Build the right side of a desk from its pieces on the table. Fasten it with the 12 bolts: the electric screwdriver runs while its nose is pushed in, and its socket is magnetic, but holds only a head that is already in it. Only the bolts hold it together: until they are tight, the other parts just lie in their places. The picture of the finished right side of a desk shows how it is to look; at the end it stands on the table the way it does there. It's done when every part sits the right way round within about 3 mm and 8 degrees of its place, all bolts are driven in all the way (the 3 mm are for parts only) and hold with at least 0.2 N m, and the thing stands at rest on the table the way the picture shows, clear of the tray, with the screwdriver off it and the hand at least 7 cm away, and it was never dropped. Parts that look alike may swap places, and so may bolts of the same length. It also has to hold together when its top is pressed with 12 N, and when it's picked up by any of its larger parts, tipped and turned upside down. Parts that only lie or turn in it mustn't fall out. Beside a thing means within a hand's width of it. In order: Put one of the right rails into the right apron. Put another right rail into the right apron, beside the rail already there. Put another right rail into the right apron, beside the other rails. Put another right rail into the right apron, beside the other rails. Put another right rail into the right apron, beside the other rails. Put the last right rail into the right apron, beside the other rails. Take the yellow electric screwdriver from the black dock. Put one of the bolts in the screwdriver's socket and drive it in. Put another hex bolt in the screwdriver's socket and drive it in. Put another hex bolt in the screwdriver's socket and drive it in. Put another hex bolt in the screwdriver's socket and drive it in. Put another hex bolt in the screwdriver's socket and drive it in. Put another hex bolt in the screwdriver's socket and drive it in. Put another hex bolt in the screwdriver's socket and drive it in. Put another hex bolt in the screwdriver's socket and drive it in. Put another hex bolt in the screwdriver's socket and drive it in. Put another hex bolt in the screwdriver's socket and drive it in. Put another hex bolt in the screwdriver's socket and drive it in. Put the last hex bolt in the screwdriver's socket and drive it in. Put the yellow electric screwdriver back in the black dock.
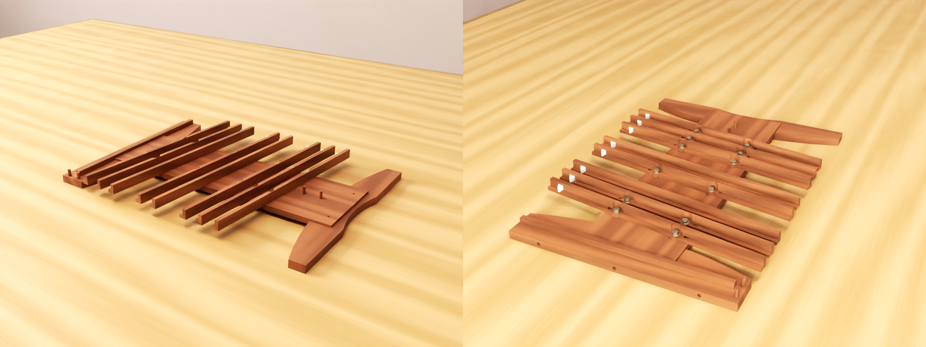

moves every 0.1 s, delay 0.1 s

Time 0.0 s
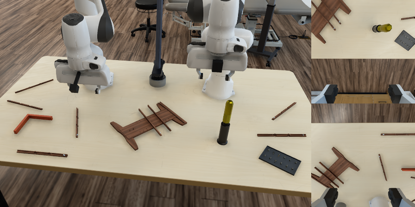C536 R433651476500600500401500513080e416561589 L553628464500600500599500488080e589559577

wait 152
R499501500500500500460
R496504499500500500460
R490508499500499500460
R481513498500496500460
R474518497500491500473
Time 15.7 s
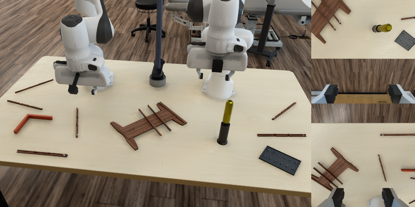C536 R431652476500600501401500512053e416561588 L553628464500600500599500488080e589559577

R467524497500484500500
R461527496500478500500
R458529495500475500500
R459529494499475500500
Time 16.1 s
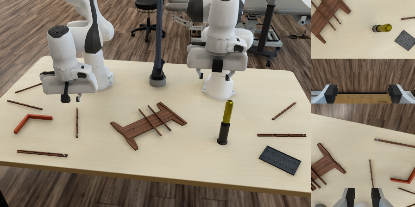C536 R417662475500600501401500489026e414562583 L553628464500600500599500488080e589559577

R459530494499475500500
R458531495500475500500
R458530496500475500500
R457529497499475500500
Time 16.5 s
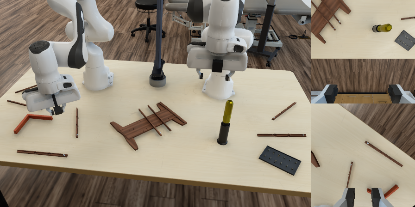C536 R400675472501600501412501452026e410565575 L553628464500600500599500488080e589559577

R459529496499475501500
R459529495499475501500
R459528494499474500500
R458528494500475500500
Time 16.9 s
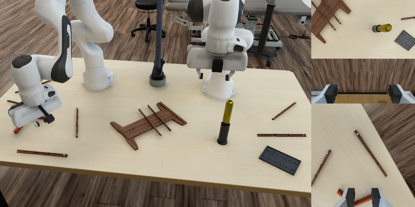C536 R382688470500600501437501422026e404571566 L553628464500600500599500488080e589559577

R459529494500475500500
R460531494499476500500
R462533495499479500500
R467535496499483501500
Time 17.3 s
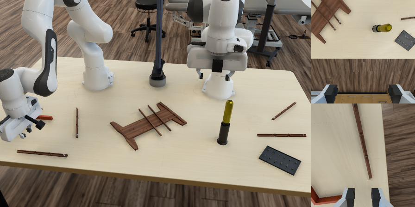C536 R364700468501600501471501404026e394579557 L553628464500600500599500488080e589559577

R478534497499490501500
R489530498
R497521498
R499512500
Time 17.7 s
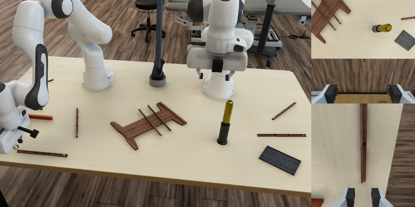C536 R353715467500600501488501401026e387589550 L553628464500600500599500488080e589559577

R500505500500500500500
R500501500
hold
hold
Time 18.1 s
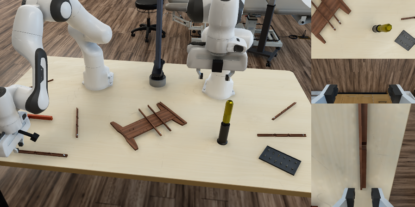C536 R353718467500600501488501401026e386591549 L553628464500600500599500488080e589559577

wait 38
R500501500
R500506500
R499513500
R499513501
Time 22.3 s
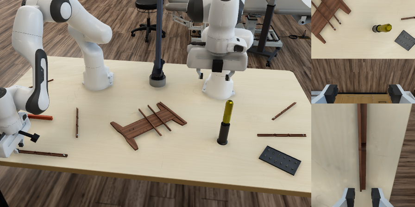C536 R353720467500600501488501401026e386592548 L553628464500600500599500488080e589559577

R499508500
R500503499
R500503500
R500501500
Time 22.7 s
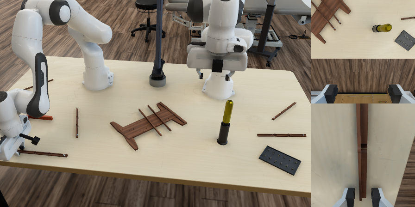C536 R353723467500600501488501401026e385594547 L553628464500600500599500488080e589559577

hold
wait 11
R500500500500500500474
hold
hold
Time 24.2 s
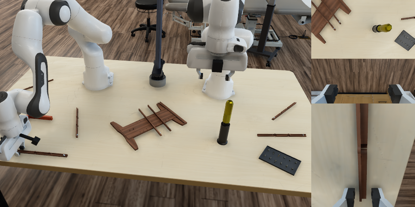C536 R353723467500600501488501401026e385594547 L553628464500600500599500488080e589559577

hold
hold
hold
R500498500
R500495500
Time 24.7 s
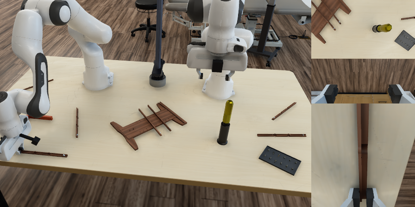C536 R353723467500600501488501401009e385594547 L553628464500600500599500488080e589559577

R500490500
R500485501
R500485500
R499491500
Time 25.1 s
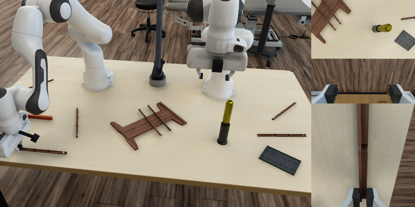C536 R353718467500600500488500401009e385592548 L553628464500600500599500488080e589559577

R500498501
hold
hold
hold
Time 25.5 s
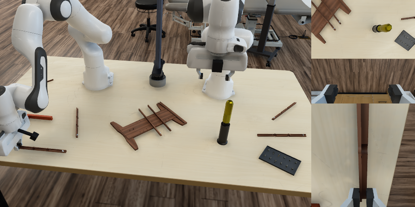C536 R353717467500600501488501401009e386590549 L553628464500600500599500488080e589559577

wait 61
R500498500 L498501500500500500460
R500494500 L495504501500500500460
R503487500 L488508502501501501460
R510480502499499500500 L480514503503503501460
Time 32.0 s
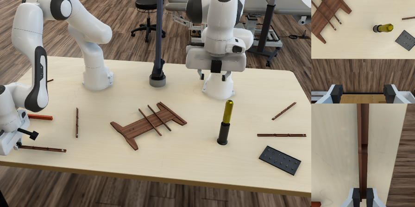C536 R353715467500600500488501401009e386590550 L551629464500600500599500487057e588559577

R521476504498497499500 L471519503507507503470
R533475506496495498500 L463523505512512506500
R542478508494493498500 L458524506514515508500
R546481509493491498500 L455526507515517510500
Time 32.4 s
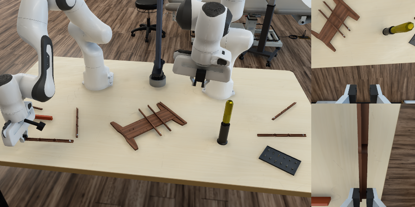C536 R364705469502600495493495400009e390582556 L538638466494599514596509475020e585560569

R546483510493490497500 L455527507516517512500
R547483509493490497500 L455528507516516513500
R547483509493491497500 L455527506515515514500
R548482509493491498500 L455526506514515515500
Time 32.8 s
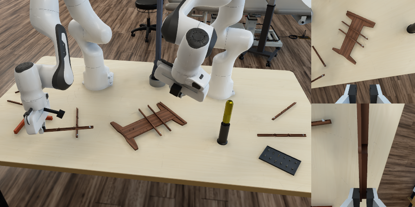C536 R384697473506599484507484402009e396573565 L518649469484591538584533457020e579566554

R547481509492490498500 L455526506514514516500
R548481509492490499500 L455526507513513516500
R548483509492491499500 L455527507513513517500
R549484509492491499500 L454527506513512519500
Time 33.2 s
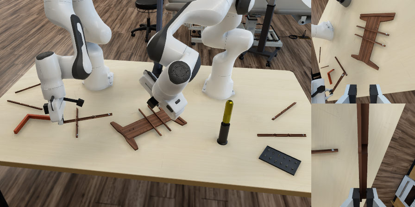C536 R405689477511596473521472406009e403567574 L499660472476577560563559450020e572577537

R548485508492491499500 L456528506513511519500
R548486507492491500500 L456528506512510520500
R543493504494493500500 L456528508511508520500
R535503500496496500500 L458528512510507518500
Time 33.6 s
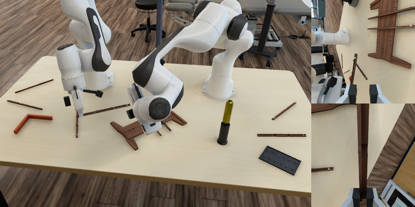C536 R425683481515592463532460414009e411563580 L479672475469556577533582454020e565595522

R523510497498498500500 L463525515508505513500
R512511495 L472520518505502507500
R505508495 L483514517
R502504498 L491508513500499501500
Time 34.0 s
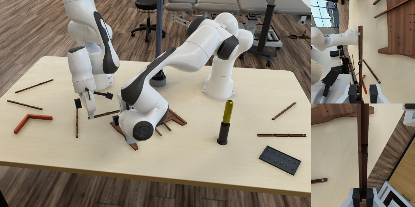C536 R434686479516591461535458416009e412565576 L465682481466542584516591461020e558612516

L497504508
L499501503
hold
hold
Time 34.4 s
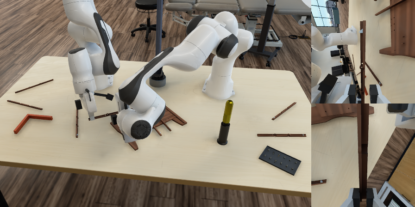C536 R434687479516591461535458416009e412565575 L463684485465542584516591461020e558610517

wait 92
L500501501
L499502503
L497503506
L495505510499500500500
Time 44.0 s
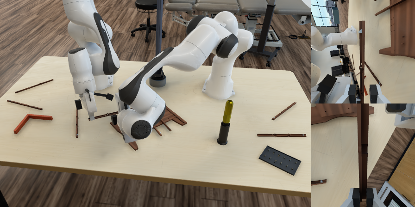C536 R434687479516591461535458416009e412565575 L463684485465542584517591461020e558610517

L495507513
L496505512
L497503508
L498501504
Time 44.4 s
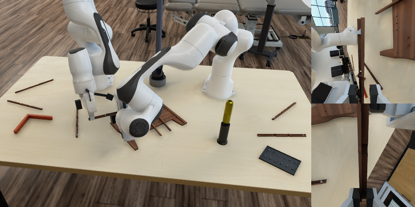C536 R434687479516591461535458416009e412565575 L462686490465543583516590460020e557608518

hold
hold
L500500500500501500480
hold
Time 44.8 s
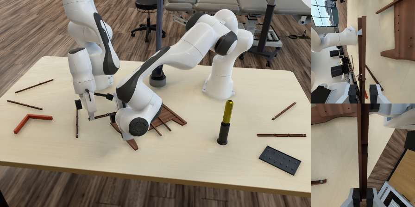C536 R434687479516591461535458416009e412565575 L461687491465543583516590460020e557608519

hold
hold
hold
hold
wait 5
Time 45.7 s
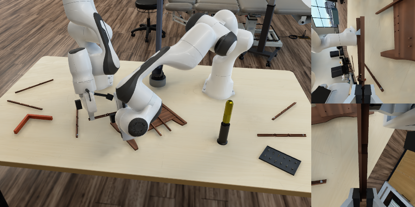C536 R434687479516591461535458416009e412565575 L461687491466543584516590460003e557608519

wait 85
R500500500500500500517
hold
hold
hold
R499499500
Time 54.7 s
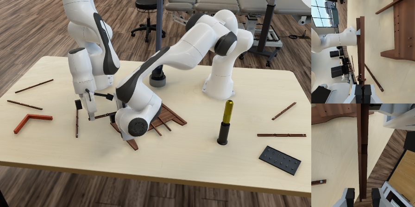C536 R434687479516591461535458416026e412565575 L461687491466543584516590460003e557608519

R499495502
R497491505
R492485511
R484482518501500500500 L500500499
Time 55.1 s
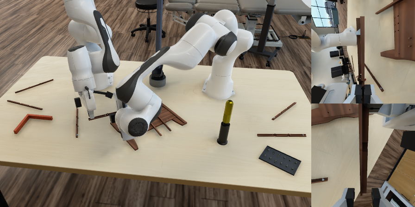C536 R433684481516591461535458416026e412564577 L461687491466543584516590460003e557608519

R474488525 L502498497
R464496530502499501500 L506497495
R459502533503498502500e515495527 L515500500496501502500
R457505533504498503500 L523505508492504504500
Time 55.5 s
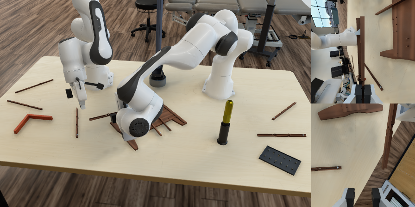C536 R421680492516591462536459416026e420560590 L463686489466543583516590459003e557608518

R457508532505498503500 L527508514485507507500
R457509531505497503500 L528509517480510509500
R457510531505497503500 L526508518477512509500
R456510531504497503500 L525509518477514508500
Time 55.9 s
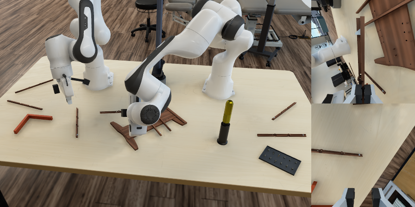C536 R402683505514594468542465416026e422559598 L474690496469558575499579438003e563595524

R454510531504498503500 L525509519478515507500
R454509530504498503500e496500500 L525510519479516507500
R455509529504498503500 L525510518479517506500
R456509528505498503500 L525510518479517504500
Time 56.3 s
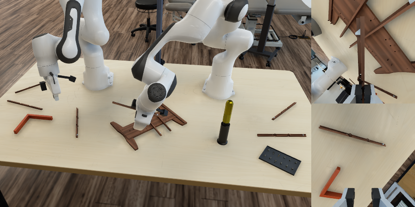C536 R383687518511596474547471416026e420559599 L485694504476577559474553419003e567581535

R456510529505498503500 L524510518480518503500
R455510529504497503500 L525510518481519503500
R456511529504497502500 L525510519481520502500
R457511530504498502500 L525510519481520501500
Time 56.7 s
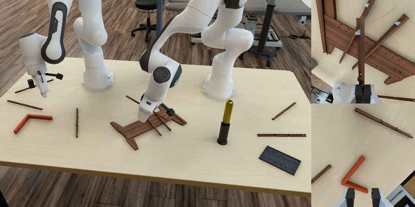C536 R364692531509598480552478417026e414559598 L496698511484591539448526418003e569572546

R457511531504498503500 L525510519482521499500
R456510532504498503500 L525509518483521498500
R458511533504497503500 L524511517483521496500
R460511533504497503500 L523515516484520496500
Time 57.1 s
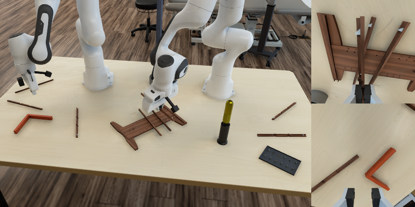C536 R345696544507599486555485418026e404560596 L507703519494599516424506435003e571566557

R461511533504498503500 L520522515488516496500
R461510535504498503500 L516527512493510497500
R463511537504497503500 L509526507497505498500
R464512540504497502500 L503521503
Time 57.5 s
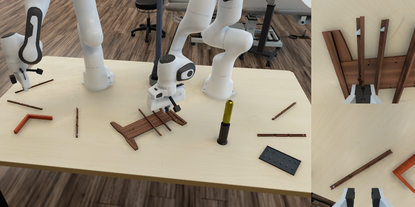C536 R329701559504600492560491420026e393562596 L515712525501600501413501451003e568567557

R465512542504498502500 L500515500
R466512543504498502500e474509509 L500511500
R468515541503498502500
R471518537503499502500e470513512
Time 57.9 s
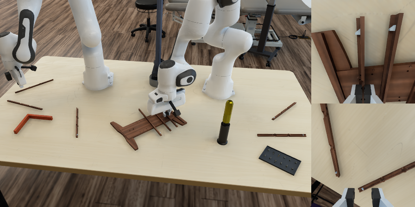C536 R314706578502600498563497423026e381565598 L515718525501600501412502452003e563571552

R478522527
R484524518e471517513 L500500500
R492520508
R498513503
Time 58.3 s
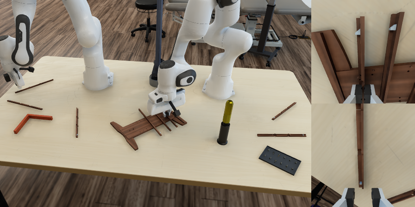C536 R305716589501600501564500423026e369572603 L515718525501600501412501452003e563571552

R501506498
hold
hold
R500500499
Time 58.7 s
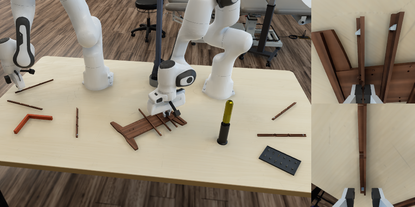C536 R305718588500600500564500423026e365574604 L515718525501600501412501452003e563571552

hold
hold
hold
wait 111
R500502501e498501505
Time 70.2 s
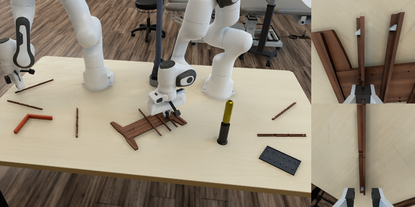C536 R305718588500600500564500423026e365574604 L515718525501600501412501452003e563571552

R500508502500499500500 L500502500
R500512502e489508507 L499503500
R500511500 L499503500
R499506501 L500503500
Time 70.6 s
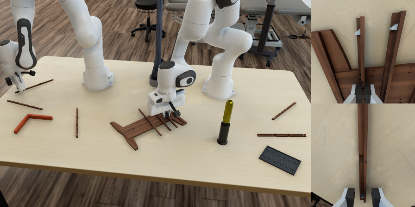C536 R305722589501600501564500423026e363576606 L515719525501600501412501452003e562572552

R500503499e497503505 L501503500
R500502500 L501503500
hold
hold
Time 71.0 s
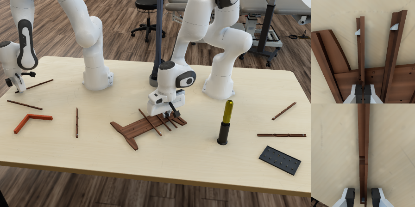C536 R305723589500600500564500424026e361578607 L515720525501600500412501452003e562572551

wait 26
R500500500500500500474
hold
hold
hold
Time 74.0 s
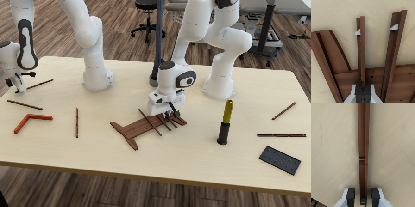C536 R305723589500600500564500424018e361578607 L515720525501600500412501452003e562572551

hold
hold
R500498500
R500495500
R500490500e507494507
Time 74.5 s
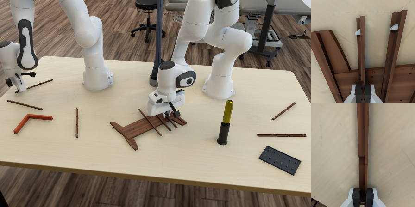C536 R305723589500600500564500424009e361578607 L515720525501600500412501452003e562572551

R500485501
R500484501
R500491500
hold
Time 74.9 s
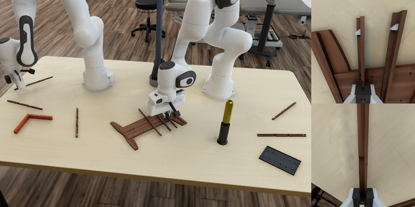C536 R305717589500600500565500424009e365574609 L515720525501600500412501452003e562572551

hold
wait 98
L500502500
L500501500500500500515
L500500500500500500507
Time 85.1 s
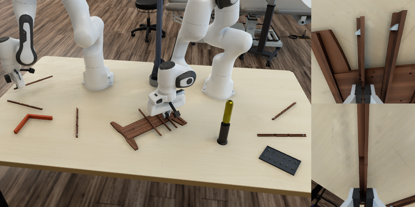C536 R305717589500600500564500424009e366574609 L515720525501600500412501452003e562572551

hold
hold
R500499500
R500496500 L500497500
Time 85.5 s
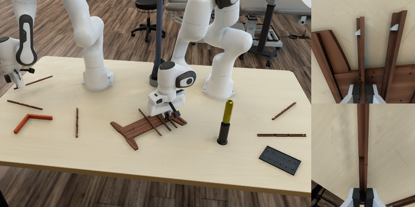C536 R305717589500600500564500424009e366574609 L515720525501600500412501452010e562572551

R501492500 L500493500
R507487495 L499484500
R514485487501501499500 L497476499
R523486479505503497500 L489468496500497501500
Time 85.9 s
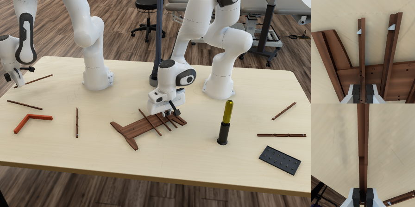C536 R306714588500600500564500423009e369572609 L515716525501600500412501452010e565570553

R533492473509506494500 L482463493500494501510
R539498469513509492500 L473463490500492500500
R541502469517512489500 L466467488499491500500
R542503469519513489500 L462470488499490500500
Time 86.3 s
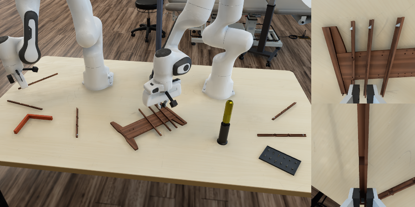C536 R319710577508599512557505418009e377567602 L507702522500600500416500445017e571564563

R543502470520513490500 L461470487499490501500
R544500471520513491500 L461471487500490501500
R543496471520513491500e493508481 L460472487500491501500
R543493471520512492500 L460471486499491501500
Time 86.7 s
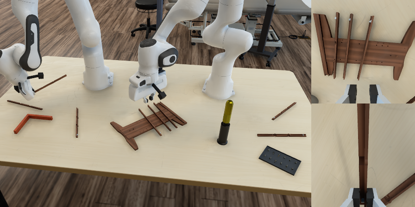C536 R338711565526590536541523412009e377569592 L491689517500600499426499433020e569564564

R544492472521511493500 L461471487499491501500
R545490473521511495500 L461472487499491501500
R545488474521511496500 L460476488499492501500
R545486475521510496500 L467490490499494501500
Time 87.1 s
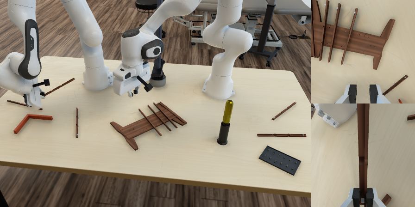C536 R356707553541573555529547417009e375572584 L474676511499600498436498423020e565567561

R545485475521509497500 L478509493
R544483476520509498500 L489518496
R544482477520508499500 L496515499e492505496
R545482478520507499500 L499507499
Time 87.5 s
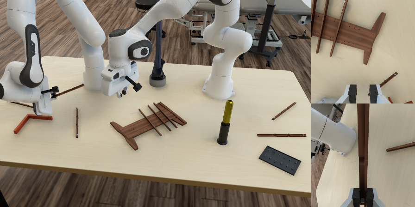C536 R376700542550553568519570431009e374577574 L463677508499600498440498420020e559571555

R547483478520507500500
R546485478520506501500
R546487479520505501500
R547489479519505501500e498519478
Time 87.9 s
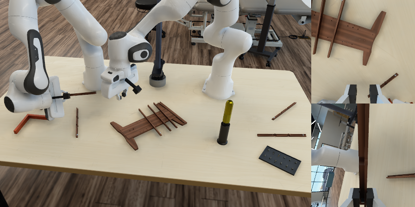C536 R395693533556533576511588454009e375582565 L463679508498600497440497420020e558572555

R548489478518504502500
R548491479518503503500
R548494481518503503500
R548496485516503503500
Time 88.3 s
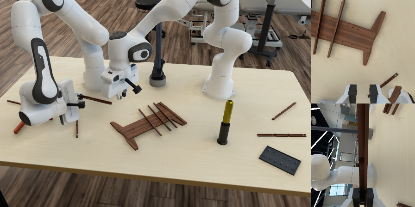C536 R415688524559514580505598479009e377589556 L463679508498600497440497420020e558572555

R549497488513502502500
R545497496508501501500
R537499504504501501500
R525499508
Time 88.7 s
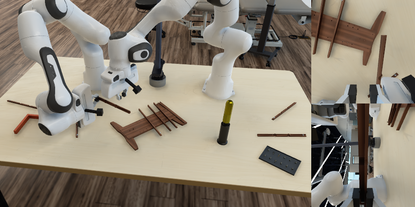C536 R436686520560500580501600499009e381595548 L463679508498600497440497420020e558572555

R514500509
R505500506500501500500
hold
hold
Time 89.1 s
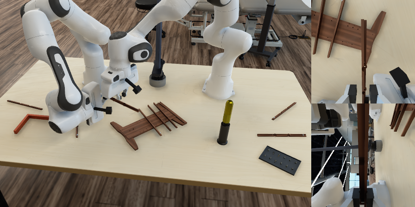C536 R443686523560500580500600500009e384593548 L463679508498600497440497420020e558572555

R500500500
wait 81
L500501500
L500504500501500500500
L501508501
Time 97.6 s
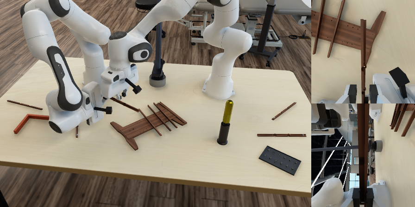C536 R443686523561500580500600500009e384593548 L463679508498600497440497420020e558572555

L501512501501500499500
L500515501502500499500
L500514500
L500509500
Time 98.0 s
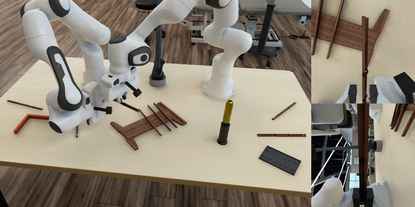C536 R443686523560500580500600500009e384593548 L463684508499600500440499420020e556574553

L499504500
hold
hold
L500499500500500500480
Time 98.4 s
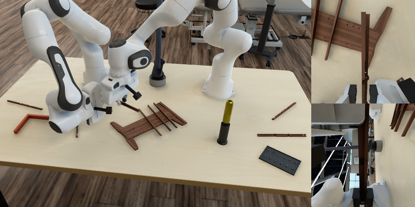C536 R443686523560500580500600500009e384593548 L463686508499600500440500420020e556575552

hold
L500500500
hold
hold
hold
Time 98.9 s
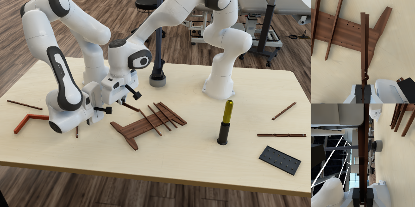C536 R443686523561500580500600500009e384593548 L463686508499600500440500420003e556575552

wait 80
R500500500500500500517
hold
hold
hold
R499500499
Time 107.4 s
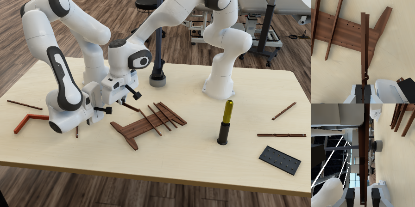C536 R443686523561499580500600501026e384593548 L463686508499600500440500420003e556575552

R497500496
R493500491
R486501485
R478502481498500501500 L500499500
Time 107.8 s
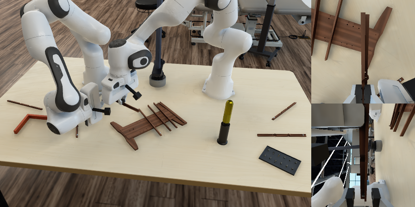C536 R441686520561500580500600500026e383594548 L463686508499600500440500420003e556575552

R466505483493500503500 L501495501
R457508487487500506500 L504492502500498500500
R452510494482500509500 L512495505500491500500
R451511499479499511500 L519501508500483500500
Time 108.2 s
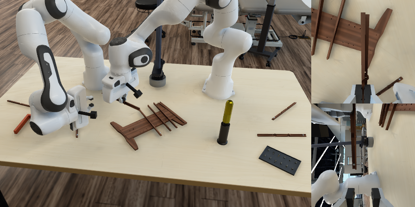C536 R425689514560514578494599487026e381594549 L464684509499600500442500418003e557574553

R450512503477498512500 L519505509500477500500
R450512505477498513500 L516507508500474499500
R451512508477497513500 L515508507501472499500
R451512511477497513500 L515509507501472500500
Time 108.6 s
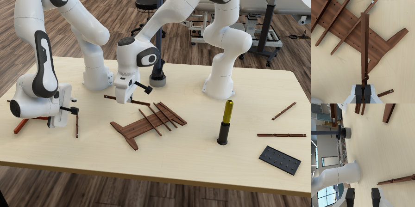C536 R404694515554549569478587456026e382583559 L472686512500600500475500403003e560570557

R450511513478497513500 L515508507500472500500
R450510514478496513500 L515508508500472499500
R453510517478496514500 L516508507500472499500
R455511520478496514500 L516508507500472500500
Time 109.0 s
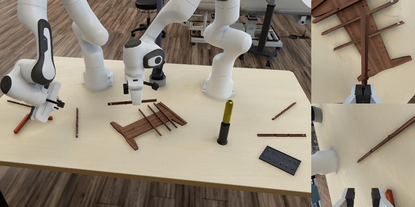C536 R383699521539577550468563429026e386572572 L479690515500600500519500402003e561569560

R457510523478496515500 L515508508500472500500
R458510526478496515500 L516509509501472500500
R460511530478495515500 L515508509500472500500
R462513534480495515500 L515507507500472499500
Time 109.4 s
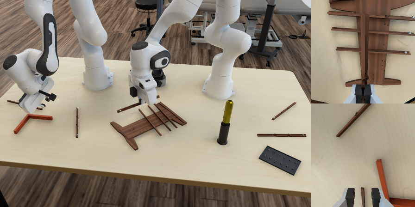C536 R364703531519595524463530412026e392565583 L486694519499600500559501419003e563567563

R465516533483496514500 L515507507500472499500
R470519529487497511500 L515507507500472500500
R480523521492498506500 L515508508500472500500
R489524512 L515509508501472500500
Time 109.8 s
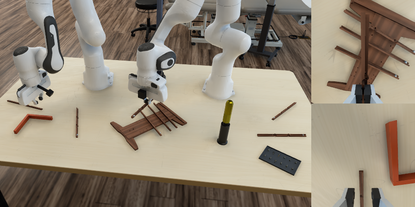C536 R349711544502600502465502406026e389564588 L492697522500600500587500451003e564566565

R495520505 L515509508501472499500
R499513502 L516508508500472499500
R500506501500501501500 L516508507500472500500
L515509506500472500500
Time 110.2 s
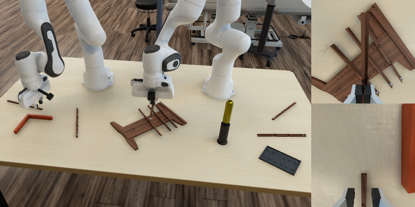C536 R348718546501600500466501406026e380569584 L499700526500600500600500493003e565565566

L514511507500472499500
L513513507500473499500
L512519506500475500500
L510524505500480500500
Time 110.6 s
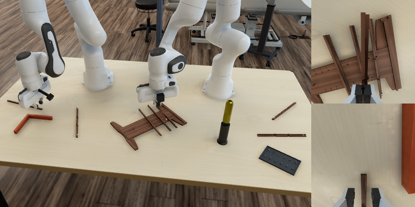C536 R348718546500600500465500406026e380569583 L505706528500600500594499535003e565565566

L506525503500489500500
L503521501
L501516500
L500512500
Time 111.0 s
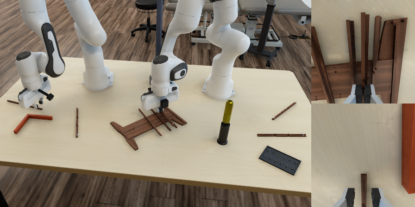C536 R348718546500600500465500406026e380569583 L507715530500600501588499548003e558569562

L500506500
hold
hold
L500500500500499500500
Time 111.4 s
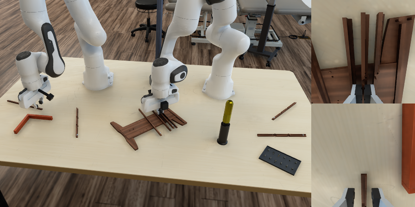C536 R347718546500600500465500406026e380569583 L507718529500600501588500548003e555571560

hold
hold
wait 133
R500501500
R501506499 L500501500
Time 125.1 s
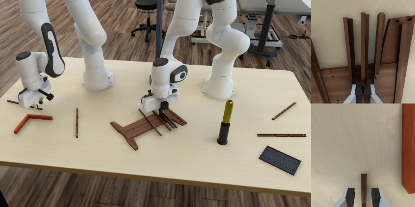C536 R348718546500600500465500406026e380569583 L507718529500600501587500549003e555571560

R501512498500499500500 L500503500
R501511498 L500504500
R500507499 L500504500
R500504499 L500503501
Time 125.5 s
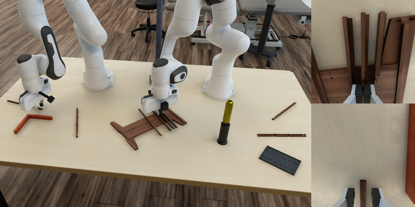C536 R348722546500600501466501406026e378572580 L507719529500600501587500549003e555572560

R501503500 L500503501
hold
hold
hold
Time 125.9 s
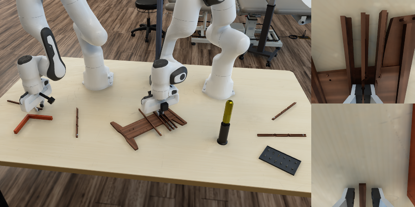C536 R348723545500600500466500406026e377573579 L507720530500600500587500549003e554572560

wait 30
R500500500500500500474
hold
hold
hold
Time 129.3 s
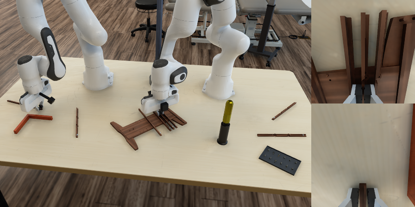C536 R348723545500600500466500406010e377573579 L507720530500600500587500549003e554572560

hold
R500498500
R499494500
R499488500
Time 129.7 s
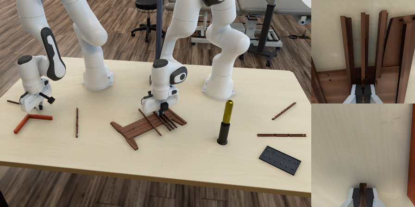C536 R348723545500600500466501406009e377573579 L507720530500600500587500549003e554572560

R500484500
R501486500
hold
R500499500
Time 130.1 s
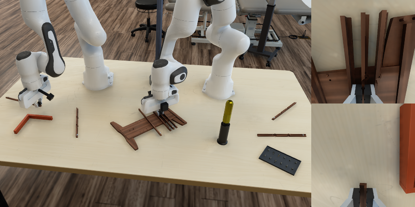C536 R348717545500600500466500406009e381569584 L507720530500600500587500549003e554572560

hold
hold
hold
R500500500
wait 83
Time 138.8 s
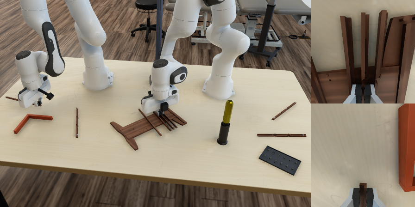C536 R348717545500600500466500406009e382569584 L507720530500600500587500549003e554572560

hold
hold
L500500500500500500515
L500500500500500500507
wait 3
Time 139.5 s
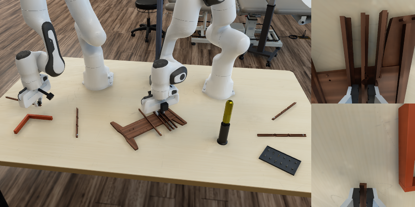C536 R348717545500600500466500406009e382569584 L507720530501600501587499549011e554572560

hold
R500498500 L500499500
R500494500 L500495500
R503488498500501500500 L500488500
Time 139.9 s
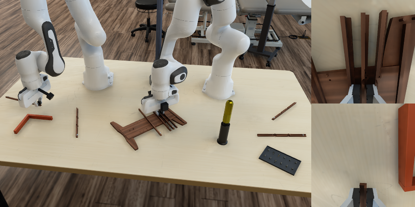C536 R348716545500600500466500406009e382568585 L507719530500600500587499549009e554572560

R509482492500503499500 L499479500
R516480484501507498500 L495472500502502500500
R523484477503515496500 L486467500508509500500
R529490473504522493500 L477467498514514502510
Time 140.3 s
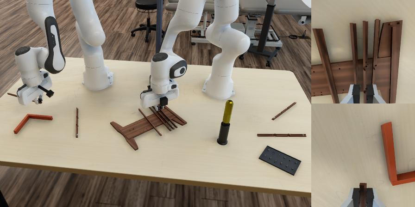C536 R353709541502600501457502410009e389565588 L506710530500600503589499546009e560568564

R531493473505526492500 L470472493518516505500
R531495474506527492500 L469478488520516509500
R531496476507526493500 L473484482521514512500
R532497478508526493500 L478487478522512514500
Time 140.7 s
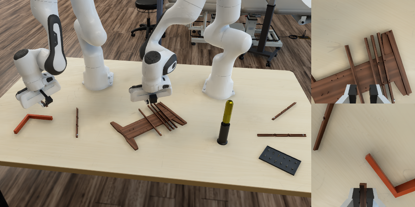C536 R366706529514599506427515434009e395564586 L494699526495596529597499523019e564567562

R532498480509527493500 L481490477522510516500e493515470
R533497481509526494500 L483490478521508518500
R533497483510526494500 L484491479520507518500
R534497486511526494500 L486492480520507519500
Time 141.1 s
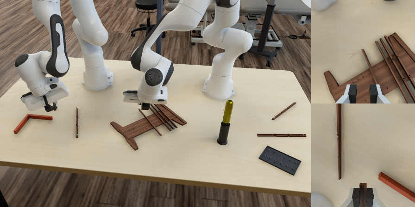C536 R380704521526596511409528471009e397564582 L486694517480580557598517510019e562573550

R535497489512526494500 L486492481520506520500
R536496490513525495500 L487493481520504520500
R536496490514525496500 L487493483520504520500
R536496489514524496500 L488493484520503521500
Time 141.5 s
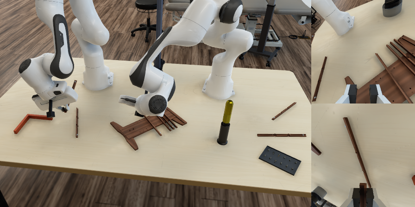C536 R396703516538591517408536514009e398565579 L480690509468553579591541509019e561583535

R536496488515524496500e497504491 L488492484520502521500
R536497488516524496500 L487493484520501521500
R535497487517523496500 L485493484520501521500
R535497487517522496500 L484493488518500519500
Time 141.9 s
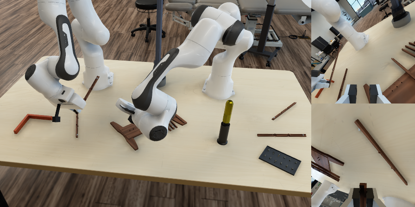C536 R412701511549584521422532554009e398566576 L474687503460518590575563520019e562600521

R535496487518522497500 L482493498512500513500
R536496487519522498500 L481494507507499507500
R538498486519521498500 L486496510
R538502487518518498500 L493500508
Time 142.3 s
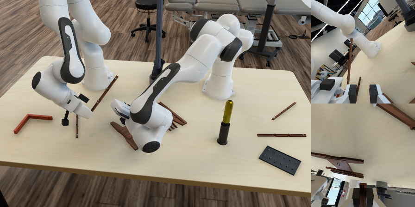C536 R428699505560576526447514583009e398569570 L467684503459498591564571530019e561613514

R535508491513513498500 L497500504501500501500
R529512496507507499500
R519512501502503500500 L501500500500500500500
R510508502500501500500
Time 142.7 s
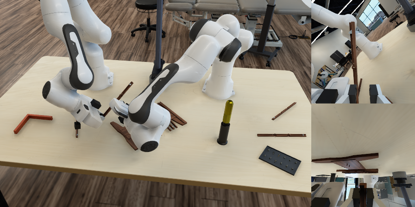C536 R442703502565570528461499592009e398574563 L466684504459497591563571531019e561613515

L500500500
hold
R500500500
hold
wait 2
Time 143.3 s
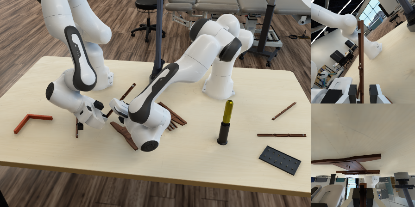C536 R443704502565570528462500592009e399575561 L466684504459497591564571531019e561613515

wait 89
L499500501
L498500504
L496499508501500500500
L494499512
L494500513
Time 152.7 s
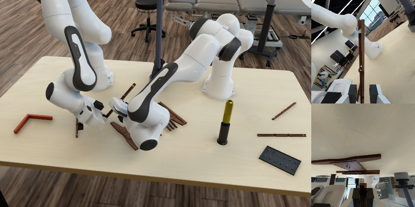C536 R443704502565570528462500592009e399575561 L464683507459496591563571531019e560612515

L496500510
L498499505
hold
L500500501
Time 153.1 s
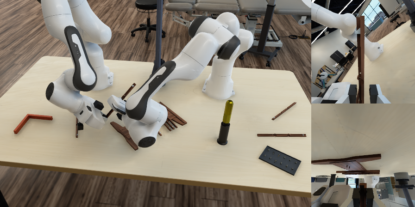C536 R443704502565570528462500592009e399575561 L463683510459496591563571531019e560611516

L500500500500499500480
L500500500
L500500500500500500500
hold
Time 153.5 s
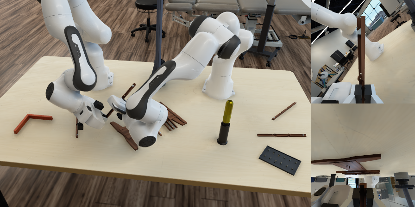C536 R443704502565570528462500592009e399575561 L463683510458496591563571532003e560610516

hold
hold
L500500500
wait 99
R500500500500500500517
hold
hold
hold
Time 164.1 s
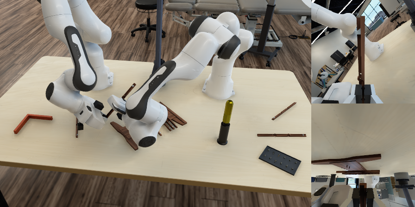C536 R443704502565570528462500592016e398575561 L463683510459496591563571532003e560610516

hold
R497498499
R494494498
R488489496498499500500
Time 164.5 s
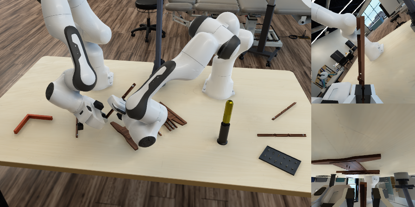C536 R443704502565570528462500592026e398575561 L463683510459496591563571532003e560610516

R481484494496497501500
R477486496491492503500 L502500497
R477491500485486505500 L504501493
R478499505482482507500 L509504492495500503500
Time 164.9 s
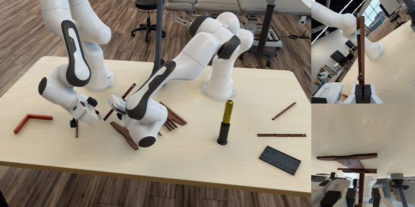C536 R436698500563574526456506590026e399571566 L463683510459496591563571532003e560610516

R479503508482480508500 L515507495487500508500
R480506510482479508500 L517508499480501512500
R480507510483479508500 L515509501476502513500
R480508510485479509500 L512508503475504513500
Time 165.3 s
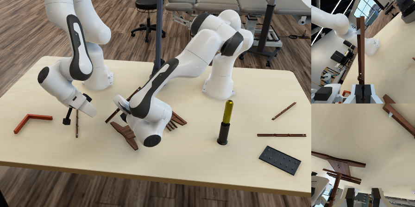C536 R426699503548586520431522569026e403567573 L469686508459507591555582519003e562606517

R480508510486478510500 L512508503475505513500
R480508510486477510500 L512508504475507513500
R479507509487477511500 L512508503475508513500
R480508509489477511500 L512507503475509512500
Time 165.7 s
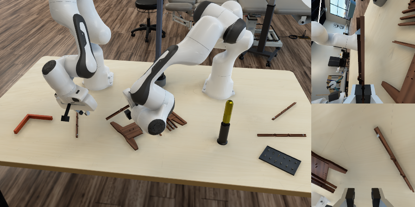C536 R417702507531594513410524537026e405565577 L474690509461532586536592483003e564595522

R481508510490476511500 L513508504475511511500
R482510510491476512500 L513507504476512511500
R482512509492476513500 L512507504477513510500
R486519508494481510500 L513507503477514509500
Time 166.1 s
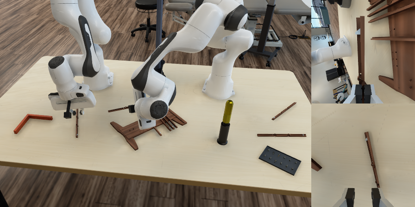C536 R408705511511599505401511500026e406564578 L479693511466555576513583446003e566586530

R491526506497489506500 L513508504477516509500
R495525504499495503500 L513508503478517508500
R498518502 L512507503479518506500
R500509500 L512507503479519505500
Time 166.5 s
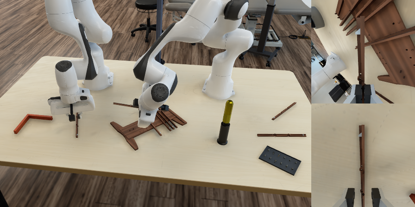C536 R404715514500600501402500479026e402568570 L485697512473574561486560421003e567578538

L513508503479520505500
L513508503480520504500
L513507503480521502500
L512508503481522501500
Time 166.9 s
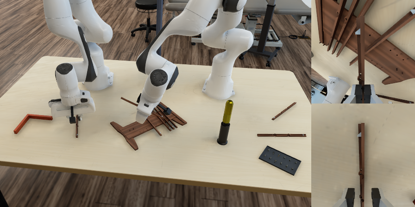C536 R404717514500600501402500479026e402570568 L491700513481589542457531415003e568573545

L512508503482522500500
L511510502482522498500
L510511502482523497500
L509516502484522496500
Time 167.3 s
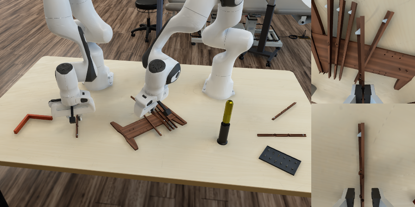C536 R404717514500600501402500479026e402570568 L496703514492598520430509429003e567571550

L507521502486520496500
L505524502491514496500
L503523500
L502519499499500500500
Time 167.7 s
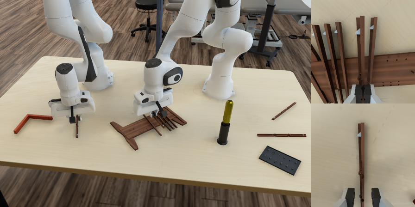C536 R404717514500600501402500480026e402570568 L499711514500600502413501452003e562573550

L501515500
L500509500
hold
hold
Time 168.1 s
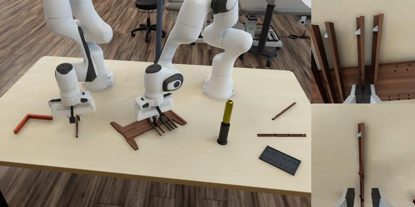C536 R404717514500600501402500479026e402570568 L499718514500600501413501452003e558576547

hold
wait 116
R500503500
R500509500499499500500 L500501500
R501512501 L500503500
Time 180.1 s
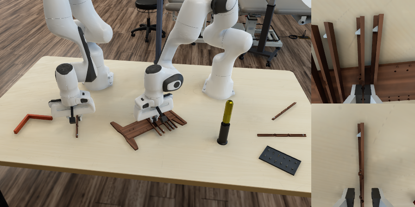C536 R404718514500600501402500480026e402570568 L499718514500600501413501451003e558576547

R501510501 L500503500
R500506500 L501503500
R499504500 L501503500
hold
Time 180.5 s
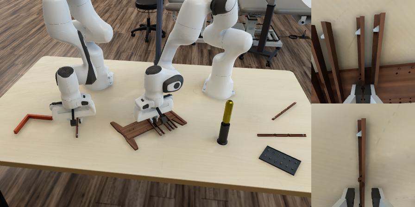C536 R404722514500600500402500479026e402573563 L499719514500600501413501452003e558577546

L500502500
hold
R500500500500500500474
L500502500500500500500
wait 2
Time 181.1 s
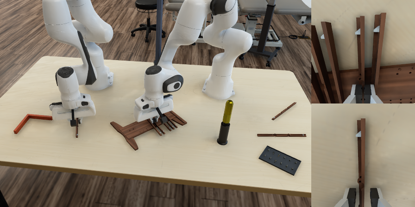C536 R404722514500600500402500479015e402573563 L499719514501600501412501452003e557577546

hold
hold
R500498500
R500494500
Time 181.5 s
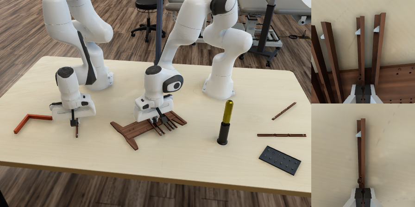C536 R404722514500600500402500479003e402573563 L499719514501600501412501452003e557577546

R500489500
R500484499
R499486500
R499493500
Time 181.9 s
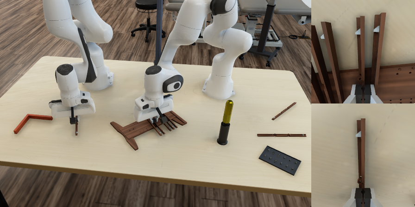C536 R404717514500600500402500479003e402570567 L499719514501600501412501452003e557577546

hold
hold
hold
hold
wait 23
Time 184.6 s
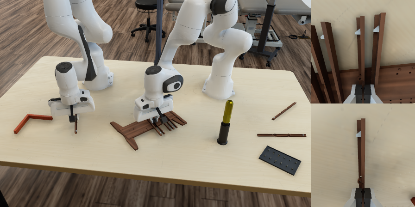C536 R403716514500600500402500479003e402569569 L499719514501600501412501452003e557577546

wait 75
L500501500
L500500500500500500514
L500500500500500500507
hold
hold
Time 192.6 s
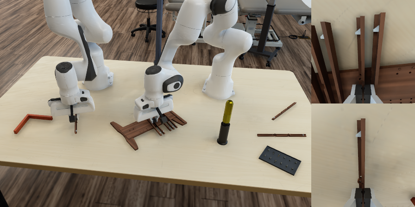C536 R403716514500600500402500479003e402569569 L499719514501600501412501452006e557577546

hold
hold
hold
R500496500 L500496500
R501491500 L501491500
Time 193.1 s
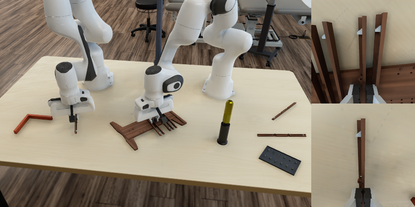C536 R403716514500600500402500479003e402569569 L499719514501600501412501452010e557577546

R509485499 L503482499e509488512
R519481499 L507474498
R533484497500498500500 L513465496500499500500
R544490496501495500500 L523460494500497500516
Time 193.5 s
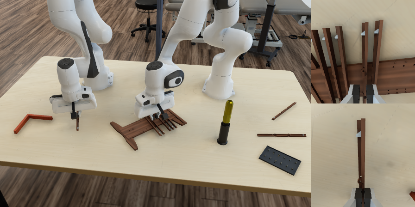C536 R408710514500600500402500479003e405566575 L501712514500600500412500452010e562572551

R552495496501494500500 L528458491500495500500
R555497495500494500500 L530458489501493499500
R556498495500494500500 L532460488501491499500
R555497494500494500500e510504492 L534461487500489500500
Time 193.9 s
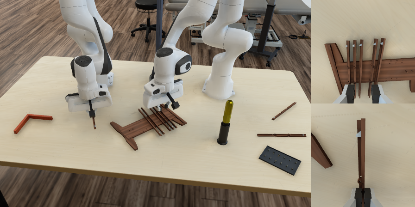C536 R429707512500600501404500472003e412565576 L512695510500600500416500446026e574563565

R554497494500494499500 L536463487500488499500
R554497494500494499500 L536464488501488499500
R554497494500493499500 L538466489501488499500
R553498495499493500500 L542468489500488499500
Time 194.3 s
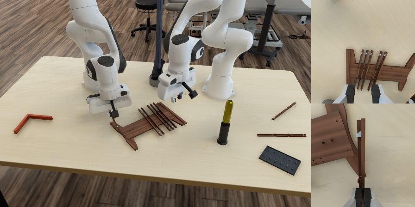C536 R452706509499600501407500464003e417567572 L527679505500600501426500433026e584559581

R552498495499494500500 L545472491500488500500
R553499495500494499500 L547475493500487500500
R548506495500495499500 L548478494500487499500
R539516496500497500500 L550481495501488499500
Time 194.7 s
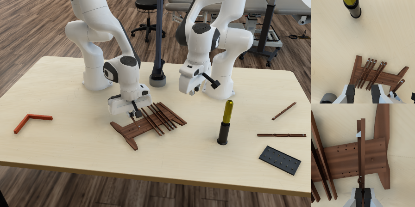C536 R475705507499600500411499455003e423571566 L546666501499600500440500420026e592559596

R525523498 L552486496501488499500
R513524499 L554489498500488499500
R504520500 L554493500500487499500
R500514500 L553495501500487499500
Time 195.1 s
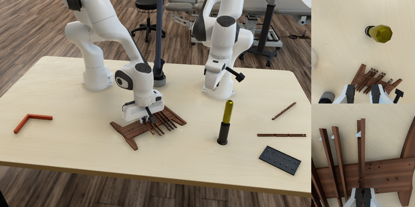C536 R487713506499600501412499452003e429578557 L568660500500600501455500411026e595561606

R500508500 L553499502500487499500
L553501503500488499500
L553504504500488499500
L554507505500487499500
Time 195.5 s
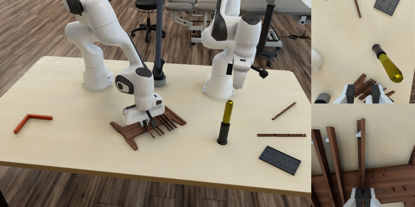C536 R488717506499600500412499452003e430581555 L590659501499600500472500404026e595563611

R500500500500499500500 L554509506500487499500
L554509506500488499500
L553511508500488499500
L553513511500487499500
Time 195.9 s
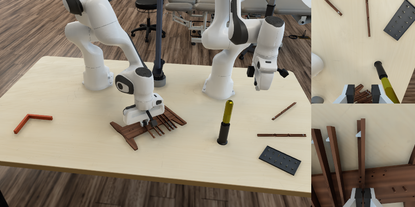C536 R488717506499600500413499452003e430581555 L613662503499600500490500400026e594562610

L551515513500487499500
L549516513500487499500
L548518515500487498500
L547518518500487499500
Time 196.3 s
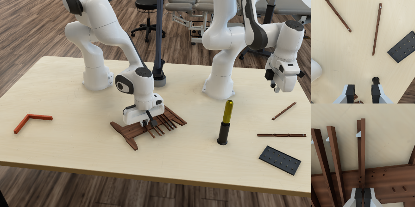C536 R488717506499600500413499452003e430581555 L635668508499600500509500400026e594561605

L546519521500488499500
L544520523500488499500
L541522527500487499500
L539524530500487499500
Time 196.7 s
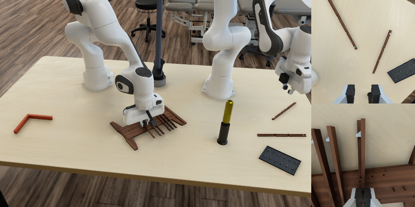C536 R488717506499600500413499452003e430581555 L654676517499600500527500404026e597559597

L536526533500487499500
L533527535501487499500
L530529536501487499500
L529530536500487499500
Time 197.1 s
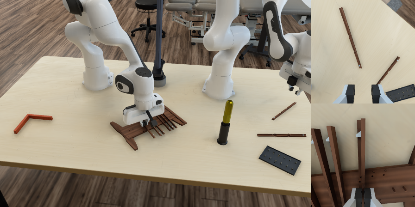C536 R488717506499600500413499452003e430581555 L669687531499600500545500411026e603559588

L527531535500488499500
L527533534500490499500
L526534533501492499500e528515455
L525535533501494499500
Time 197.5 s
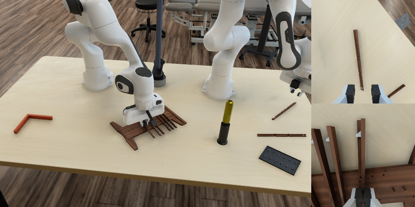C536 R488717506499600500412499452003e430580555 L681700545499600499559500420026e612562573

L520534528501496499500
L513532520
L508525510
L504517504
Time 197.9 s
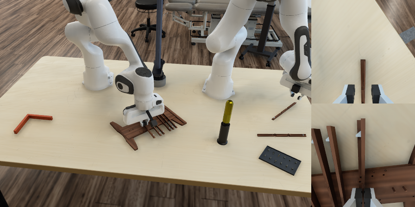C536 R488717506499600500413499452003e430580555 L689714557500600499564500423026e626570560

L502509501
R499500500
hold
R500500500
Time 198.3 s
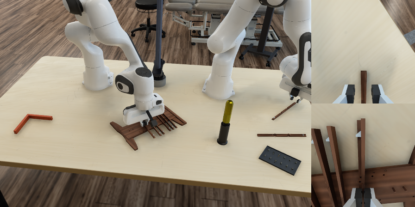C536 R488717506499600500413499452003e430581555 L690718557500600500564500423026e630573558

hold
hold
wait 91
R500501500 L500504500
R499503500 L500510500
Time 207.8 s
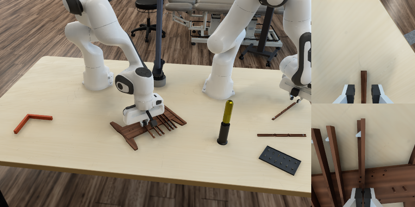C536 R488717506499600500413499452003e430581555 L690719557500600500564500423026e630573558

R499504500 L500512500
R500504500 L501509499
R501503500 L501505499
R500503500 L501503500
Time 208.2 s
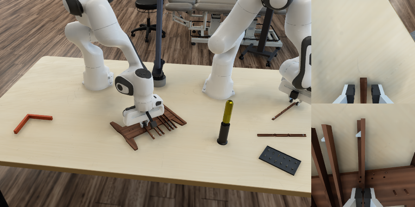C536 R487719506499600500412499452003e431581554 L690723557500600500564500423026e634576557

R500502500
hold
R500502500500500500500
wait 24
L500500500500500500474
hold
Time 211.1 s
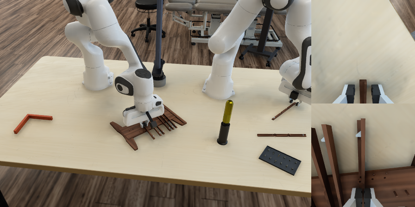C536 R487719506499600500413499451003e431582554 L690723557500600500564500423026e635577557

hold
hold
hold
hold
L500498500
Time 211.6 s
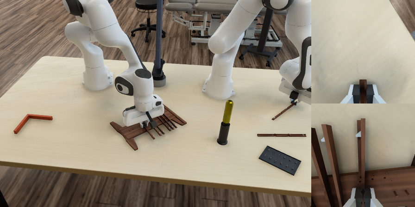C536 R487719506499600500413499451003e431582554 L690723557500600500564500423009e635577557

L499494500
L500489500
L500484500
L500486500
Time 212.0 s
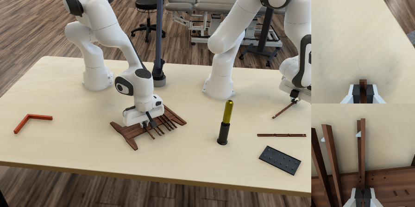C536 R487719506499600500413499451003e431582554 L690720557500600500564500423009e633575557

L500493500
L500499500
hold
hold
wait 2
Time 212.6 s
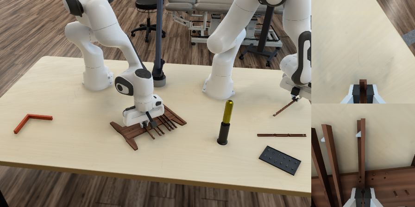C536 R487719506499600500413499451003e431582554 L690717557500600500564500423009e629572559

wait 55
R500501500
R500500500500500500514
R500500500500500500507
hold
hold
R500498500 L500497500
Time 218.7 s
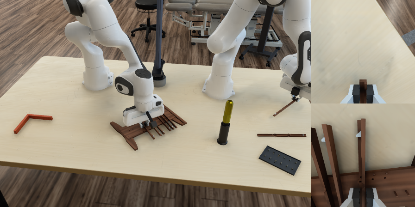C536 R488719506499600500413499451010e431582554 L690717557500600500564500423009e629572559

R500494500 L500492500
R500485500 L495486500
R501476501500501500500 L486482501501500501500
R505469503499506498500 L472484499502500504500
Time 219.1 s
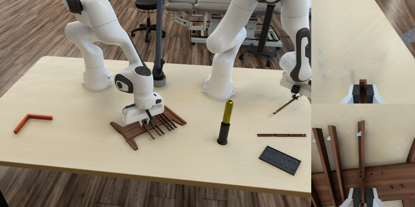C536 R488715506499600499413499452010e430580555 L689713557500600500564500423009e626570560

R509467505498515496500 L458491496504500508500
R515467507497521494510 L449495492506500512500
R520470509497524493500 L447494488508500515500
R523472511497525492500 L447492486510500517500
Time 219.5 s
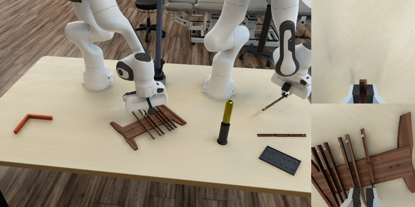C536 R492701508506600495404504474014e428572566 L670709555487599507564514424009e616564567

R524473511498525491500 L447491485510500517500
R523473511498524490500 L448490484510500516500
R523473512499524490500 L448489483510500515500
R524473513500524490500 L449489482510499514500
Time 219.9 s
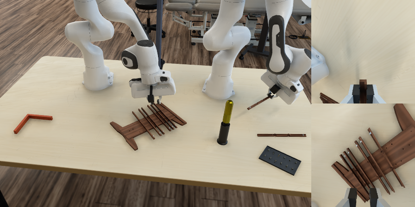C536 R502689513516598487402518512020e430566577 L648705548465591522558539429009e610561574

R524473512500524489500 L449488482510499514500
R523474512501523489500 L449488482510499514500
R525475513502522489500 L449489483510499513500
R525485510501517491500 L448489485510499512500
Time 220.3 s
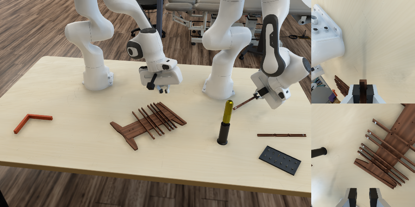C536 R513677518526595480417532546020e430563587 L626700541449579535550560437009e606561573

R522502504500509495500 L448488486509499511500
R515514499 L449487487509499510500
R508515497 L449487488510498510500
R503510498 L448488491510498509500
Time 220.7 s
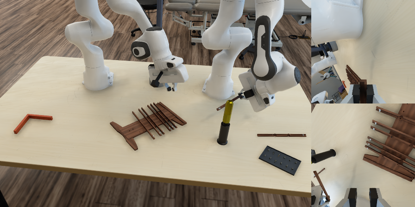C536 R521678520529593477426537556020e433564585 L603695536439565545541575448009e602561569

L446488494510498508500
R501501500500500500500 L446488498510498508500
R500500500 L447488501509497507500
L447488504509497506500
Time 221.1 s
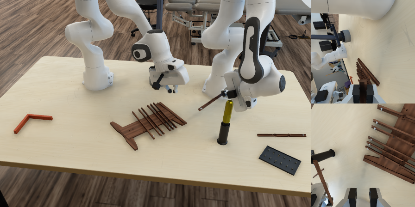C536 R521680519529593477426537556020e434565582 L581690534432550553533586461009e598561566

L447489505509497506500
L447491505509497505500
L447492505508497504500
L451495507505497503500
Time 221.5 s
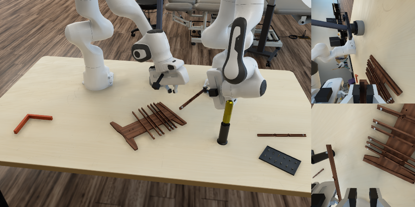C536 R521680520529593477426537556020e434565582 L558686537427538557529592475009e593561565

L459499509503497502500
L470502508
L482503506
L491503503
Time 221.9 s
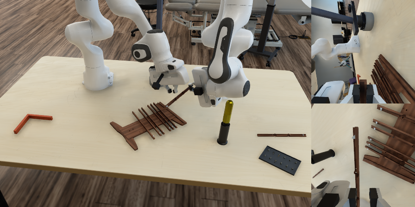C536 R521680520529593477426537556020e434565582 L542686541426534557527594480009e589561565

L496502501
hold
hold
hold
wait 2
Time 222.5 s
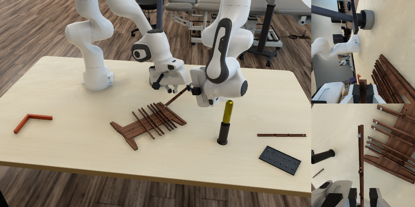C536 R521680520529593477426537556020e434565582 L541686542425534557527594479009e588561565

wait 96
R500501500
R502503499501500500500
R503506498501500501500
R504511497501499502500
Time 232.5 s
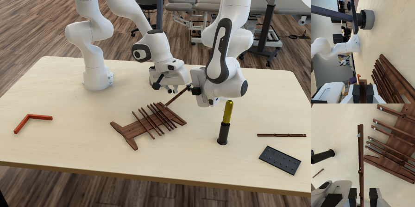C536 R522680519529593478426537556020e434566582 L541686542425534557527594479009e588561565

R506513497
R504512498
R503507498500500500500
R501503499
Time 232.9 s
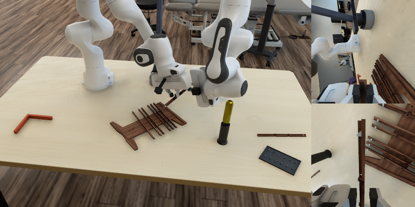C536 R523685518527594479425535556020e437568577 L541686542425534557527594479009e588561565

hold
hold
R500500500500500500480
hold
hold
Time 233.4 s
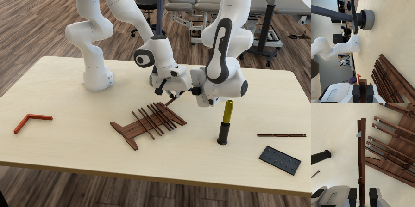C536 R524686518527594479425535556020e438569577 L541686542425534557527594479009e588561565

hold
hold
hold
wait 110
L500500500500500500517
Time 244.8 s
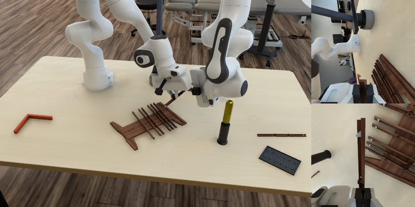C536 R524686518527594479425535556003e438569577 L541686542425534557527594479009e588561565

hold
hold
hold
L501499499
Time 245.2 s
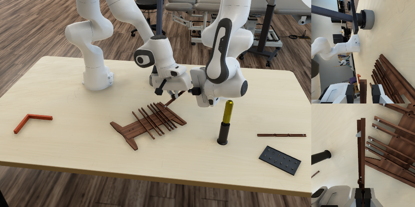C536 R524686518527594479425534556003e438569577 L541686542425534557527594479026e588561565

L505498496
L511497492
L519495487
R499499500 L529495485498501500500
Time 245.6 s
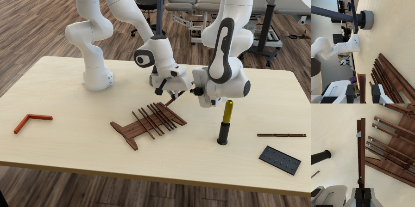C536 R524686518527594479425535556003e438569577 L544685539425534556527594479026e589561565

R498495501 L540497485494502499500
R494493501500499501500 L548501486491502498500
R485497498500495502500 L552506487487503497500
R476504493500490505500e487498496 L552509489484504496500
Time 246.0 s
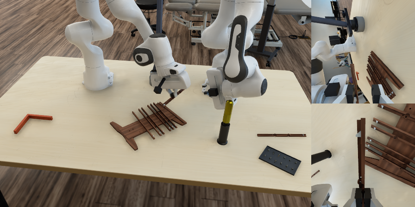C536 R522684518527594479423534554003e436567578 L562685533427541554528591469026e594561567

R471511489500483508500 L552510490483505495500
R470515488499477510500 L553510491483506494500
R470517488500476510500 L554512491484507493500
R470517488500476510500 L553512490484507493500
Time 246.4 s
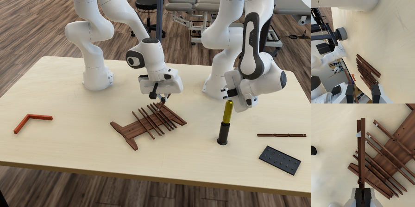C536 R509689514521597485408524530003e431567575 L585689529433559546531578445026e598560570

R471517488501476509500 L553512491484507492500
R472517488501475509500 L553511492484508491500
R471517487502475508500 L553511492484509491500
R471518488503475508500 L554512491484509490500
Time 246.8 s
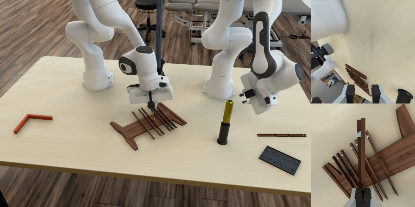C536 R497697509511599492401511493003e427570569 L608694525445575537531559426026e601560571

R472519488503476507500 L554512490485510490500
R475522489503477507500 L553512489485510489500
R482527492502483505500 L552513485486511488500
R490529495502489503500 L552513481486511487500
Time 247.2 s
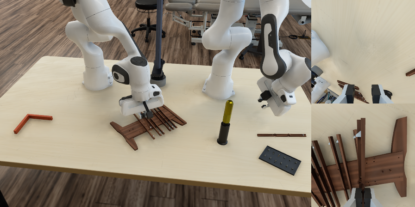C536 R486706504502600500409502458003e423574561 L631699521461589524526536410026e604561569

R495526499 L550512476487512487500
R498519500 L548511472487512486500
R500514501499500500500 L544512467487513486500
R500510500 L542513465488512486500
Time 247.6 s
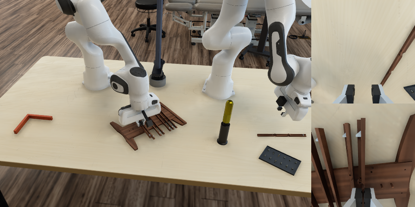C536 R483716503501600501412501452003e423580553 L652704510482598511514514402026e607564559

L540515464491510487500
L535518467493508489500e509522463
L525523476496505493500
L514525485
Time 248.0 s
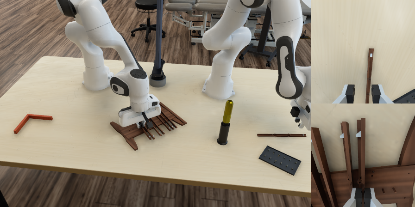C536 R484718503500600501412501452003e425582552 L668710496498600501500501400026e611572545

L506521494
L501514498499500499500
hold
R501500500500499500500 L499502500
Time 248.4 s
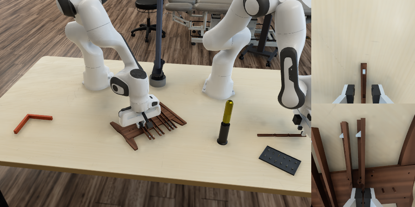C536 R483718503500600501412501452003e424582552 L671718493500600500500500400026e615578537

hold
R500500500
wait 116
L500501500
R500502500 L500506499
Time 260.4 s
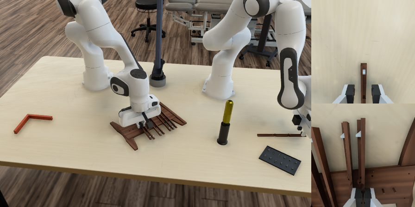C536 R484718503500600501412501452003e424582552 L671718493500600500500500400026e615578537

R500504500 L501512499
R500505500 L501512500
R500504499499500500500 L500508500
R499503500 L500504499
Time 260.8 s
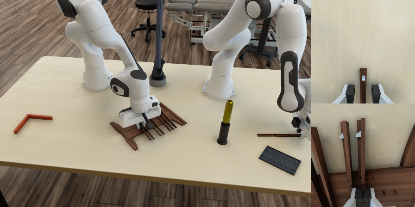C536 R484719503500600501413501451003e425582551 L671722493500600500500500400026e616581534

R500503500 L500503500
R500502500
hold
hold
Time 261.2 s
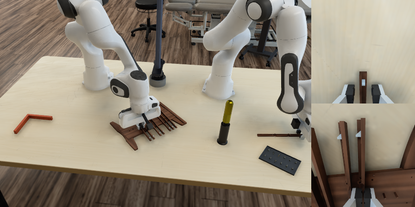C536 R483720503500600500412500452003e425583551 L671723493500600500500500400026e617582534

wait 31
L500500500500500500474
hold
hold
hold
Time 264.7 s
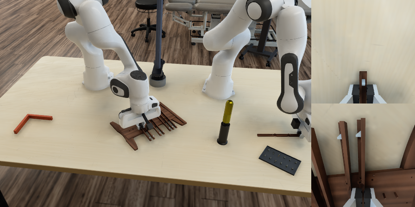C536 R483720503500600500412500452003e425583551 L671723493500600500500500400010e617582534

hold
hold
L500498500
L500495500
L500490500
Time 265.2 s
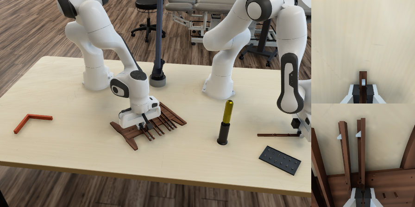C536 R483720503500600500412500452003e425583551 L671723493500600500500500400009e617581534

L500485500
L500484499
L500492500
hold
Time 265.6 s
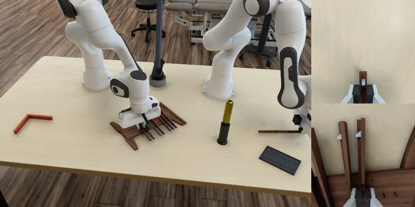C536 R483720503501600500412500452003e425583551 L671717493500600500500500400009e615578537

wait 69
R500500501
R500499501500500500515
R500499500500500500507
hold
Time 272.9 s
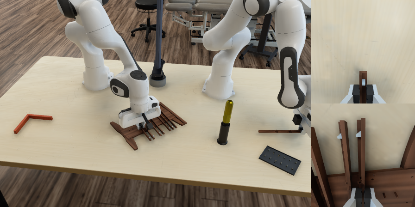C536 R483719503500600500412500452007e425583551 L671717493500600500500500400009e615578537

hold
hold
hold
R500499500 L500498500
R500494500 L499494500
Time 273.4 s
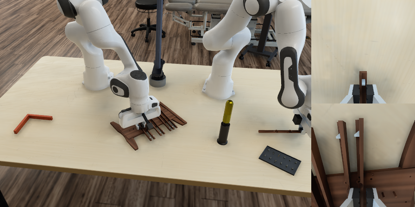C536 R483719503500600500412500452010e425583551 L671717493500600500500500400009e615578537

R500487500501500499500 L497488498
R501476498501501498500 L490483490500501501500
R503470495503504495500 L482481481501502501500
R507469493508508488500e471493504 L473484472502503503500
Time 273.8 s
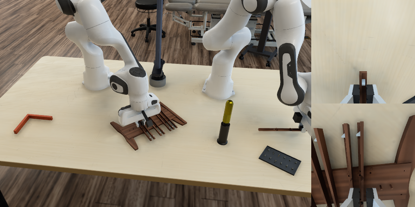C536 R483714503502600501412502452010e423579554 L669713491500600500499500400009e612575540

R509472489513512482510 L466489467503505505500
R513475484516514479500 L462492463504507507500
R516479482518514479500 L461494462505509508500
R516480480519514479500 L461494464505509509500e490507487
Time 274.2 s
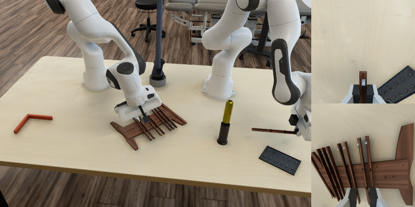C536 R488701498526596514410529468020e410579553 L656707478494600505492504400009e607574539

R517479479520513480500 L460494466504510509500
R517479479521513481500 L458494467503510509500
R518479480521512481500 L456495468503510510500
R517480480522510482500 L455495469503510510500
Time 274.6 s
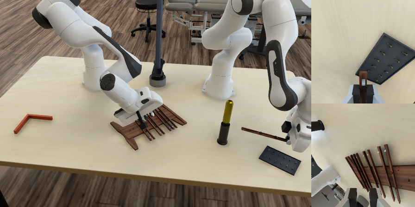C536 R495692490555577531419558499020e396590545 L638705463483598514477509403009e603577534

R517480480523509482500 L455495472503510510500
R517480480524508483500 L452495476502511510500
R520483484522507484500 L449495480501511510500
R527490493516504489500 L448495484501511511500
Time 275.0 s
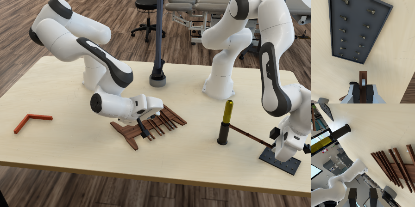C536 R503683482576548542437572531020e390605538 L618702451472594522460510409009e600581529

R529499501510502493500 L448495487501511511500
R523503505 L448495490501511511500
R512504504 L447494493500511511500
R505502502 L447494499499511511500
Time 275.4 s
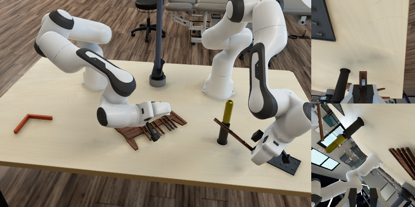C536 R513681481583532546447572545020e393614533 L595700445463588529444504417009e598584526

L446493503499511511500e489500500
L446493507498511511500
L446494511498511511500
L448494514498511511500
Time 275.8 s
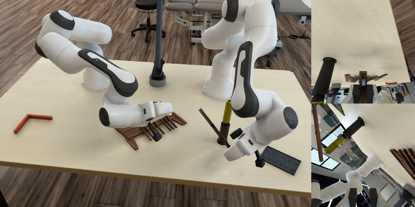C536 R515682481583532546447572545020e394615533 L572697446455582535431492428009e593584525

R500500500 L448494517498511512500
L450496519497511512500
L452498520496511512500
L452500521496509510500
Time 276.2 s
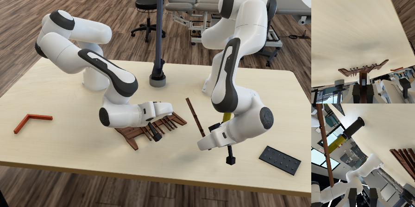C536 R515682481583532546447572545020e394615533 L549695453448576540422477441009e590583527

L455503520497507508500
L461507518498505505500e487500501
L471510515
L482509511
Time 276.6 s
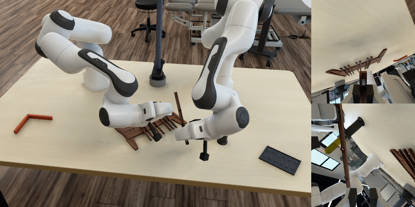C536 R515682481583532546447572545020e394615533 L530696461444571543419465452009e586583527

L492508507
hold
R500500500
hold
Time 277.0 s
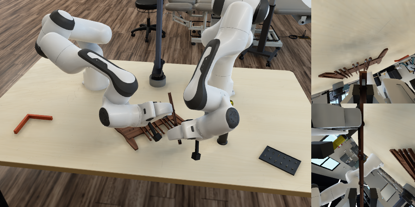C536 R515682481583532546447572545020e394615533 L525699465444571543419465452009e584583527

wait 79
R501501501
R504502501
R508503503
R511504506
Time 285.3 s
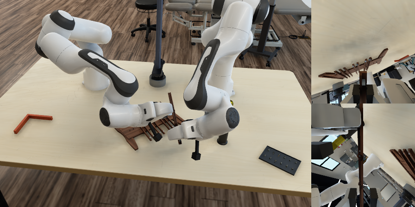C536 R515682481583532546447572545020e394615533 L525699465444571543419465452009e584583527

R512504507e504505497
R509504505
R505502502
hold
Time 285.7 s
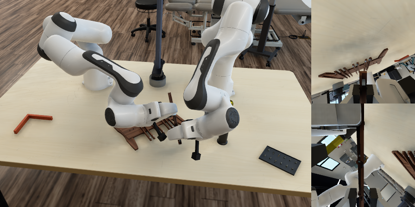C536 R520684484583532546447572545020e396617532 L525699465444571543419465452009e584583527

hold
R500500500500500500480
hold
hold
hold
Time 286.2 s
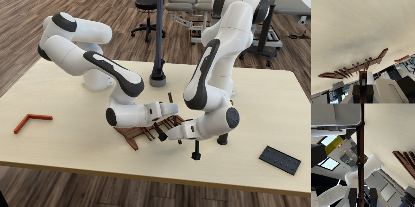C536 R520684484583532546447572545017e396617531 L525699465444571543419465452009e584583527

hold
hold
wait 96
L500500500500500500517
hold
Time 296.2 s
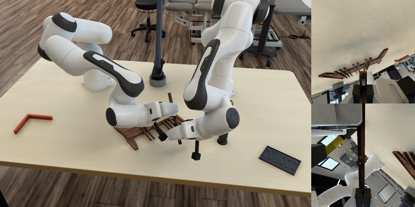C536 R520684484583532546447572545003e396617531 L525699465444571543419465452009e584583527

hold
hold
hold
L501498499
L504494497
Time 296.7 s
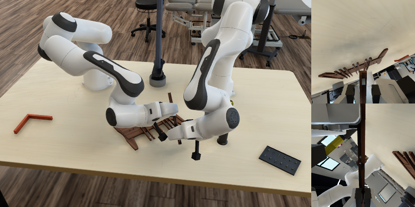C536 R520684484583532546447572545003e396617531 L525699465444571543420465452026e584583527

L511488493
L518483490502501500500
R497499499 L526481491509505500500
R493498497 L534483495517510500530
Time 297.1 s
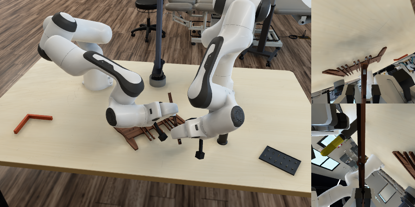C536 R520684484583532546447572545003e396617531 L529695462444570544419465452026e585582528

R484501500497499502500 L540488500523513500500
R476505505492498505500 L542492503525514500500
R473509510486497509500 L542495505525514500500
R475513514482494513500 L543495506525515499500
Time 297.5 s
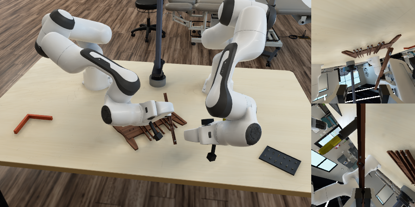C536 R514685484581537545445573540003e393613534 L545689461454554570412479458056e591591519

R476515517479492516500 L543495507525515499500
R474514517479492517500 L543495507525516499500
R474513517480491517500 L544495507525516498500
R475514516480490517500 L542494508525516498500
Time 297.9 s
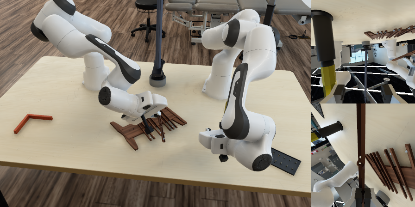C536 R503690491567565537427567513003e394597541 L564686464472527592404493473056e595610509

R476514517481489518500 L534495514519512499500
R475513518482489518500 L522497520512508500500e499502499
R474513517483488519500 L511497519
R474514516484487519500 L502500514
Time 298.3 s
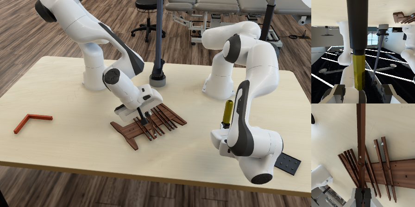C536 R492696498542587524413547484003e402582551 L578684470488502599401500488056e596621506

R475515515485487520500 L500500507501501500500
R475517514486487520500 L499500503
R480522512488489517500
R486528509491492513500
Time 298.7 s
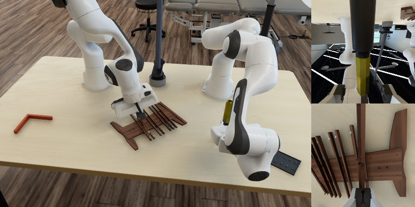C536 R480703505512599508410515460003e415574560 L579684474490500600400500490056e596618507

R492528506495495508500
R497523502e505512485
R500516500
R501512500
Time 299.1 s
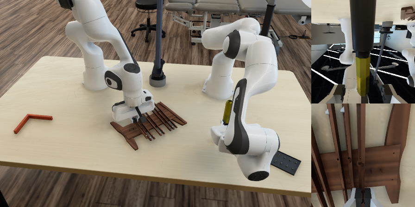C536 R476714507499600500412499452003e421577557 L579684474490500600400500490056e596618507

R501507500
hold
hold
hold
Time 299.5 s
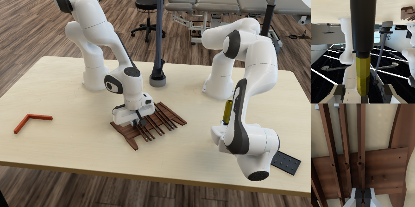C536 R476718507500600500412500452003e422579554 L579684474490500600400500490056e596618507

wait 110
R500501501 L500500501
R500502501 L500501504
R500503501500499500500 L499501509
R501503501 L499501516
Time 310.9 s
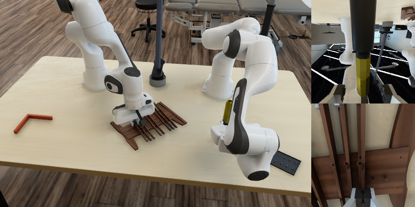C536 R476718507500600500412500452003e422579554 L579684474490500600400500490056e596617507

R501503501 L498500521
R500503500 L498500521
R499504500 L498500517
L499500512
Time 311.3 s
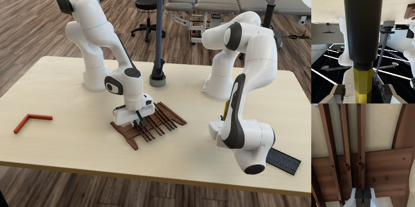C536 R476719507500600500413500451003e422580554 L578684482490499600400500490056e596609510

L499500508
hold
hold
L500499499500500500460
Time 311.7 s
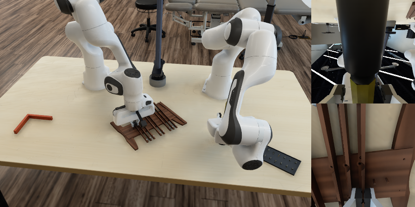C536 R476719507500600500413500451003e422580553 L577685486490500600400500490056e596606511

L500500500500500500460
L500500500500500500460
L500500500500500500460
L500500500500500500470
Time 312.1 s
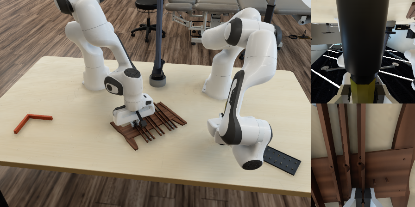C536 R476719507500600500413500451003e422580553 L578684486490500600400500490030e596606511

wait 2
L500498500
L500495500
L500490500
L500486500
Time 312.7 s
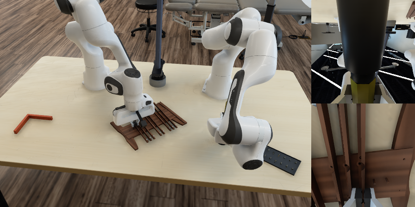C536 R476719507500600500413500451003e422580553 L578684486490500600400500490029e597605511

L500486500
L500489500
hold
L500498499
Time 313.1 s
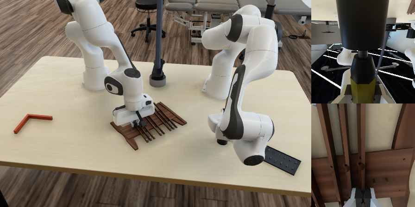C536 R476719507500600500413500451003e422580553 L578678486490500600400500490029e597602513

hold
hold
hold
hold
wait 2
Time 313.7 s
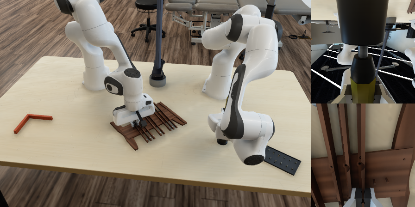C536 R476719507500600500413500451003e422580553 L578678486490500600400500490029e597602513

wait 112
R500501501
R500501501500500500514
R500500501500500500507
hold
hold
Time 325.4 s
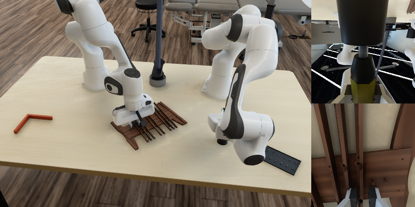C536 R476719507500600500413500451014e422580553 L578678486490500600400500490029e597602513

L500499500
R499496500 L501495500
R500490500 L501489500
R502480499 L500479500
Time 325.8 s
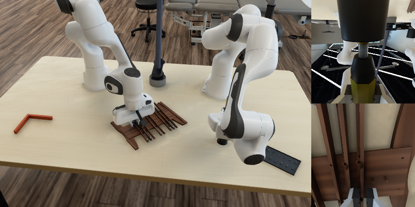C536 R476718508500600500413500451010e422579554 L578677486490500600400500490029e597602513

R504472499498500500500 L499469500e496484509
R508463498492499502500 L499459499
R512458498486499504540 L499452499
R518455497481498505540 L497449500
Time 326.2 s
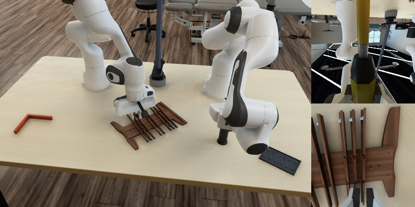C536 R479705507498600492413494451010e422573563 L577662486490500600400500490029e596595517

R521456496480498505540 L491452502500499500500
R524456498483497504529 L478465505500495500500
R525455499486498504500 L466481508501490500500
R525454499490498503500 L458502510501488500500
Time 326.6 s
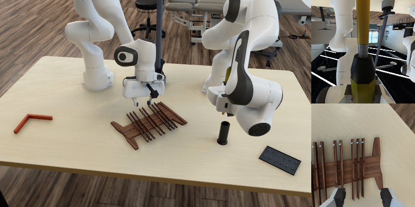C536 R488686506492593465415475453056e427564580 L571645487485501599401500485029e595586524

R524454500495498502500 L455517510500486500500
R519454502500498501500 L453524510500485500500
R517453504503498500500 L453525509499485500500e489495505
R518454500507499499500 L453525509499486500500
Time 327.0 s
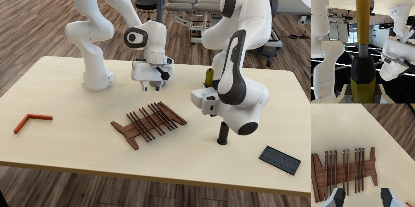C536 R497666506491591460417471452056e427561593 L551652492467500594406500467029e592583527

R523456497511499499500 L452524510499486500500
R527459495516499498500 L454524510499485500500
R530462493519498496500 L457522512499486499500
R531466492521499496500 L465516516500490499500
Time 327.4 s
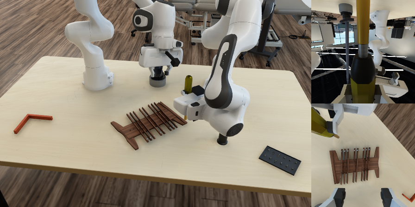C536 R508647505495597477418483445056e427560597 L531662496448500586414500448029e588581529

R531470492520499496500 L473509518499494500500
R527485493513500497500 L483504515499497500500
R520501493 L491502511
R511511496 L496501505
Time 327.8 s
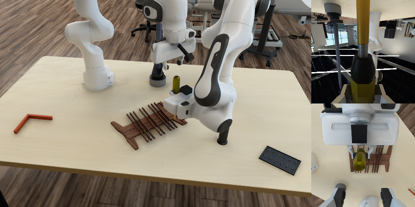C536 R520637502500600500418500442056e431564583 L521665502442500582418500442029e585579532

R504511498500500500500 L498500502
R501506499500500500500
hold
hold
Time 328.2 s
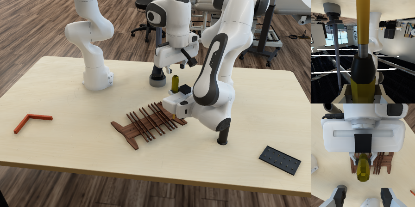C536 R522640502500600500418500442056e433566579 L520665503442501581419500442029e585578532

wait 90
R500503500
R500506500
R499514500
R499521500499499500500
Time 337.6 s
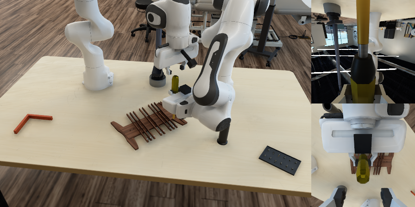C536 R522642501500600500418500442056e433566579 L520665503442501581419500442029e585578532

R499526500
R500524501
R500519500
R501513500
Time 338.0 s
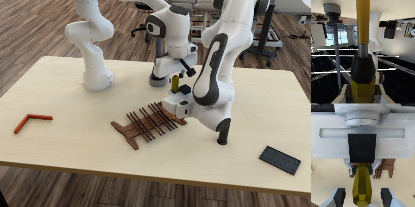C536 R521653502500600500419500442056e434567577 L520665503442501581419500442029e585578532

R501507499
hold
hold
R500499500500500500460
R500499500500500500460
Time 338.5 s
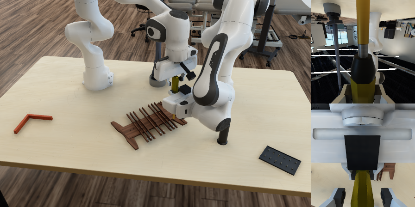C536 R522655501500600500419500442056e434568576 L520665503442501581419500442029e585578532

R500500500500500500460
R500500500500500500460
R500500500500500500467
hold
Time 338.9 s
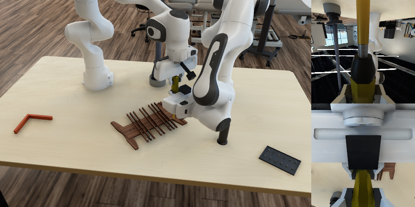C536 R522655501500600500419500442029e434568576 L520665503442501581419500442029e585578532

hold
R500500500
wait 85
L500500500500500500527
hold
hold
hold
hold
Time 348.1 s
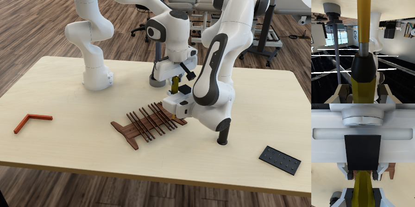C536 R522655501500600500419500442029e434568576 L520665503442501581419500442052e585578532

hold
L501500500
L503500496
L505500491
L512500483
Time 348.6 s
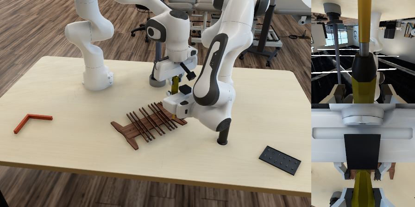C536 R522655501500600500419500442029e434568576 L521665503442501581419500442056e585578532

L519500477501500498500
L527502473503499491500
L530503476505499483460
L529503481507498476460
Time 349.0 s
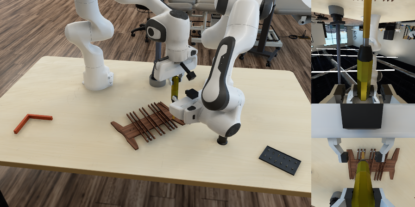C536 R522655501500600500419500442029e434568576 L529666494442502581419506442056e587581528

L525503487508497473460
L522503490508495472467
L520503491508494473500
L520503492508494473500
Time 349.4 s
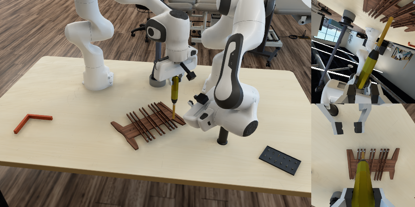C536 R522655501500600500419500442029e434568576 L540667487441516579432542441016e589580530

L520503493508493473500
L521503492508492474500
L522504492508491474500
L522504493508490474500
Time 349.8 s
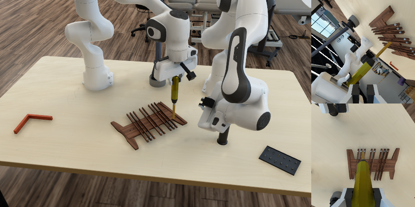C536 R522655501500600500419500442029e434568576 L549668484442530576462573442011e589577533

L521503493508489475500
L521504492508488475500
L521504491508488475500
L520504492508487476500
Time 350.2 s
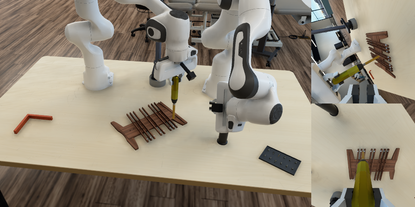C536 R522655501500600500419500442029e434568576 L559670480443543571503587450011e590575536

L520504492507486476500e497496506
L520505491507485477500
L519506492507484477500
L520506491507484477500
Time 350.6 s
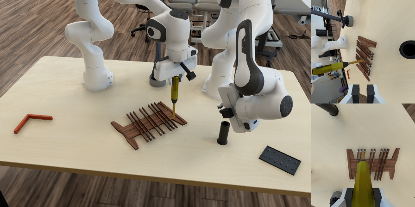C536 R522655501500600500419500442029e434568576 L567672476446554564544583466011e589573538

L519505490507483478500
L519506491506482479500
L519506492506481479500
L519507491506481480500
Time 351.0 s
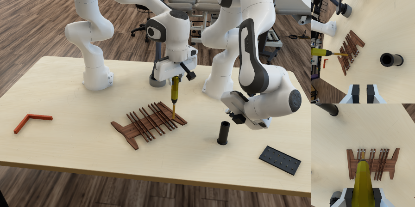C536 R522655501500600500419500442029e434568576 L576674473450565557575565491011e590572540

L519508491506481480500
L519508491505480480500
L519508490505479481500
L519508490505478482500
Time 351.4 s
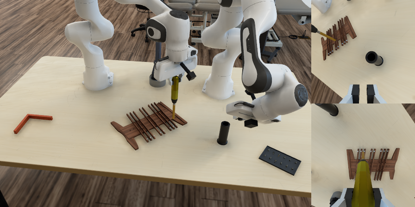C536 R522655501500600500419500442029e434568576 L584678469456575550590539522011e589572540

L518508491504478482500
L519508491504477483500
L519508491503477483500
L519509492503477483500
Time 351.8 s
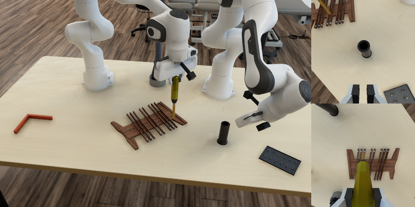C536 R522655501500600500419500442029e434568576 L593681464461582541583512554011e589572540

L518508492503476484500
L520508492502475485500
L520508491501475486500
L519508492501476486500
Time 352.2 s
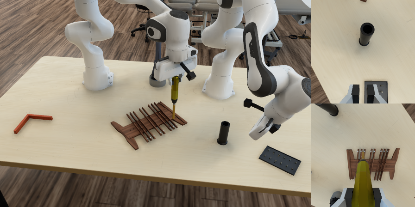C536 R522655501500600500419500442029e434568576 L601685461468589532558491581011e589572540

L520508493501475486500
L520507493500474487500e494502498
L519507492500474488500
L518507492500474488500
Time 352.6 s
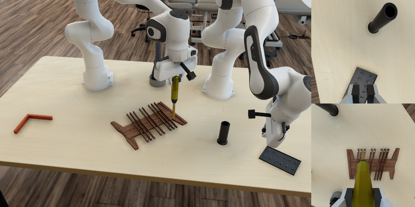C536 R522655501500600500419500442029e434568576 L610688457476594523519481596011e587573539

L519507493499474489500
L520508494498474489500
L520509494498473490500
L520508494497473491500
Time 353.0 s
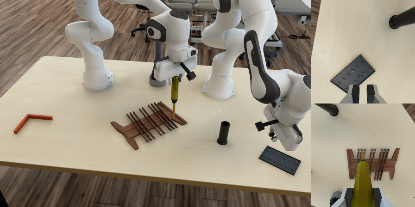C536 R522655501500600500419500442029e434568576 L618691454485598515476482596011e585574537

L520509495496473491500
L522511494496473491500
L525513493496473492500
L527515492496478494500
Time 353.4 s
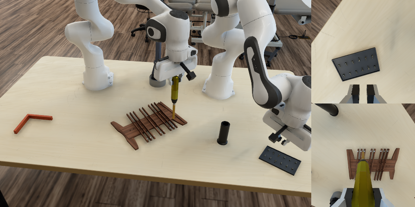C536 R522655501500600500419500442029e434568576 L627695452494600505437492578011e583577534

L528516492496485496500
L519516494498493498500
L510513497
hold
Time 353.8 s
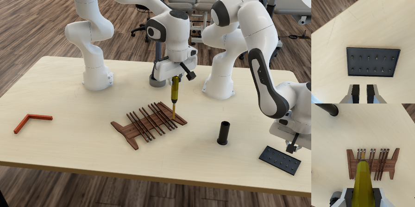C536 R522655501500600500419500442029e434568576 L638702449500600500420500560011e583583527

L501502500
hold
hold
hold
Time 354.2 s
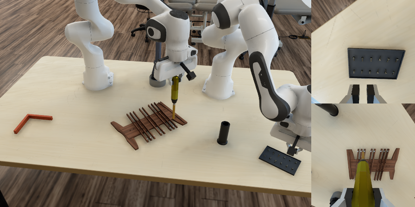C536 R522655501500600500419500442029e434568576 L639704448500600500420500560011e583584526

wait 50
L500501500
L501505500
L501511500500501500500
L500519499500502500500
L499525498500503500500
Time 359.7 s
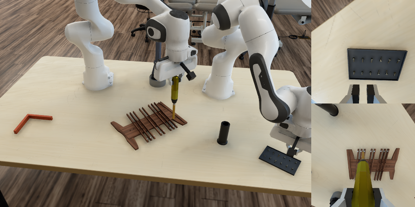C536 R522655501500600500419500442029e434568576 L639706448500600500420500561011e583586525

L499527500500503500500
L499524501
L500517501
L500510500
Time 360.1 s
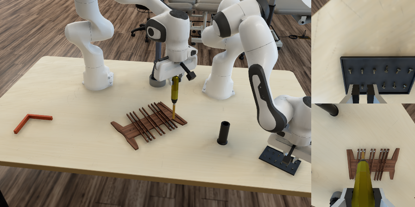C536 R522655501500600500419500442029e434568576 L639717448500600500423500564011e584592520

hold
hold
hold
L500500500500501500500
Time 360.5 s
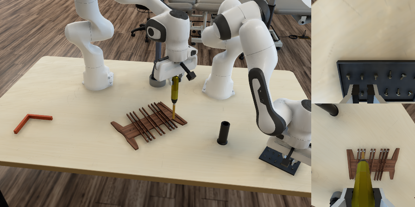C536 R522655501500600500419500442029e434568576 L639719448500600500423500563011e584593519

hold
hold
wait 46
L500502500500499500500
L500505499500497500500
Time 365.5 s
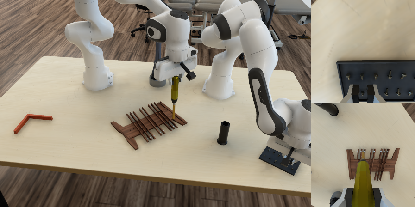C536 R522655501500600500419500442029e434568576 L639719448500600500423500564011e584593519

L500507499500496500500
L500506500
L500504500
L501503500
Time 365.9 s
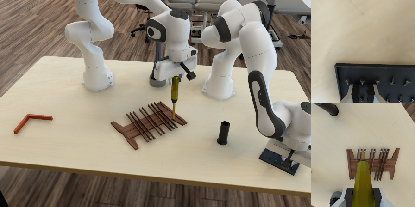C536 R522655501500600500419500442029e434568576 L639722448500600500421500561011e584595517

L501502500
hold
L500500500
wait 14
L500500500500500500489
hold
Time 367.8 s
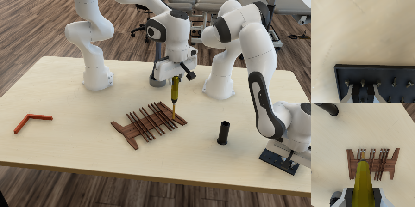C536 R522655501500600500419500442029e434568576 L639723448500600500421500561011e585595517

hold
hold
L500498500
L500495500
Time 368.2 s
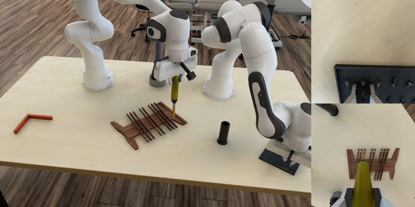C536 R522655501500600500419500442029e434568576 L639723448500600500421500561001e585595517

L500491499
L500487499
L500488500
L500494500
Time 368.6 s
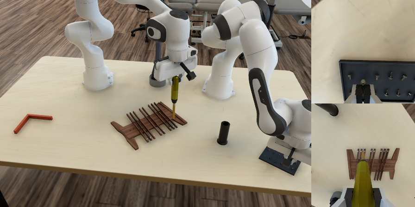C536 R522655501500600500419500442029e434568576 L639718447500600500421500561001e584593519

hold
hold
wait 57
L500498500
L500494500
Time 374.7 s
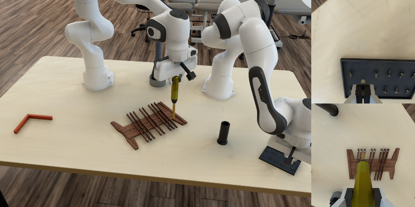C536 R522655501500600500419500442029e434568576 L639717447500600500421500561001e584592519

L497486501
L492477503500500501500
L484471507498501503500
L473470512496502506500
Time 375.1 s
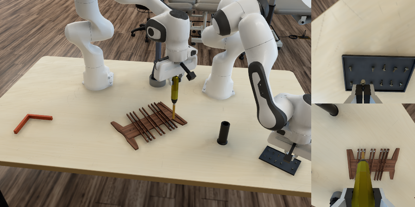C536 R522655501500600500419500442029e434568576 L637712448499600499421500561001e583588522

L463472516494503510500
L456475517492504513500
L454476518491505515500
L454478519490505516500
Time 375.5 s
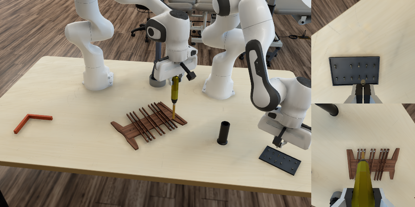C536 R522655501500600500419500442029e434568576 L623700454486599490424496565001e585575537

L454478519489505516500
L453479519489505516500
R500497500 L453479520489504515500
R500493500 L454481521489504515500
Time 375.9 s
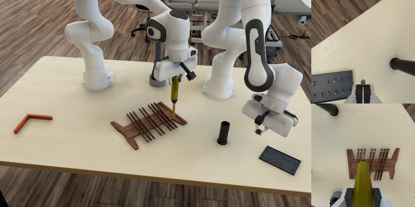C536 R522655501500600500419500442029e434568576 L603690462464590476430491571001e590565553

R500486500500496500500 L454483521488505515500
R500478500500489500500 L454485520488505515500
R500473499500482500500 L453487520488504515500
R499471498500477500500 L452489521488503515500
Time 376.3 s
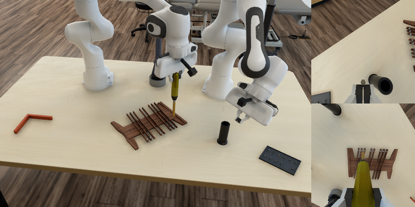C536 R522650501500600500424500435029e433567577 L583683471445575464437491577001e594561567

R500470498500474500500 L453492522487503515500
R501469497500473500500 L453494522487504514500
R502471495500473500500 L453497522487503514500
R503472491500473500500 L453499522487503514500
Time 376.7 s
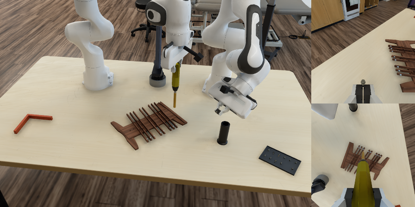C536 R522637501500600500454500411029e432566579 L563679481429554454442493581001e595559574

R506473489501473500500 L453501521487502514500
R506473487500473500500 L452503519487502514500
R507474486500475500500 L455504515489501511500
R508476486500480500500 L461504508492501508500
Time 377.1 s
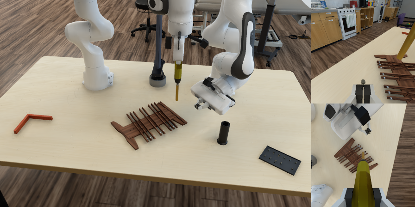C536 R524625496501600501494501400029e433568576 L542679489420530448445499584001e591560571

R508485487500487500500 L471504502
R506497491 L481504497498500502500
R504504495500499500500 L489503496499500501500
hold
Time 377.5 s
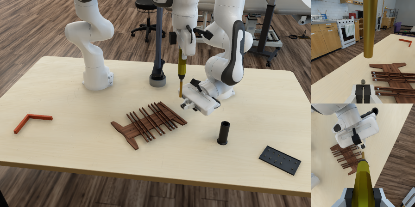C536 R527619491500600501515501401029e436572569 L529680491418520447446501584001e584561564

R500500499 L499500499
hold
hold
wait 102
R500502500
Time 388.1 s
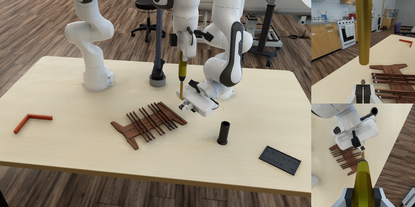C536 R527620490500600501515501401029e436572569 L528681490418519447446501584001e583562563

R500509499
R500515499
R500516499
R501512500
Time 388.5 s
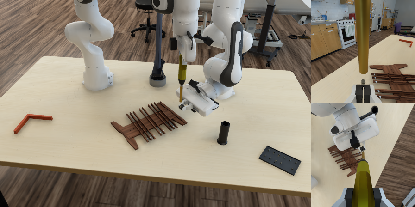C536 R527625490500600501515501401029e436572568 L528681490418519447446501584001e583562563

R500508500
R500505500 L500499500
R500503500
R500501500
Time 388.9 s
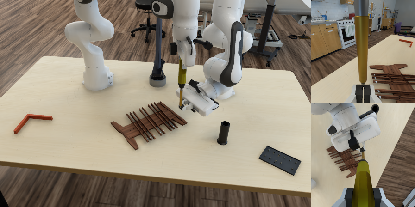C536 R527629490500600501515501401029e436572568 L528681490418519447446501584001e583562563

R500501500
R500501500500502500500
R500501501500507500500
R500500501500510500500
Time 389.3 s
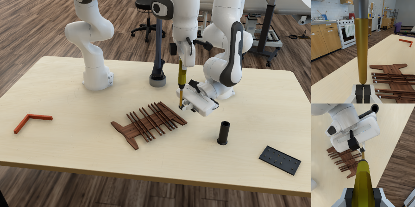C536 R527629490500600501513501401029e436572568 L528681490418519447446501584001e583562563

R500500501500511500500
R500500500500511500500
R500500500500511500500
R500500500500511500500
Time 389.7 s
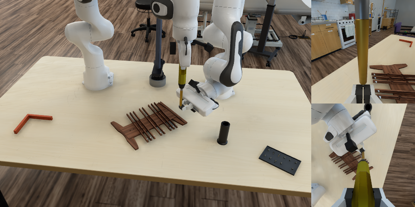C536 R527629490501600501496501400029e436572569 L528681490418519447446501584001e583562563

R500500501500511500500
R500500501500511500500
R500500500500512500500
R500500500500512500500
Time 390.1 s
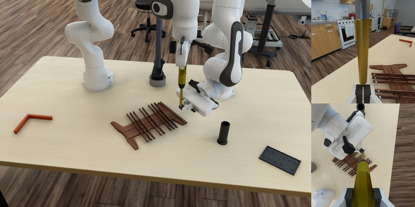C536 R527629490501600500478500402029e436572570 L528681490418519447446501584001e583562563

R500501500500511500500
R501501500500511501500
R500500500500511500500
R500500500500511500500
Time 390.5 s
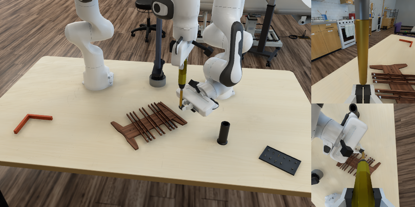C536 R528629490500600501461501408029e437572570 L528681490418520447446501584001e583562563

R500500501500511500500
R501500501500511500500
R500499500500511500500
R500499500500511500500
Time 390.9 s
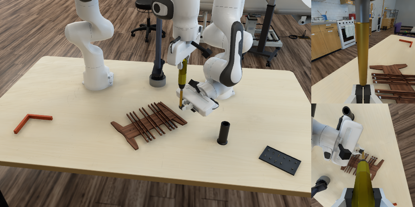C536 R528629491500600500446500416029e437572570 L528681490418519447446501584001e583562563

R500499500500511500500
R500499500500511500500
R500499500500511500500
R500499500500511500500
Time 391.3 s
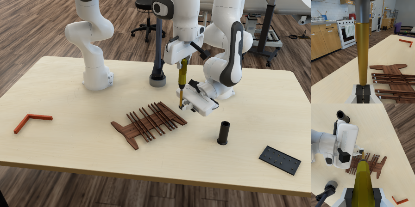C536 R528629491500600500432500426029e437572570 L528681490418519447446501584001e583562563

R500499501500511500500
R500499501500511501500
R500499500500511500500
R500499500500511500500
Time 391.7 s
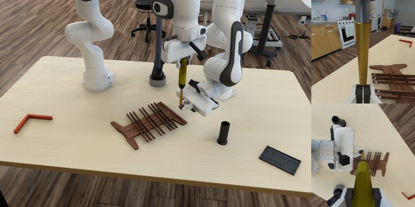C536 R528629491500600500421500439029e438571571 L528681490418519447446501584001e583562563

R500499500500511500500
R501499500500507501500
R500499500500499501500
R500499500500495500500
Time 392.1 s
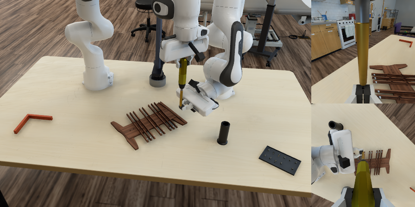C536 R528629491500600500414500449029e438572571 L528681490418519447446501584001e583562563

hold
R500499500
hold
hold
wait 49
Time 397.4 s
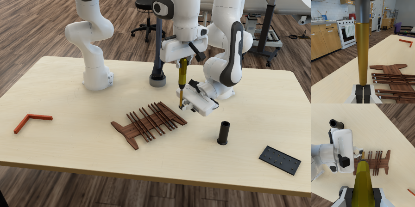C536 R528629491500600500416500446029e438571571 L528681490418519447446501584001e583562563

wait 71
R500500500
L500501500500500500515
L500501500500500500508
hold
hold
R498499500 L502499502
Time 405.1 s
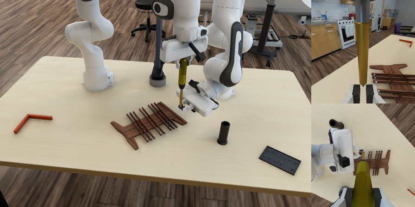C536 R528630491500600500416500446029e438572571 L528681490418519447446501584009e583562563

R495498498 L506498504
R491501500 L513496505499501499500
R486507505 L522495504498501496500
R487515516500501500500 L530495501496503490500
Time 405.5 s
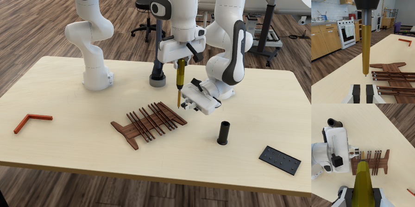C536 R525630491500600500416500446029e437571572 L532680492418520447446503584009e585561565

R490521526500502500500 L535494497492506483500
R494526535 L536494493489508478505
R494528536500502501500 L534494491489509476500e519498521
R494530536 L532495490489510476500
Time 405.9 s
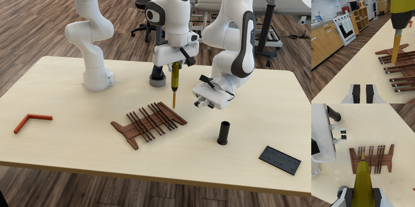C536 R521641503500600500415500447029e433566580 L547678491420534451458527587013e593559574

R493530537500502500500 L532497489489512477497
R494530535500502500500 L532499489489513477500
R496531533501502500500 L531500488489514477500
R497531525501502501500 L530501488490514478500
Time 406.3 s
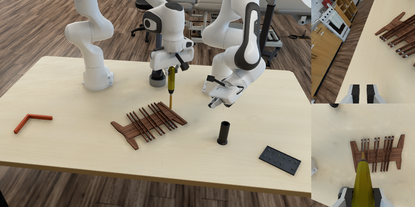C536 R518654518501600500413500451029e431562589 L561676487426553458488551585011e598559580

R498528513 L530503488490515478500
R499522505 L531505489491517479500
R500515502 L531506488491518480500
R500508501 L531507488491518480500
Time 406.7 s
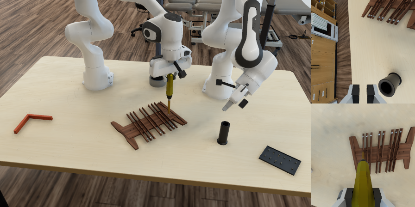C536 R518666523500600500412500452029e432563589 L574678482436569466526561575011e598559579

L530509489492519481500
L530511490493519481500
L530512490493520482500
L529512489494521483500
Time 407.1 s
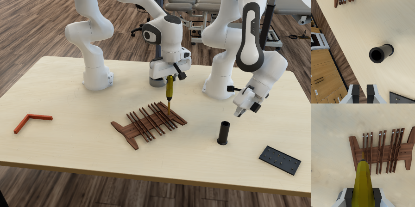C536 R518667523500600500412500452029e432563588 L587682477449582474562556555011e596559573

L529514489495521483500
L528514490496522484500
L529515491496522484500
L529516490497522485500
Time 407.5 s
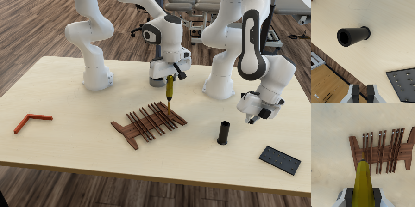C536 R518667523500600500412500452029e432563588 L600688473463591483588540525011e594561563

L527518490498523485500
L526519490499524485500
L525519490500524486500
L524520490500524487500
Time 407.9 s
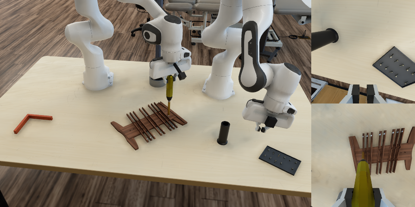C536 R518667523500600500412500452029e432563588 L612696469479597491597520490011e592565553

L524521490501524487500
L526525491502522488500
L528530491503520490500
L523533492502515493500e497524468
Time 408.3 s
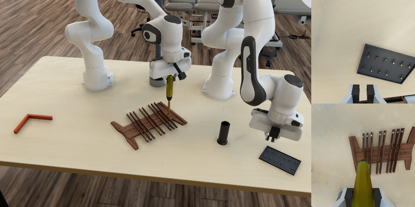C536 R518667523500600500412500452029e432563588 L623705464495600498590503456011e590572541

L514531494501507496500
L507525497
L503518499499499500500
L501510500
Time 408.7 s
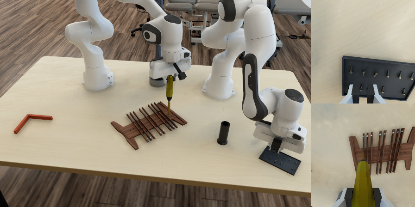C536 R518667523500600500412500452029e432563588 L629718462500600501585500447011e590581529

hold
hold
L500500500
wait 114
R501499500 L500500500500501500500
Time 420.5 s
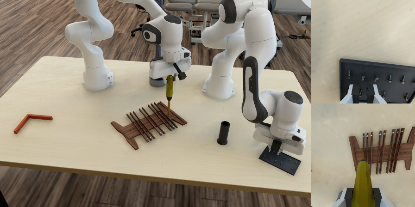C536 R518667523500600500412500452029e432563588 L629719462500600500585500447011e591582527

R502501499 L499503500500505500500
R502503499 L499506500500508500500
R501504499 L499507500
R500503500 L500506500
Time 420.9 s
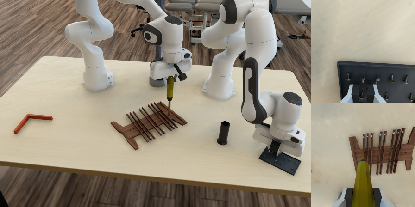C536 R518668523500600500412500452029e433564587 L629721462500600500581500441011e591583527

R500502500 L500504500500500500500
R500501500 L500502501
R500501500
R500501500
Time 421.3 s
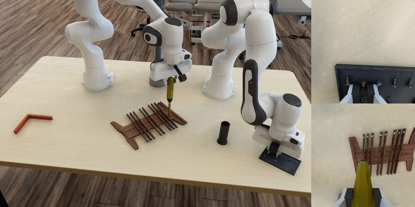C536 R518669523500600500412500452029e433564586 L629722462500600500581500441011e592584526

R500501500
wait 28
L500501500
R499500500
R498500501
R498500501
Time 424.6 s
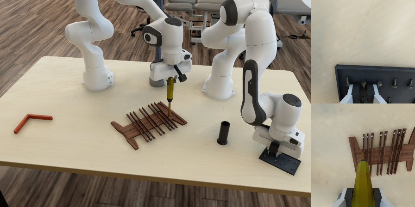C536 R518669523500600500412500452029e433564586 L628723462500600500581500441011e592584525

hold
R499500500
hold
hold
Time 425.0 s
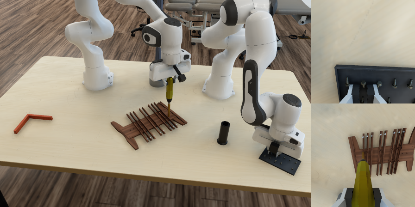C536 R518670523500600500412500452029e433564586 L629723462500600500581500441011e592584525

R501499500
R502500500
R502500500
hold
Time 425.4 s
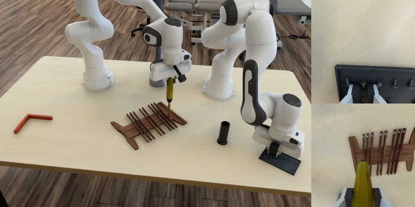C536 R518670523500600500412500452029e433564586 L628723462500600500581500441011e592584525

hold
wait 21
L500500500500500500489
hold
hold
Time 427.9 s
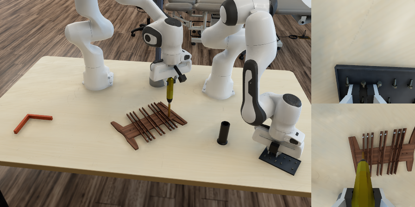C536 R518670523500600500412500452029e433564586 L629723462500600500581500441007e592584525

hold
L500499500
R500501500 L500495500
R500502500 L499490501
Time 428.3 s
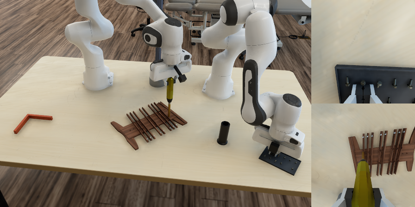C536 R518670523500600500412500452029e433564586 L629722462500600500581500441001e592584525

R500504500 L496482505500498501500
R500505500 L491477510500495503500
R500505501500500499500 L484478517499488507500
R500506501 L479484522500480511500
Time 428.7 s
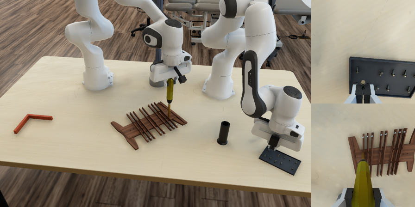C536 R518671523499600500412499452029e433564585 L626714465497600499584502446001e591579531

R501506500 L478489523501476514500
L478492521501476516500
R500505500 L479493520502476516500
L479493520504476516500
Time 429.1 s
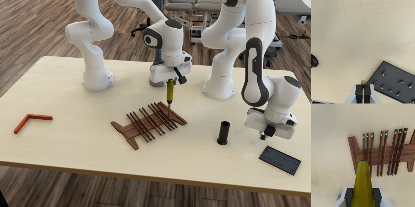C536 R518672523499600500412499452029e434564585 L616710475478597494595521478001e594571541

L478494521506476516500
R500505500 L479494521506477516500
L479493520507478517500
L478493519509478517500
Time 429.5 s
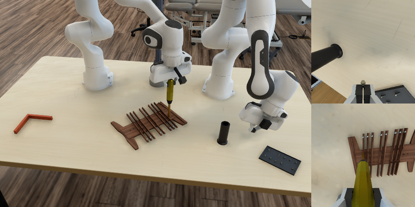C536 R518672523499600500412499452029e434564584 L607707484458590490589543514001e595567548

R500505501 L478493519510479517500
R499506501 L477493519511479518500
L478493519512480518500
R500505500 L478493519513481518500
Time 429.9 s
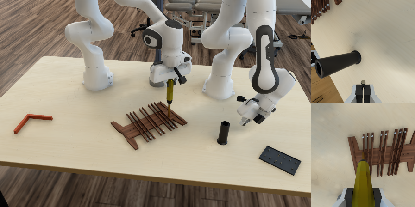C536 R518672523499600500412500452029e434564585 L597704492440579486566558548001e597565554

L479493520514482518500
L479493521514483518500
L479493521515484519500
L480493521516485519500
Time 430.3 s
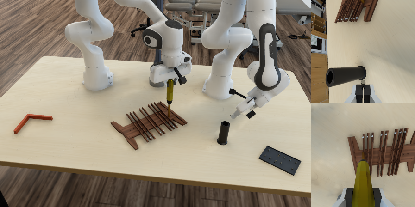C536 R518672523499600500412499452029e434565584 L588701501426564483534559574001e598563558

R500505501 L481494522517486519500
L482494523518487519500
L482493523519489520500
R500505500 L481493523519490520500
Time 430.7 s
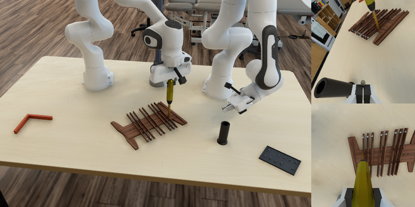C536 R518672523499600500412499452029e434564584 L579698510414547480502542591001e599563559

L480494522519491520500
L479495521519492519500
L477497518517494517500
L476498512513496513500
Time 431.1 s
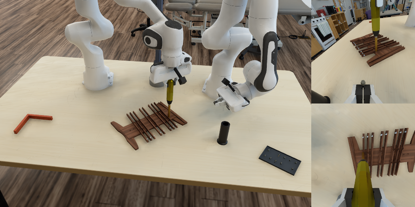C536 R518673523499600500412499452029e434565584 L570695519406527478481512597001e601564555

L480500506508498508500
L486501501
L493501499
hold
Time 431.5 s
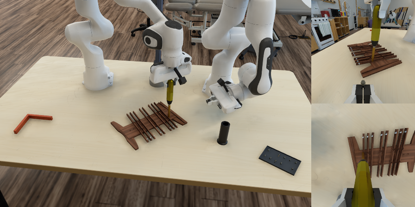C536 R518673523499600500412499452029e434565584 L562695521404520478478500598001e600567550

hold
hold
hold
hold
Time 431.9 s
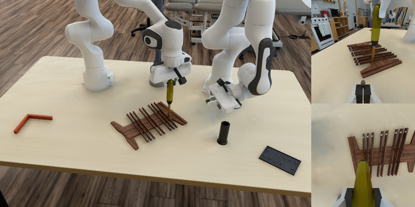C536 R518673523499600500412500452029e434565584 L562695521404520478478500598001e599567550

hold
hold
hold
R500504501
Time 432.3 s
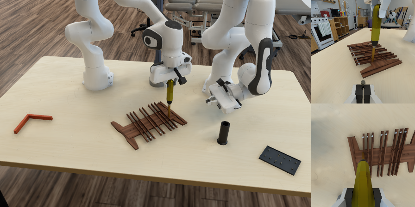C536 R518673523499600500412500452029e434565584 L562695521405520478478500597001e599567550

hold
hold
hold
hold
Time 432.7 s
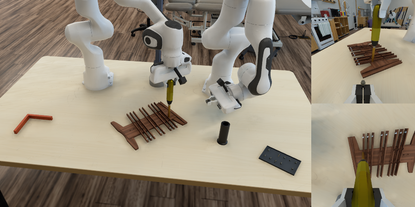C536 R518673523499600500413499452029e434565584 L562695521405520478478501597001e599567550

hold
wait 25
R503502502499500501500
R509499506497500503500
R515499510496500507500
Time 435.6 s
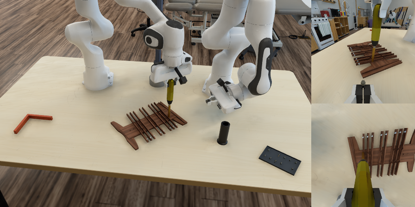C536 R519672524497600499412497452029e434565584 L562695521405520478478500597001e599567550

R519502511495500509500
R521504512494499511500
R523505513494499511500
R523506513494500511500
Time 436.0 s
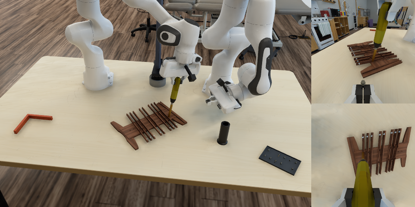C536 R527673529480597489415477453029e440568581 L562695521405520478478500598001e599567550

R523508512494500511500
R521509511494499510500
R517508509495499508500
R512503505497499504500
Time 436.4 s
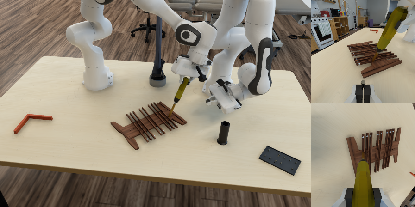C536 R536676533462590480421457457029e451575576 L562695521405520478478500597001e599567550

R506495502
R502492500
R501494500500500500500
hold
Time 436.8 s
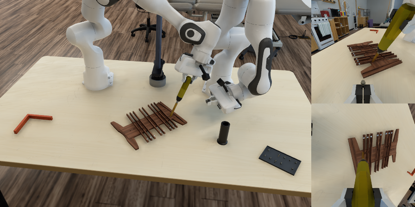C536 R538675534461590478422456457029e454577576 L562695521405520478478500597001e599567550

hold
R500499500499500501500
hold
hold
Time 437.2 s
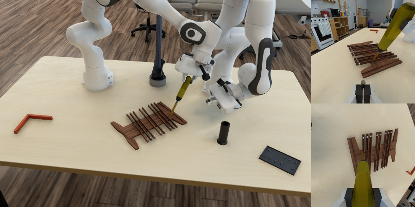C536 R538675534460589478422454457029e455577576 L562695521405520478478500597001e599567550

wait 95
R500497500
R500492501
R499484500501499499500
R497475499502498498500
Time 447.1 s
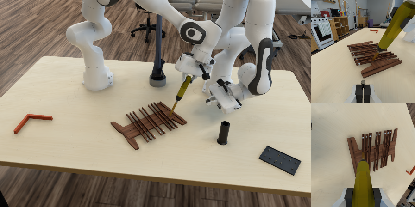C536 R538674534460589478422454457029e454577577 L562695521405520478478500597001e599567550

R495466496504496497500
R494458495507493495500
R500454491509490493500
R511454489509488492500
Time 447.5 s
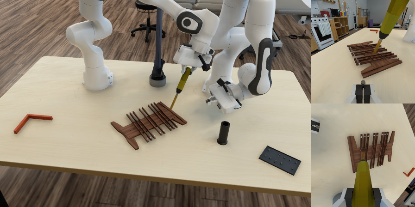C536 R536660533466592481423462449029e447571581 L562695521404520478478500597001e599567550

R522460488510487491500
R529465488510487489500
R531470486509486488500
R533473485508486488500
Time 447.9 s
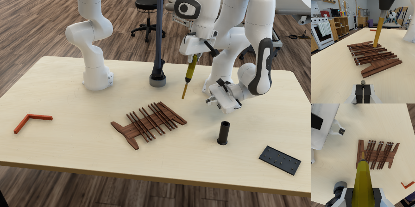C536 R545643528483598491431481430029e445570580 L562695521405520478478500597001e599567550

R532478487507488490500
R530486490504492493500e513517480
R524495494502496496500
R515502497
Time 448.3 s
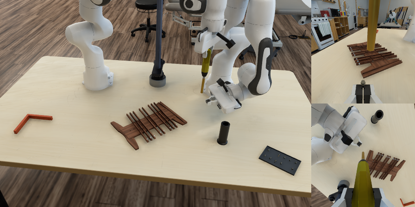C536 R558633523498600499443498418029e449576572 L562695521405520478478500597001e599567550

R508504498
hold
R500500500
R500499501500500499500
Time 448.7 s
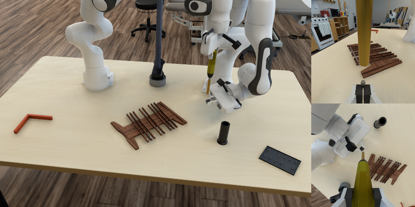C536 R562635522499600500444500417029e453579570 L562695521405520478478500597001e599567550

hold
hold
hold
hold
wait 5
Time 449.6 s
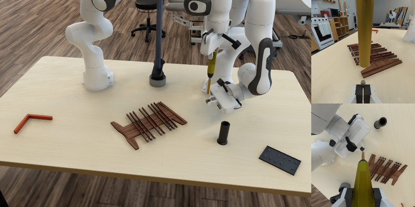C536 R562635522500600500444500417029e452579570 L562695521405520478478500597001e599567550

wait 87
R500504500
R500511499
R500515499
R500515500
R501511500
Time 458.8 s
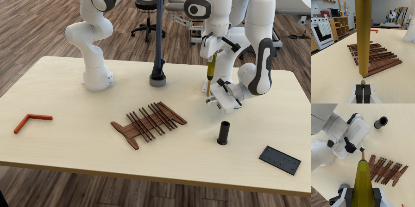C536 R562639522500600500444500417029e452579569 L562695521405520478478500597001e599567550

R500508500
R500504500
R500502500
hold
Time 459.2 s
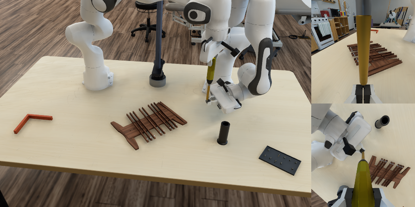C536 R563643522500600500444500417029e452580569 L562695521405520478478500597001e599567550

R499501500
R499500500500503500500
R500500501500507500500
R500500501500510500500
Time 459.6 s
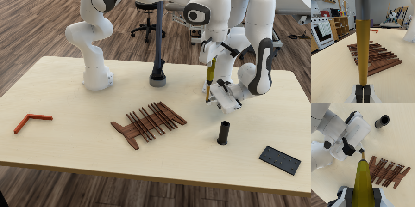C536 R562643521500600500443500418029e452580569 L562695521405520478478500597001e599567550

R500500501500511500500
R500500500501511500500
R501500500501511500500
R501499500500511500500
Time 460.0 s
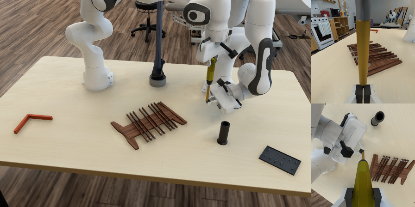C536 R562643522500600500430500428029e452579570 L562695521405520478478500598001e599567550

R501499501500511500500
R500499500500511500500
R500500500501511499500
R500500500501510500500
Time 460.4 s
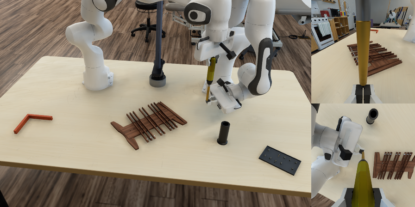C536 R563643522500600500419500441029e453579570 L562695521405520478478501597001e599567550

R501499501500510500500
R500499501500511500500
R500498500500511500500
R500498499501511500500
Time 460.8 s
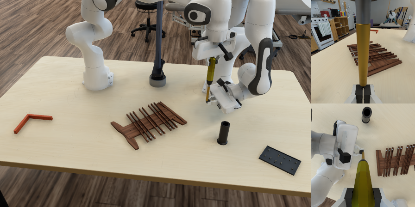C536 R563644522500600500410500456029e453579571 L562695521404520478478501598001e599567550

R500498500500511500500
R500498500500511500500
R500498501500511500500
R500499500501511500500
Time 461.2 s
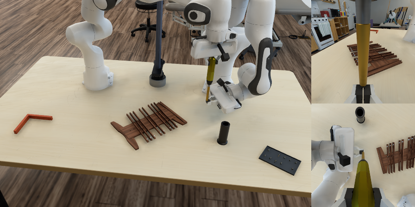C536 R563644522500600500404499471029e454579571 L562695521404520478478501598001e599567550

R501499500500511500500
hold
R500499500500497500500
R499499499501494499500 L500500500
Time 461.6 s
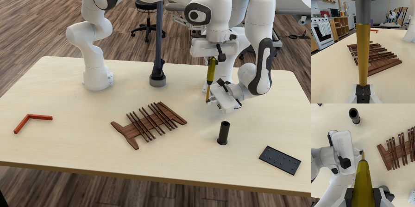C536 R563644522499600500401499485029e454579572 L562695521404520478478501598001e599567550

hold
hold
hold
hold
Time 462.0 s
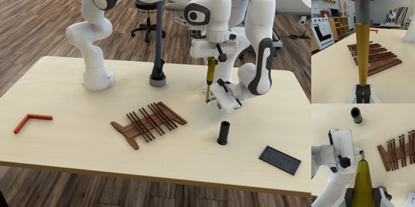C536 R563644521500600500402500480029e454579571 L563695521405520478478500597001e599567550

hold
hold
hold
hold
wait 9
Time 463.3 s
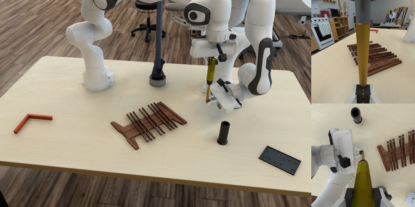C536 R563644522500600500402500480029e454579572 L563695521405520478478500597001e599567550

hold
hold
hold
hold
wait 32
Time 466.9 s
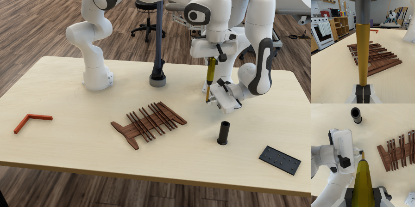C536 R563644522500600500402500480029e454579572 L562695521405520478478500597001e599567550

hold
hold
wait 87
L500500500501500500514
R500499500 L500501500501500500508
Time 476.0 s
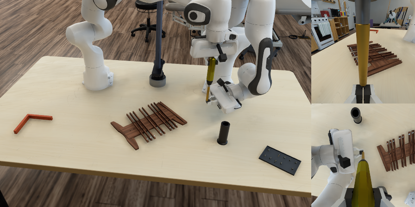C536 R563644522500600500402500480029e454579571 L563695521404520478478500597001e599567550

L500500500500500500500
hold
L500500500
R497499500 L503500501
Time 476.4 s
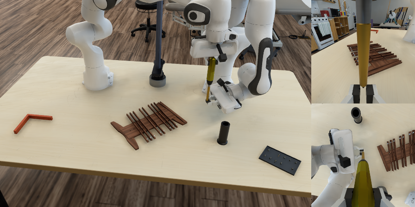C536 R563644522500600501402500480029e454579571 L563695521404520478478500597009e599567550

R493499499 L507499502
R484499499499499500500 L515498499501500499500
R474502502500498501500 L525498494502500497500
R465505507500496500500 L532500483506499493500
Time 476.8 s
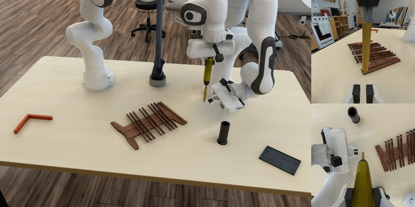C536 R558644521500600500402500479029e451577573 L567695521405521478478499597009e601566551

R458510512500494500500 L533504471511498487505
R454512515500492501500 L533507462514496482500
R452513516500491501500 L533507458515495480500
R451512516500491501500 L533508458515494479500
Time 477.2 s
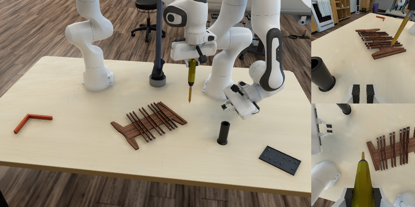C536 R540649527501600500405501469029e440567582 L582697509412543480472487595014e601564556

R451511516500492501500 L533509460515493478497
R452513517501492501500 L534509461514492478500
R454516517500492501500 L535508460513491478500
R464521514500493502500 L536508460513490478500
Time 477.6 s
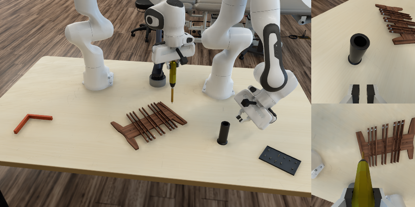C536 R519655534501600500410501457029e429560598 L597700491431571485457477587011e599564555

R478525509500495502500 L535509462512489477500
R490524504 L536509462510489477500e488511477
R497517502500499500500 L537509461509489477500
R500509501 L537510460509488477500
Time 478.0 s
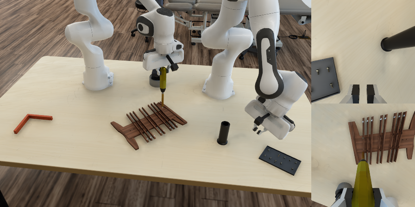C536 R510665537500600500413500451029e427560603 L613704475459591491437479575011e596568547

L535510460508488477500
L533512462506489478500
R500499500 L532515464504491481500
L525521472503494486500
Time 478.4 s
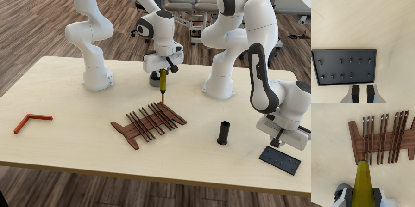C536 R510667538500600500413500451029e427560602 L628708459491600498421493561011e589577534

L514526482501497493500
L506525491
L502518497
L500510499
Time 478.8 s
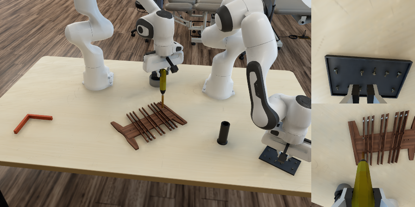C536 R510667538500600500413500451029e427560602 L634718452500600500418499557011e586588523

hold
L500501500
hold
hold
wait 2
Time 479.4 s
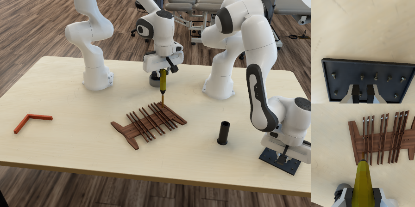C536 R510667538500600500413500451029e427560602 L634720452500600500418500557011e587589521

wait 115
R500500500 L500501500
R499502499 L500504499
R499504499 L501506499500501500500
R499504499 L501506499
R500503500 L501504500
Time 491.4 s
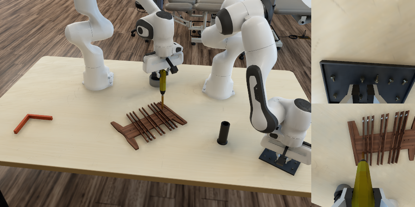C536 R510668537500600500413500451029e427560602 L634721451500600500418500558011e587590521

R501503500 L500503500
R501502500
R500501499
R500500499
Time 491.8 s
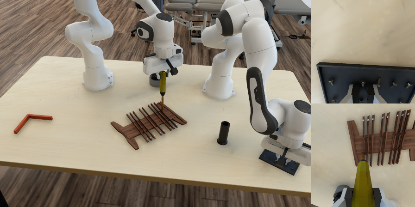C536 R510670537500600500413500451029e428560600 L634723451500600500419500558011e587591520

hold
hold
hold
hold
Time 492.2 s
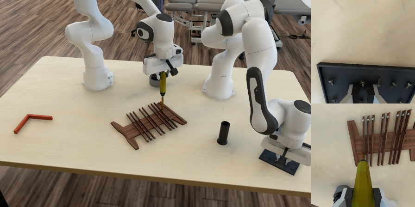C536 R510670537500600500413500451029e428560600 L634722451500600500419500558011e587591520

hold
hold
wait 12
R500500500
R500501500 L500501500
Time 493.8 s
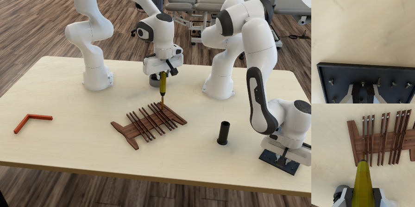C536 R510670537500600500413500451029e428560600 L634722451500600500419500558011e587591520

R500503500
R500504500 L499501500
R500504500
R500506500
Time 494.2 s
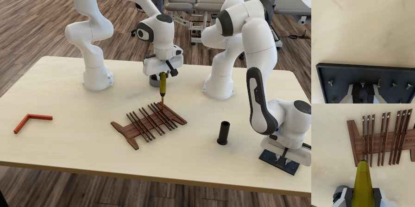C536 R510671537500600500413500451029e428560599 L634723451500600500419500558011e587591520

R499506500
R499506500
hold
hold
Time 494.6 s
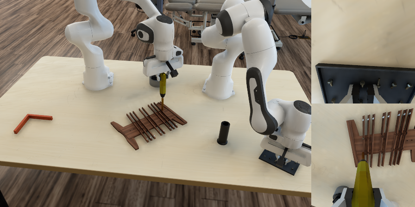C536 R510672537500600501413500451029e429560599 L634723451500600500419500558011e587591520

R499506501
hold
hold
hold
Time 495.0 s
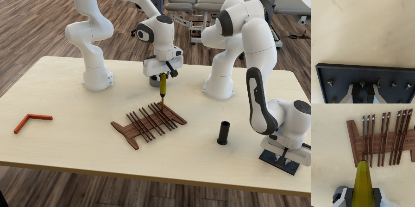C536 R510672537500600500413500451029e429560599 L634723451500600500419500558011e587591520

R499506500
hold
hold
R499506501
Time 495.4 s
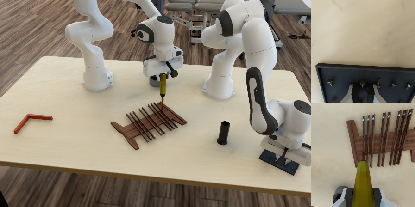C536 R510672537500600501413500451029e429560598 L634723451500600500419500558011e587591520

hold
R499506501
hold
R499506501
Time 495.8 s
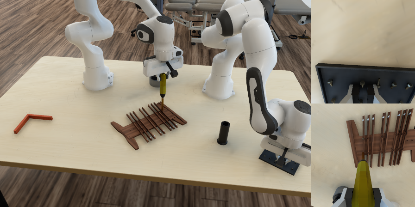C536 R510672537500600500413500451029e429560598 L634723451500600500419500558011e587591520

R499507501
hold
hold
hold
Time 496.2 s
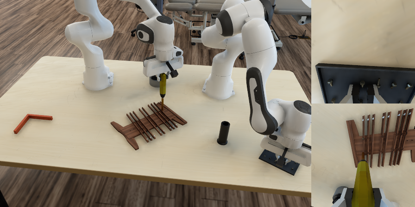C536 R510672537500600500413500451029e429560598 L634723451500600500419500558011e587591520

hold
hold
hold
R499506501
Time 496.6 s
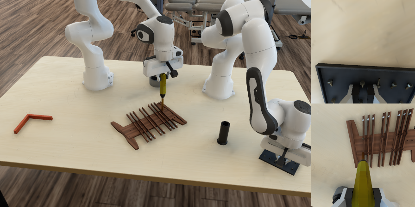C536 R510672537500600500413500451029e429560598 L634723451500600500419500558011e587591520

hold
hold
hold
hold
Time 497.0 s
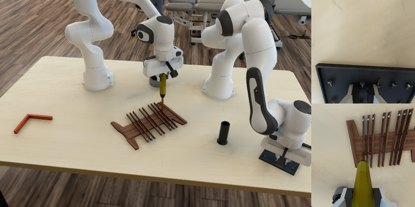C536 R510673537500600500413500451029e429560598 L634723451500600500419500558011e587591520

hold
hold
hold
hold
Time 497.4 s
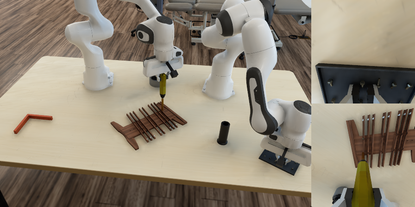C536 R510673537500600500413500451029e429560598 L634723451500600500419500558011e587591520

hold
hold
hold
hold
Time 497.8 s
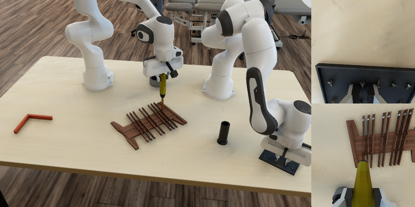C536 R510673537500600500413500451029e429560598 L634723451500600500419500558011e587591520

hold
hold
hold
hold
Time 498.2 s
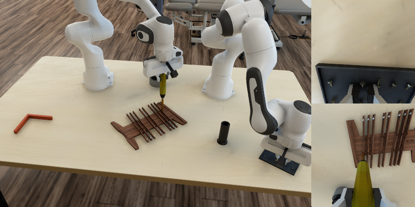C536 R510673537500600500413500450029e429560598 L634723451500600500419500558011e587591520

hold
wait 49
L500500500500500500489
hold
hold
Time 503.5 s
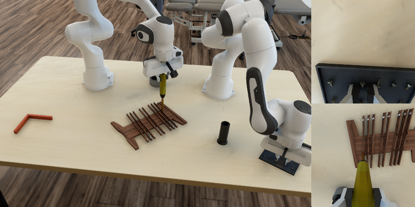C536 R510673537500600500413500451029e429560598 L634723451500600500419500558011e587591520

hold
hold
R503502503498500502500 L500498500
R509498506497500505500 L500493500
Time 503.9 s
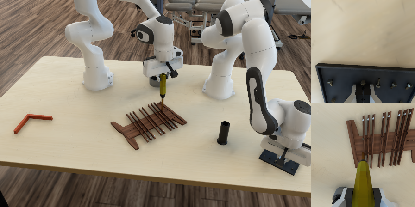C536 R510673537500600500413500451029e429560598 L634723451500600500419500558001e587591520

R515498509495500508500 L498485502
R518503511495500510500 L495477506500501501500
R521504514494499511500 L489471513499504504500
R522505514494499511500 L482468520498508510500
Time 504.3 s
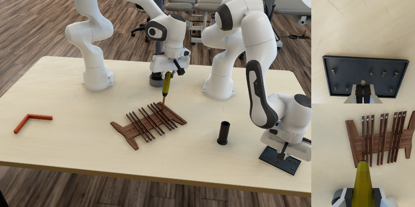C536 R517672541485598491414482453029e432562595 L632715453498600499419499559001e587587523

R522506514494499512500 L476468527497512515500
R523507513494500512500 L473471531496515519500
R521508511494500510500 L470473532495515521500
R517507509495499508500 L469474533495514522500
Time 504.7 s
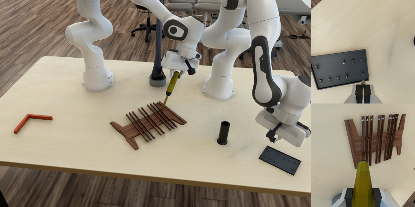C536 R526675546466592481419461456029e442567586 L622702465476597495434487574001e592573539

R511502506497499504500 L468475534495514522500
R506495503 L467478534494513521500
R502492501500500500500 L465482534493511521500
R500495500501500500500 L463485535492510521500
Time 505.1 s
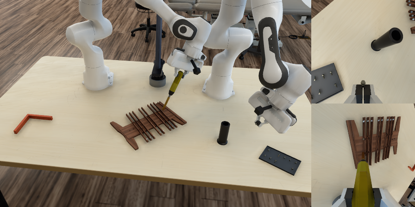C536 R530675549460589477422454457029e448571583 L608692479447584494455478587001e597564555

L463490536492509521500
L464494536491507521500
L466498537491505521500
L468501537490504520500
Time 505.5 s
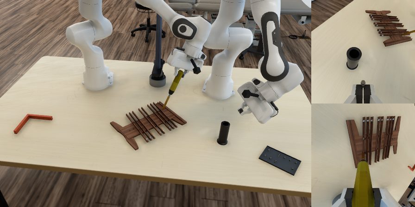C536 R530675549461589478422455456029e447570583 L592688495424564491473480594001e599561565

L469504538489503519500
L469507539488501519500
L469509538488499518500
L469510536489498517500
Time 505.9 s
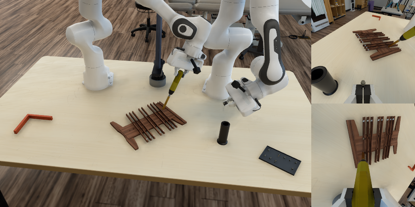C536 R530675549461589478422455456029e447570583 L578690511409539485480491598001e600561564

L470510529491498513500
L471509520494498509500
L476507510497499505500
L484505503
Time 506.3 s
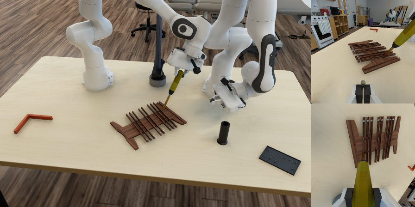C536 R530675549461589478422455456029e447570583 L566694522405521479478500598001e600565553

L492503500
hold
hold
hold
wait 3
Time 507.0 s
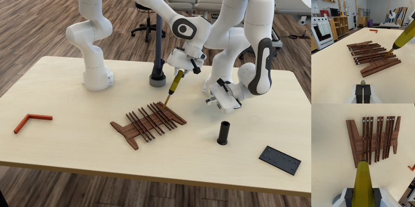C536 R530675549461589478422455456029e447570583 L563695522404520478478500598001e598567550

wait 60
R501497500 L500498500
R501493500 L499495500
R500487500 L499489500
R497479498502498499500 L497480501501501502500
R495470495504496497500 L492481503502502503500
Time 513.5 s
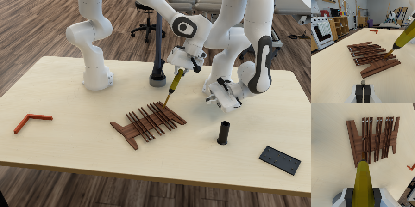C536 R530672549461589478422455456029e447569584 L562693522404520478478500598001e598565554

R493461492506494495500 L482500506502502504500
R495456488508492494500 L473517507
R502456483509490492500 L471520505499499499500
R511459478509488491500 L476513502497498495500
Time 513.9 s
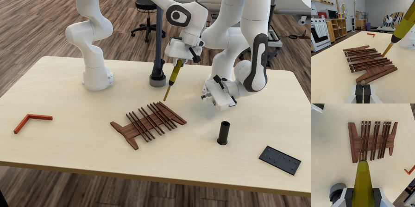C536 R528657545469594483424465445029e438564591 L555692524403516481480496598001e596565553

R519465474510487490500 L483507500497498496500
R523469471510487489500 L490503499
R525472469509487488500 L496502499500500499500
R525476471507488489500 L499500499500500499500
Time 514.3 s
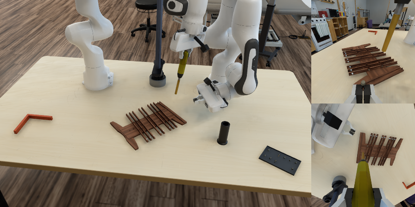C536 R535641535486599493433486427029e436564590 L547695524404520478478500598001e591566550

R524484476504491492500 L500500500
R522492484502495495500
R515499492
R508503497500500499500
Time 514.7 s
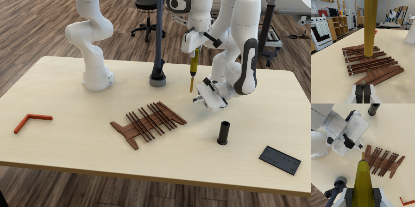C536 R545634524499600500443500418029e440568581 L547696524405521478478501598001e591566550

hold
hold
R500499500
hold
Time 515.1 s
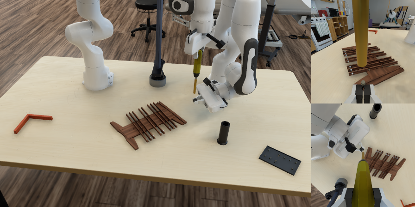C536 R547635524500600500443500418029e441569579 L547696524405520478478501598001e591566550

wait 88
R500502501
R500509501
R501514501
R500514500
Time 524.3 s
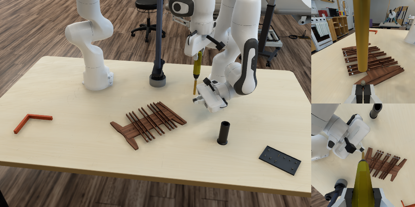C536 R547638524500600500443500418029e441569579 L547696524405520478478501598001e591566550

R499511500
R499509500
R500506500 L500499500
R500503500
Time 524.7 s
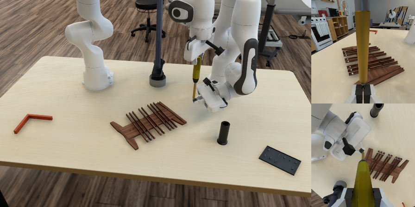C536 R547643524500600500443500418029e442569578 L547696524405520478478501598001e591566550

R500502501
R500501500
R500501500500502500500
R500501500500506500500
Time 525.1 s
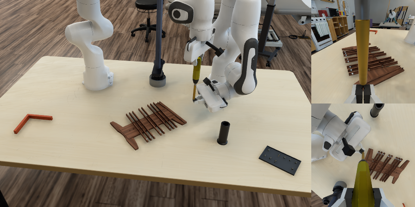C536 R547644524500600500443500418029e442570578 L547696524405521478478501598001e591566551

R500501500500509500500
R500501500500511500500
R500500500500511500500
R500500500500511500500
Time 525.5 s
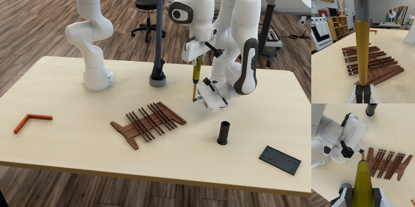C536 R547644524500600500432500427029e442570578 L547696524405521478478501598001e591566551

R500501500500511500500
R500500500500511500500
R500500501500511500500
R500500501500511500500
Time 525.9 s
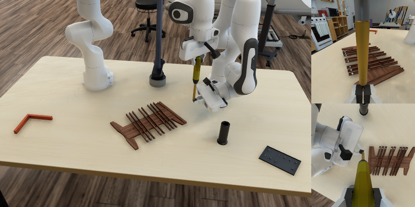C536 R547644524500600500420500440029e442569579 L547696524405521478478501598001e591566551

R500500500500511500500
R501500500500511500500
R501499500501511500500 L500500500
R500499501500511500500
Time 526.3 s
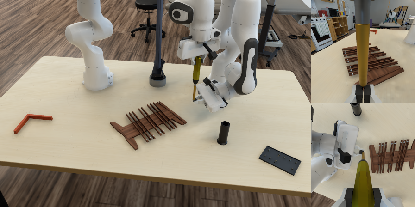C536 R547644524500600500411500454029e442569579 L547695524405520478478501598001e591566551

R499499500500511500500
R500499500501511500500
R500499499501511500500
R500499500501510500500
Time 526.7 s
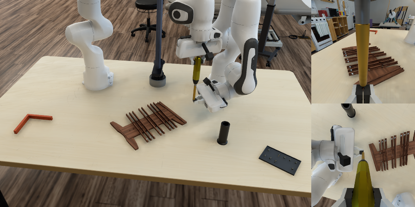C536 R547644524500600500405500470029e443569579 L547695524405520478478501598001e591566551

R500499501500510500500
R500499501500511500500
R501498500500508500500
R500499499501500500500
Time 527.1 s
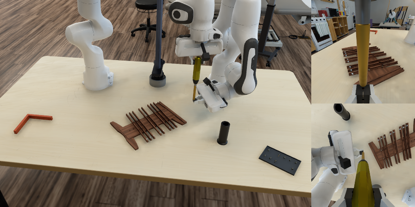C536 R547644524500600499401500486029e443569580 L547695524405520478478501598001e591566551

R500499500501495500500
R499499500500496500500
R500499501
R500499500
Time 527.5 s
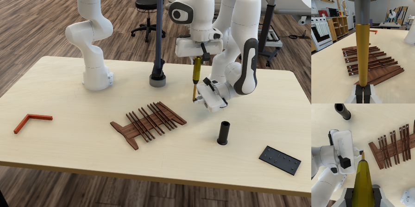C536 R547644524500600500402500482029e443569580 L547695524405520478478501598001e591566551

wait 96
R500500500
L500500500500500500514
L500500500500500500508
hold
hold
hold
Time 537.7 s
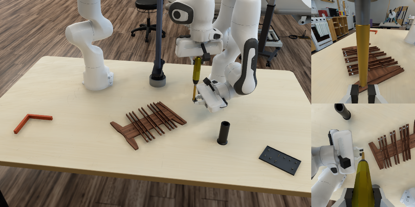C536 R547644524500600500402500482029e443569579 L547696524405520478478501598013e591566551

hold
hold
R497499500 L504499501
R493499499 L510498501
R485499497500499500500 L520497498497500498500
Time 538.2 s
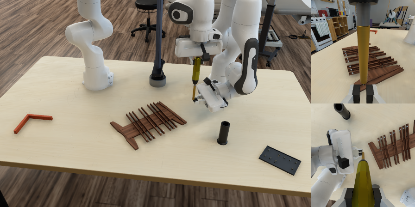C536 R546645524500600500402500482029e443569580 L548695524405520478478501598009e591566551

R477501496500497500500 L529496494494502495500
R468508496500494500500 L532498487488504489500
R462515497500490500500 L531500481483506484505
R459519497500489501500 L528501478480509482500
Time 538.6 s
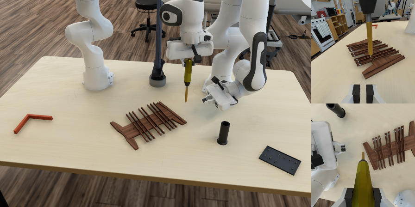C536 R535647522500600500403500475029e438566584 L560694520407528479483516597009e596564556

R458519497500489501500 L527501477480510481500
R460521496500488501500 L526502478480511480497
R466523496500489501500 L526502478480512480500
R478526499500492501500 L527503478481514481500
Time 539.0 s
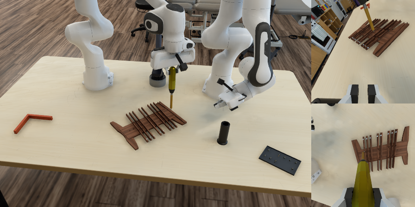C536 R518656521500600500410500457029e431562591 L572695511414547481506546589013e597561564

R490525501500495500500 L527503478482515481500
R498519501500497501500 L527503478483515482500
R500512500 L527503478484516482500
R500505500500500500500 L528503480484517482500
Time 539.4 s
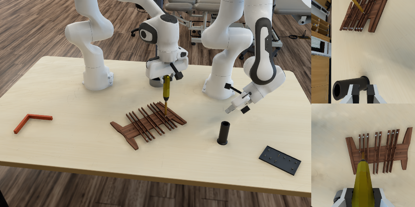C536 R514666521499600500413499451029e431562589 L584696502425565485539561569011e597561565

L528503482485519482500
L530505482486520483500
L530506482487520483500
L529507481488520483500
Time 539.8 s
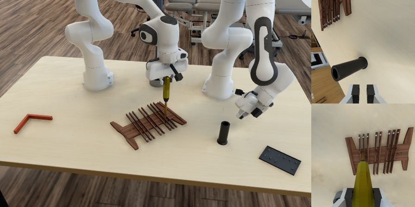C536 R514667521500600500413500451029e431563589 L597698494440579489570559539011e597562563

L527507480489522483500
L525508479490523484500
L524507478491523484500
L523507478492523484500
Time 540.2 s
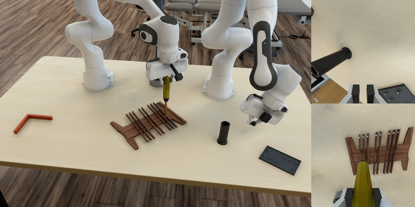C536 R514667521500600500413500451029e431563589 L608701486457590492590544503011e597564556

L523506477493524485500
L522507476495524485500e493510479
L521508476496525485500
L520509475497525485500
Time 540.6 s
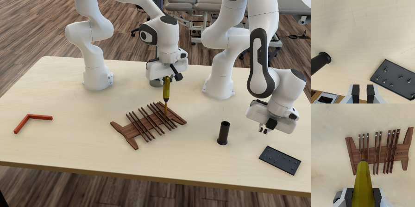C536 R514667521500600500413500451029e431563589 L618704476475597496592522467011e595567548

L522510474498525486500
L523513472499524487500
L524518472500521488500
L519524477500514492500
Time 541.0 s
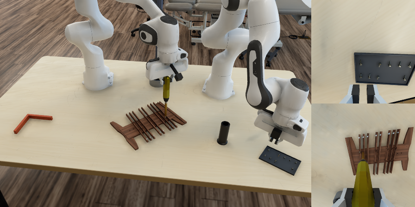C536 R514667521500600500413500451029e431563589 L628708464494600500575504434011e593574537

L512528485500506496500
L505523493
L500515498
L499507500499500500500
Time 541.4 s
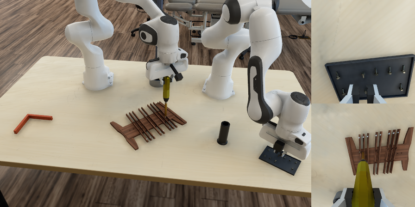C536 R514667521500600500413500451029e431563589 L633718459500600501569501428011e594583527

hold
hold
L500500500
hold
hold
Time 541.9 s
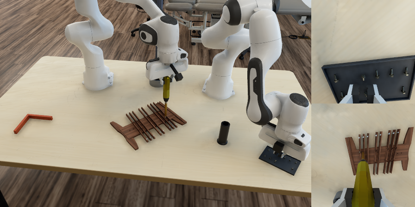C536 R514667521500600500413500451029e431563589 L633720459500600500569500428011e594584526

hold
hold
hold
hold
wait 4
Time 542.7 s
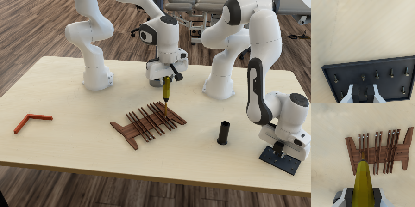C536 R514667521500600500413500451029e431563589 L633720459500600500569500428011e594584526

hold
hold
hold
hold
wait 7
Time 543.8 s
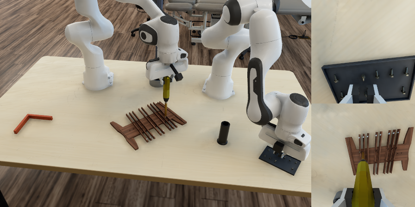C536 R514667521500600500413500451029e431563589 L633720459500600500569500428011e594584526

hold
hold
hold
hold
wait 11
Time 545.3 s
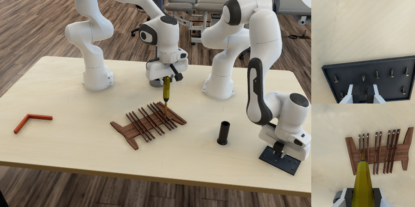C536 R514667521500600500413500451029e431563589 L633720459500600500569500428011e594584526

hold
hold
hold
hold
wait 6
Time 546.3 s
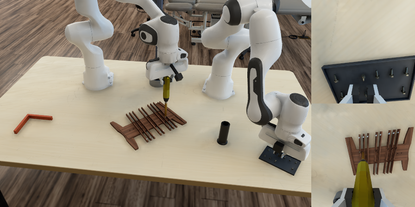C536 R514667521500600500413500451029e431563589 L633720459500600500569500428011e594584526

hold
hold
hold
hold
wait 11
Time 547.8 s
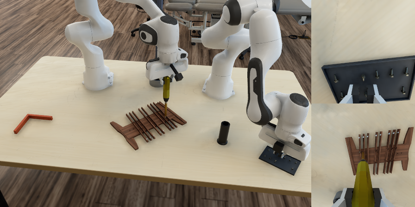C536 R514667521500600500413500451029e431563589 L633720459500600500569500428011e594584526

hold
hold
hold
hold
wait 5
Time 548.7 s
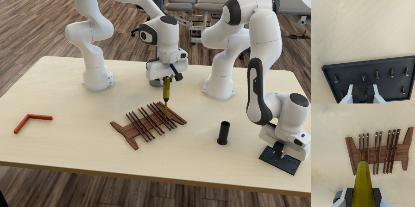C536 R514667521500600500413500451029e431563589 L633720459500600500569500428011e594584526

hold
hold
hold
hold
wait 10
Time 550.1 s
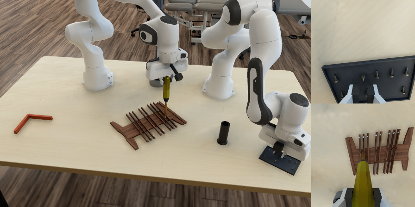C536 R514667521500600500413500451029e431563589 L633720459500600500569500428011e594584526

hold
hold
hold
hold
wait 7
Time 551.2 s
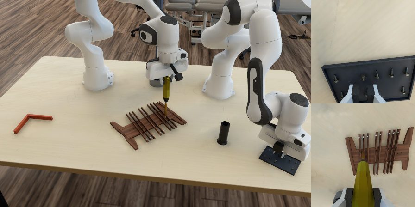C536 R514667521500600500413500451029e431563589 L633720459500600500569500428011e594584526

hold
hold
hold
hold
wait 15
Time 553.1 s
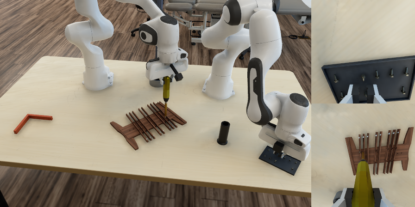C536 R514667521500600500413500451029e431563589 L633720459500600500569500428011e594584526

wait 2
L500501500500499500500
R500501499 L500504499500497500500
R500503498 L500506499500497500500
R499504499 L500506500
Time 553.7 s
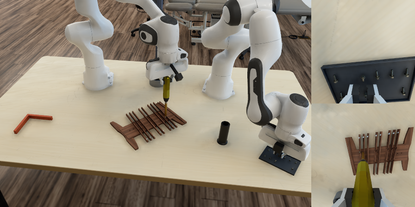C536 R514667521500600500413500451029e431563589 L633720459500600500571500429011e594584525

R499503499 L501505500
R500502500
R500501500 L500501499
R500500500
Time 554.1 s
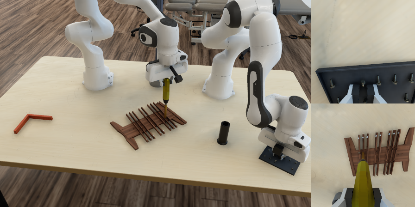C536 R514669520500600500413500451029e432563587 L633723459500600500571500430011e594586524

R499501500
hold
hold
hold
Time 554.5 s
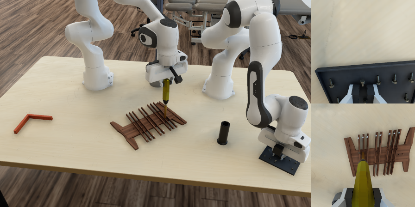C536 R513670520500600500413500451029e432563587 L633723458500600500571500430011e594586524

L500500500
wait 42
L500500500500500500489
hold
hold
hold
hold
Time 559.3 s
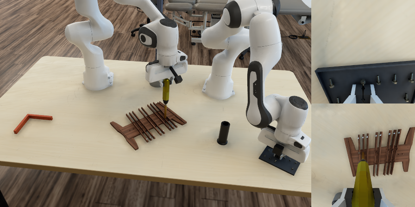C536 R513670520500600500413500451029e432563587 L633723458500600500571500430002e594586524

hold
R500500500 L500498500
R501502500 L500493501
R500504500 L498484503500499501500
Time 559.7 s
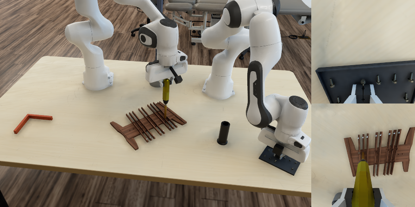C536 R513670520500600500413500451029e432563587 L633722459500600500571500430001e594586524

R500504500 L494475506501497502500
R500505500 L488472512504492505500
R500507501 L484473518508486511500
R499506501 L482476522511480515500
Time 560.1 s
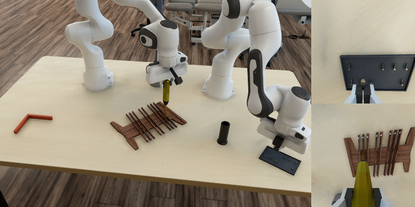C536 R514671520499600500413500451029e432564586 L629712462494600503577507437001e593579531

R499506501 L482479521512478515500
L482483521513477514500
L483485520514477513500
R499506500 L483485519514477513500
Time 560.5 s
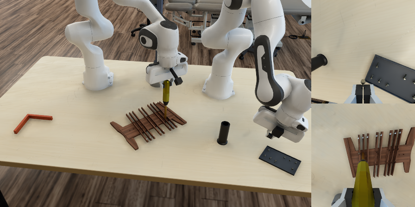C536 R514672520500600500413500451029e432564586 L621703471471595514589532469001e595573539

L482485519515477512500
L481485519516477511500
R499505501 L480485518516478511500
L479485517516478510500
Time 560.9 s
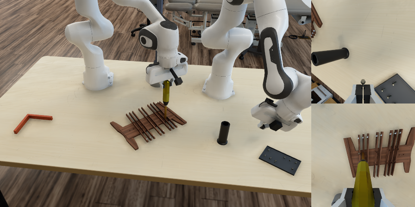C536 R514672520500600500413500451029e432564586 L613697479450584519586550509001e597570544

R499506501 L478485517517478510500
L477485517517478509500
R500506500 L476486517517478509500
L474488517517478509500
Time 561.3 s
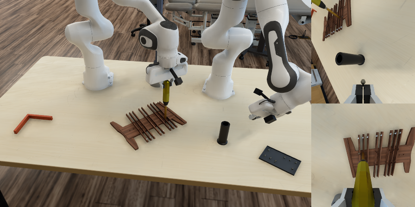C536 R514672520500600500413500451029e432564586 L604690487433572518570553549001e598567549

L473491517518478510500
L473493518518478510500
R499506501 L473496520518479510500
L474500523517479510500
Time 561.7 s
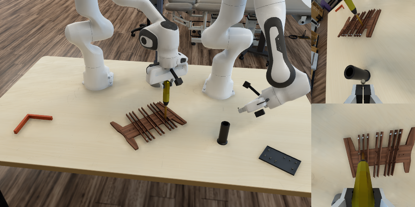C536 R514672520499600501413500451029e433564585 L592687494419557511541543581001e599564555

L475503527517479511500
L476506530517480512500
R499506501 L476509532517480513500
R499506500 L475512534516481514500
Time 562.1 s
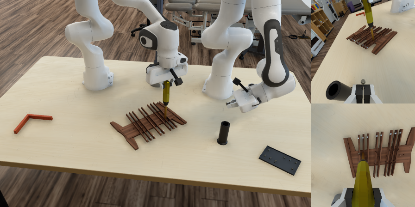C536 R514672520499600500413500451029e433564586 L581688506409541496507524597001e599563560

L472514535515482516500
L471514531511486515500
R499506501 L471512523507491511500
L476509514504496506500e490508480
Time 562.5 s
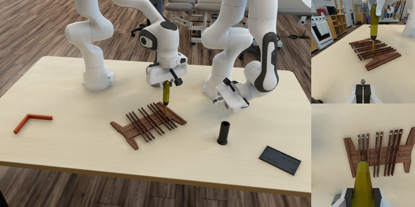C536 R514672520499600501413500451029e433564585 L569694520405523480480503598001e599565554

L482505505
L490502500
L496501499500500500500
hold
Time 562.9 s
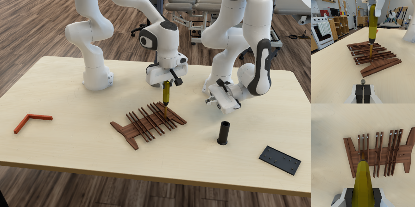C536 R514672520499600500413500451029e433564585 L562696522405520478478500598001e596567549

hold
hold
hold
hold
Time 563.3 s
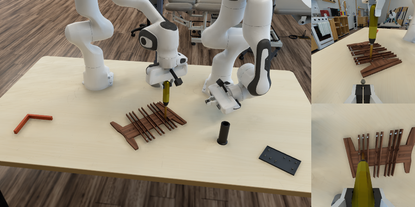C536 R514673520500600500413500451029e433564585 L562696522405520478478500597001e596567548

hold
hold
hold
hold
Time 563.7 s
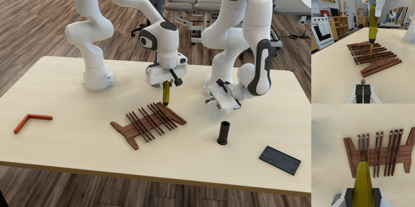C536 R514673520500600500413500451029e433564585 L562696522405520478478500597001e596567548

hold
hold
hold
hold
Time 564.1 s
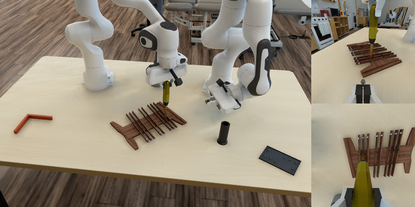C536 R514673520500600500413500451029e433564585 L562696522405520478478500597001e596567548

hold
hold
hold
hold
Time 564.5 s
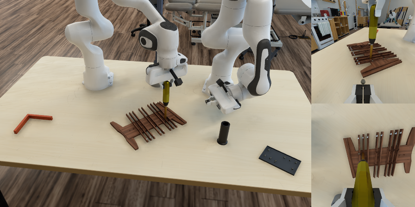C536 R514673520500600500413500451029e433564585 L562696522405520478478500597001e596567548

hold
hold
hold
hold
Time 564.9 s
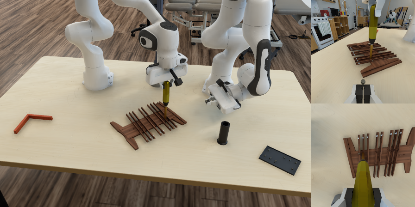C536 R514673520500600500413500451029e433564585 L562696522405520478478500597001e596567548

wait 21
R502503501499500501500
R507501505498500503500
R513500509496500506500
R518502512495499509500
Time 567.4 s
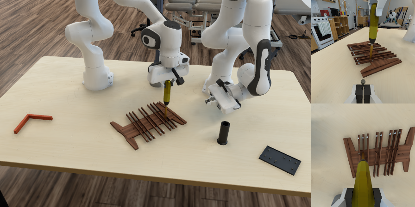C536 R516672522495600498413495452029e433564585 L562696522405520478478500597001e596567548

R521504512494499510500
R522506513494499511500
R523508514494500511500
R523509514494500511500
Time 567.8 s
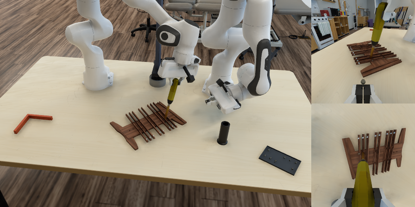C536 R525673527476596487416473453029e440568582 L562696522405520478478500597001e596567548

R522509513494499510500
R518508511496499508500
R514504508497499505500
R507497504499500502500
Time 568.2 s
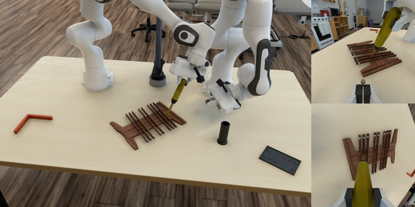C536 R533676531461589478422455456029e451574577 L562696522405520478478500597001e596567548

R503492502
hold
hold
hold
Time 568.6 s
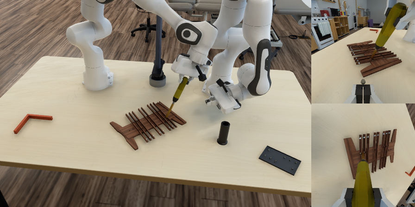C536 R534675532461589478422455456029e452575578 L562696522405520478478500597001e596567548

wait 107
R500497500 L500498500
R499493500 L500494500
R499485499500499500500 L499487498
R497474498502497499500 L497479494
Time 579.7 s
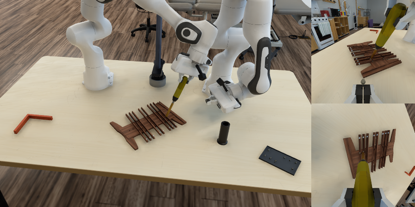C536 R534673532461589478422455456029e452574578 L562694522405520478478500597001e596566550

R495464496505493498500 L495474486500498500500
R491456493508489496500 L492473473499494500500
R487452490510487495500 L488475464499492500500
R487450487510486494500 L484478458499490500500
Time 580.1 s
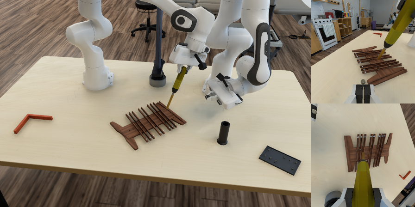C536 R531657530468593482427463442029e445569583 L559683513406520473472500596001e597561566

R490452481509485494500 L478481459499489501500
R493456471509485493500 L469485466498489501500
R495460463509485493500 L461492475498489501500
R496464459508485492500 L456502486499489501500
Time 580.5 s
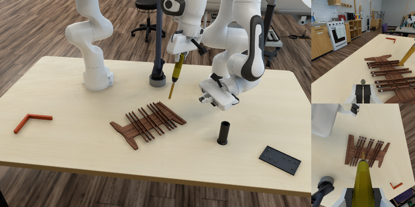C536 R527637520481598490440480422029e436564588 L548676497411518459458501591001e594560571

R497467458507484492500 L457510493500490500500
R498469458506484491500 L464512494500492500500
R500472459505486492500 L473510492499495500500
R502478463503490494500 L483507493
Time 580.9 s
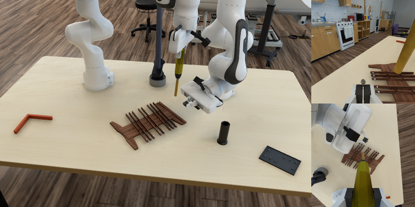C536 R526623502495600498460496409029e436566581 L531679493416517448447501585001e587561567

R504486471502494496500 L491504495500499500500
R504496482 L497502498
R503503491 L499501499
R502503497
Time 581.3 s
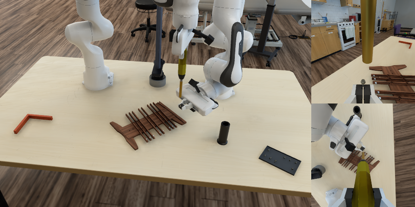C536 R527619491500600501467501406029e438571572 L528680491417517446446501584001e583562563

hold
R500499500
hold
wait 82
R500504500
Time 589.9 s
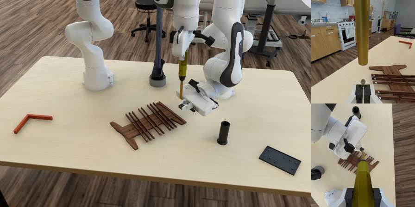C536 R528620491500600500467500406029e439571572 L528680491417517446446501584001e583562563

R500511500
R500515500
R500514500
R500511500
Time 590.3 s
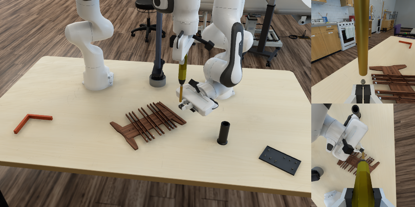C536 R528625491500600500467500406029e438571572 L528680491417517446446501584001e583562563

R500507500
R500504500
hold
R500501500
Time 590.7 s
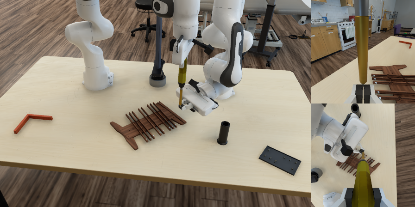C536 R528628491500600500467500406029e438571572 L528680491417517446446501584001e583562563

R500501500
R500501500500503500500
R500500500500508500500
R500500500500511500500 L500499500
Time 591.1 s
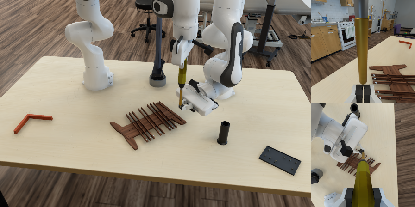C536 R528628491500600500463501407029e438571572 L528681491417517446446501584001e583562563

R500500500500511500500
R500500500500511500500
R500500500500511500500
R500500500500511500500
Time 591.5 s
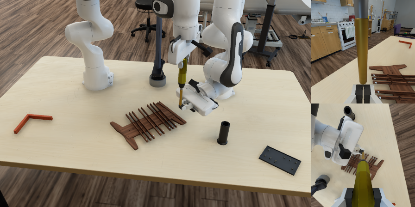C536 R528628491500600500448500415029e439571572 L528681491417517446446501584001e583562563

R500500500500511500500
R500500500500511500500
R500500501500511500500
R500500501500510500500
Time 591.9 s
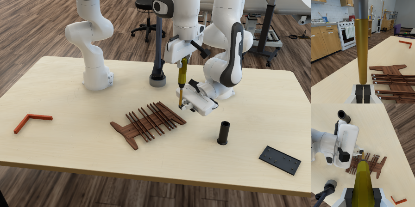C536 R528628491500600500434500425029e439571572 L528680491417517446446501584001e583562563

R500499500500510500500
R500499500500511500500
R500499500501511500500
R500499500500511500500
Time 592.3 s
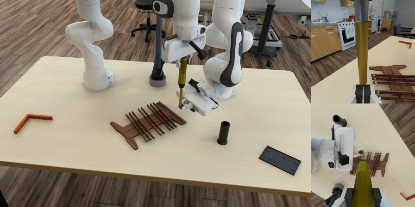C536 R528629491500600500422500437029e439571573 L528680491417517446446501584001e583562563

R500499500500511500500
R500498500500511500500
R500499500501511500500
R500499500500511500500
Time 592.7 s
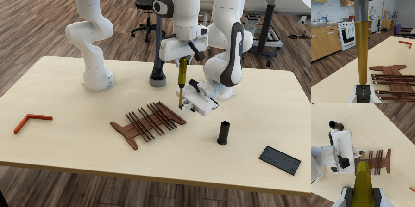C536 R528629491500600500413500451029e439571573 L528680491417517446446501584001e583562563

R501499500500510500500
hold
R500499500500497500500
R500499500500494500500
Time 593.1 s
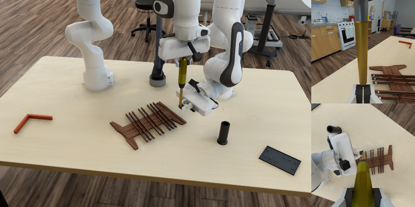C536 R528629491500600500408500460029e440571573 L528680491417517446446501584001e583562563

hold
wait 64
R500500500 L500500500500500500515
L500500500500500500508
hold
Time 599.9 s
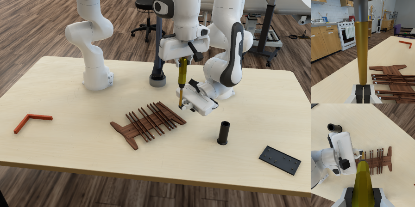C536 R528629491500600500410500456029e440571573 L528680491417517446446501584001e583562563

L500500500
hold
hold
hold
R497499498 L503500502
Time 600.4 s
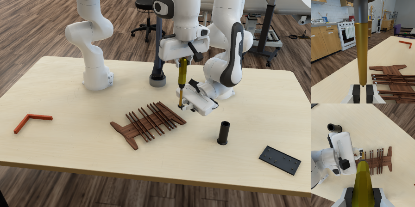C536 R528629491500600500410500456029e440571573 L528680491417517446446501584009e583562563

R492499498 L508499504
R486503503 L519497504501500499500
R483508511 L528495502503500497500
R483515522 L537494493507500493500
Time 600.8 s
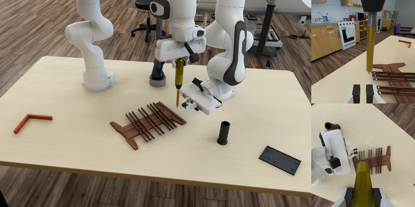C536 R524630492500600500410500456029e438570574 L534680492418518446446501584009e585561565

R484520531500499500500 L543494481510500489505
R485522538500498500500 L545497474513499486500
R485523540500498501500 L544501472514498484500
R485524540500498501500 L544504471514498482497
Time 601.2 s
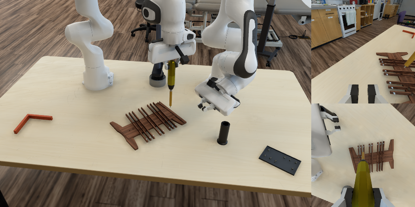C536 R517639505501600500411501455029e432564585 L551678485422540451445496583014e592559573

R485525541 L546506472514498482500
R484524539501498500500 L547509475514497482500
R484523538 L548513478514496482500
R485526534500498501500 L548516480514496482500
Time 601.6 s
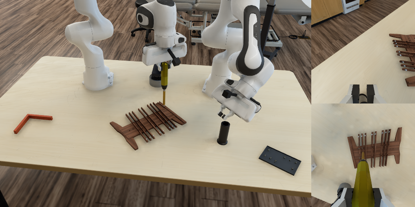C536 R510651522501600500412501453029e427560598 L571681474437567460441493581011e592560569

R487528531 L548518481513497482500
R491528521 L547520483513497482500
R496524511501499500500 L547522485513496482500
R498518505 L547524486512496481500
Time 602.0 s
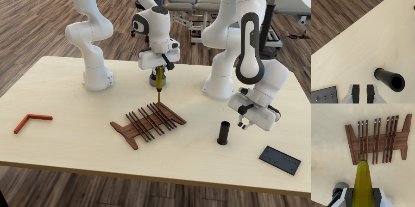C536 R505663533500600499413500451029e424559605 L592689467458587474436492576011e592563559

R500511502 L546526487512496481500
R501504500 L545528489512496481500e489518465
L545530491512496481500
L542532491510497484500
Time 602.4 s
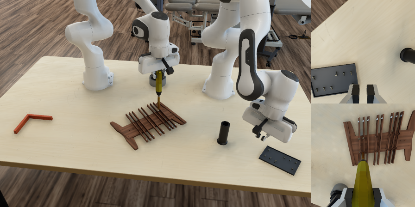C536 R505667534500600500413500451029e426559603 L612701462484598491430496571011e589569545

L538533491507498487500
L526533494504499492500
L513530497
L505523499
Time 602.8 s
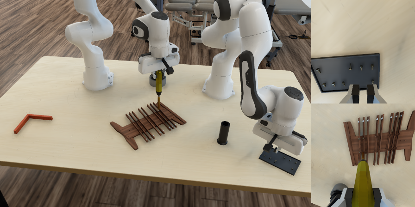C536 R505667534500600500413500451029e426559603 L626714459499600500428499569011e586580530

L500515500
hold
L500502500
hold
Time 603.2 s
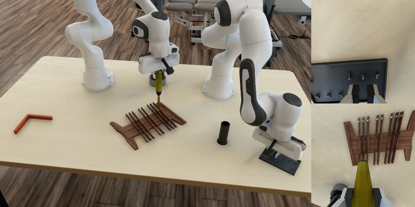C536 R505667534500600500413500451029e426559603 L626719459500600500428500569011e586584526

hold
hold
hold
hold
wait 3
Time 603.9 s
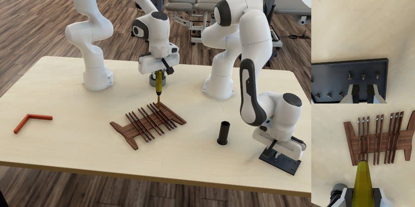C536 R505667534500600500413500451029e426559603 L626720459500600500428500569011e586584526

hold
hold
hold
hold
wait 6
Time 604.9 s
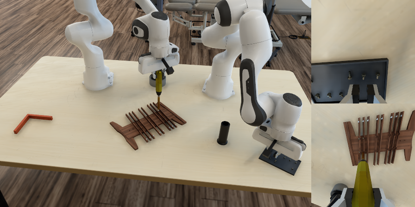C536 R505667534500600500413500451029e426559603 L626720459500600500428500569011e586584526

hold
hold
hold
hold
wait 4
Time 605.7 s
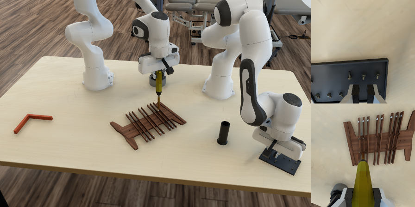C536 R505667534500600500413500451029e426559603 L626720459500600500428500569011e586584526

hold
hold
hold
hold
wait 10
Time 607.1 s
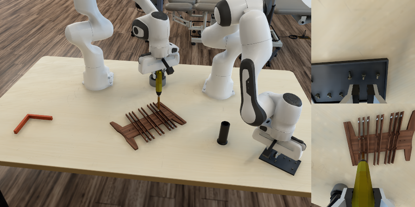C536 R505667534500600500413500451029e426559603 L626720459500600500428500569011e586584526

hold
hold
hold
hold
hold
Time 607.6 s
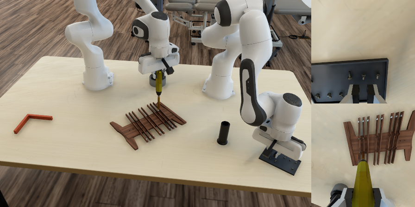C536 R505667534500600500413500451029e426559603 L626720459500600500428500569011e586584526

hold
hold
hold
hold
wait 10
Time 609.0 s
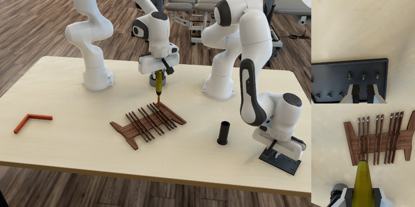C536 R505667534500600500413500451029e426559603 L626720459500600500428500569011e586584526

hold
hold
hold
hold
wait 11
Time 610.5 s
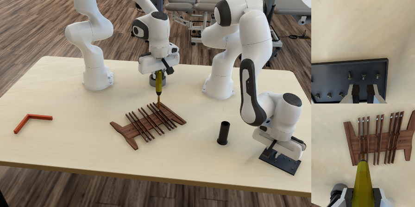C536 R505667534500600500413500451029e426559603 L626720459500600500428500569011e586584526

hold
hold
hold
hold
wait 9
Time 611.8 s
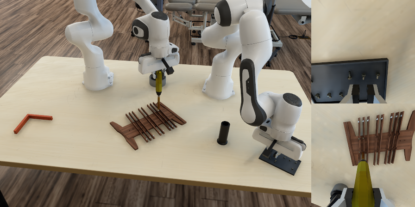C536 R505667534500600500413500451029e426559603 L626720459500600500428500569011e586584526

hold
hold
hold
hold
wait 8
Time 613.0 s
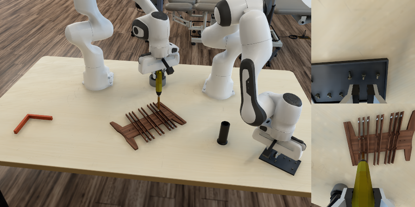C536 R505667534500600500413500451029e426559603 L626720459500600500428500569011e586584526

hold
hold
hold
hold
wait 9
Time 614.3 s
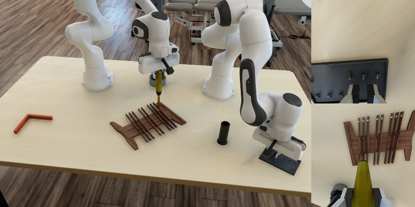C536 R505667534500600500413500451029e426559603 L626720459500600500428500569011e586584526

hold
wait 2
R500501500 L499502500
R500502499 L498505499500501500500
R500503499 L498507499
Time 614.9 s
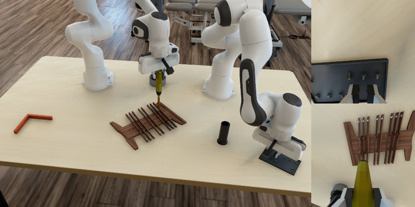C536 R505667534500600500413500451029e426559602 L626720459500600500428500569011e586584525

R501503499 L499506499
R501503500 L500504500
R500502500 L500502500
R500501500 L500501500
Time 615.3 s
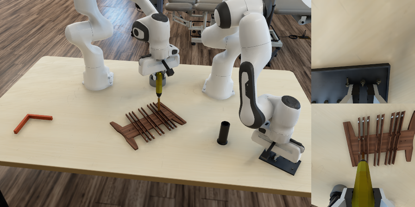C536 R505669534500600500413500451029e426560601 L625722458500600500429500570011e586586524

R500501500
R500501500
hold
hold
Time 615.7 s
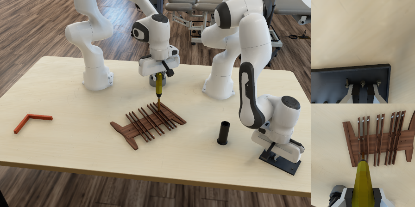C536 R505670534500600500413500451029e427560601 L625723458500600500428500570011e586586524

hold
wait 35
L500500500500500500489
hold
hold
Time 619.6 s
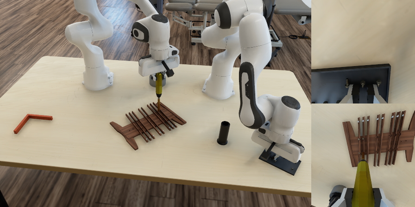C536 R505670534500600500413500451029e427560601 L625723458500600500428500570011e586586524

hold
L500499500
R500501500 L500495500
R500503500 L499489501
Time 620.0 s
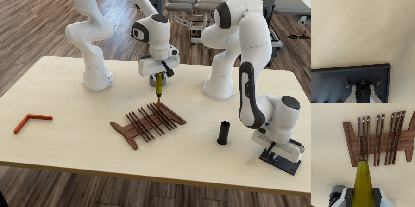C536 R505670534500600500413500451029e427560601 L625722458500600500428500570001e586586524

R500504500 L496480502
R500504501 L491472505500502502500
R500505501 L482466512498504508500
R500506501 L474463519497506514500
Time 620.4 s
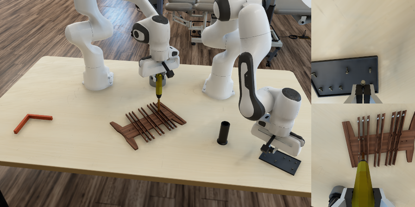C536 R505671534500600500413500451029e427560600 L623713460497600499430499571001e586581530

L468463521495508518500
R499505500 L465465522494509521500
R499505500 L463467524494509522500
L461468524493508522500
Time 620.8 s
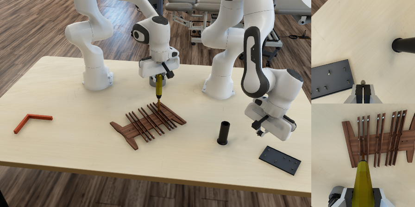C536 R505672534500600501413500451029e427560599 L609697469470595492441488580001e592568547

R500505501 L459471524492508522500
L457474525491508522500
L457477526490508522500
L457480527489508522500
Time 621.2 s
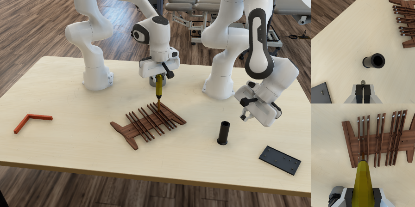C536 R506672534500600501413500451029e427560599 L591685480442580486455483588001e596561565

L456484528489507522500
R500505501 L455488530489506522500
L456493531488506521500
L458496532488505521500
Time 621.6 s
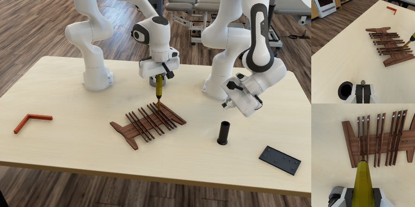C536 R506672534500600501413500451029e427560599 L572679493419555481469488594001e597559576

R499505501 L458498531488504521500
L459500527488503519500
L462503520491502514500
L466504512494502510500
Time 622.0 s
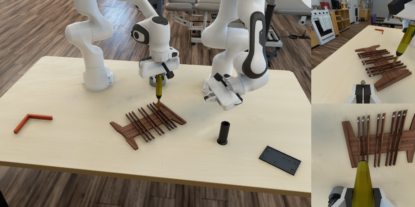C536 R505672534500600500413500451029e427560599 L554679505406527478477498597001e596559574

R500505500 L476504504
R500506500 L486503499
L493502498
hold
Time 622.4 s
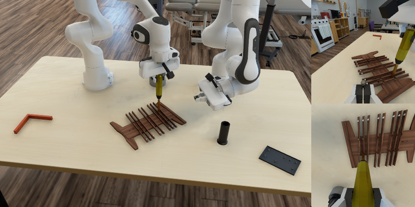C536 R506672534499600501413500451029e428560599 L545680506404521479478500598001e593560568

hold
hold
hold
hold
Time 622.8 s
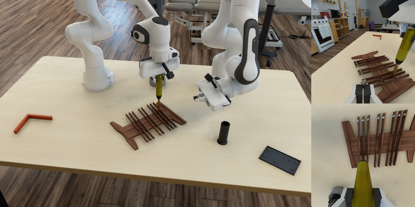C536 R506672534500600501413500451029e428560599 L545680506405521479478500598001e593560567

hold
hold
hold
hold
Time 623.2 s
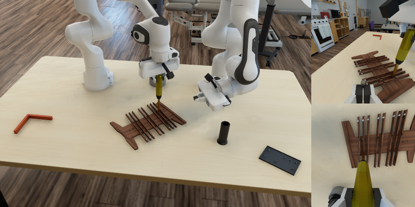C536 R506672534500600501413500451029e428560599 L545680506405521479478500598001e593560567

L500500500
hold
hold
hold
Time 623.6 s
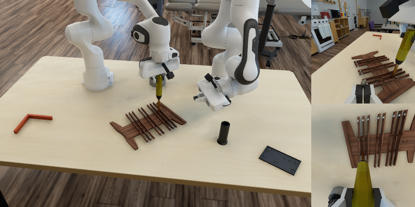C536 R506673534500600501413500451029e428560599 L545680506405521479478500598001e593560567

hold
hold
hold
hold
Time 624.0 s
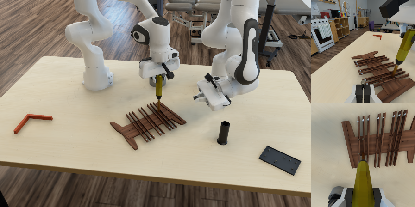C536 R506673534500600501413500451029e428560599 L545680506405521478478500598001e593560567

hold
hold
hold
hold
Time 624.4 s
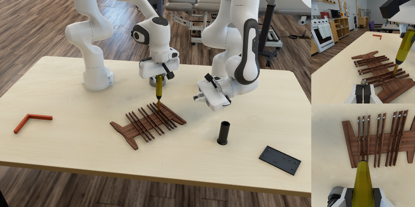C536 R506673534500600501413500450029e428560599 L545680506405521479478500598001e593560567

hold
hold
hold
hold
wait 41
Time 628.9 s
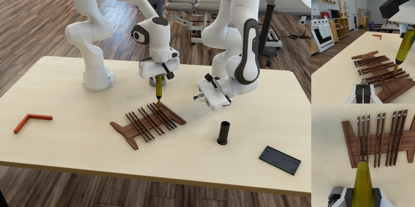C536 R506673534500600501413500451029e428560599 L545680506405521479478500598001e593560567

hold
hold
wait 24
R504502504498500501500
R511499507496500504500
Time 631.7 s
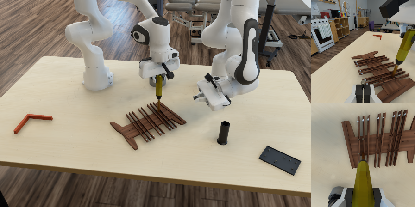C536 R506673534500600501413500451029e428560599 L545680506405521479478500598001e593560567

R517500510495500508500
R520502511495500509500
R522504513494499510500 L500500500500500501500
R524505514494499511500
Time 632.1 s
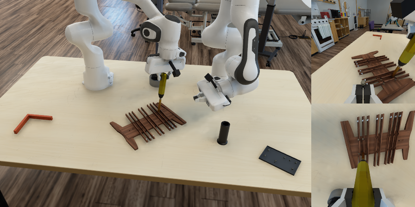C536 R512672537487599493414485452029e431561596 L545680506405521479478500598001e593560567

R524507514494499511500
R523508513494499511500
R520508511494500509500
R517507508496500507500
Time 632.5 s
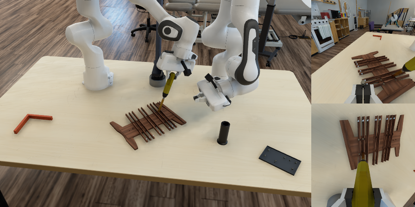C536 R521675543467593482419462454029e441566587 L545680506404520478478500598001e592560567

R511501505498499503500
R504494502
R501492501
R500495501
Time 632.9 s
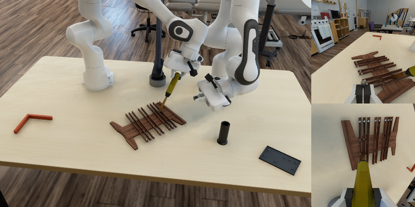C536 R526676545461589477423455456029e446569584 L545680506404520479478500598001e592560567

hold
R500499500500500501500
hold
hold
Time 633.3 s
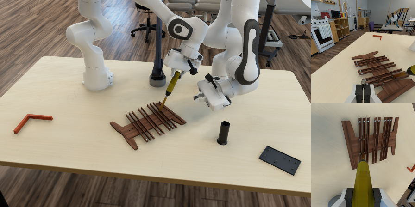C536 R526674545461589478422455456029e445568585 L545680506404520478478500598001e592560567

hold
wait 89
R500495500
R500489500
R499480499500502499500
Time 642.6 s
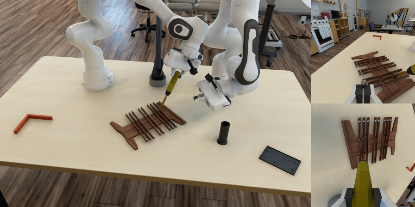C536 R526673545461589478423455456029e445568585 L545680506404520479478500598001e592560567

R497472498500504498500
R495462496499506495500
R492455493499509492500
R493452490500511491500
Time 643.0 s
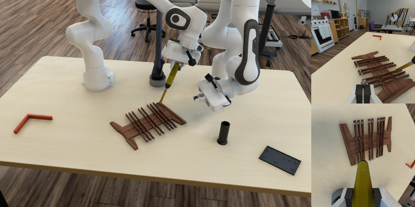C536 R524660544465591480417459461029e440565590 L545680506404520479478500598001e592560567

R495452486501512491500
R502455481501513491500
R509459475501513490500
R517465469502514490500
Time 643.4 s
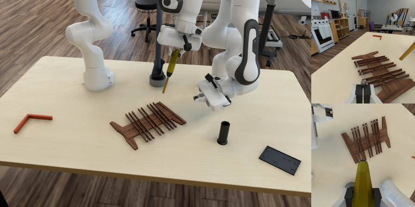C536 R524640538476596486406473477029e432561598 L545680506404520478478500598001e593560567

R522469465502514490500
R522473464503514490500
R522474464503514490500
R521474464503514490500
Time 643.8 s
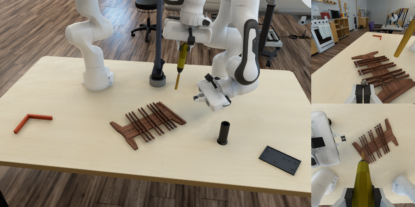C536 R532627523488599494401488497029e436564590 L545680506404520479478500598001e592560567

R521476465503513491500
R521482471503510493500
R521490478502505496500
R516498486
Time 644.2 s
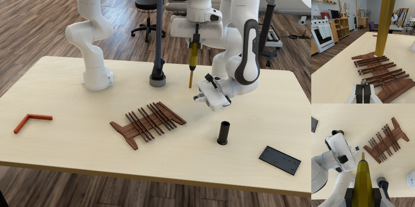C536 R542619509499600500401499514029e442570578 L545680506404520478478500598001e593560567

R509503492
R504503497
hold
hold
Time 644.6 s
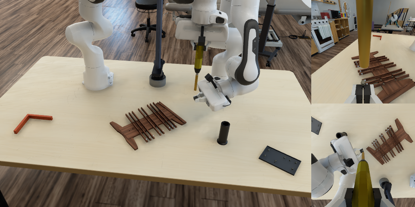C536 R545620506499600500401499515029e446574573 L545680506404520479478500598001e592560567

hold
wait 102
R500500500
R500506500
R500513500
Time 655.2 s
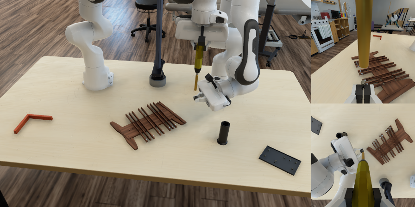C536 R545620506500600500401500514029e446574573 L545680506404520479478500598001e592560567

R500516500
R500514499
R500510500
R500506500
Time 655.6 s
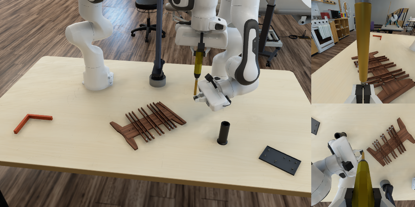C536 R545626506500600500401500515029e446574573 L545680506404520479478500598001e592560567

R500503500
R500502499
hold
R500501500
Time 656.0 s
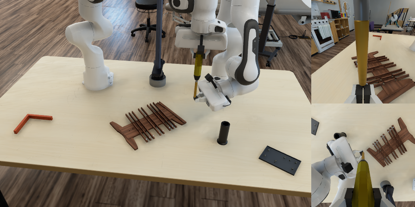C536 R545628506500600500401500515029e446574573 L545680506404520478478500598001e592560567

R500501501500496500500 L500499500
R499501501500491500500
R499500501500489500500
R499501500500489500500
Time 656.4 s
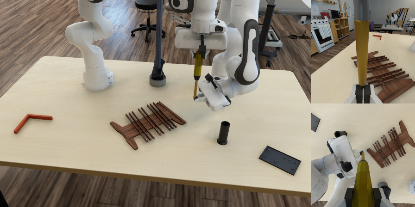C536 R545628506500600500400500506029e445573573 L545680506404520479478500598001e592560567

R500501500500489500500
R500501500500489500500
R499501500500489501500
R499501500500489501500
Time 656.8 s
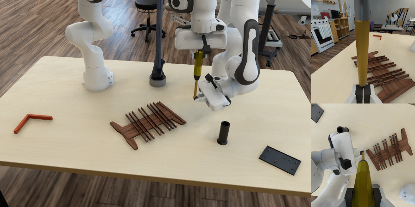C536 R545628506500600500401500489029e445573573 L545680506404520478478500598001e592560567

R499501500500489500500
R500500500500489500500
R501500501500489500500
R501500501500489500500
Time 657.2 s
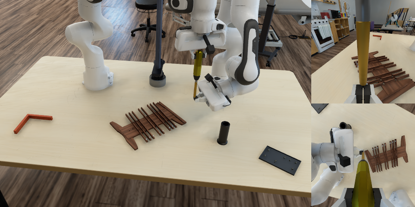C536 R545628506500600500404500472029e444573573 L545680506404520479478500598001e592560567

R500500500500489500500
R500500500500489500500
R500499500500489500500
R500499500500489500500
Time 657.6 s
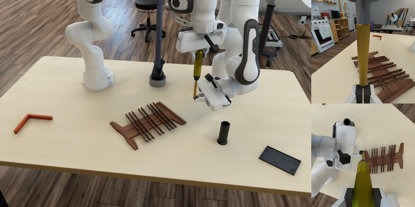C536 R545628506500600500410500456029e444573572 L545680506404520478478500598001e593560567

R500499500500489500500
R500499500500489500500
R500499500500490500500
R500499500500491500500
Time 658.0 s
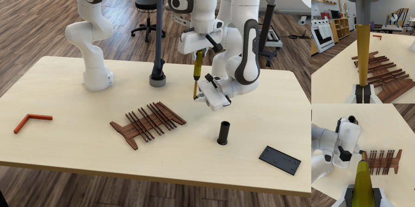C536 R545628506500600500419500441029e444573572 L545680506404520478478500598001e593560567

R500499500500498500500
R500499500500505500500
hold
hold
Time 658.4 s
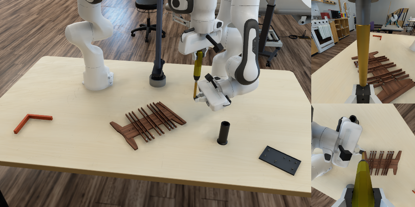C536 R545629506500600500420500441029e444573572 L545680506404520478478500598001e593560567

hold
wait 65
L500501500500500500514
L500501500500500500509
L500500500
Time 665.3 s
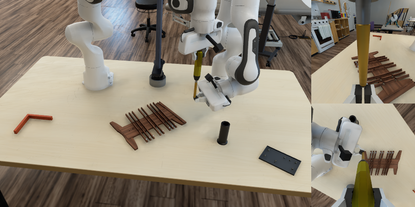C536 R545629506500600500420500441029e444573572 L545680506404520478478500598010e593560567

hold
L501500500
R496499499 L505499501
R489500499 L511498501
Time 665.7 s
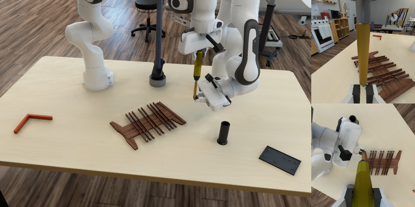C536 R545629506500600500420500441029e444573572 L545680506404520479478500598009e593560567

R480503499500501500500 L520497499500500499500
R473508501 L529497496502500497500
R466517504501502500500 L538498488506499493500
R462525507500503500500 L542500480509498488500
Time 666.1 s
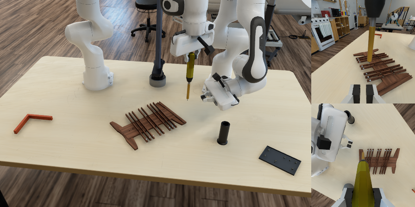C536 R535631506500600500419500441029e439569576 L555679505405523479478498597009e595560569

R461529508500504501500 L545502476512497484500
R461529508500504501500 L546504475513496482500
R460529507500504501500 L547507474514494481500
R460530508500503500500 L547511475514494481500
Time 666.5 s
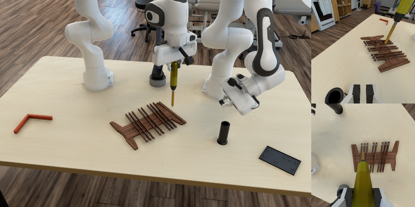C536 R518644510500600500416500446029e432564586 L575680495414548481471486595009e598559573

R463532508500503501500 L547514476513493480500
R468534506500504501500 L547517477512492480500
R478532504 L546519478511492480500
R488528501 L546521478511491480500
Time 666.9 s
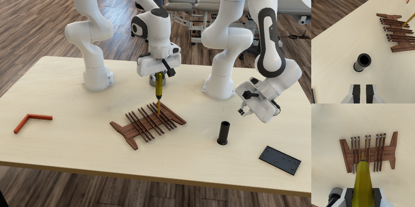C536 R504659513500600500413500451029e428561593 L595686486433573485456478587009e598560568

R496519500 L546522477511490479500
R499512499501501500500 L546523477510490479500
R501504499 L544521476509490479500
R500501500500500500500 L542520475508490478500
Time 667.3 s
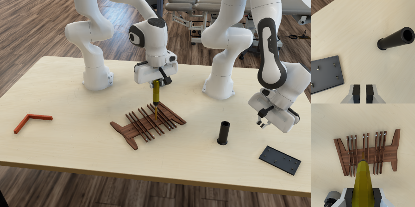C536 R502667512500600500413500451029e428562590 L615695476459591490439480576009e597564555

L541522474508490478500e487519462
L540525474507489478500
L537528475505491481500
L532530477503493485500
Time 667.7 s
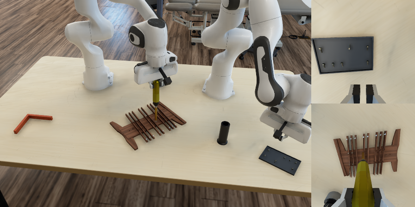C536 R502667512500600500413500451029e428562589 L633705465489599498423493564009e593573539

L522531484502496491500
L511528491
L504521496
L500514499499500499500
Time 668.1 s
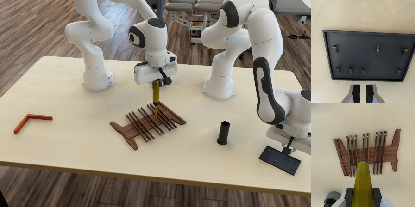C536 R502667512500600500413500451029e428562590 L641717460499600501420499560009e591584525

L499506500
hold
hold
hold
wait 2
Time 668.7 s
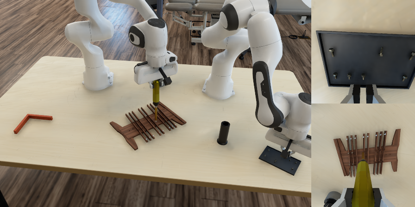C536 R502667512500600500413500451029e428562589 L641719460500600500420500560009e591586523

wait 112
L500501500
R500500499 L499503499500498500500
R500502498 L499506499500496500500
R500503498 L499506500
R500502499 L500505500
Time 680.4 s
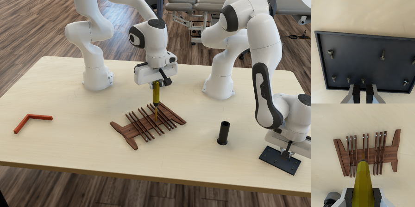C536 R502668512500600500413500451029e428562589 L641721459500600500418500557009e591587523

R500502499 L501504500
R499502500
R499502500 L500501500
R500501499
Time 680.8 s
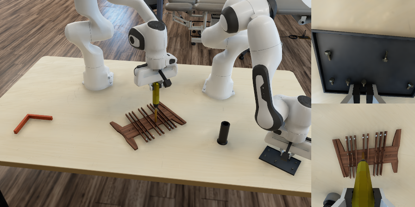C536 R502669512500600500413500451029e429562588 L641722459500600500418500557009e591589522

hold
hold
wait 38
L500500500500500500491
hold
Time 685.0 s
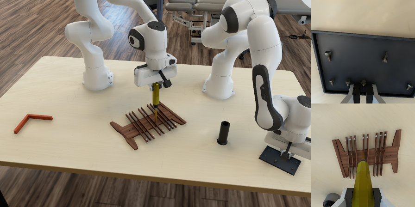C536 R502670512500600500413500451029e429562587 L641722459500600500418500557009e591589522

hold
hold
R500500500 L500498500
R500502501 L500493500
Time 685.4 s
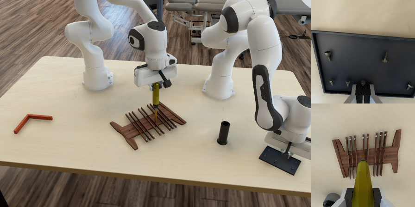C536 R502670512500600500413500451029e429562587 L641722459500600500418500557001e591589522

R500504501 L497486502500500501500
R500505500 L493477506
R500505500 L485473512501503504500
R499506500 L474474521501509511500
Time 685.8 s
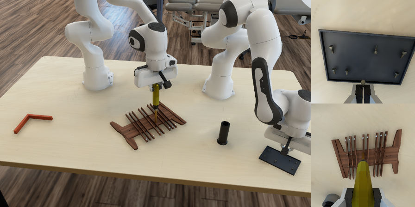C536 R502671512500600500413500451029e429563587 L639715461499600500418499557001e590584525

R499506500 L467477529501513517500
R500506500 L463478533500516521500
R500506501 L460480533500517523500
L459481531498516524500
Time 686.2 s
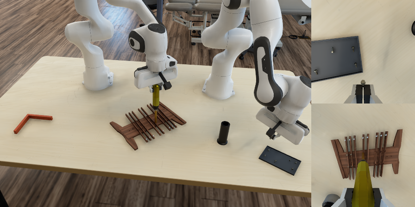C536 R502672511500600501413500451029e429563586 L624705474474597502435481573001e594572539

L458480530497516524500
L457479529495516524500
L457478529494515524500
R499506500 L457479530493514524500
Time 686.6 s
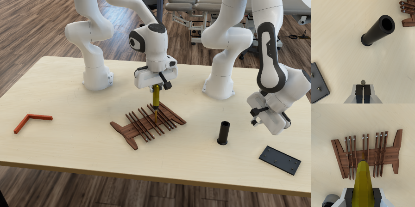C536 R502672512499600500413500451029e429563586 L606697486445583506463469588001e598566552

L458479531492513525500
L460480533490512525500
L462482535489511525500
L462483537489510525500
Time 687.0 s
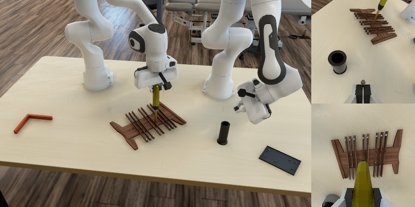C536 R502672511500600501413500451029e429563586 L588688500421560509491474596001e599562561

L462484537489509525500
R500506501 L462485536488507525500
L464488532489506522500
L467492524492503515500
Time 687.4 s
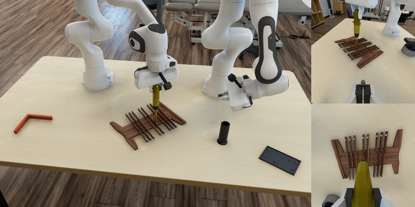C536 R502672511499600500413500451029e429563586 L572682516406531511510493599001e599561565

R499506501 L473497516496502509500
L482500509
R499506501 L490502504
hold
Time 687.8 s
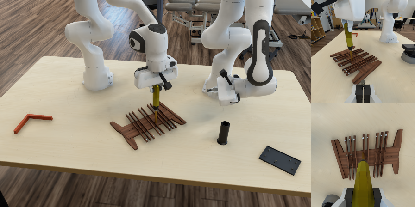C536 R502672512499600500413500451029e429563586 L562680522403521512513500599001e598561565

hold
hold
hold
hold
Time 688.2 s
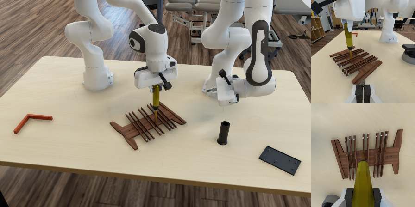C536 R502672512500600500413500451029e429563586 L561681522403521512513499599001e598561564

hold
hold
hold
hold
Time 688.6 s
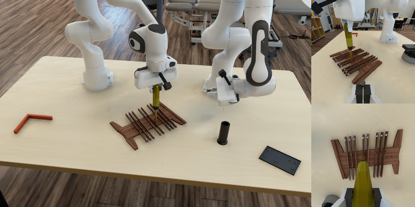C536 R502672512500600500413500451029e429563586 L561681522403521512513499599001e598561564

hold
hold
hold
hold
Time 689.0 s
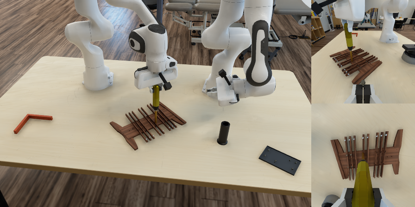C536 R502672512500600500413500451029e429563586 L561681522403521512513499599001e598561564

hold
hold
hold
hold
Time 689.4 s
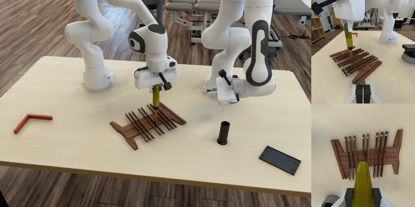C536 R502672512500600500413500451029e429563586 L561681522403521512513499599001e598561564

hold
hold
hold
hold
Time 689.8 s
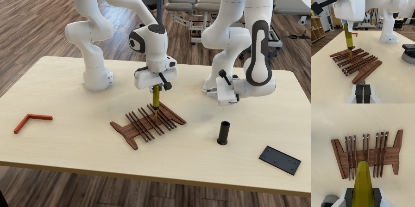C536 R502672512500600500413500451029e429563586 L561681522403521512513499599001e598561564

hold
hold
hold
hold
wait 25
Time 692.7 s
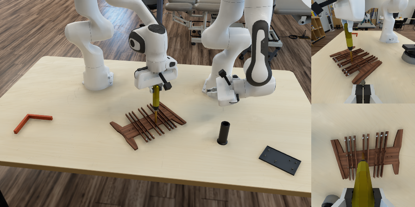C536 R502672512500600500413500451029e429563586 L561681522403521512513499599001e598561564

hold
hold
hold
hold
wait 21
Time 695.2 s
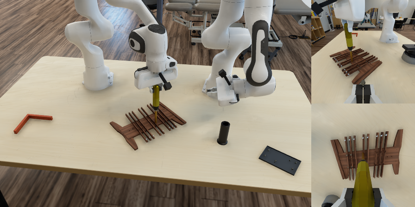C536 R502672512500600500413500451029e429563586 L561681522403521512513499599001e598561564

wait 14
R502503502499500501500
R508499505498500503500
R514498509496500506500
R519501512495500509500
R523503513494500511500
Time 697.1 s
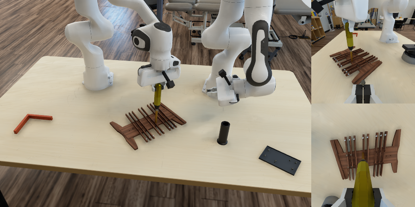C536 R505672513493600496413492452029e431563585 L561681522403521512513499599001e598561564

R524504513494499511500
R524506513494499511500
R523507513494499511500
R521507512494500510500
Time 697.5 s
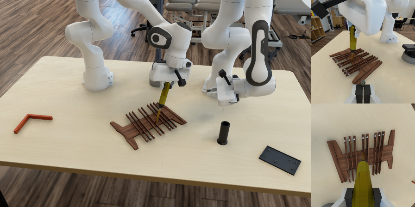C536 R514673519474595486417470454029e438567581 L561681522403521512513499599001e598561564

R517507509495500508500
R513504507497499506500
R507497504499499503500
R502492502
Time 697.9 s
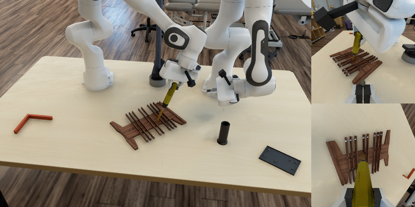C536 R522676523461589478422455456029e446572576 L561681522403521512513499599001e598561564

hold
hold
hold
R500499500499500501500
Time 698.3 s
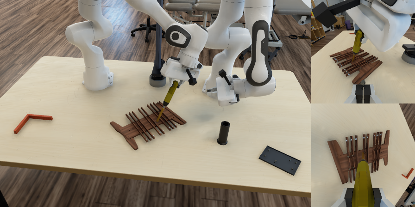C536 R522674523461589478422455456029e445571577 L561681522403521512513499599001e598561564

hold
hold
hold
hold
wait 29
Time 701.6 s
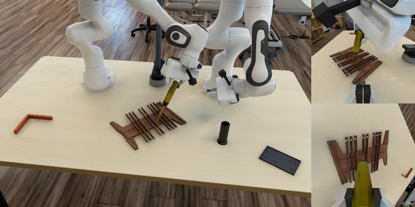C536 R522674523460589478423454456029e445571577 L561681522403521512513499599001e598561564

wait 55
L500499500
R500495500 L500496500
R500489499 L500491500499500500500
R499480498501499499500 L497482497499498500500
R496472497503496498500 L491477492500496500500
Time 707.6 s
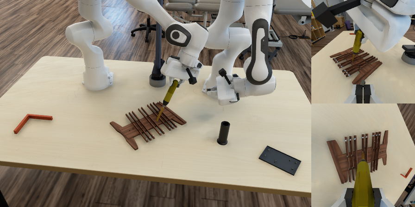C536 R522672523460589477423454456029e445571578 L561679522403521512513500599001e598561567

R492462493506493497500 L480486480499489500500
R489455490508490496500 L469499469499481500500
R489452489509488494500 L463508465499476500500
R490452489509487494500 L463510465499474500500
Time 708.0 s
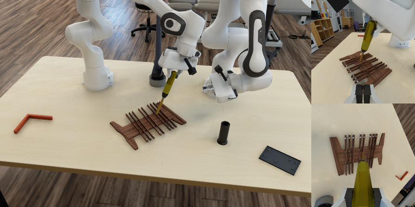C536 R519658520467593482426462445029e438566584 L553673513402521497497501600001e596559575

R495454483509486494500 L464511466499473501500
R501457476509485493500 L466511467499474501500
R507460470508485492500 L469510472500478500500
R510463466508485491500 L472508478500483500500
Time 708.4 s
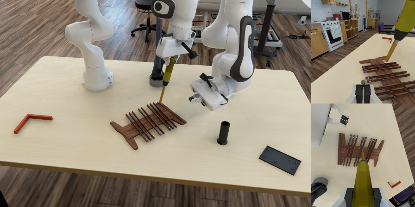C536 R517638513481598489437479425029e432563589 L537677498410519461461501592001e589560569

R512465464507484491500 L479506485500490500500
R512468464506485491500 L487504491500495500500
R514475470504489493500 L494502496
R515483476502493495500
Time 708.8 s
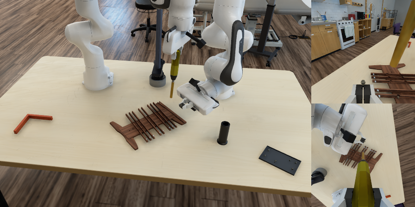C536 R522623499495600498456496410029e434566580 L528680491417519447446501584001e584561564

R514494485
R509502491500499499500
R505504496 L500500500
hold
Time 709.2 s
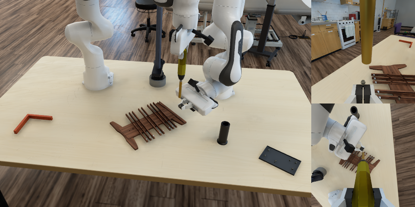C536 R527619491500600500462500408029e438571572 L527680491418519446446501584001e584562564

hold
hold
hold
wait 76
R500503500
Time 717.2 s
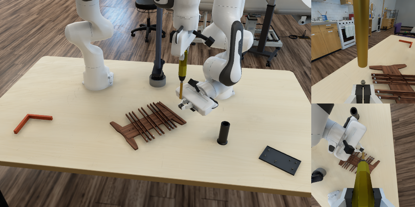C536 R528620491500600500462500408029e438571571 L527680491418519446446501584001e584562564

R500509501
R500514501
R500514500
R500512500
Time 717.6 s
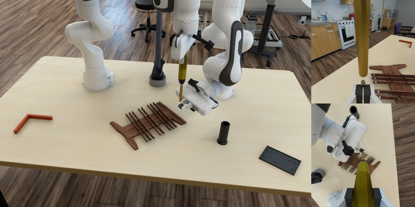C536 R528624491500600500462500408029e438571571 L527680491418519446446501584001e584562564

R500508500
R500504500
R500502500
R500501500
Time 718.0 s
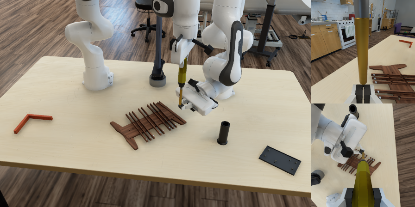C536 R528628491500600500462500408029e438571571 L527680491418519446446501584001e584562564

hold
R500500500500503500500
R500500500500508500500
R500500500500510500500
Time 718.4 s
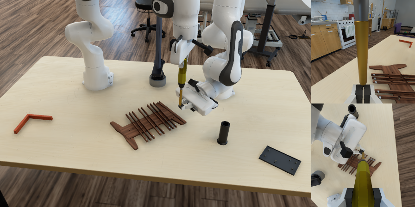C536 R528628491500600500459500409029e438571571 L527680491418519446446501584001e584562564

R500500500500511500500
R500499500500511500500
R500498500501511500500
R500498500501511500500
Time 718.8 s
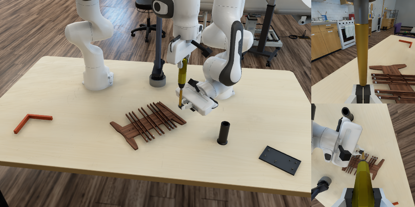C536 R528628491500600500444500417029e438571572 L527680491418519447446501584001e584562564

R500499500500511500500
R500499501500511500500
R500498500500511500500
R500498500500511500500
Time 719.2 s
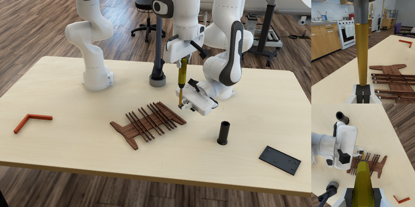C536 R528628491500600500430500428029e438571572 L527680491418519446446501584001e584562564

R500498500501510500500
R500498499501511500500
R500498500500511500500
R500498500500511500500
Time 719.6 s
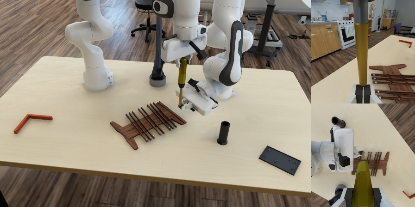C536 R528628491500600500419500441029e439571572 L527680491418519447446501584001e584562564

R500498500500511500500
R500499500500511500500
R500499501500511500500
R500499500500511500500
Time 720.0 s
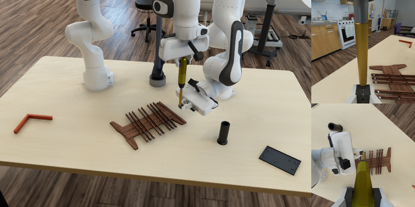C536 R528628491500600500410500456029e439571572 L527680491418519446446501584001e584562564

R500499500501511500500
R500499500501505500500
R500499500500497500500
R500499500500494500500
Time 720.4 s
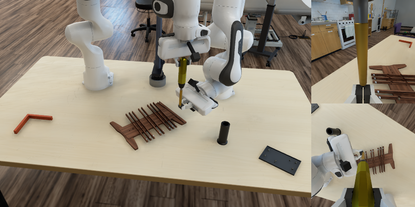C536 R528628491500600500406500465029e439571572 L527680491418519446446501584001e584562564

hold
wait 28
R500498500
R502498501
R503498501
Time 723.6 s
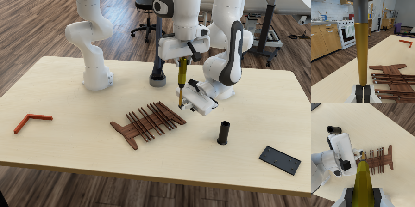C536 R528628491500600500408500461029e439571572 L527680491418519446446501584001e584562564

hold
R501498501
hold
hold
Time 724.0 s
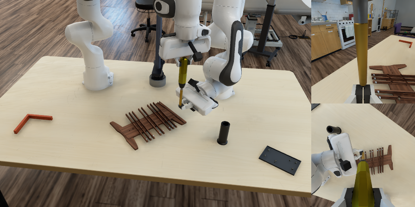C536 R528628491499600500408499461029e440572572 L528680491418519446446501584001e584562564

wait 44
R500499500
R498499499
R498500499
hold
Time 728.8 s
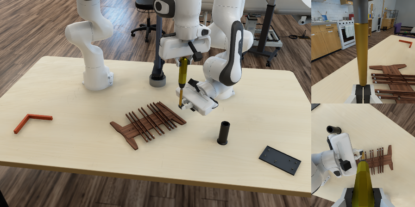C536 R528628491499600500408499461029e439571572 L528680491418519446446501584001e584562564

R500500500 L500500500500500500514
L500500500500500500508
hold
R499500499
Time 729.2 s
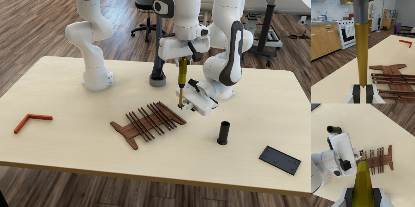C536 R528629491500600500408500461029e439571572 L527680491418519446446501584009e584562564

R497499498 L502500501
R493498496 L506499504
R486501500 L515497504499501498500
R478508507 L526494502497501495500
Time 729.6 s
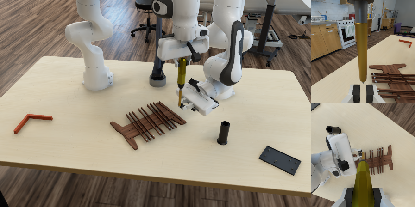C536 R526628490500600500408500461029e439571572 L529680492418519447446501584009e584561565

R473516518500499500500 L533493497493503490500
R471522529500497500500 L534492491489505482500
R472526536500497501500 L533492485487507477500
R473526538500497501500 L530492482486508475500
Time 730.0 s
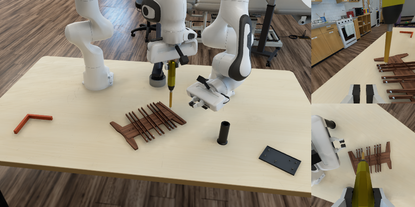C536 R516635497501600500409501459029e432565582 L541677491419526448451518585009e590559572

R473527537501497501500 L529494481486509475500
R473527537500497500500 L528496481487511476500
R473528537500497501500 L528498482487512476500
R473529535500496501500 L528499483488512476500
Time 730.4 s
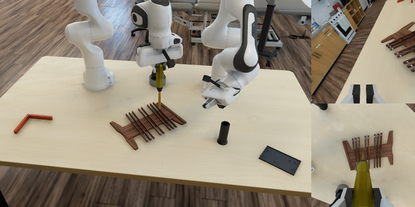C536 R504648513501600500411501455029e426560597 L554675483424544452476549584009e592559577

R477531528501497501500 L529501483488513476500
R485532518501498500500 L529504484489515477500
R492528509 L529507484490516478500
R497519504 L530508483490517478500
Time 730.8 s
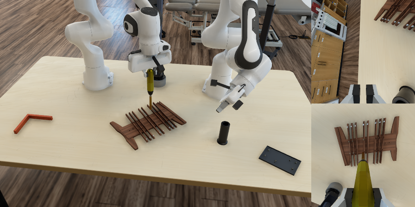C536 R495661525501600500413501451029e423559606 L567675476433561458513566574009e592559575

R500509501 L530509484490518478500
L529510485491518479500
R500500500 L528511486492519480500
L529513486493521480500
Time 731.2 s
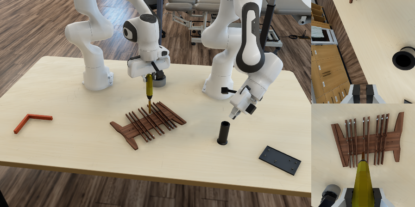C536 R494667526501600500413501451029e424559604 L579679470444575465553565555009e592560569

L529514486494521480500
L529515487495521481500
L527515488496522482500
L527517488497523483500
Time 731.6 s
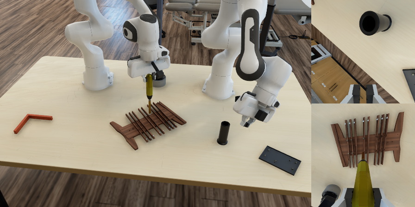C536 R494667526501600500413501451029e424559604 L592685464458587473583548527009e593562560

L526518488498524484500
L527519489499524484500
L527519490500524484500
L526520490501525485500
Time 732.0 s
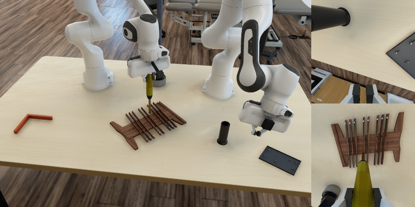C536 R494667526501600500413501451029e424559604 L604692459473595483596526492009e593566550

L525520490502525486500
L524521490502525487500e496515476
L526524490503524488500
L528530490504523489500
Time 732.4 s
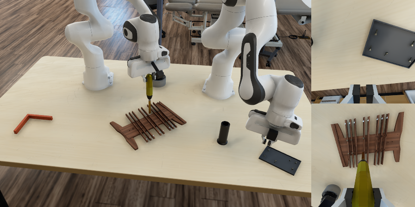C536 R494667526500600500413501451029e424559604 L615701455489599493589507456009e593572539

L526532491504517492500
L517532494502509496500
L509527496
L503520499
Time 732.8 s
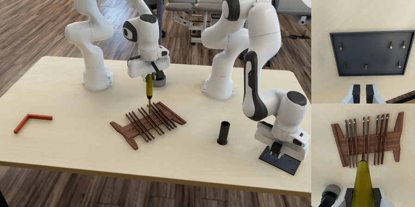C536 R494667526501600500413501451029e424559604 L625714451500600500575500434009e594582527

L500510500
L500503500
hold
hold
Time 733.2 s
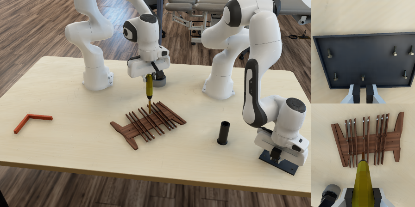C536 R494667526501600500413501451029e424559604 L626719451500600500575500434009e595586524

hold
hold
hold
hold
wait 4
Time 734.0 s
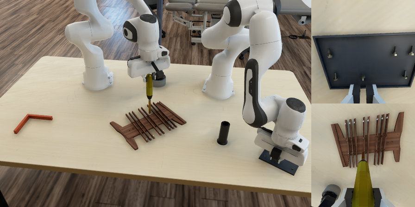C536 R494667526500600500413501451029e424559604 L626719451500600500575500434009e595586524

hold
hold
hold
hold
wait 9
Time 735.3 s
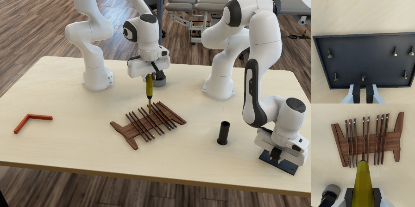C536 R494667526500600500413501451029e424559604 L626719451500600500575500434009e595586524

hold
hold
hold
hold
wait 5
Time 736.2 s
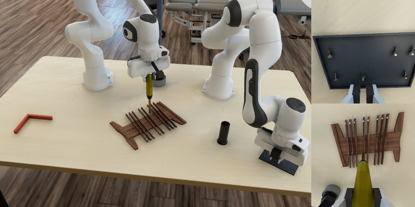C536 R494667526500600500413501451029e424559604 L626719451500600500575500434009e595586524

hold
hold
hold
hold
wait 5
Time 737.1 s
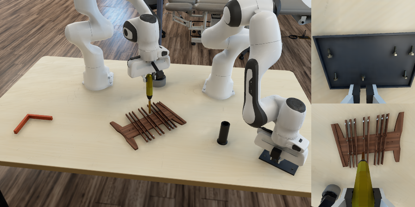C536 R494667526501600500413501451029e424559604 L626719451500600500575500434009e595586524

hold
hold
hold
hold
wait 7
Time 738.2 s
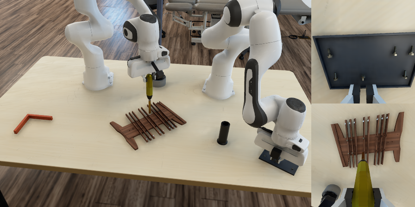C536 R494667526500600500413501451029e424559604 L626719451500600500575500434009e595586524

hold
hold
hold
hold
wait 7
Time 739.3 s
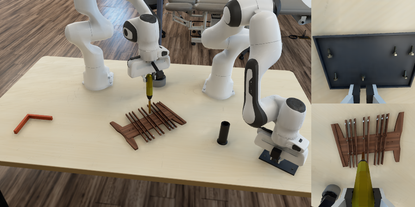C536 R494667526500600500413501451029e424559604 L626719451500600500575500434009e595586524

hold
hold
hold
hold
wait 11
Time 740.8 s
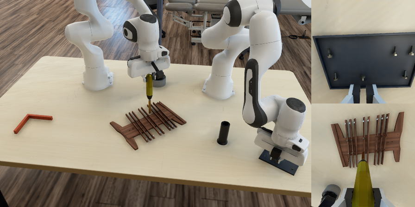C536 R494667526500600500413501451029e424559604 L626719451500600500575500434009e595586524

hold
hold
hold
hold
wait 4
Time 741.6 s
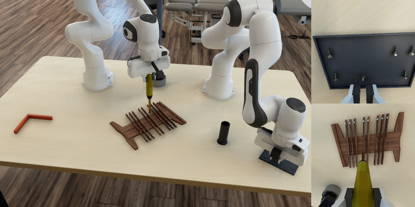C536 R494667526500600500413501451029e424559604 L626719451500600500575500434009e595586524

hold
hold
hold
hold
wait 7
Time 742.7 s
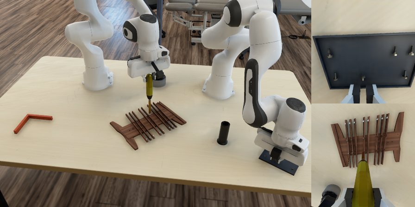C536 R494667526501600500413501451029e424559604 L626719451500600500575500434009e595586524

hold
hold
hold
hold
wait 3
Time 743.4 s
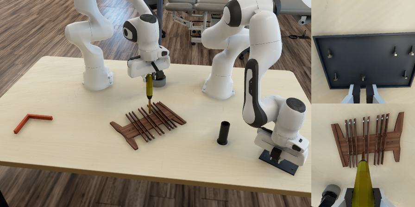C536 R494667526500600500413501451029e424559604 L626719451500600500575500434009e595586524

hold
hold
hold
hold
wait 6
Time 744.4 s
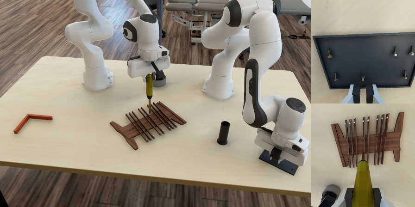C536 R494667526501600500413501451029e424559604 L626719451500600500575500434009e595586524

hold
hold
hold
hold
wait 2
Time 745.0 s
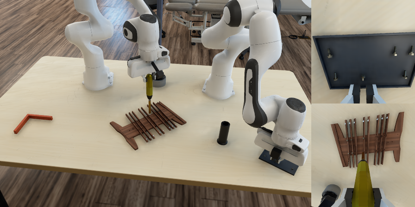C536 R494667526500600500413501451029e424559604 L626719451500600500575500434009e595586524

R500500499 L501498500500499500500
R499502498 L502496501499497501500
R499503498 L504494501497490503500
R499503499 L505495501496483505500
R500502500 L505497501495478507500
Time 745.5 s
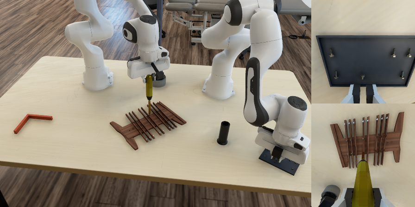C536 R494668526500600500413501451029e424559603 L627718451498600498580500440009e596584525

R500502500 L505498501495475509500
R500501500 L506498502497473510500
R500501500 L506497501498473509500
L505497501498473509500
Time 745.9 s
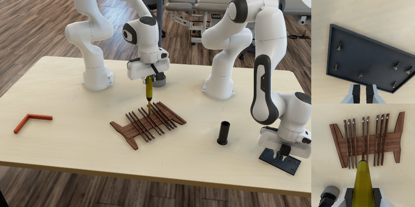C536 R494669525501600500413501451029e424559602 L629717451488599489596508472009e601583527

L505497501499473509500
L506497501501473509500
R500499500500500501500 L506497501502473509500
L506497501503473509500
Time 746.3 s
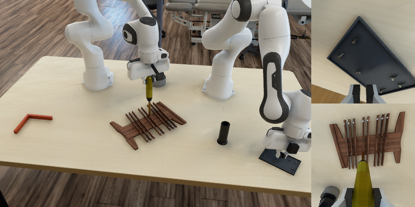C536 R494670525501600500413501451029e424559602 L632716452481597481597521513009e603582528

L506497500503474509500
L506498500504474508500
L506498501505473508500
L505498501506473507500
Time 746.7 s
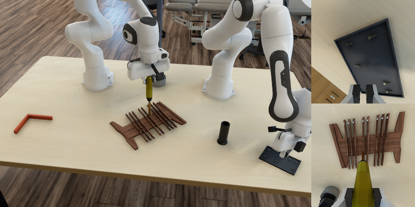C536 R494670525500600500413500451029e424559602 L635714452477595477580531552009e604582529

L506497502507474506500
L505498502508474506500e492500498
L506498501508473505500
L506498501508473504500
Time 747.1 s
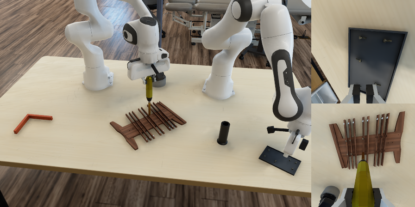C536 R494670525500600500413500451029e424559602 L637713453477595478548531582009e602582529

L508497501508473503500
L507498501509474502500
L506498502509474501500
L506498502509473500500
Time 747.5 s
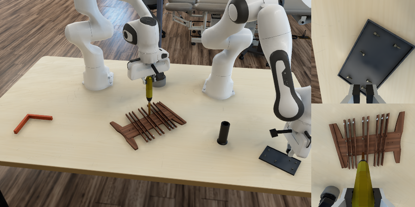C536 R494670525500600500413500451029e424559602 L640712453481596481509521597009e599582528

L507498502509473499500
L507499502509473498500
L507499502509473497500
L506501502509474496500
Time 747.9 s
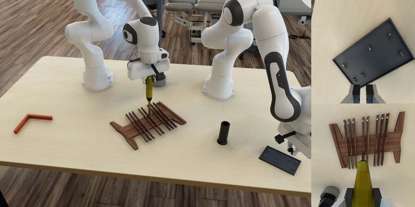C536 R494670525500600500413500451029e424559602 L643712454488598488468508595009e594583526

L505504502508474495500
L504510501507478495500
L503516500505483495500
L502518501503490496500
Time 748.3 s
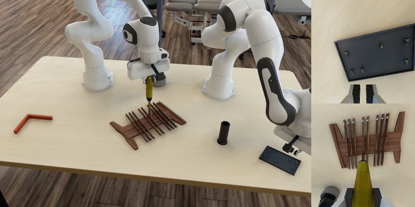C536 R494670525500600500413500451029e424559602 L645713455497600497435500576009e587587523

L501514501
L501508500500500500500
hold
hold
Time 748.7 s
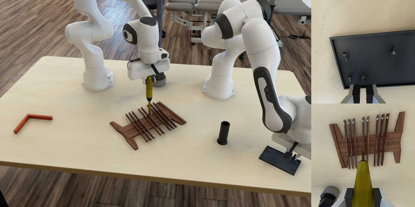C536 R494670525500600500413500451029e424559602 L646719455500600500428500570009e586592519

hold
hold
L500500500
hold
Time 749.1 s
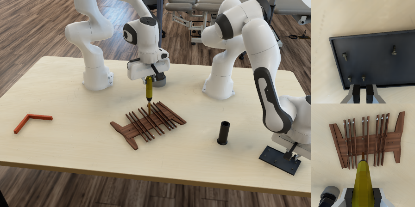C536 R494670525500600500413500451029e424559602 L646720455500600500429500570009e586592519

hold
hold
hold
hold
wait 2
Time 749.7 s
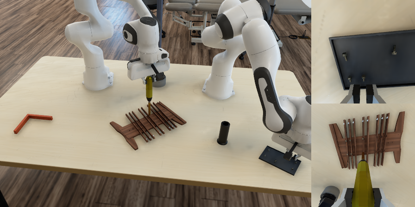C536 R494670525500600500413500451029e424559602 L646720455500600500429500570009e586592519

hold
hold
hold
hold
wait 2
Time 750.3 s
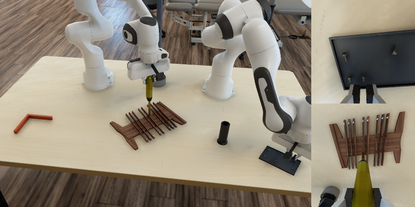C536 R494670525500600500413500451029e424559602 L646720455500600500429500570009e586592519

hold
hold
hold
hold
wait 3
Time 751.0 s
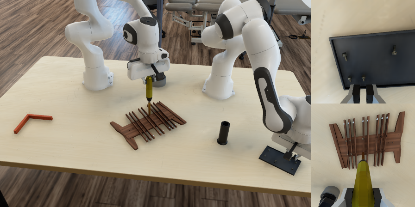C536 R494670525500600500413500451029e424559602 L646720455500600500429500570009e586592519

hold
hold
hold
hold
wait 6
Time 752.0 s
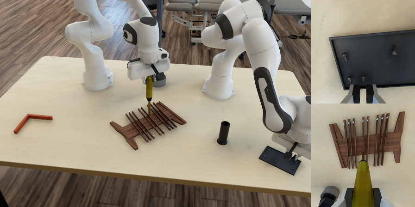C536 R494670525500600500413500451029e424559602 L646720455500600500429500570009e586592519

hold
hold
hold
hold
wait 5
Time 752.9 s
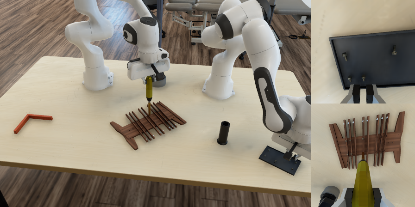C536 R494670525500600500413500451029e424559602 L646720455500600500429500570009e586592519

hold
hold
hold
hold
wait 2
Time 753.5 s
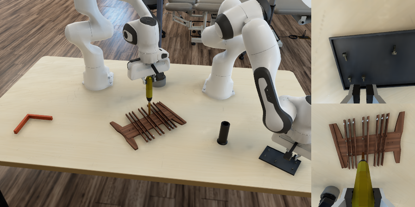C536 R494670525500600500413500451029e424559602 L646720455500600500429500570009e586592519

hold
hold
hold
hold
hold
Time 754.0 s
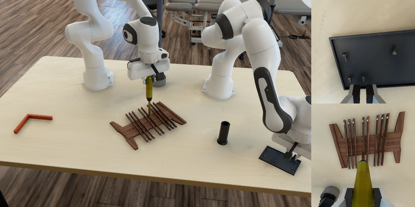C536 R494670525500600500413500451029e424559602 L646720455500600500429500570009e586592519

R500500500 L500501500500499500500
R500502500 L500503501500497500500
R500503500 L500505502500497500500
R499504500 L499506502500498500500
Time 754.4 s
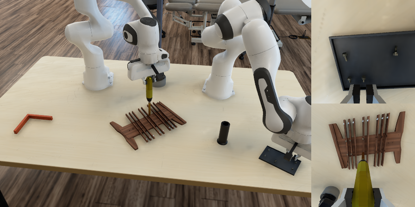C536 R494670525500600500413500451029e425559601 L646720455500600500427500568009e586593519

R499504500 L499505501
R499506500 L500504500
R500506500
L500501500
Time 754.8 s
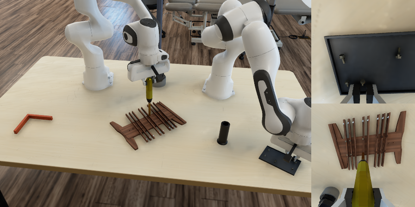C536 R494671525500600500413500451029e425560601 L646722456500600500426500567009e586594518

R499505501
R499505501
hold
hold
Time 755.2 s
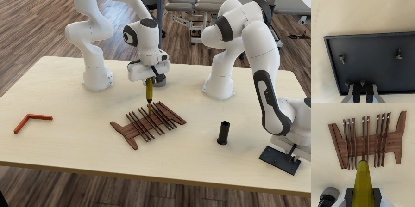C536 R494672525500600500413500451029e425560600 L645722456500600500426500567009e586594518

R499505501
hold
hold
R499505500
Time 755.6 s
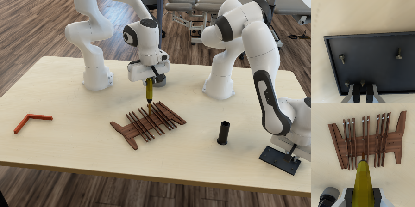C536 R494672525500600500413500451029e425560600 L645722456500600500426500567009e586594518

hold
hold
R499505501
hold
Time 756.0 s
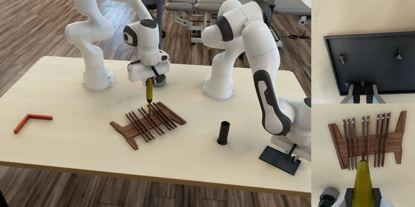C536 R494672525500600501413500451029e425560600 L645722456500600500426500567009e586594518

hold
R499505500
hold
hold
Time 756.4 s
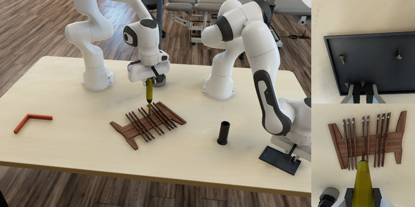C536 R494672525500600501413500451029e425560600 L645722456500600500426500567009e586594518

R499506501
hold
hold
hold
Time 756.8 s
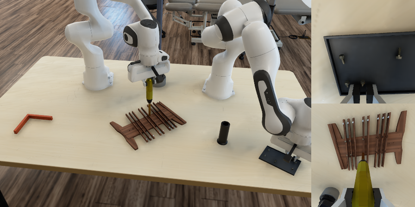C536 R494672525500600501413500451029e425560600 L645722456500600500426500567009e586594518

hold
hold
hold
hold
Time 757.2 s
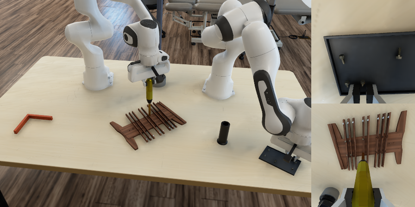C536 R494672525500600501413500451029e425560600 L645722456500600500426500567009e586594518

hold
R499505501
hold
hold
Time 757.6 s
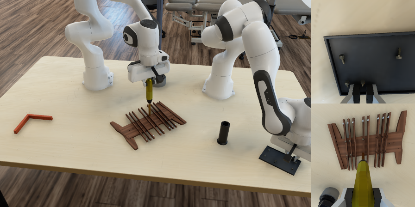C536 R494672525500600501413500451029e425560600 L645722456500600500426500567009e586594518

hold
hold
hold
hold
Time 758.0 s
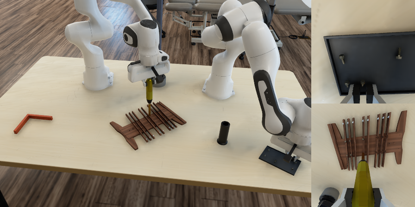C536 R494672525500600500413500451029e425560600 L645722456500600500426500567009e586594518

hold
hold
hold
hold
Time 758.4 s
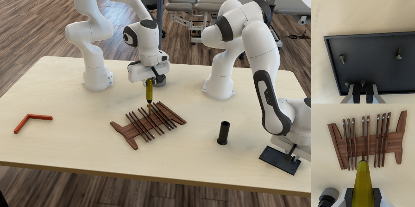C536 R494672525500600500413500451029e425560600 L645722456500600500426500567009e586594518

hold
hold
hold
hold
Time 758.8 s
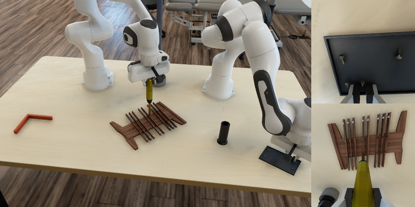C536 R494672525500600500413500451029e425560600 L645722456500600500426500567009e586594518

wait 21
R504501503498500503500
R509498507497500506500 L500501500
R515499510495499509500
R518502511494499510500
R522504513494500512500
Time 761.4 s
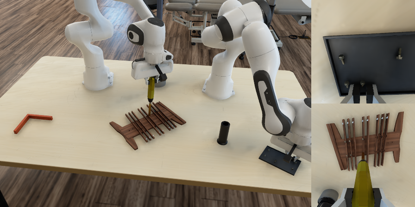C536 R498672528492600495413490451029e427560599 L645723456500600500426500567009e586594518

R524505514494500512500
R524507514494499512500
R524507513494499511500
R521507511494499509500
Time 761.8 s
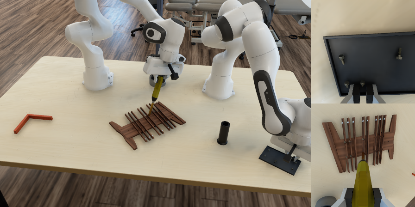C536 R507674533471595485417467454029e433562592 L645723456500600500426500567009e586594518

R517506509495499507500
R510500505497500504500
R504494503
R501492501
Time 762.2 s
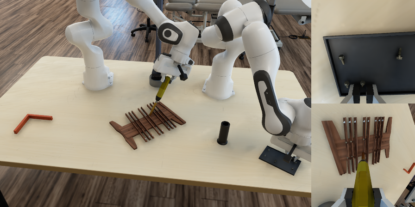C536 R514676537460589478423454457029e440566585 L645723456500600500426500567009e586594518

hold
hold
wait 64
L500500499500500500491
hold
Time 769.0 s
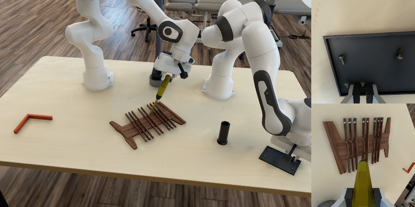C536 R514674537460589478422454457029e439566586 L646723456500600500426500567009e586594518

hold
hold
L500499501
L499494501
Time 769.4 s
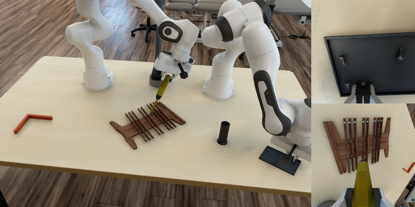C536 R514674537460589478422454457029e439566586 L646723455500600500426500567002e586594518

L498488501
L493480504500500501500
L485475509500501503500
L472474516498504507500
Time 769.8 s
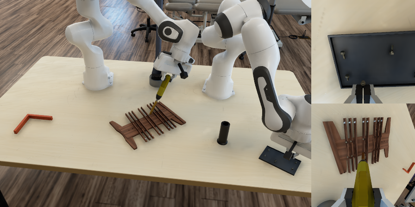C536 R514674537460589478422454457029e439566586 L644718457499600500426500567001e585590521

L461479523497506512500
L455483526496507516500
L453485526495509519500
L453482526494509520500
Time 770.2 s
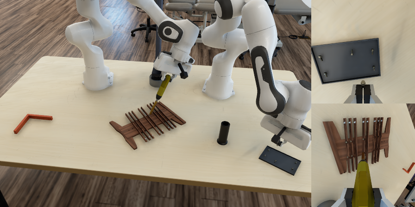C536 R514674537460589478422454457029e439566586 L629708465484599495432492573001e587577534

L454478525494508520500
L454475523493508519500
L455473522492508519500
L457470521492508520500
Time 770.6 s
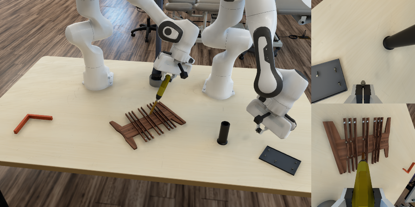C536 R514674537460589478422454457029e439566586 L609700476456589489445483582001e593567549

L458468520491508520500
L458468520490507519500
L457470522490507519500
L455476524490506519500
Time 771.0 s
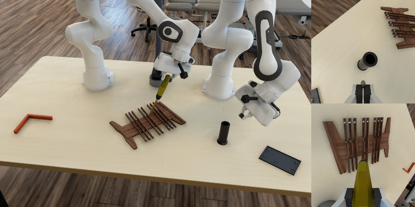C536 R514674537460589478422454457029e439566586 L591687485433572484460483590001e597561566

L454482525489506519500
L453489526488505519500
L453494527488504518500
L453499527488504518500
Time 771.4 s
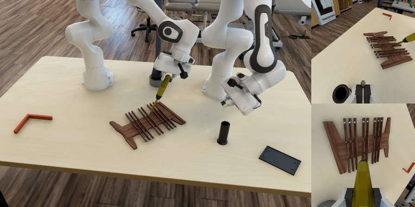C536 R514674537460589478422454457029e439566586 L571679496415548480472489595001e599559577

L454503524489503517500
L459505518492502512500
L467505511496501507500
L477504504498501504500
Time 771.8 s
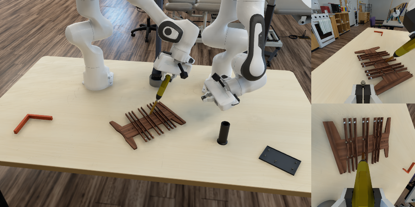C536 R514674537460589478422454457029e439566586 L551679506406525478477499597001e596560571

L486504500
L494502499
L498501499
hold
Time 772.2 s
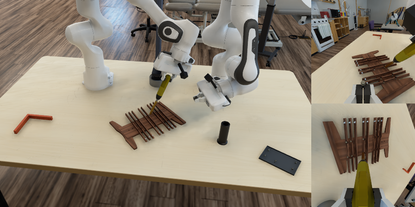C536 R514674537460589478422454457029e439566586 L544681507405521479478500598001e593560567

hold
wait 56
R501497500
R500493500
R499486500
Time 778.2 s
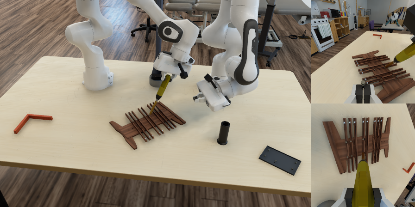C536 R514674537460589478422454457029e439566586 L544681506405521478478500598001e593560567

R497477499500501499500
R496467497500503497500
R495459495501505494500
R495454493501507492500
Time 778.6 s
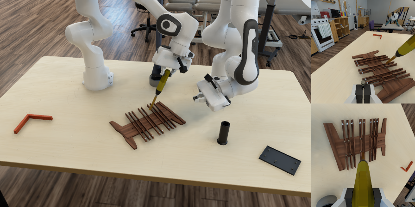C536 R513665537462590479420456458029e435563592 L544681506405521478478500598001e593560567

R497452490501509492500
R503453487501509492500
R513457481502510491500
R522461476502510490500
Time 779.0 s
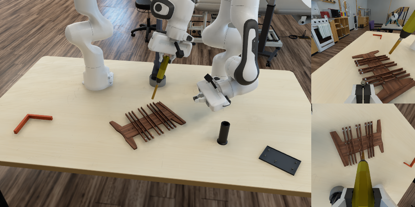C536 R512645533472595484411468467029e429560601 L544681506405521478478500598001e593560567

R528467474503511490500
R532470473503511490500
R532473471503511490500
R531474471504511490500
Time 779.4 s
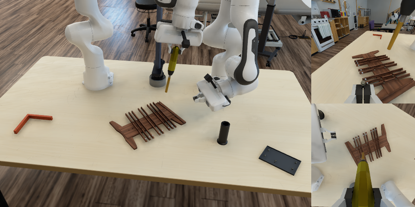C536 R524630522484598492403483481029e432562592 L544681506405521478478500598001e593560567

R531475472504511490500
R531478475503509491500
R529485480502505494500
R523493487501502497500
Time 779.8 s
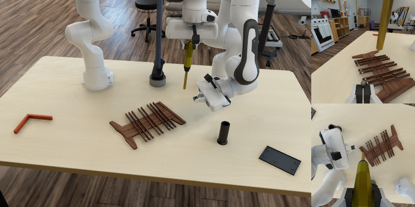C536 R537619510497600499400497496029e439568579 L544681506405521478478500598001e593560567

R515501493500501499500
R508504497
R503503499
hold
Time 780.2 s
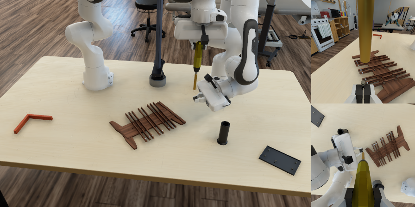C536 R544619506499600500400499499029e445573573 L544681506405521478478500598001e593560567

hold
R500499500
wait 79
R500502500
R500509500
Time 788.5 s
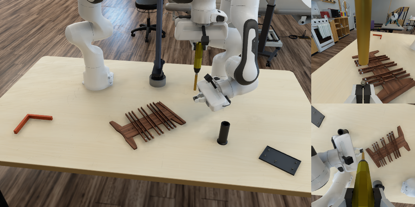C536 R544619506500600500400500499029e445573573 L544681506405521478478500598001e593560567

R500515500
R500516500
R500513500
R500509500
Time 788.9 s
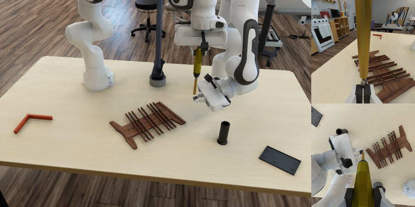C536 R545626506500600500400500499029e444573573 L544681506405521478478500598001e593560567

R501505500 L500499500
R501502500
R500501500
R500501500
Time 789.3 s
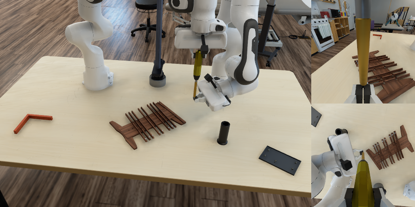C536 R545628506500600500400500499029e444573572 L544680506405521478478500598001e593560567

R500501500500498500500
R500500500500494500500
R500500500501490500500 L500500500
R500500500501489500500
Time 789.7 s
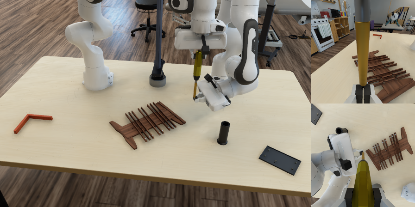C536 R545628506500600500400500492029e444573572 L544680506405521478478500598001e593560567

R500500500500489500500
R500499501500489500500
R499499500500489500500
R500498500501489500500
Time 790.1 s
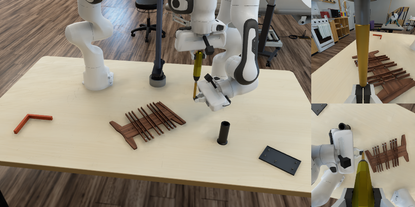C536 R545629506500600500403500475029e444573572 L544680506405521478478500598001e593560567

R500498500501489500500
R500499500500489500500
R500499501500488500500
R500499500500488500500
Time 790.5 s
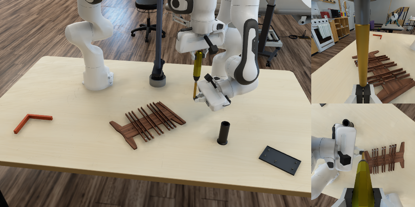C536 R545629506500600500409500459029e444573572 L544680506405521478478500598001e593560567

R500499500501489500500
R500499500500489500500
R500499500500492500500
R500499500500501500500
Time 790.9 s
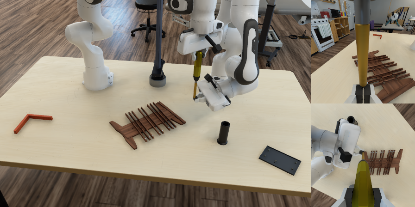C536 R545629506500600500417500444029e443573571 L544680506405521478478500598001e593560567

R500499500500506500500
hold
hold
hold
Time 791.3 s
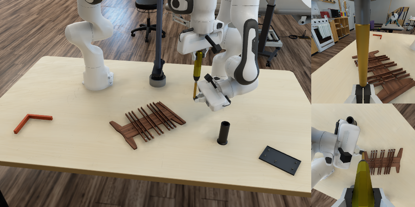C536 R545629506500600500415500447029e444573571 L544680506405521478478500598001e593560567

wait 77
R500500500 L500501500500500500514
L500501500500500500508
L500500500
hold
R499499499 L501499500
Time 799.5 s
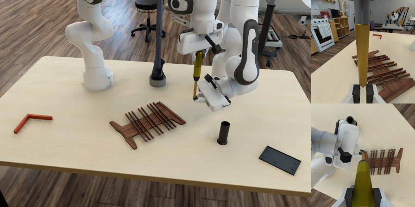C536 R545629506500600500415500447029e444573571 L544681506405521478478500598009e593560567

R495498499 L505499501
R489499498 L511498500499500499500
R481501498 L521496497497501497500
R473506498 L528495493494502494500
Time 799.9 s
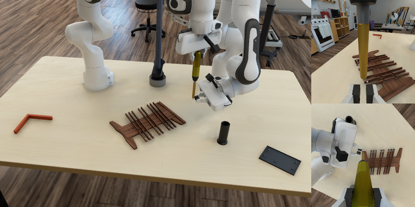C536 R543629506500600500415500447029e442572572 L547680507405522478478501598009e594560568

R466513500500501500500 L531496486489505489500
R461519500 L530498480484508484500
R457523500501502501500 L528499477481510481500
R456523499 L525499477481511481500
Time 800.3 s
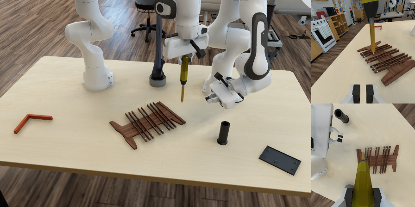C536 R529635505501600500415501448029e435566580 L559679501407532481486519597009e598560572

R457524497500501501500 L524499477481512482500
R458523497500501500500 L524500476481513482500
R458524498500502500500 L524501477482514482500
R457524498 L523503479482515483500
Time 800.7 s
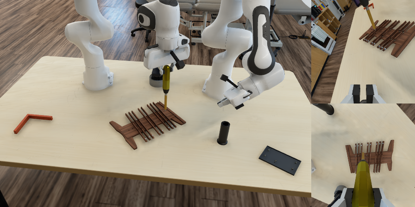C536 R510646505501600500414501450029e429562588 L570678491416551485512546588009e598559573

R459527499500501501500 L524505480483516484500
R463528498500502501500 L526506480483516484500
R476529500 L527508480483517484500
R488526500 L526509480484518485500
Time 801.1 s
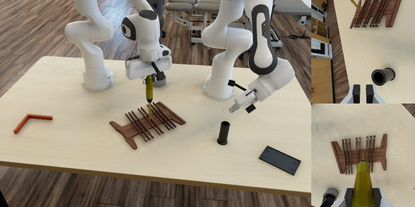C536 R493658504501600500412501452029e426561592 L581680483427567488544560566009e597560569

R497519501 L525511481485519485500
R500510500 L524512481485519485500
R501504500 L524513482486520485500
L524513483487520486500
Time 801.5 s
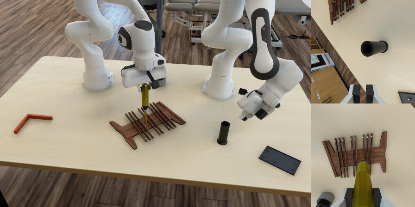C536 R490666504500600500412500452029e426562589 L592684474440579490573559534009e595562561

L525513483487521486500e491508479
L525515483487521486500
L523517483488522486500
L523518484489522486500
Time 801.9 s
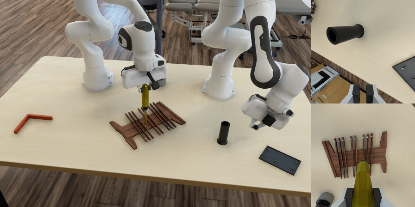C536 R490667504500600500412500452029e426562589 L603690467454588490589545497009e592565552

L522518484490522486500
L523519484490522486500
L523520484491522487500
L523522484492522487500
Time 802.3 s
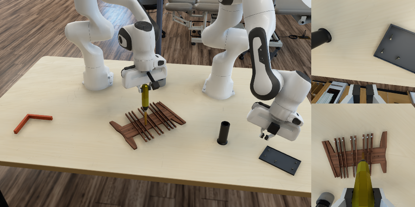C536 R490667504500600500412500452029e426562589 L613698460470595489589523460009e589571542

L524527483493521487500
L522532484494518489500
L517533488496510493500
L510530493498503497500
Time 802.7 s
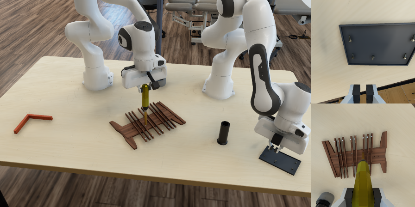C536 R490667504500600500412500452029e426562589 L623709452483598486573503432009e589579531

L504522497
L501514499
hold
L499502500
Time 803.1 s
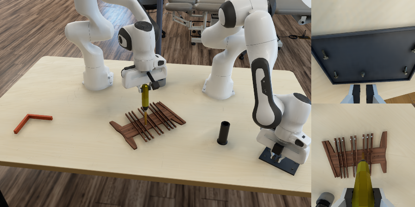C536 R490667504500600500412500452029e426562589 L626719450486598485571500430009e590586524

hold
hold
hold
hold
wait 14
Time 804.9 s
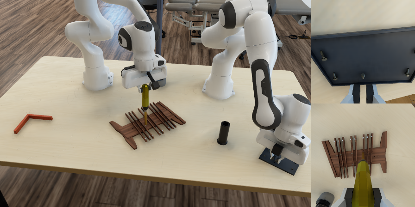C536 R490667504500600500412500452029e426562589 L626719450486598485572500430009e590586524

hold
hold
hold
hold
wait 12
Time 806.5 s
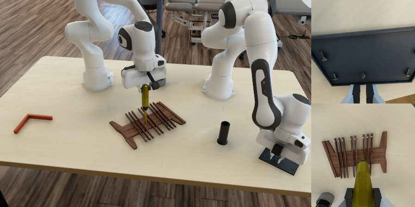C536 R490667504500600500412500452029e426562589 L626719450486598485572500430009e590586524

hold
hold
hold
hold
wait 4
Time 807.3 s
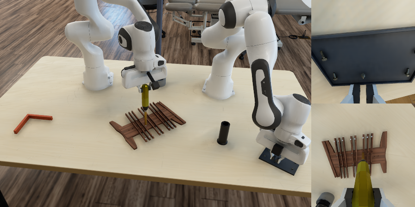C536 R490667504500600500412500452029e426562589 L626719450486598485572500430009e590586524

hold
hold
hold
hold
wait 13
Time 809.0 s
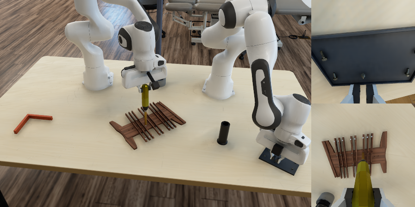C536 R490667504500600500412500452029e426562589 L626719450486598485572500430009e590586524

hold
hold
hold
hold
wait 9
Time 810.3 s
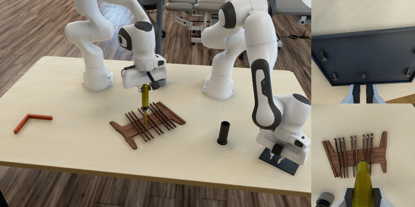C536 R490667504500600500412500452029e426562589 L626719450486598485572500430009e590586524

hold
hold
hold
hold
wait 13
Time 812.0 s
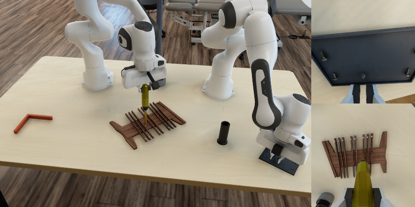C536 R490667504500600500412500452029e426562589 L626719450486598485572500430009e590586524

hold
hold
hold
hold
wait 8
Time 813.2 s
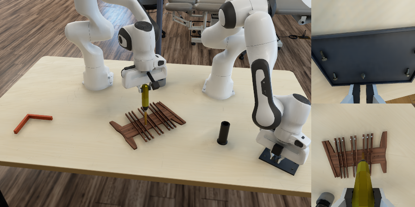C536 R490667504500600500412500452029e426562589 L626719450486598485572500430009e590586524

hold
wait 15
R500501500 L500503499500499500500
R499503499 L500505499500498500500
R499504499 L499506500
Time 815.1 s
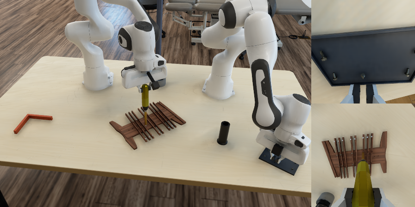C536 R490667504500600500412500452029e426562589 L626719450486598485572500431009e590586523

R500503499 L500505500
R501502500 L500504500
R501502501
R500502501 L500500500
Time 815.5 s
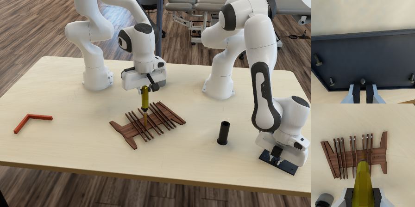C536 R490669503500600500412500452029e426562588 L626722450486598485573500431009e590588522

R500502500
hold
hold
hold
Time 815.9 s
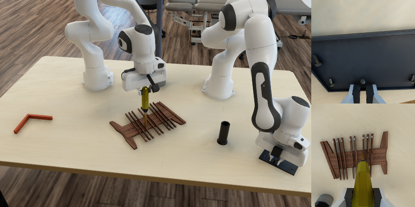C536 R490670504500600500412500452029e426562587 L626722450486598485573500431009e591588522

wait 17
L500500500500500500491
hold
hold
hold
hold
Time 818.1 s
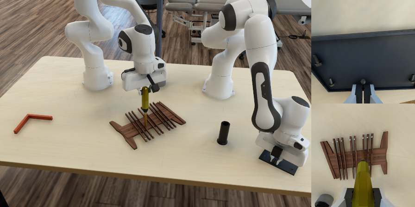C536 R490670504500600500412500452029e426562587 L626722450486598485573500431002e591588522

R500501500 L500498502
R500503500 L500496503
R500504500 L501499503
R500504500 L501502503
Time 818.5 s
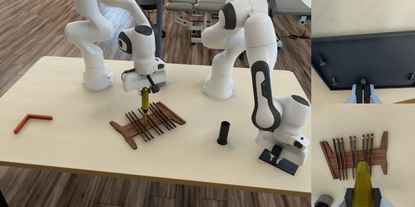C536 R490670503500600500412500452029e426562587 L626721451486598485573500431001e591587523

R500506500
R500506501 L500500500500500500515
R500505501 L500500500500500500509
hold
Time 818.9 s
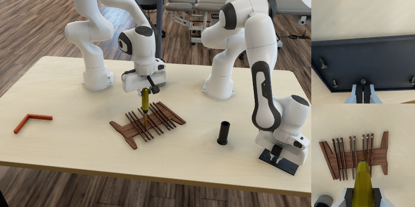C536 R490671503500600500412500452029e427563586 L626722451486598485573500431001e591587523

hold
L499499499
R500505500 L499496500501500499500
R500506500 L500493500503500498500
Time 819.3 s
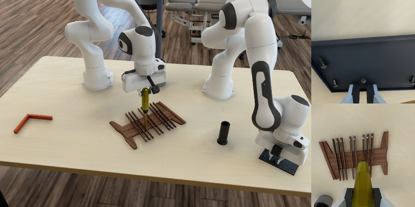C536 R490671503500600500412500452029e427563586 L626721451486598485573500432010e591587523

L501494501507500493500
L500498501510500490500
L499501500509500491500
R500505501 L501501500507500494500
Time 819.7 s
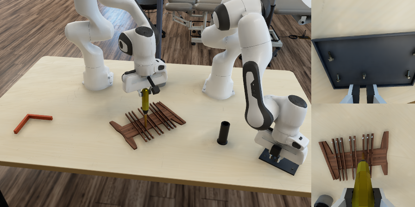C536 R490672503499600501412500452029e427563585 L626719452496600496573500432010e585587523

L500500500503500497500
R499505501
R499505501
hold
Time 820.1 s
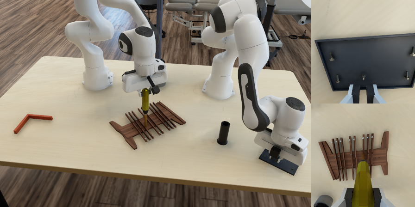C536 R490672503500600500412500452029e427563585 L626719452500600500573500432010e581589522

hold
L500500500
hold
R500505501
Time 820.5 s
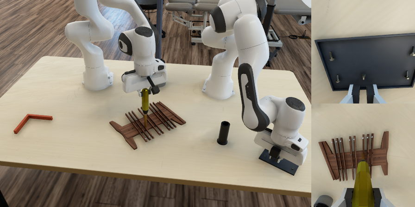C536 R490672503500600500412500452029e427563586 L626719452500600500573500432010e581589522

hold
R499506501
hold
hold
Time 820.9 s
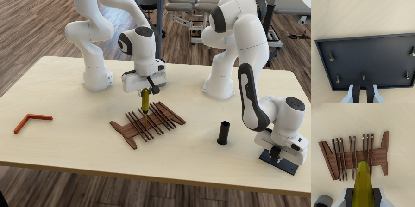C536 R490672504500600500412500452029e427563586 L626719452500600500573500432010e581589522

hold
hold
hold
hold
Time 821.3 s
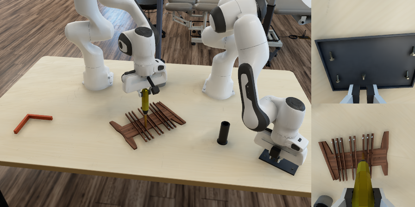C536 R490672504500600500412500452029e427563586 L626719452500600500573500432010e581589522

hold
hold
hold
hold
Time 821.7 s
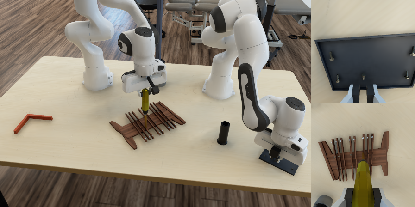C536 R490672504500600500412500452029e427563586 L626719452500600500573500432010e581589522

hold
hold
hold
hold
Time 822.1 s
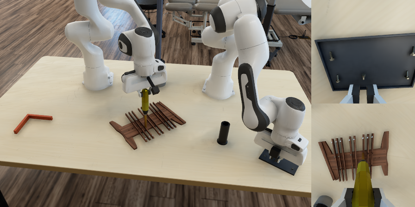C536 R490672504500600500412500452029e427563585 L626719452500600500573500432010e581589522

hold
hold
hold
hold
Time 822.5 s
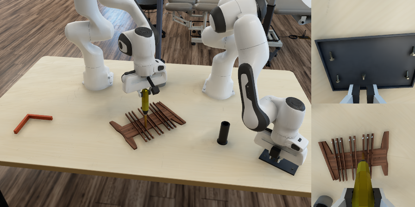C536 R490672504500600500412500452029e427563585 L626719452500600500573500432010e581589522

R500504500
hold
hold
hold
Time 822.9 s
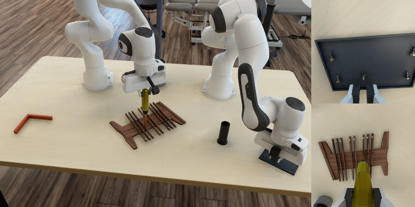C536 R490672503500600500412500452029e427563585 L626719452500600500573500432010e581589522

hold
hold
hold
hold
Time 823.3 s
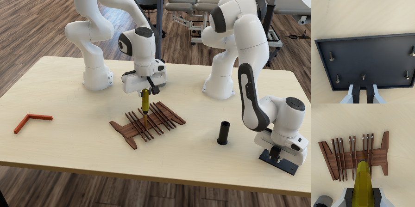C536 R490672503500600500412500452029e427563585 L626719452500600500573500432010e581589522

hold
hold
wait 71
L500501500
L500503500500502500500
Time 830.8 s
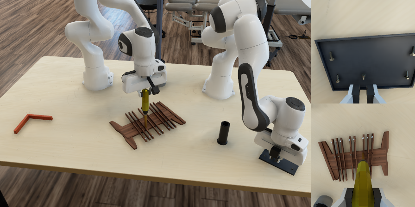C536 R490672503500600500412500452029e427563585 L626719452500600500573500432010e581589522

L501505500500503500500
L501506500501503500500e498505496
L501506500
L500504500500500500500
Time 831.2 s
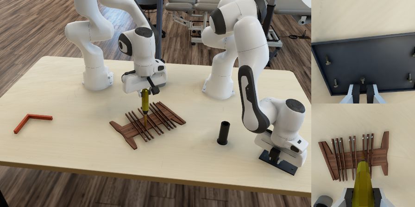C536 R490672503500600500412500452029e427563585 L626722452500600501570501429010e581590521

L500502500
hold
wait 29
L500500500500500500489
hold
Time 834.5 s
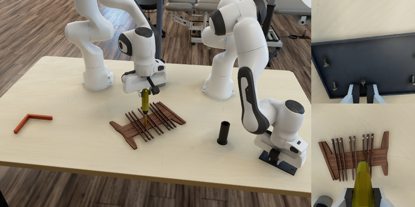C536 R490672503500600500412500452029e427563585 L626722452500600500571500429010e581591521

hold
hold
L500498500
L500494500
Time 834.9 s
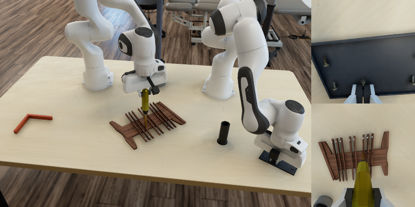C536 R490672503500600500412500452029e427563585 L626722452500600500571500429002e581591521

L498486501
L494477505500498501500
L489471509499494505500
L483469513499487510500
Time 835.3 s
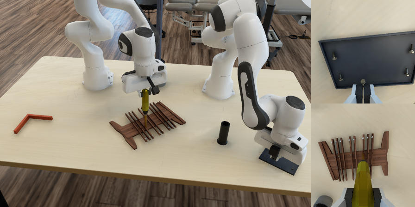C536 R490672503500600500412500452029e427563585 L625717453499600500572501430001e581586524

L479471515500481515500
L478475514500478517500
L480479514502477518500
L479480515503478519500
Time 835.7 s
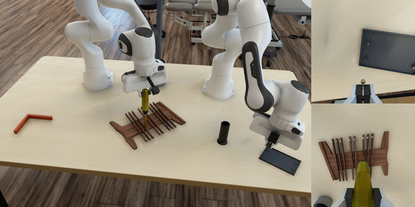C536 R490672503500600500412500452029e427563585 L617704458481598495586514451001e585575536

L479480516504478519500
L478480516506478519500
L477481516508479519500
L478482516509480518500
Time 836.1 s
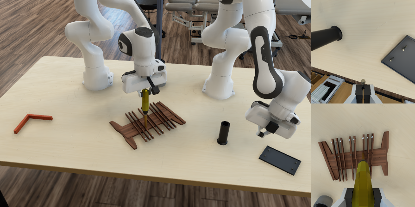C536 R490672503500600500412500452029e427563585 L608696465457590490590541482001e590568546

L478482517510480518500
L477483518511480519500
L476485519512481519500
L475486519514482518500
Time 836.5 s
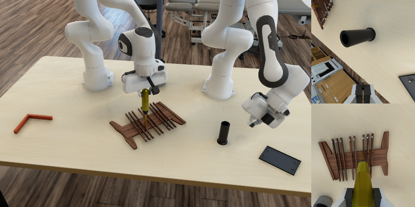C536 R490672503500600500412500452029e427563585 L598688472438577486576563516001e594564555

L475486519515483518500
L475487519516484518500
L475489519517485518500
L474491520518486517500
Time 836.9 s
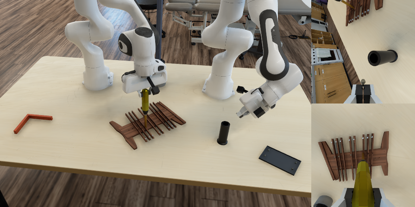C536 R490672503500600500412500452029e427563585 L587682481424562482549573548001e597561564

L473492520519486517500
L472493520520487517500
L472495521520488517500
L472497522520489516500
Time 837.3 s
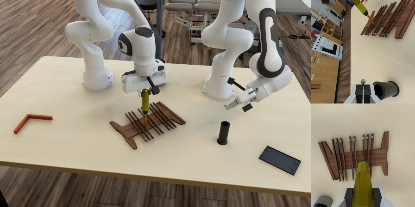C536 R490672503500600500412500452029e427563585 L575679489414547480517563575001e598560569

L472499522521490515500
L472501522522492515500
L472502521523492515500
L470504521523493515500
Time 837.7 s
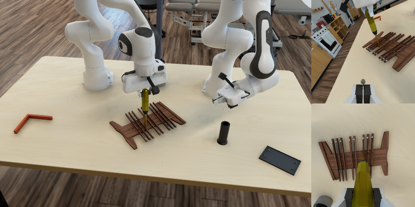C536 R490672503500600500412500452029e427563585 L563678498408533479492537593001e598560571

L468504519520494513500
L468504515515496509500
L472504509510498505500
L481504503505499503500
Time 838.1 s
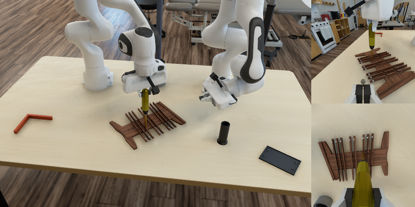C536 R490672503500600500412500452029e427563585 L549680506405521478479505598001e595560568

L490502499
hold
hold
hold
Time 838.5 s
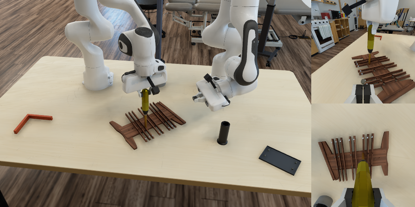C536 R490672503500600500412500452029e427563585 L544681507404520478478500597001e592561566

L500501500
hold
L500500500
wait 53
R501504501
R506502504498500503500
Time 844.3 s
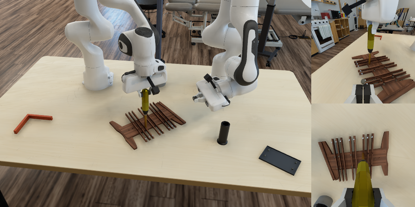C536 R490672503500600500412500452029e427563585 L544681507404520478478500597001e592561566

R513500507496500506500
R518501510495499508500
R519504510495500509500
R522506511494500511500
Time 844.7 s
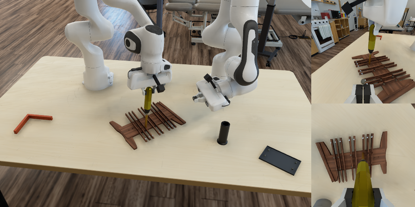C536 R494672506490599495413489452029e428563585 L544681507404520478478500597001e592561566

R523507512494499511500
R522509513494499511500
R521510513494499511500
R518509511495499509500
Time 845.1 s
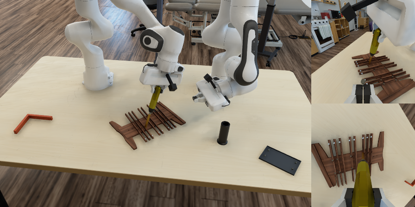C536 R504674511470594484417466455029e435566580 L544681507404520478478500597001e592561566

R514507508497499506500
R509499505499500502500
R505493503
R501492500
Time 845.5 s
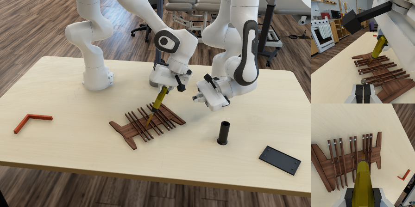C536 R510676515460589478422454457029e440570577 L544681507404520478478500597001e592561566

hold
hold
hold
hold
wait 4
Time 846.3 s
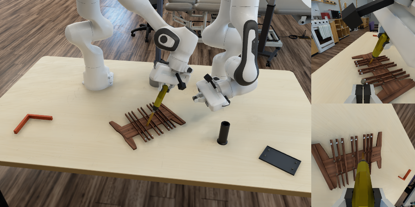C536 R510675515461589479422455457029e440569577 L544681507404520478478500597001e592561566

hold
hold
hold
hold
hold
hold
hold
hold
hold
hold
hold
hold
hold
hold
R500499500500500501500
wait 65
R500496500
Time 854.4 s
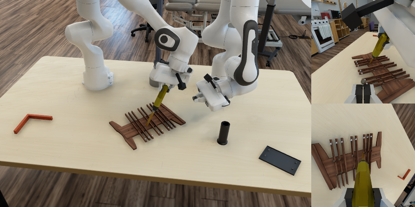C536 R510675515460589479422455457029e440569577 L544681507404520478478500597001e592561566

R500492500
R500483500499501499500
R499475499
R496465498500504497500
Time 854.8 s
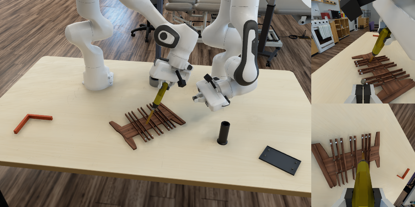C536 R510670515461589478421455458029e439568579 L544681507404520478478500597001e592561566

R493459497501506494500
R495454495501508492500
R498452494501509491500
R506453494501510491500
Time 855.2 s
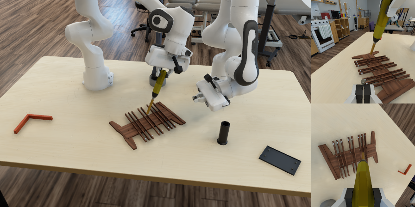C536 R508652513468593483414464465029e433564587 L544681507404520478478500597001e592561566

R515456494501511490500
R526463494502512490500
R533468493503512490500
R536472494503512490500
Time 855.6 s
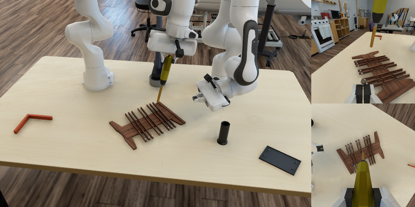C536 R516634510480598490404479480029e432563590 L544681507404520478478500597001e592561566

R536472493503512489500
R536472492504512489500
R536474492504512490500
R535480494503509493500
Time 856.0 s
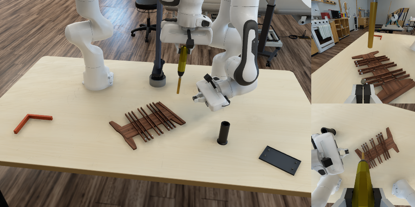C536 R531623507494600498400494498029e437566581 L544681507405520478478500597001e592561566

R531488497502504496500
R523498499501501498500
R513503500
R506503500
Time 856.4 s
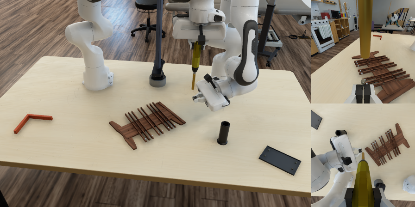C536 R543619506499600500400499504029e444572573 L544681507404520478478500597001e592561566

R502501500
hold
hold
hold
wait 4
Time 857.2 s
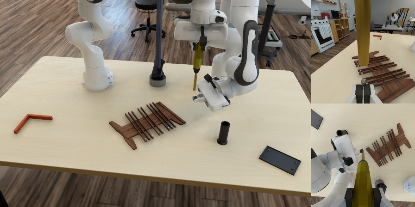C536 R544620506500600500400500504029e444573573 L544681507404520478478500597001e592561566

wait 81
R500503500
R500510499
R499515499
R499515499
R500511500
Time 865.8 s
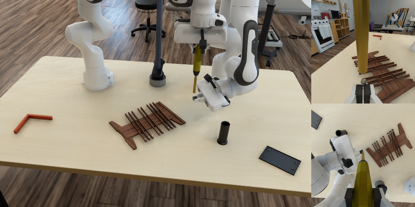C536 R544624506499600500400499504029e444573573 L544681507404520478478500597001e592561566

R500508500
R500505500
R500503500
R500502501
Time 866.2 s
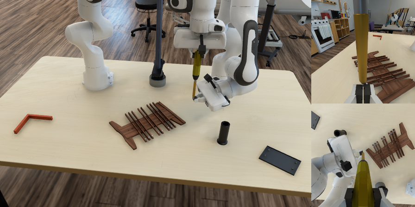C536 R544628506500600500400500504029e444573573 L544681507404520478478500597001e592561566

R500501501
R500501501500498500500 L500499500
R501501501500493500500
R501501500500489500500
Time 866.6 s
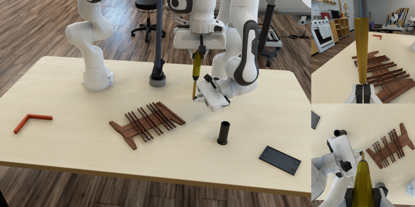C536 R544628506500600500400500503029e444573573 L544681507405520478478500597001e592561566

R500501500500488500500
R500500500500489500500
R500500500500489500500
R500500500500489500500
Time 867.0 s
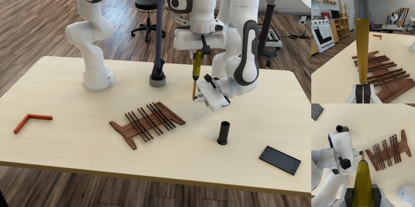C536 R544628506500600500401500486029e444573573 L544681507405520478478500597001e592561566

R499500500500489500500
R499500500500489500500
R500500500500489500500
R500501500500489500500
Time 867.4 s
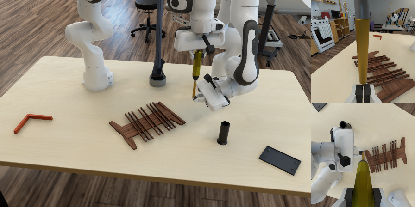C536 R544628506500600500405500469029e443573572 L544681507404520478478500597001e592561566

R500501500500489500500
R500501500500489500500
R500499500500489500500
R500499501500493500500
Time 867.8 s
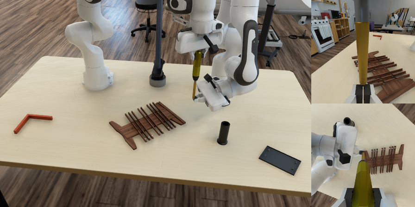C536 R544629506500600500412500453029e443573572 L544681507404520478478500597001e592561566

R500499500500501500500
R500499500500505500500
R500500500
R500500500500501500500
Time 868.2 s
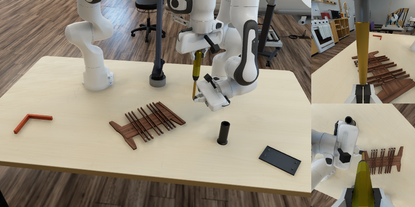C536 R544629506500600500413500451029e443573572 L544681507404520478478500597001e592561566

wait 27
R500499500
R500498500
R501498501
R502499502
R503499502
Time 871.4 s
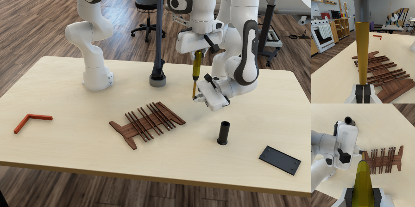C536 R544629506500600500412500452029e443573572 L544681507404520478478500597001e592561566

hold
hold
hold
hold
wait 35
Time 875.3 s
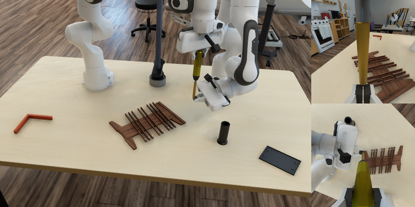C536 R545629507499600499412499452029e444573572 L544681507404520478478500597001e592561566

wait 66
R500499500
R498500499
R497500499
R498501499
L500500500500500500515
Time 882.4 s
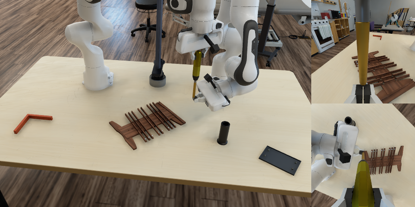C536 R544629507500600500412500452029e443573572 L544681507404520478478500597001e592561566

R500501500 L500500500500500500508
hold
hold
R498498499 L501500500
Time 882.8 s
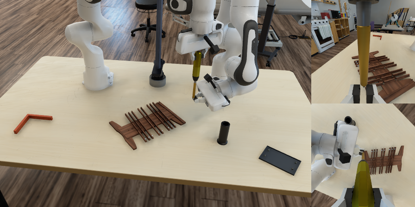C536 R544629507500600500412500452029e443573572 L544681507404520478478500597009e592561566

R494498498 L505499501
R487499498 L512498501500500499500
R477503500 L523497499500500498500
R468508502 L532497495499501494500
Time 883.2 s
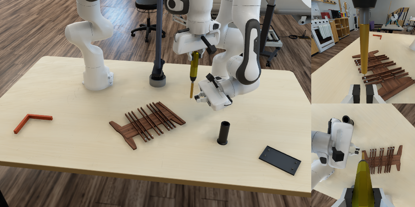C536 R540630506500600500412500452029e441572573 L547680507405521478478500598009e594560567

R460514505 L539499488498502486500
R455519507 L543500481497504479509e515498525
R452521508 L544502475496505475500
R452521509 L544504471496506473500
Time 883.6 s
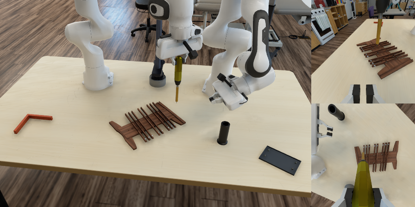C536 R522637508501600500412501452029e433564584 L565680501411541481483508598015e599559575

R453521511 L545505469496508473500
R454522513 L545506469497509473500
R453522511 L544509469497509475500
R454521510 L542511469497510476500
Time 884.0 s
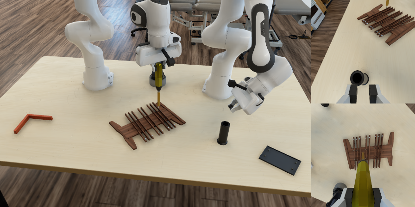C536 R502647513501600500412501452029e426560598 L584682489430571488500517599018e599559574

R456523509 L542513468497511477500
R461526508 L541514467497511479500
R472529506501501501500 L540517468498512480500
R484528504 L539518468498512481500
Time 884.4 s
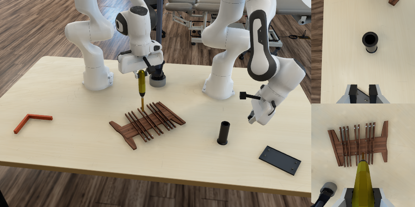C536 R484658517501600500412501452029e423559607 L602688475454589495522517596018e595562562

R493522502 L539518467498512482500
R499512501 L539518466498512483500
R501504500 L537519467498512484500
L536520469499512485500e490524463
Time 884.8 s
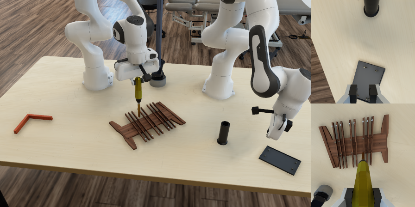C536 R481666518500600500412500452029e423559605 L619695461477597499543511590018e591569545

L536522469499512486500
R500499500 L535526470499511488500
L532530472499509491500
L526532476499507493500
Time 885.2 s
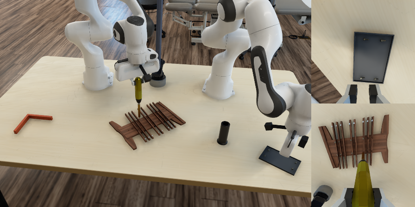C536 R482666517500600500412500452029e423559605 L634705448495600501559502581018e589580529

L518531483
L510528491
L504521497
L500514499
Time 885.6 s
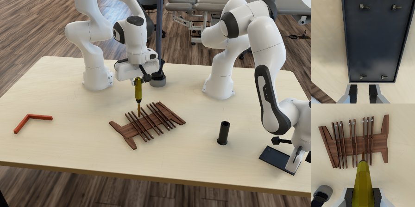C536 R481666517500600500412500452029e423559605 L641717442500600501562499578018e591592519

L499506499
L500502500499500500500
hold
hold
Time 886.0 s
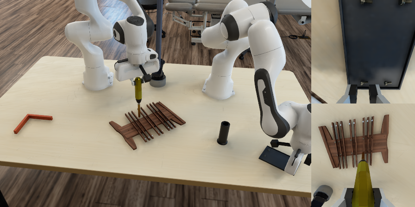C536 R482666517500600500412500452029e423559605 L641720442500600500562500578018e592594517

hold
hold
hold
hold
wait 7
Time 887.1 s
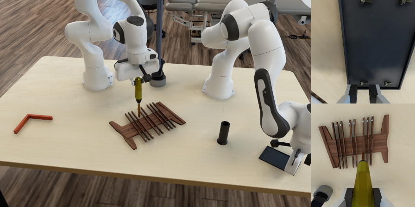C536 R481666517500600500412500452029e423559605 L641720442500600500562500578018e592594517

hold
hold
hold
hold
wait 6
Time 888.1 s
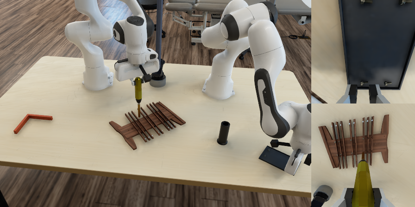C536 R481666517500600500412500452029e423559605 L641720442500600500562500578018e592594517

hold
hold
hold
hold
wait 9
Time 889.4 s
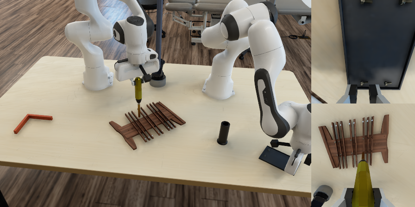C536 R481666517500600500412500452029e423559605 L641720442500600500562500578018e592594517

hold
hold
hold
hold
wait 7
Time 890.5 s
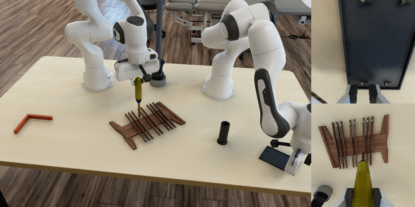C536 R481666517500600500412500452029e423559605 L641720442500600500562500578018e592594517

hold
hold
hold
hold
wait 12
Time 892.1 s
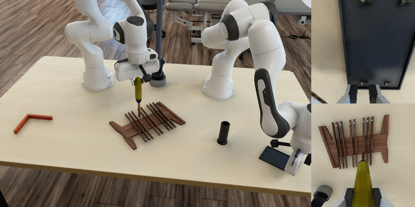C536 R481666517500600500412500452029e423559605 L641720442500600500562500578018e592594517

hold
hold
hold
hold
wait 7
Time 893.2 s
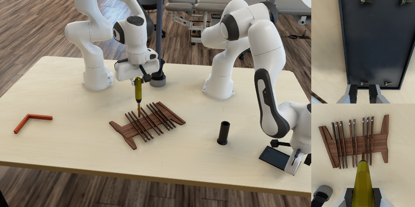C536 R481666517500600500412500452029e423559605 L641720442500600500562500578018e592594517

hold
hold
hold
hold
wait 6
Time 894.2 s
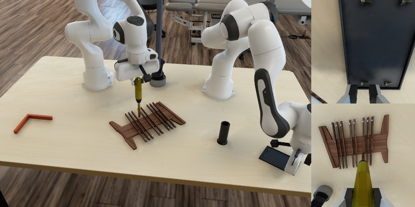C536 R481666517500600500412500452029e423559605 L641720442500600500562500578018e592594517

hold
hold
hold
hold
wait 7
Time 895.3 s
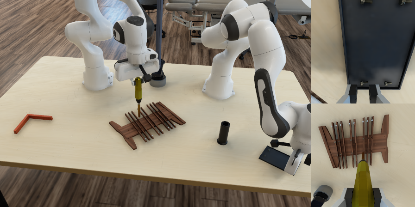C536 R481666517500600500412500452029e423559605 L641720442500600500562500578018e592594517

hold
hold
hold
hold
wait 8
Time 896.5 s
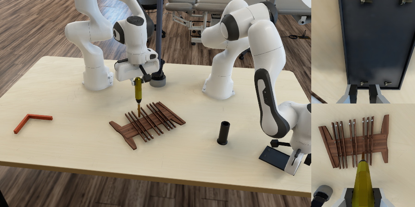C536 R481666517500600500412500452029e423559605 L641720442500600500562500578018e592594517

hold
hold
hold
hold
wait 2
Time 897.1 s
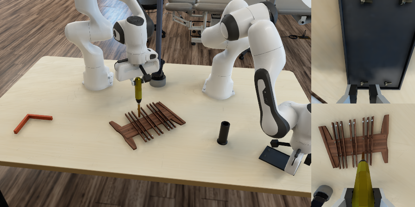C536 R481666517500600500412500452029e423559605 L641720442500600500562500578018e592594517

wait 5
R500500500 L500500500500498500500
R500502499 L500502501500494500500
R500504499 L500503501500491500500
R500505499 L501504501500490500500
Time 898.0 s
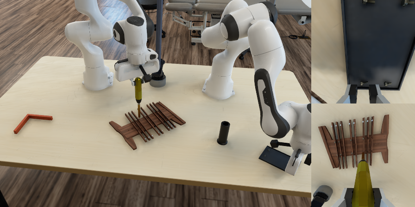C536 R482667517500600500412500452029e423559604 L641720442500600500559500581018e592594517

R500504500 L501503500500491500500
R500503500 L500504500
R501502499 L499504500
L500504500
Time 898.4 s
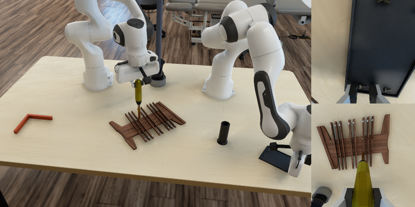C536 R482669517500600500412500452029e423559603 L641721442500600500549500587018e591596516

R500501500
hold
hold
hold
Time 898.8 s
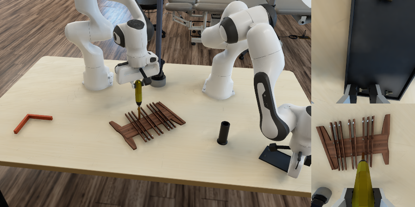C536 R482670517500600500412500452029e424559602 L641722442500600500549500587018e591596516

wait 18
L500500500500500500482
hold
hold
hold
hold
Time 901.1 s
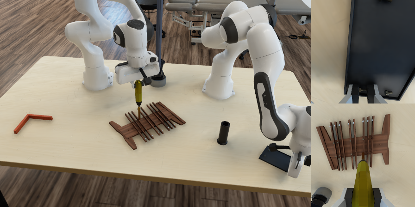C536 R482670517500600500412500452029e424559602 L641722442500600500549500587012e591596516

hold
L500498500
R500501500 L500494500
R500503500 L497493501
R500504500 L494496505
R500504500 L493501506
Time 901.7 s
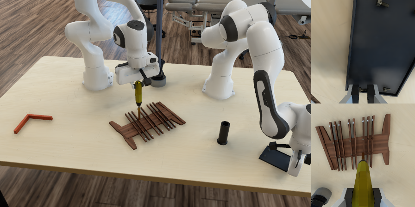C536 R482670517500600500412500452029e424559601 L640720443500600500549500587012e591595517

R500506501 L497505503
R500506501 L499506501
R500506500
L500501500500500500515
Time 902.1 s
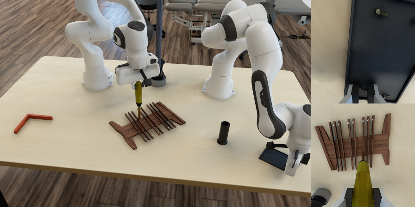C536 R482671517500600500412500452029e424559601 L639722444500600500549500587012e590595517

L500500500500500500504
hold
hold
hold
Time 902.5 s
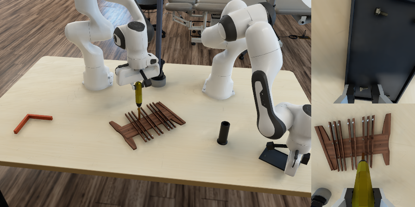C536 R482672517500600501412500452029e424559600 L639722444500600500549500587017e590595517

hold
L500498500
L500495500500499500500
L501494500500494500500
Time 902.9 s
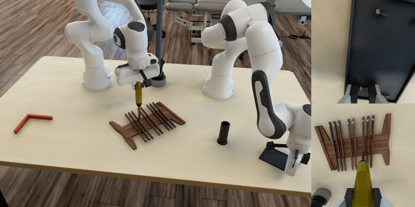C536 R482672517500600501412500452029e424559600 L639722444500600500549500587016e590595517

L501496500500488500500
L501498500500484500500
L500499500500482500500
R500505501 L500499500500482500500
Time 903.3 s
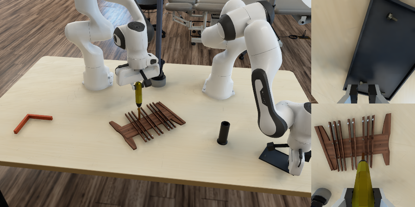C536 R482672517500600501412500452029e424559600 L639720444500600500532501595016e589594518

L501499501500482500500
L500500500500483500494e491504498
R499505500 L501500501501483500500
L500499501501482500500
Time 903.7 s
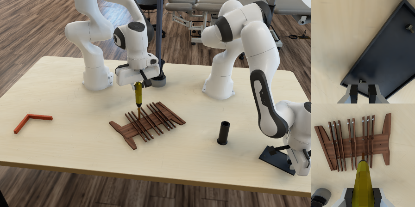C536 R482672517500600501412500452029e424559600 L640720444500600500505500600016e586595517

L501499500500482500500
R500505501 L500500500500483500500
L501500501500482500500
L501499501500482500500
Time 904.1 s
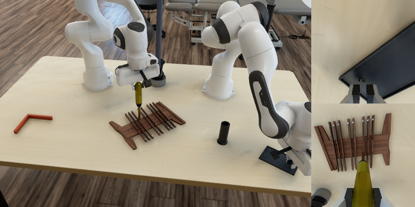C536 R482672517500600501412500452029e424559600 L640719445500600500477500597010e583596517

L500500501500483500500
R499505501 L501500501500483500500
L501501501500482500500
L501501501500482500500
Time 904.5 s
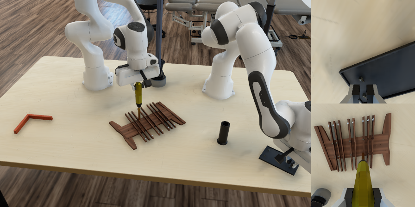C536 R482672517500600501412500452029e424559600 L640719445500600500452500587010e582597517

L501501501500483500500
L501500501500483500500
L500500501500482500500
L500500501500482500500
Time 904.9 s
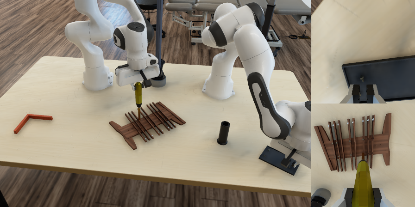C536 R482672517500600501412500452029e424559600 L641719446500600499430500571010e580598516

L501500501501483500500
L501500501500486500500
L501500501500490500500
L501500501500494500500
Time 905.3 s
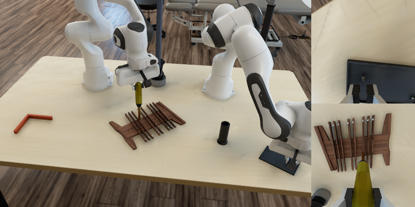C536 R482672517500600501412500452029e424559600 L641719446500600500415500552010e578599516

L500500500
hold
hold
hold
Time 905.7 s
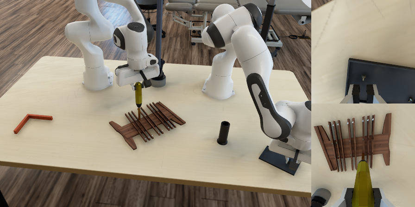C536 R482672517500600501412500452029e424559600 L641719446500600500413500549010e578599516

hold
hold
hold
hold
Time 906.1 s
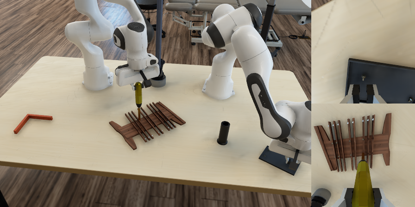C536 R482672517500600501412500452029e424559600 L641719446500600500413500549010e578599516

hold
hold
hold
hold
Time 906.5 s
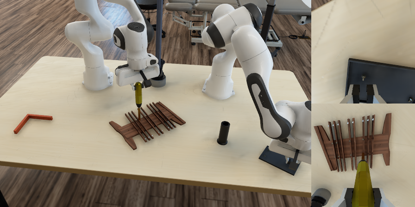C536 R482672517500600501412500452029e424559600 L641719446500600500413500549010e578599516

hold
hold
hold
hold
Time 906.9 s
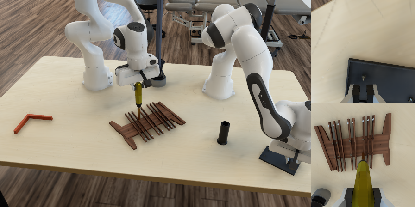C536 R482672517500600501412500452029e424559600 L641719446500600500413500549010e578599516

hold
hold
hold
hold
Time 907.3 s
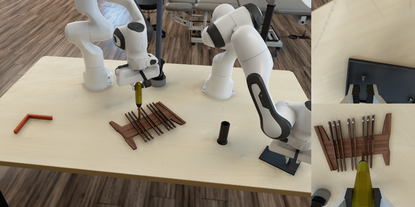C536 R482672517500600501412500452029e424559600 L641719446500600500413500549010e578599516

hold
hold
hold
hold
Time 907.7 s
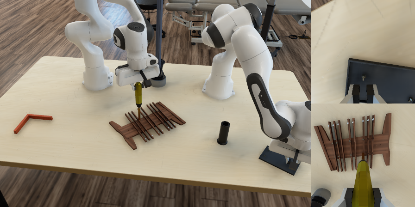C536 R482672517500600501412500452029e424559600 L641719446500600500413500549010e578599516

hold
hold
hold
hold
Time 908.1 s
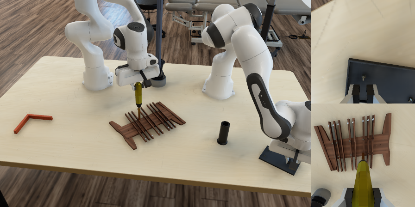C536 R482672517500600501412500452029e424559600 L641719446500600500413500549010e578599516

hold
hold
hold
hold
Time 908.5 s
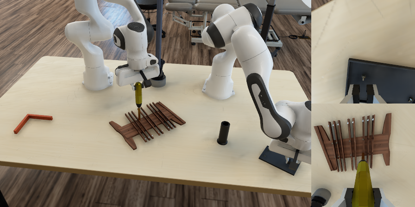C536 R482672517500600501412500452029e424559600 L641719446500600500413500549010e578599516

hold
hold
hold
hold
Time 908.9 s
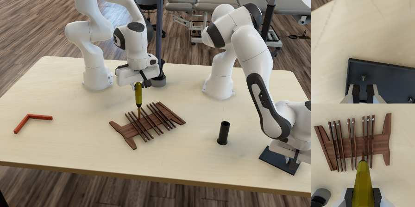C536 R482672517500600501412500452029e424559600 L641719446500600500413500549010e578599516

hold
hold
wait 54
R504502503498500502500 L500502500500502500500
R510499506497500504500 L500505500500505500500
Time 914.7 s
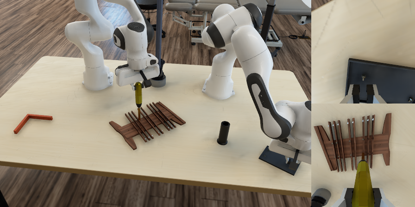C536 R482672517500600501412500452029e424559600 L641719446500600500413500549010e578599516

R517499509495499508500 L500507500
R521502511495499510500 L500505500500502500500
R523504512494500511500 L500504500
R523506513494500511500
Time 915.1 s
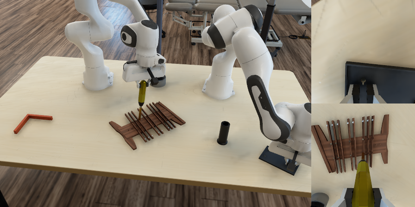C536 R488672520486599493413485453029e426560599 L641722446500600500416500554010e578600515

R523507513494499511500 L500502500
R523508513494499511500
R521508511495499509500
R518506509496499507500
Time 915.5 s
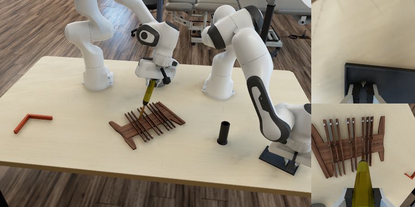C536 R497675525467593482418462456029e431562591 L641722446500600500416500554010e579600515

R512501506498499503500
R504494503499500501500
R501492501
R500495500
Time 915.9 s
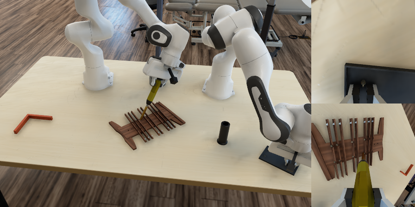C536 R502675528460589478422455457029e434564587 L641722446500600500416500554010e579600515

hold
R500499500
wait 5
R500499500500500501500
hold
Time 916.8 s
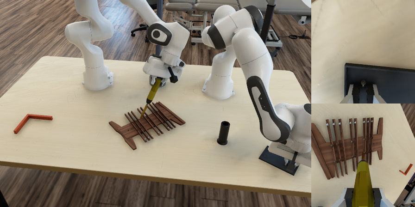C536 R502674528460589478422455457029e434564588 L641722446500600500416500554010e579600515

hold
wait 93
L500499500500500500490
hold
L500500500
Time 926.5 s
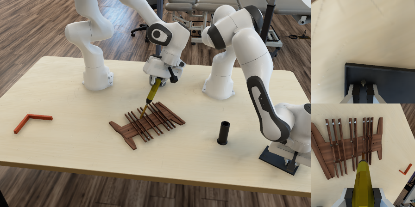C536 R502674528460589478422454457029e434564587 L641722446500600500416500554003e579600515

hold
L500499500
L500495501
L499489501
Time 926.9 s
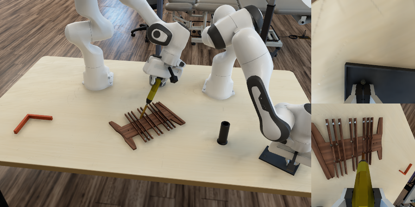C536 R502674528460589478422454457029e434564587 L641722446500600500416500554001e579600515

L494481504
L485476508499501501500
L472478515496502506500e493471522
L461483521494504510500
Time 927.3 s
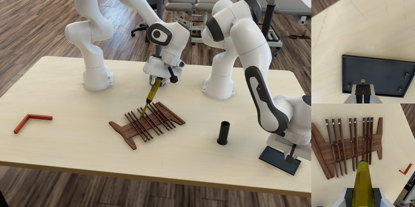C536 R502674528460589479422454457029e434564587 L636714449498600497416500555001e577594519

L455487525492505513500
L453487526490506516500
L453484525489506517500
L454479523488506516500
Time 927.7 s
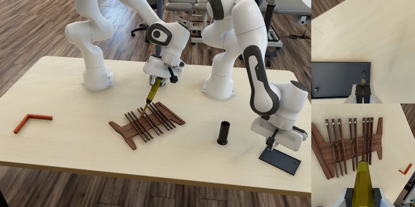C536 R502674528460589478422454457029e434564587 L617708459478596484422492562001e579579532

L456475521488506516500
L459472519488506516500
L460468516487506516500
L461465514487506516500
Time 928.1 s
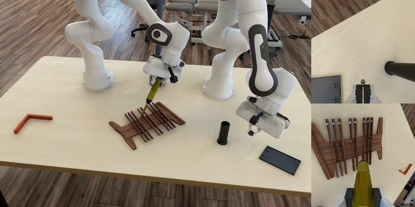C536 R502674528460589478422454457029e434564587 L599697468455584470430488570001e587567549

L460465514486505516500
L458468516486505516500
L455474520485505515500
L453481523485504515500
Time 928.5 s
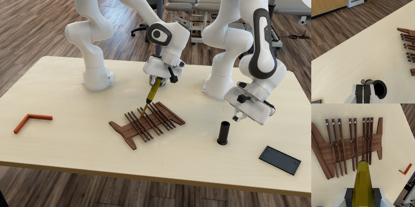C536 R502674528460589478422454457029e434564587 L581683475436564458438489578001e595561566

L452489524485504516500
L451494525485504516500
L452498524485503515500
L454500521485502513500
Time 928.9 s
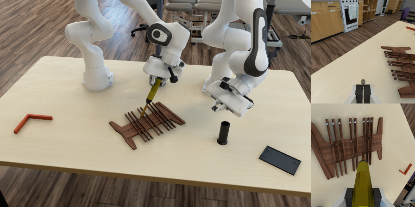C536 R502674528460589478422454457029e434564587 L560678485423538450444495582001e597559574

L459503513489502510500
L466504505493501507500
L476504499
L485503496
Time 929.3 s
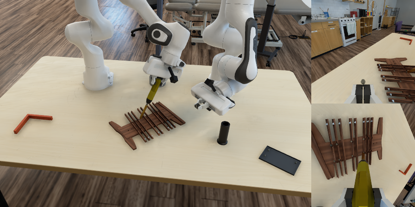C536 R502674528460589478422454457029e434564587 L544680490418521447445500584001e591560567

L493502496
hold
L500500499499500500500
hold
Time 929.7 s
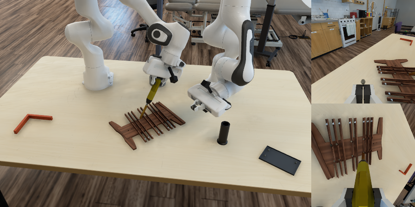C536 R502674528460589478422454457029e434564587 L541680489418521447446500584001e588561565

hold
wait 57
R500498500
R500494500
R500487500
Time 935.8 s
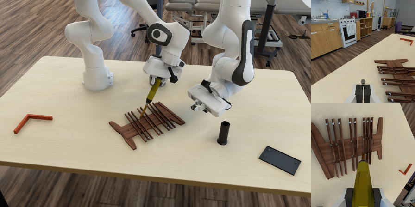C536 R502674528460589479422454457029e434564588 L541680489418520447446500584001e588561564

R500478499501499500500
R498470499502497499500
R497461497504495498500
R496455494505492497500
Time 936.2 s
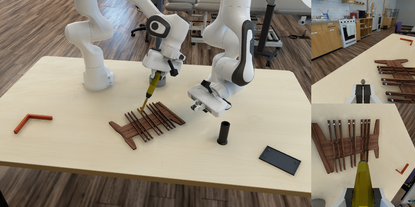C536 R502664528462590479423457453029e432562594 L541680489418520447446500584001e588561564

R498452489507491496500
R504452485507491495500
R513458481507490495500
R521464477507489495500
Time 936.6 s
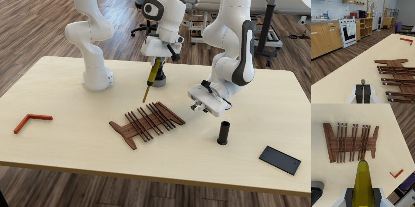C536 R503644523471595484428468439029e427560603 L541680489418520447446500584001e588561564

R527472473507488495500
R531476470507487494500
R532479469507487493500
R533479469506488493500
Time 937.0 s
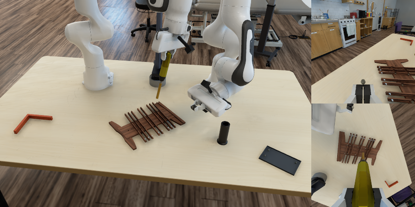C536 R515632511482598491439482423029e430562592 L541680489418520447446500584001e588561565

R533478469505487493500
R533477469505487492500e512520460
R532478470505488492500
R531482472504490493500
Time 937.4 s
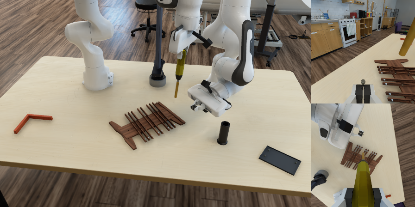C536 R529622498494600497454495411029e436569575 L541680489418520447446500584001e588561565

R530488478502493495500
R525494484
R516500490500499499500
R508504495
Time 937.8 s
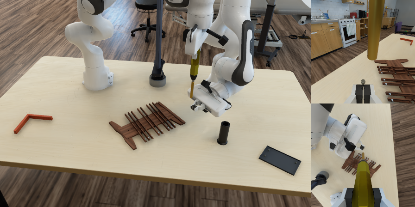C536 R540618489500600500462500408029e445580562 L541680489418520447446500584001e588561565

R503503498
hold
hold
hold
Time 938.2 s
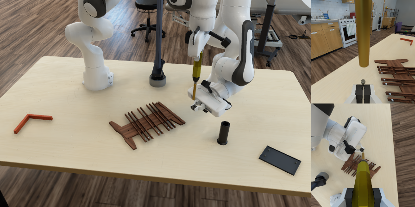C536 R541619489500600500462500407029e447583561 L541680489418520447446500584001e588561564

hold
R500499500
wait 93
R500504499
R500511499
R500515499
R500514500
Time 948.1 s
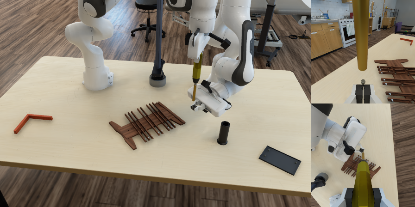C536 R541622488500600500462500407029e447582560 L541680489418520447446500584001e588561564

R500511500
R500507500
R499503500
R500501500
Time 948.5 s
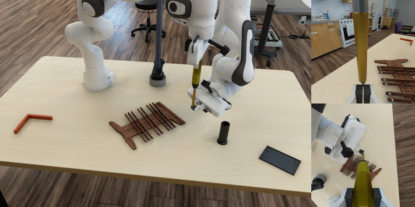C536 R542627488500600500462500407029e446582560 L541680489418520447446500584001e588561564

R500501500
hold
R499500500500504500500
R499500501500509500500
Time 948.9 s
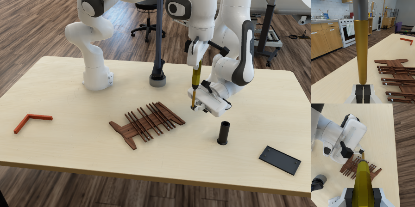C536 R541628488500600500462500407029e445582560 L541680489418520447446500584001e588561564

R500500501500511500500
R500500501500511500500
R500500500500511500500
R500499500501511500500 L500499500
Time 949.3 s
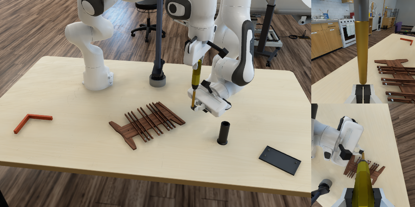C536 R541628488500600500448500414029e445581561 L541680489418520447446500584001e588561564

R501499500500511500500
R501500501500511500500
R500500500500511500500
R499500499501511500500
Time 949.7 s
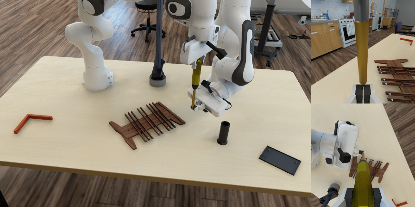C536 R541628488500600500434500424029e446581562 L541680489418520447446500584001e588561565

R499500499501511500500
R500500500500511500500
R500499501500511500500
R500499501500510500500
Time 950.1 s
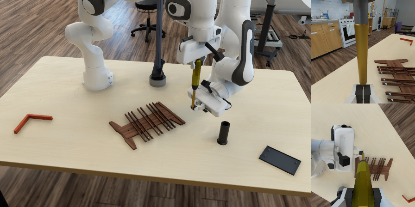C536 R541629488500600500422500437029e446581562 L541680489418520447446500584000e588561565

R501499501500504500500
R501499500500496499500
R500499500500500500500 L500500500
hold
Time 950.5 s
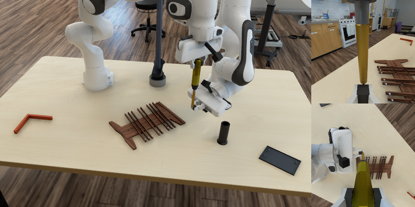C536 R541629488499600499419499441029e447581562 L541680489418520447446500584000e588561565

hold
hold
hold
hold
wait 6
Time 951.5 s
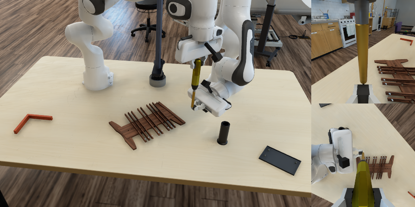C536 R541629488499600500417499444029e447581562 L541680489418520447446500584000e588561565

hold
hold
hold
hold
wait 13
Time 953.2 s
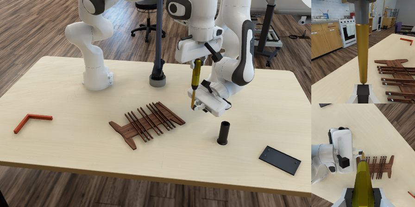C536 R541629488499600500417499444029e447581562 L541680489418520447446500584000e588561565

hold
hold
hold
hold
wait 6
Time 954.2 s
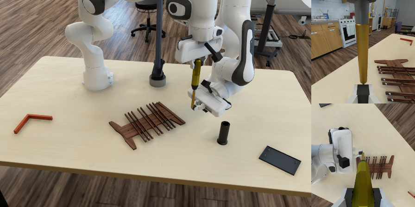C536 R541629488499600500417499444029e447581562 L541680489418520447446500584000e588561565

hold
hold
hold
hold
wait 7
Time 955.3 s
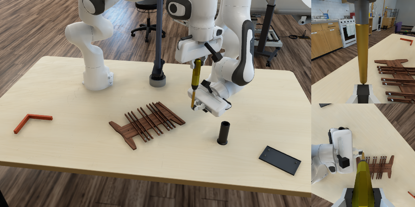C536 R541629488499600500417499444029e447581562 L541680489418520447446500584000e588561565

hold
hold
hold
hold
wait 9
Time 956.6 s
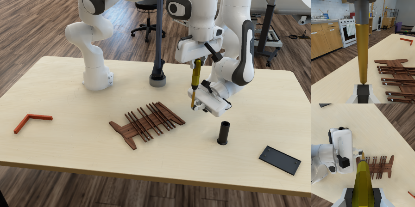C536 R541629488499600500417499444029e447581562 L541680489418520447446500584000e588561565

hold
hold
hold
hold
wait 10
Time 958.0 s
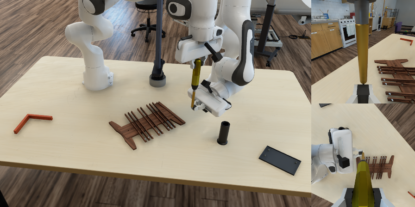C536 R541629488499600500417499444029e447581562 L541680489418520447446500584000e588561565

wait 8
L500500500500500500514
L500500500500500500509
hold
hold
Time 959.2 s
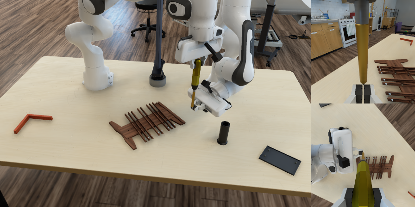C536 R541629488499600500417499444029e447581562 L541680489418520447446500584009e588561565

hold
hold
R498499499 L501500501
R495499497 L505499503
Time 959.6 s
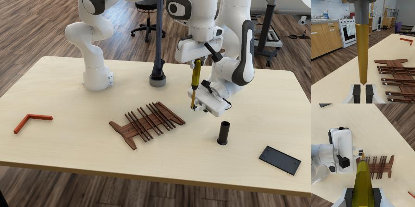C536 R541629488499600500417499444029e447581562 L541680489418520447446500584008e588561565

R488500496 L512497505
R479504496500501500500 L522495507500500498500
R471509499 L530495504500501493500
R462516505500502500500 L537495497499503485500
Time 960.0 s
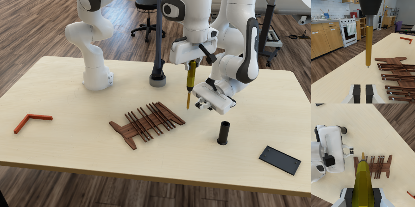C536 R534630487499600499417499444029e443578564 L548679491418522447446502584008e592560568

R457520510501502500500 L541495490498505477510
R456521511501502500500 L542495486498507473500
R457522511500502500500 L540496484498508472500
R458523513500503500500 L539498483499509472500
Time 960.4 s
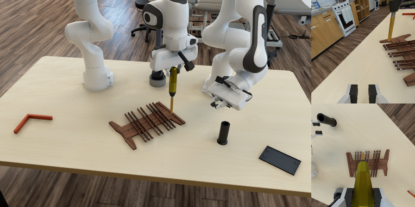C536 R516639491500600500415500447029e433569573 L565677488425547453457520588018e599559579

R457524514 L539502482499511472500
R456524513501502501500 L539506482499512473500
R456525512500503501500 L539510481500513474500
R460527512500503501500 L538515481501514475500
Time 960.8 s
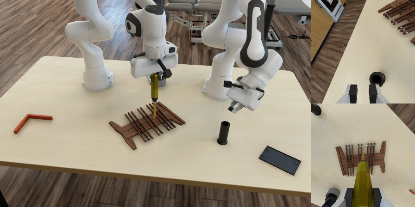C536 R498650496501600500414501450029e427563585 L582678480441572463484534593018e599559579

R468528512501502500500 L537519481502515475500
R479528508 L536522481502516476500
R488525504 L535524481503518477500
R495518501 L533528482504519478500
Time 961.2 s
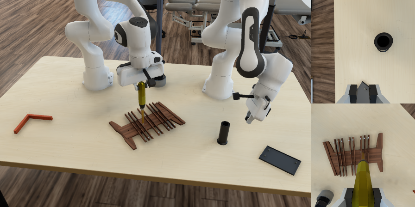C536 R486663500501600501412501452029e425561590 L598687472463590478518531593018e595561566

R499510500 L532530481504519479500
R501504500 L530533481505519481500
L528536482506519482500
L525539484506517484500
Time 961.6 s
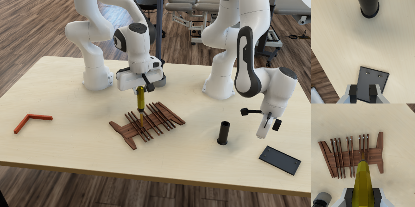C536 R485667500501600501412501452029e425562588 L612699465487599493551513585018e589567548

L519539488505513488500
L512535493503507494500
L505529496e495520478
L501520499
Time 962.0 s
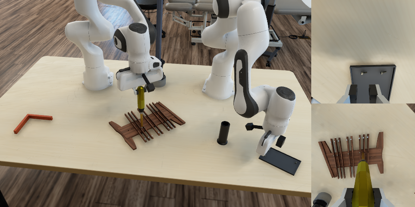C536 R485667500501600501412501452029e425562588 L619715460500600501565500576018e585579532

L499512500
L500505500
hold
hold
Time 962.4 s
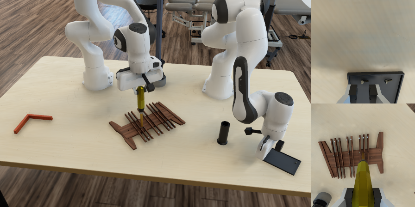C536 R485667500501600501412501452029e425562588 L619719460500600500565500576018e584583527

hold
hold
hold
hold
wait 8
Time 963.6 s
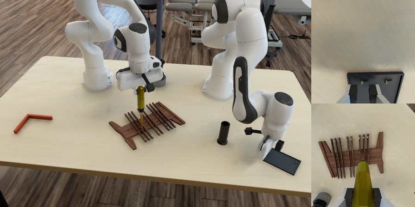C536 R485667500501600501412501452029e425562588 L619719460500600500565500576018e584583527

hold
hold
hold
hold
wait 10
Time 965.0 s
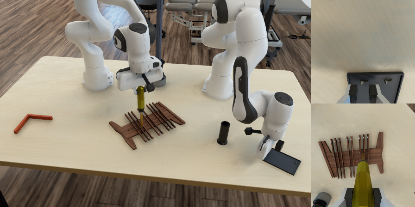C536 R485667500501600501412501452029e425562588 L619719460500600500565500576018e584583527

hold
hold
hold
hold
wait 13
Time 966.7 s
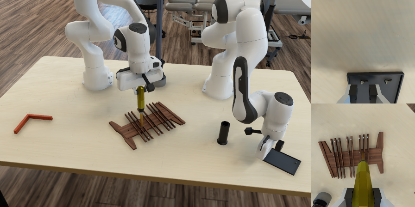C536 R485667500501600501412501452029e425562588 L619719460500600500565500576018e584583527

hold
hold
hold
hold
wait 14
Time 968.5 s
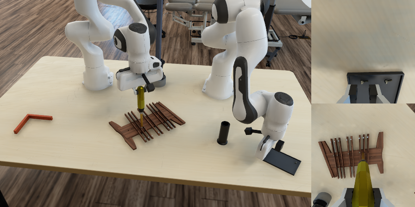C536 R485667500501600501412501452029e425562588 L619719460500600500565500576018e584583527

hold
hold
hold
hold
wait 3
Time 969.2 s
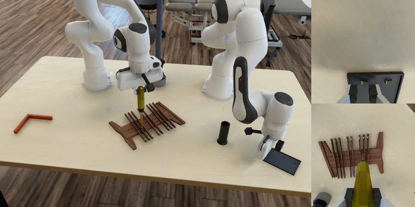C536 R485667500501600501412501452029e425562588 L619719460500600500565500576018e584583527

hold
hold
hold
hold
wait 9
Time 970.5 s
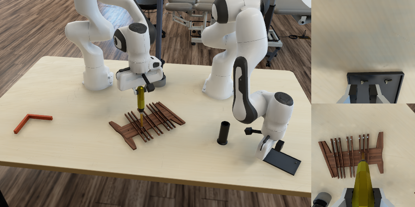C536 R485667500501600501412501452029e425562588 L619719460500600500565500576018e584583527

hold
hold
hold
hold
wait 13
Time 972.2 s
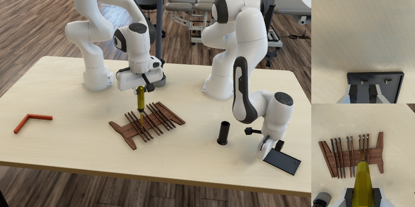C536 R485667500501600501412501452029e425562588 L619719460500600500565500576018e584583527

hold
hold
hold
hold
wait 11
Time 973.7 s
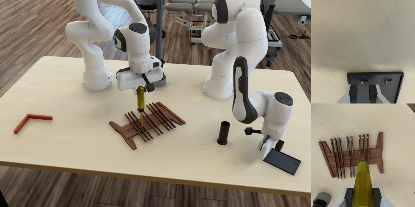C536 R485667500501600501412501452029e425562588 L619719460500600500565500576018e584583527

hold
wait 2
L501501500500498500500
R499501499 L502503500500491500500
R498502498 L502505501500487500500
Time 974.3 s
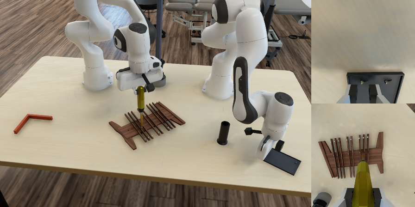C536 R485667500501600501412501452029e425562588 L619720460500600500563500578018e584583527

R499503498 L501506501500492500500
R500503500 L501505500
L501503499
R500502500 L501502499
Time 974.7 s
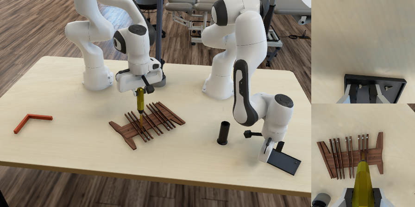C536 R485669500501600501412501452029e425562587 L620722460500600500555500584018e584584526

hold
R500502500
hold
hold
hold
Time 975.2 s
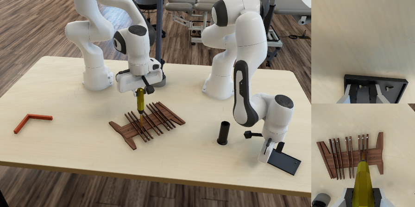C536 R485669500500600501412501452029e425562586 L620722460500600500555500583018e584585525

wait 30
R500501500
R501501500
R501501500
R502501500
R502501500
R502501500
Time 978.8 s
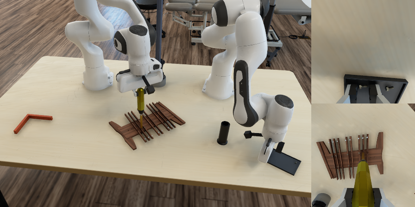C536 R485669500500600501412500452029e425562586 L620722460500600500555500583018e584585525

hold
hold
R499499500
R498499500
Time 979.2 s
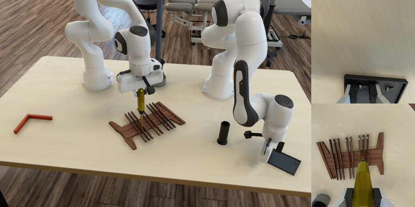C536 R485670500500600501412500452029e425562586 L620722460500600500555500583018e584585525

hold
hold
R500500500
hold
hold
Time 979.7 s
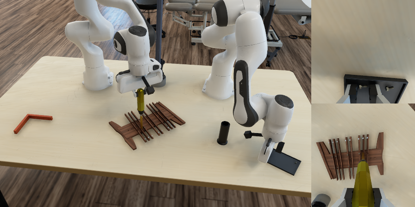C536 R485670500501600501412501452029e425562586 L620722460500600500555500583018e584585525

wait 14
R500501500
R500503500
R500505500
R500505499
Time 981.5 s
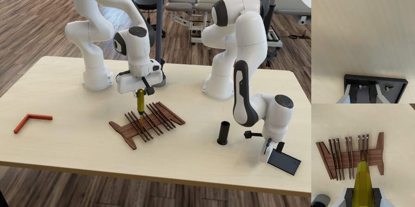C536 R485670500501600501412501452029e425562586 L620722460500600500555500583018e584585525

R499507500
R499507500
R499507501
hold
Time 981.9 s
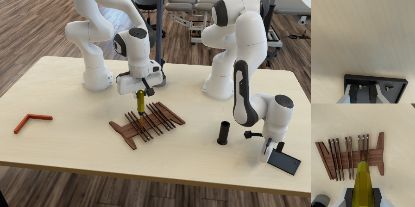C536 R485671500501600501412501452029e425563585 L620722460500600500555500583018e584585525

hold
hold
hold
hold
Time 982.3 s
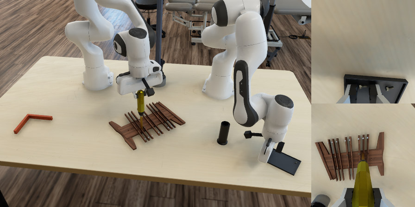C536 R485671500501600501412501452029e425563585 L620722460500600500555500583018e584585525

hold
R500506501
hold
R499506501
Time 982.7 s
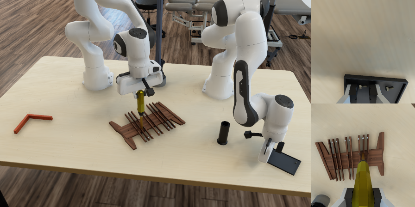C536 R485672500500600501412501452029e425563585 L620722460500600500555500583018e584585525

hold
R499506500499501500500
hold
R500507500
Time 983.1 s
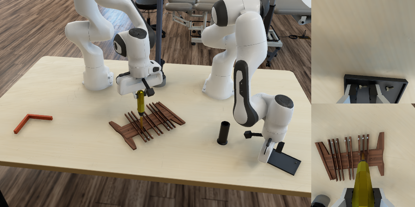C536 R485672500500600501412501452029e425563584 L620722460500600500555500583018e584585525

hold
hold
R499507501
hold
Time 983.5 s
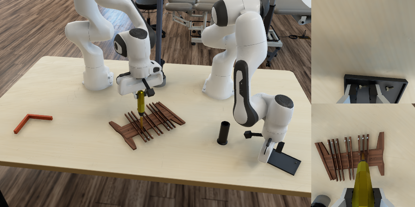C536 R485672500500600501412501453029e425563584 L620722460500600500555500583018e584585525

hold
hold
hold
hold
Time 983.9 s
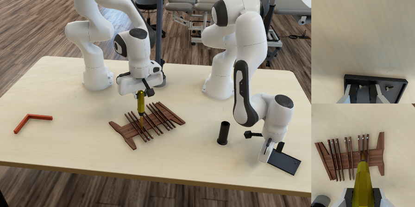C536 R485672500500600501412501453029e425563584 L620722460500600500555500583018e584585525

hold
hold
hold
hold
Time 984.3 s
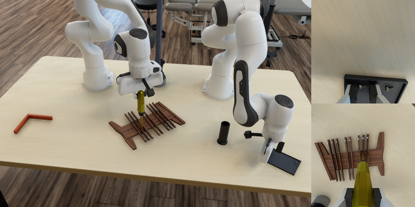C536 R485672500500600501412501453029e425563584 L620722460500600500555500583018e584585525

hold
hold
hold
hold
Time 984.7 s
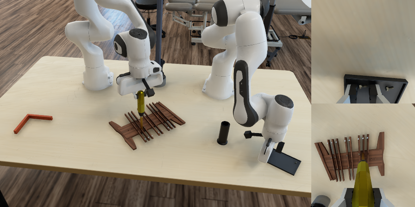C536 R485672500500600501412501453029e425563584 L620722460500600500555500583018e584585525

hold
hold
hold
hold
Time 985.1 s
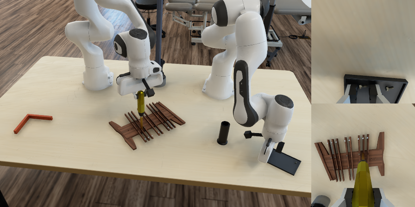C536 R485672500500600501412501453029e425563584 L620722460500600500555500583018e584585525

hold
hold
hold
R499505500
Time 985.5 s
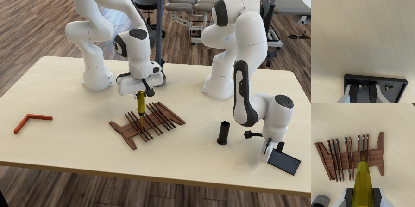C536 R485672500500600501412501452029e425563584 L620722460500600500555500583018e584585525

hold
hold
hold
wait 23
L500497500
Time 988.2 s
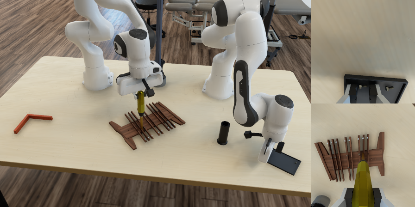C536 R485672500500600501412501453029e425563584 L620722460500600500555500583018e584585525

L500494500
L500492500
L500494500
hold
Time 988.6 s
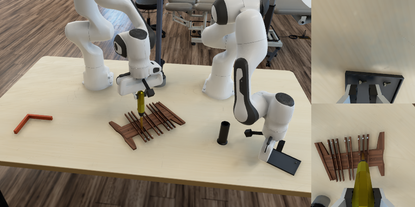C536 R485672500500600501412501453029e425563584 L620720460500600500555500583018e584584527

hold
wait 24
L500499500500499500500
L500496500500498500500
L500493501500495500500
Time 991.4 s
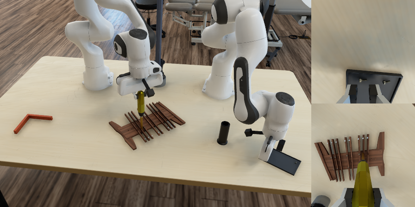C536 R485672500500600501412501453029e425563584 L620719460500600500554500584018e584583527

L500492501500488500500
L500492501500482500492
L500491501500477500500
L501491501500474500500
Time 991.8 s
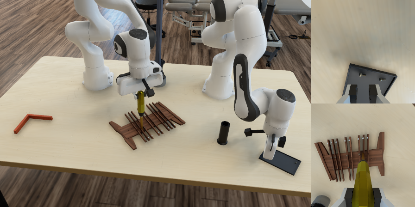C536 R485672500500600501412501453029e425563584 L620716461500600500536500593018e582581529

L500491502501473500500
L500491502501473500500
L500490501500474500500
L500490501500474499500
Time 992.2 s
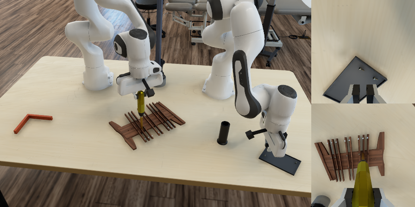C536 R485672500500600501412501453029e425563584 L620711461500600500495500600010e579580532

L500490501500474500500
L500491501500474500500
L501491501500473500500
L500491501501473500500
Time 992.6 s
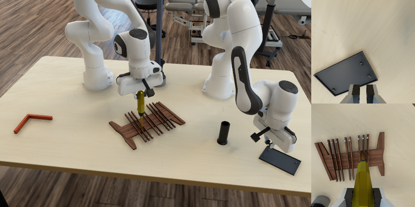C536 R485672500500600501412501453029e425563584 L620707462500600500455500589010e576578534

L500491501501474500500
L500491501500475500500
L501491502500477500500
L501492502500481500500e492499505
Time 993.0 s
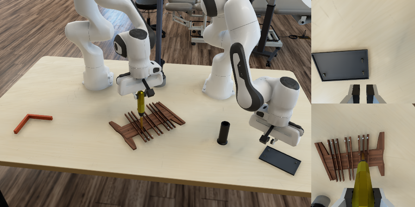C536 R485672500500600501412501453029e425563584 L620703462500600500424500565010e573577537

L500499501500490500500
L500506501
L501506501
L500502500500500500500
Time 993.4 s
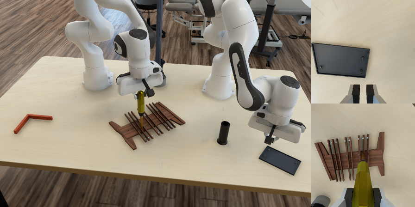C536 R485672500500600501412501453029e425563584 L621703463500600500416500554010e571577537

hold
hold
hold
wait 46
L501500499500501500508
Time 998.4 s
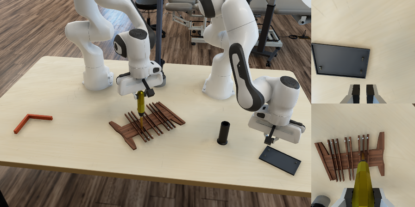C536 R485672500500600501412501453029e425563584 L621703463500600500416500554010e571578537

L505501497500503500500
L509501496500507500500
L512502495500514500500
L513502494500520500500
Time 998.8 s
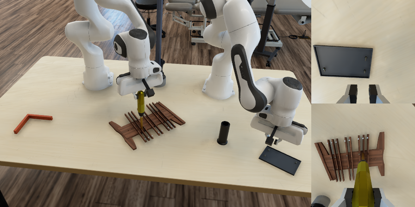C536 R485672500500600501412501453029e425563584 L623704462500600500420500561018e572578536

L514503493500524500500
L515502493500527500500
L515502493500528500500
L515502493499527500500
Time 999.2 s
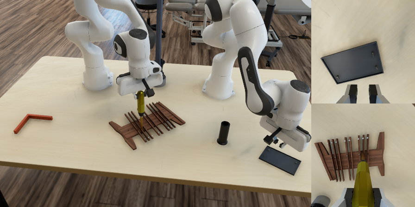C536 R485672500500600501412501453029e425563584 L629705459500600501449499586018e577580532

L515503493499527500500
L515503493500527500500
L515503493500527500500
L515503493499527500500
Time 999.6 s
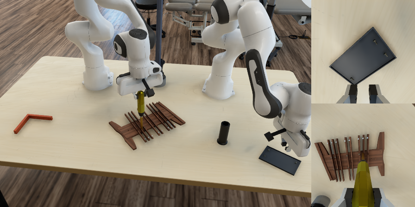C536 R485672500500600501412501453029e425563584 L636706455500600501489499599018e583581529

L515503493499527500500
L515503493500527500500
L515502494500527500500
L514504494500527500500
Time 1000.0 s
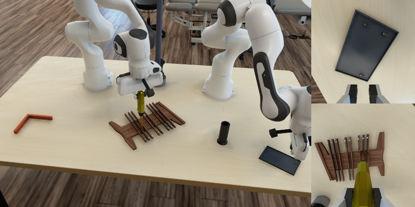C536 R485672500500600501412501453029e425563584 L643707453500600500531500595018e589583527

L512508495499527500500
L510515497499524500500
L508522498500515500500
L504525498500507500500
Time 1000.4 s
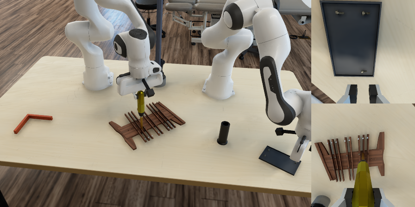C536 R485672500500600501412501453029e425563584 L647712451500600500564500577018e595586524

L501520500
L500511500
hold
hold
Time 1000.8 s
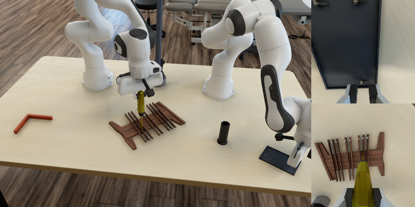C536 R485672500500600501412501453029e425563584 L648719450500600500567500575018e597591520

hold
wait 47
L500501500500499500500
L500504501500494500500
L501506501500491500500
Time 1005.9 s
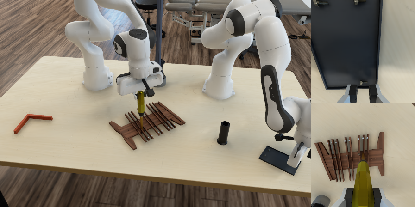C536 R485672500500600501412501453029e425563584 L648719450500600500566500575018e597591520

L501506501
L501505500
L500504500
L500503500
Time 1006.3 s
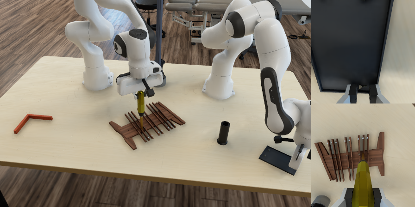C536 R485672500500600501412501453029e425563584 L648722451500600500560500580018e596592519

hold
hold
hold
hold
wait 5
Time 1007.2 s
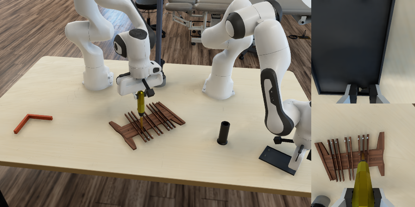C536 R485672500500600501412501453029e425563584 L648722451500600500560500580018e597593519

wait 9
L500500500500500500482
hold
hold
hold
L500498500
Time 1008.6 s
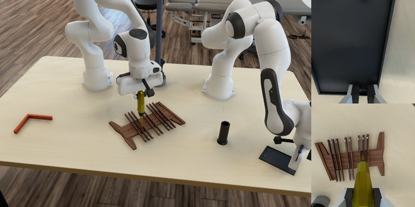C536 R485672500500600501412501453029e425563584 L648722451500600500560500580012e597593519

L500494500
L497492500
L492495501
L490500501
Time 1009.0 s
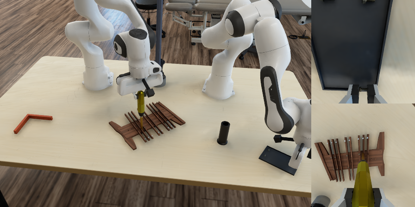C536 R485672500500600501412501453029e425563584 L647720451500600500560500580012e596591519

L494505500
L498507500
hold
L500500500500500500514
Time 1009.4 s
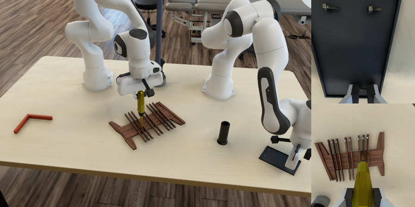C536 R485672500500600501412501453029e425563584 L645722451500600500560500580012e595592519

L500500500500500500504
hold
hold
L500499500500499500500
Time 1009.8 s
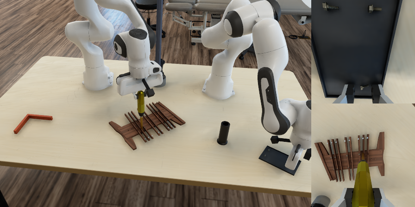C536 R485672500500600501412501453029e425563584 L645722451500600500560500580019e595592519

L500496501
L500494501500496500500
L501495500500489500500
L500498500500484500500e491501499
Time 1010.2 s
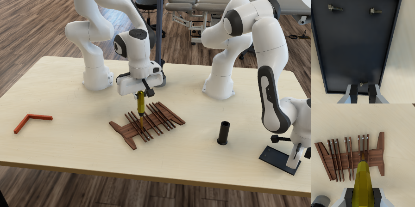C536 R485672500500600501412501453029e425563584 L645720451500600500556500583016e595591520

L500499500500483500500
L500499500500483500500
L501499501500482500500
L500499501501482500494
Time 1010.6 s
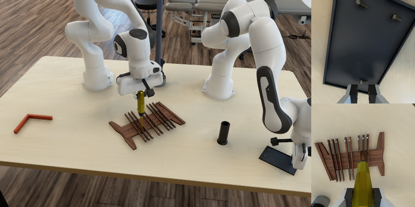C536 R485672500500600501412501453029e425563584 L646720451500600500532500595016e592591519

L501499501501482500500
L501500501500482500500
L501500501500483500500
L501500501500483500500
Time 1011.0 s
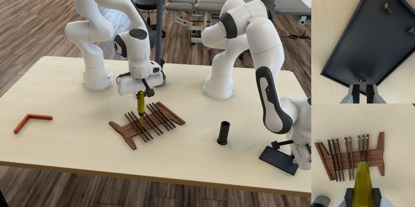C536 R485672500500600501412501453029e425563584 L646719452500600500504500600010e590592519

L501500500500482500500
L500500500500482500500
L501500500500483500500
L501501501500483500500
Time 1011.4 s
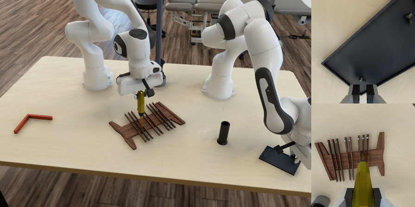C536 R485672500500600501412501453029e425563584 L646719452500600500477500597010e588593519

L501501501500482500500
L501500501500482500500
L501500500500483500500
L501500500500483500500
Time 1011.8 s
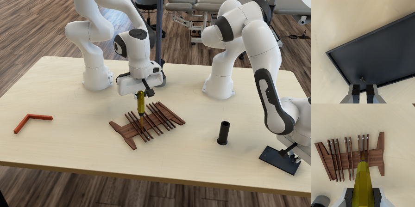C536 R485672500500600501412501453029e425563584 L646719452500600500451500587010e586594518

L500499501500482500500
L500499501500482500500
L501500501501483500500
L501501501501485500500
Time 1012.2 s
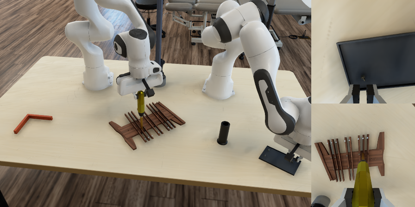C536 R485672500500600501412501453029e425563584 L647719452500600500430500571010e584595518

L500500500500489500500
L501500500500493499500
hold
L500500500500500500500
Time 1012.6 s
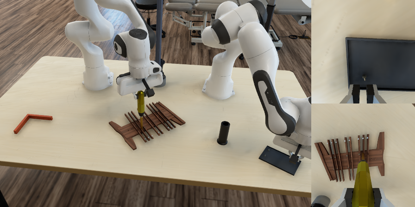C536 R485672500500600501412501453029e425563584 L647719453500600500419500559010e582596517

hold
hold
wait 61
L500501501500498500500
L499504502500494500500
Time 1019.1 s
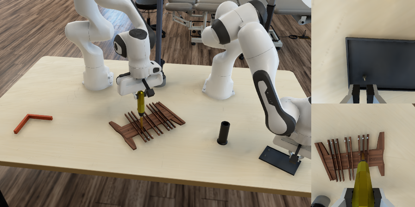C536 R485672500500600501412501453029e425563584 L647719453500600500420500560010e582596517

L498507503500491500500
L498507502
L500505501
L501504500
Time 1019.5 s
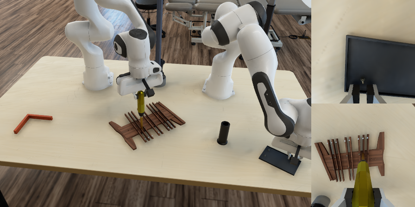C536 R485672500500600501412501453029e425563584 L646721453500600500415500552010e582597517

hold
hold
hold
hold
hold
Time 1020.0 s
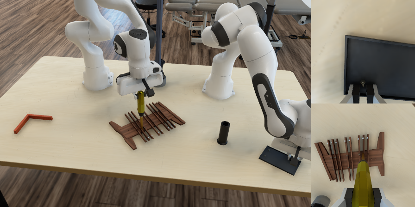C536 R485672500500600501412501453029e425563584 L647722453500600500415500552010e582597516

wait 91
L500497500
L499494500
L499492500
L500494500
hold
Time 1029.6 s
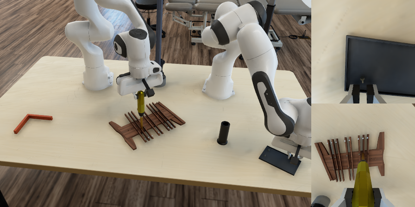C536 R485672500500600501412501453029e425563584 L646720453500600500415500552010e582596517

hold
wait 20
L500499500
L500496500
L500491500e496496503
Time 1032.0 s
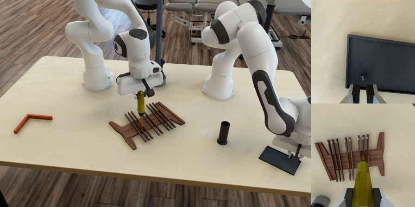C536 R485672500500600501412501453029e425563584 L646719453500600500415500552010e582596517

L500481500
L500471499
L500464498
L500464498
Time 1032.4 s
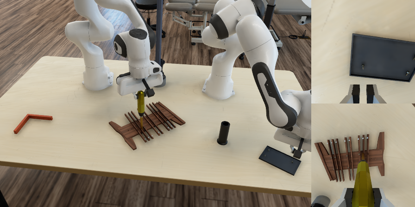C536 R485672500500600501412501453029e425563584 L647710453500600500415500552010e580591521

L501479499
L501498500
L500506500
hold
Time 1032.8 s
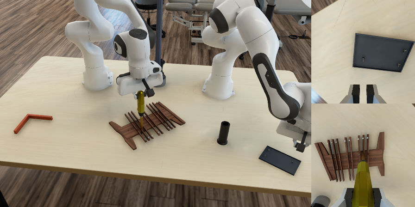C536 R485672500500600501412501453029e425563584 L647703453500600500415500552010e580586525

L501501500
hold
hold
hold
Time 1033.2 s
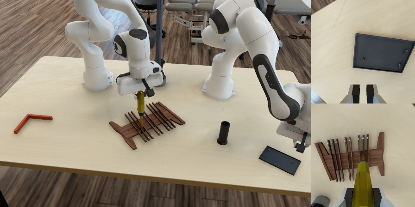C536 R485672500500600501412501453029e425563584 L647703453500600500415500552010e580587524

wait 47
L500502500
L500505501500499500500
L500512501500498500500
L499521501500498500500
L499526502500497500500
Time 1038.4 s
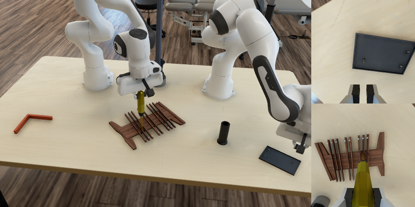C536 R485672500500600501412501453029e425563584 L647706453500600500414500551010e580588523

L501527502
L501523501499498500500
L499517500
L499508500500500500500
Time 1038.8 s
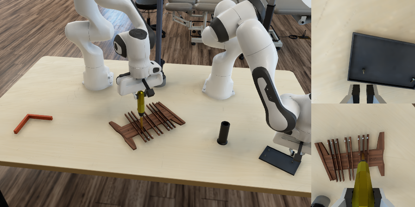C536 R485672500500600501412501453029e425563584 L647717454500600500412500548010e581594518

L499503500
hold
hold
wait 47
L501502500
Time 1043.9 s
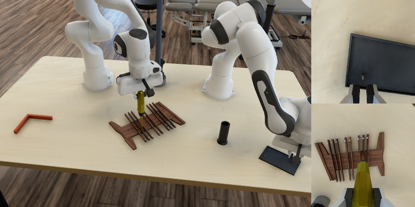C536 R485672500500600501412501453029e425563584 L646719454500600500412500548010e581596517

L501505500500499500500
L500507500
L500506499
L500505500
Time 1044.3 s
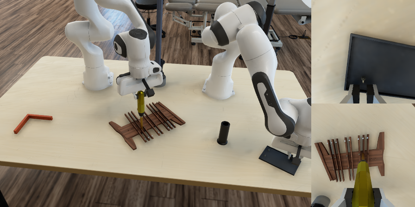C536 R485672500500600501412501453029e425563584 L647721453500600500412500547010e581597517

L500503500
L500502500
hold
hold
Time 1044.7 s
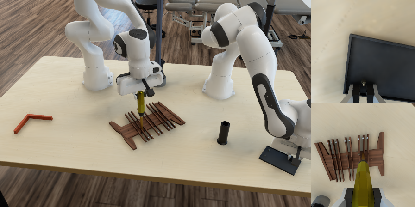C536 R485672500500600501412501453029e425563584 L647722454500600500412500547010e581598516

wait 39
L500500500500500500490
hold
hold
hold
L499499500
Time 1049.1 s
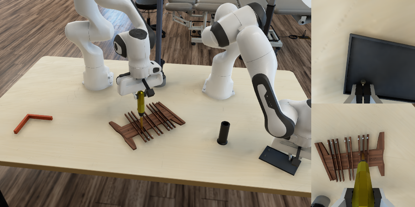C536 R485672500500600501412501453029e425563584 L647722453500600500412500547002e581598516

L499495500
L497488501
L492480503500500501500
L482476508498501503500
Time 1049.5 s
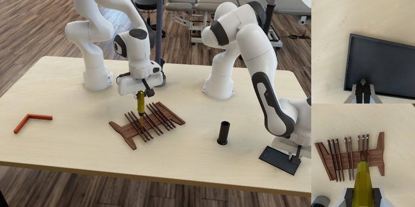C536 R485672500500600501412501453029e425563584 L646720454500600500412500547001e581596517

L468476515495503507500e496468526
L457481520493505512500
L452486522491507515500
L452487521489507517500
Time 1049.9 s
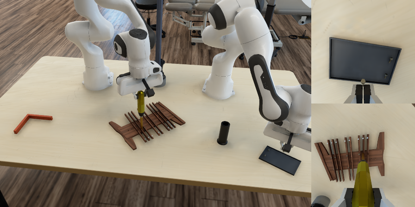C536 R485672500500600501412501453029e425563584 L634710459490599493414495551001e580583528

L451483519488507517500
L451479517487507517500
L453475516487507516500
L455471514487507516500
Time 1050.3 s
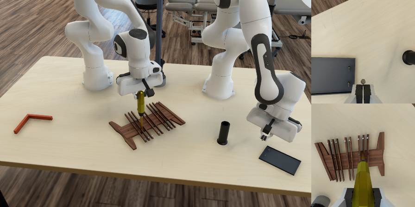C536 R485672500500600501412501453029e425563584 L613703468466591477423487562001e587570543

L455467512486506516500
L456466511486506516500
L456469511485506515500
L454473512485506515500
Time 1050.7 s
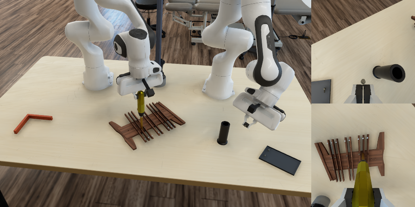C536 R485672500500600501412501453029e425563584 L593690473445575464432484572001e593562560

L452478515485505515500
L451483518484505514500
L450490522484504514500
L450495523484504514500
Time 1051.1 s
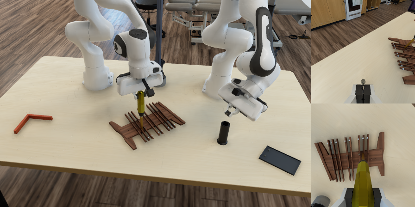C536 R485672500500600501412501453029e425563584 L573680480428552453440489580001e597560572

L450500523485503513500
L453502519486502511500
L458503512490502508500
L466503503494501505500
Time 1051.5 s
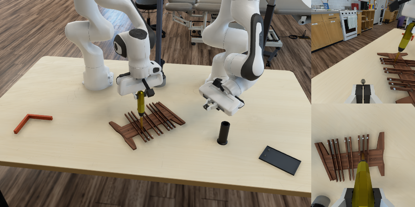C536 R485672500500600501412501453029e425563584 L552679489420527447445498583001e594560570

L477503498497501503500
L487503496
L495502496
hold
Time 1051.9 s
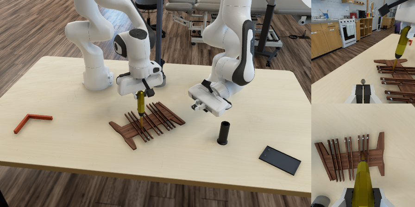C536 R485672500500600501412501453029e425563584 L541680489418520447446500584001e588561564

hold
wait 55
R500505501
R506502504498500503500
R513499508496500506500
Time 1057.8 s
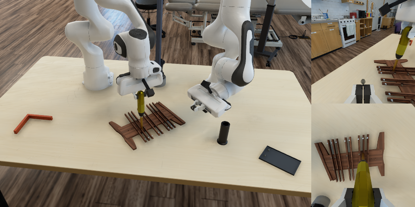C536 R485672500500600501412501453029e425563584 L541681489418520447446500584001e588561564

R518500511495499509500
R520503512495499510500
R522504513494500511500
R523506513494500511500
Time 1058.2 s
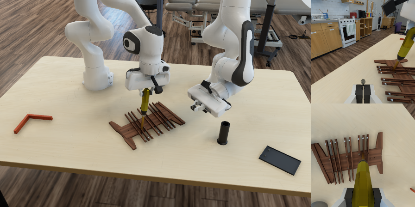C536 R492672504486599493413484453029e428563584 L541681489418520447446500584001e588561564

R523507513494499511500
R523508512495499511500
R520508510495499509500
R515507508496500507500
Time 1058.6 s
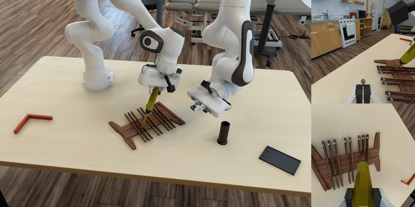C536 R501675509467592482419462456027e434567579 L541681489418520447446500584001e588561564

R509500506
R504493503
R501492500
hold
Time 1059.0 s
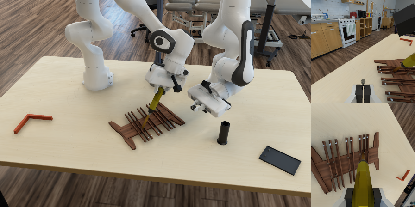C536 R505675511460589478422455458029e438568577 L541681489418520447446500584001e588561564

hold
R501499501
hold
hold
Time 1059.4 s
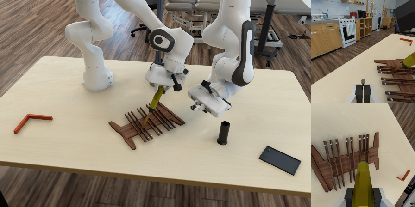C536 R505674511461589478421455458029e437568577 L541681489418520447446500584001e588561564

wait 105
R500498500
R501494500
R500488499
R499479498501499500500
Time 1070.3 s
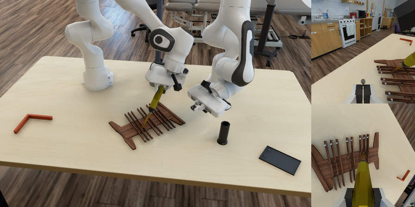C536 R506674511461590479421456457029e437568578 L541681489418520447446500584001e588561564

R497470497502497499500
R495461497504495498500
R493455495506493496500
R496451493507491495500
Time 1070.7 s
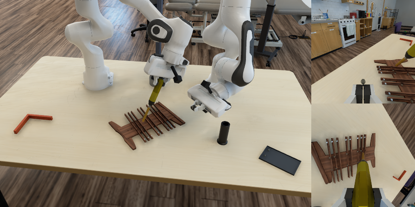C536 R504662510464591480423459452029e434565584 L541681489418520447446500584001e588561564

R502450491507491495500
R513454487507490494500
R524460482507489493500
R532466479508488493500
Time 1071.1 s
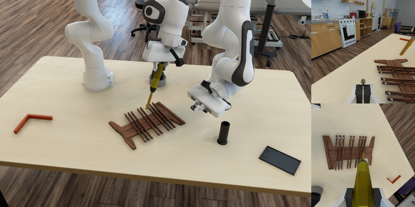C536 R506641507475596486428472437029e430562590 L541681489418520447446500584001e588561564

R536470479507488492500
R536472479507487491500
R536474479506487491500
R536476479505488491500
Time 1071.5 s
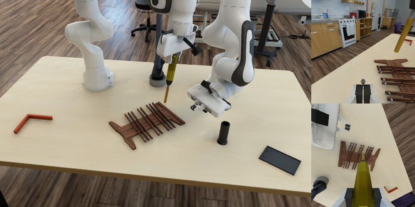C536 R520628498489599494439488422029e434567578 L541681489418520447446500584001e588561564

R535480481504489492500
R533485485503493494500
R528493490501497497500
R519500496500499499500
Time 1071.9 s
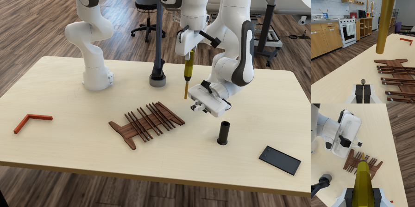C536 R535619490501600500451500413029e442577566 L541681489418520447446500584001e588561564

R510503498
R503502499
R501500500
hold
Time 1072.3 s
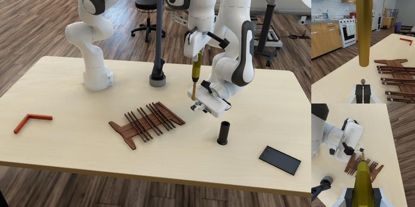C536 R541620488501600500452501412029e447581562 L541681489418520447446500584001e588561564

hold
hold
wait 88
R500503500
R500509499
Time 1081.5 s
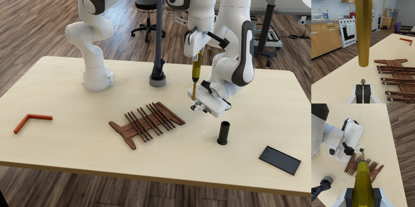C536 R541620488501600500452501412029e447581563 L541681489418520447446500584001e588561564

R500514499
R500515499
R500512500
R500508500
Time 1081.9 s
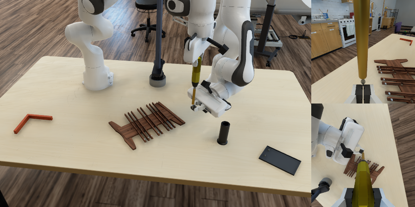C536 R541626488501600500452501412029e446581562 L541681489418520447446500584001e588561564

R499504500 L500499500
R499502500
R500501500
hold
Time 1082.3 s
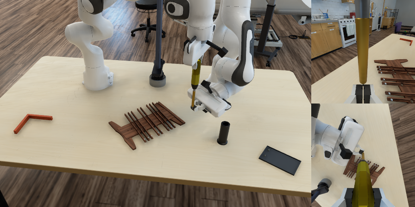C536 R541628488501600500452501412029e445580562 L541680489418520447446500584001e588561564

R500501500500502500500
R499501501500507500500
R499501501500511500500
R500500501500511500500
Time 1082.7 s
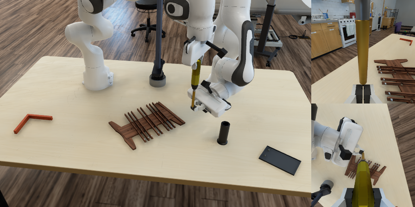C536 R541628488502600500446501416029e445580563 L541680489418520447446500584001e588561564

R500499500500511500500
R500500500500511500500
R500500501500511500500
R501500501500511500500
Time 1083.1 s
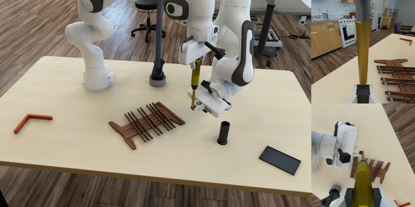C536 R541628488502600500432501426029e445580563 L541680489418520447446500584000e588561564

R501499500500511500500
R500500500500511500500 L500500500
R500500500500511500500
R500500500500511500500
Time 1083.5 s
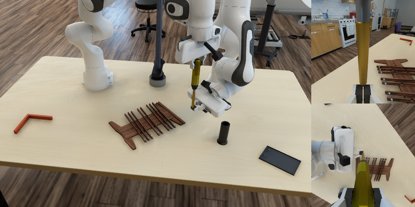C536 R541629489501600499421500439029e446579564 L541681489418520447446500584001e588561564

R500499500500512500500
R499499500500512500500
hold
R500499500500498500500
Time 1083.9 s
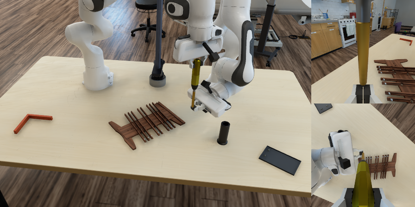C536 R541629489501600499411500454029e446579564 L541680489418520447446500584001e588561564

R500499500500494500500
hold
hold
hold
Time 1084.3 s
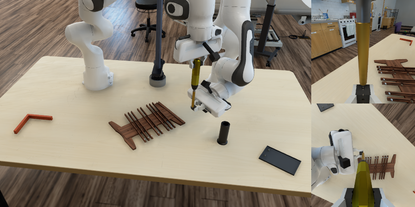C536 R541629489501600499414501449029e446579564 L541680489418520447446500584001e588561564

hold
hold
hold
hold
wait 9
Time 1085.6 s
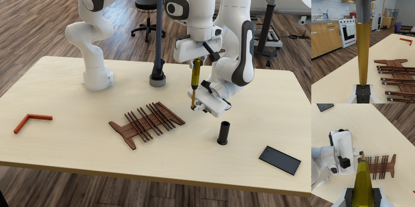C536 R541629489501600499414501449029e446579564 L541680489418520447446500584000e588561564

hold
hold
hold
hold
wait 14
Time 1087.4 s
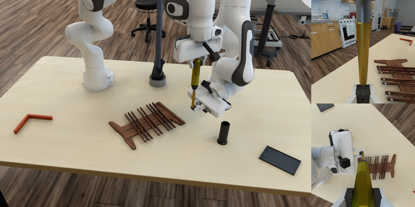C536 R541629489501600499414501449029e446579564 L541680489418520447446500584000e588561564

hold
hold
hold
hold
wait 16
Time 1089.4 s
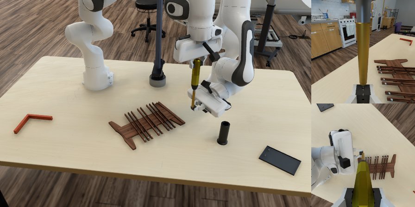C536 R541629489501600499414500449029e446579564 L541680489418520447446500584000e588561564

hold
hold
hold
hold
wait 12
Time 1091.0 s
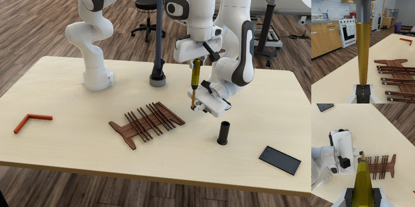C536 R541629489501600499414500449029e446579564 L541680489418520447446500584001e588561564

hold
hold
hold
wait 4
R500499500
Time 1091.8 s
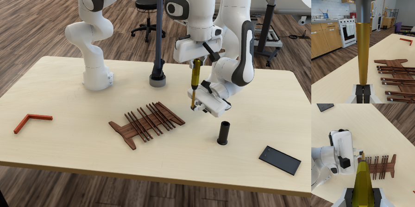C536 R541629489501600499414501449029e446579564 L541680489418520447446500584001e588561564

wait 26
L500500500500500500515
L500500500500500500508
hold
hold
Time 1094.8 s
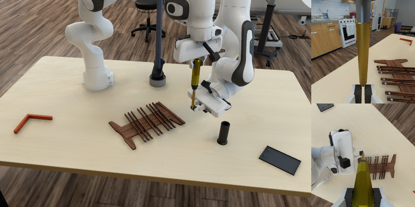C536 R541629488501600499414500449029e446579564 L541680489418520447446500584009e588561564

R499499499 L501500501
R496498497 L504499503
R491498496 L510497505
R481502498 L520495506500500498500
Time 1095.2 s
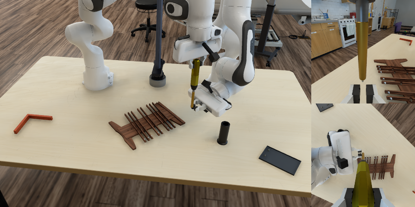C536 R539628488501600499414500449029e446579564 L542680490418520447446500584009e588561565

R472507502 L530494505499501494500
R464512510 L537494499498503486500
R460515517501501500500 L541496493498505478509
R458518520 L542496488498507474500e517498525
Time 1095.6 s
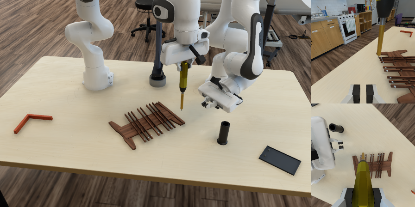C536 R527633490502600499414501449029e438572570 L555678491420531449449509585009e595559573

R457519520500501501500 L541498485498508472500
R457519520 L540500483498509472500
R457517519500501501500 L540503484498511472500
R457518519 L540506483499512473500
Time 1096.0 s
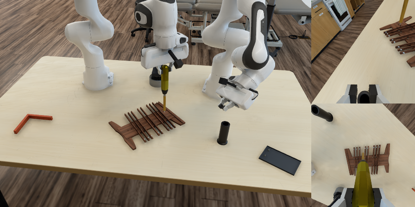C536 R508641499502600499413501450029e429563585 L573678485431559458469529591018e600559580

R458519519501501501500 L538508481500513473500
R459520519501501501500 L537512480500514474500
R460520519 L537515480500516475500
R461523519500501501500 L536518480501517476500
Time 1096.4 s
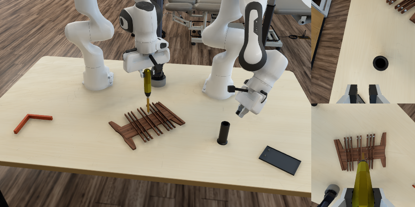C536 R490650507502600499413501451029e424560598 L590682477450582470501535594018e597559574

R465526518 L535521479502517477500
R476528514 L533526480504518478500
R487526509 L531530481505519479500
R495520504 L530533482505520480500
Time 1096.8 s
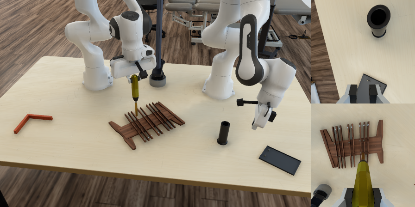C536 R478662514501600499412501452029e422559607 L604691469473595485537524590018e592563559

R499511501 L530536484505520481500
R501504500 L527539486506518484500
L522540488505515487500e484530458
L514538491503508492500
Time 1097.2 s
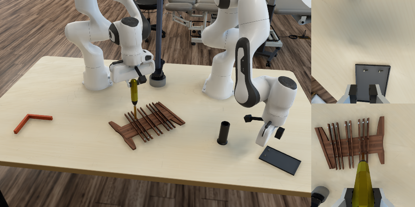C536 R477667514501600499412500452029e422559604 L617707462495600498564504577018e587572540

L507532494501503497500
L503523497
L500514499
L499506500
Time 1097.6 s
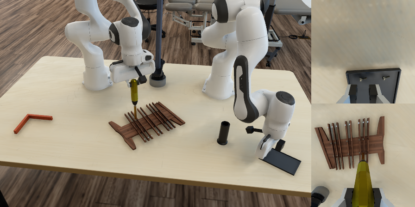C536 R477667514501600499412500452029e422559604 L620719460500600501568500573018e584582528

L500502500
R500499500 L500501500
hold
hold
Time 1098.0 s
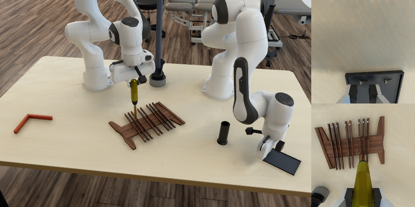C536 R477667514501600499412500452029e422559604 L619720460500600500568500573018e584583527

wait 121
R500500499 L500498500500499500500
R500502499 L500496500500498500500
R499503499 L501496500500494500500
R499503499 L501498500500489500500
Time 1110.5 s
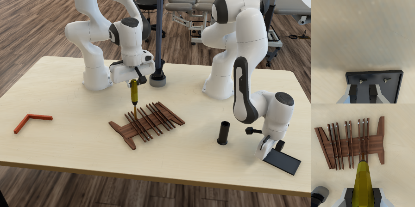C536 R477667514501600499412500452029e422559604 L620719460500600500567500574018e584583528

R500502499 L501499500500486500500
R500502500 L501500500500486500500
R500502500 L501502500500489500500
L501504500500494500500
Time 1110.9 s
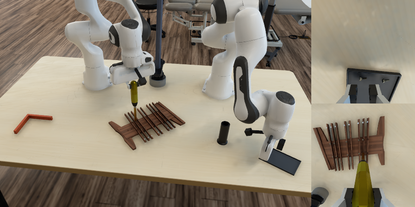C536 R477668514501600499412500452029e423559603 L620718460500600500552500586018e583583528

R500501500 L501503500
hold
hold
hold
hold
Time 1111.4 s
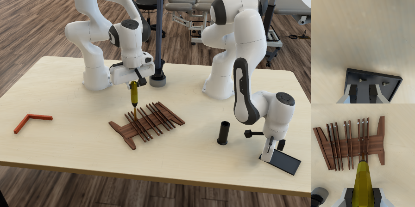C536 R477669514501600499412500452029e423559602 L620719460500600500547500588018e582584527

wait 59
R500501501 L500503500500502500500
R500500501 L499505499500505500500
R500500502 L499507500
R500500502 L500506500500502500500
R501500502 L501505501
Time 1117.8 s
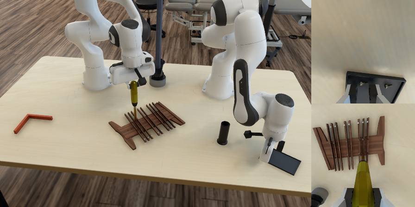C536 R477669514501600499412500452029e423559603 L620721460500600500551500586018e583585526

L501502500
hold
hold
hold
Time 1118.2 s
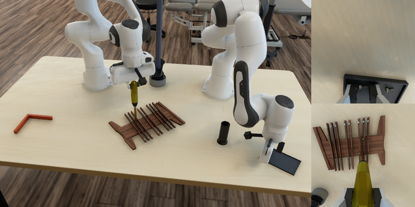C536 R477669515501600499412500452029e423559603 L620723460500600500552500586018e583585525

R499500498
hold
R499500499
hold
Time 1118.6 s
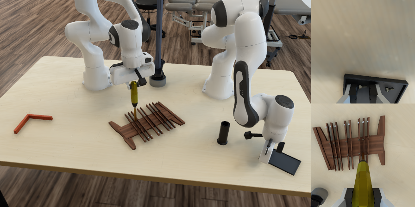C536 R477669514501600499412501452029e423559603 L620723460500600500552500586018e583585525

hold
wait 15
L500500500500500500482
hold
hold
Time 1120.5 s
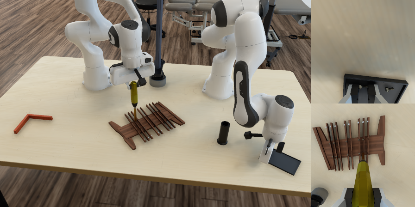C536 R477669514501600499412501452029e423559602 L620723460500600500552500586013e583585525

hold
R500500500 L500499500
R500502500 L500495500
R499504500 L501492500
R499504500 L506495498
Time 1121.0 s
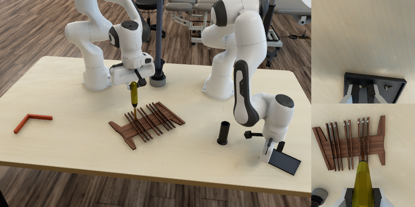C536 R477670514501600499412501452029e423559602 L620721460500600500552500586012e583585526

R500504500 L510500497
R500506500 L508505497
R500506500 L502506498
R499506501 L499505499
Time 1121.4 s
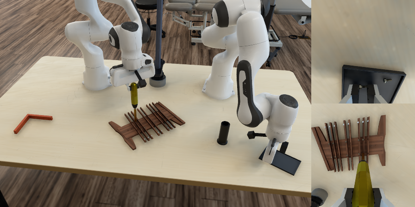C536 R477671514501600500412501452029e423559601 L623722459500600500552500586012e584585525

L500501500500500500514
R499505501 L500500501500500500504
hold
hold
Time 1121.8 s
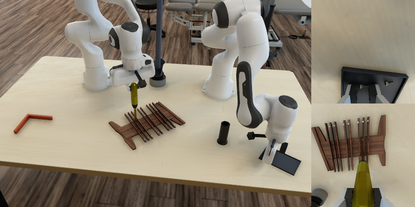C536 R477671514501600500412501452029e423559601 L623722459500600500552500586016e584586524

L500499500
L500496500500499500500
L500493500500496500500
L500494500500490500500
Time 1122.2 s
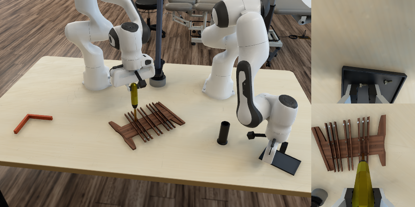C536 R477671514501600500412501452029e423559601 L623721459500600500551500586016e584585525

L500497500500485500500
L500499500500483500500
L501500500500482500500
L501500500500482500500
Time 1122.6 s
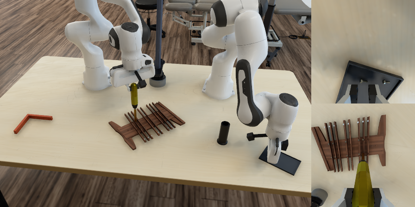C536 R477672514501600500412501452029e423559601 L623720459500600500530500595016e583585526

R500505501 L500500501500482500494
L500499501500482500500
L500499501501482499500
L500499501501483499500
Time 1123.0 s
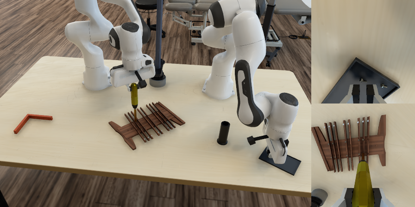C536 R477672514501600499412500452029e423559600 L623720460500600500502500600010e580585526

L500500501500483500500
L501500502500482500500e493503499
R499505501 L500500501500482500500
L499500501500483500500
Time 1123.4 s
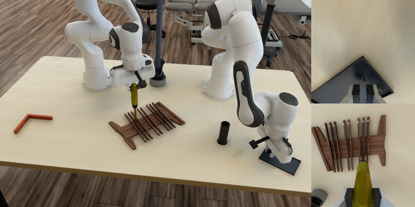C536 R477672514501600499412500452029e423559600 L623719460500600500475500597010e577586526

L501500501500483500500
L500500501500483500500
L500500501500482500500
L500500502500482500500
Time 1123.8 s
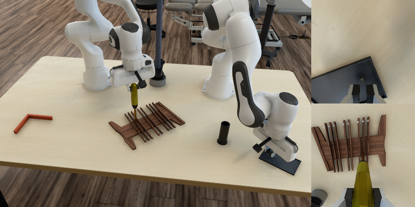C536 R477672514501600499412501452029e423559600 L623719460500600500450500587010e575587525

L501500502500482500500
L500500501500483500500
L500500501500483500500
L500500501500483500500
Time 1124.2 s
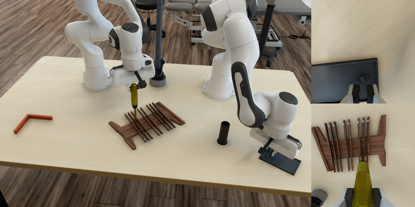C536 R477672514501600499412501452029e423559600 L623719461500600500428500570010e573587526

L500500501500484500500
L500500501500488500500
L501500501500493500500
L500501501500497500500
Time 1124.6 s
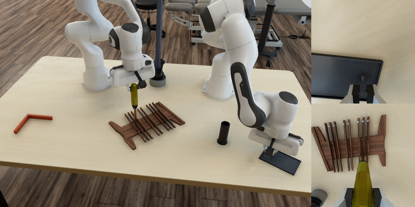C536 R477672514501600499412501452029e423559600 L624719461500600500415500553010e571588526

hold
hold
hold
hold
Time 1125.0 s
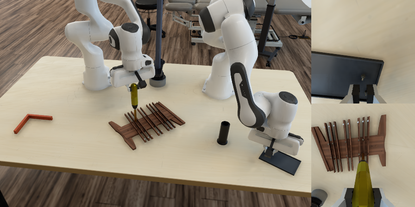C536 R477672514501600499412501452029e423559600 L624720462500600500414500551010e571588526

hold
hold
R499504501500501500500
hold
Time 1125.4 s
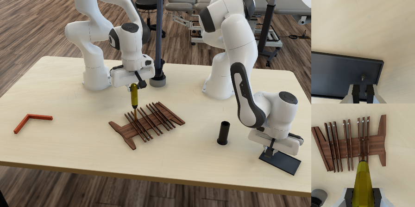C536 R477672514501600499412501452029e423559600 L624720462500600500414500552010e571588526

hold
hold
hold
hold
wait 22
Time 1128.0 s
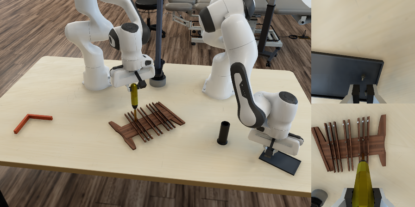C536 R477672514501600499412501453029e423559600 L624720462500600500414500552010e571588526

hold
hold
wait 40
L500500500500501500500
L501502500500504500500
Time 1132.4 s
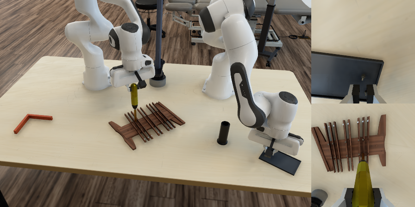C536 R477672514501600499412501453029e423559600 L624720462500600500414500552010e571588526

L501503500500508500500
L501504499501510500500
L501503499500509500500
L500504500500505500500
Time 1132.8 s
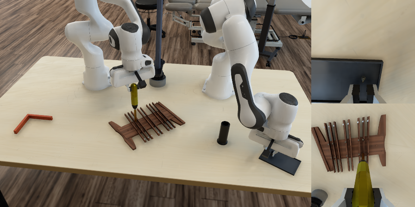C536 R477672514501600499412501453029e423559600 L624721461500600500421500562010e572589525

L499505500
hold
L501502500
hold
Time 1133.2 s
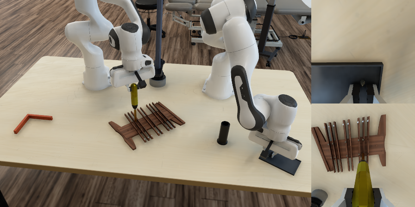C536 R477672514501600499412501453029e423559600 L624722461500600500423500564010e572590524

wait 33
L500500500500500500490
hold
hold
hold
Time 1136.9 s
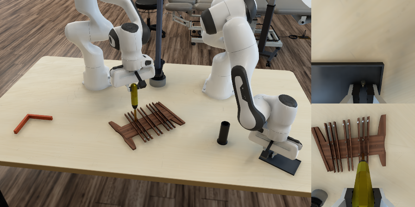C536 R477672514501600499412501453029e423559600 L624723461500600500423500564006e572590524

hold
L500497500
L500493500
L497484500
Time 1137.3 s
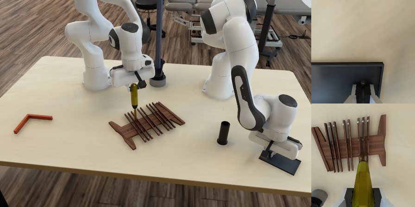C536 R477672514501600499412501453029e423559600 L624722461500600500423500564001e572590524

L492476502499500501500
L482469503496502505500e502474525
L474466505494503510500
L465466505491504515500
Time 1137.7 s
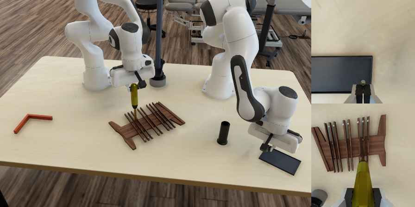C536 R477672514501600499412501453029e423559600 L620713462497600497424499564001e572582531

L459468506488505518500
L456470508487505519500
L455470509486505519500
L456471510486505519500
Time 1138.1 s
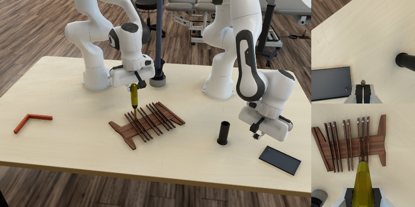C536 R477672514501600499412501453029e423559600 L603699465473594481429493570001e582568547

L457472511486505519500
L456474513486504519500
L455476516486504518500
L455479518485504518500
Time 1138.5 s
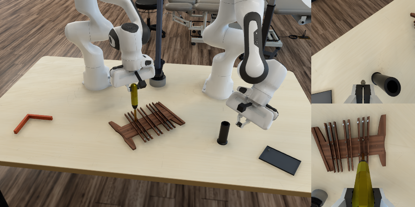C536 R477672514501600499412501453029e423559600 L585687470448578465436491576001e591562562

L456481520485504518500
L456486523485504517500
L456492526485504517500
L458498528485503517500
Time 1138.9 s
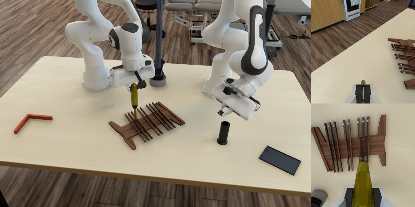C536 R477672514501600499412501453029e423559600 L566679478429553453442494581001e596560572

L461502528486502516500
L465505521489502512500
L468505510492501508500
L475504501496501505500
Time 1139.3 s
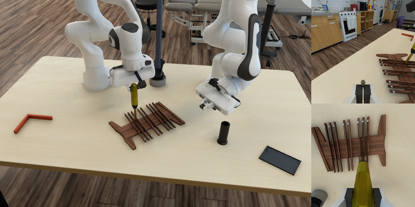C536 R477672514501600499412501453029e423559600 L549679489419527447445499584001e594560570

L485504497
L493502496499500501500
L497501498
hold
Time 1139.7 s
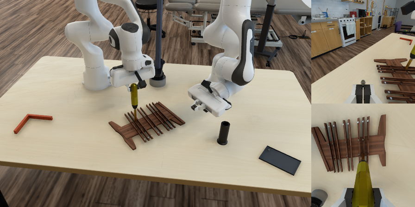C536 R477672514501600499412501453029e423559600 L541680489418521447446500584001e588561565

hold
hold
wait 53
R501503501
R506501504498500503500
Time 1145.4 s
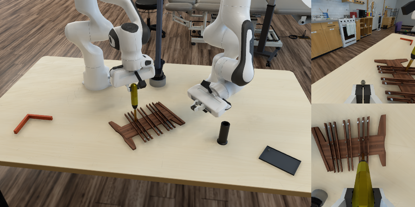C536 R477672514501600499412501453029e423559600 L541680489418521447446500584001e588561564

R513498508497500506500
R518499511496499509500
R520503512495499510500
R523504513494499511500
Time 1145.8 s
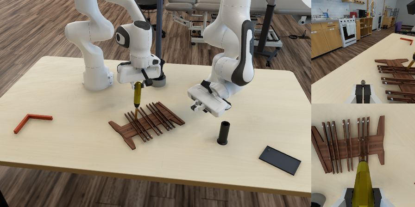C536 R482672517489599493413487453029e424559601 L541680489418521447446500584001e588561564

R524505512494500511500
R524507512494500511500
R524508511494499511500
R521508510495499509500
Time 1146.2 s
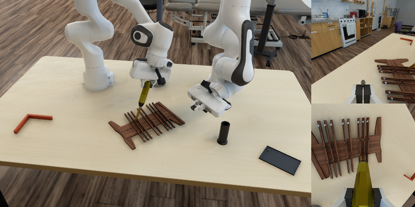C536 R492674522469593483417464456029e428561595 L541680489418521447446500584001e588561565

R516505508496499506500
R510499505498499502500
R504493502
R501492501
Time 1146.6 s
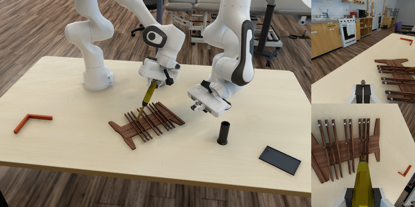C536 R498675525461589477422454458029e432563588 L541680489418521447446500584001e588561564

hold
R500499500
hold
hold
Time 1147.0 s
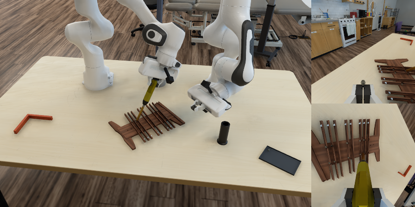C536 R498674525461589477421455457029e432563590 L541680489418521447446500584001e588561564

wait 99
R500497500
R500493500
R500487500
R498479499501499500500
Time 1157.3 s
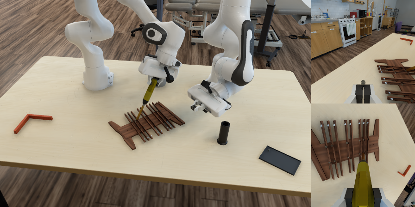C536 R498672525461589477421455457029e432562590 L541680489418521447446500584001e588561564

R497469498502497499500
R497460496504495498500
R498454494506493497500
R500452492507491496500
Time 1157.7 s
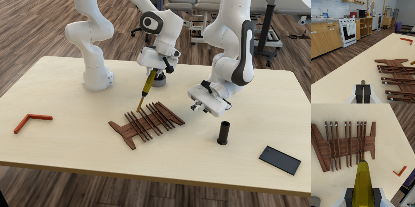C536 R497658524465591479423460450029e429560599 L541680489418521447446500584001e588561564

R505453488507491496500
R516458481507490495500
R525465475507489495500
R531472472507488495500
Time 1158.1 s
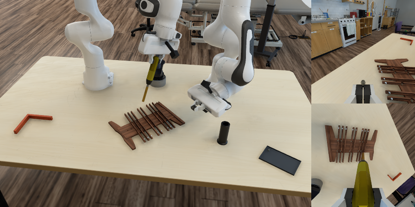C536 R501639518475596485430472435029e426559604 L541680489418521447446500584001e588561564

R534475472506488494500
R535477472506488493500
R536477472506488492500
R535478471506488492500
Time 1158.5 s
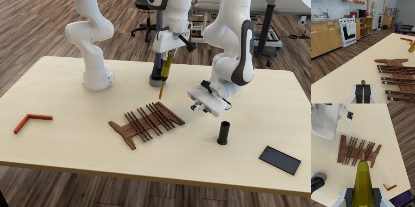C536 R516628506486599492441485420029e431562589 L541680489418521447446500584001e588561565

R535478471505487492500
R536480472505488493500
R535483475504490494500
R531490480502494496500
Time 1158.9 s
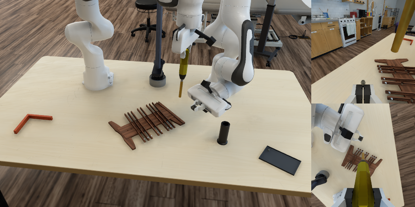C536 R531620494498600499456498410029e438571572 L541680489418521447446500584001e588561565

R525495486500497497500
R517501493
R508503496
R503503499
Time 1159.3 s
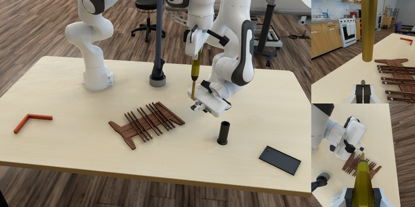C536 R541619489501600500460501408029e446581563 L541680489418521447446500584001e588561564

hold
hold
hold
hold
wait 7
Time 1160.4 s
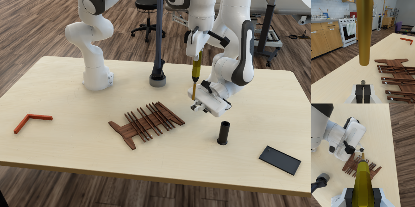C536 R541619489501600500460501408029e447581562 L541680489418521447446500584001e588561564

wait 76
R500503500
R501510499
R501515499
R500516500
R499512500
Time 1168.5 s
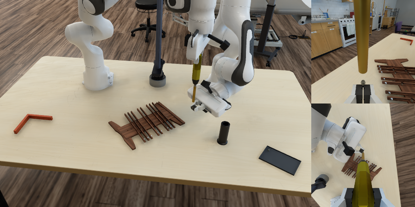C536 R541623488501600500460501408029e446581562 L541680489418521447446500584001e588561564

R499508500
R500504500
R501502500
R501501500
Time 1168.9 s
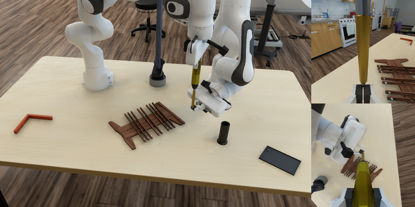C536 R541628488501600500460501408029e445580562 L541680489418521447446500584001e588561564

R500501500
R500501500500503500500
R500500500500508500500e497500498
R500500500500510500500
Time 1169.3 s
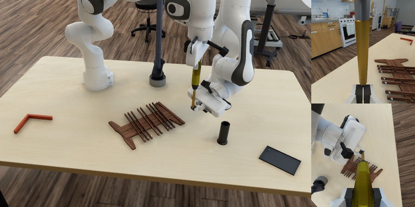C536 R541628488501600500458501409029e446581562 L541681489418521447446500584001e588561564

R499501500500511500500
R499501500500511500500
R500500500500511500500
R500500500500511500500
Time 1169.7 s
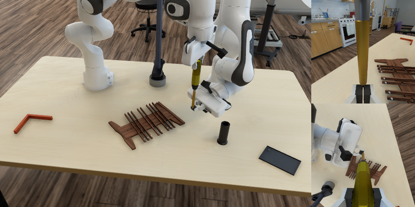C536 R541628488502600500444501417029e445580562 L541681489418521447446500584001e588561564

R500500501500511500500
R500500500500511500500
R501501500500511500500
R500501500500512500500
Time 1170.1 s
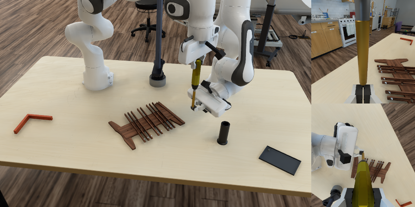C536 R541628488501600499431501428029e445580562 L541681489418521447446500584001e588561564

R500500500500511500500
R500500500500511500500
R500500500500511500500
hold
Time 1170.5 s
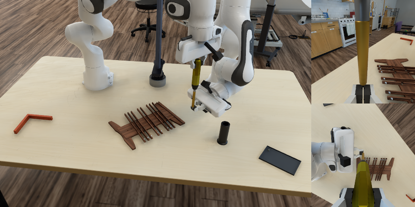C536 R541628488501600499419500441029e446580563 L541681489418521447446500584001e588561564

R500500500500498500500
R500500500500495500500
hold
hold
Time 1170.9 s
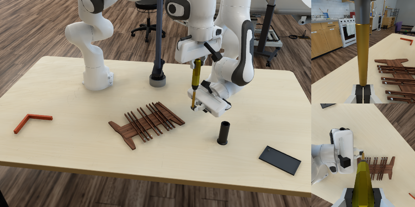C536 R541629488501600499418500443029e446580563 L541681489418521447446500584001e588561564

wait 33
R499499500
hold
R501498501
R502498502
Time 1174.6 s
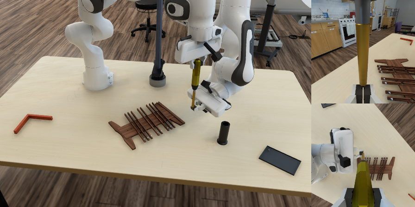C536 R541629488501600499418500442029e446580563 L541680489418521447446500584001e588561564

R502499502
R501499501
hold
R501499500501500499500
hold
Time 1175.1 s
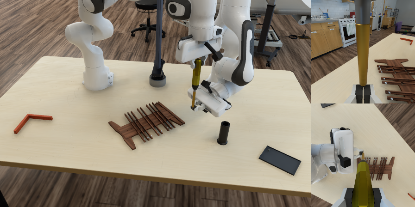C536 R541629489500600498418499442029e446580563 L541680489418521447446500584001e588561565

R500499501
hold
hold
hold
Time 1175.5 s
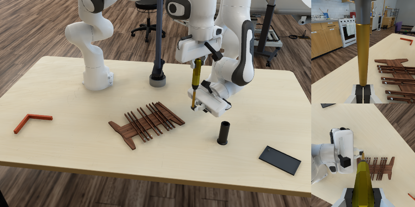C536 R541629489501600498418499442029e446580563 L541680489418521447446500584001e588561564

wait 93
R500499500
R499499499
R498500498
L499500500500500500515
L500500500500500500508
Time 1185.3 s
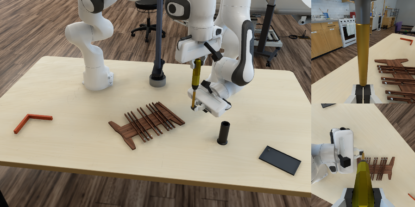C536 R541629488501600499418500442029e446580563 L541680489418521447446500584001e588561564

R500500500 L500500500
R500500500
hold
R497498498 L503499502
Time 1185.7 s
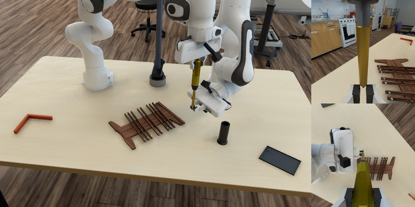C536 R541629488501600499418501442029e446580563 L541681489418521447446500584009e588561564

R492498496 L507498505
R483500495 L517496507500501498500
R475504496 L527495507500501494500
R466511500500501500500 L537495503499503487500
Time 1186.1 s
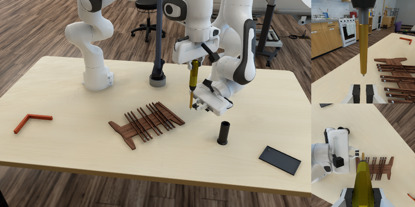C536 R537629487501600499418500442029e444578564 L544680491418522447446501584009e591560567

R458517505500502500500 L544498499499505479509e529497532
R454521509500503500500 L548500495499507473500
R454522511500503501500 L549501492499508471500
R454523512501503501500 L549503488500509471500
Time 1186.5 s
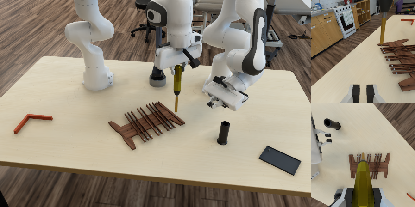C536 R520636489502600499417501444029e434569573 L562679491423543452454516587017e602559579

R453522511501503501500 L548504486500511472500
R452523509500504501500 L548507484500513472500
R453524509500503501500 L548508483501513473500
R454525509500503500500 L547513482502514473500
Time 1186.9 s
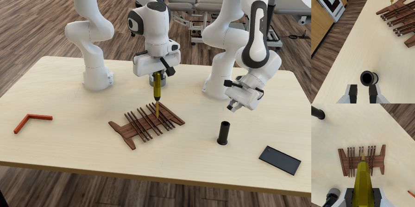C536 R500647493502600499414501449029e427563584 L583681486439571464480530593018e602559580

R457526508500503500500 L545517481502516474500
R467528506501503501500 L543523482503517475500
R479529504 L543527483504517476500
R490524502 L541531484506518477500
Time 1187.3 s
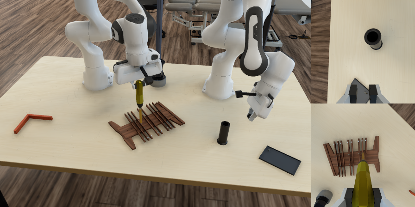C536 R483659497502600499412501452029e424561591 L603688478463590478514528595018e596560567

R497516501 L538533484507519478500
R501507500 L534537485507518480500
R501503501500500500500 L531540486506516483500
L524540489505511488500
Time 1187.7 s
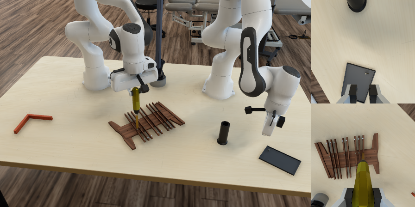C536 R480667497501600500412501453029e424562588 L619702472489599495546510588018e589568546

R500499500 L515538493502505494500
L507530497500502498500
L503519500
L500509499
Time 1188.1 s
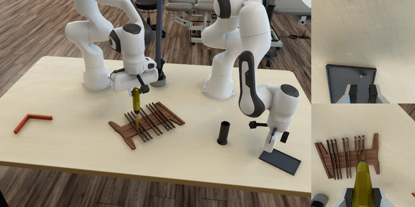C536 R480667497501600499412501453029e424562588 L626717469499600500556500583018e586579531

hold
hold
hold
hold
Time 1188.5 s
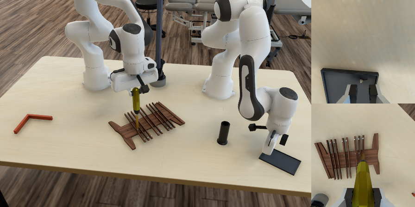C536 R480667497501600499412501453029e424562588 L626719468500600500556500583018e586581529

hold
hold
hold
hold
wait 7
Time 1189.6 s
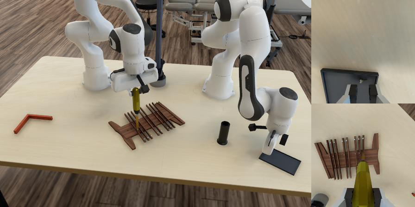C536 R480667497501600499412501453029e424562588 L626719468500600500556500583018e586581529

hold
hold
hold
hold
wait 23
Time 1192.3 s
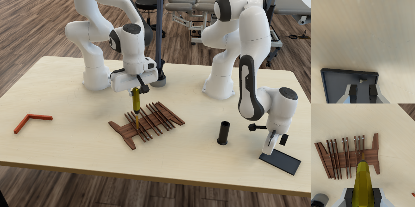C536 R480667497501600499412501453029e424562588 L626719468500600500556500583018e586581529

hold
hold
hold
hold
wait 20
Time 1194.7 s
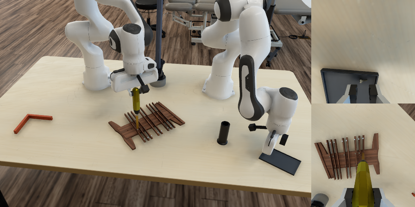C536 R480667497501600499412501453029e424562588 L626719468500600500556500583018e586581529

hold
hold
hold
hold
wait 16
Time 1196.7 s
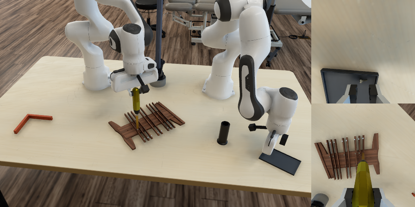C536 R480667497501600499412501453029e424562588 L626719468500600500556500583018e586581529

hold
hold
hold
hold
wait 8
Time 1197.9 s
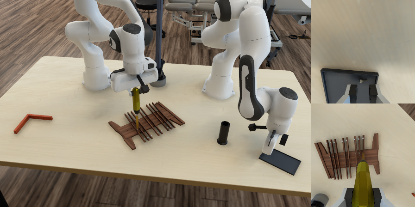C536 R480667497501600499412501453029e424562588 L626719468500600500556500583018e586581529

hold
hold
hold
hold
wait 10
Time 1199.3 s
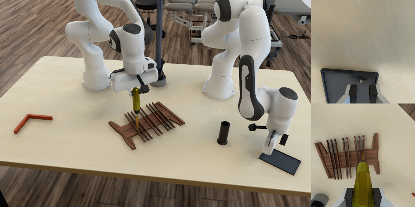C536 R480667497501600499412501453029e424562588 L626719468500600500556500583018e586581529

hold
R500500500 L500498501500502500500
R500502500 L500497501500507500500
R500503500 L500497500501514500500e499498502
R500502500 L499498500501521500482
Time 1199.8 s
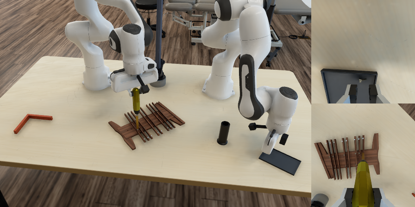C536 R480667497501600499412501453029e424562588 L626719469500600500560500580018e587580530

R500501500 L499499500501526500500
R500502501 L500499501501528500500
R500502501 L500499501501529501500
R500501500 L500499500500529501500
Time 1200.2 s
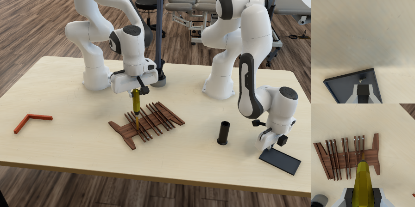C536 R480669497501600499412501453029e424562587 L626718469500600502585499553000e588579530

R500500500 L500499501501528501500
L500499501501528501500
L500499500501529501500
L499500500501529501500
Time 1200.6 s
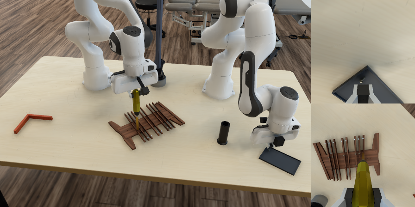C536 R480669497501600499412501453029e424562587 L626718469500600503599500512000e592578532

L500499501500528502500
L501499501500528502500
L500500501501528502500
L499500501501528501500
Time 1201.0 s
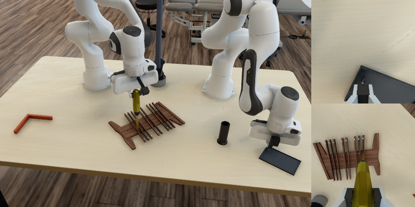C536 R480669497501600499412501453029e424562587 L626717469499600504595502468000e596578533

L500499501501528502500
L499498500501529502500
L500499500500529502500
L499499501500528502500
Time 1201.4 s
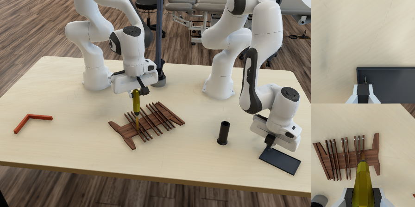C536 R480669497501600499412501453029e424562587 L626717470499600506571505430000e599577533

L500499501501528502500
L499499501501528503500
L500500501501528503500e504500501
L500500501500528503500
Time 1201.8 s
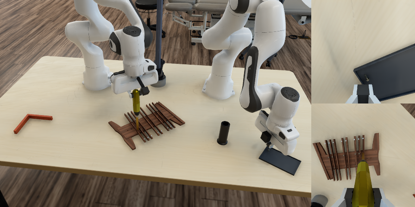C536 R480669497501600499412501453029e424562587 L626717470499600508535507406000e602577535

L499499501500529503500
L500499501501528503500
L499499501501528503500
L500499501501528503500
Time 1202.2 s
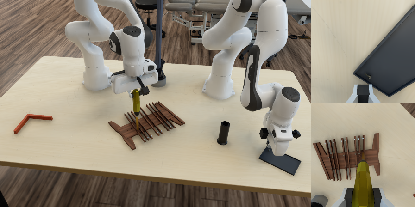C536 R480669497501600499412501453029e424562587 L625717470499600509491509401000e604576535

L501499501500529503500
L500499500500529503500
L500499501501528503500
L500499501501528504500
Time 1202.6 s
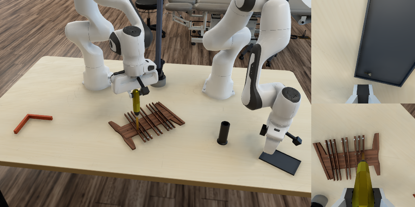C536 R480669497501600499412501453029e424562587 L625716471499599511449508415000e607576536

L500500501500528504500
L499500501500528504500
L499501501501528504500
L500501501501528504500
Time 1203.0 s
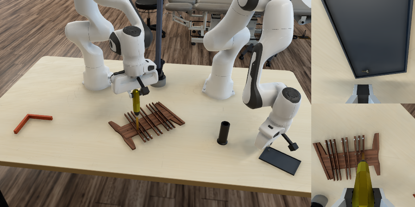C536 R480669497501600499412501453029e424562587 L625716471498599512417505445000e610576538

L499501501501526504500
L500502501500521503500
L500504501500513502500
L501506501500506501500
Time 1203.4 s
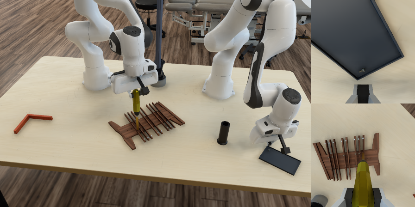C536 R480669497501600499412501453029e424562587 L625717471498599514402501481000e613577538

L500504500
hold
hold
hold
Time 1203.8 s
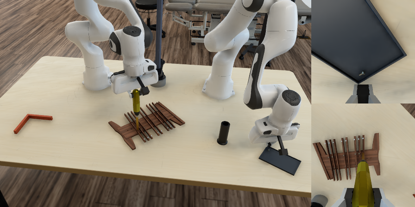C536 R480669497501600499412501453029e424562587 L625718472498599514401500486000e614578537

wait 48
R500500500 L500501500
R500502500 L499503499
R500504500 L499505499
R500505501 L499505500
R500504501 L500505500
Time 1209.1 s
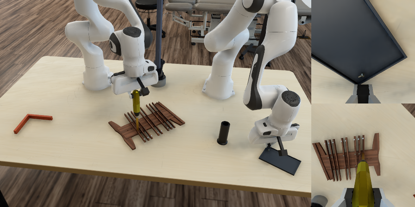C536 R480670497501600499412501453029e424562586 L625719472498599514401500486000e614579536

R500506501 L500503500
R500506500
R500506501 L500500500
R500506501
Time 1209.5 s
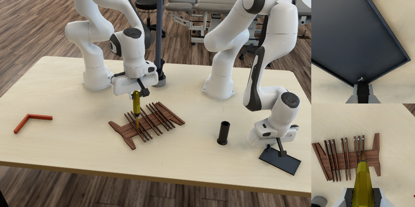C536 R480671497501600499412501453029e424562586 L625721472498599514401500486000e615579535

hold
hold
hold
hold
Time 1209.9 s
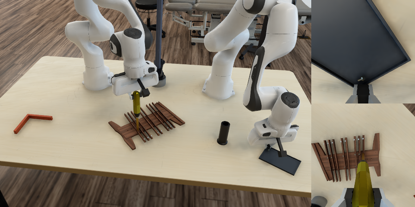C536 R480671497501600499412500453029e425562585 L625721472498599514401500486000e615579535

hold
R499506501
hold
hold
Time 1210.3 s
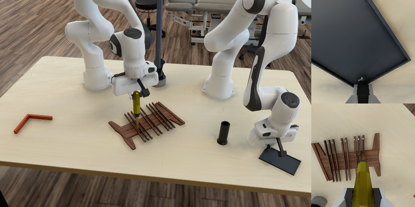C536 R480671497501600499412501453029e425562585 L625721472498599514401500486000e615579535

hold
hold
hold
hold
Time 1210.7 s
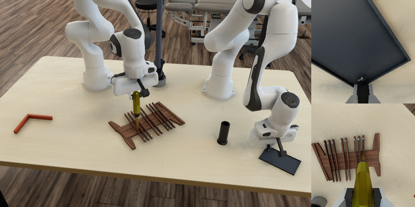C536 R480672497501600499412501453029e425562585 L625721472498599514401500486000e615579535

hold
hold
R500506501
hold
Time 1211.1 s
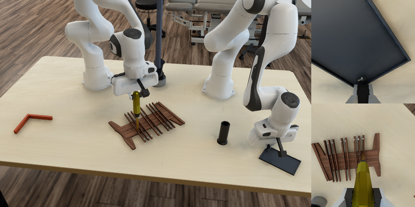C536 R480672497501600499412501453029e424562585 L625721472498599514401500486000e615579535

hold
hold
hold
hold
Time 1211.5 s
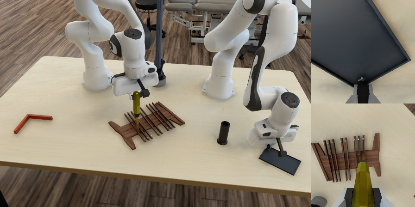C536 R480672497501600499412500453029e425562585 L625721472498599514401500486000e615579535

R499505501
hold
hold
hold
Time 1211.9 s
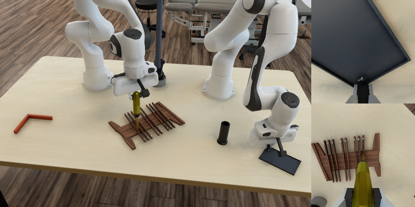C536 R480672497501600499412501453029e425562585 L625721472498599514401500486000e615579535

hold
hold
hold
hold
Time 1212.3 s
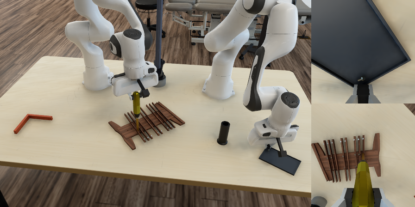C536 R480672497501600499412501453029e425562585 L625721472498599514401500486000e615579535

hold
hold
hold
hold
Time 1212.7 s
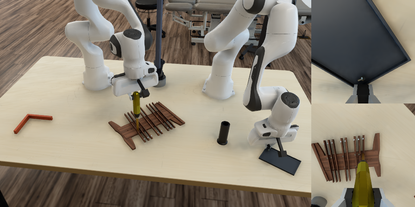C536 R480672497501600499412501453029e425562585 L625721472498599514401500486000e615579535

hold
hold
hold
hold
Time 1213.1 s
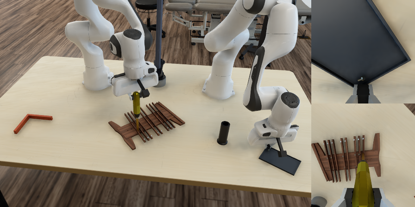C536 R480672497501600499412501453029e425562585 L625721472498599514401500486000e615579535

hold
hold
hold
hold
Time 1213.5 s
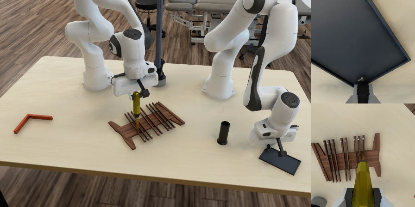C536 R480672497501600499412501453029e425562585 L625721472498599514401500486000e615579535

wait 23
R505502503499500502500 L500501500
R512499507497500505500
R518499511495500508500
R520501512495500510500 L500500500
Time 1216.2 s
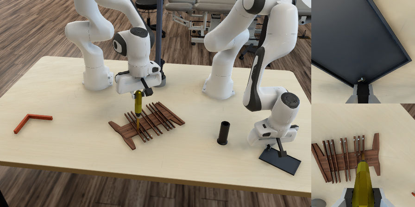C536 R484671499494600495412493453029e425562585 L625721472498599514401500486000e615580535

R523503513495499511500
R524505513494499511500
R524507514494499511500
R523508514494500512500
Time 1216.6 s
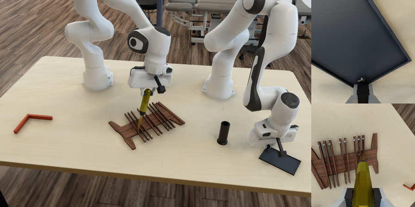C536 R493673504475596485415471455029e429564583 L625721472498599514401500486000e615579535

R520508512495500510500
R516508509497500508500
R510502505499500504500
R506494503500499501500 L500500500
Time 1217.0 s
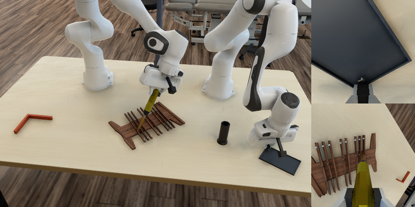C536 R500676509461589477421454458029e435567578 L625721472498599514401500486000e615579535

R502491500
hold
hold
hold
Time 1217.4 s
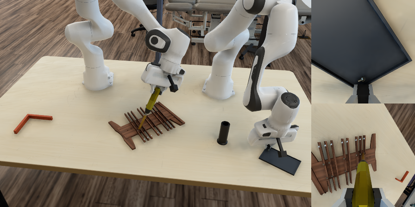C536 R501674509461589477421455458029e436567578 L625721472498599514401500486000e615579535

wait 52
L500500499
L500500496
L500501493
L500501492
L501500491
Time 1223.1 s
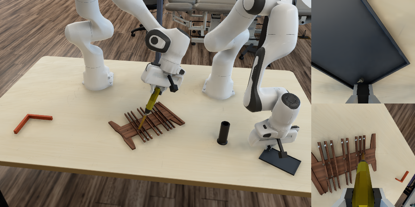C536 R501674509461589477421455458029e436567578 L625721470498599514401500486000e615580535

L502500490
L501500492
L501500493
L501499495
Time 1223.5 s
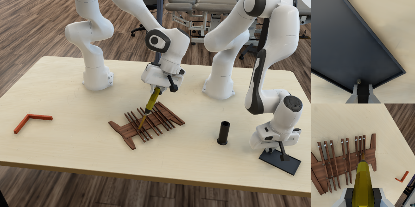C536 R501674509461589477421455458029e436567578 L625721466498599514401500486000e615582533

L501496497
L500490499
L500484500
L501483500500500500514
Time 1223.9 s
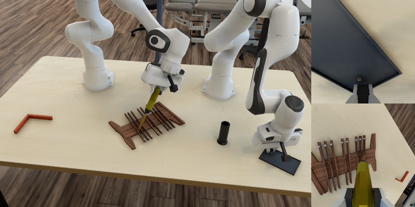C536 R501674509461589477421455458029e436567578 L626719465498599514401500486000e615581534

L501487500500500500510
L500493501
hold
hold
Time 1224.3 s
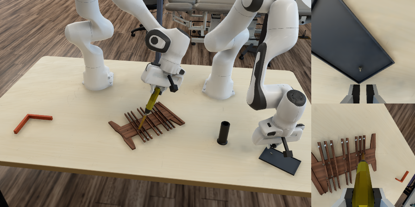C536 R501674509461589477421455458029e436567578 L626714465498599514401500486010e614578537

hold
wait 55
L501501501498501500500
L502503502496503500500
L503507502493505499500
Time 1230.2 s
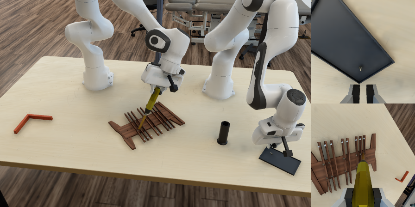C536 R501674509461589477421455458029e436567578 L626714465498599512401500487010e614578537

L504511502489506499500e501502498
L503512502491505499500
L501510501
L500507500
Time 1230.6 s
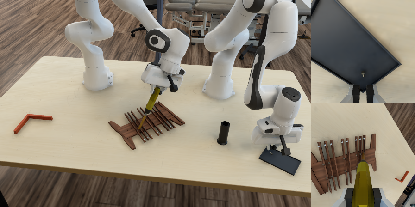C536 R501674509461589477421455458029e436567578 L627718466500600500400500495010e615578537

hold
L500500500
hold
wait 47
L500503500500496500500
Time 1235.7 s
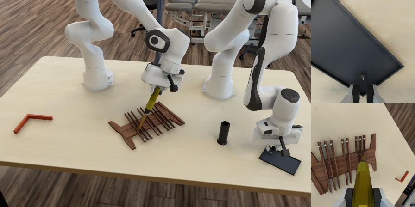C536 R501674509461589477421455458029e436567578 L627719466500600500400500495010e615579536

L499506500500492500500
L499507500500494501500
L500505500
L501504500
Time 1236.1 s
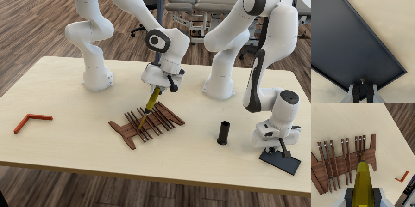C536 R501674509461589477421455458029e436567578 L627722466499600500401499487010e615581534

L500502500
L500501500
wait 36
L500500500500500500490
hold
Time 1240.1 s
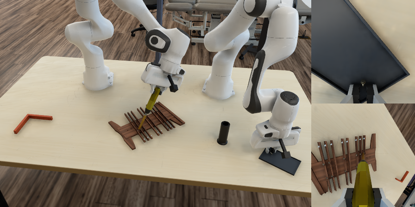C536 R501674509461589477421455458029e436567578 L627722466499600500401499487010e616581534

hold
hold
L500497500
L500493500
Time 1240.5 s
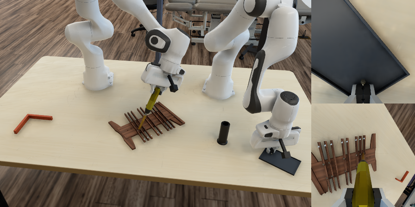C536 R501674509461589477421455458029e436567578 L627722466499600500401499487002e616581534

L498486503500499500500
L494479511501497501500
L490478518503491502500
L487482524506482505500
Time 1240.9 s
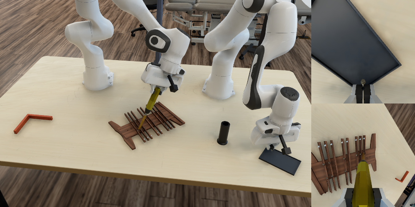C536 R501674509461589477421455458029e436567578 L626717468499600500401499485001e614577538

L485488526508476507500
L488492523509474507500
L489495520510474506500
L489496519510474506500
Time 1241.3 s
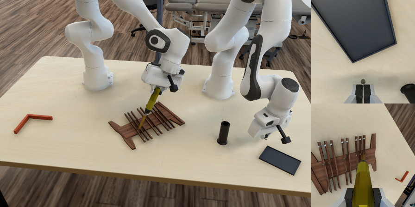C536 R501674509461589477421455458029e436567578 L620711478489599508412494454001e610571546

L488497519511474505500
L489497519511474505500
L488498519511474504500
L488498519512475503500
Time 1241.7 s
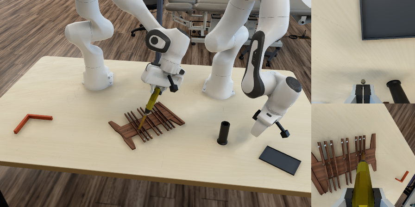C536 R501674509461589477421455458029e436567578 L616709486477596516437498422001e609569549

L488497518513475503500
L488496518513475503500
L487497517513475503500
L487497516513476502500
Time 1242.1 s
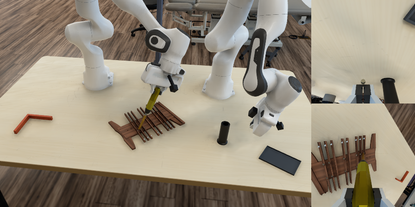C536 R501674509461589477421455458029e436567578 L610708495465591522472512405001e607567551

L486497515514476502500
L486497515514477502500
L486496514515477501500
L486496513516477501500
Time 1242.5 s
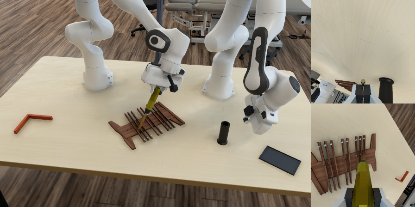C536 R501674509461589477421455458029e436567578 L604707501454585525507532405001e606566553

L485496512516477501500
L484496512516477501500
L483495511517478501500
L482495510517478501500
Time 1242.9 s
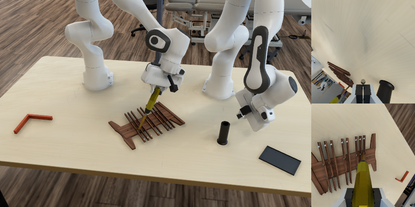C536 R501674509461589477421455458029e436567578 L598705507444578527538553424001e605565555

L482495509518479501500
L482495508518479502500
L482495508519479502500
L481496508519480501500
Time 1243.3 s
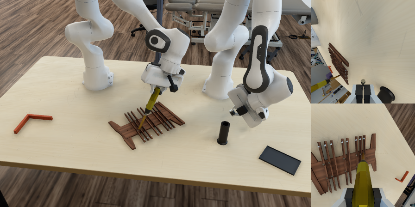C536 R501674509461589477421455458029e436567578 L590703511434570527557570458001e603565556

L481496507519481501500
L481496506520481502500
L481495506521481502500
L481495507521482502500
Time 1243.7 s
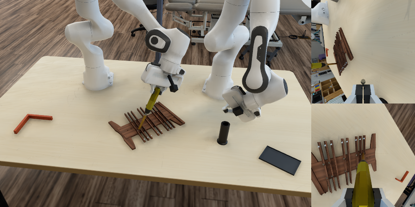C536 R501674509461589477421455458029e436567578 L581701514425561525563578499001e603565556

L482494507521483502500
L482495506522483502500
L481495506522484502500
L481496506523485503500
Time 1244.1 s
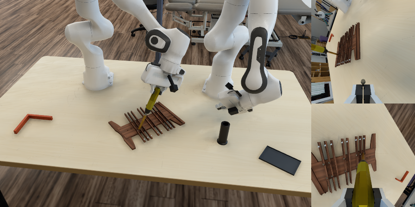C536 R501674509461589477421455458029e436567578 L573699517417551522556572541001e602565556

L481496506523485503500
L481495506524485504500
L481495506524486504500
L482496506524487504500
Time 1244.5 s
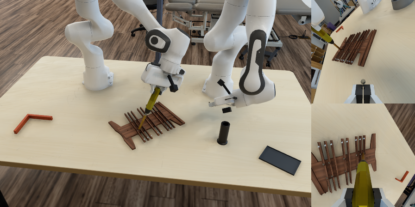C536 R501674509461589477421455458029e436567578 L565697519410540518539553576001e601565554

L480496506525488505500
L478497505525489505500
L475498506523491505500
L473498506520493504500
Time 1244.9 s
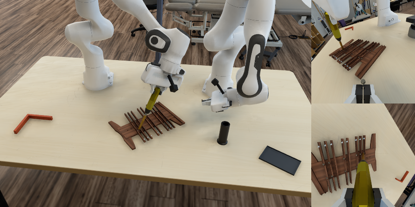C536 R501674509461589477421455458029e436567578 L556695522405528514521521596001e602567551

L475500505514495503500
L482502503507498502500
L490502502
hold
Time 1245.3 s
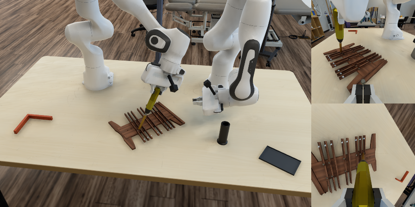C536 R501674509461589477421455458029e436567578 L546695524403521513513500599001e600569546

hold
hold
hold
L500500500
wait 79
R500498500
R500493500
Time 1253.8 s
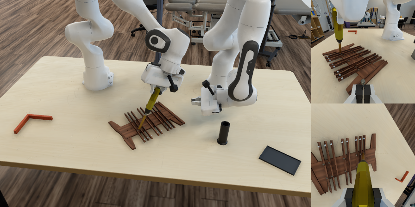C536 R501674509461589477421455458029e436567578 L545696524403520513513500599001e600569546

R499486500
R499475499501498499500
R500465499504496498500
R502454499506493497500
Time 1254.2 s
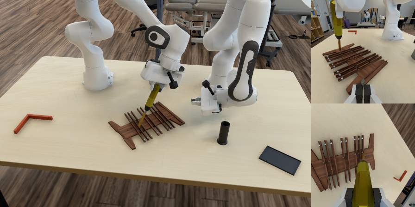C536 R501669509462590477422456456029e434566582 L545696524403520513513500599001e600569546

R508452501508489496500
R522458506509486494500
R534468511510485493500
R540474514510485493500
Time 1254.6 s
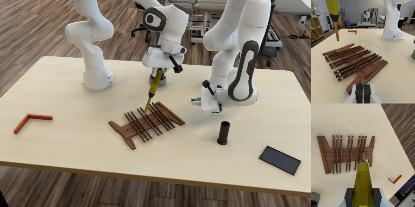C536 R505650510472595483427468439029e431562590 L545696524403520513513500599001e600569546

R541477514509484492500
R541479514508484491500
R541479514508484491500
R540480514507484491500
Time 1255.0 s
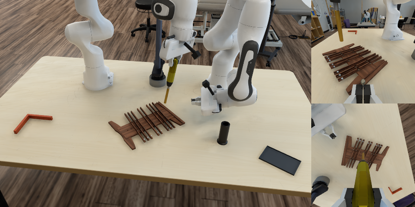C536 R523640516487599492442486420029e433563588 L545696524403520513513500599001e600569546

R539483513506485491500
R536488512504490493500
R529495510502494496500
R520501508
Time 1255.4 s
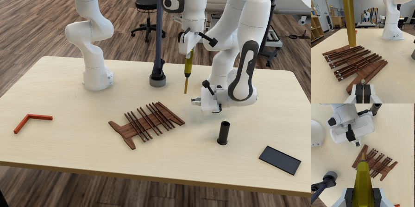C536 R539633521499600500459499409029e437566583 L545696524403520513513500599001e600569546

R510505504
R504504502
hold
hold
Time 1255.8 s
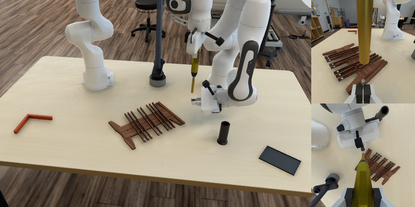C536 R545634524501600500461500408029e439568580 L545696524403520513513500599001e600569546

hold
hold
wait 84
R500503499
R501510499
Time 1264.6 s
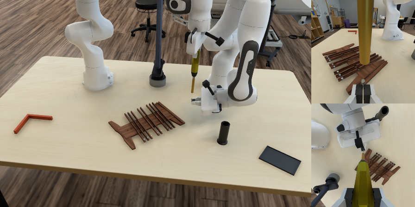C536 R545634524501600500461500408029e439568581 L545696524403520513513500599001e600569546

R501516499
R501516499
R500512500
R500508501
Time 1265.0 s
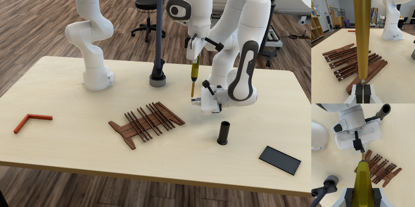C536 R545641523501600500461500408029e440568579 L545696524403520513513500599001e600569546

R500504501500500499500
R500502500
R500501499
R500501499
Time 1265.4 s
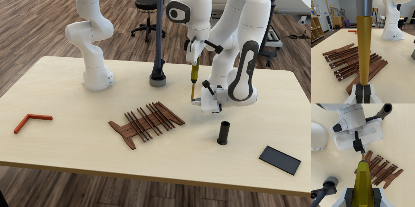C536 R545643524502600500461501408029e440568579 L545696524403520513513500599001e600569546

R499501500500503500500
R499500500500508500500
R499500500500510500500 L500499500
R499500500500511501500
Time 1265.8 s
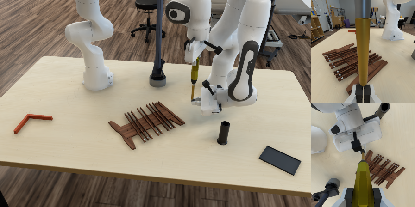C536 R545643523502600500454501411029e440568579 L545696524403520513513500599001e600569546

R500500501500511501500
R500500500500511500500
R500500499500511500500
R500500499500511500500
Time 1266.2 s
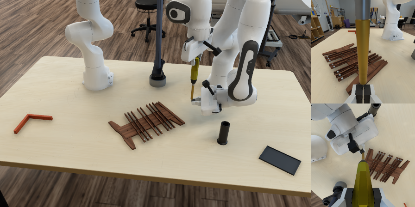C536 R545643523501600499440500420029e440568579 L545696524403520513513500599001e600569546

R500500500500511500500
R500499500500511500500
R500499500500511500500
R500499500500510500500
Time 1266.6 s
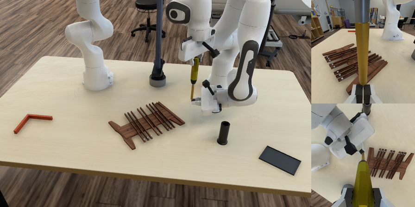C536 R545643523501600500427500432029e440568579 L545695524403520513513500599001e600569546

R500499500500510500500
R500499500500511500500
R500499500500511500500
R500499500501511500500
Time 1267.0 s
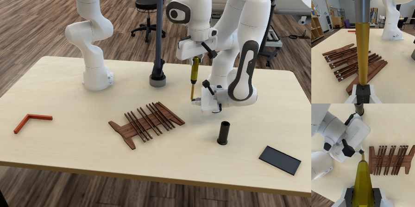C536 R545643523501600499417500445029e441568580 L545695524403520513513500599000e600569546

R500499500500511500500
R500498500500511500500
R500498500500511500500
R500499500501511500500
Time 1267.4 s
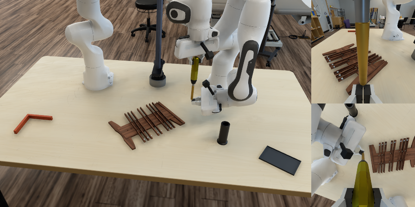C536 R545643523500600499408500460029e441568580 L545695524403520513513500599001e600569546

hold
R500499501500497500500
R500499501500494499500
R500499500
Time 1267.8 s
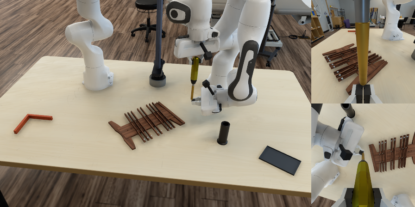C536 R545643523500600499407500463029e441568580 L545695524403520513513500599001e600569546

hold
hold
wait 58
R500500500 L500501500500500500514
L500501500500500500508
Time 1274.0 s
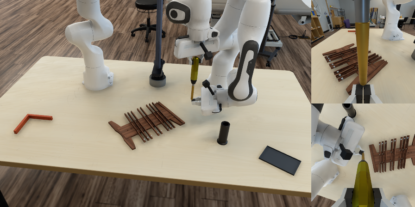C536 R545643523501600499407500462029e441568580 L545695524403520513513500599001e600569546

hold
hold
hold
hold
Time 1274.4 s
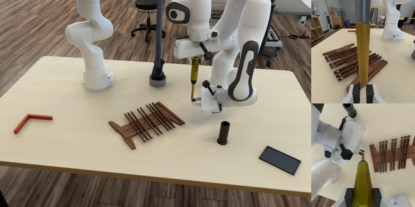C536 R545644523501600499407501462029e441568580 L545696524403520513513500599009e600569546

hold
R497498501 L504499500
R492498501 L509497499
R482499500 L517493498
R472502498 L523488497
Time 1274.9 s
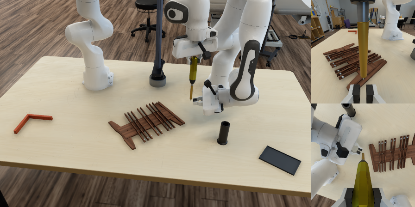C536 R542643524501600499407501462029e440567581 L547695524403520513513500599009e601568547

R463504495500499501500 L518480497
R457507493500498501500 L508474498500500500540
R453508491 L501477500500500500540
R451508491500498500500 L500485500500500500540
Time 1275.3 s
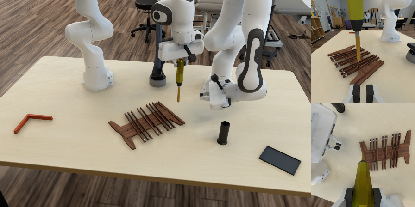C536 R526646521501600499408501460029e433563589 L554686523403521512512500599015e599564557

R451508491500498501500 L500494501500500500534
R453509492500498501500 L500498500
R452509492500498501500
R451509492
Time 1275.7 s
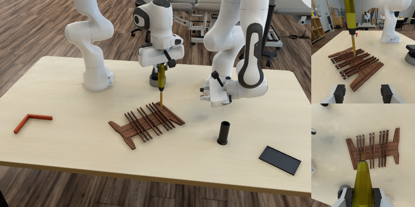C536 R505650517502600499410501457029e426560599 L554683523403521512512500599056e597562562

R452508492500499501500
R452509492500498501500
R454511492500498501500
R457516492500498500500
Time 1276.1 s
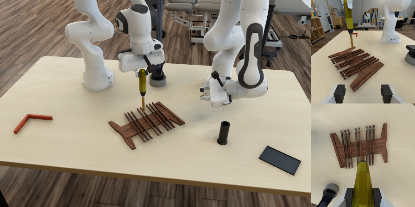C536 R484655514501600499411501454029e422559606 L554683523403521512512500599056e597562562

R470521494
R483524496
R493520498
R498513499
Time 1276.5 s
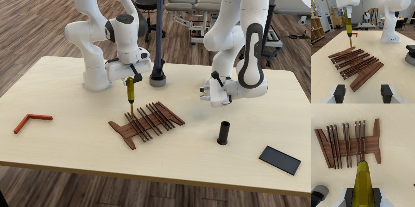C536 R473664512502600499412501453029e420559606 L554683523403521512512500599056e597562562

R501504500
R501501501
hold
hold
hold
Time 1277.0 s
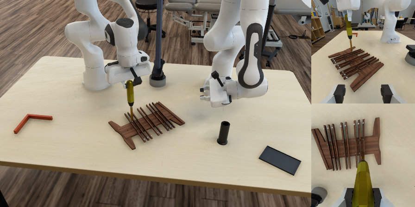C536 R473666512502600499412501453029e421559604 L554683523403521512512500599056e597562562

hold
hold
hold
hold
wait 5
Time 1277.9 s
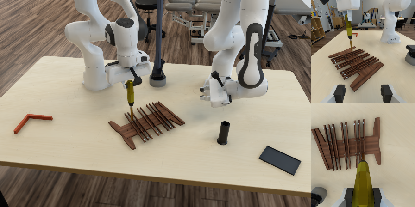C536 R473666512502600499412501453029e421559604 L554683523403521512512500599056e597562562

hold
hold
hold
hold
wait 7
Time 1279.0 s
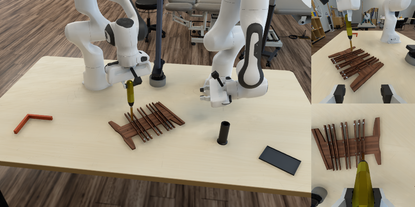C536 R473666512502600499412501453029e421559604 L554683523403521512512500599056e597562562

hold
hold
hold
hold
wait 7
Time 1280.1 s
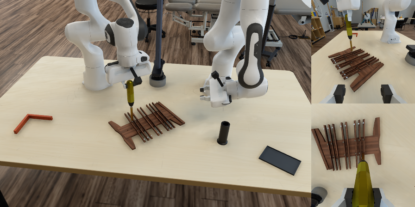C536 R473666512502600499412501453029e421559604 L554683523403521512512500599056e597562562

hold
hold
hold
hold
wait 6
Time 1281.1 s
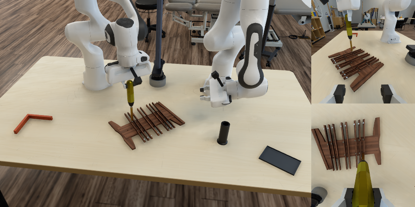C536 R473666512502600499412501453029e421559604 L554683523403521512512500599056e597562562

hold
hold
hold
hold
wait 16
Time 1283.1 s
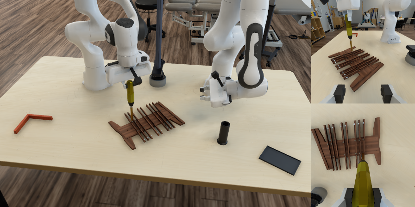C536 R473666512502600499412501453029e421559604 L554683523403521512512500599056e597562562

hold
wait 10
R500500500
R499502499
R499504499
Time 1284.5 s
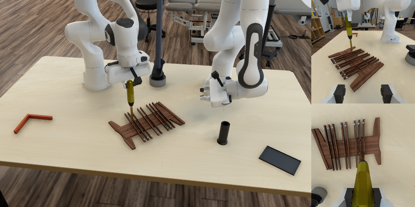C536 R473667512502600499412501453029e421559604 L554683523403521512512500599056e597562562

R500503500
R500502500
R500501500
R500502500
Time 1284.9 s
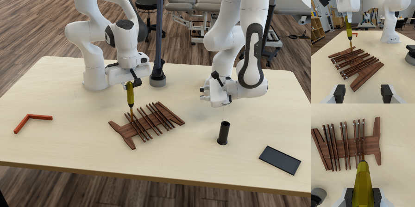C536 R473668511502600499412501453029e421559602 L554683523403521512512500599056e597562562

R500501500
hold
hold
hold
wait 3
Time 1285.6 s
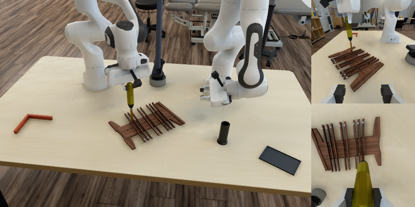C536 R472669511501600499412501453029e421559602 L554683523403521512512500599056e597562562

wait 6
R500501500
R500503500
R500504500
R500504500
R500504500
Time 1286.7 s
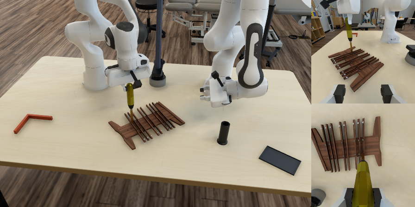C536 R472670511501600499412501453029e422559601 L554683523403521512512500599056e597562562

R499506500
R499506500
hold
R500505501
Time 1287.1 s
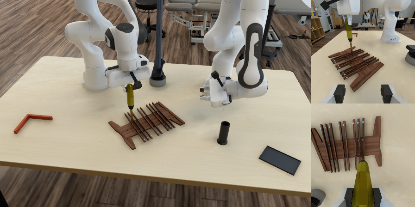C536 R472671511502600499412501453029e422559600 L554683523403521512512500599056e597562562

hold
hold
R500505501
hold
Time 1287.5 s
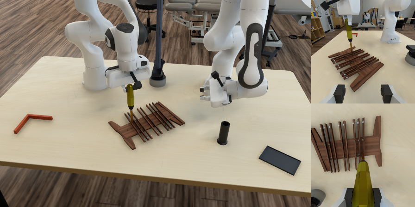C536 R473671511501600499412501453029e422559600 L554683523403521512512500599056e597562562

hold
R499505501
hold
hold
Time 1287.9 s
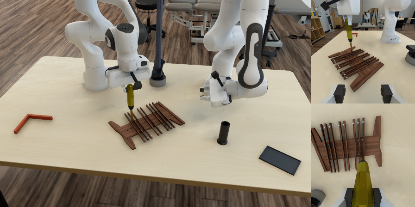C536 R473671511501600499412501453029e422559600 L554683523403521512512500599056e597562562

R500506501
hold
hold
hold
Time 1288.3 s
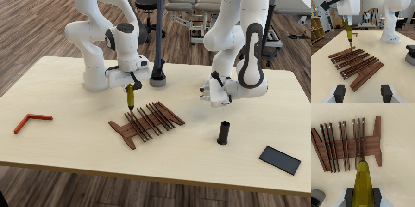C536 R473672511501600499412501453029e422559600 L554683523403521512512500599056e597562562

hold
R499506501
hold
hold
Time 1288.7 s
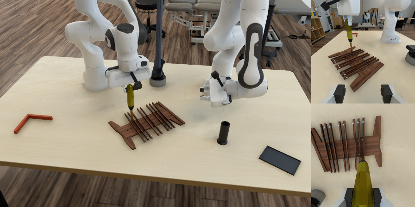C536 R473672511501600499412501453029e422559600 L554683523403521512512500599056e597562562

hold
hold
hold
hold
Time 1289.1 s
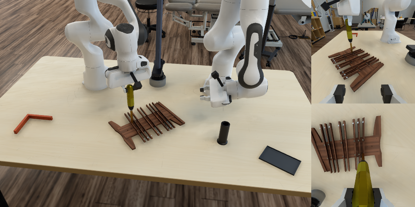C536 R472672511501600499412501453029e422559600 L554683523403521512512500599056e597562562

hold
hold
hold
hold
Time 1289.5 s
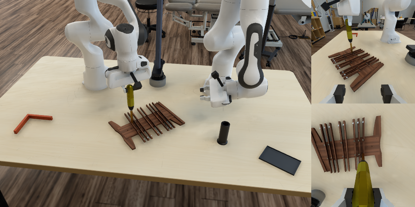C536 R472672511501600499412501453029e422559600 L554683523403521512512500599056e597562562

hold
hold
hold
hold
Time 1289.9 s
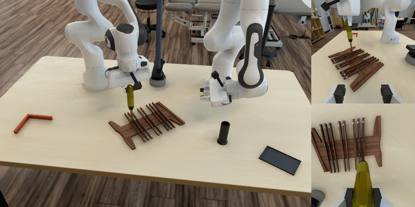C536 R472672511501600499412501453029e422559600 L554683523403521512512500599056e597562562

hold
hold
hold
hold
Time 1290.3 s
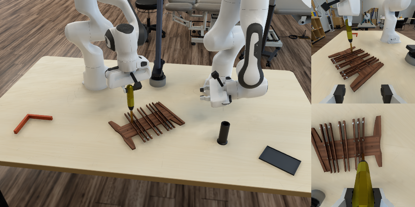C536 R472672511501600499412501453029e422559600 L554683523403521512512500599056e597562562

hold
hold
hold
hold
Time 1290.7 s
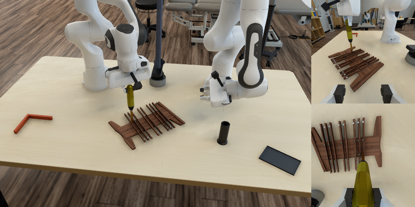C536 R473672511501600499412501452029e422559600 L554683523403521512512500599056e597562562

hold
hold
hold
hold
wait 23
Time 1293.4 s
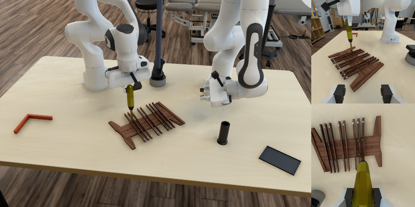C536 R472672511502600499412501453029e422559600 L554683523403521512512500599056e597562562

hold
hold
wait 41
R505502503499500502500
R512499507497500506500
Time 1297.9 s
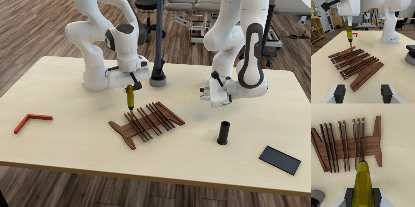C536 R472672511502600499412501453029e422559600 L554683523403521512512500599056e597562562

R518499510495499509500
R520502511495499510500
R522504512494500511500
R524505512494500511500
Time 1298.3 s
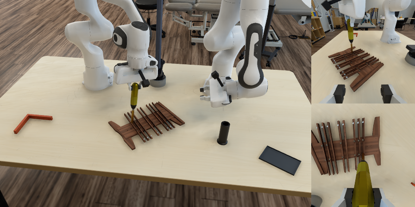C536 R479672515487599492413485454029e424559600 L554683523403521512512500599056e597562562

R524507512494499511500
R523508512495499511500
R520508512495499509500
R516507509496499507500
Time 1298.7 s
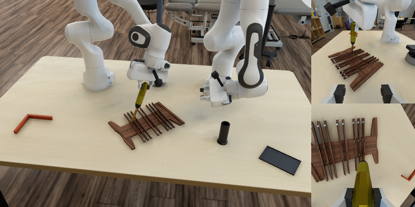C536 R489674520467593481418462457029e429561593 L554683523403521512512500599056e597562562

R511501507498499503500
R505494503
R502492501501500499500
hold
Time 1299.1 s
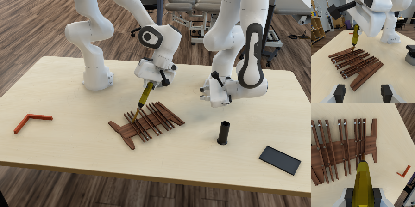C536 R493675523461589477421454458029e431562590 L554683523403521512512500599056e597562562

hold
hold
hold
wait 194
R500495500 L501497498498501501500
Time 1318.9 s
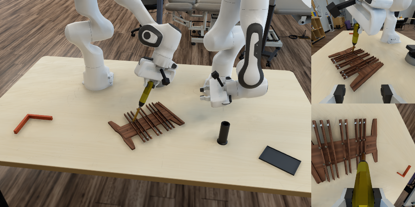C536 R494674523461590478421455458029e431562591 L554683523403521512512500599056e597562562

R501490500 L503494495496501501500
R504481498 L505491492490502502500
R509473496500501500500 L506490491483503503500
R520468491500504496500 L506489492477504505500
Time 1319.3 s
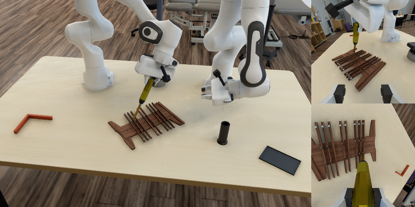C536 R495669522461590478421456458029e430562593 L555680520403520512515512598056e596561563

R531467486500507493500 L505490492473504505500
R538469483500510491500 L505490491472504505500
R542471483500510490500 L505489491472504505500
R543473483501510489500 L506489492473504505500
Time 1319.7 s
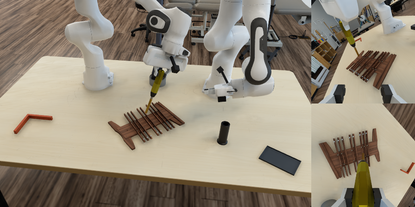C536 R508655516469594482412465468029e432562590 L558676516402518510518551584056e596561566

R542473483502510489500 L506489492473504505500
R542473482502511490500 L506489492473504505500
R543473482502511490500 L506489492472503505500
R544473482502510490500 L507490493472503505500
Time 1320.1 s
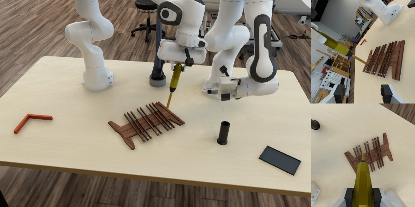C536 R527643509482598489404480482029e437567580 L560671513402515510518582555056e596560567

R545473482502510490500 L507490493472503505500
R544475481503511490500 L507490492473503505500
R542477480503510491500 L506489492473502505500
R536488483502507493500 L507489493472502504500
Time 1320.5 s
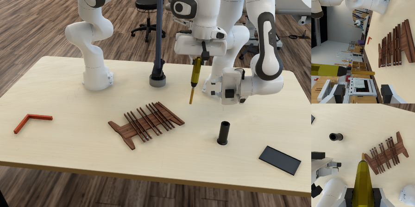C536 R546632501494600496400494498029e446576569 L563667510401512508513598514056e597560568

R528502488501504495500 L507489493472502504500
R516510493500502498500 L507490493472502504500
R506511497500501499500 L507490493473502504500
R502505500 L507489493473502504500
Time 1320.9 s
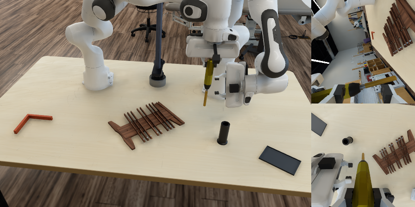C536 R556634496499600498400499503029e455587562 L566662507401509507507595471056e597560569

R499501500 L507490493472501504500
L506489493472501504500
R500499500 L506489493472501504500
L506488492472501504500
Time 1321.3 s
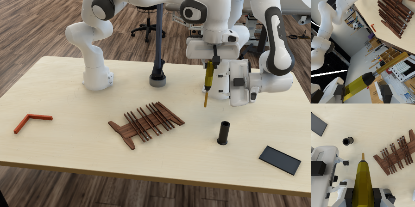C536 R556635496500600498400500504029e454586562 L569657504400506506501575434056e598560570

L507489492472500504500
L507489493472500503500
L507490494472500503500
L507488493472500503500
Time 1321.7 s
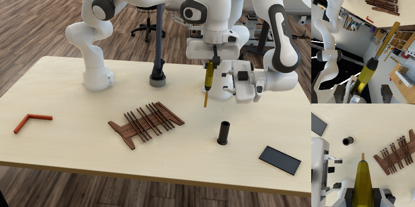C536 R556635496500600498400500504029e455586562 L572652501400503504497539408056e598560570

L506487493473499504500
L497486493478499503500
L485487494486500502500
L481491496493500501500
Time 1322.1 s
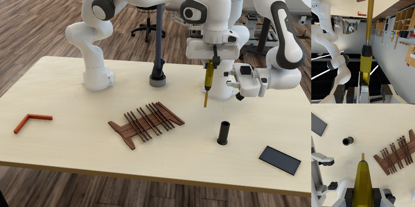C536 R556635496500600498400500504029e455586562 L572647498400500503497503400056e598560571

L485498499
L492500500
hold
hold
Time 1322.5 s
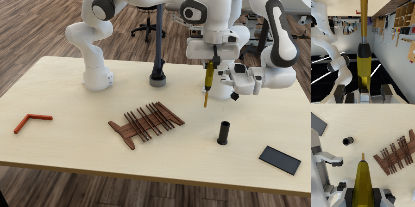C536 R556635496500600498400500504029e455586562 L567645497400500503497500400056e596559573

hold
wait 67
L497500500
L493501499
L486501499
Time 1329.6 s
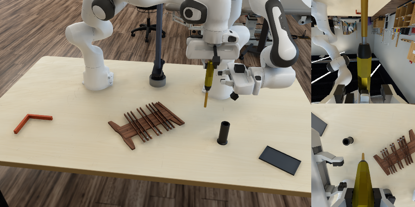C536 R556635496500600498400500504029e455586562 L566645497400500503497500400056e596559573

L480500499
L477499500
L479499501e490499504
L485500501500500500500
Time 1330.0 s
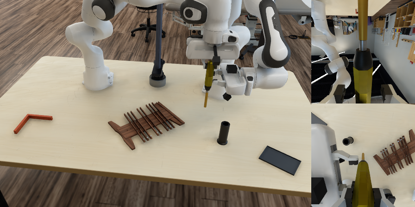C536 R556635496500600498400500504029e455586562 L557645497400499503497500400056e594559574

L491500500
L495500500
hold
hold
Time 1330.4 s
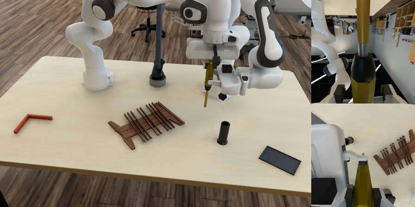C536 R556635496500600498400500504029e455586562 L553646497400500503497500400056e591559575

L501500500500500500460
L501500500500500500460
L500500500500500500460
L500500500500500500460
L500500500500500500466
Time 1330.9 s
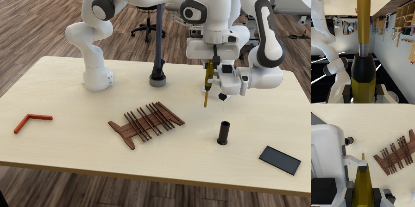C536 R556635496500600498400500504029e455586562 L554646497400500503497500400029e591559575

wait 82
R500500500500500500527
hold
hold
hold
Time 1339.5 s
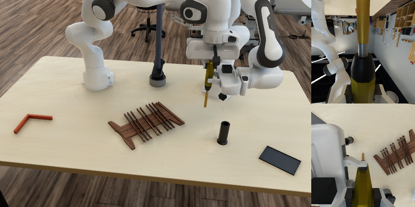C536 R556635496500600498400500504029e455586562 L554646497400500503497500400029e591559575

hold
hold
R500500500
R500497500
R500493501
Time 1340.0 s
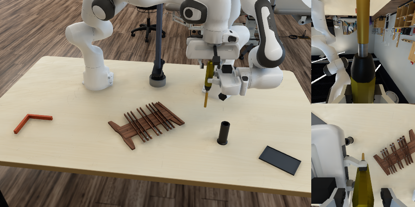C536 R556635496500600498400500504056e455586562 L554646497400500503497500400029e591559575

R501484501
R501474501
R500470501 L502498498
R500470501 L506497496
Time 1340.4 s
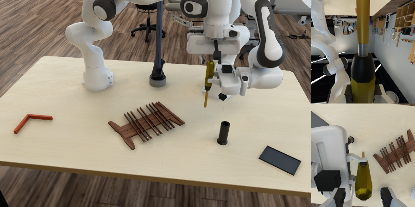C536 R556628497500600498400500503056e456587563 L554646497400500503497500400029e591559575

R500477501 L514494491
R500485500 L520490487
R500494500 L528485483
R500498500 L534483481
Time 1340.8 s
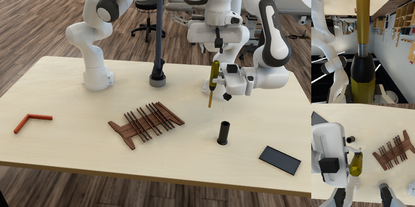C536 R556618497500600498400500503056e459589563 L559643493400500503497500400029e593559573

R500500500 L534493481500500500500
L529510482
L518524488
L509532495500500500500
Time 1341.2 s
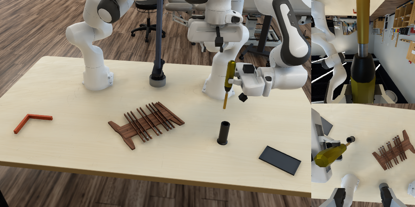C536 R556617497500600498400500503056e459589563 L573641485400500503497500400029e599561567

L502533500
L500531501
L499523501
L500515500
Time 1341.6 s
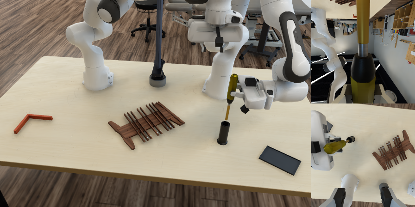C536 R556617497500600498400500503056e459589563 L575655484400500503497500400029e605565556

L500507500
L500502500
hold
hold
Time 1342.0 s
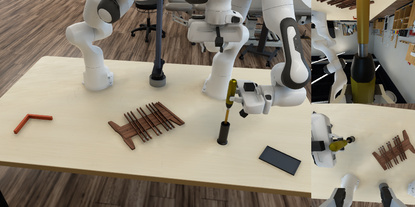C536 R556617497500600498400500503056e459589563 L575659484400500503497500400029e607566554

hold
hold
hold
hold
hold
L500500500
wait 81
L500503500
L500508500
L500516500
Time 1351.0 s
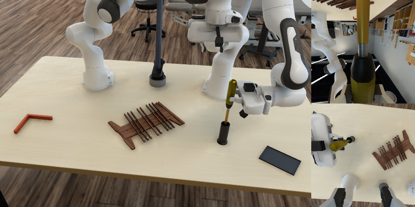C536 R556617497500600498400500503056e459589563 L575660484400501503497500400029e607566553

L500525500
L500533500
L500536499
L500533499
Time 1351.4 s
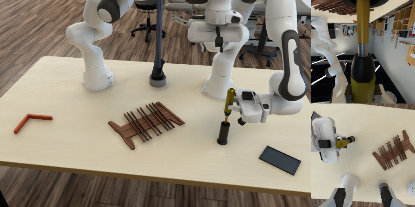C536 R556617497500600498400500503056e459589563 L575672484400500504496500400029e611571546

L500527500
L500520500
L500513500
L500506500
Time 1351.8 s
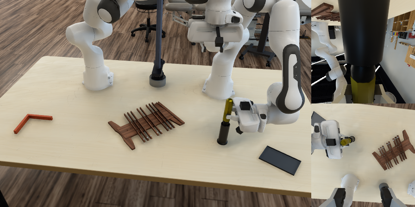C536 R556617497500600498400500503056e459589563 L575683484400500503497500400029e615578538

L500502500
hold
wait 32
L500500500500500500527
hold
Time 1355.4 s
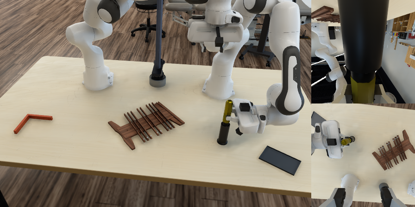C536 R556617497500600498400500503056e459589563 L575684484400501503497500400029e615578537

hold
hold
hold
hold
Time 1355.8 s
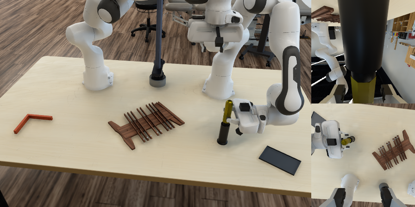C536 R556617497500600498400500503056e459589563 L575684484400501503497500400056e615578537

L503500500
L507500500
L515500499
L525500499
L532501499
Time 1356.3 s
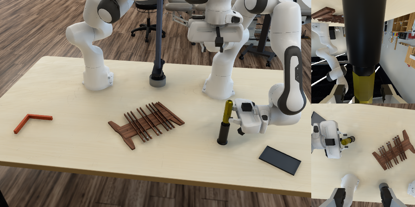C536 R556617497500600498400500503056e459589563 L579684484400501503497500400056e617579537

L533501498
L528500499
L519499499
L510499499
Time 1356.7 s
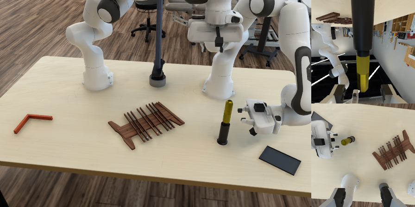C536 R556617497500600498400500503056e459589563 L592684483400501503497500400056e622581537

hold
hold
hold
hold
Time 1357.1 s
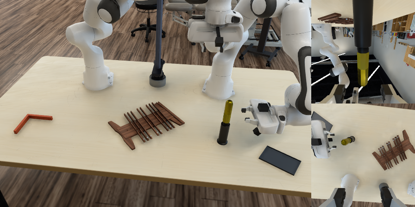C536 R556617497500600498400500503056e459589563 L595684483400501503497500400056e623582537

hold
hold
hold
hold
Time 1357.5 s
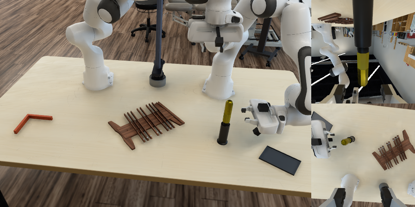C536 R556617497500600498400500503056e459589563 L595684483400501503497500400056e623582537

hold
hold
hold
hold
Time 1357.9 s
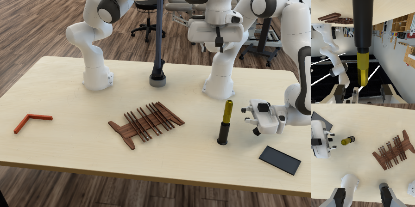C536 R556617497500600498400500503056e459589563 L595684483400501503497500400056e623582537

done
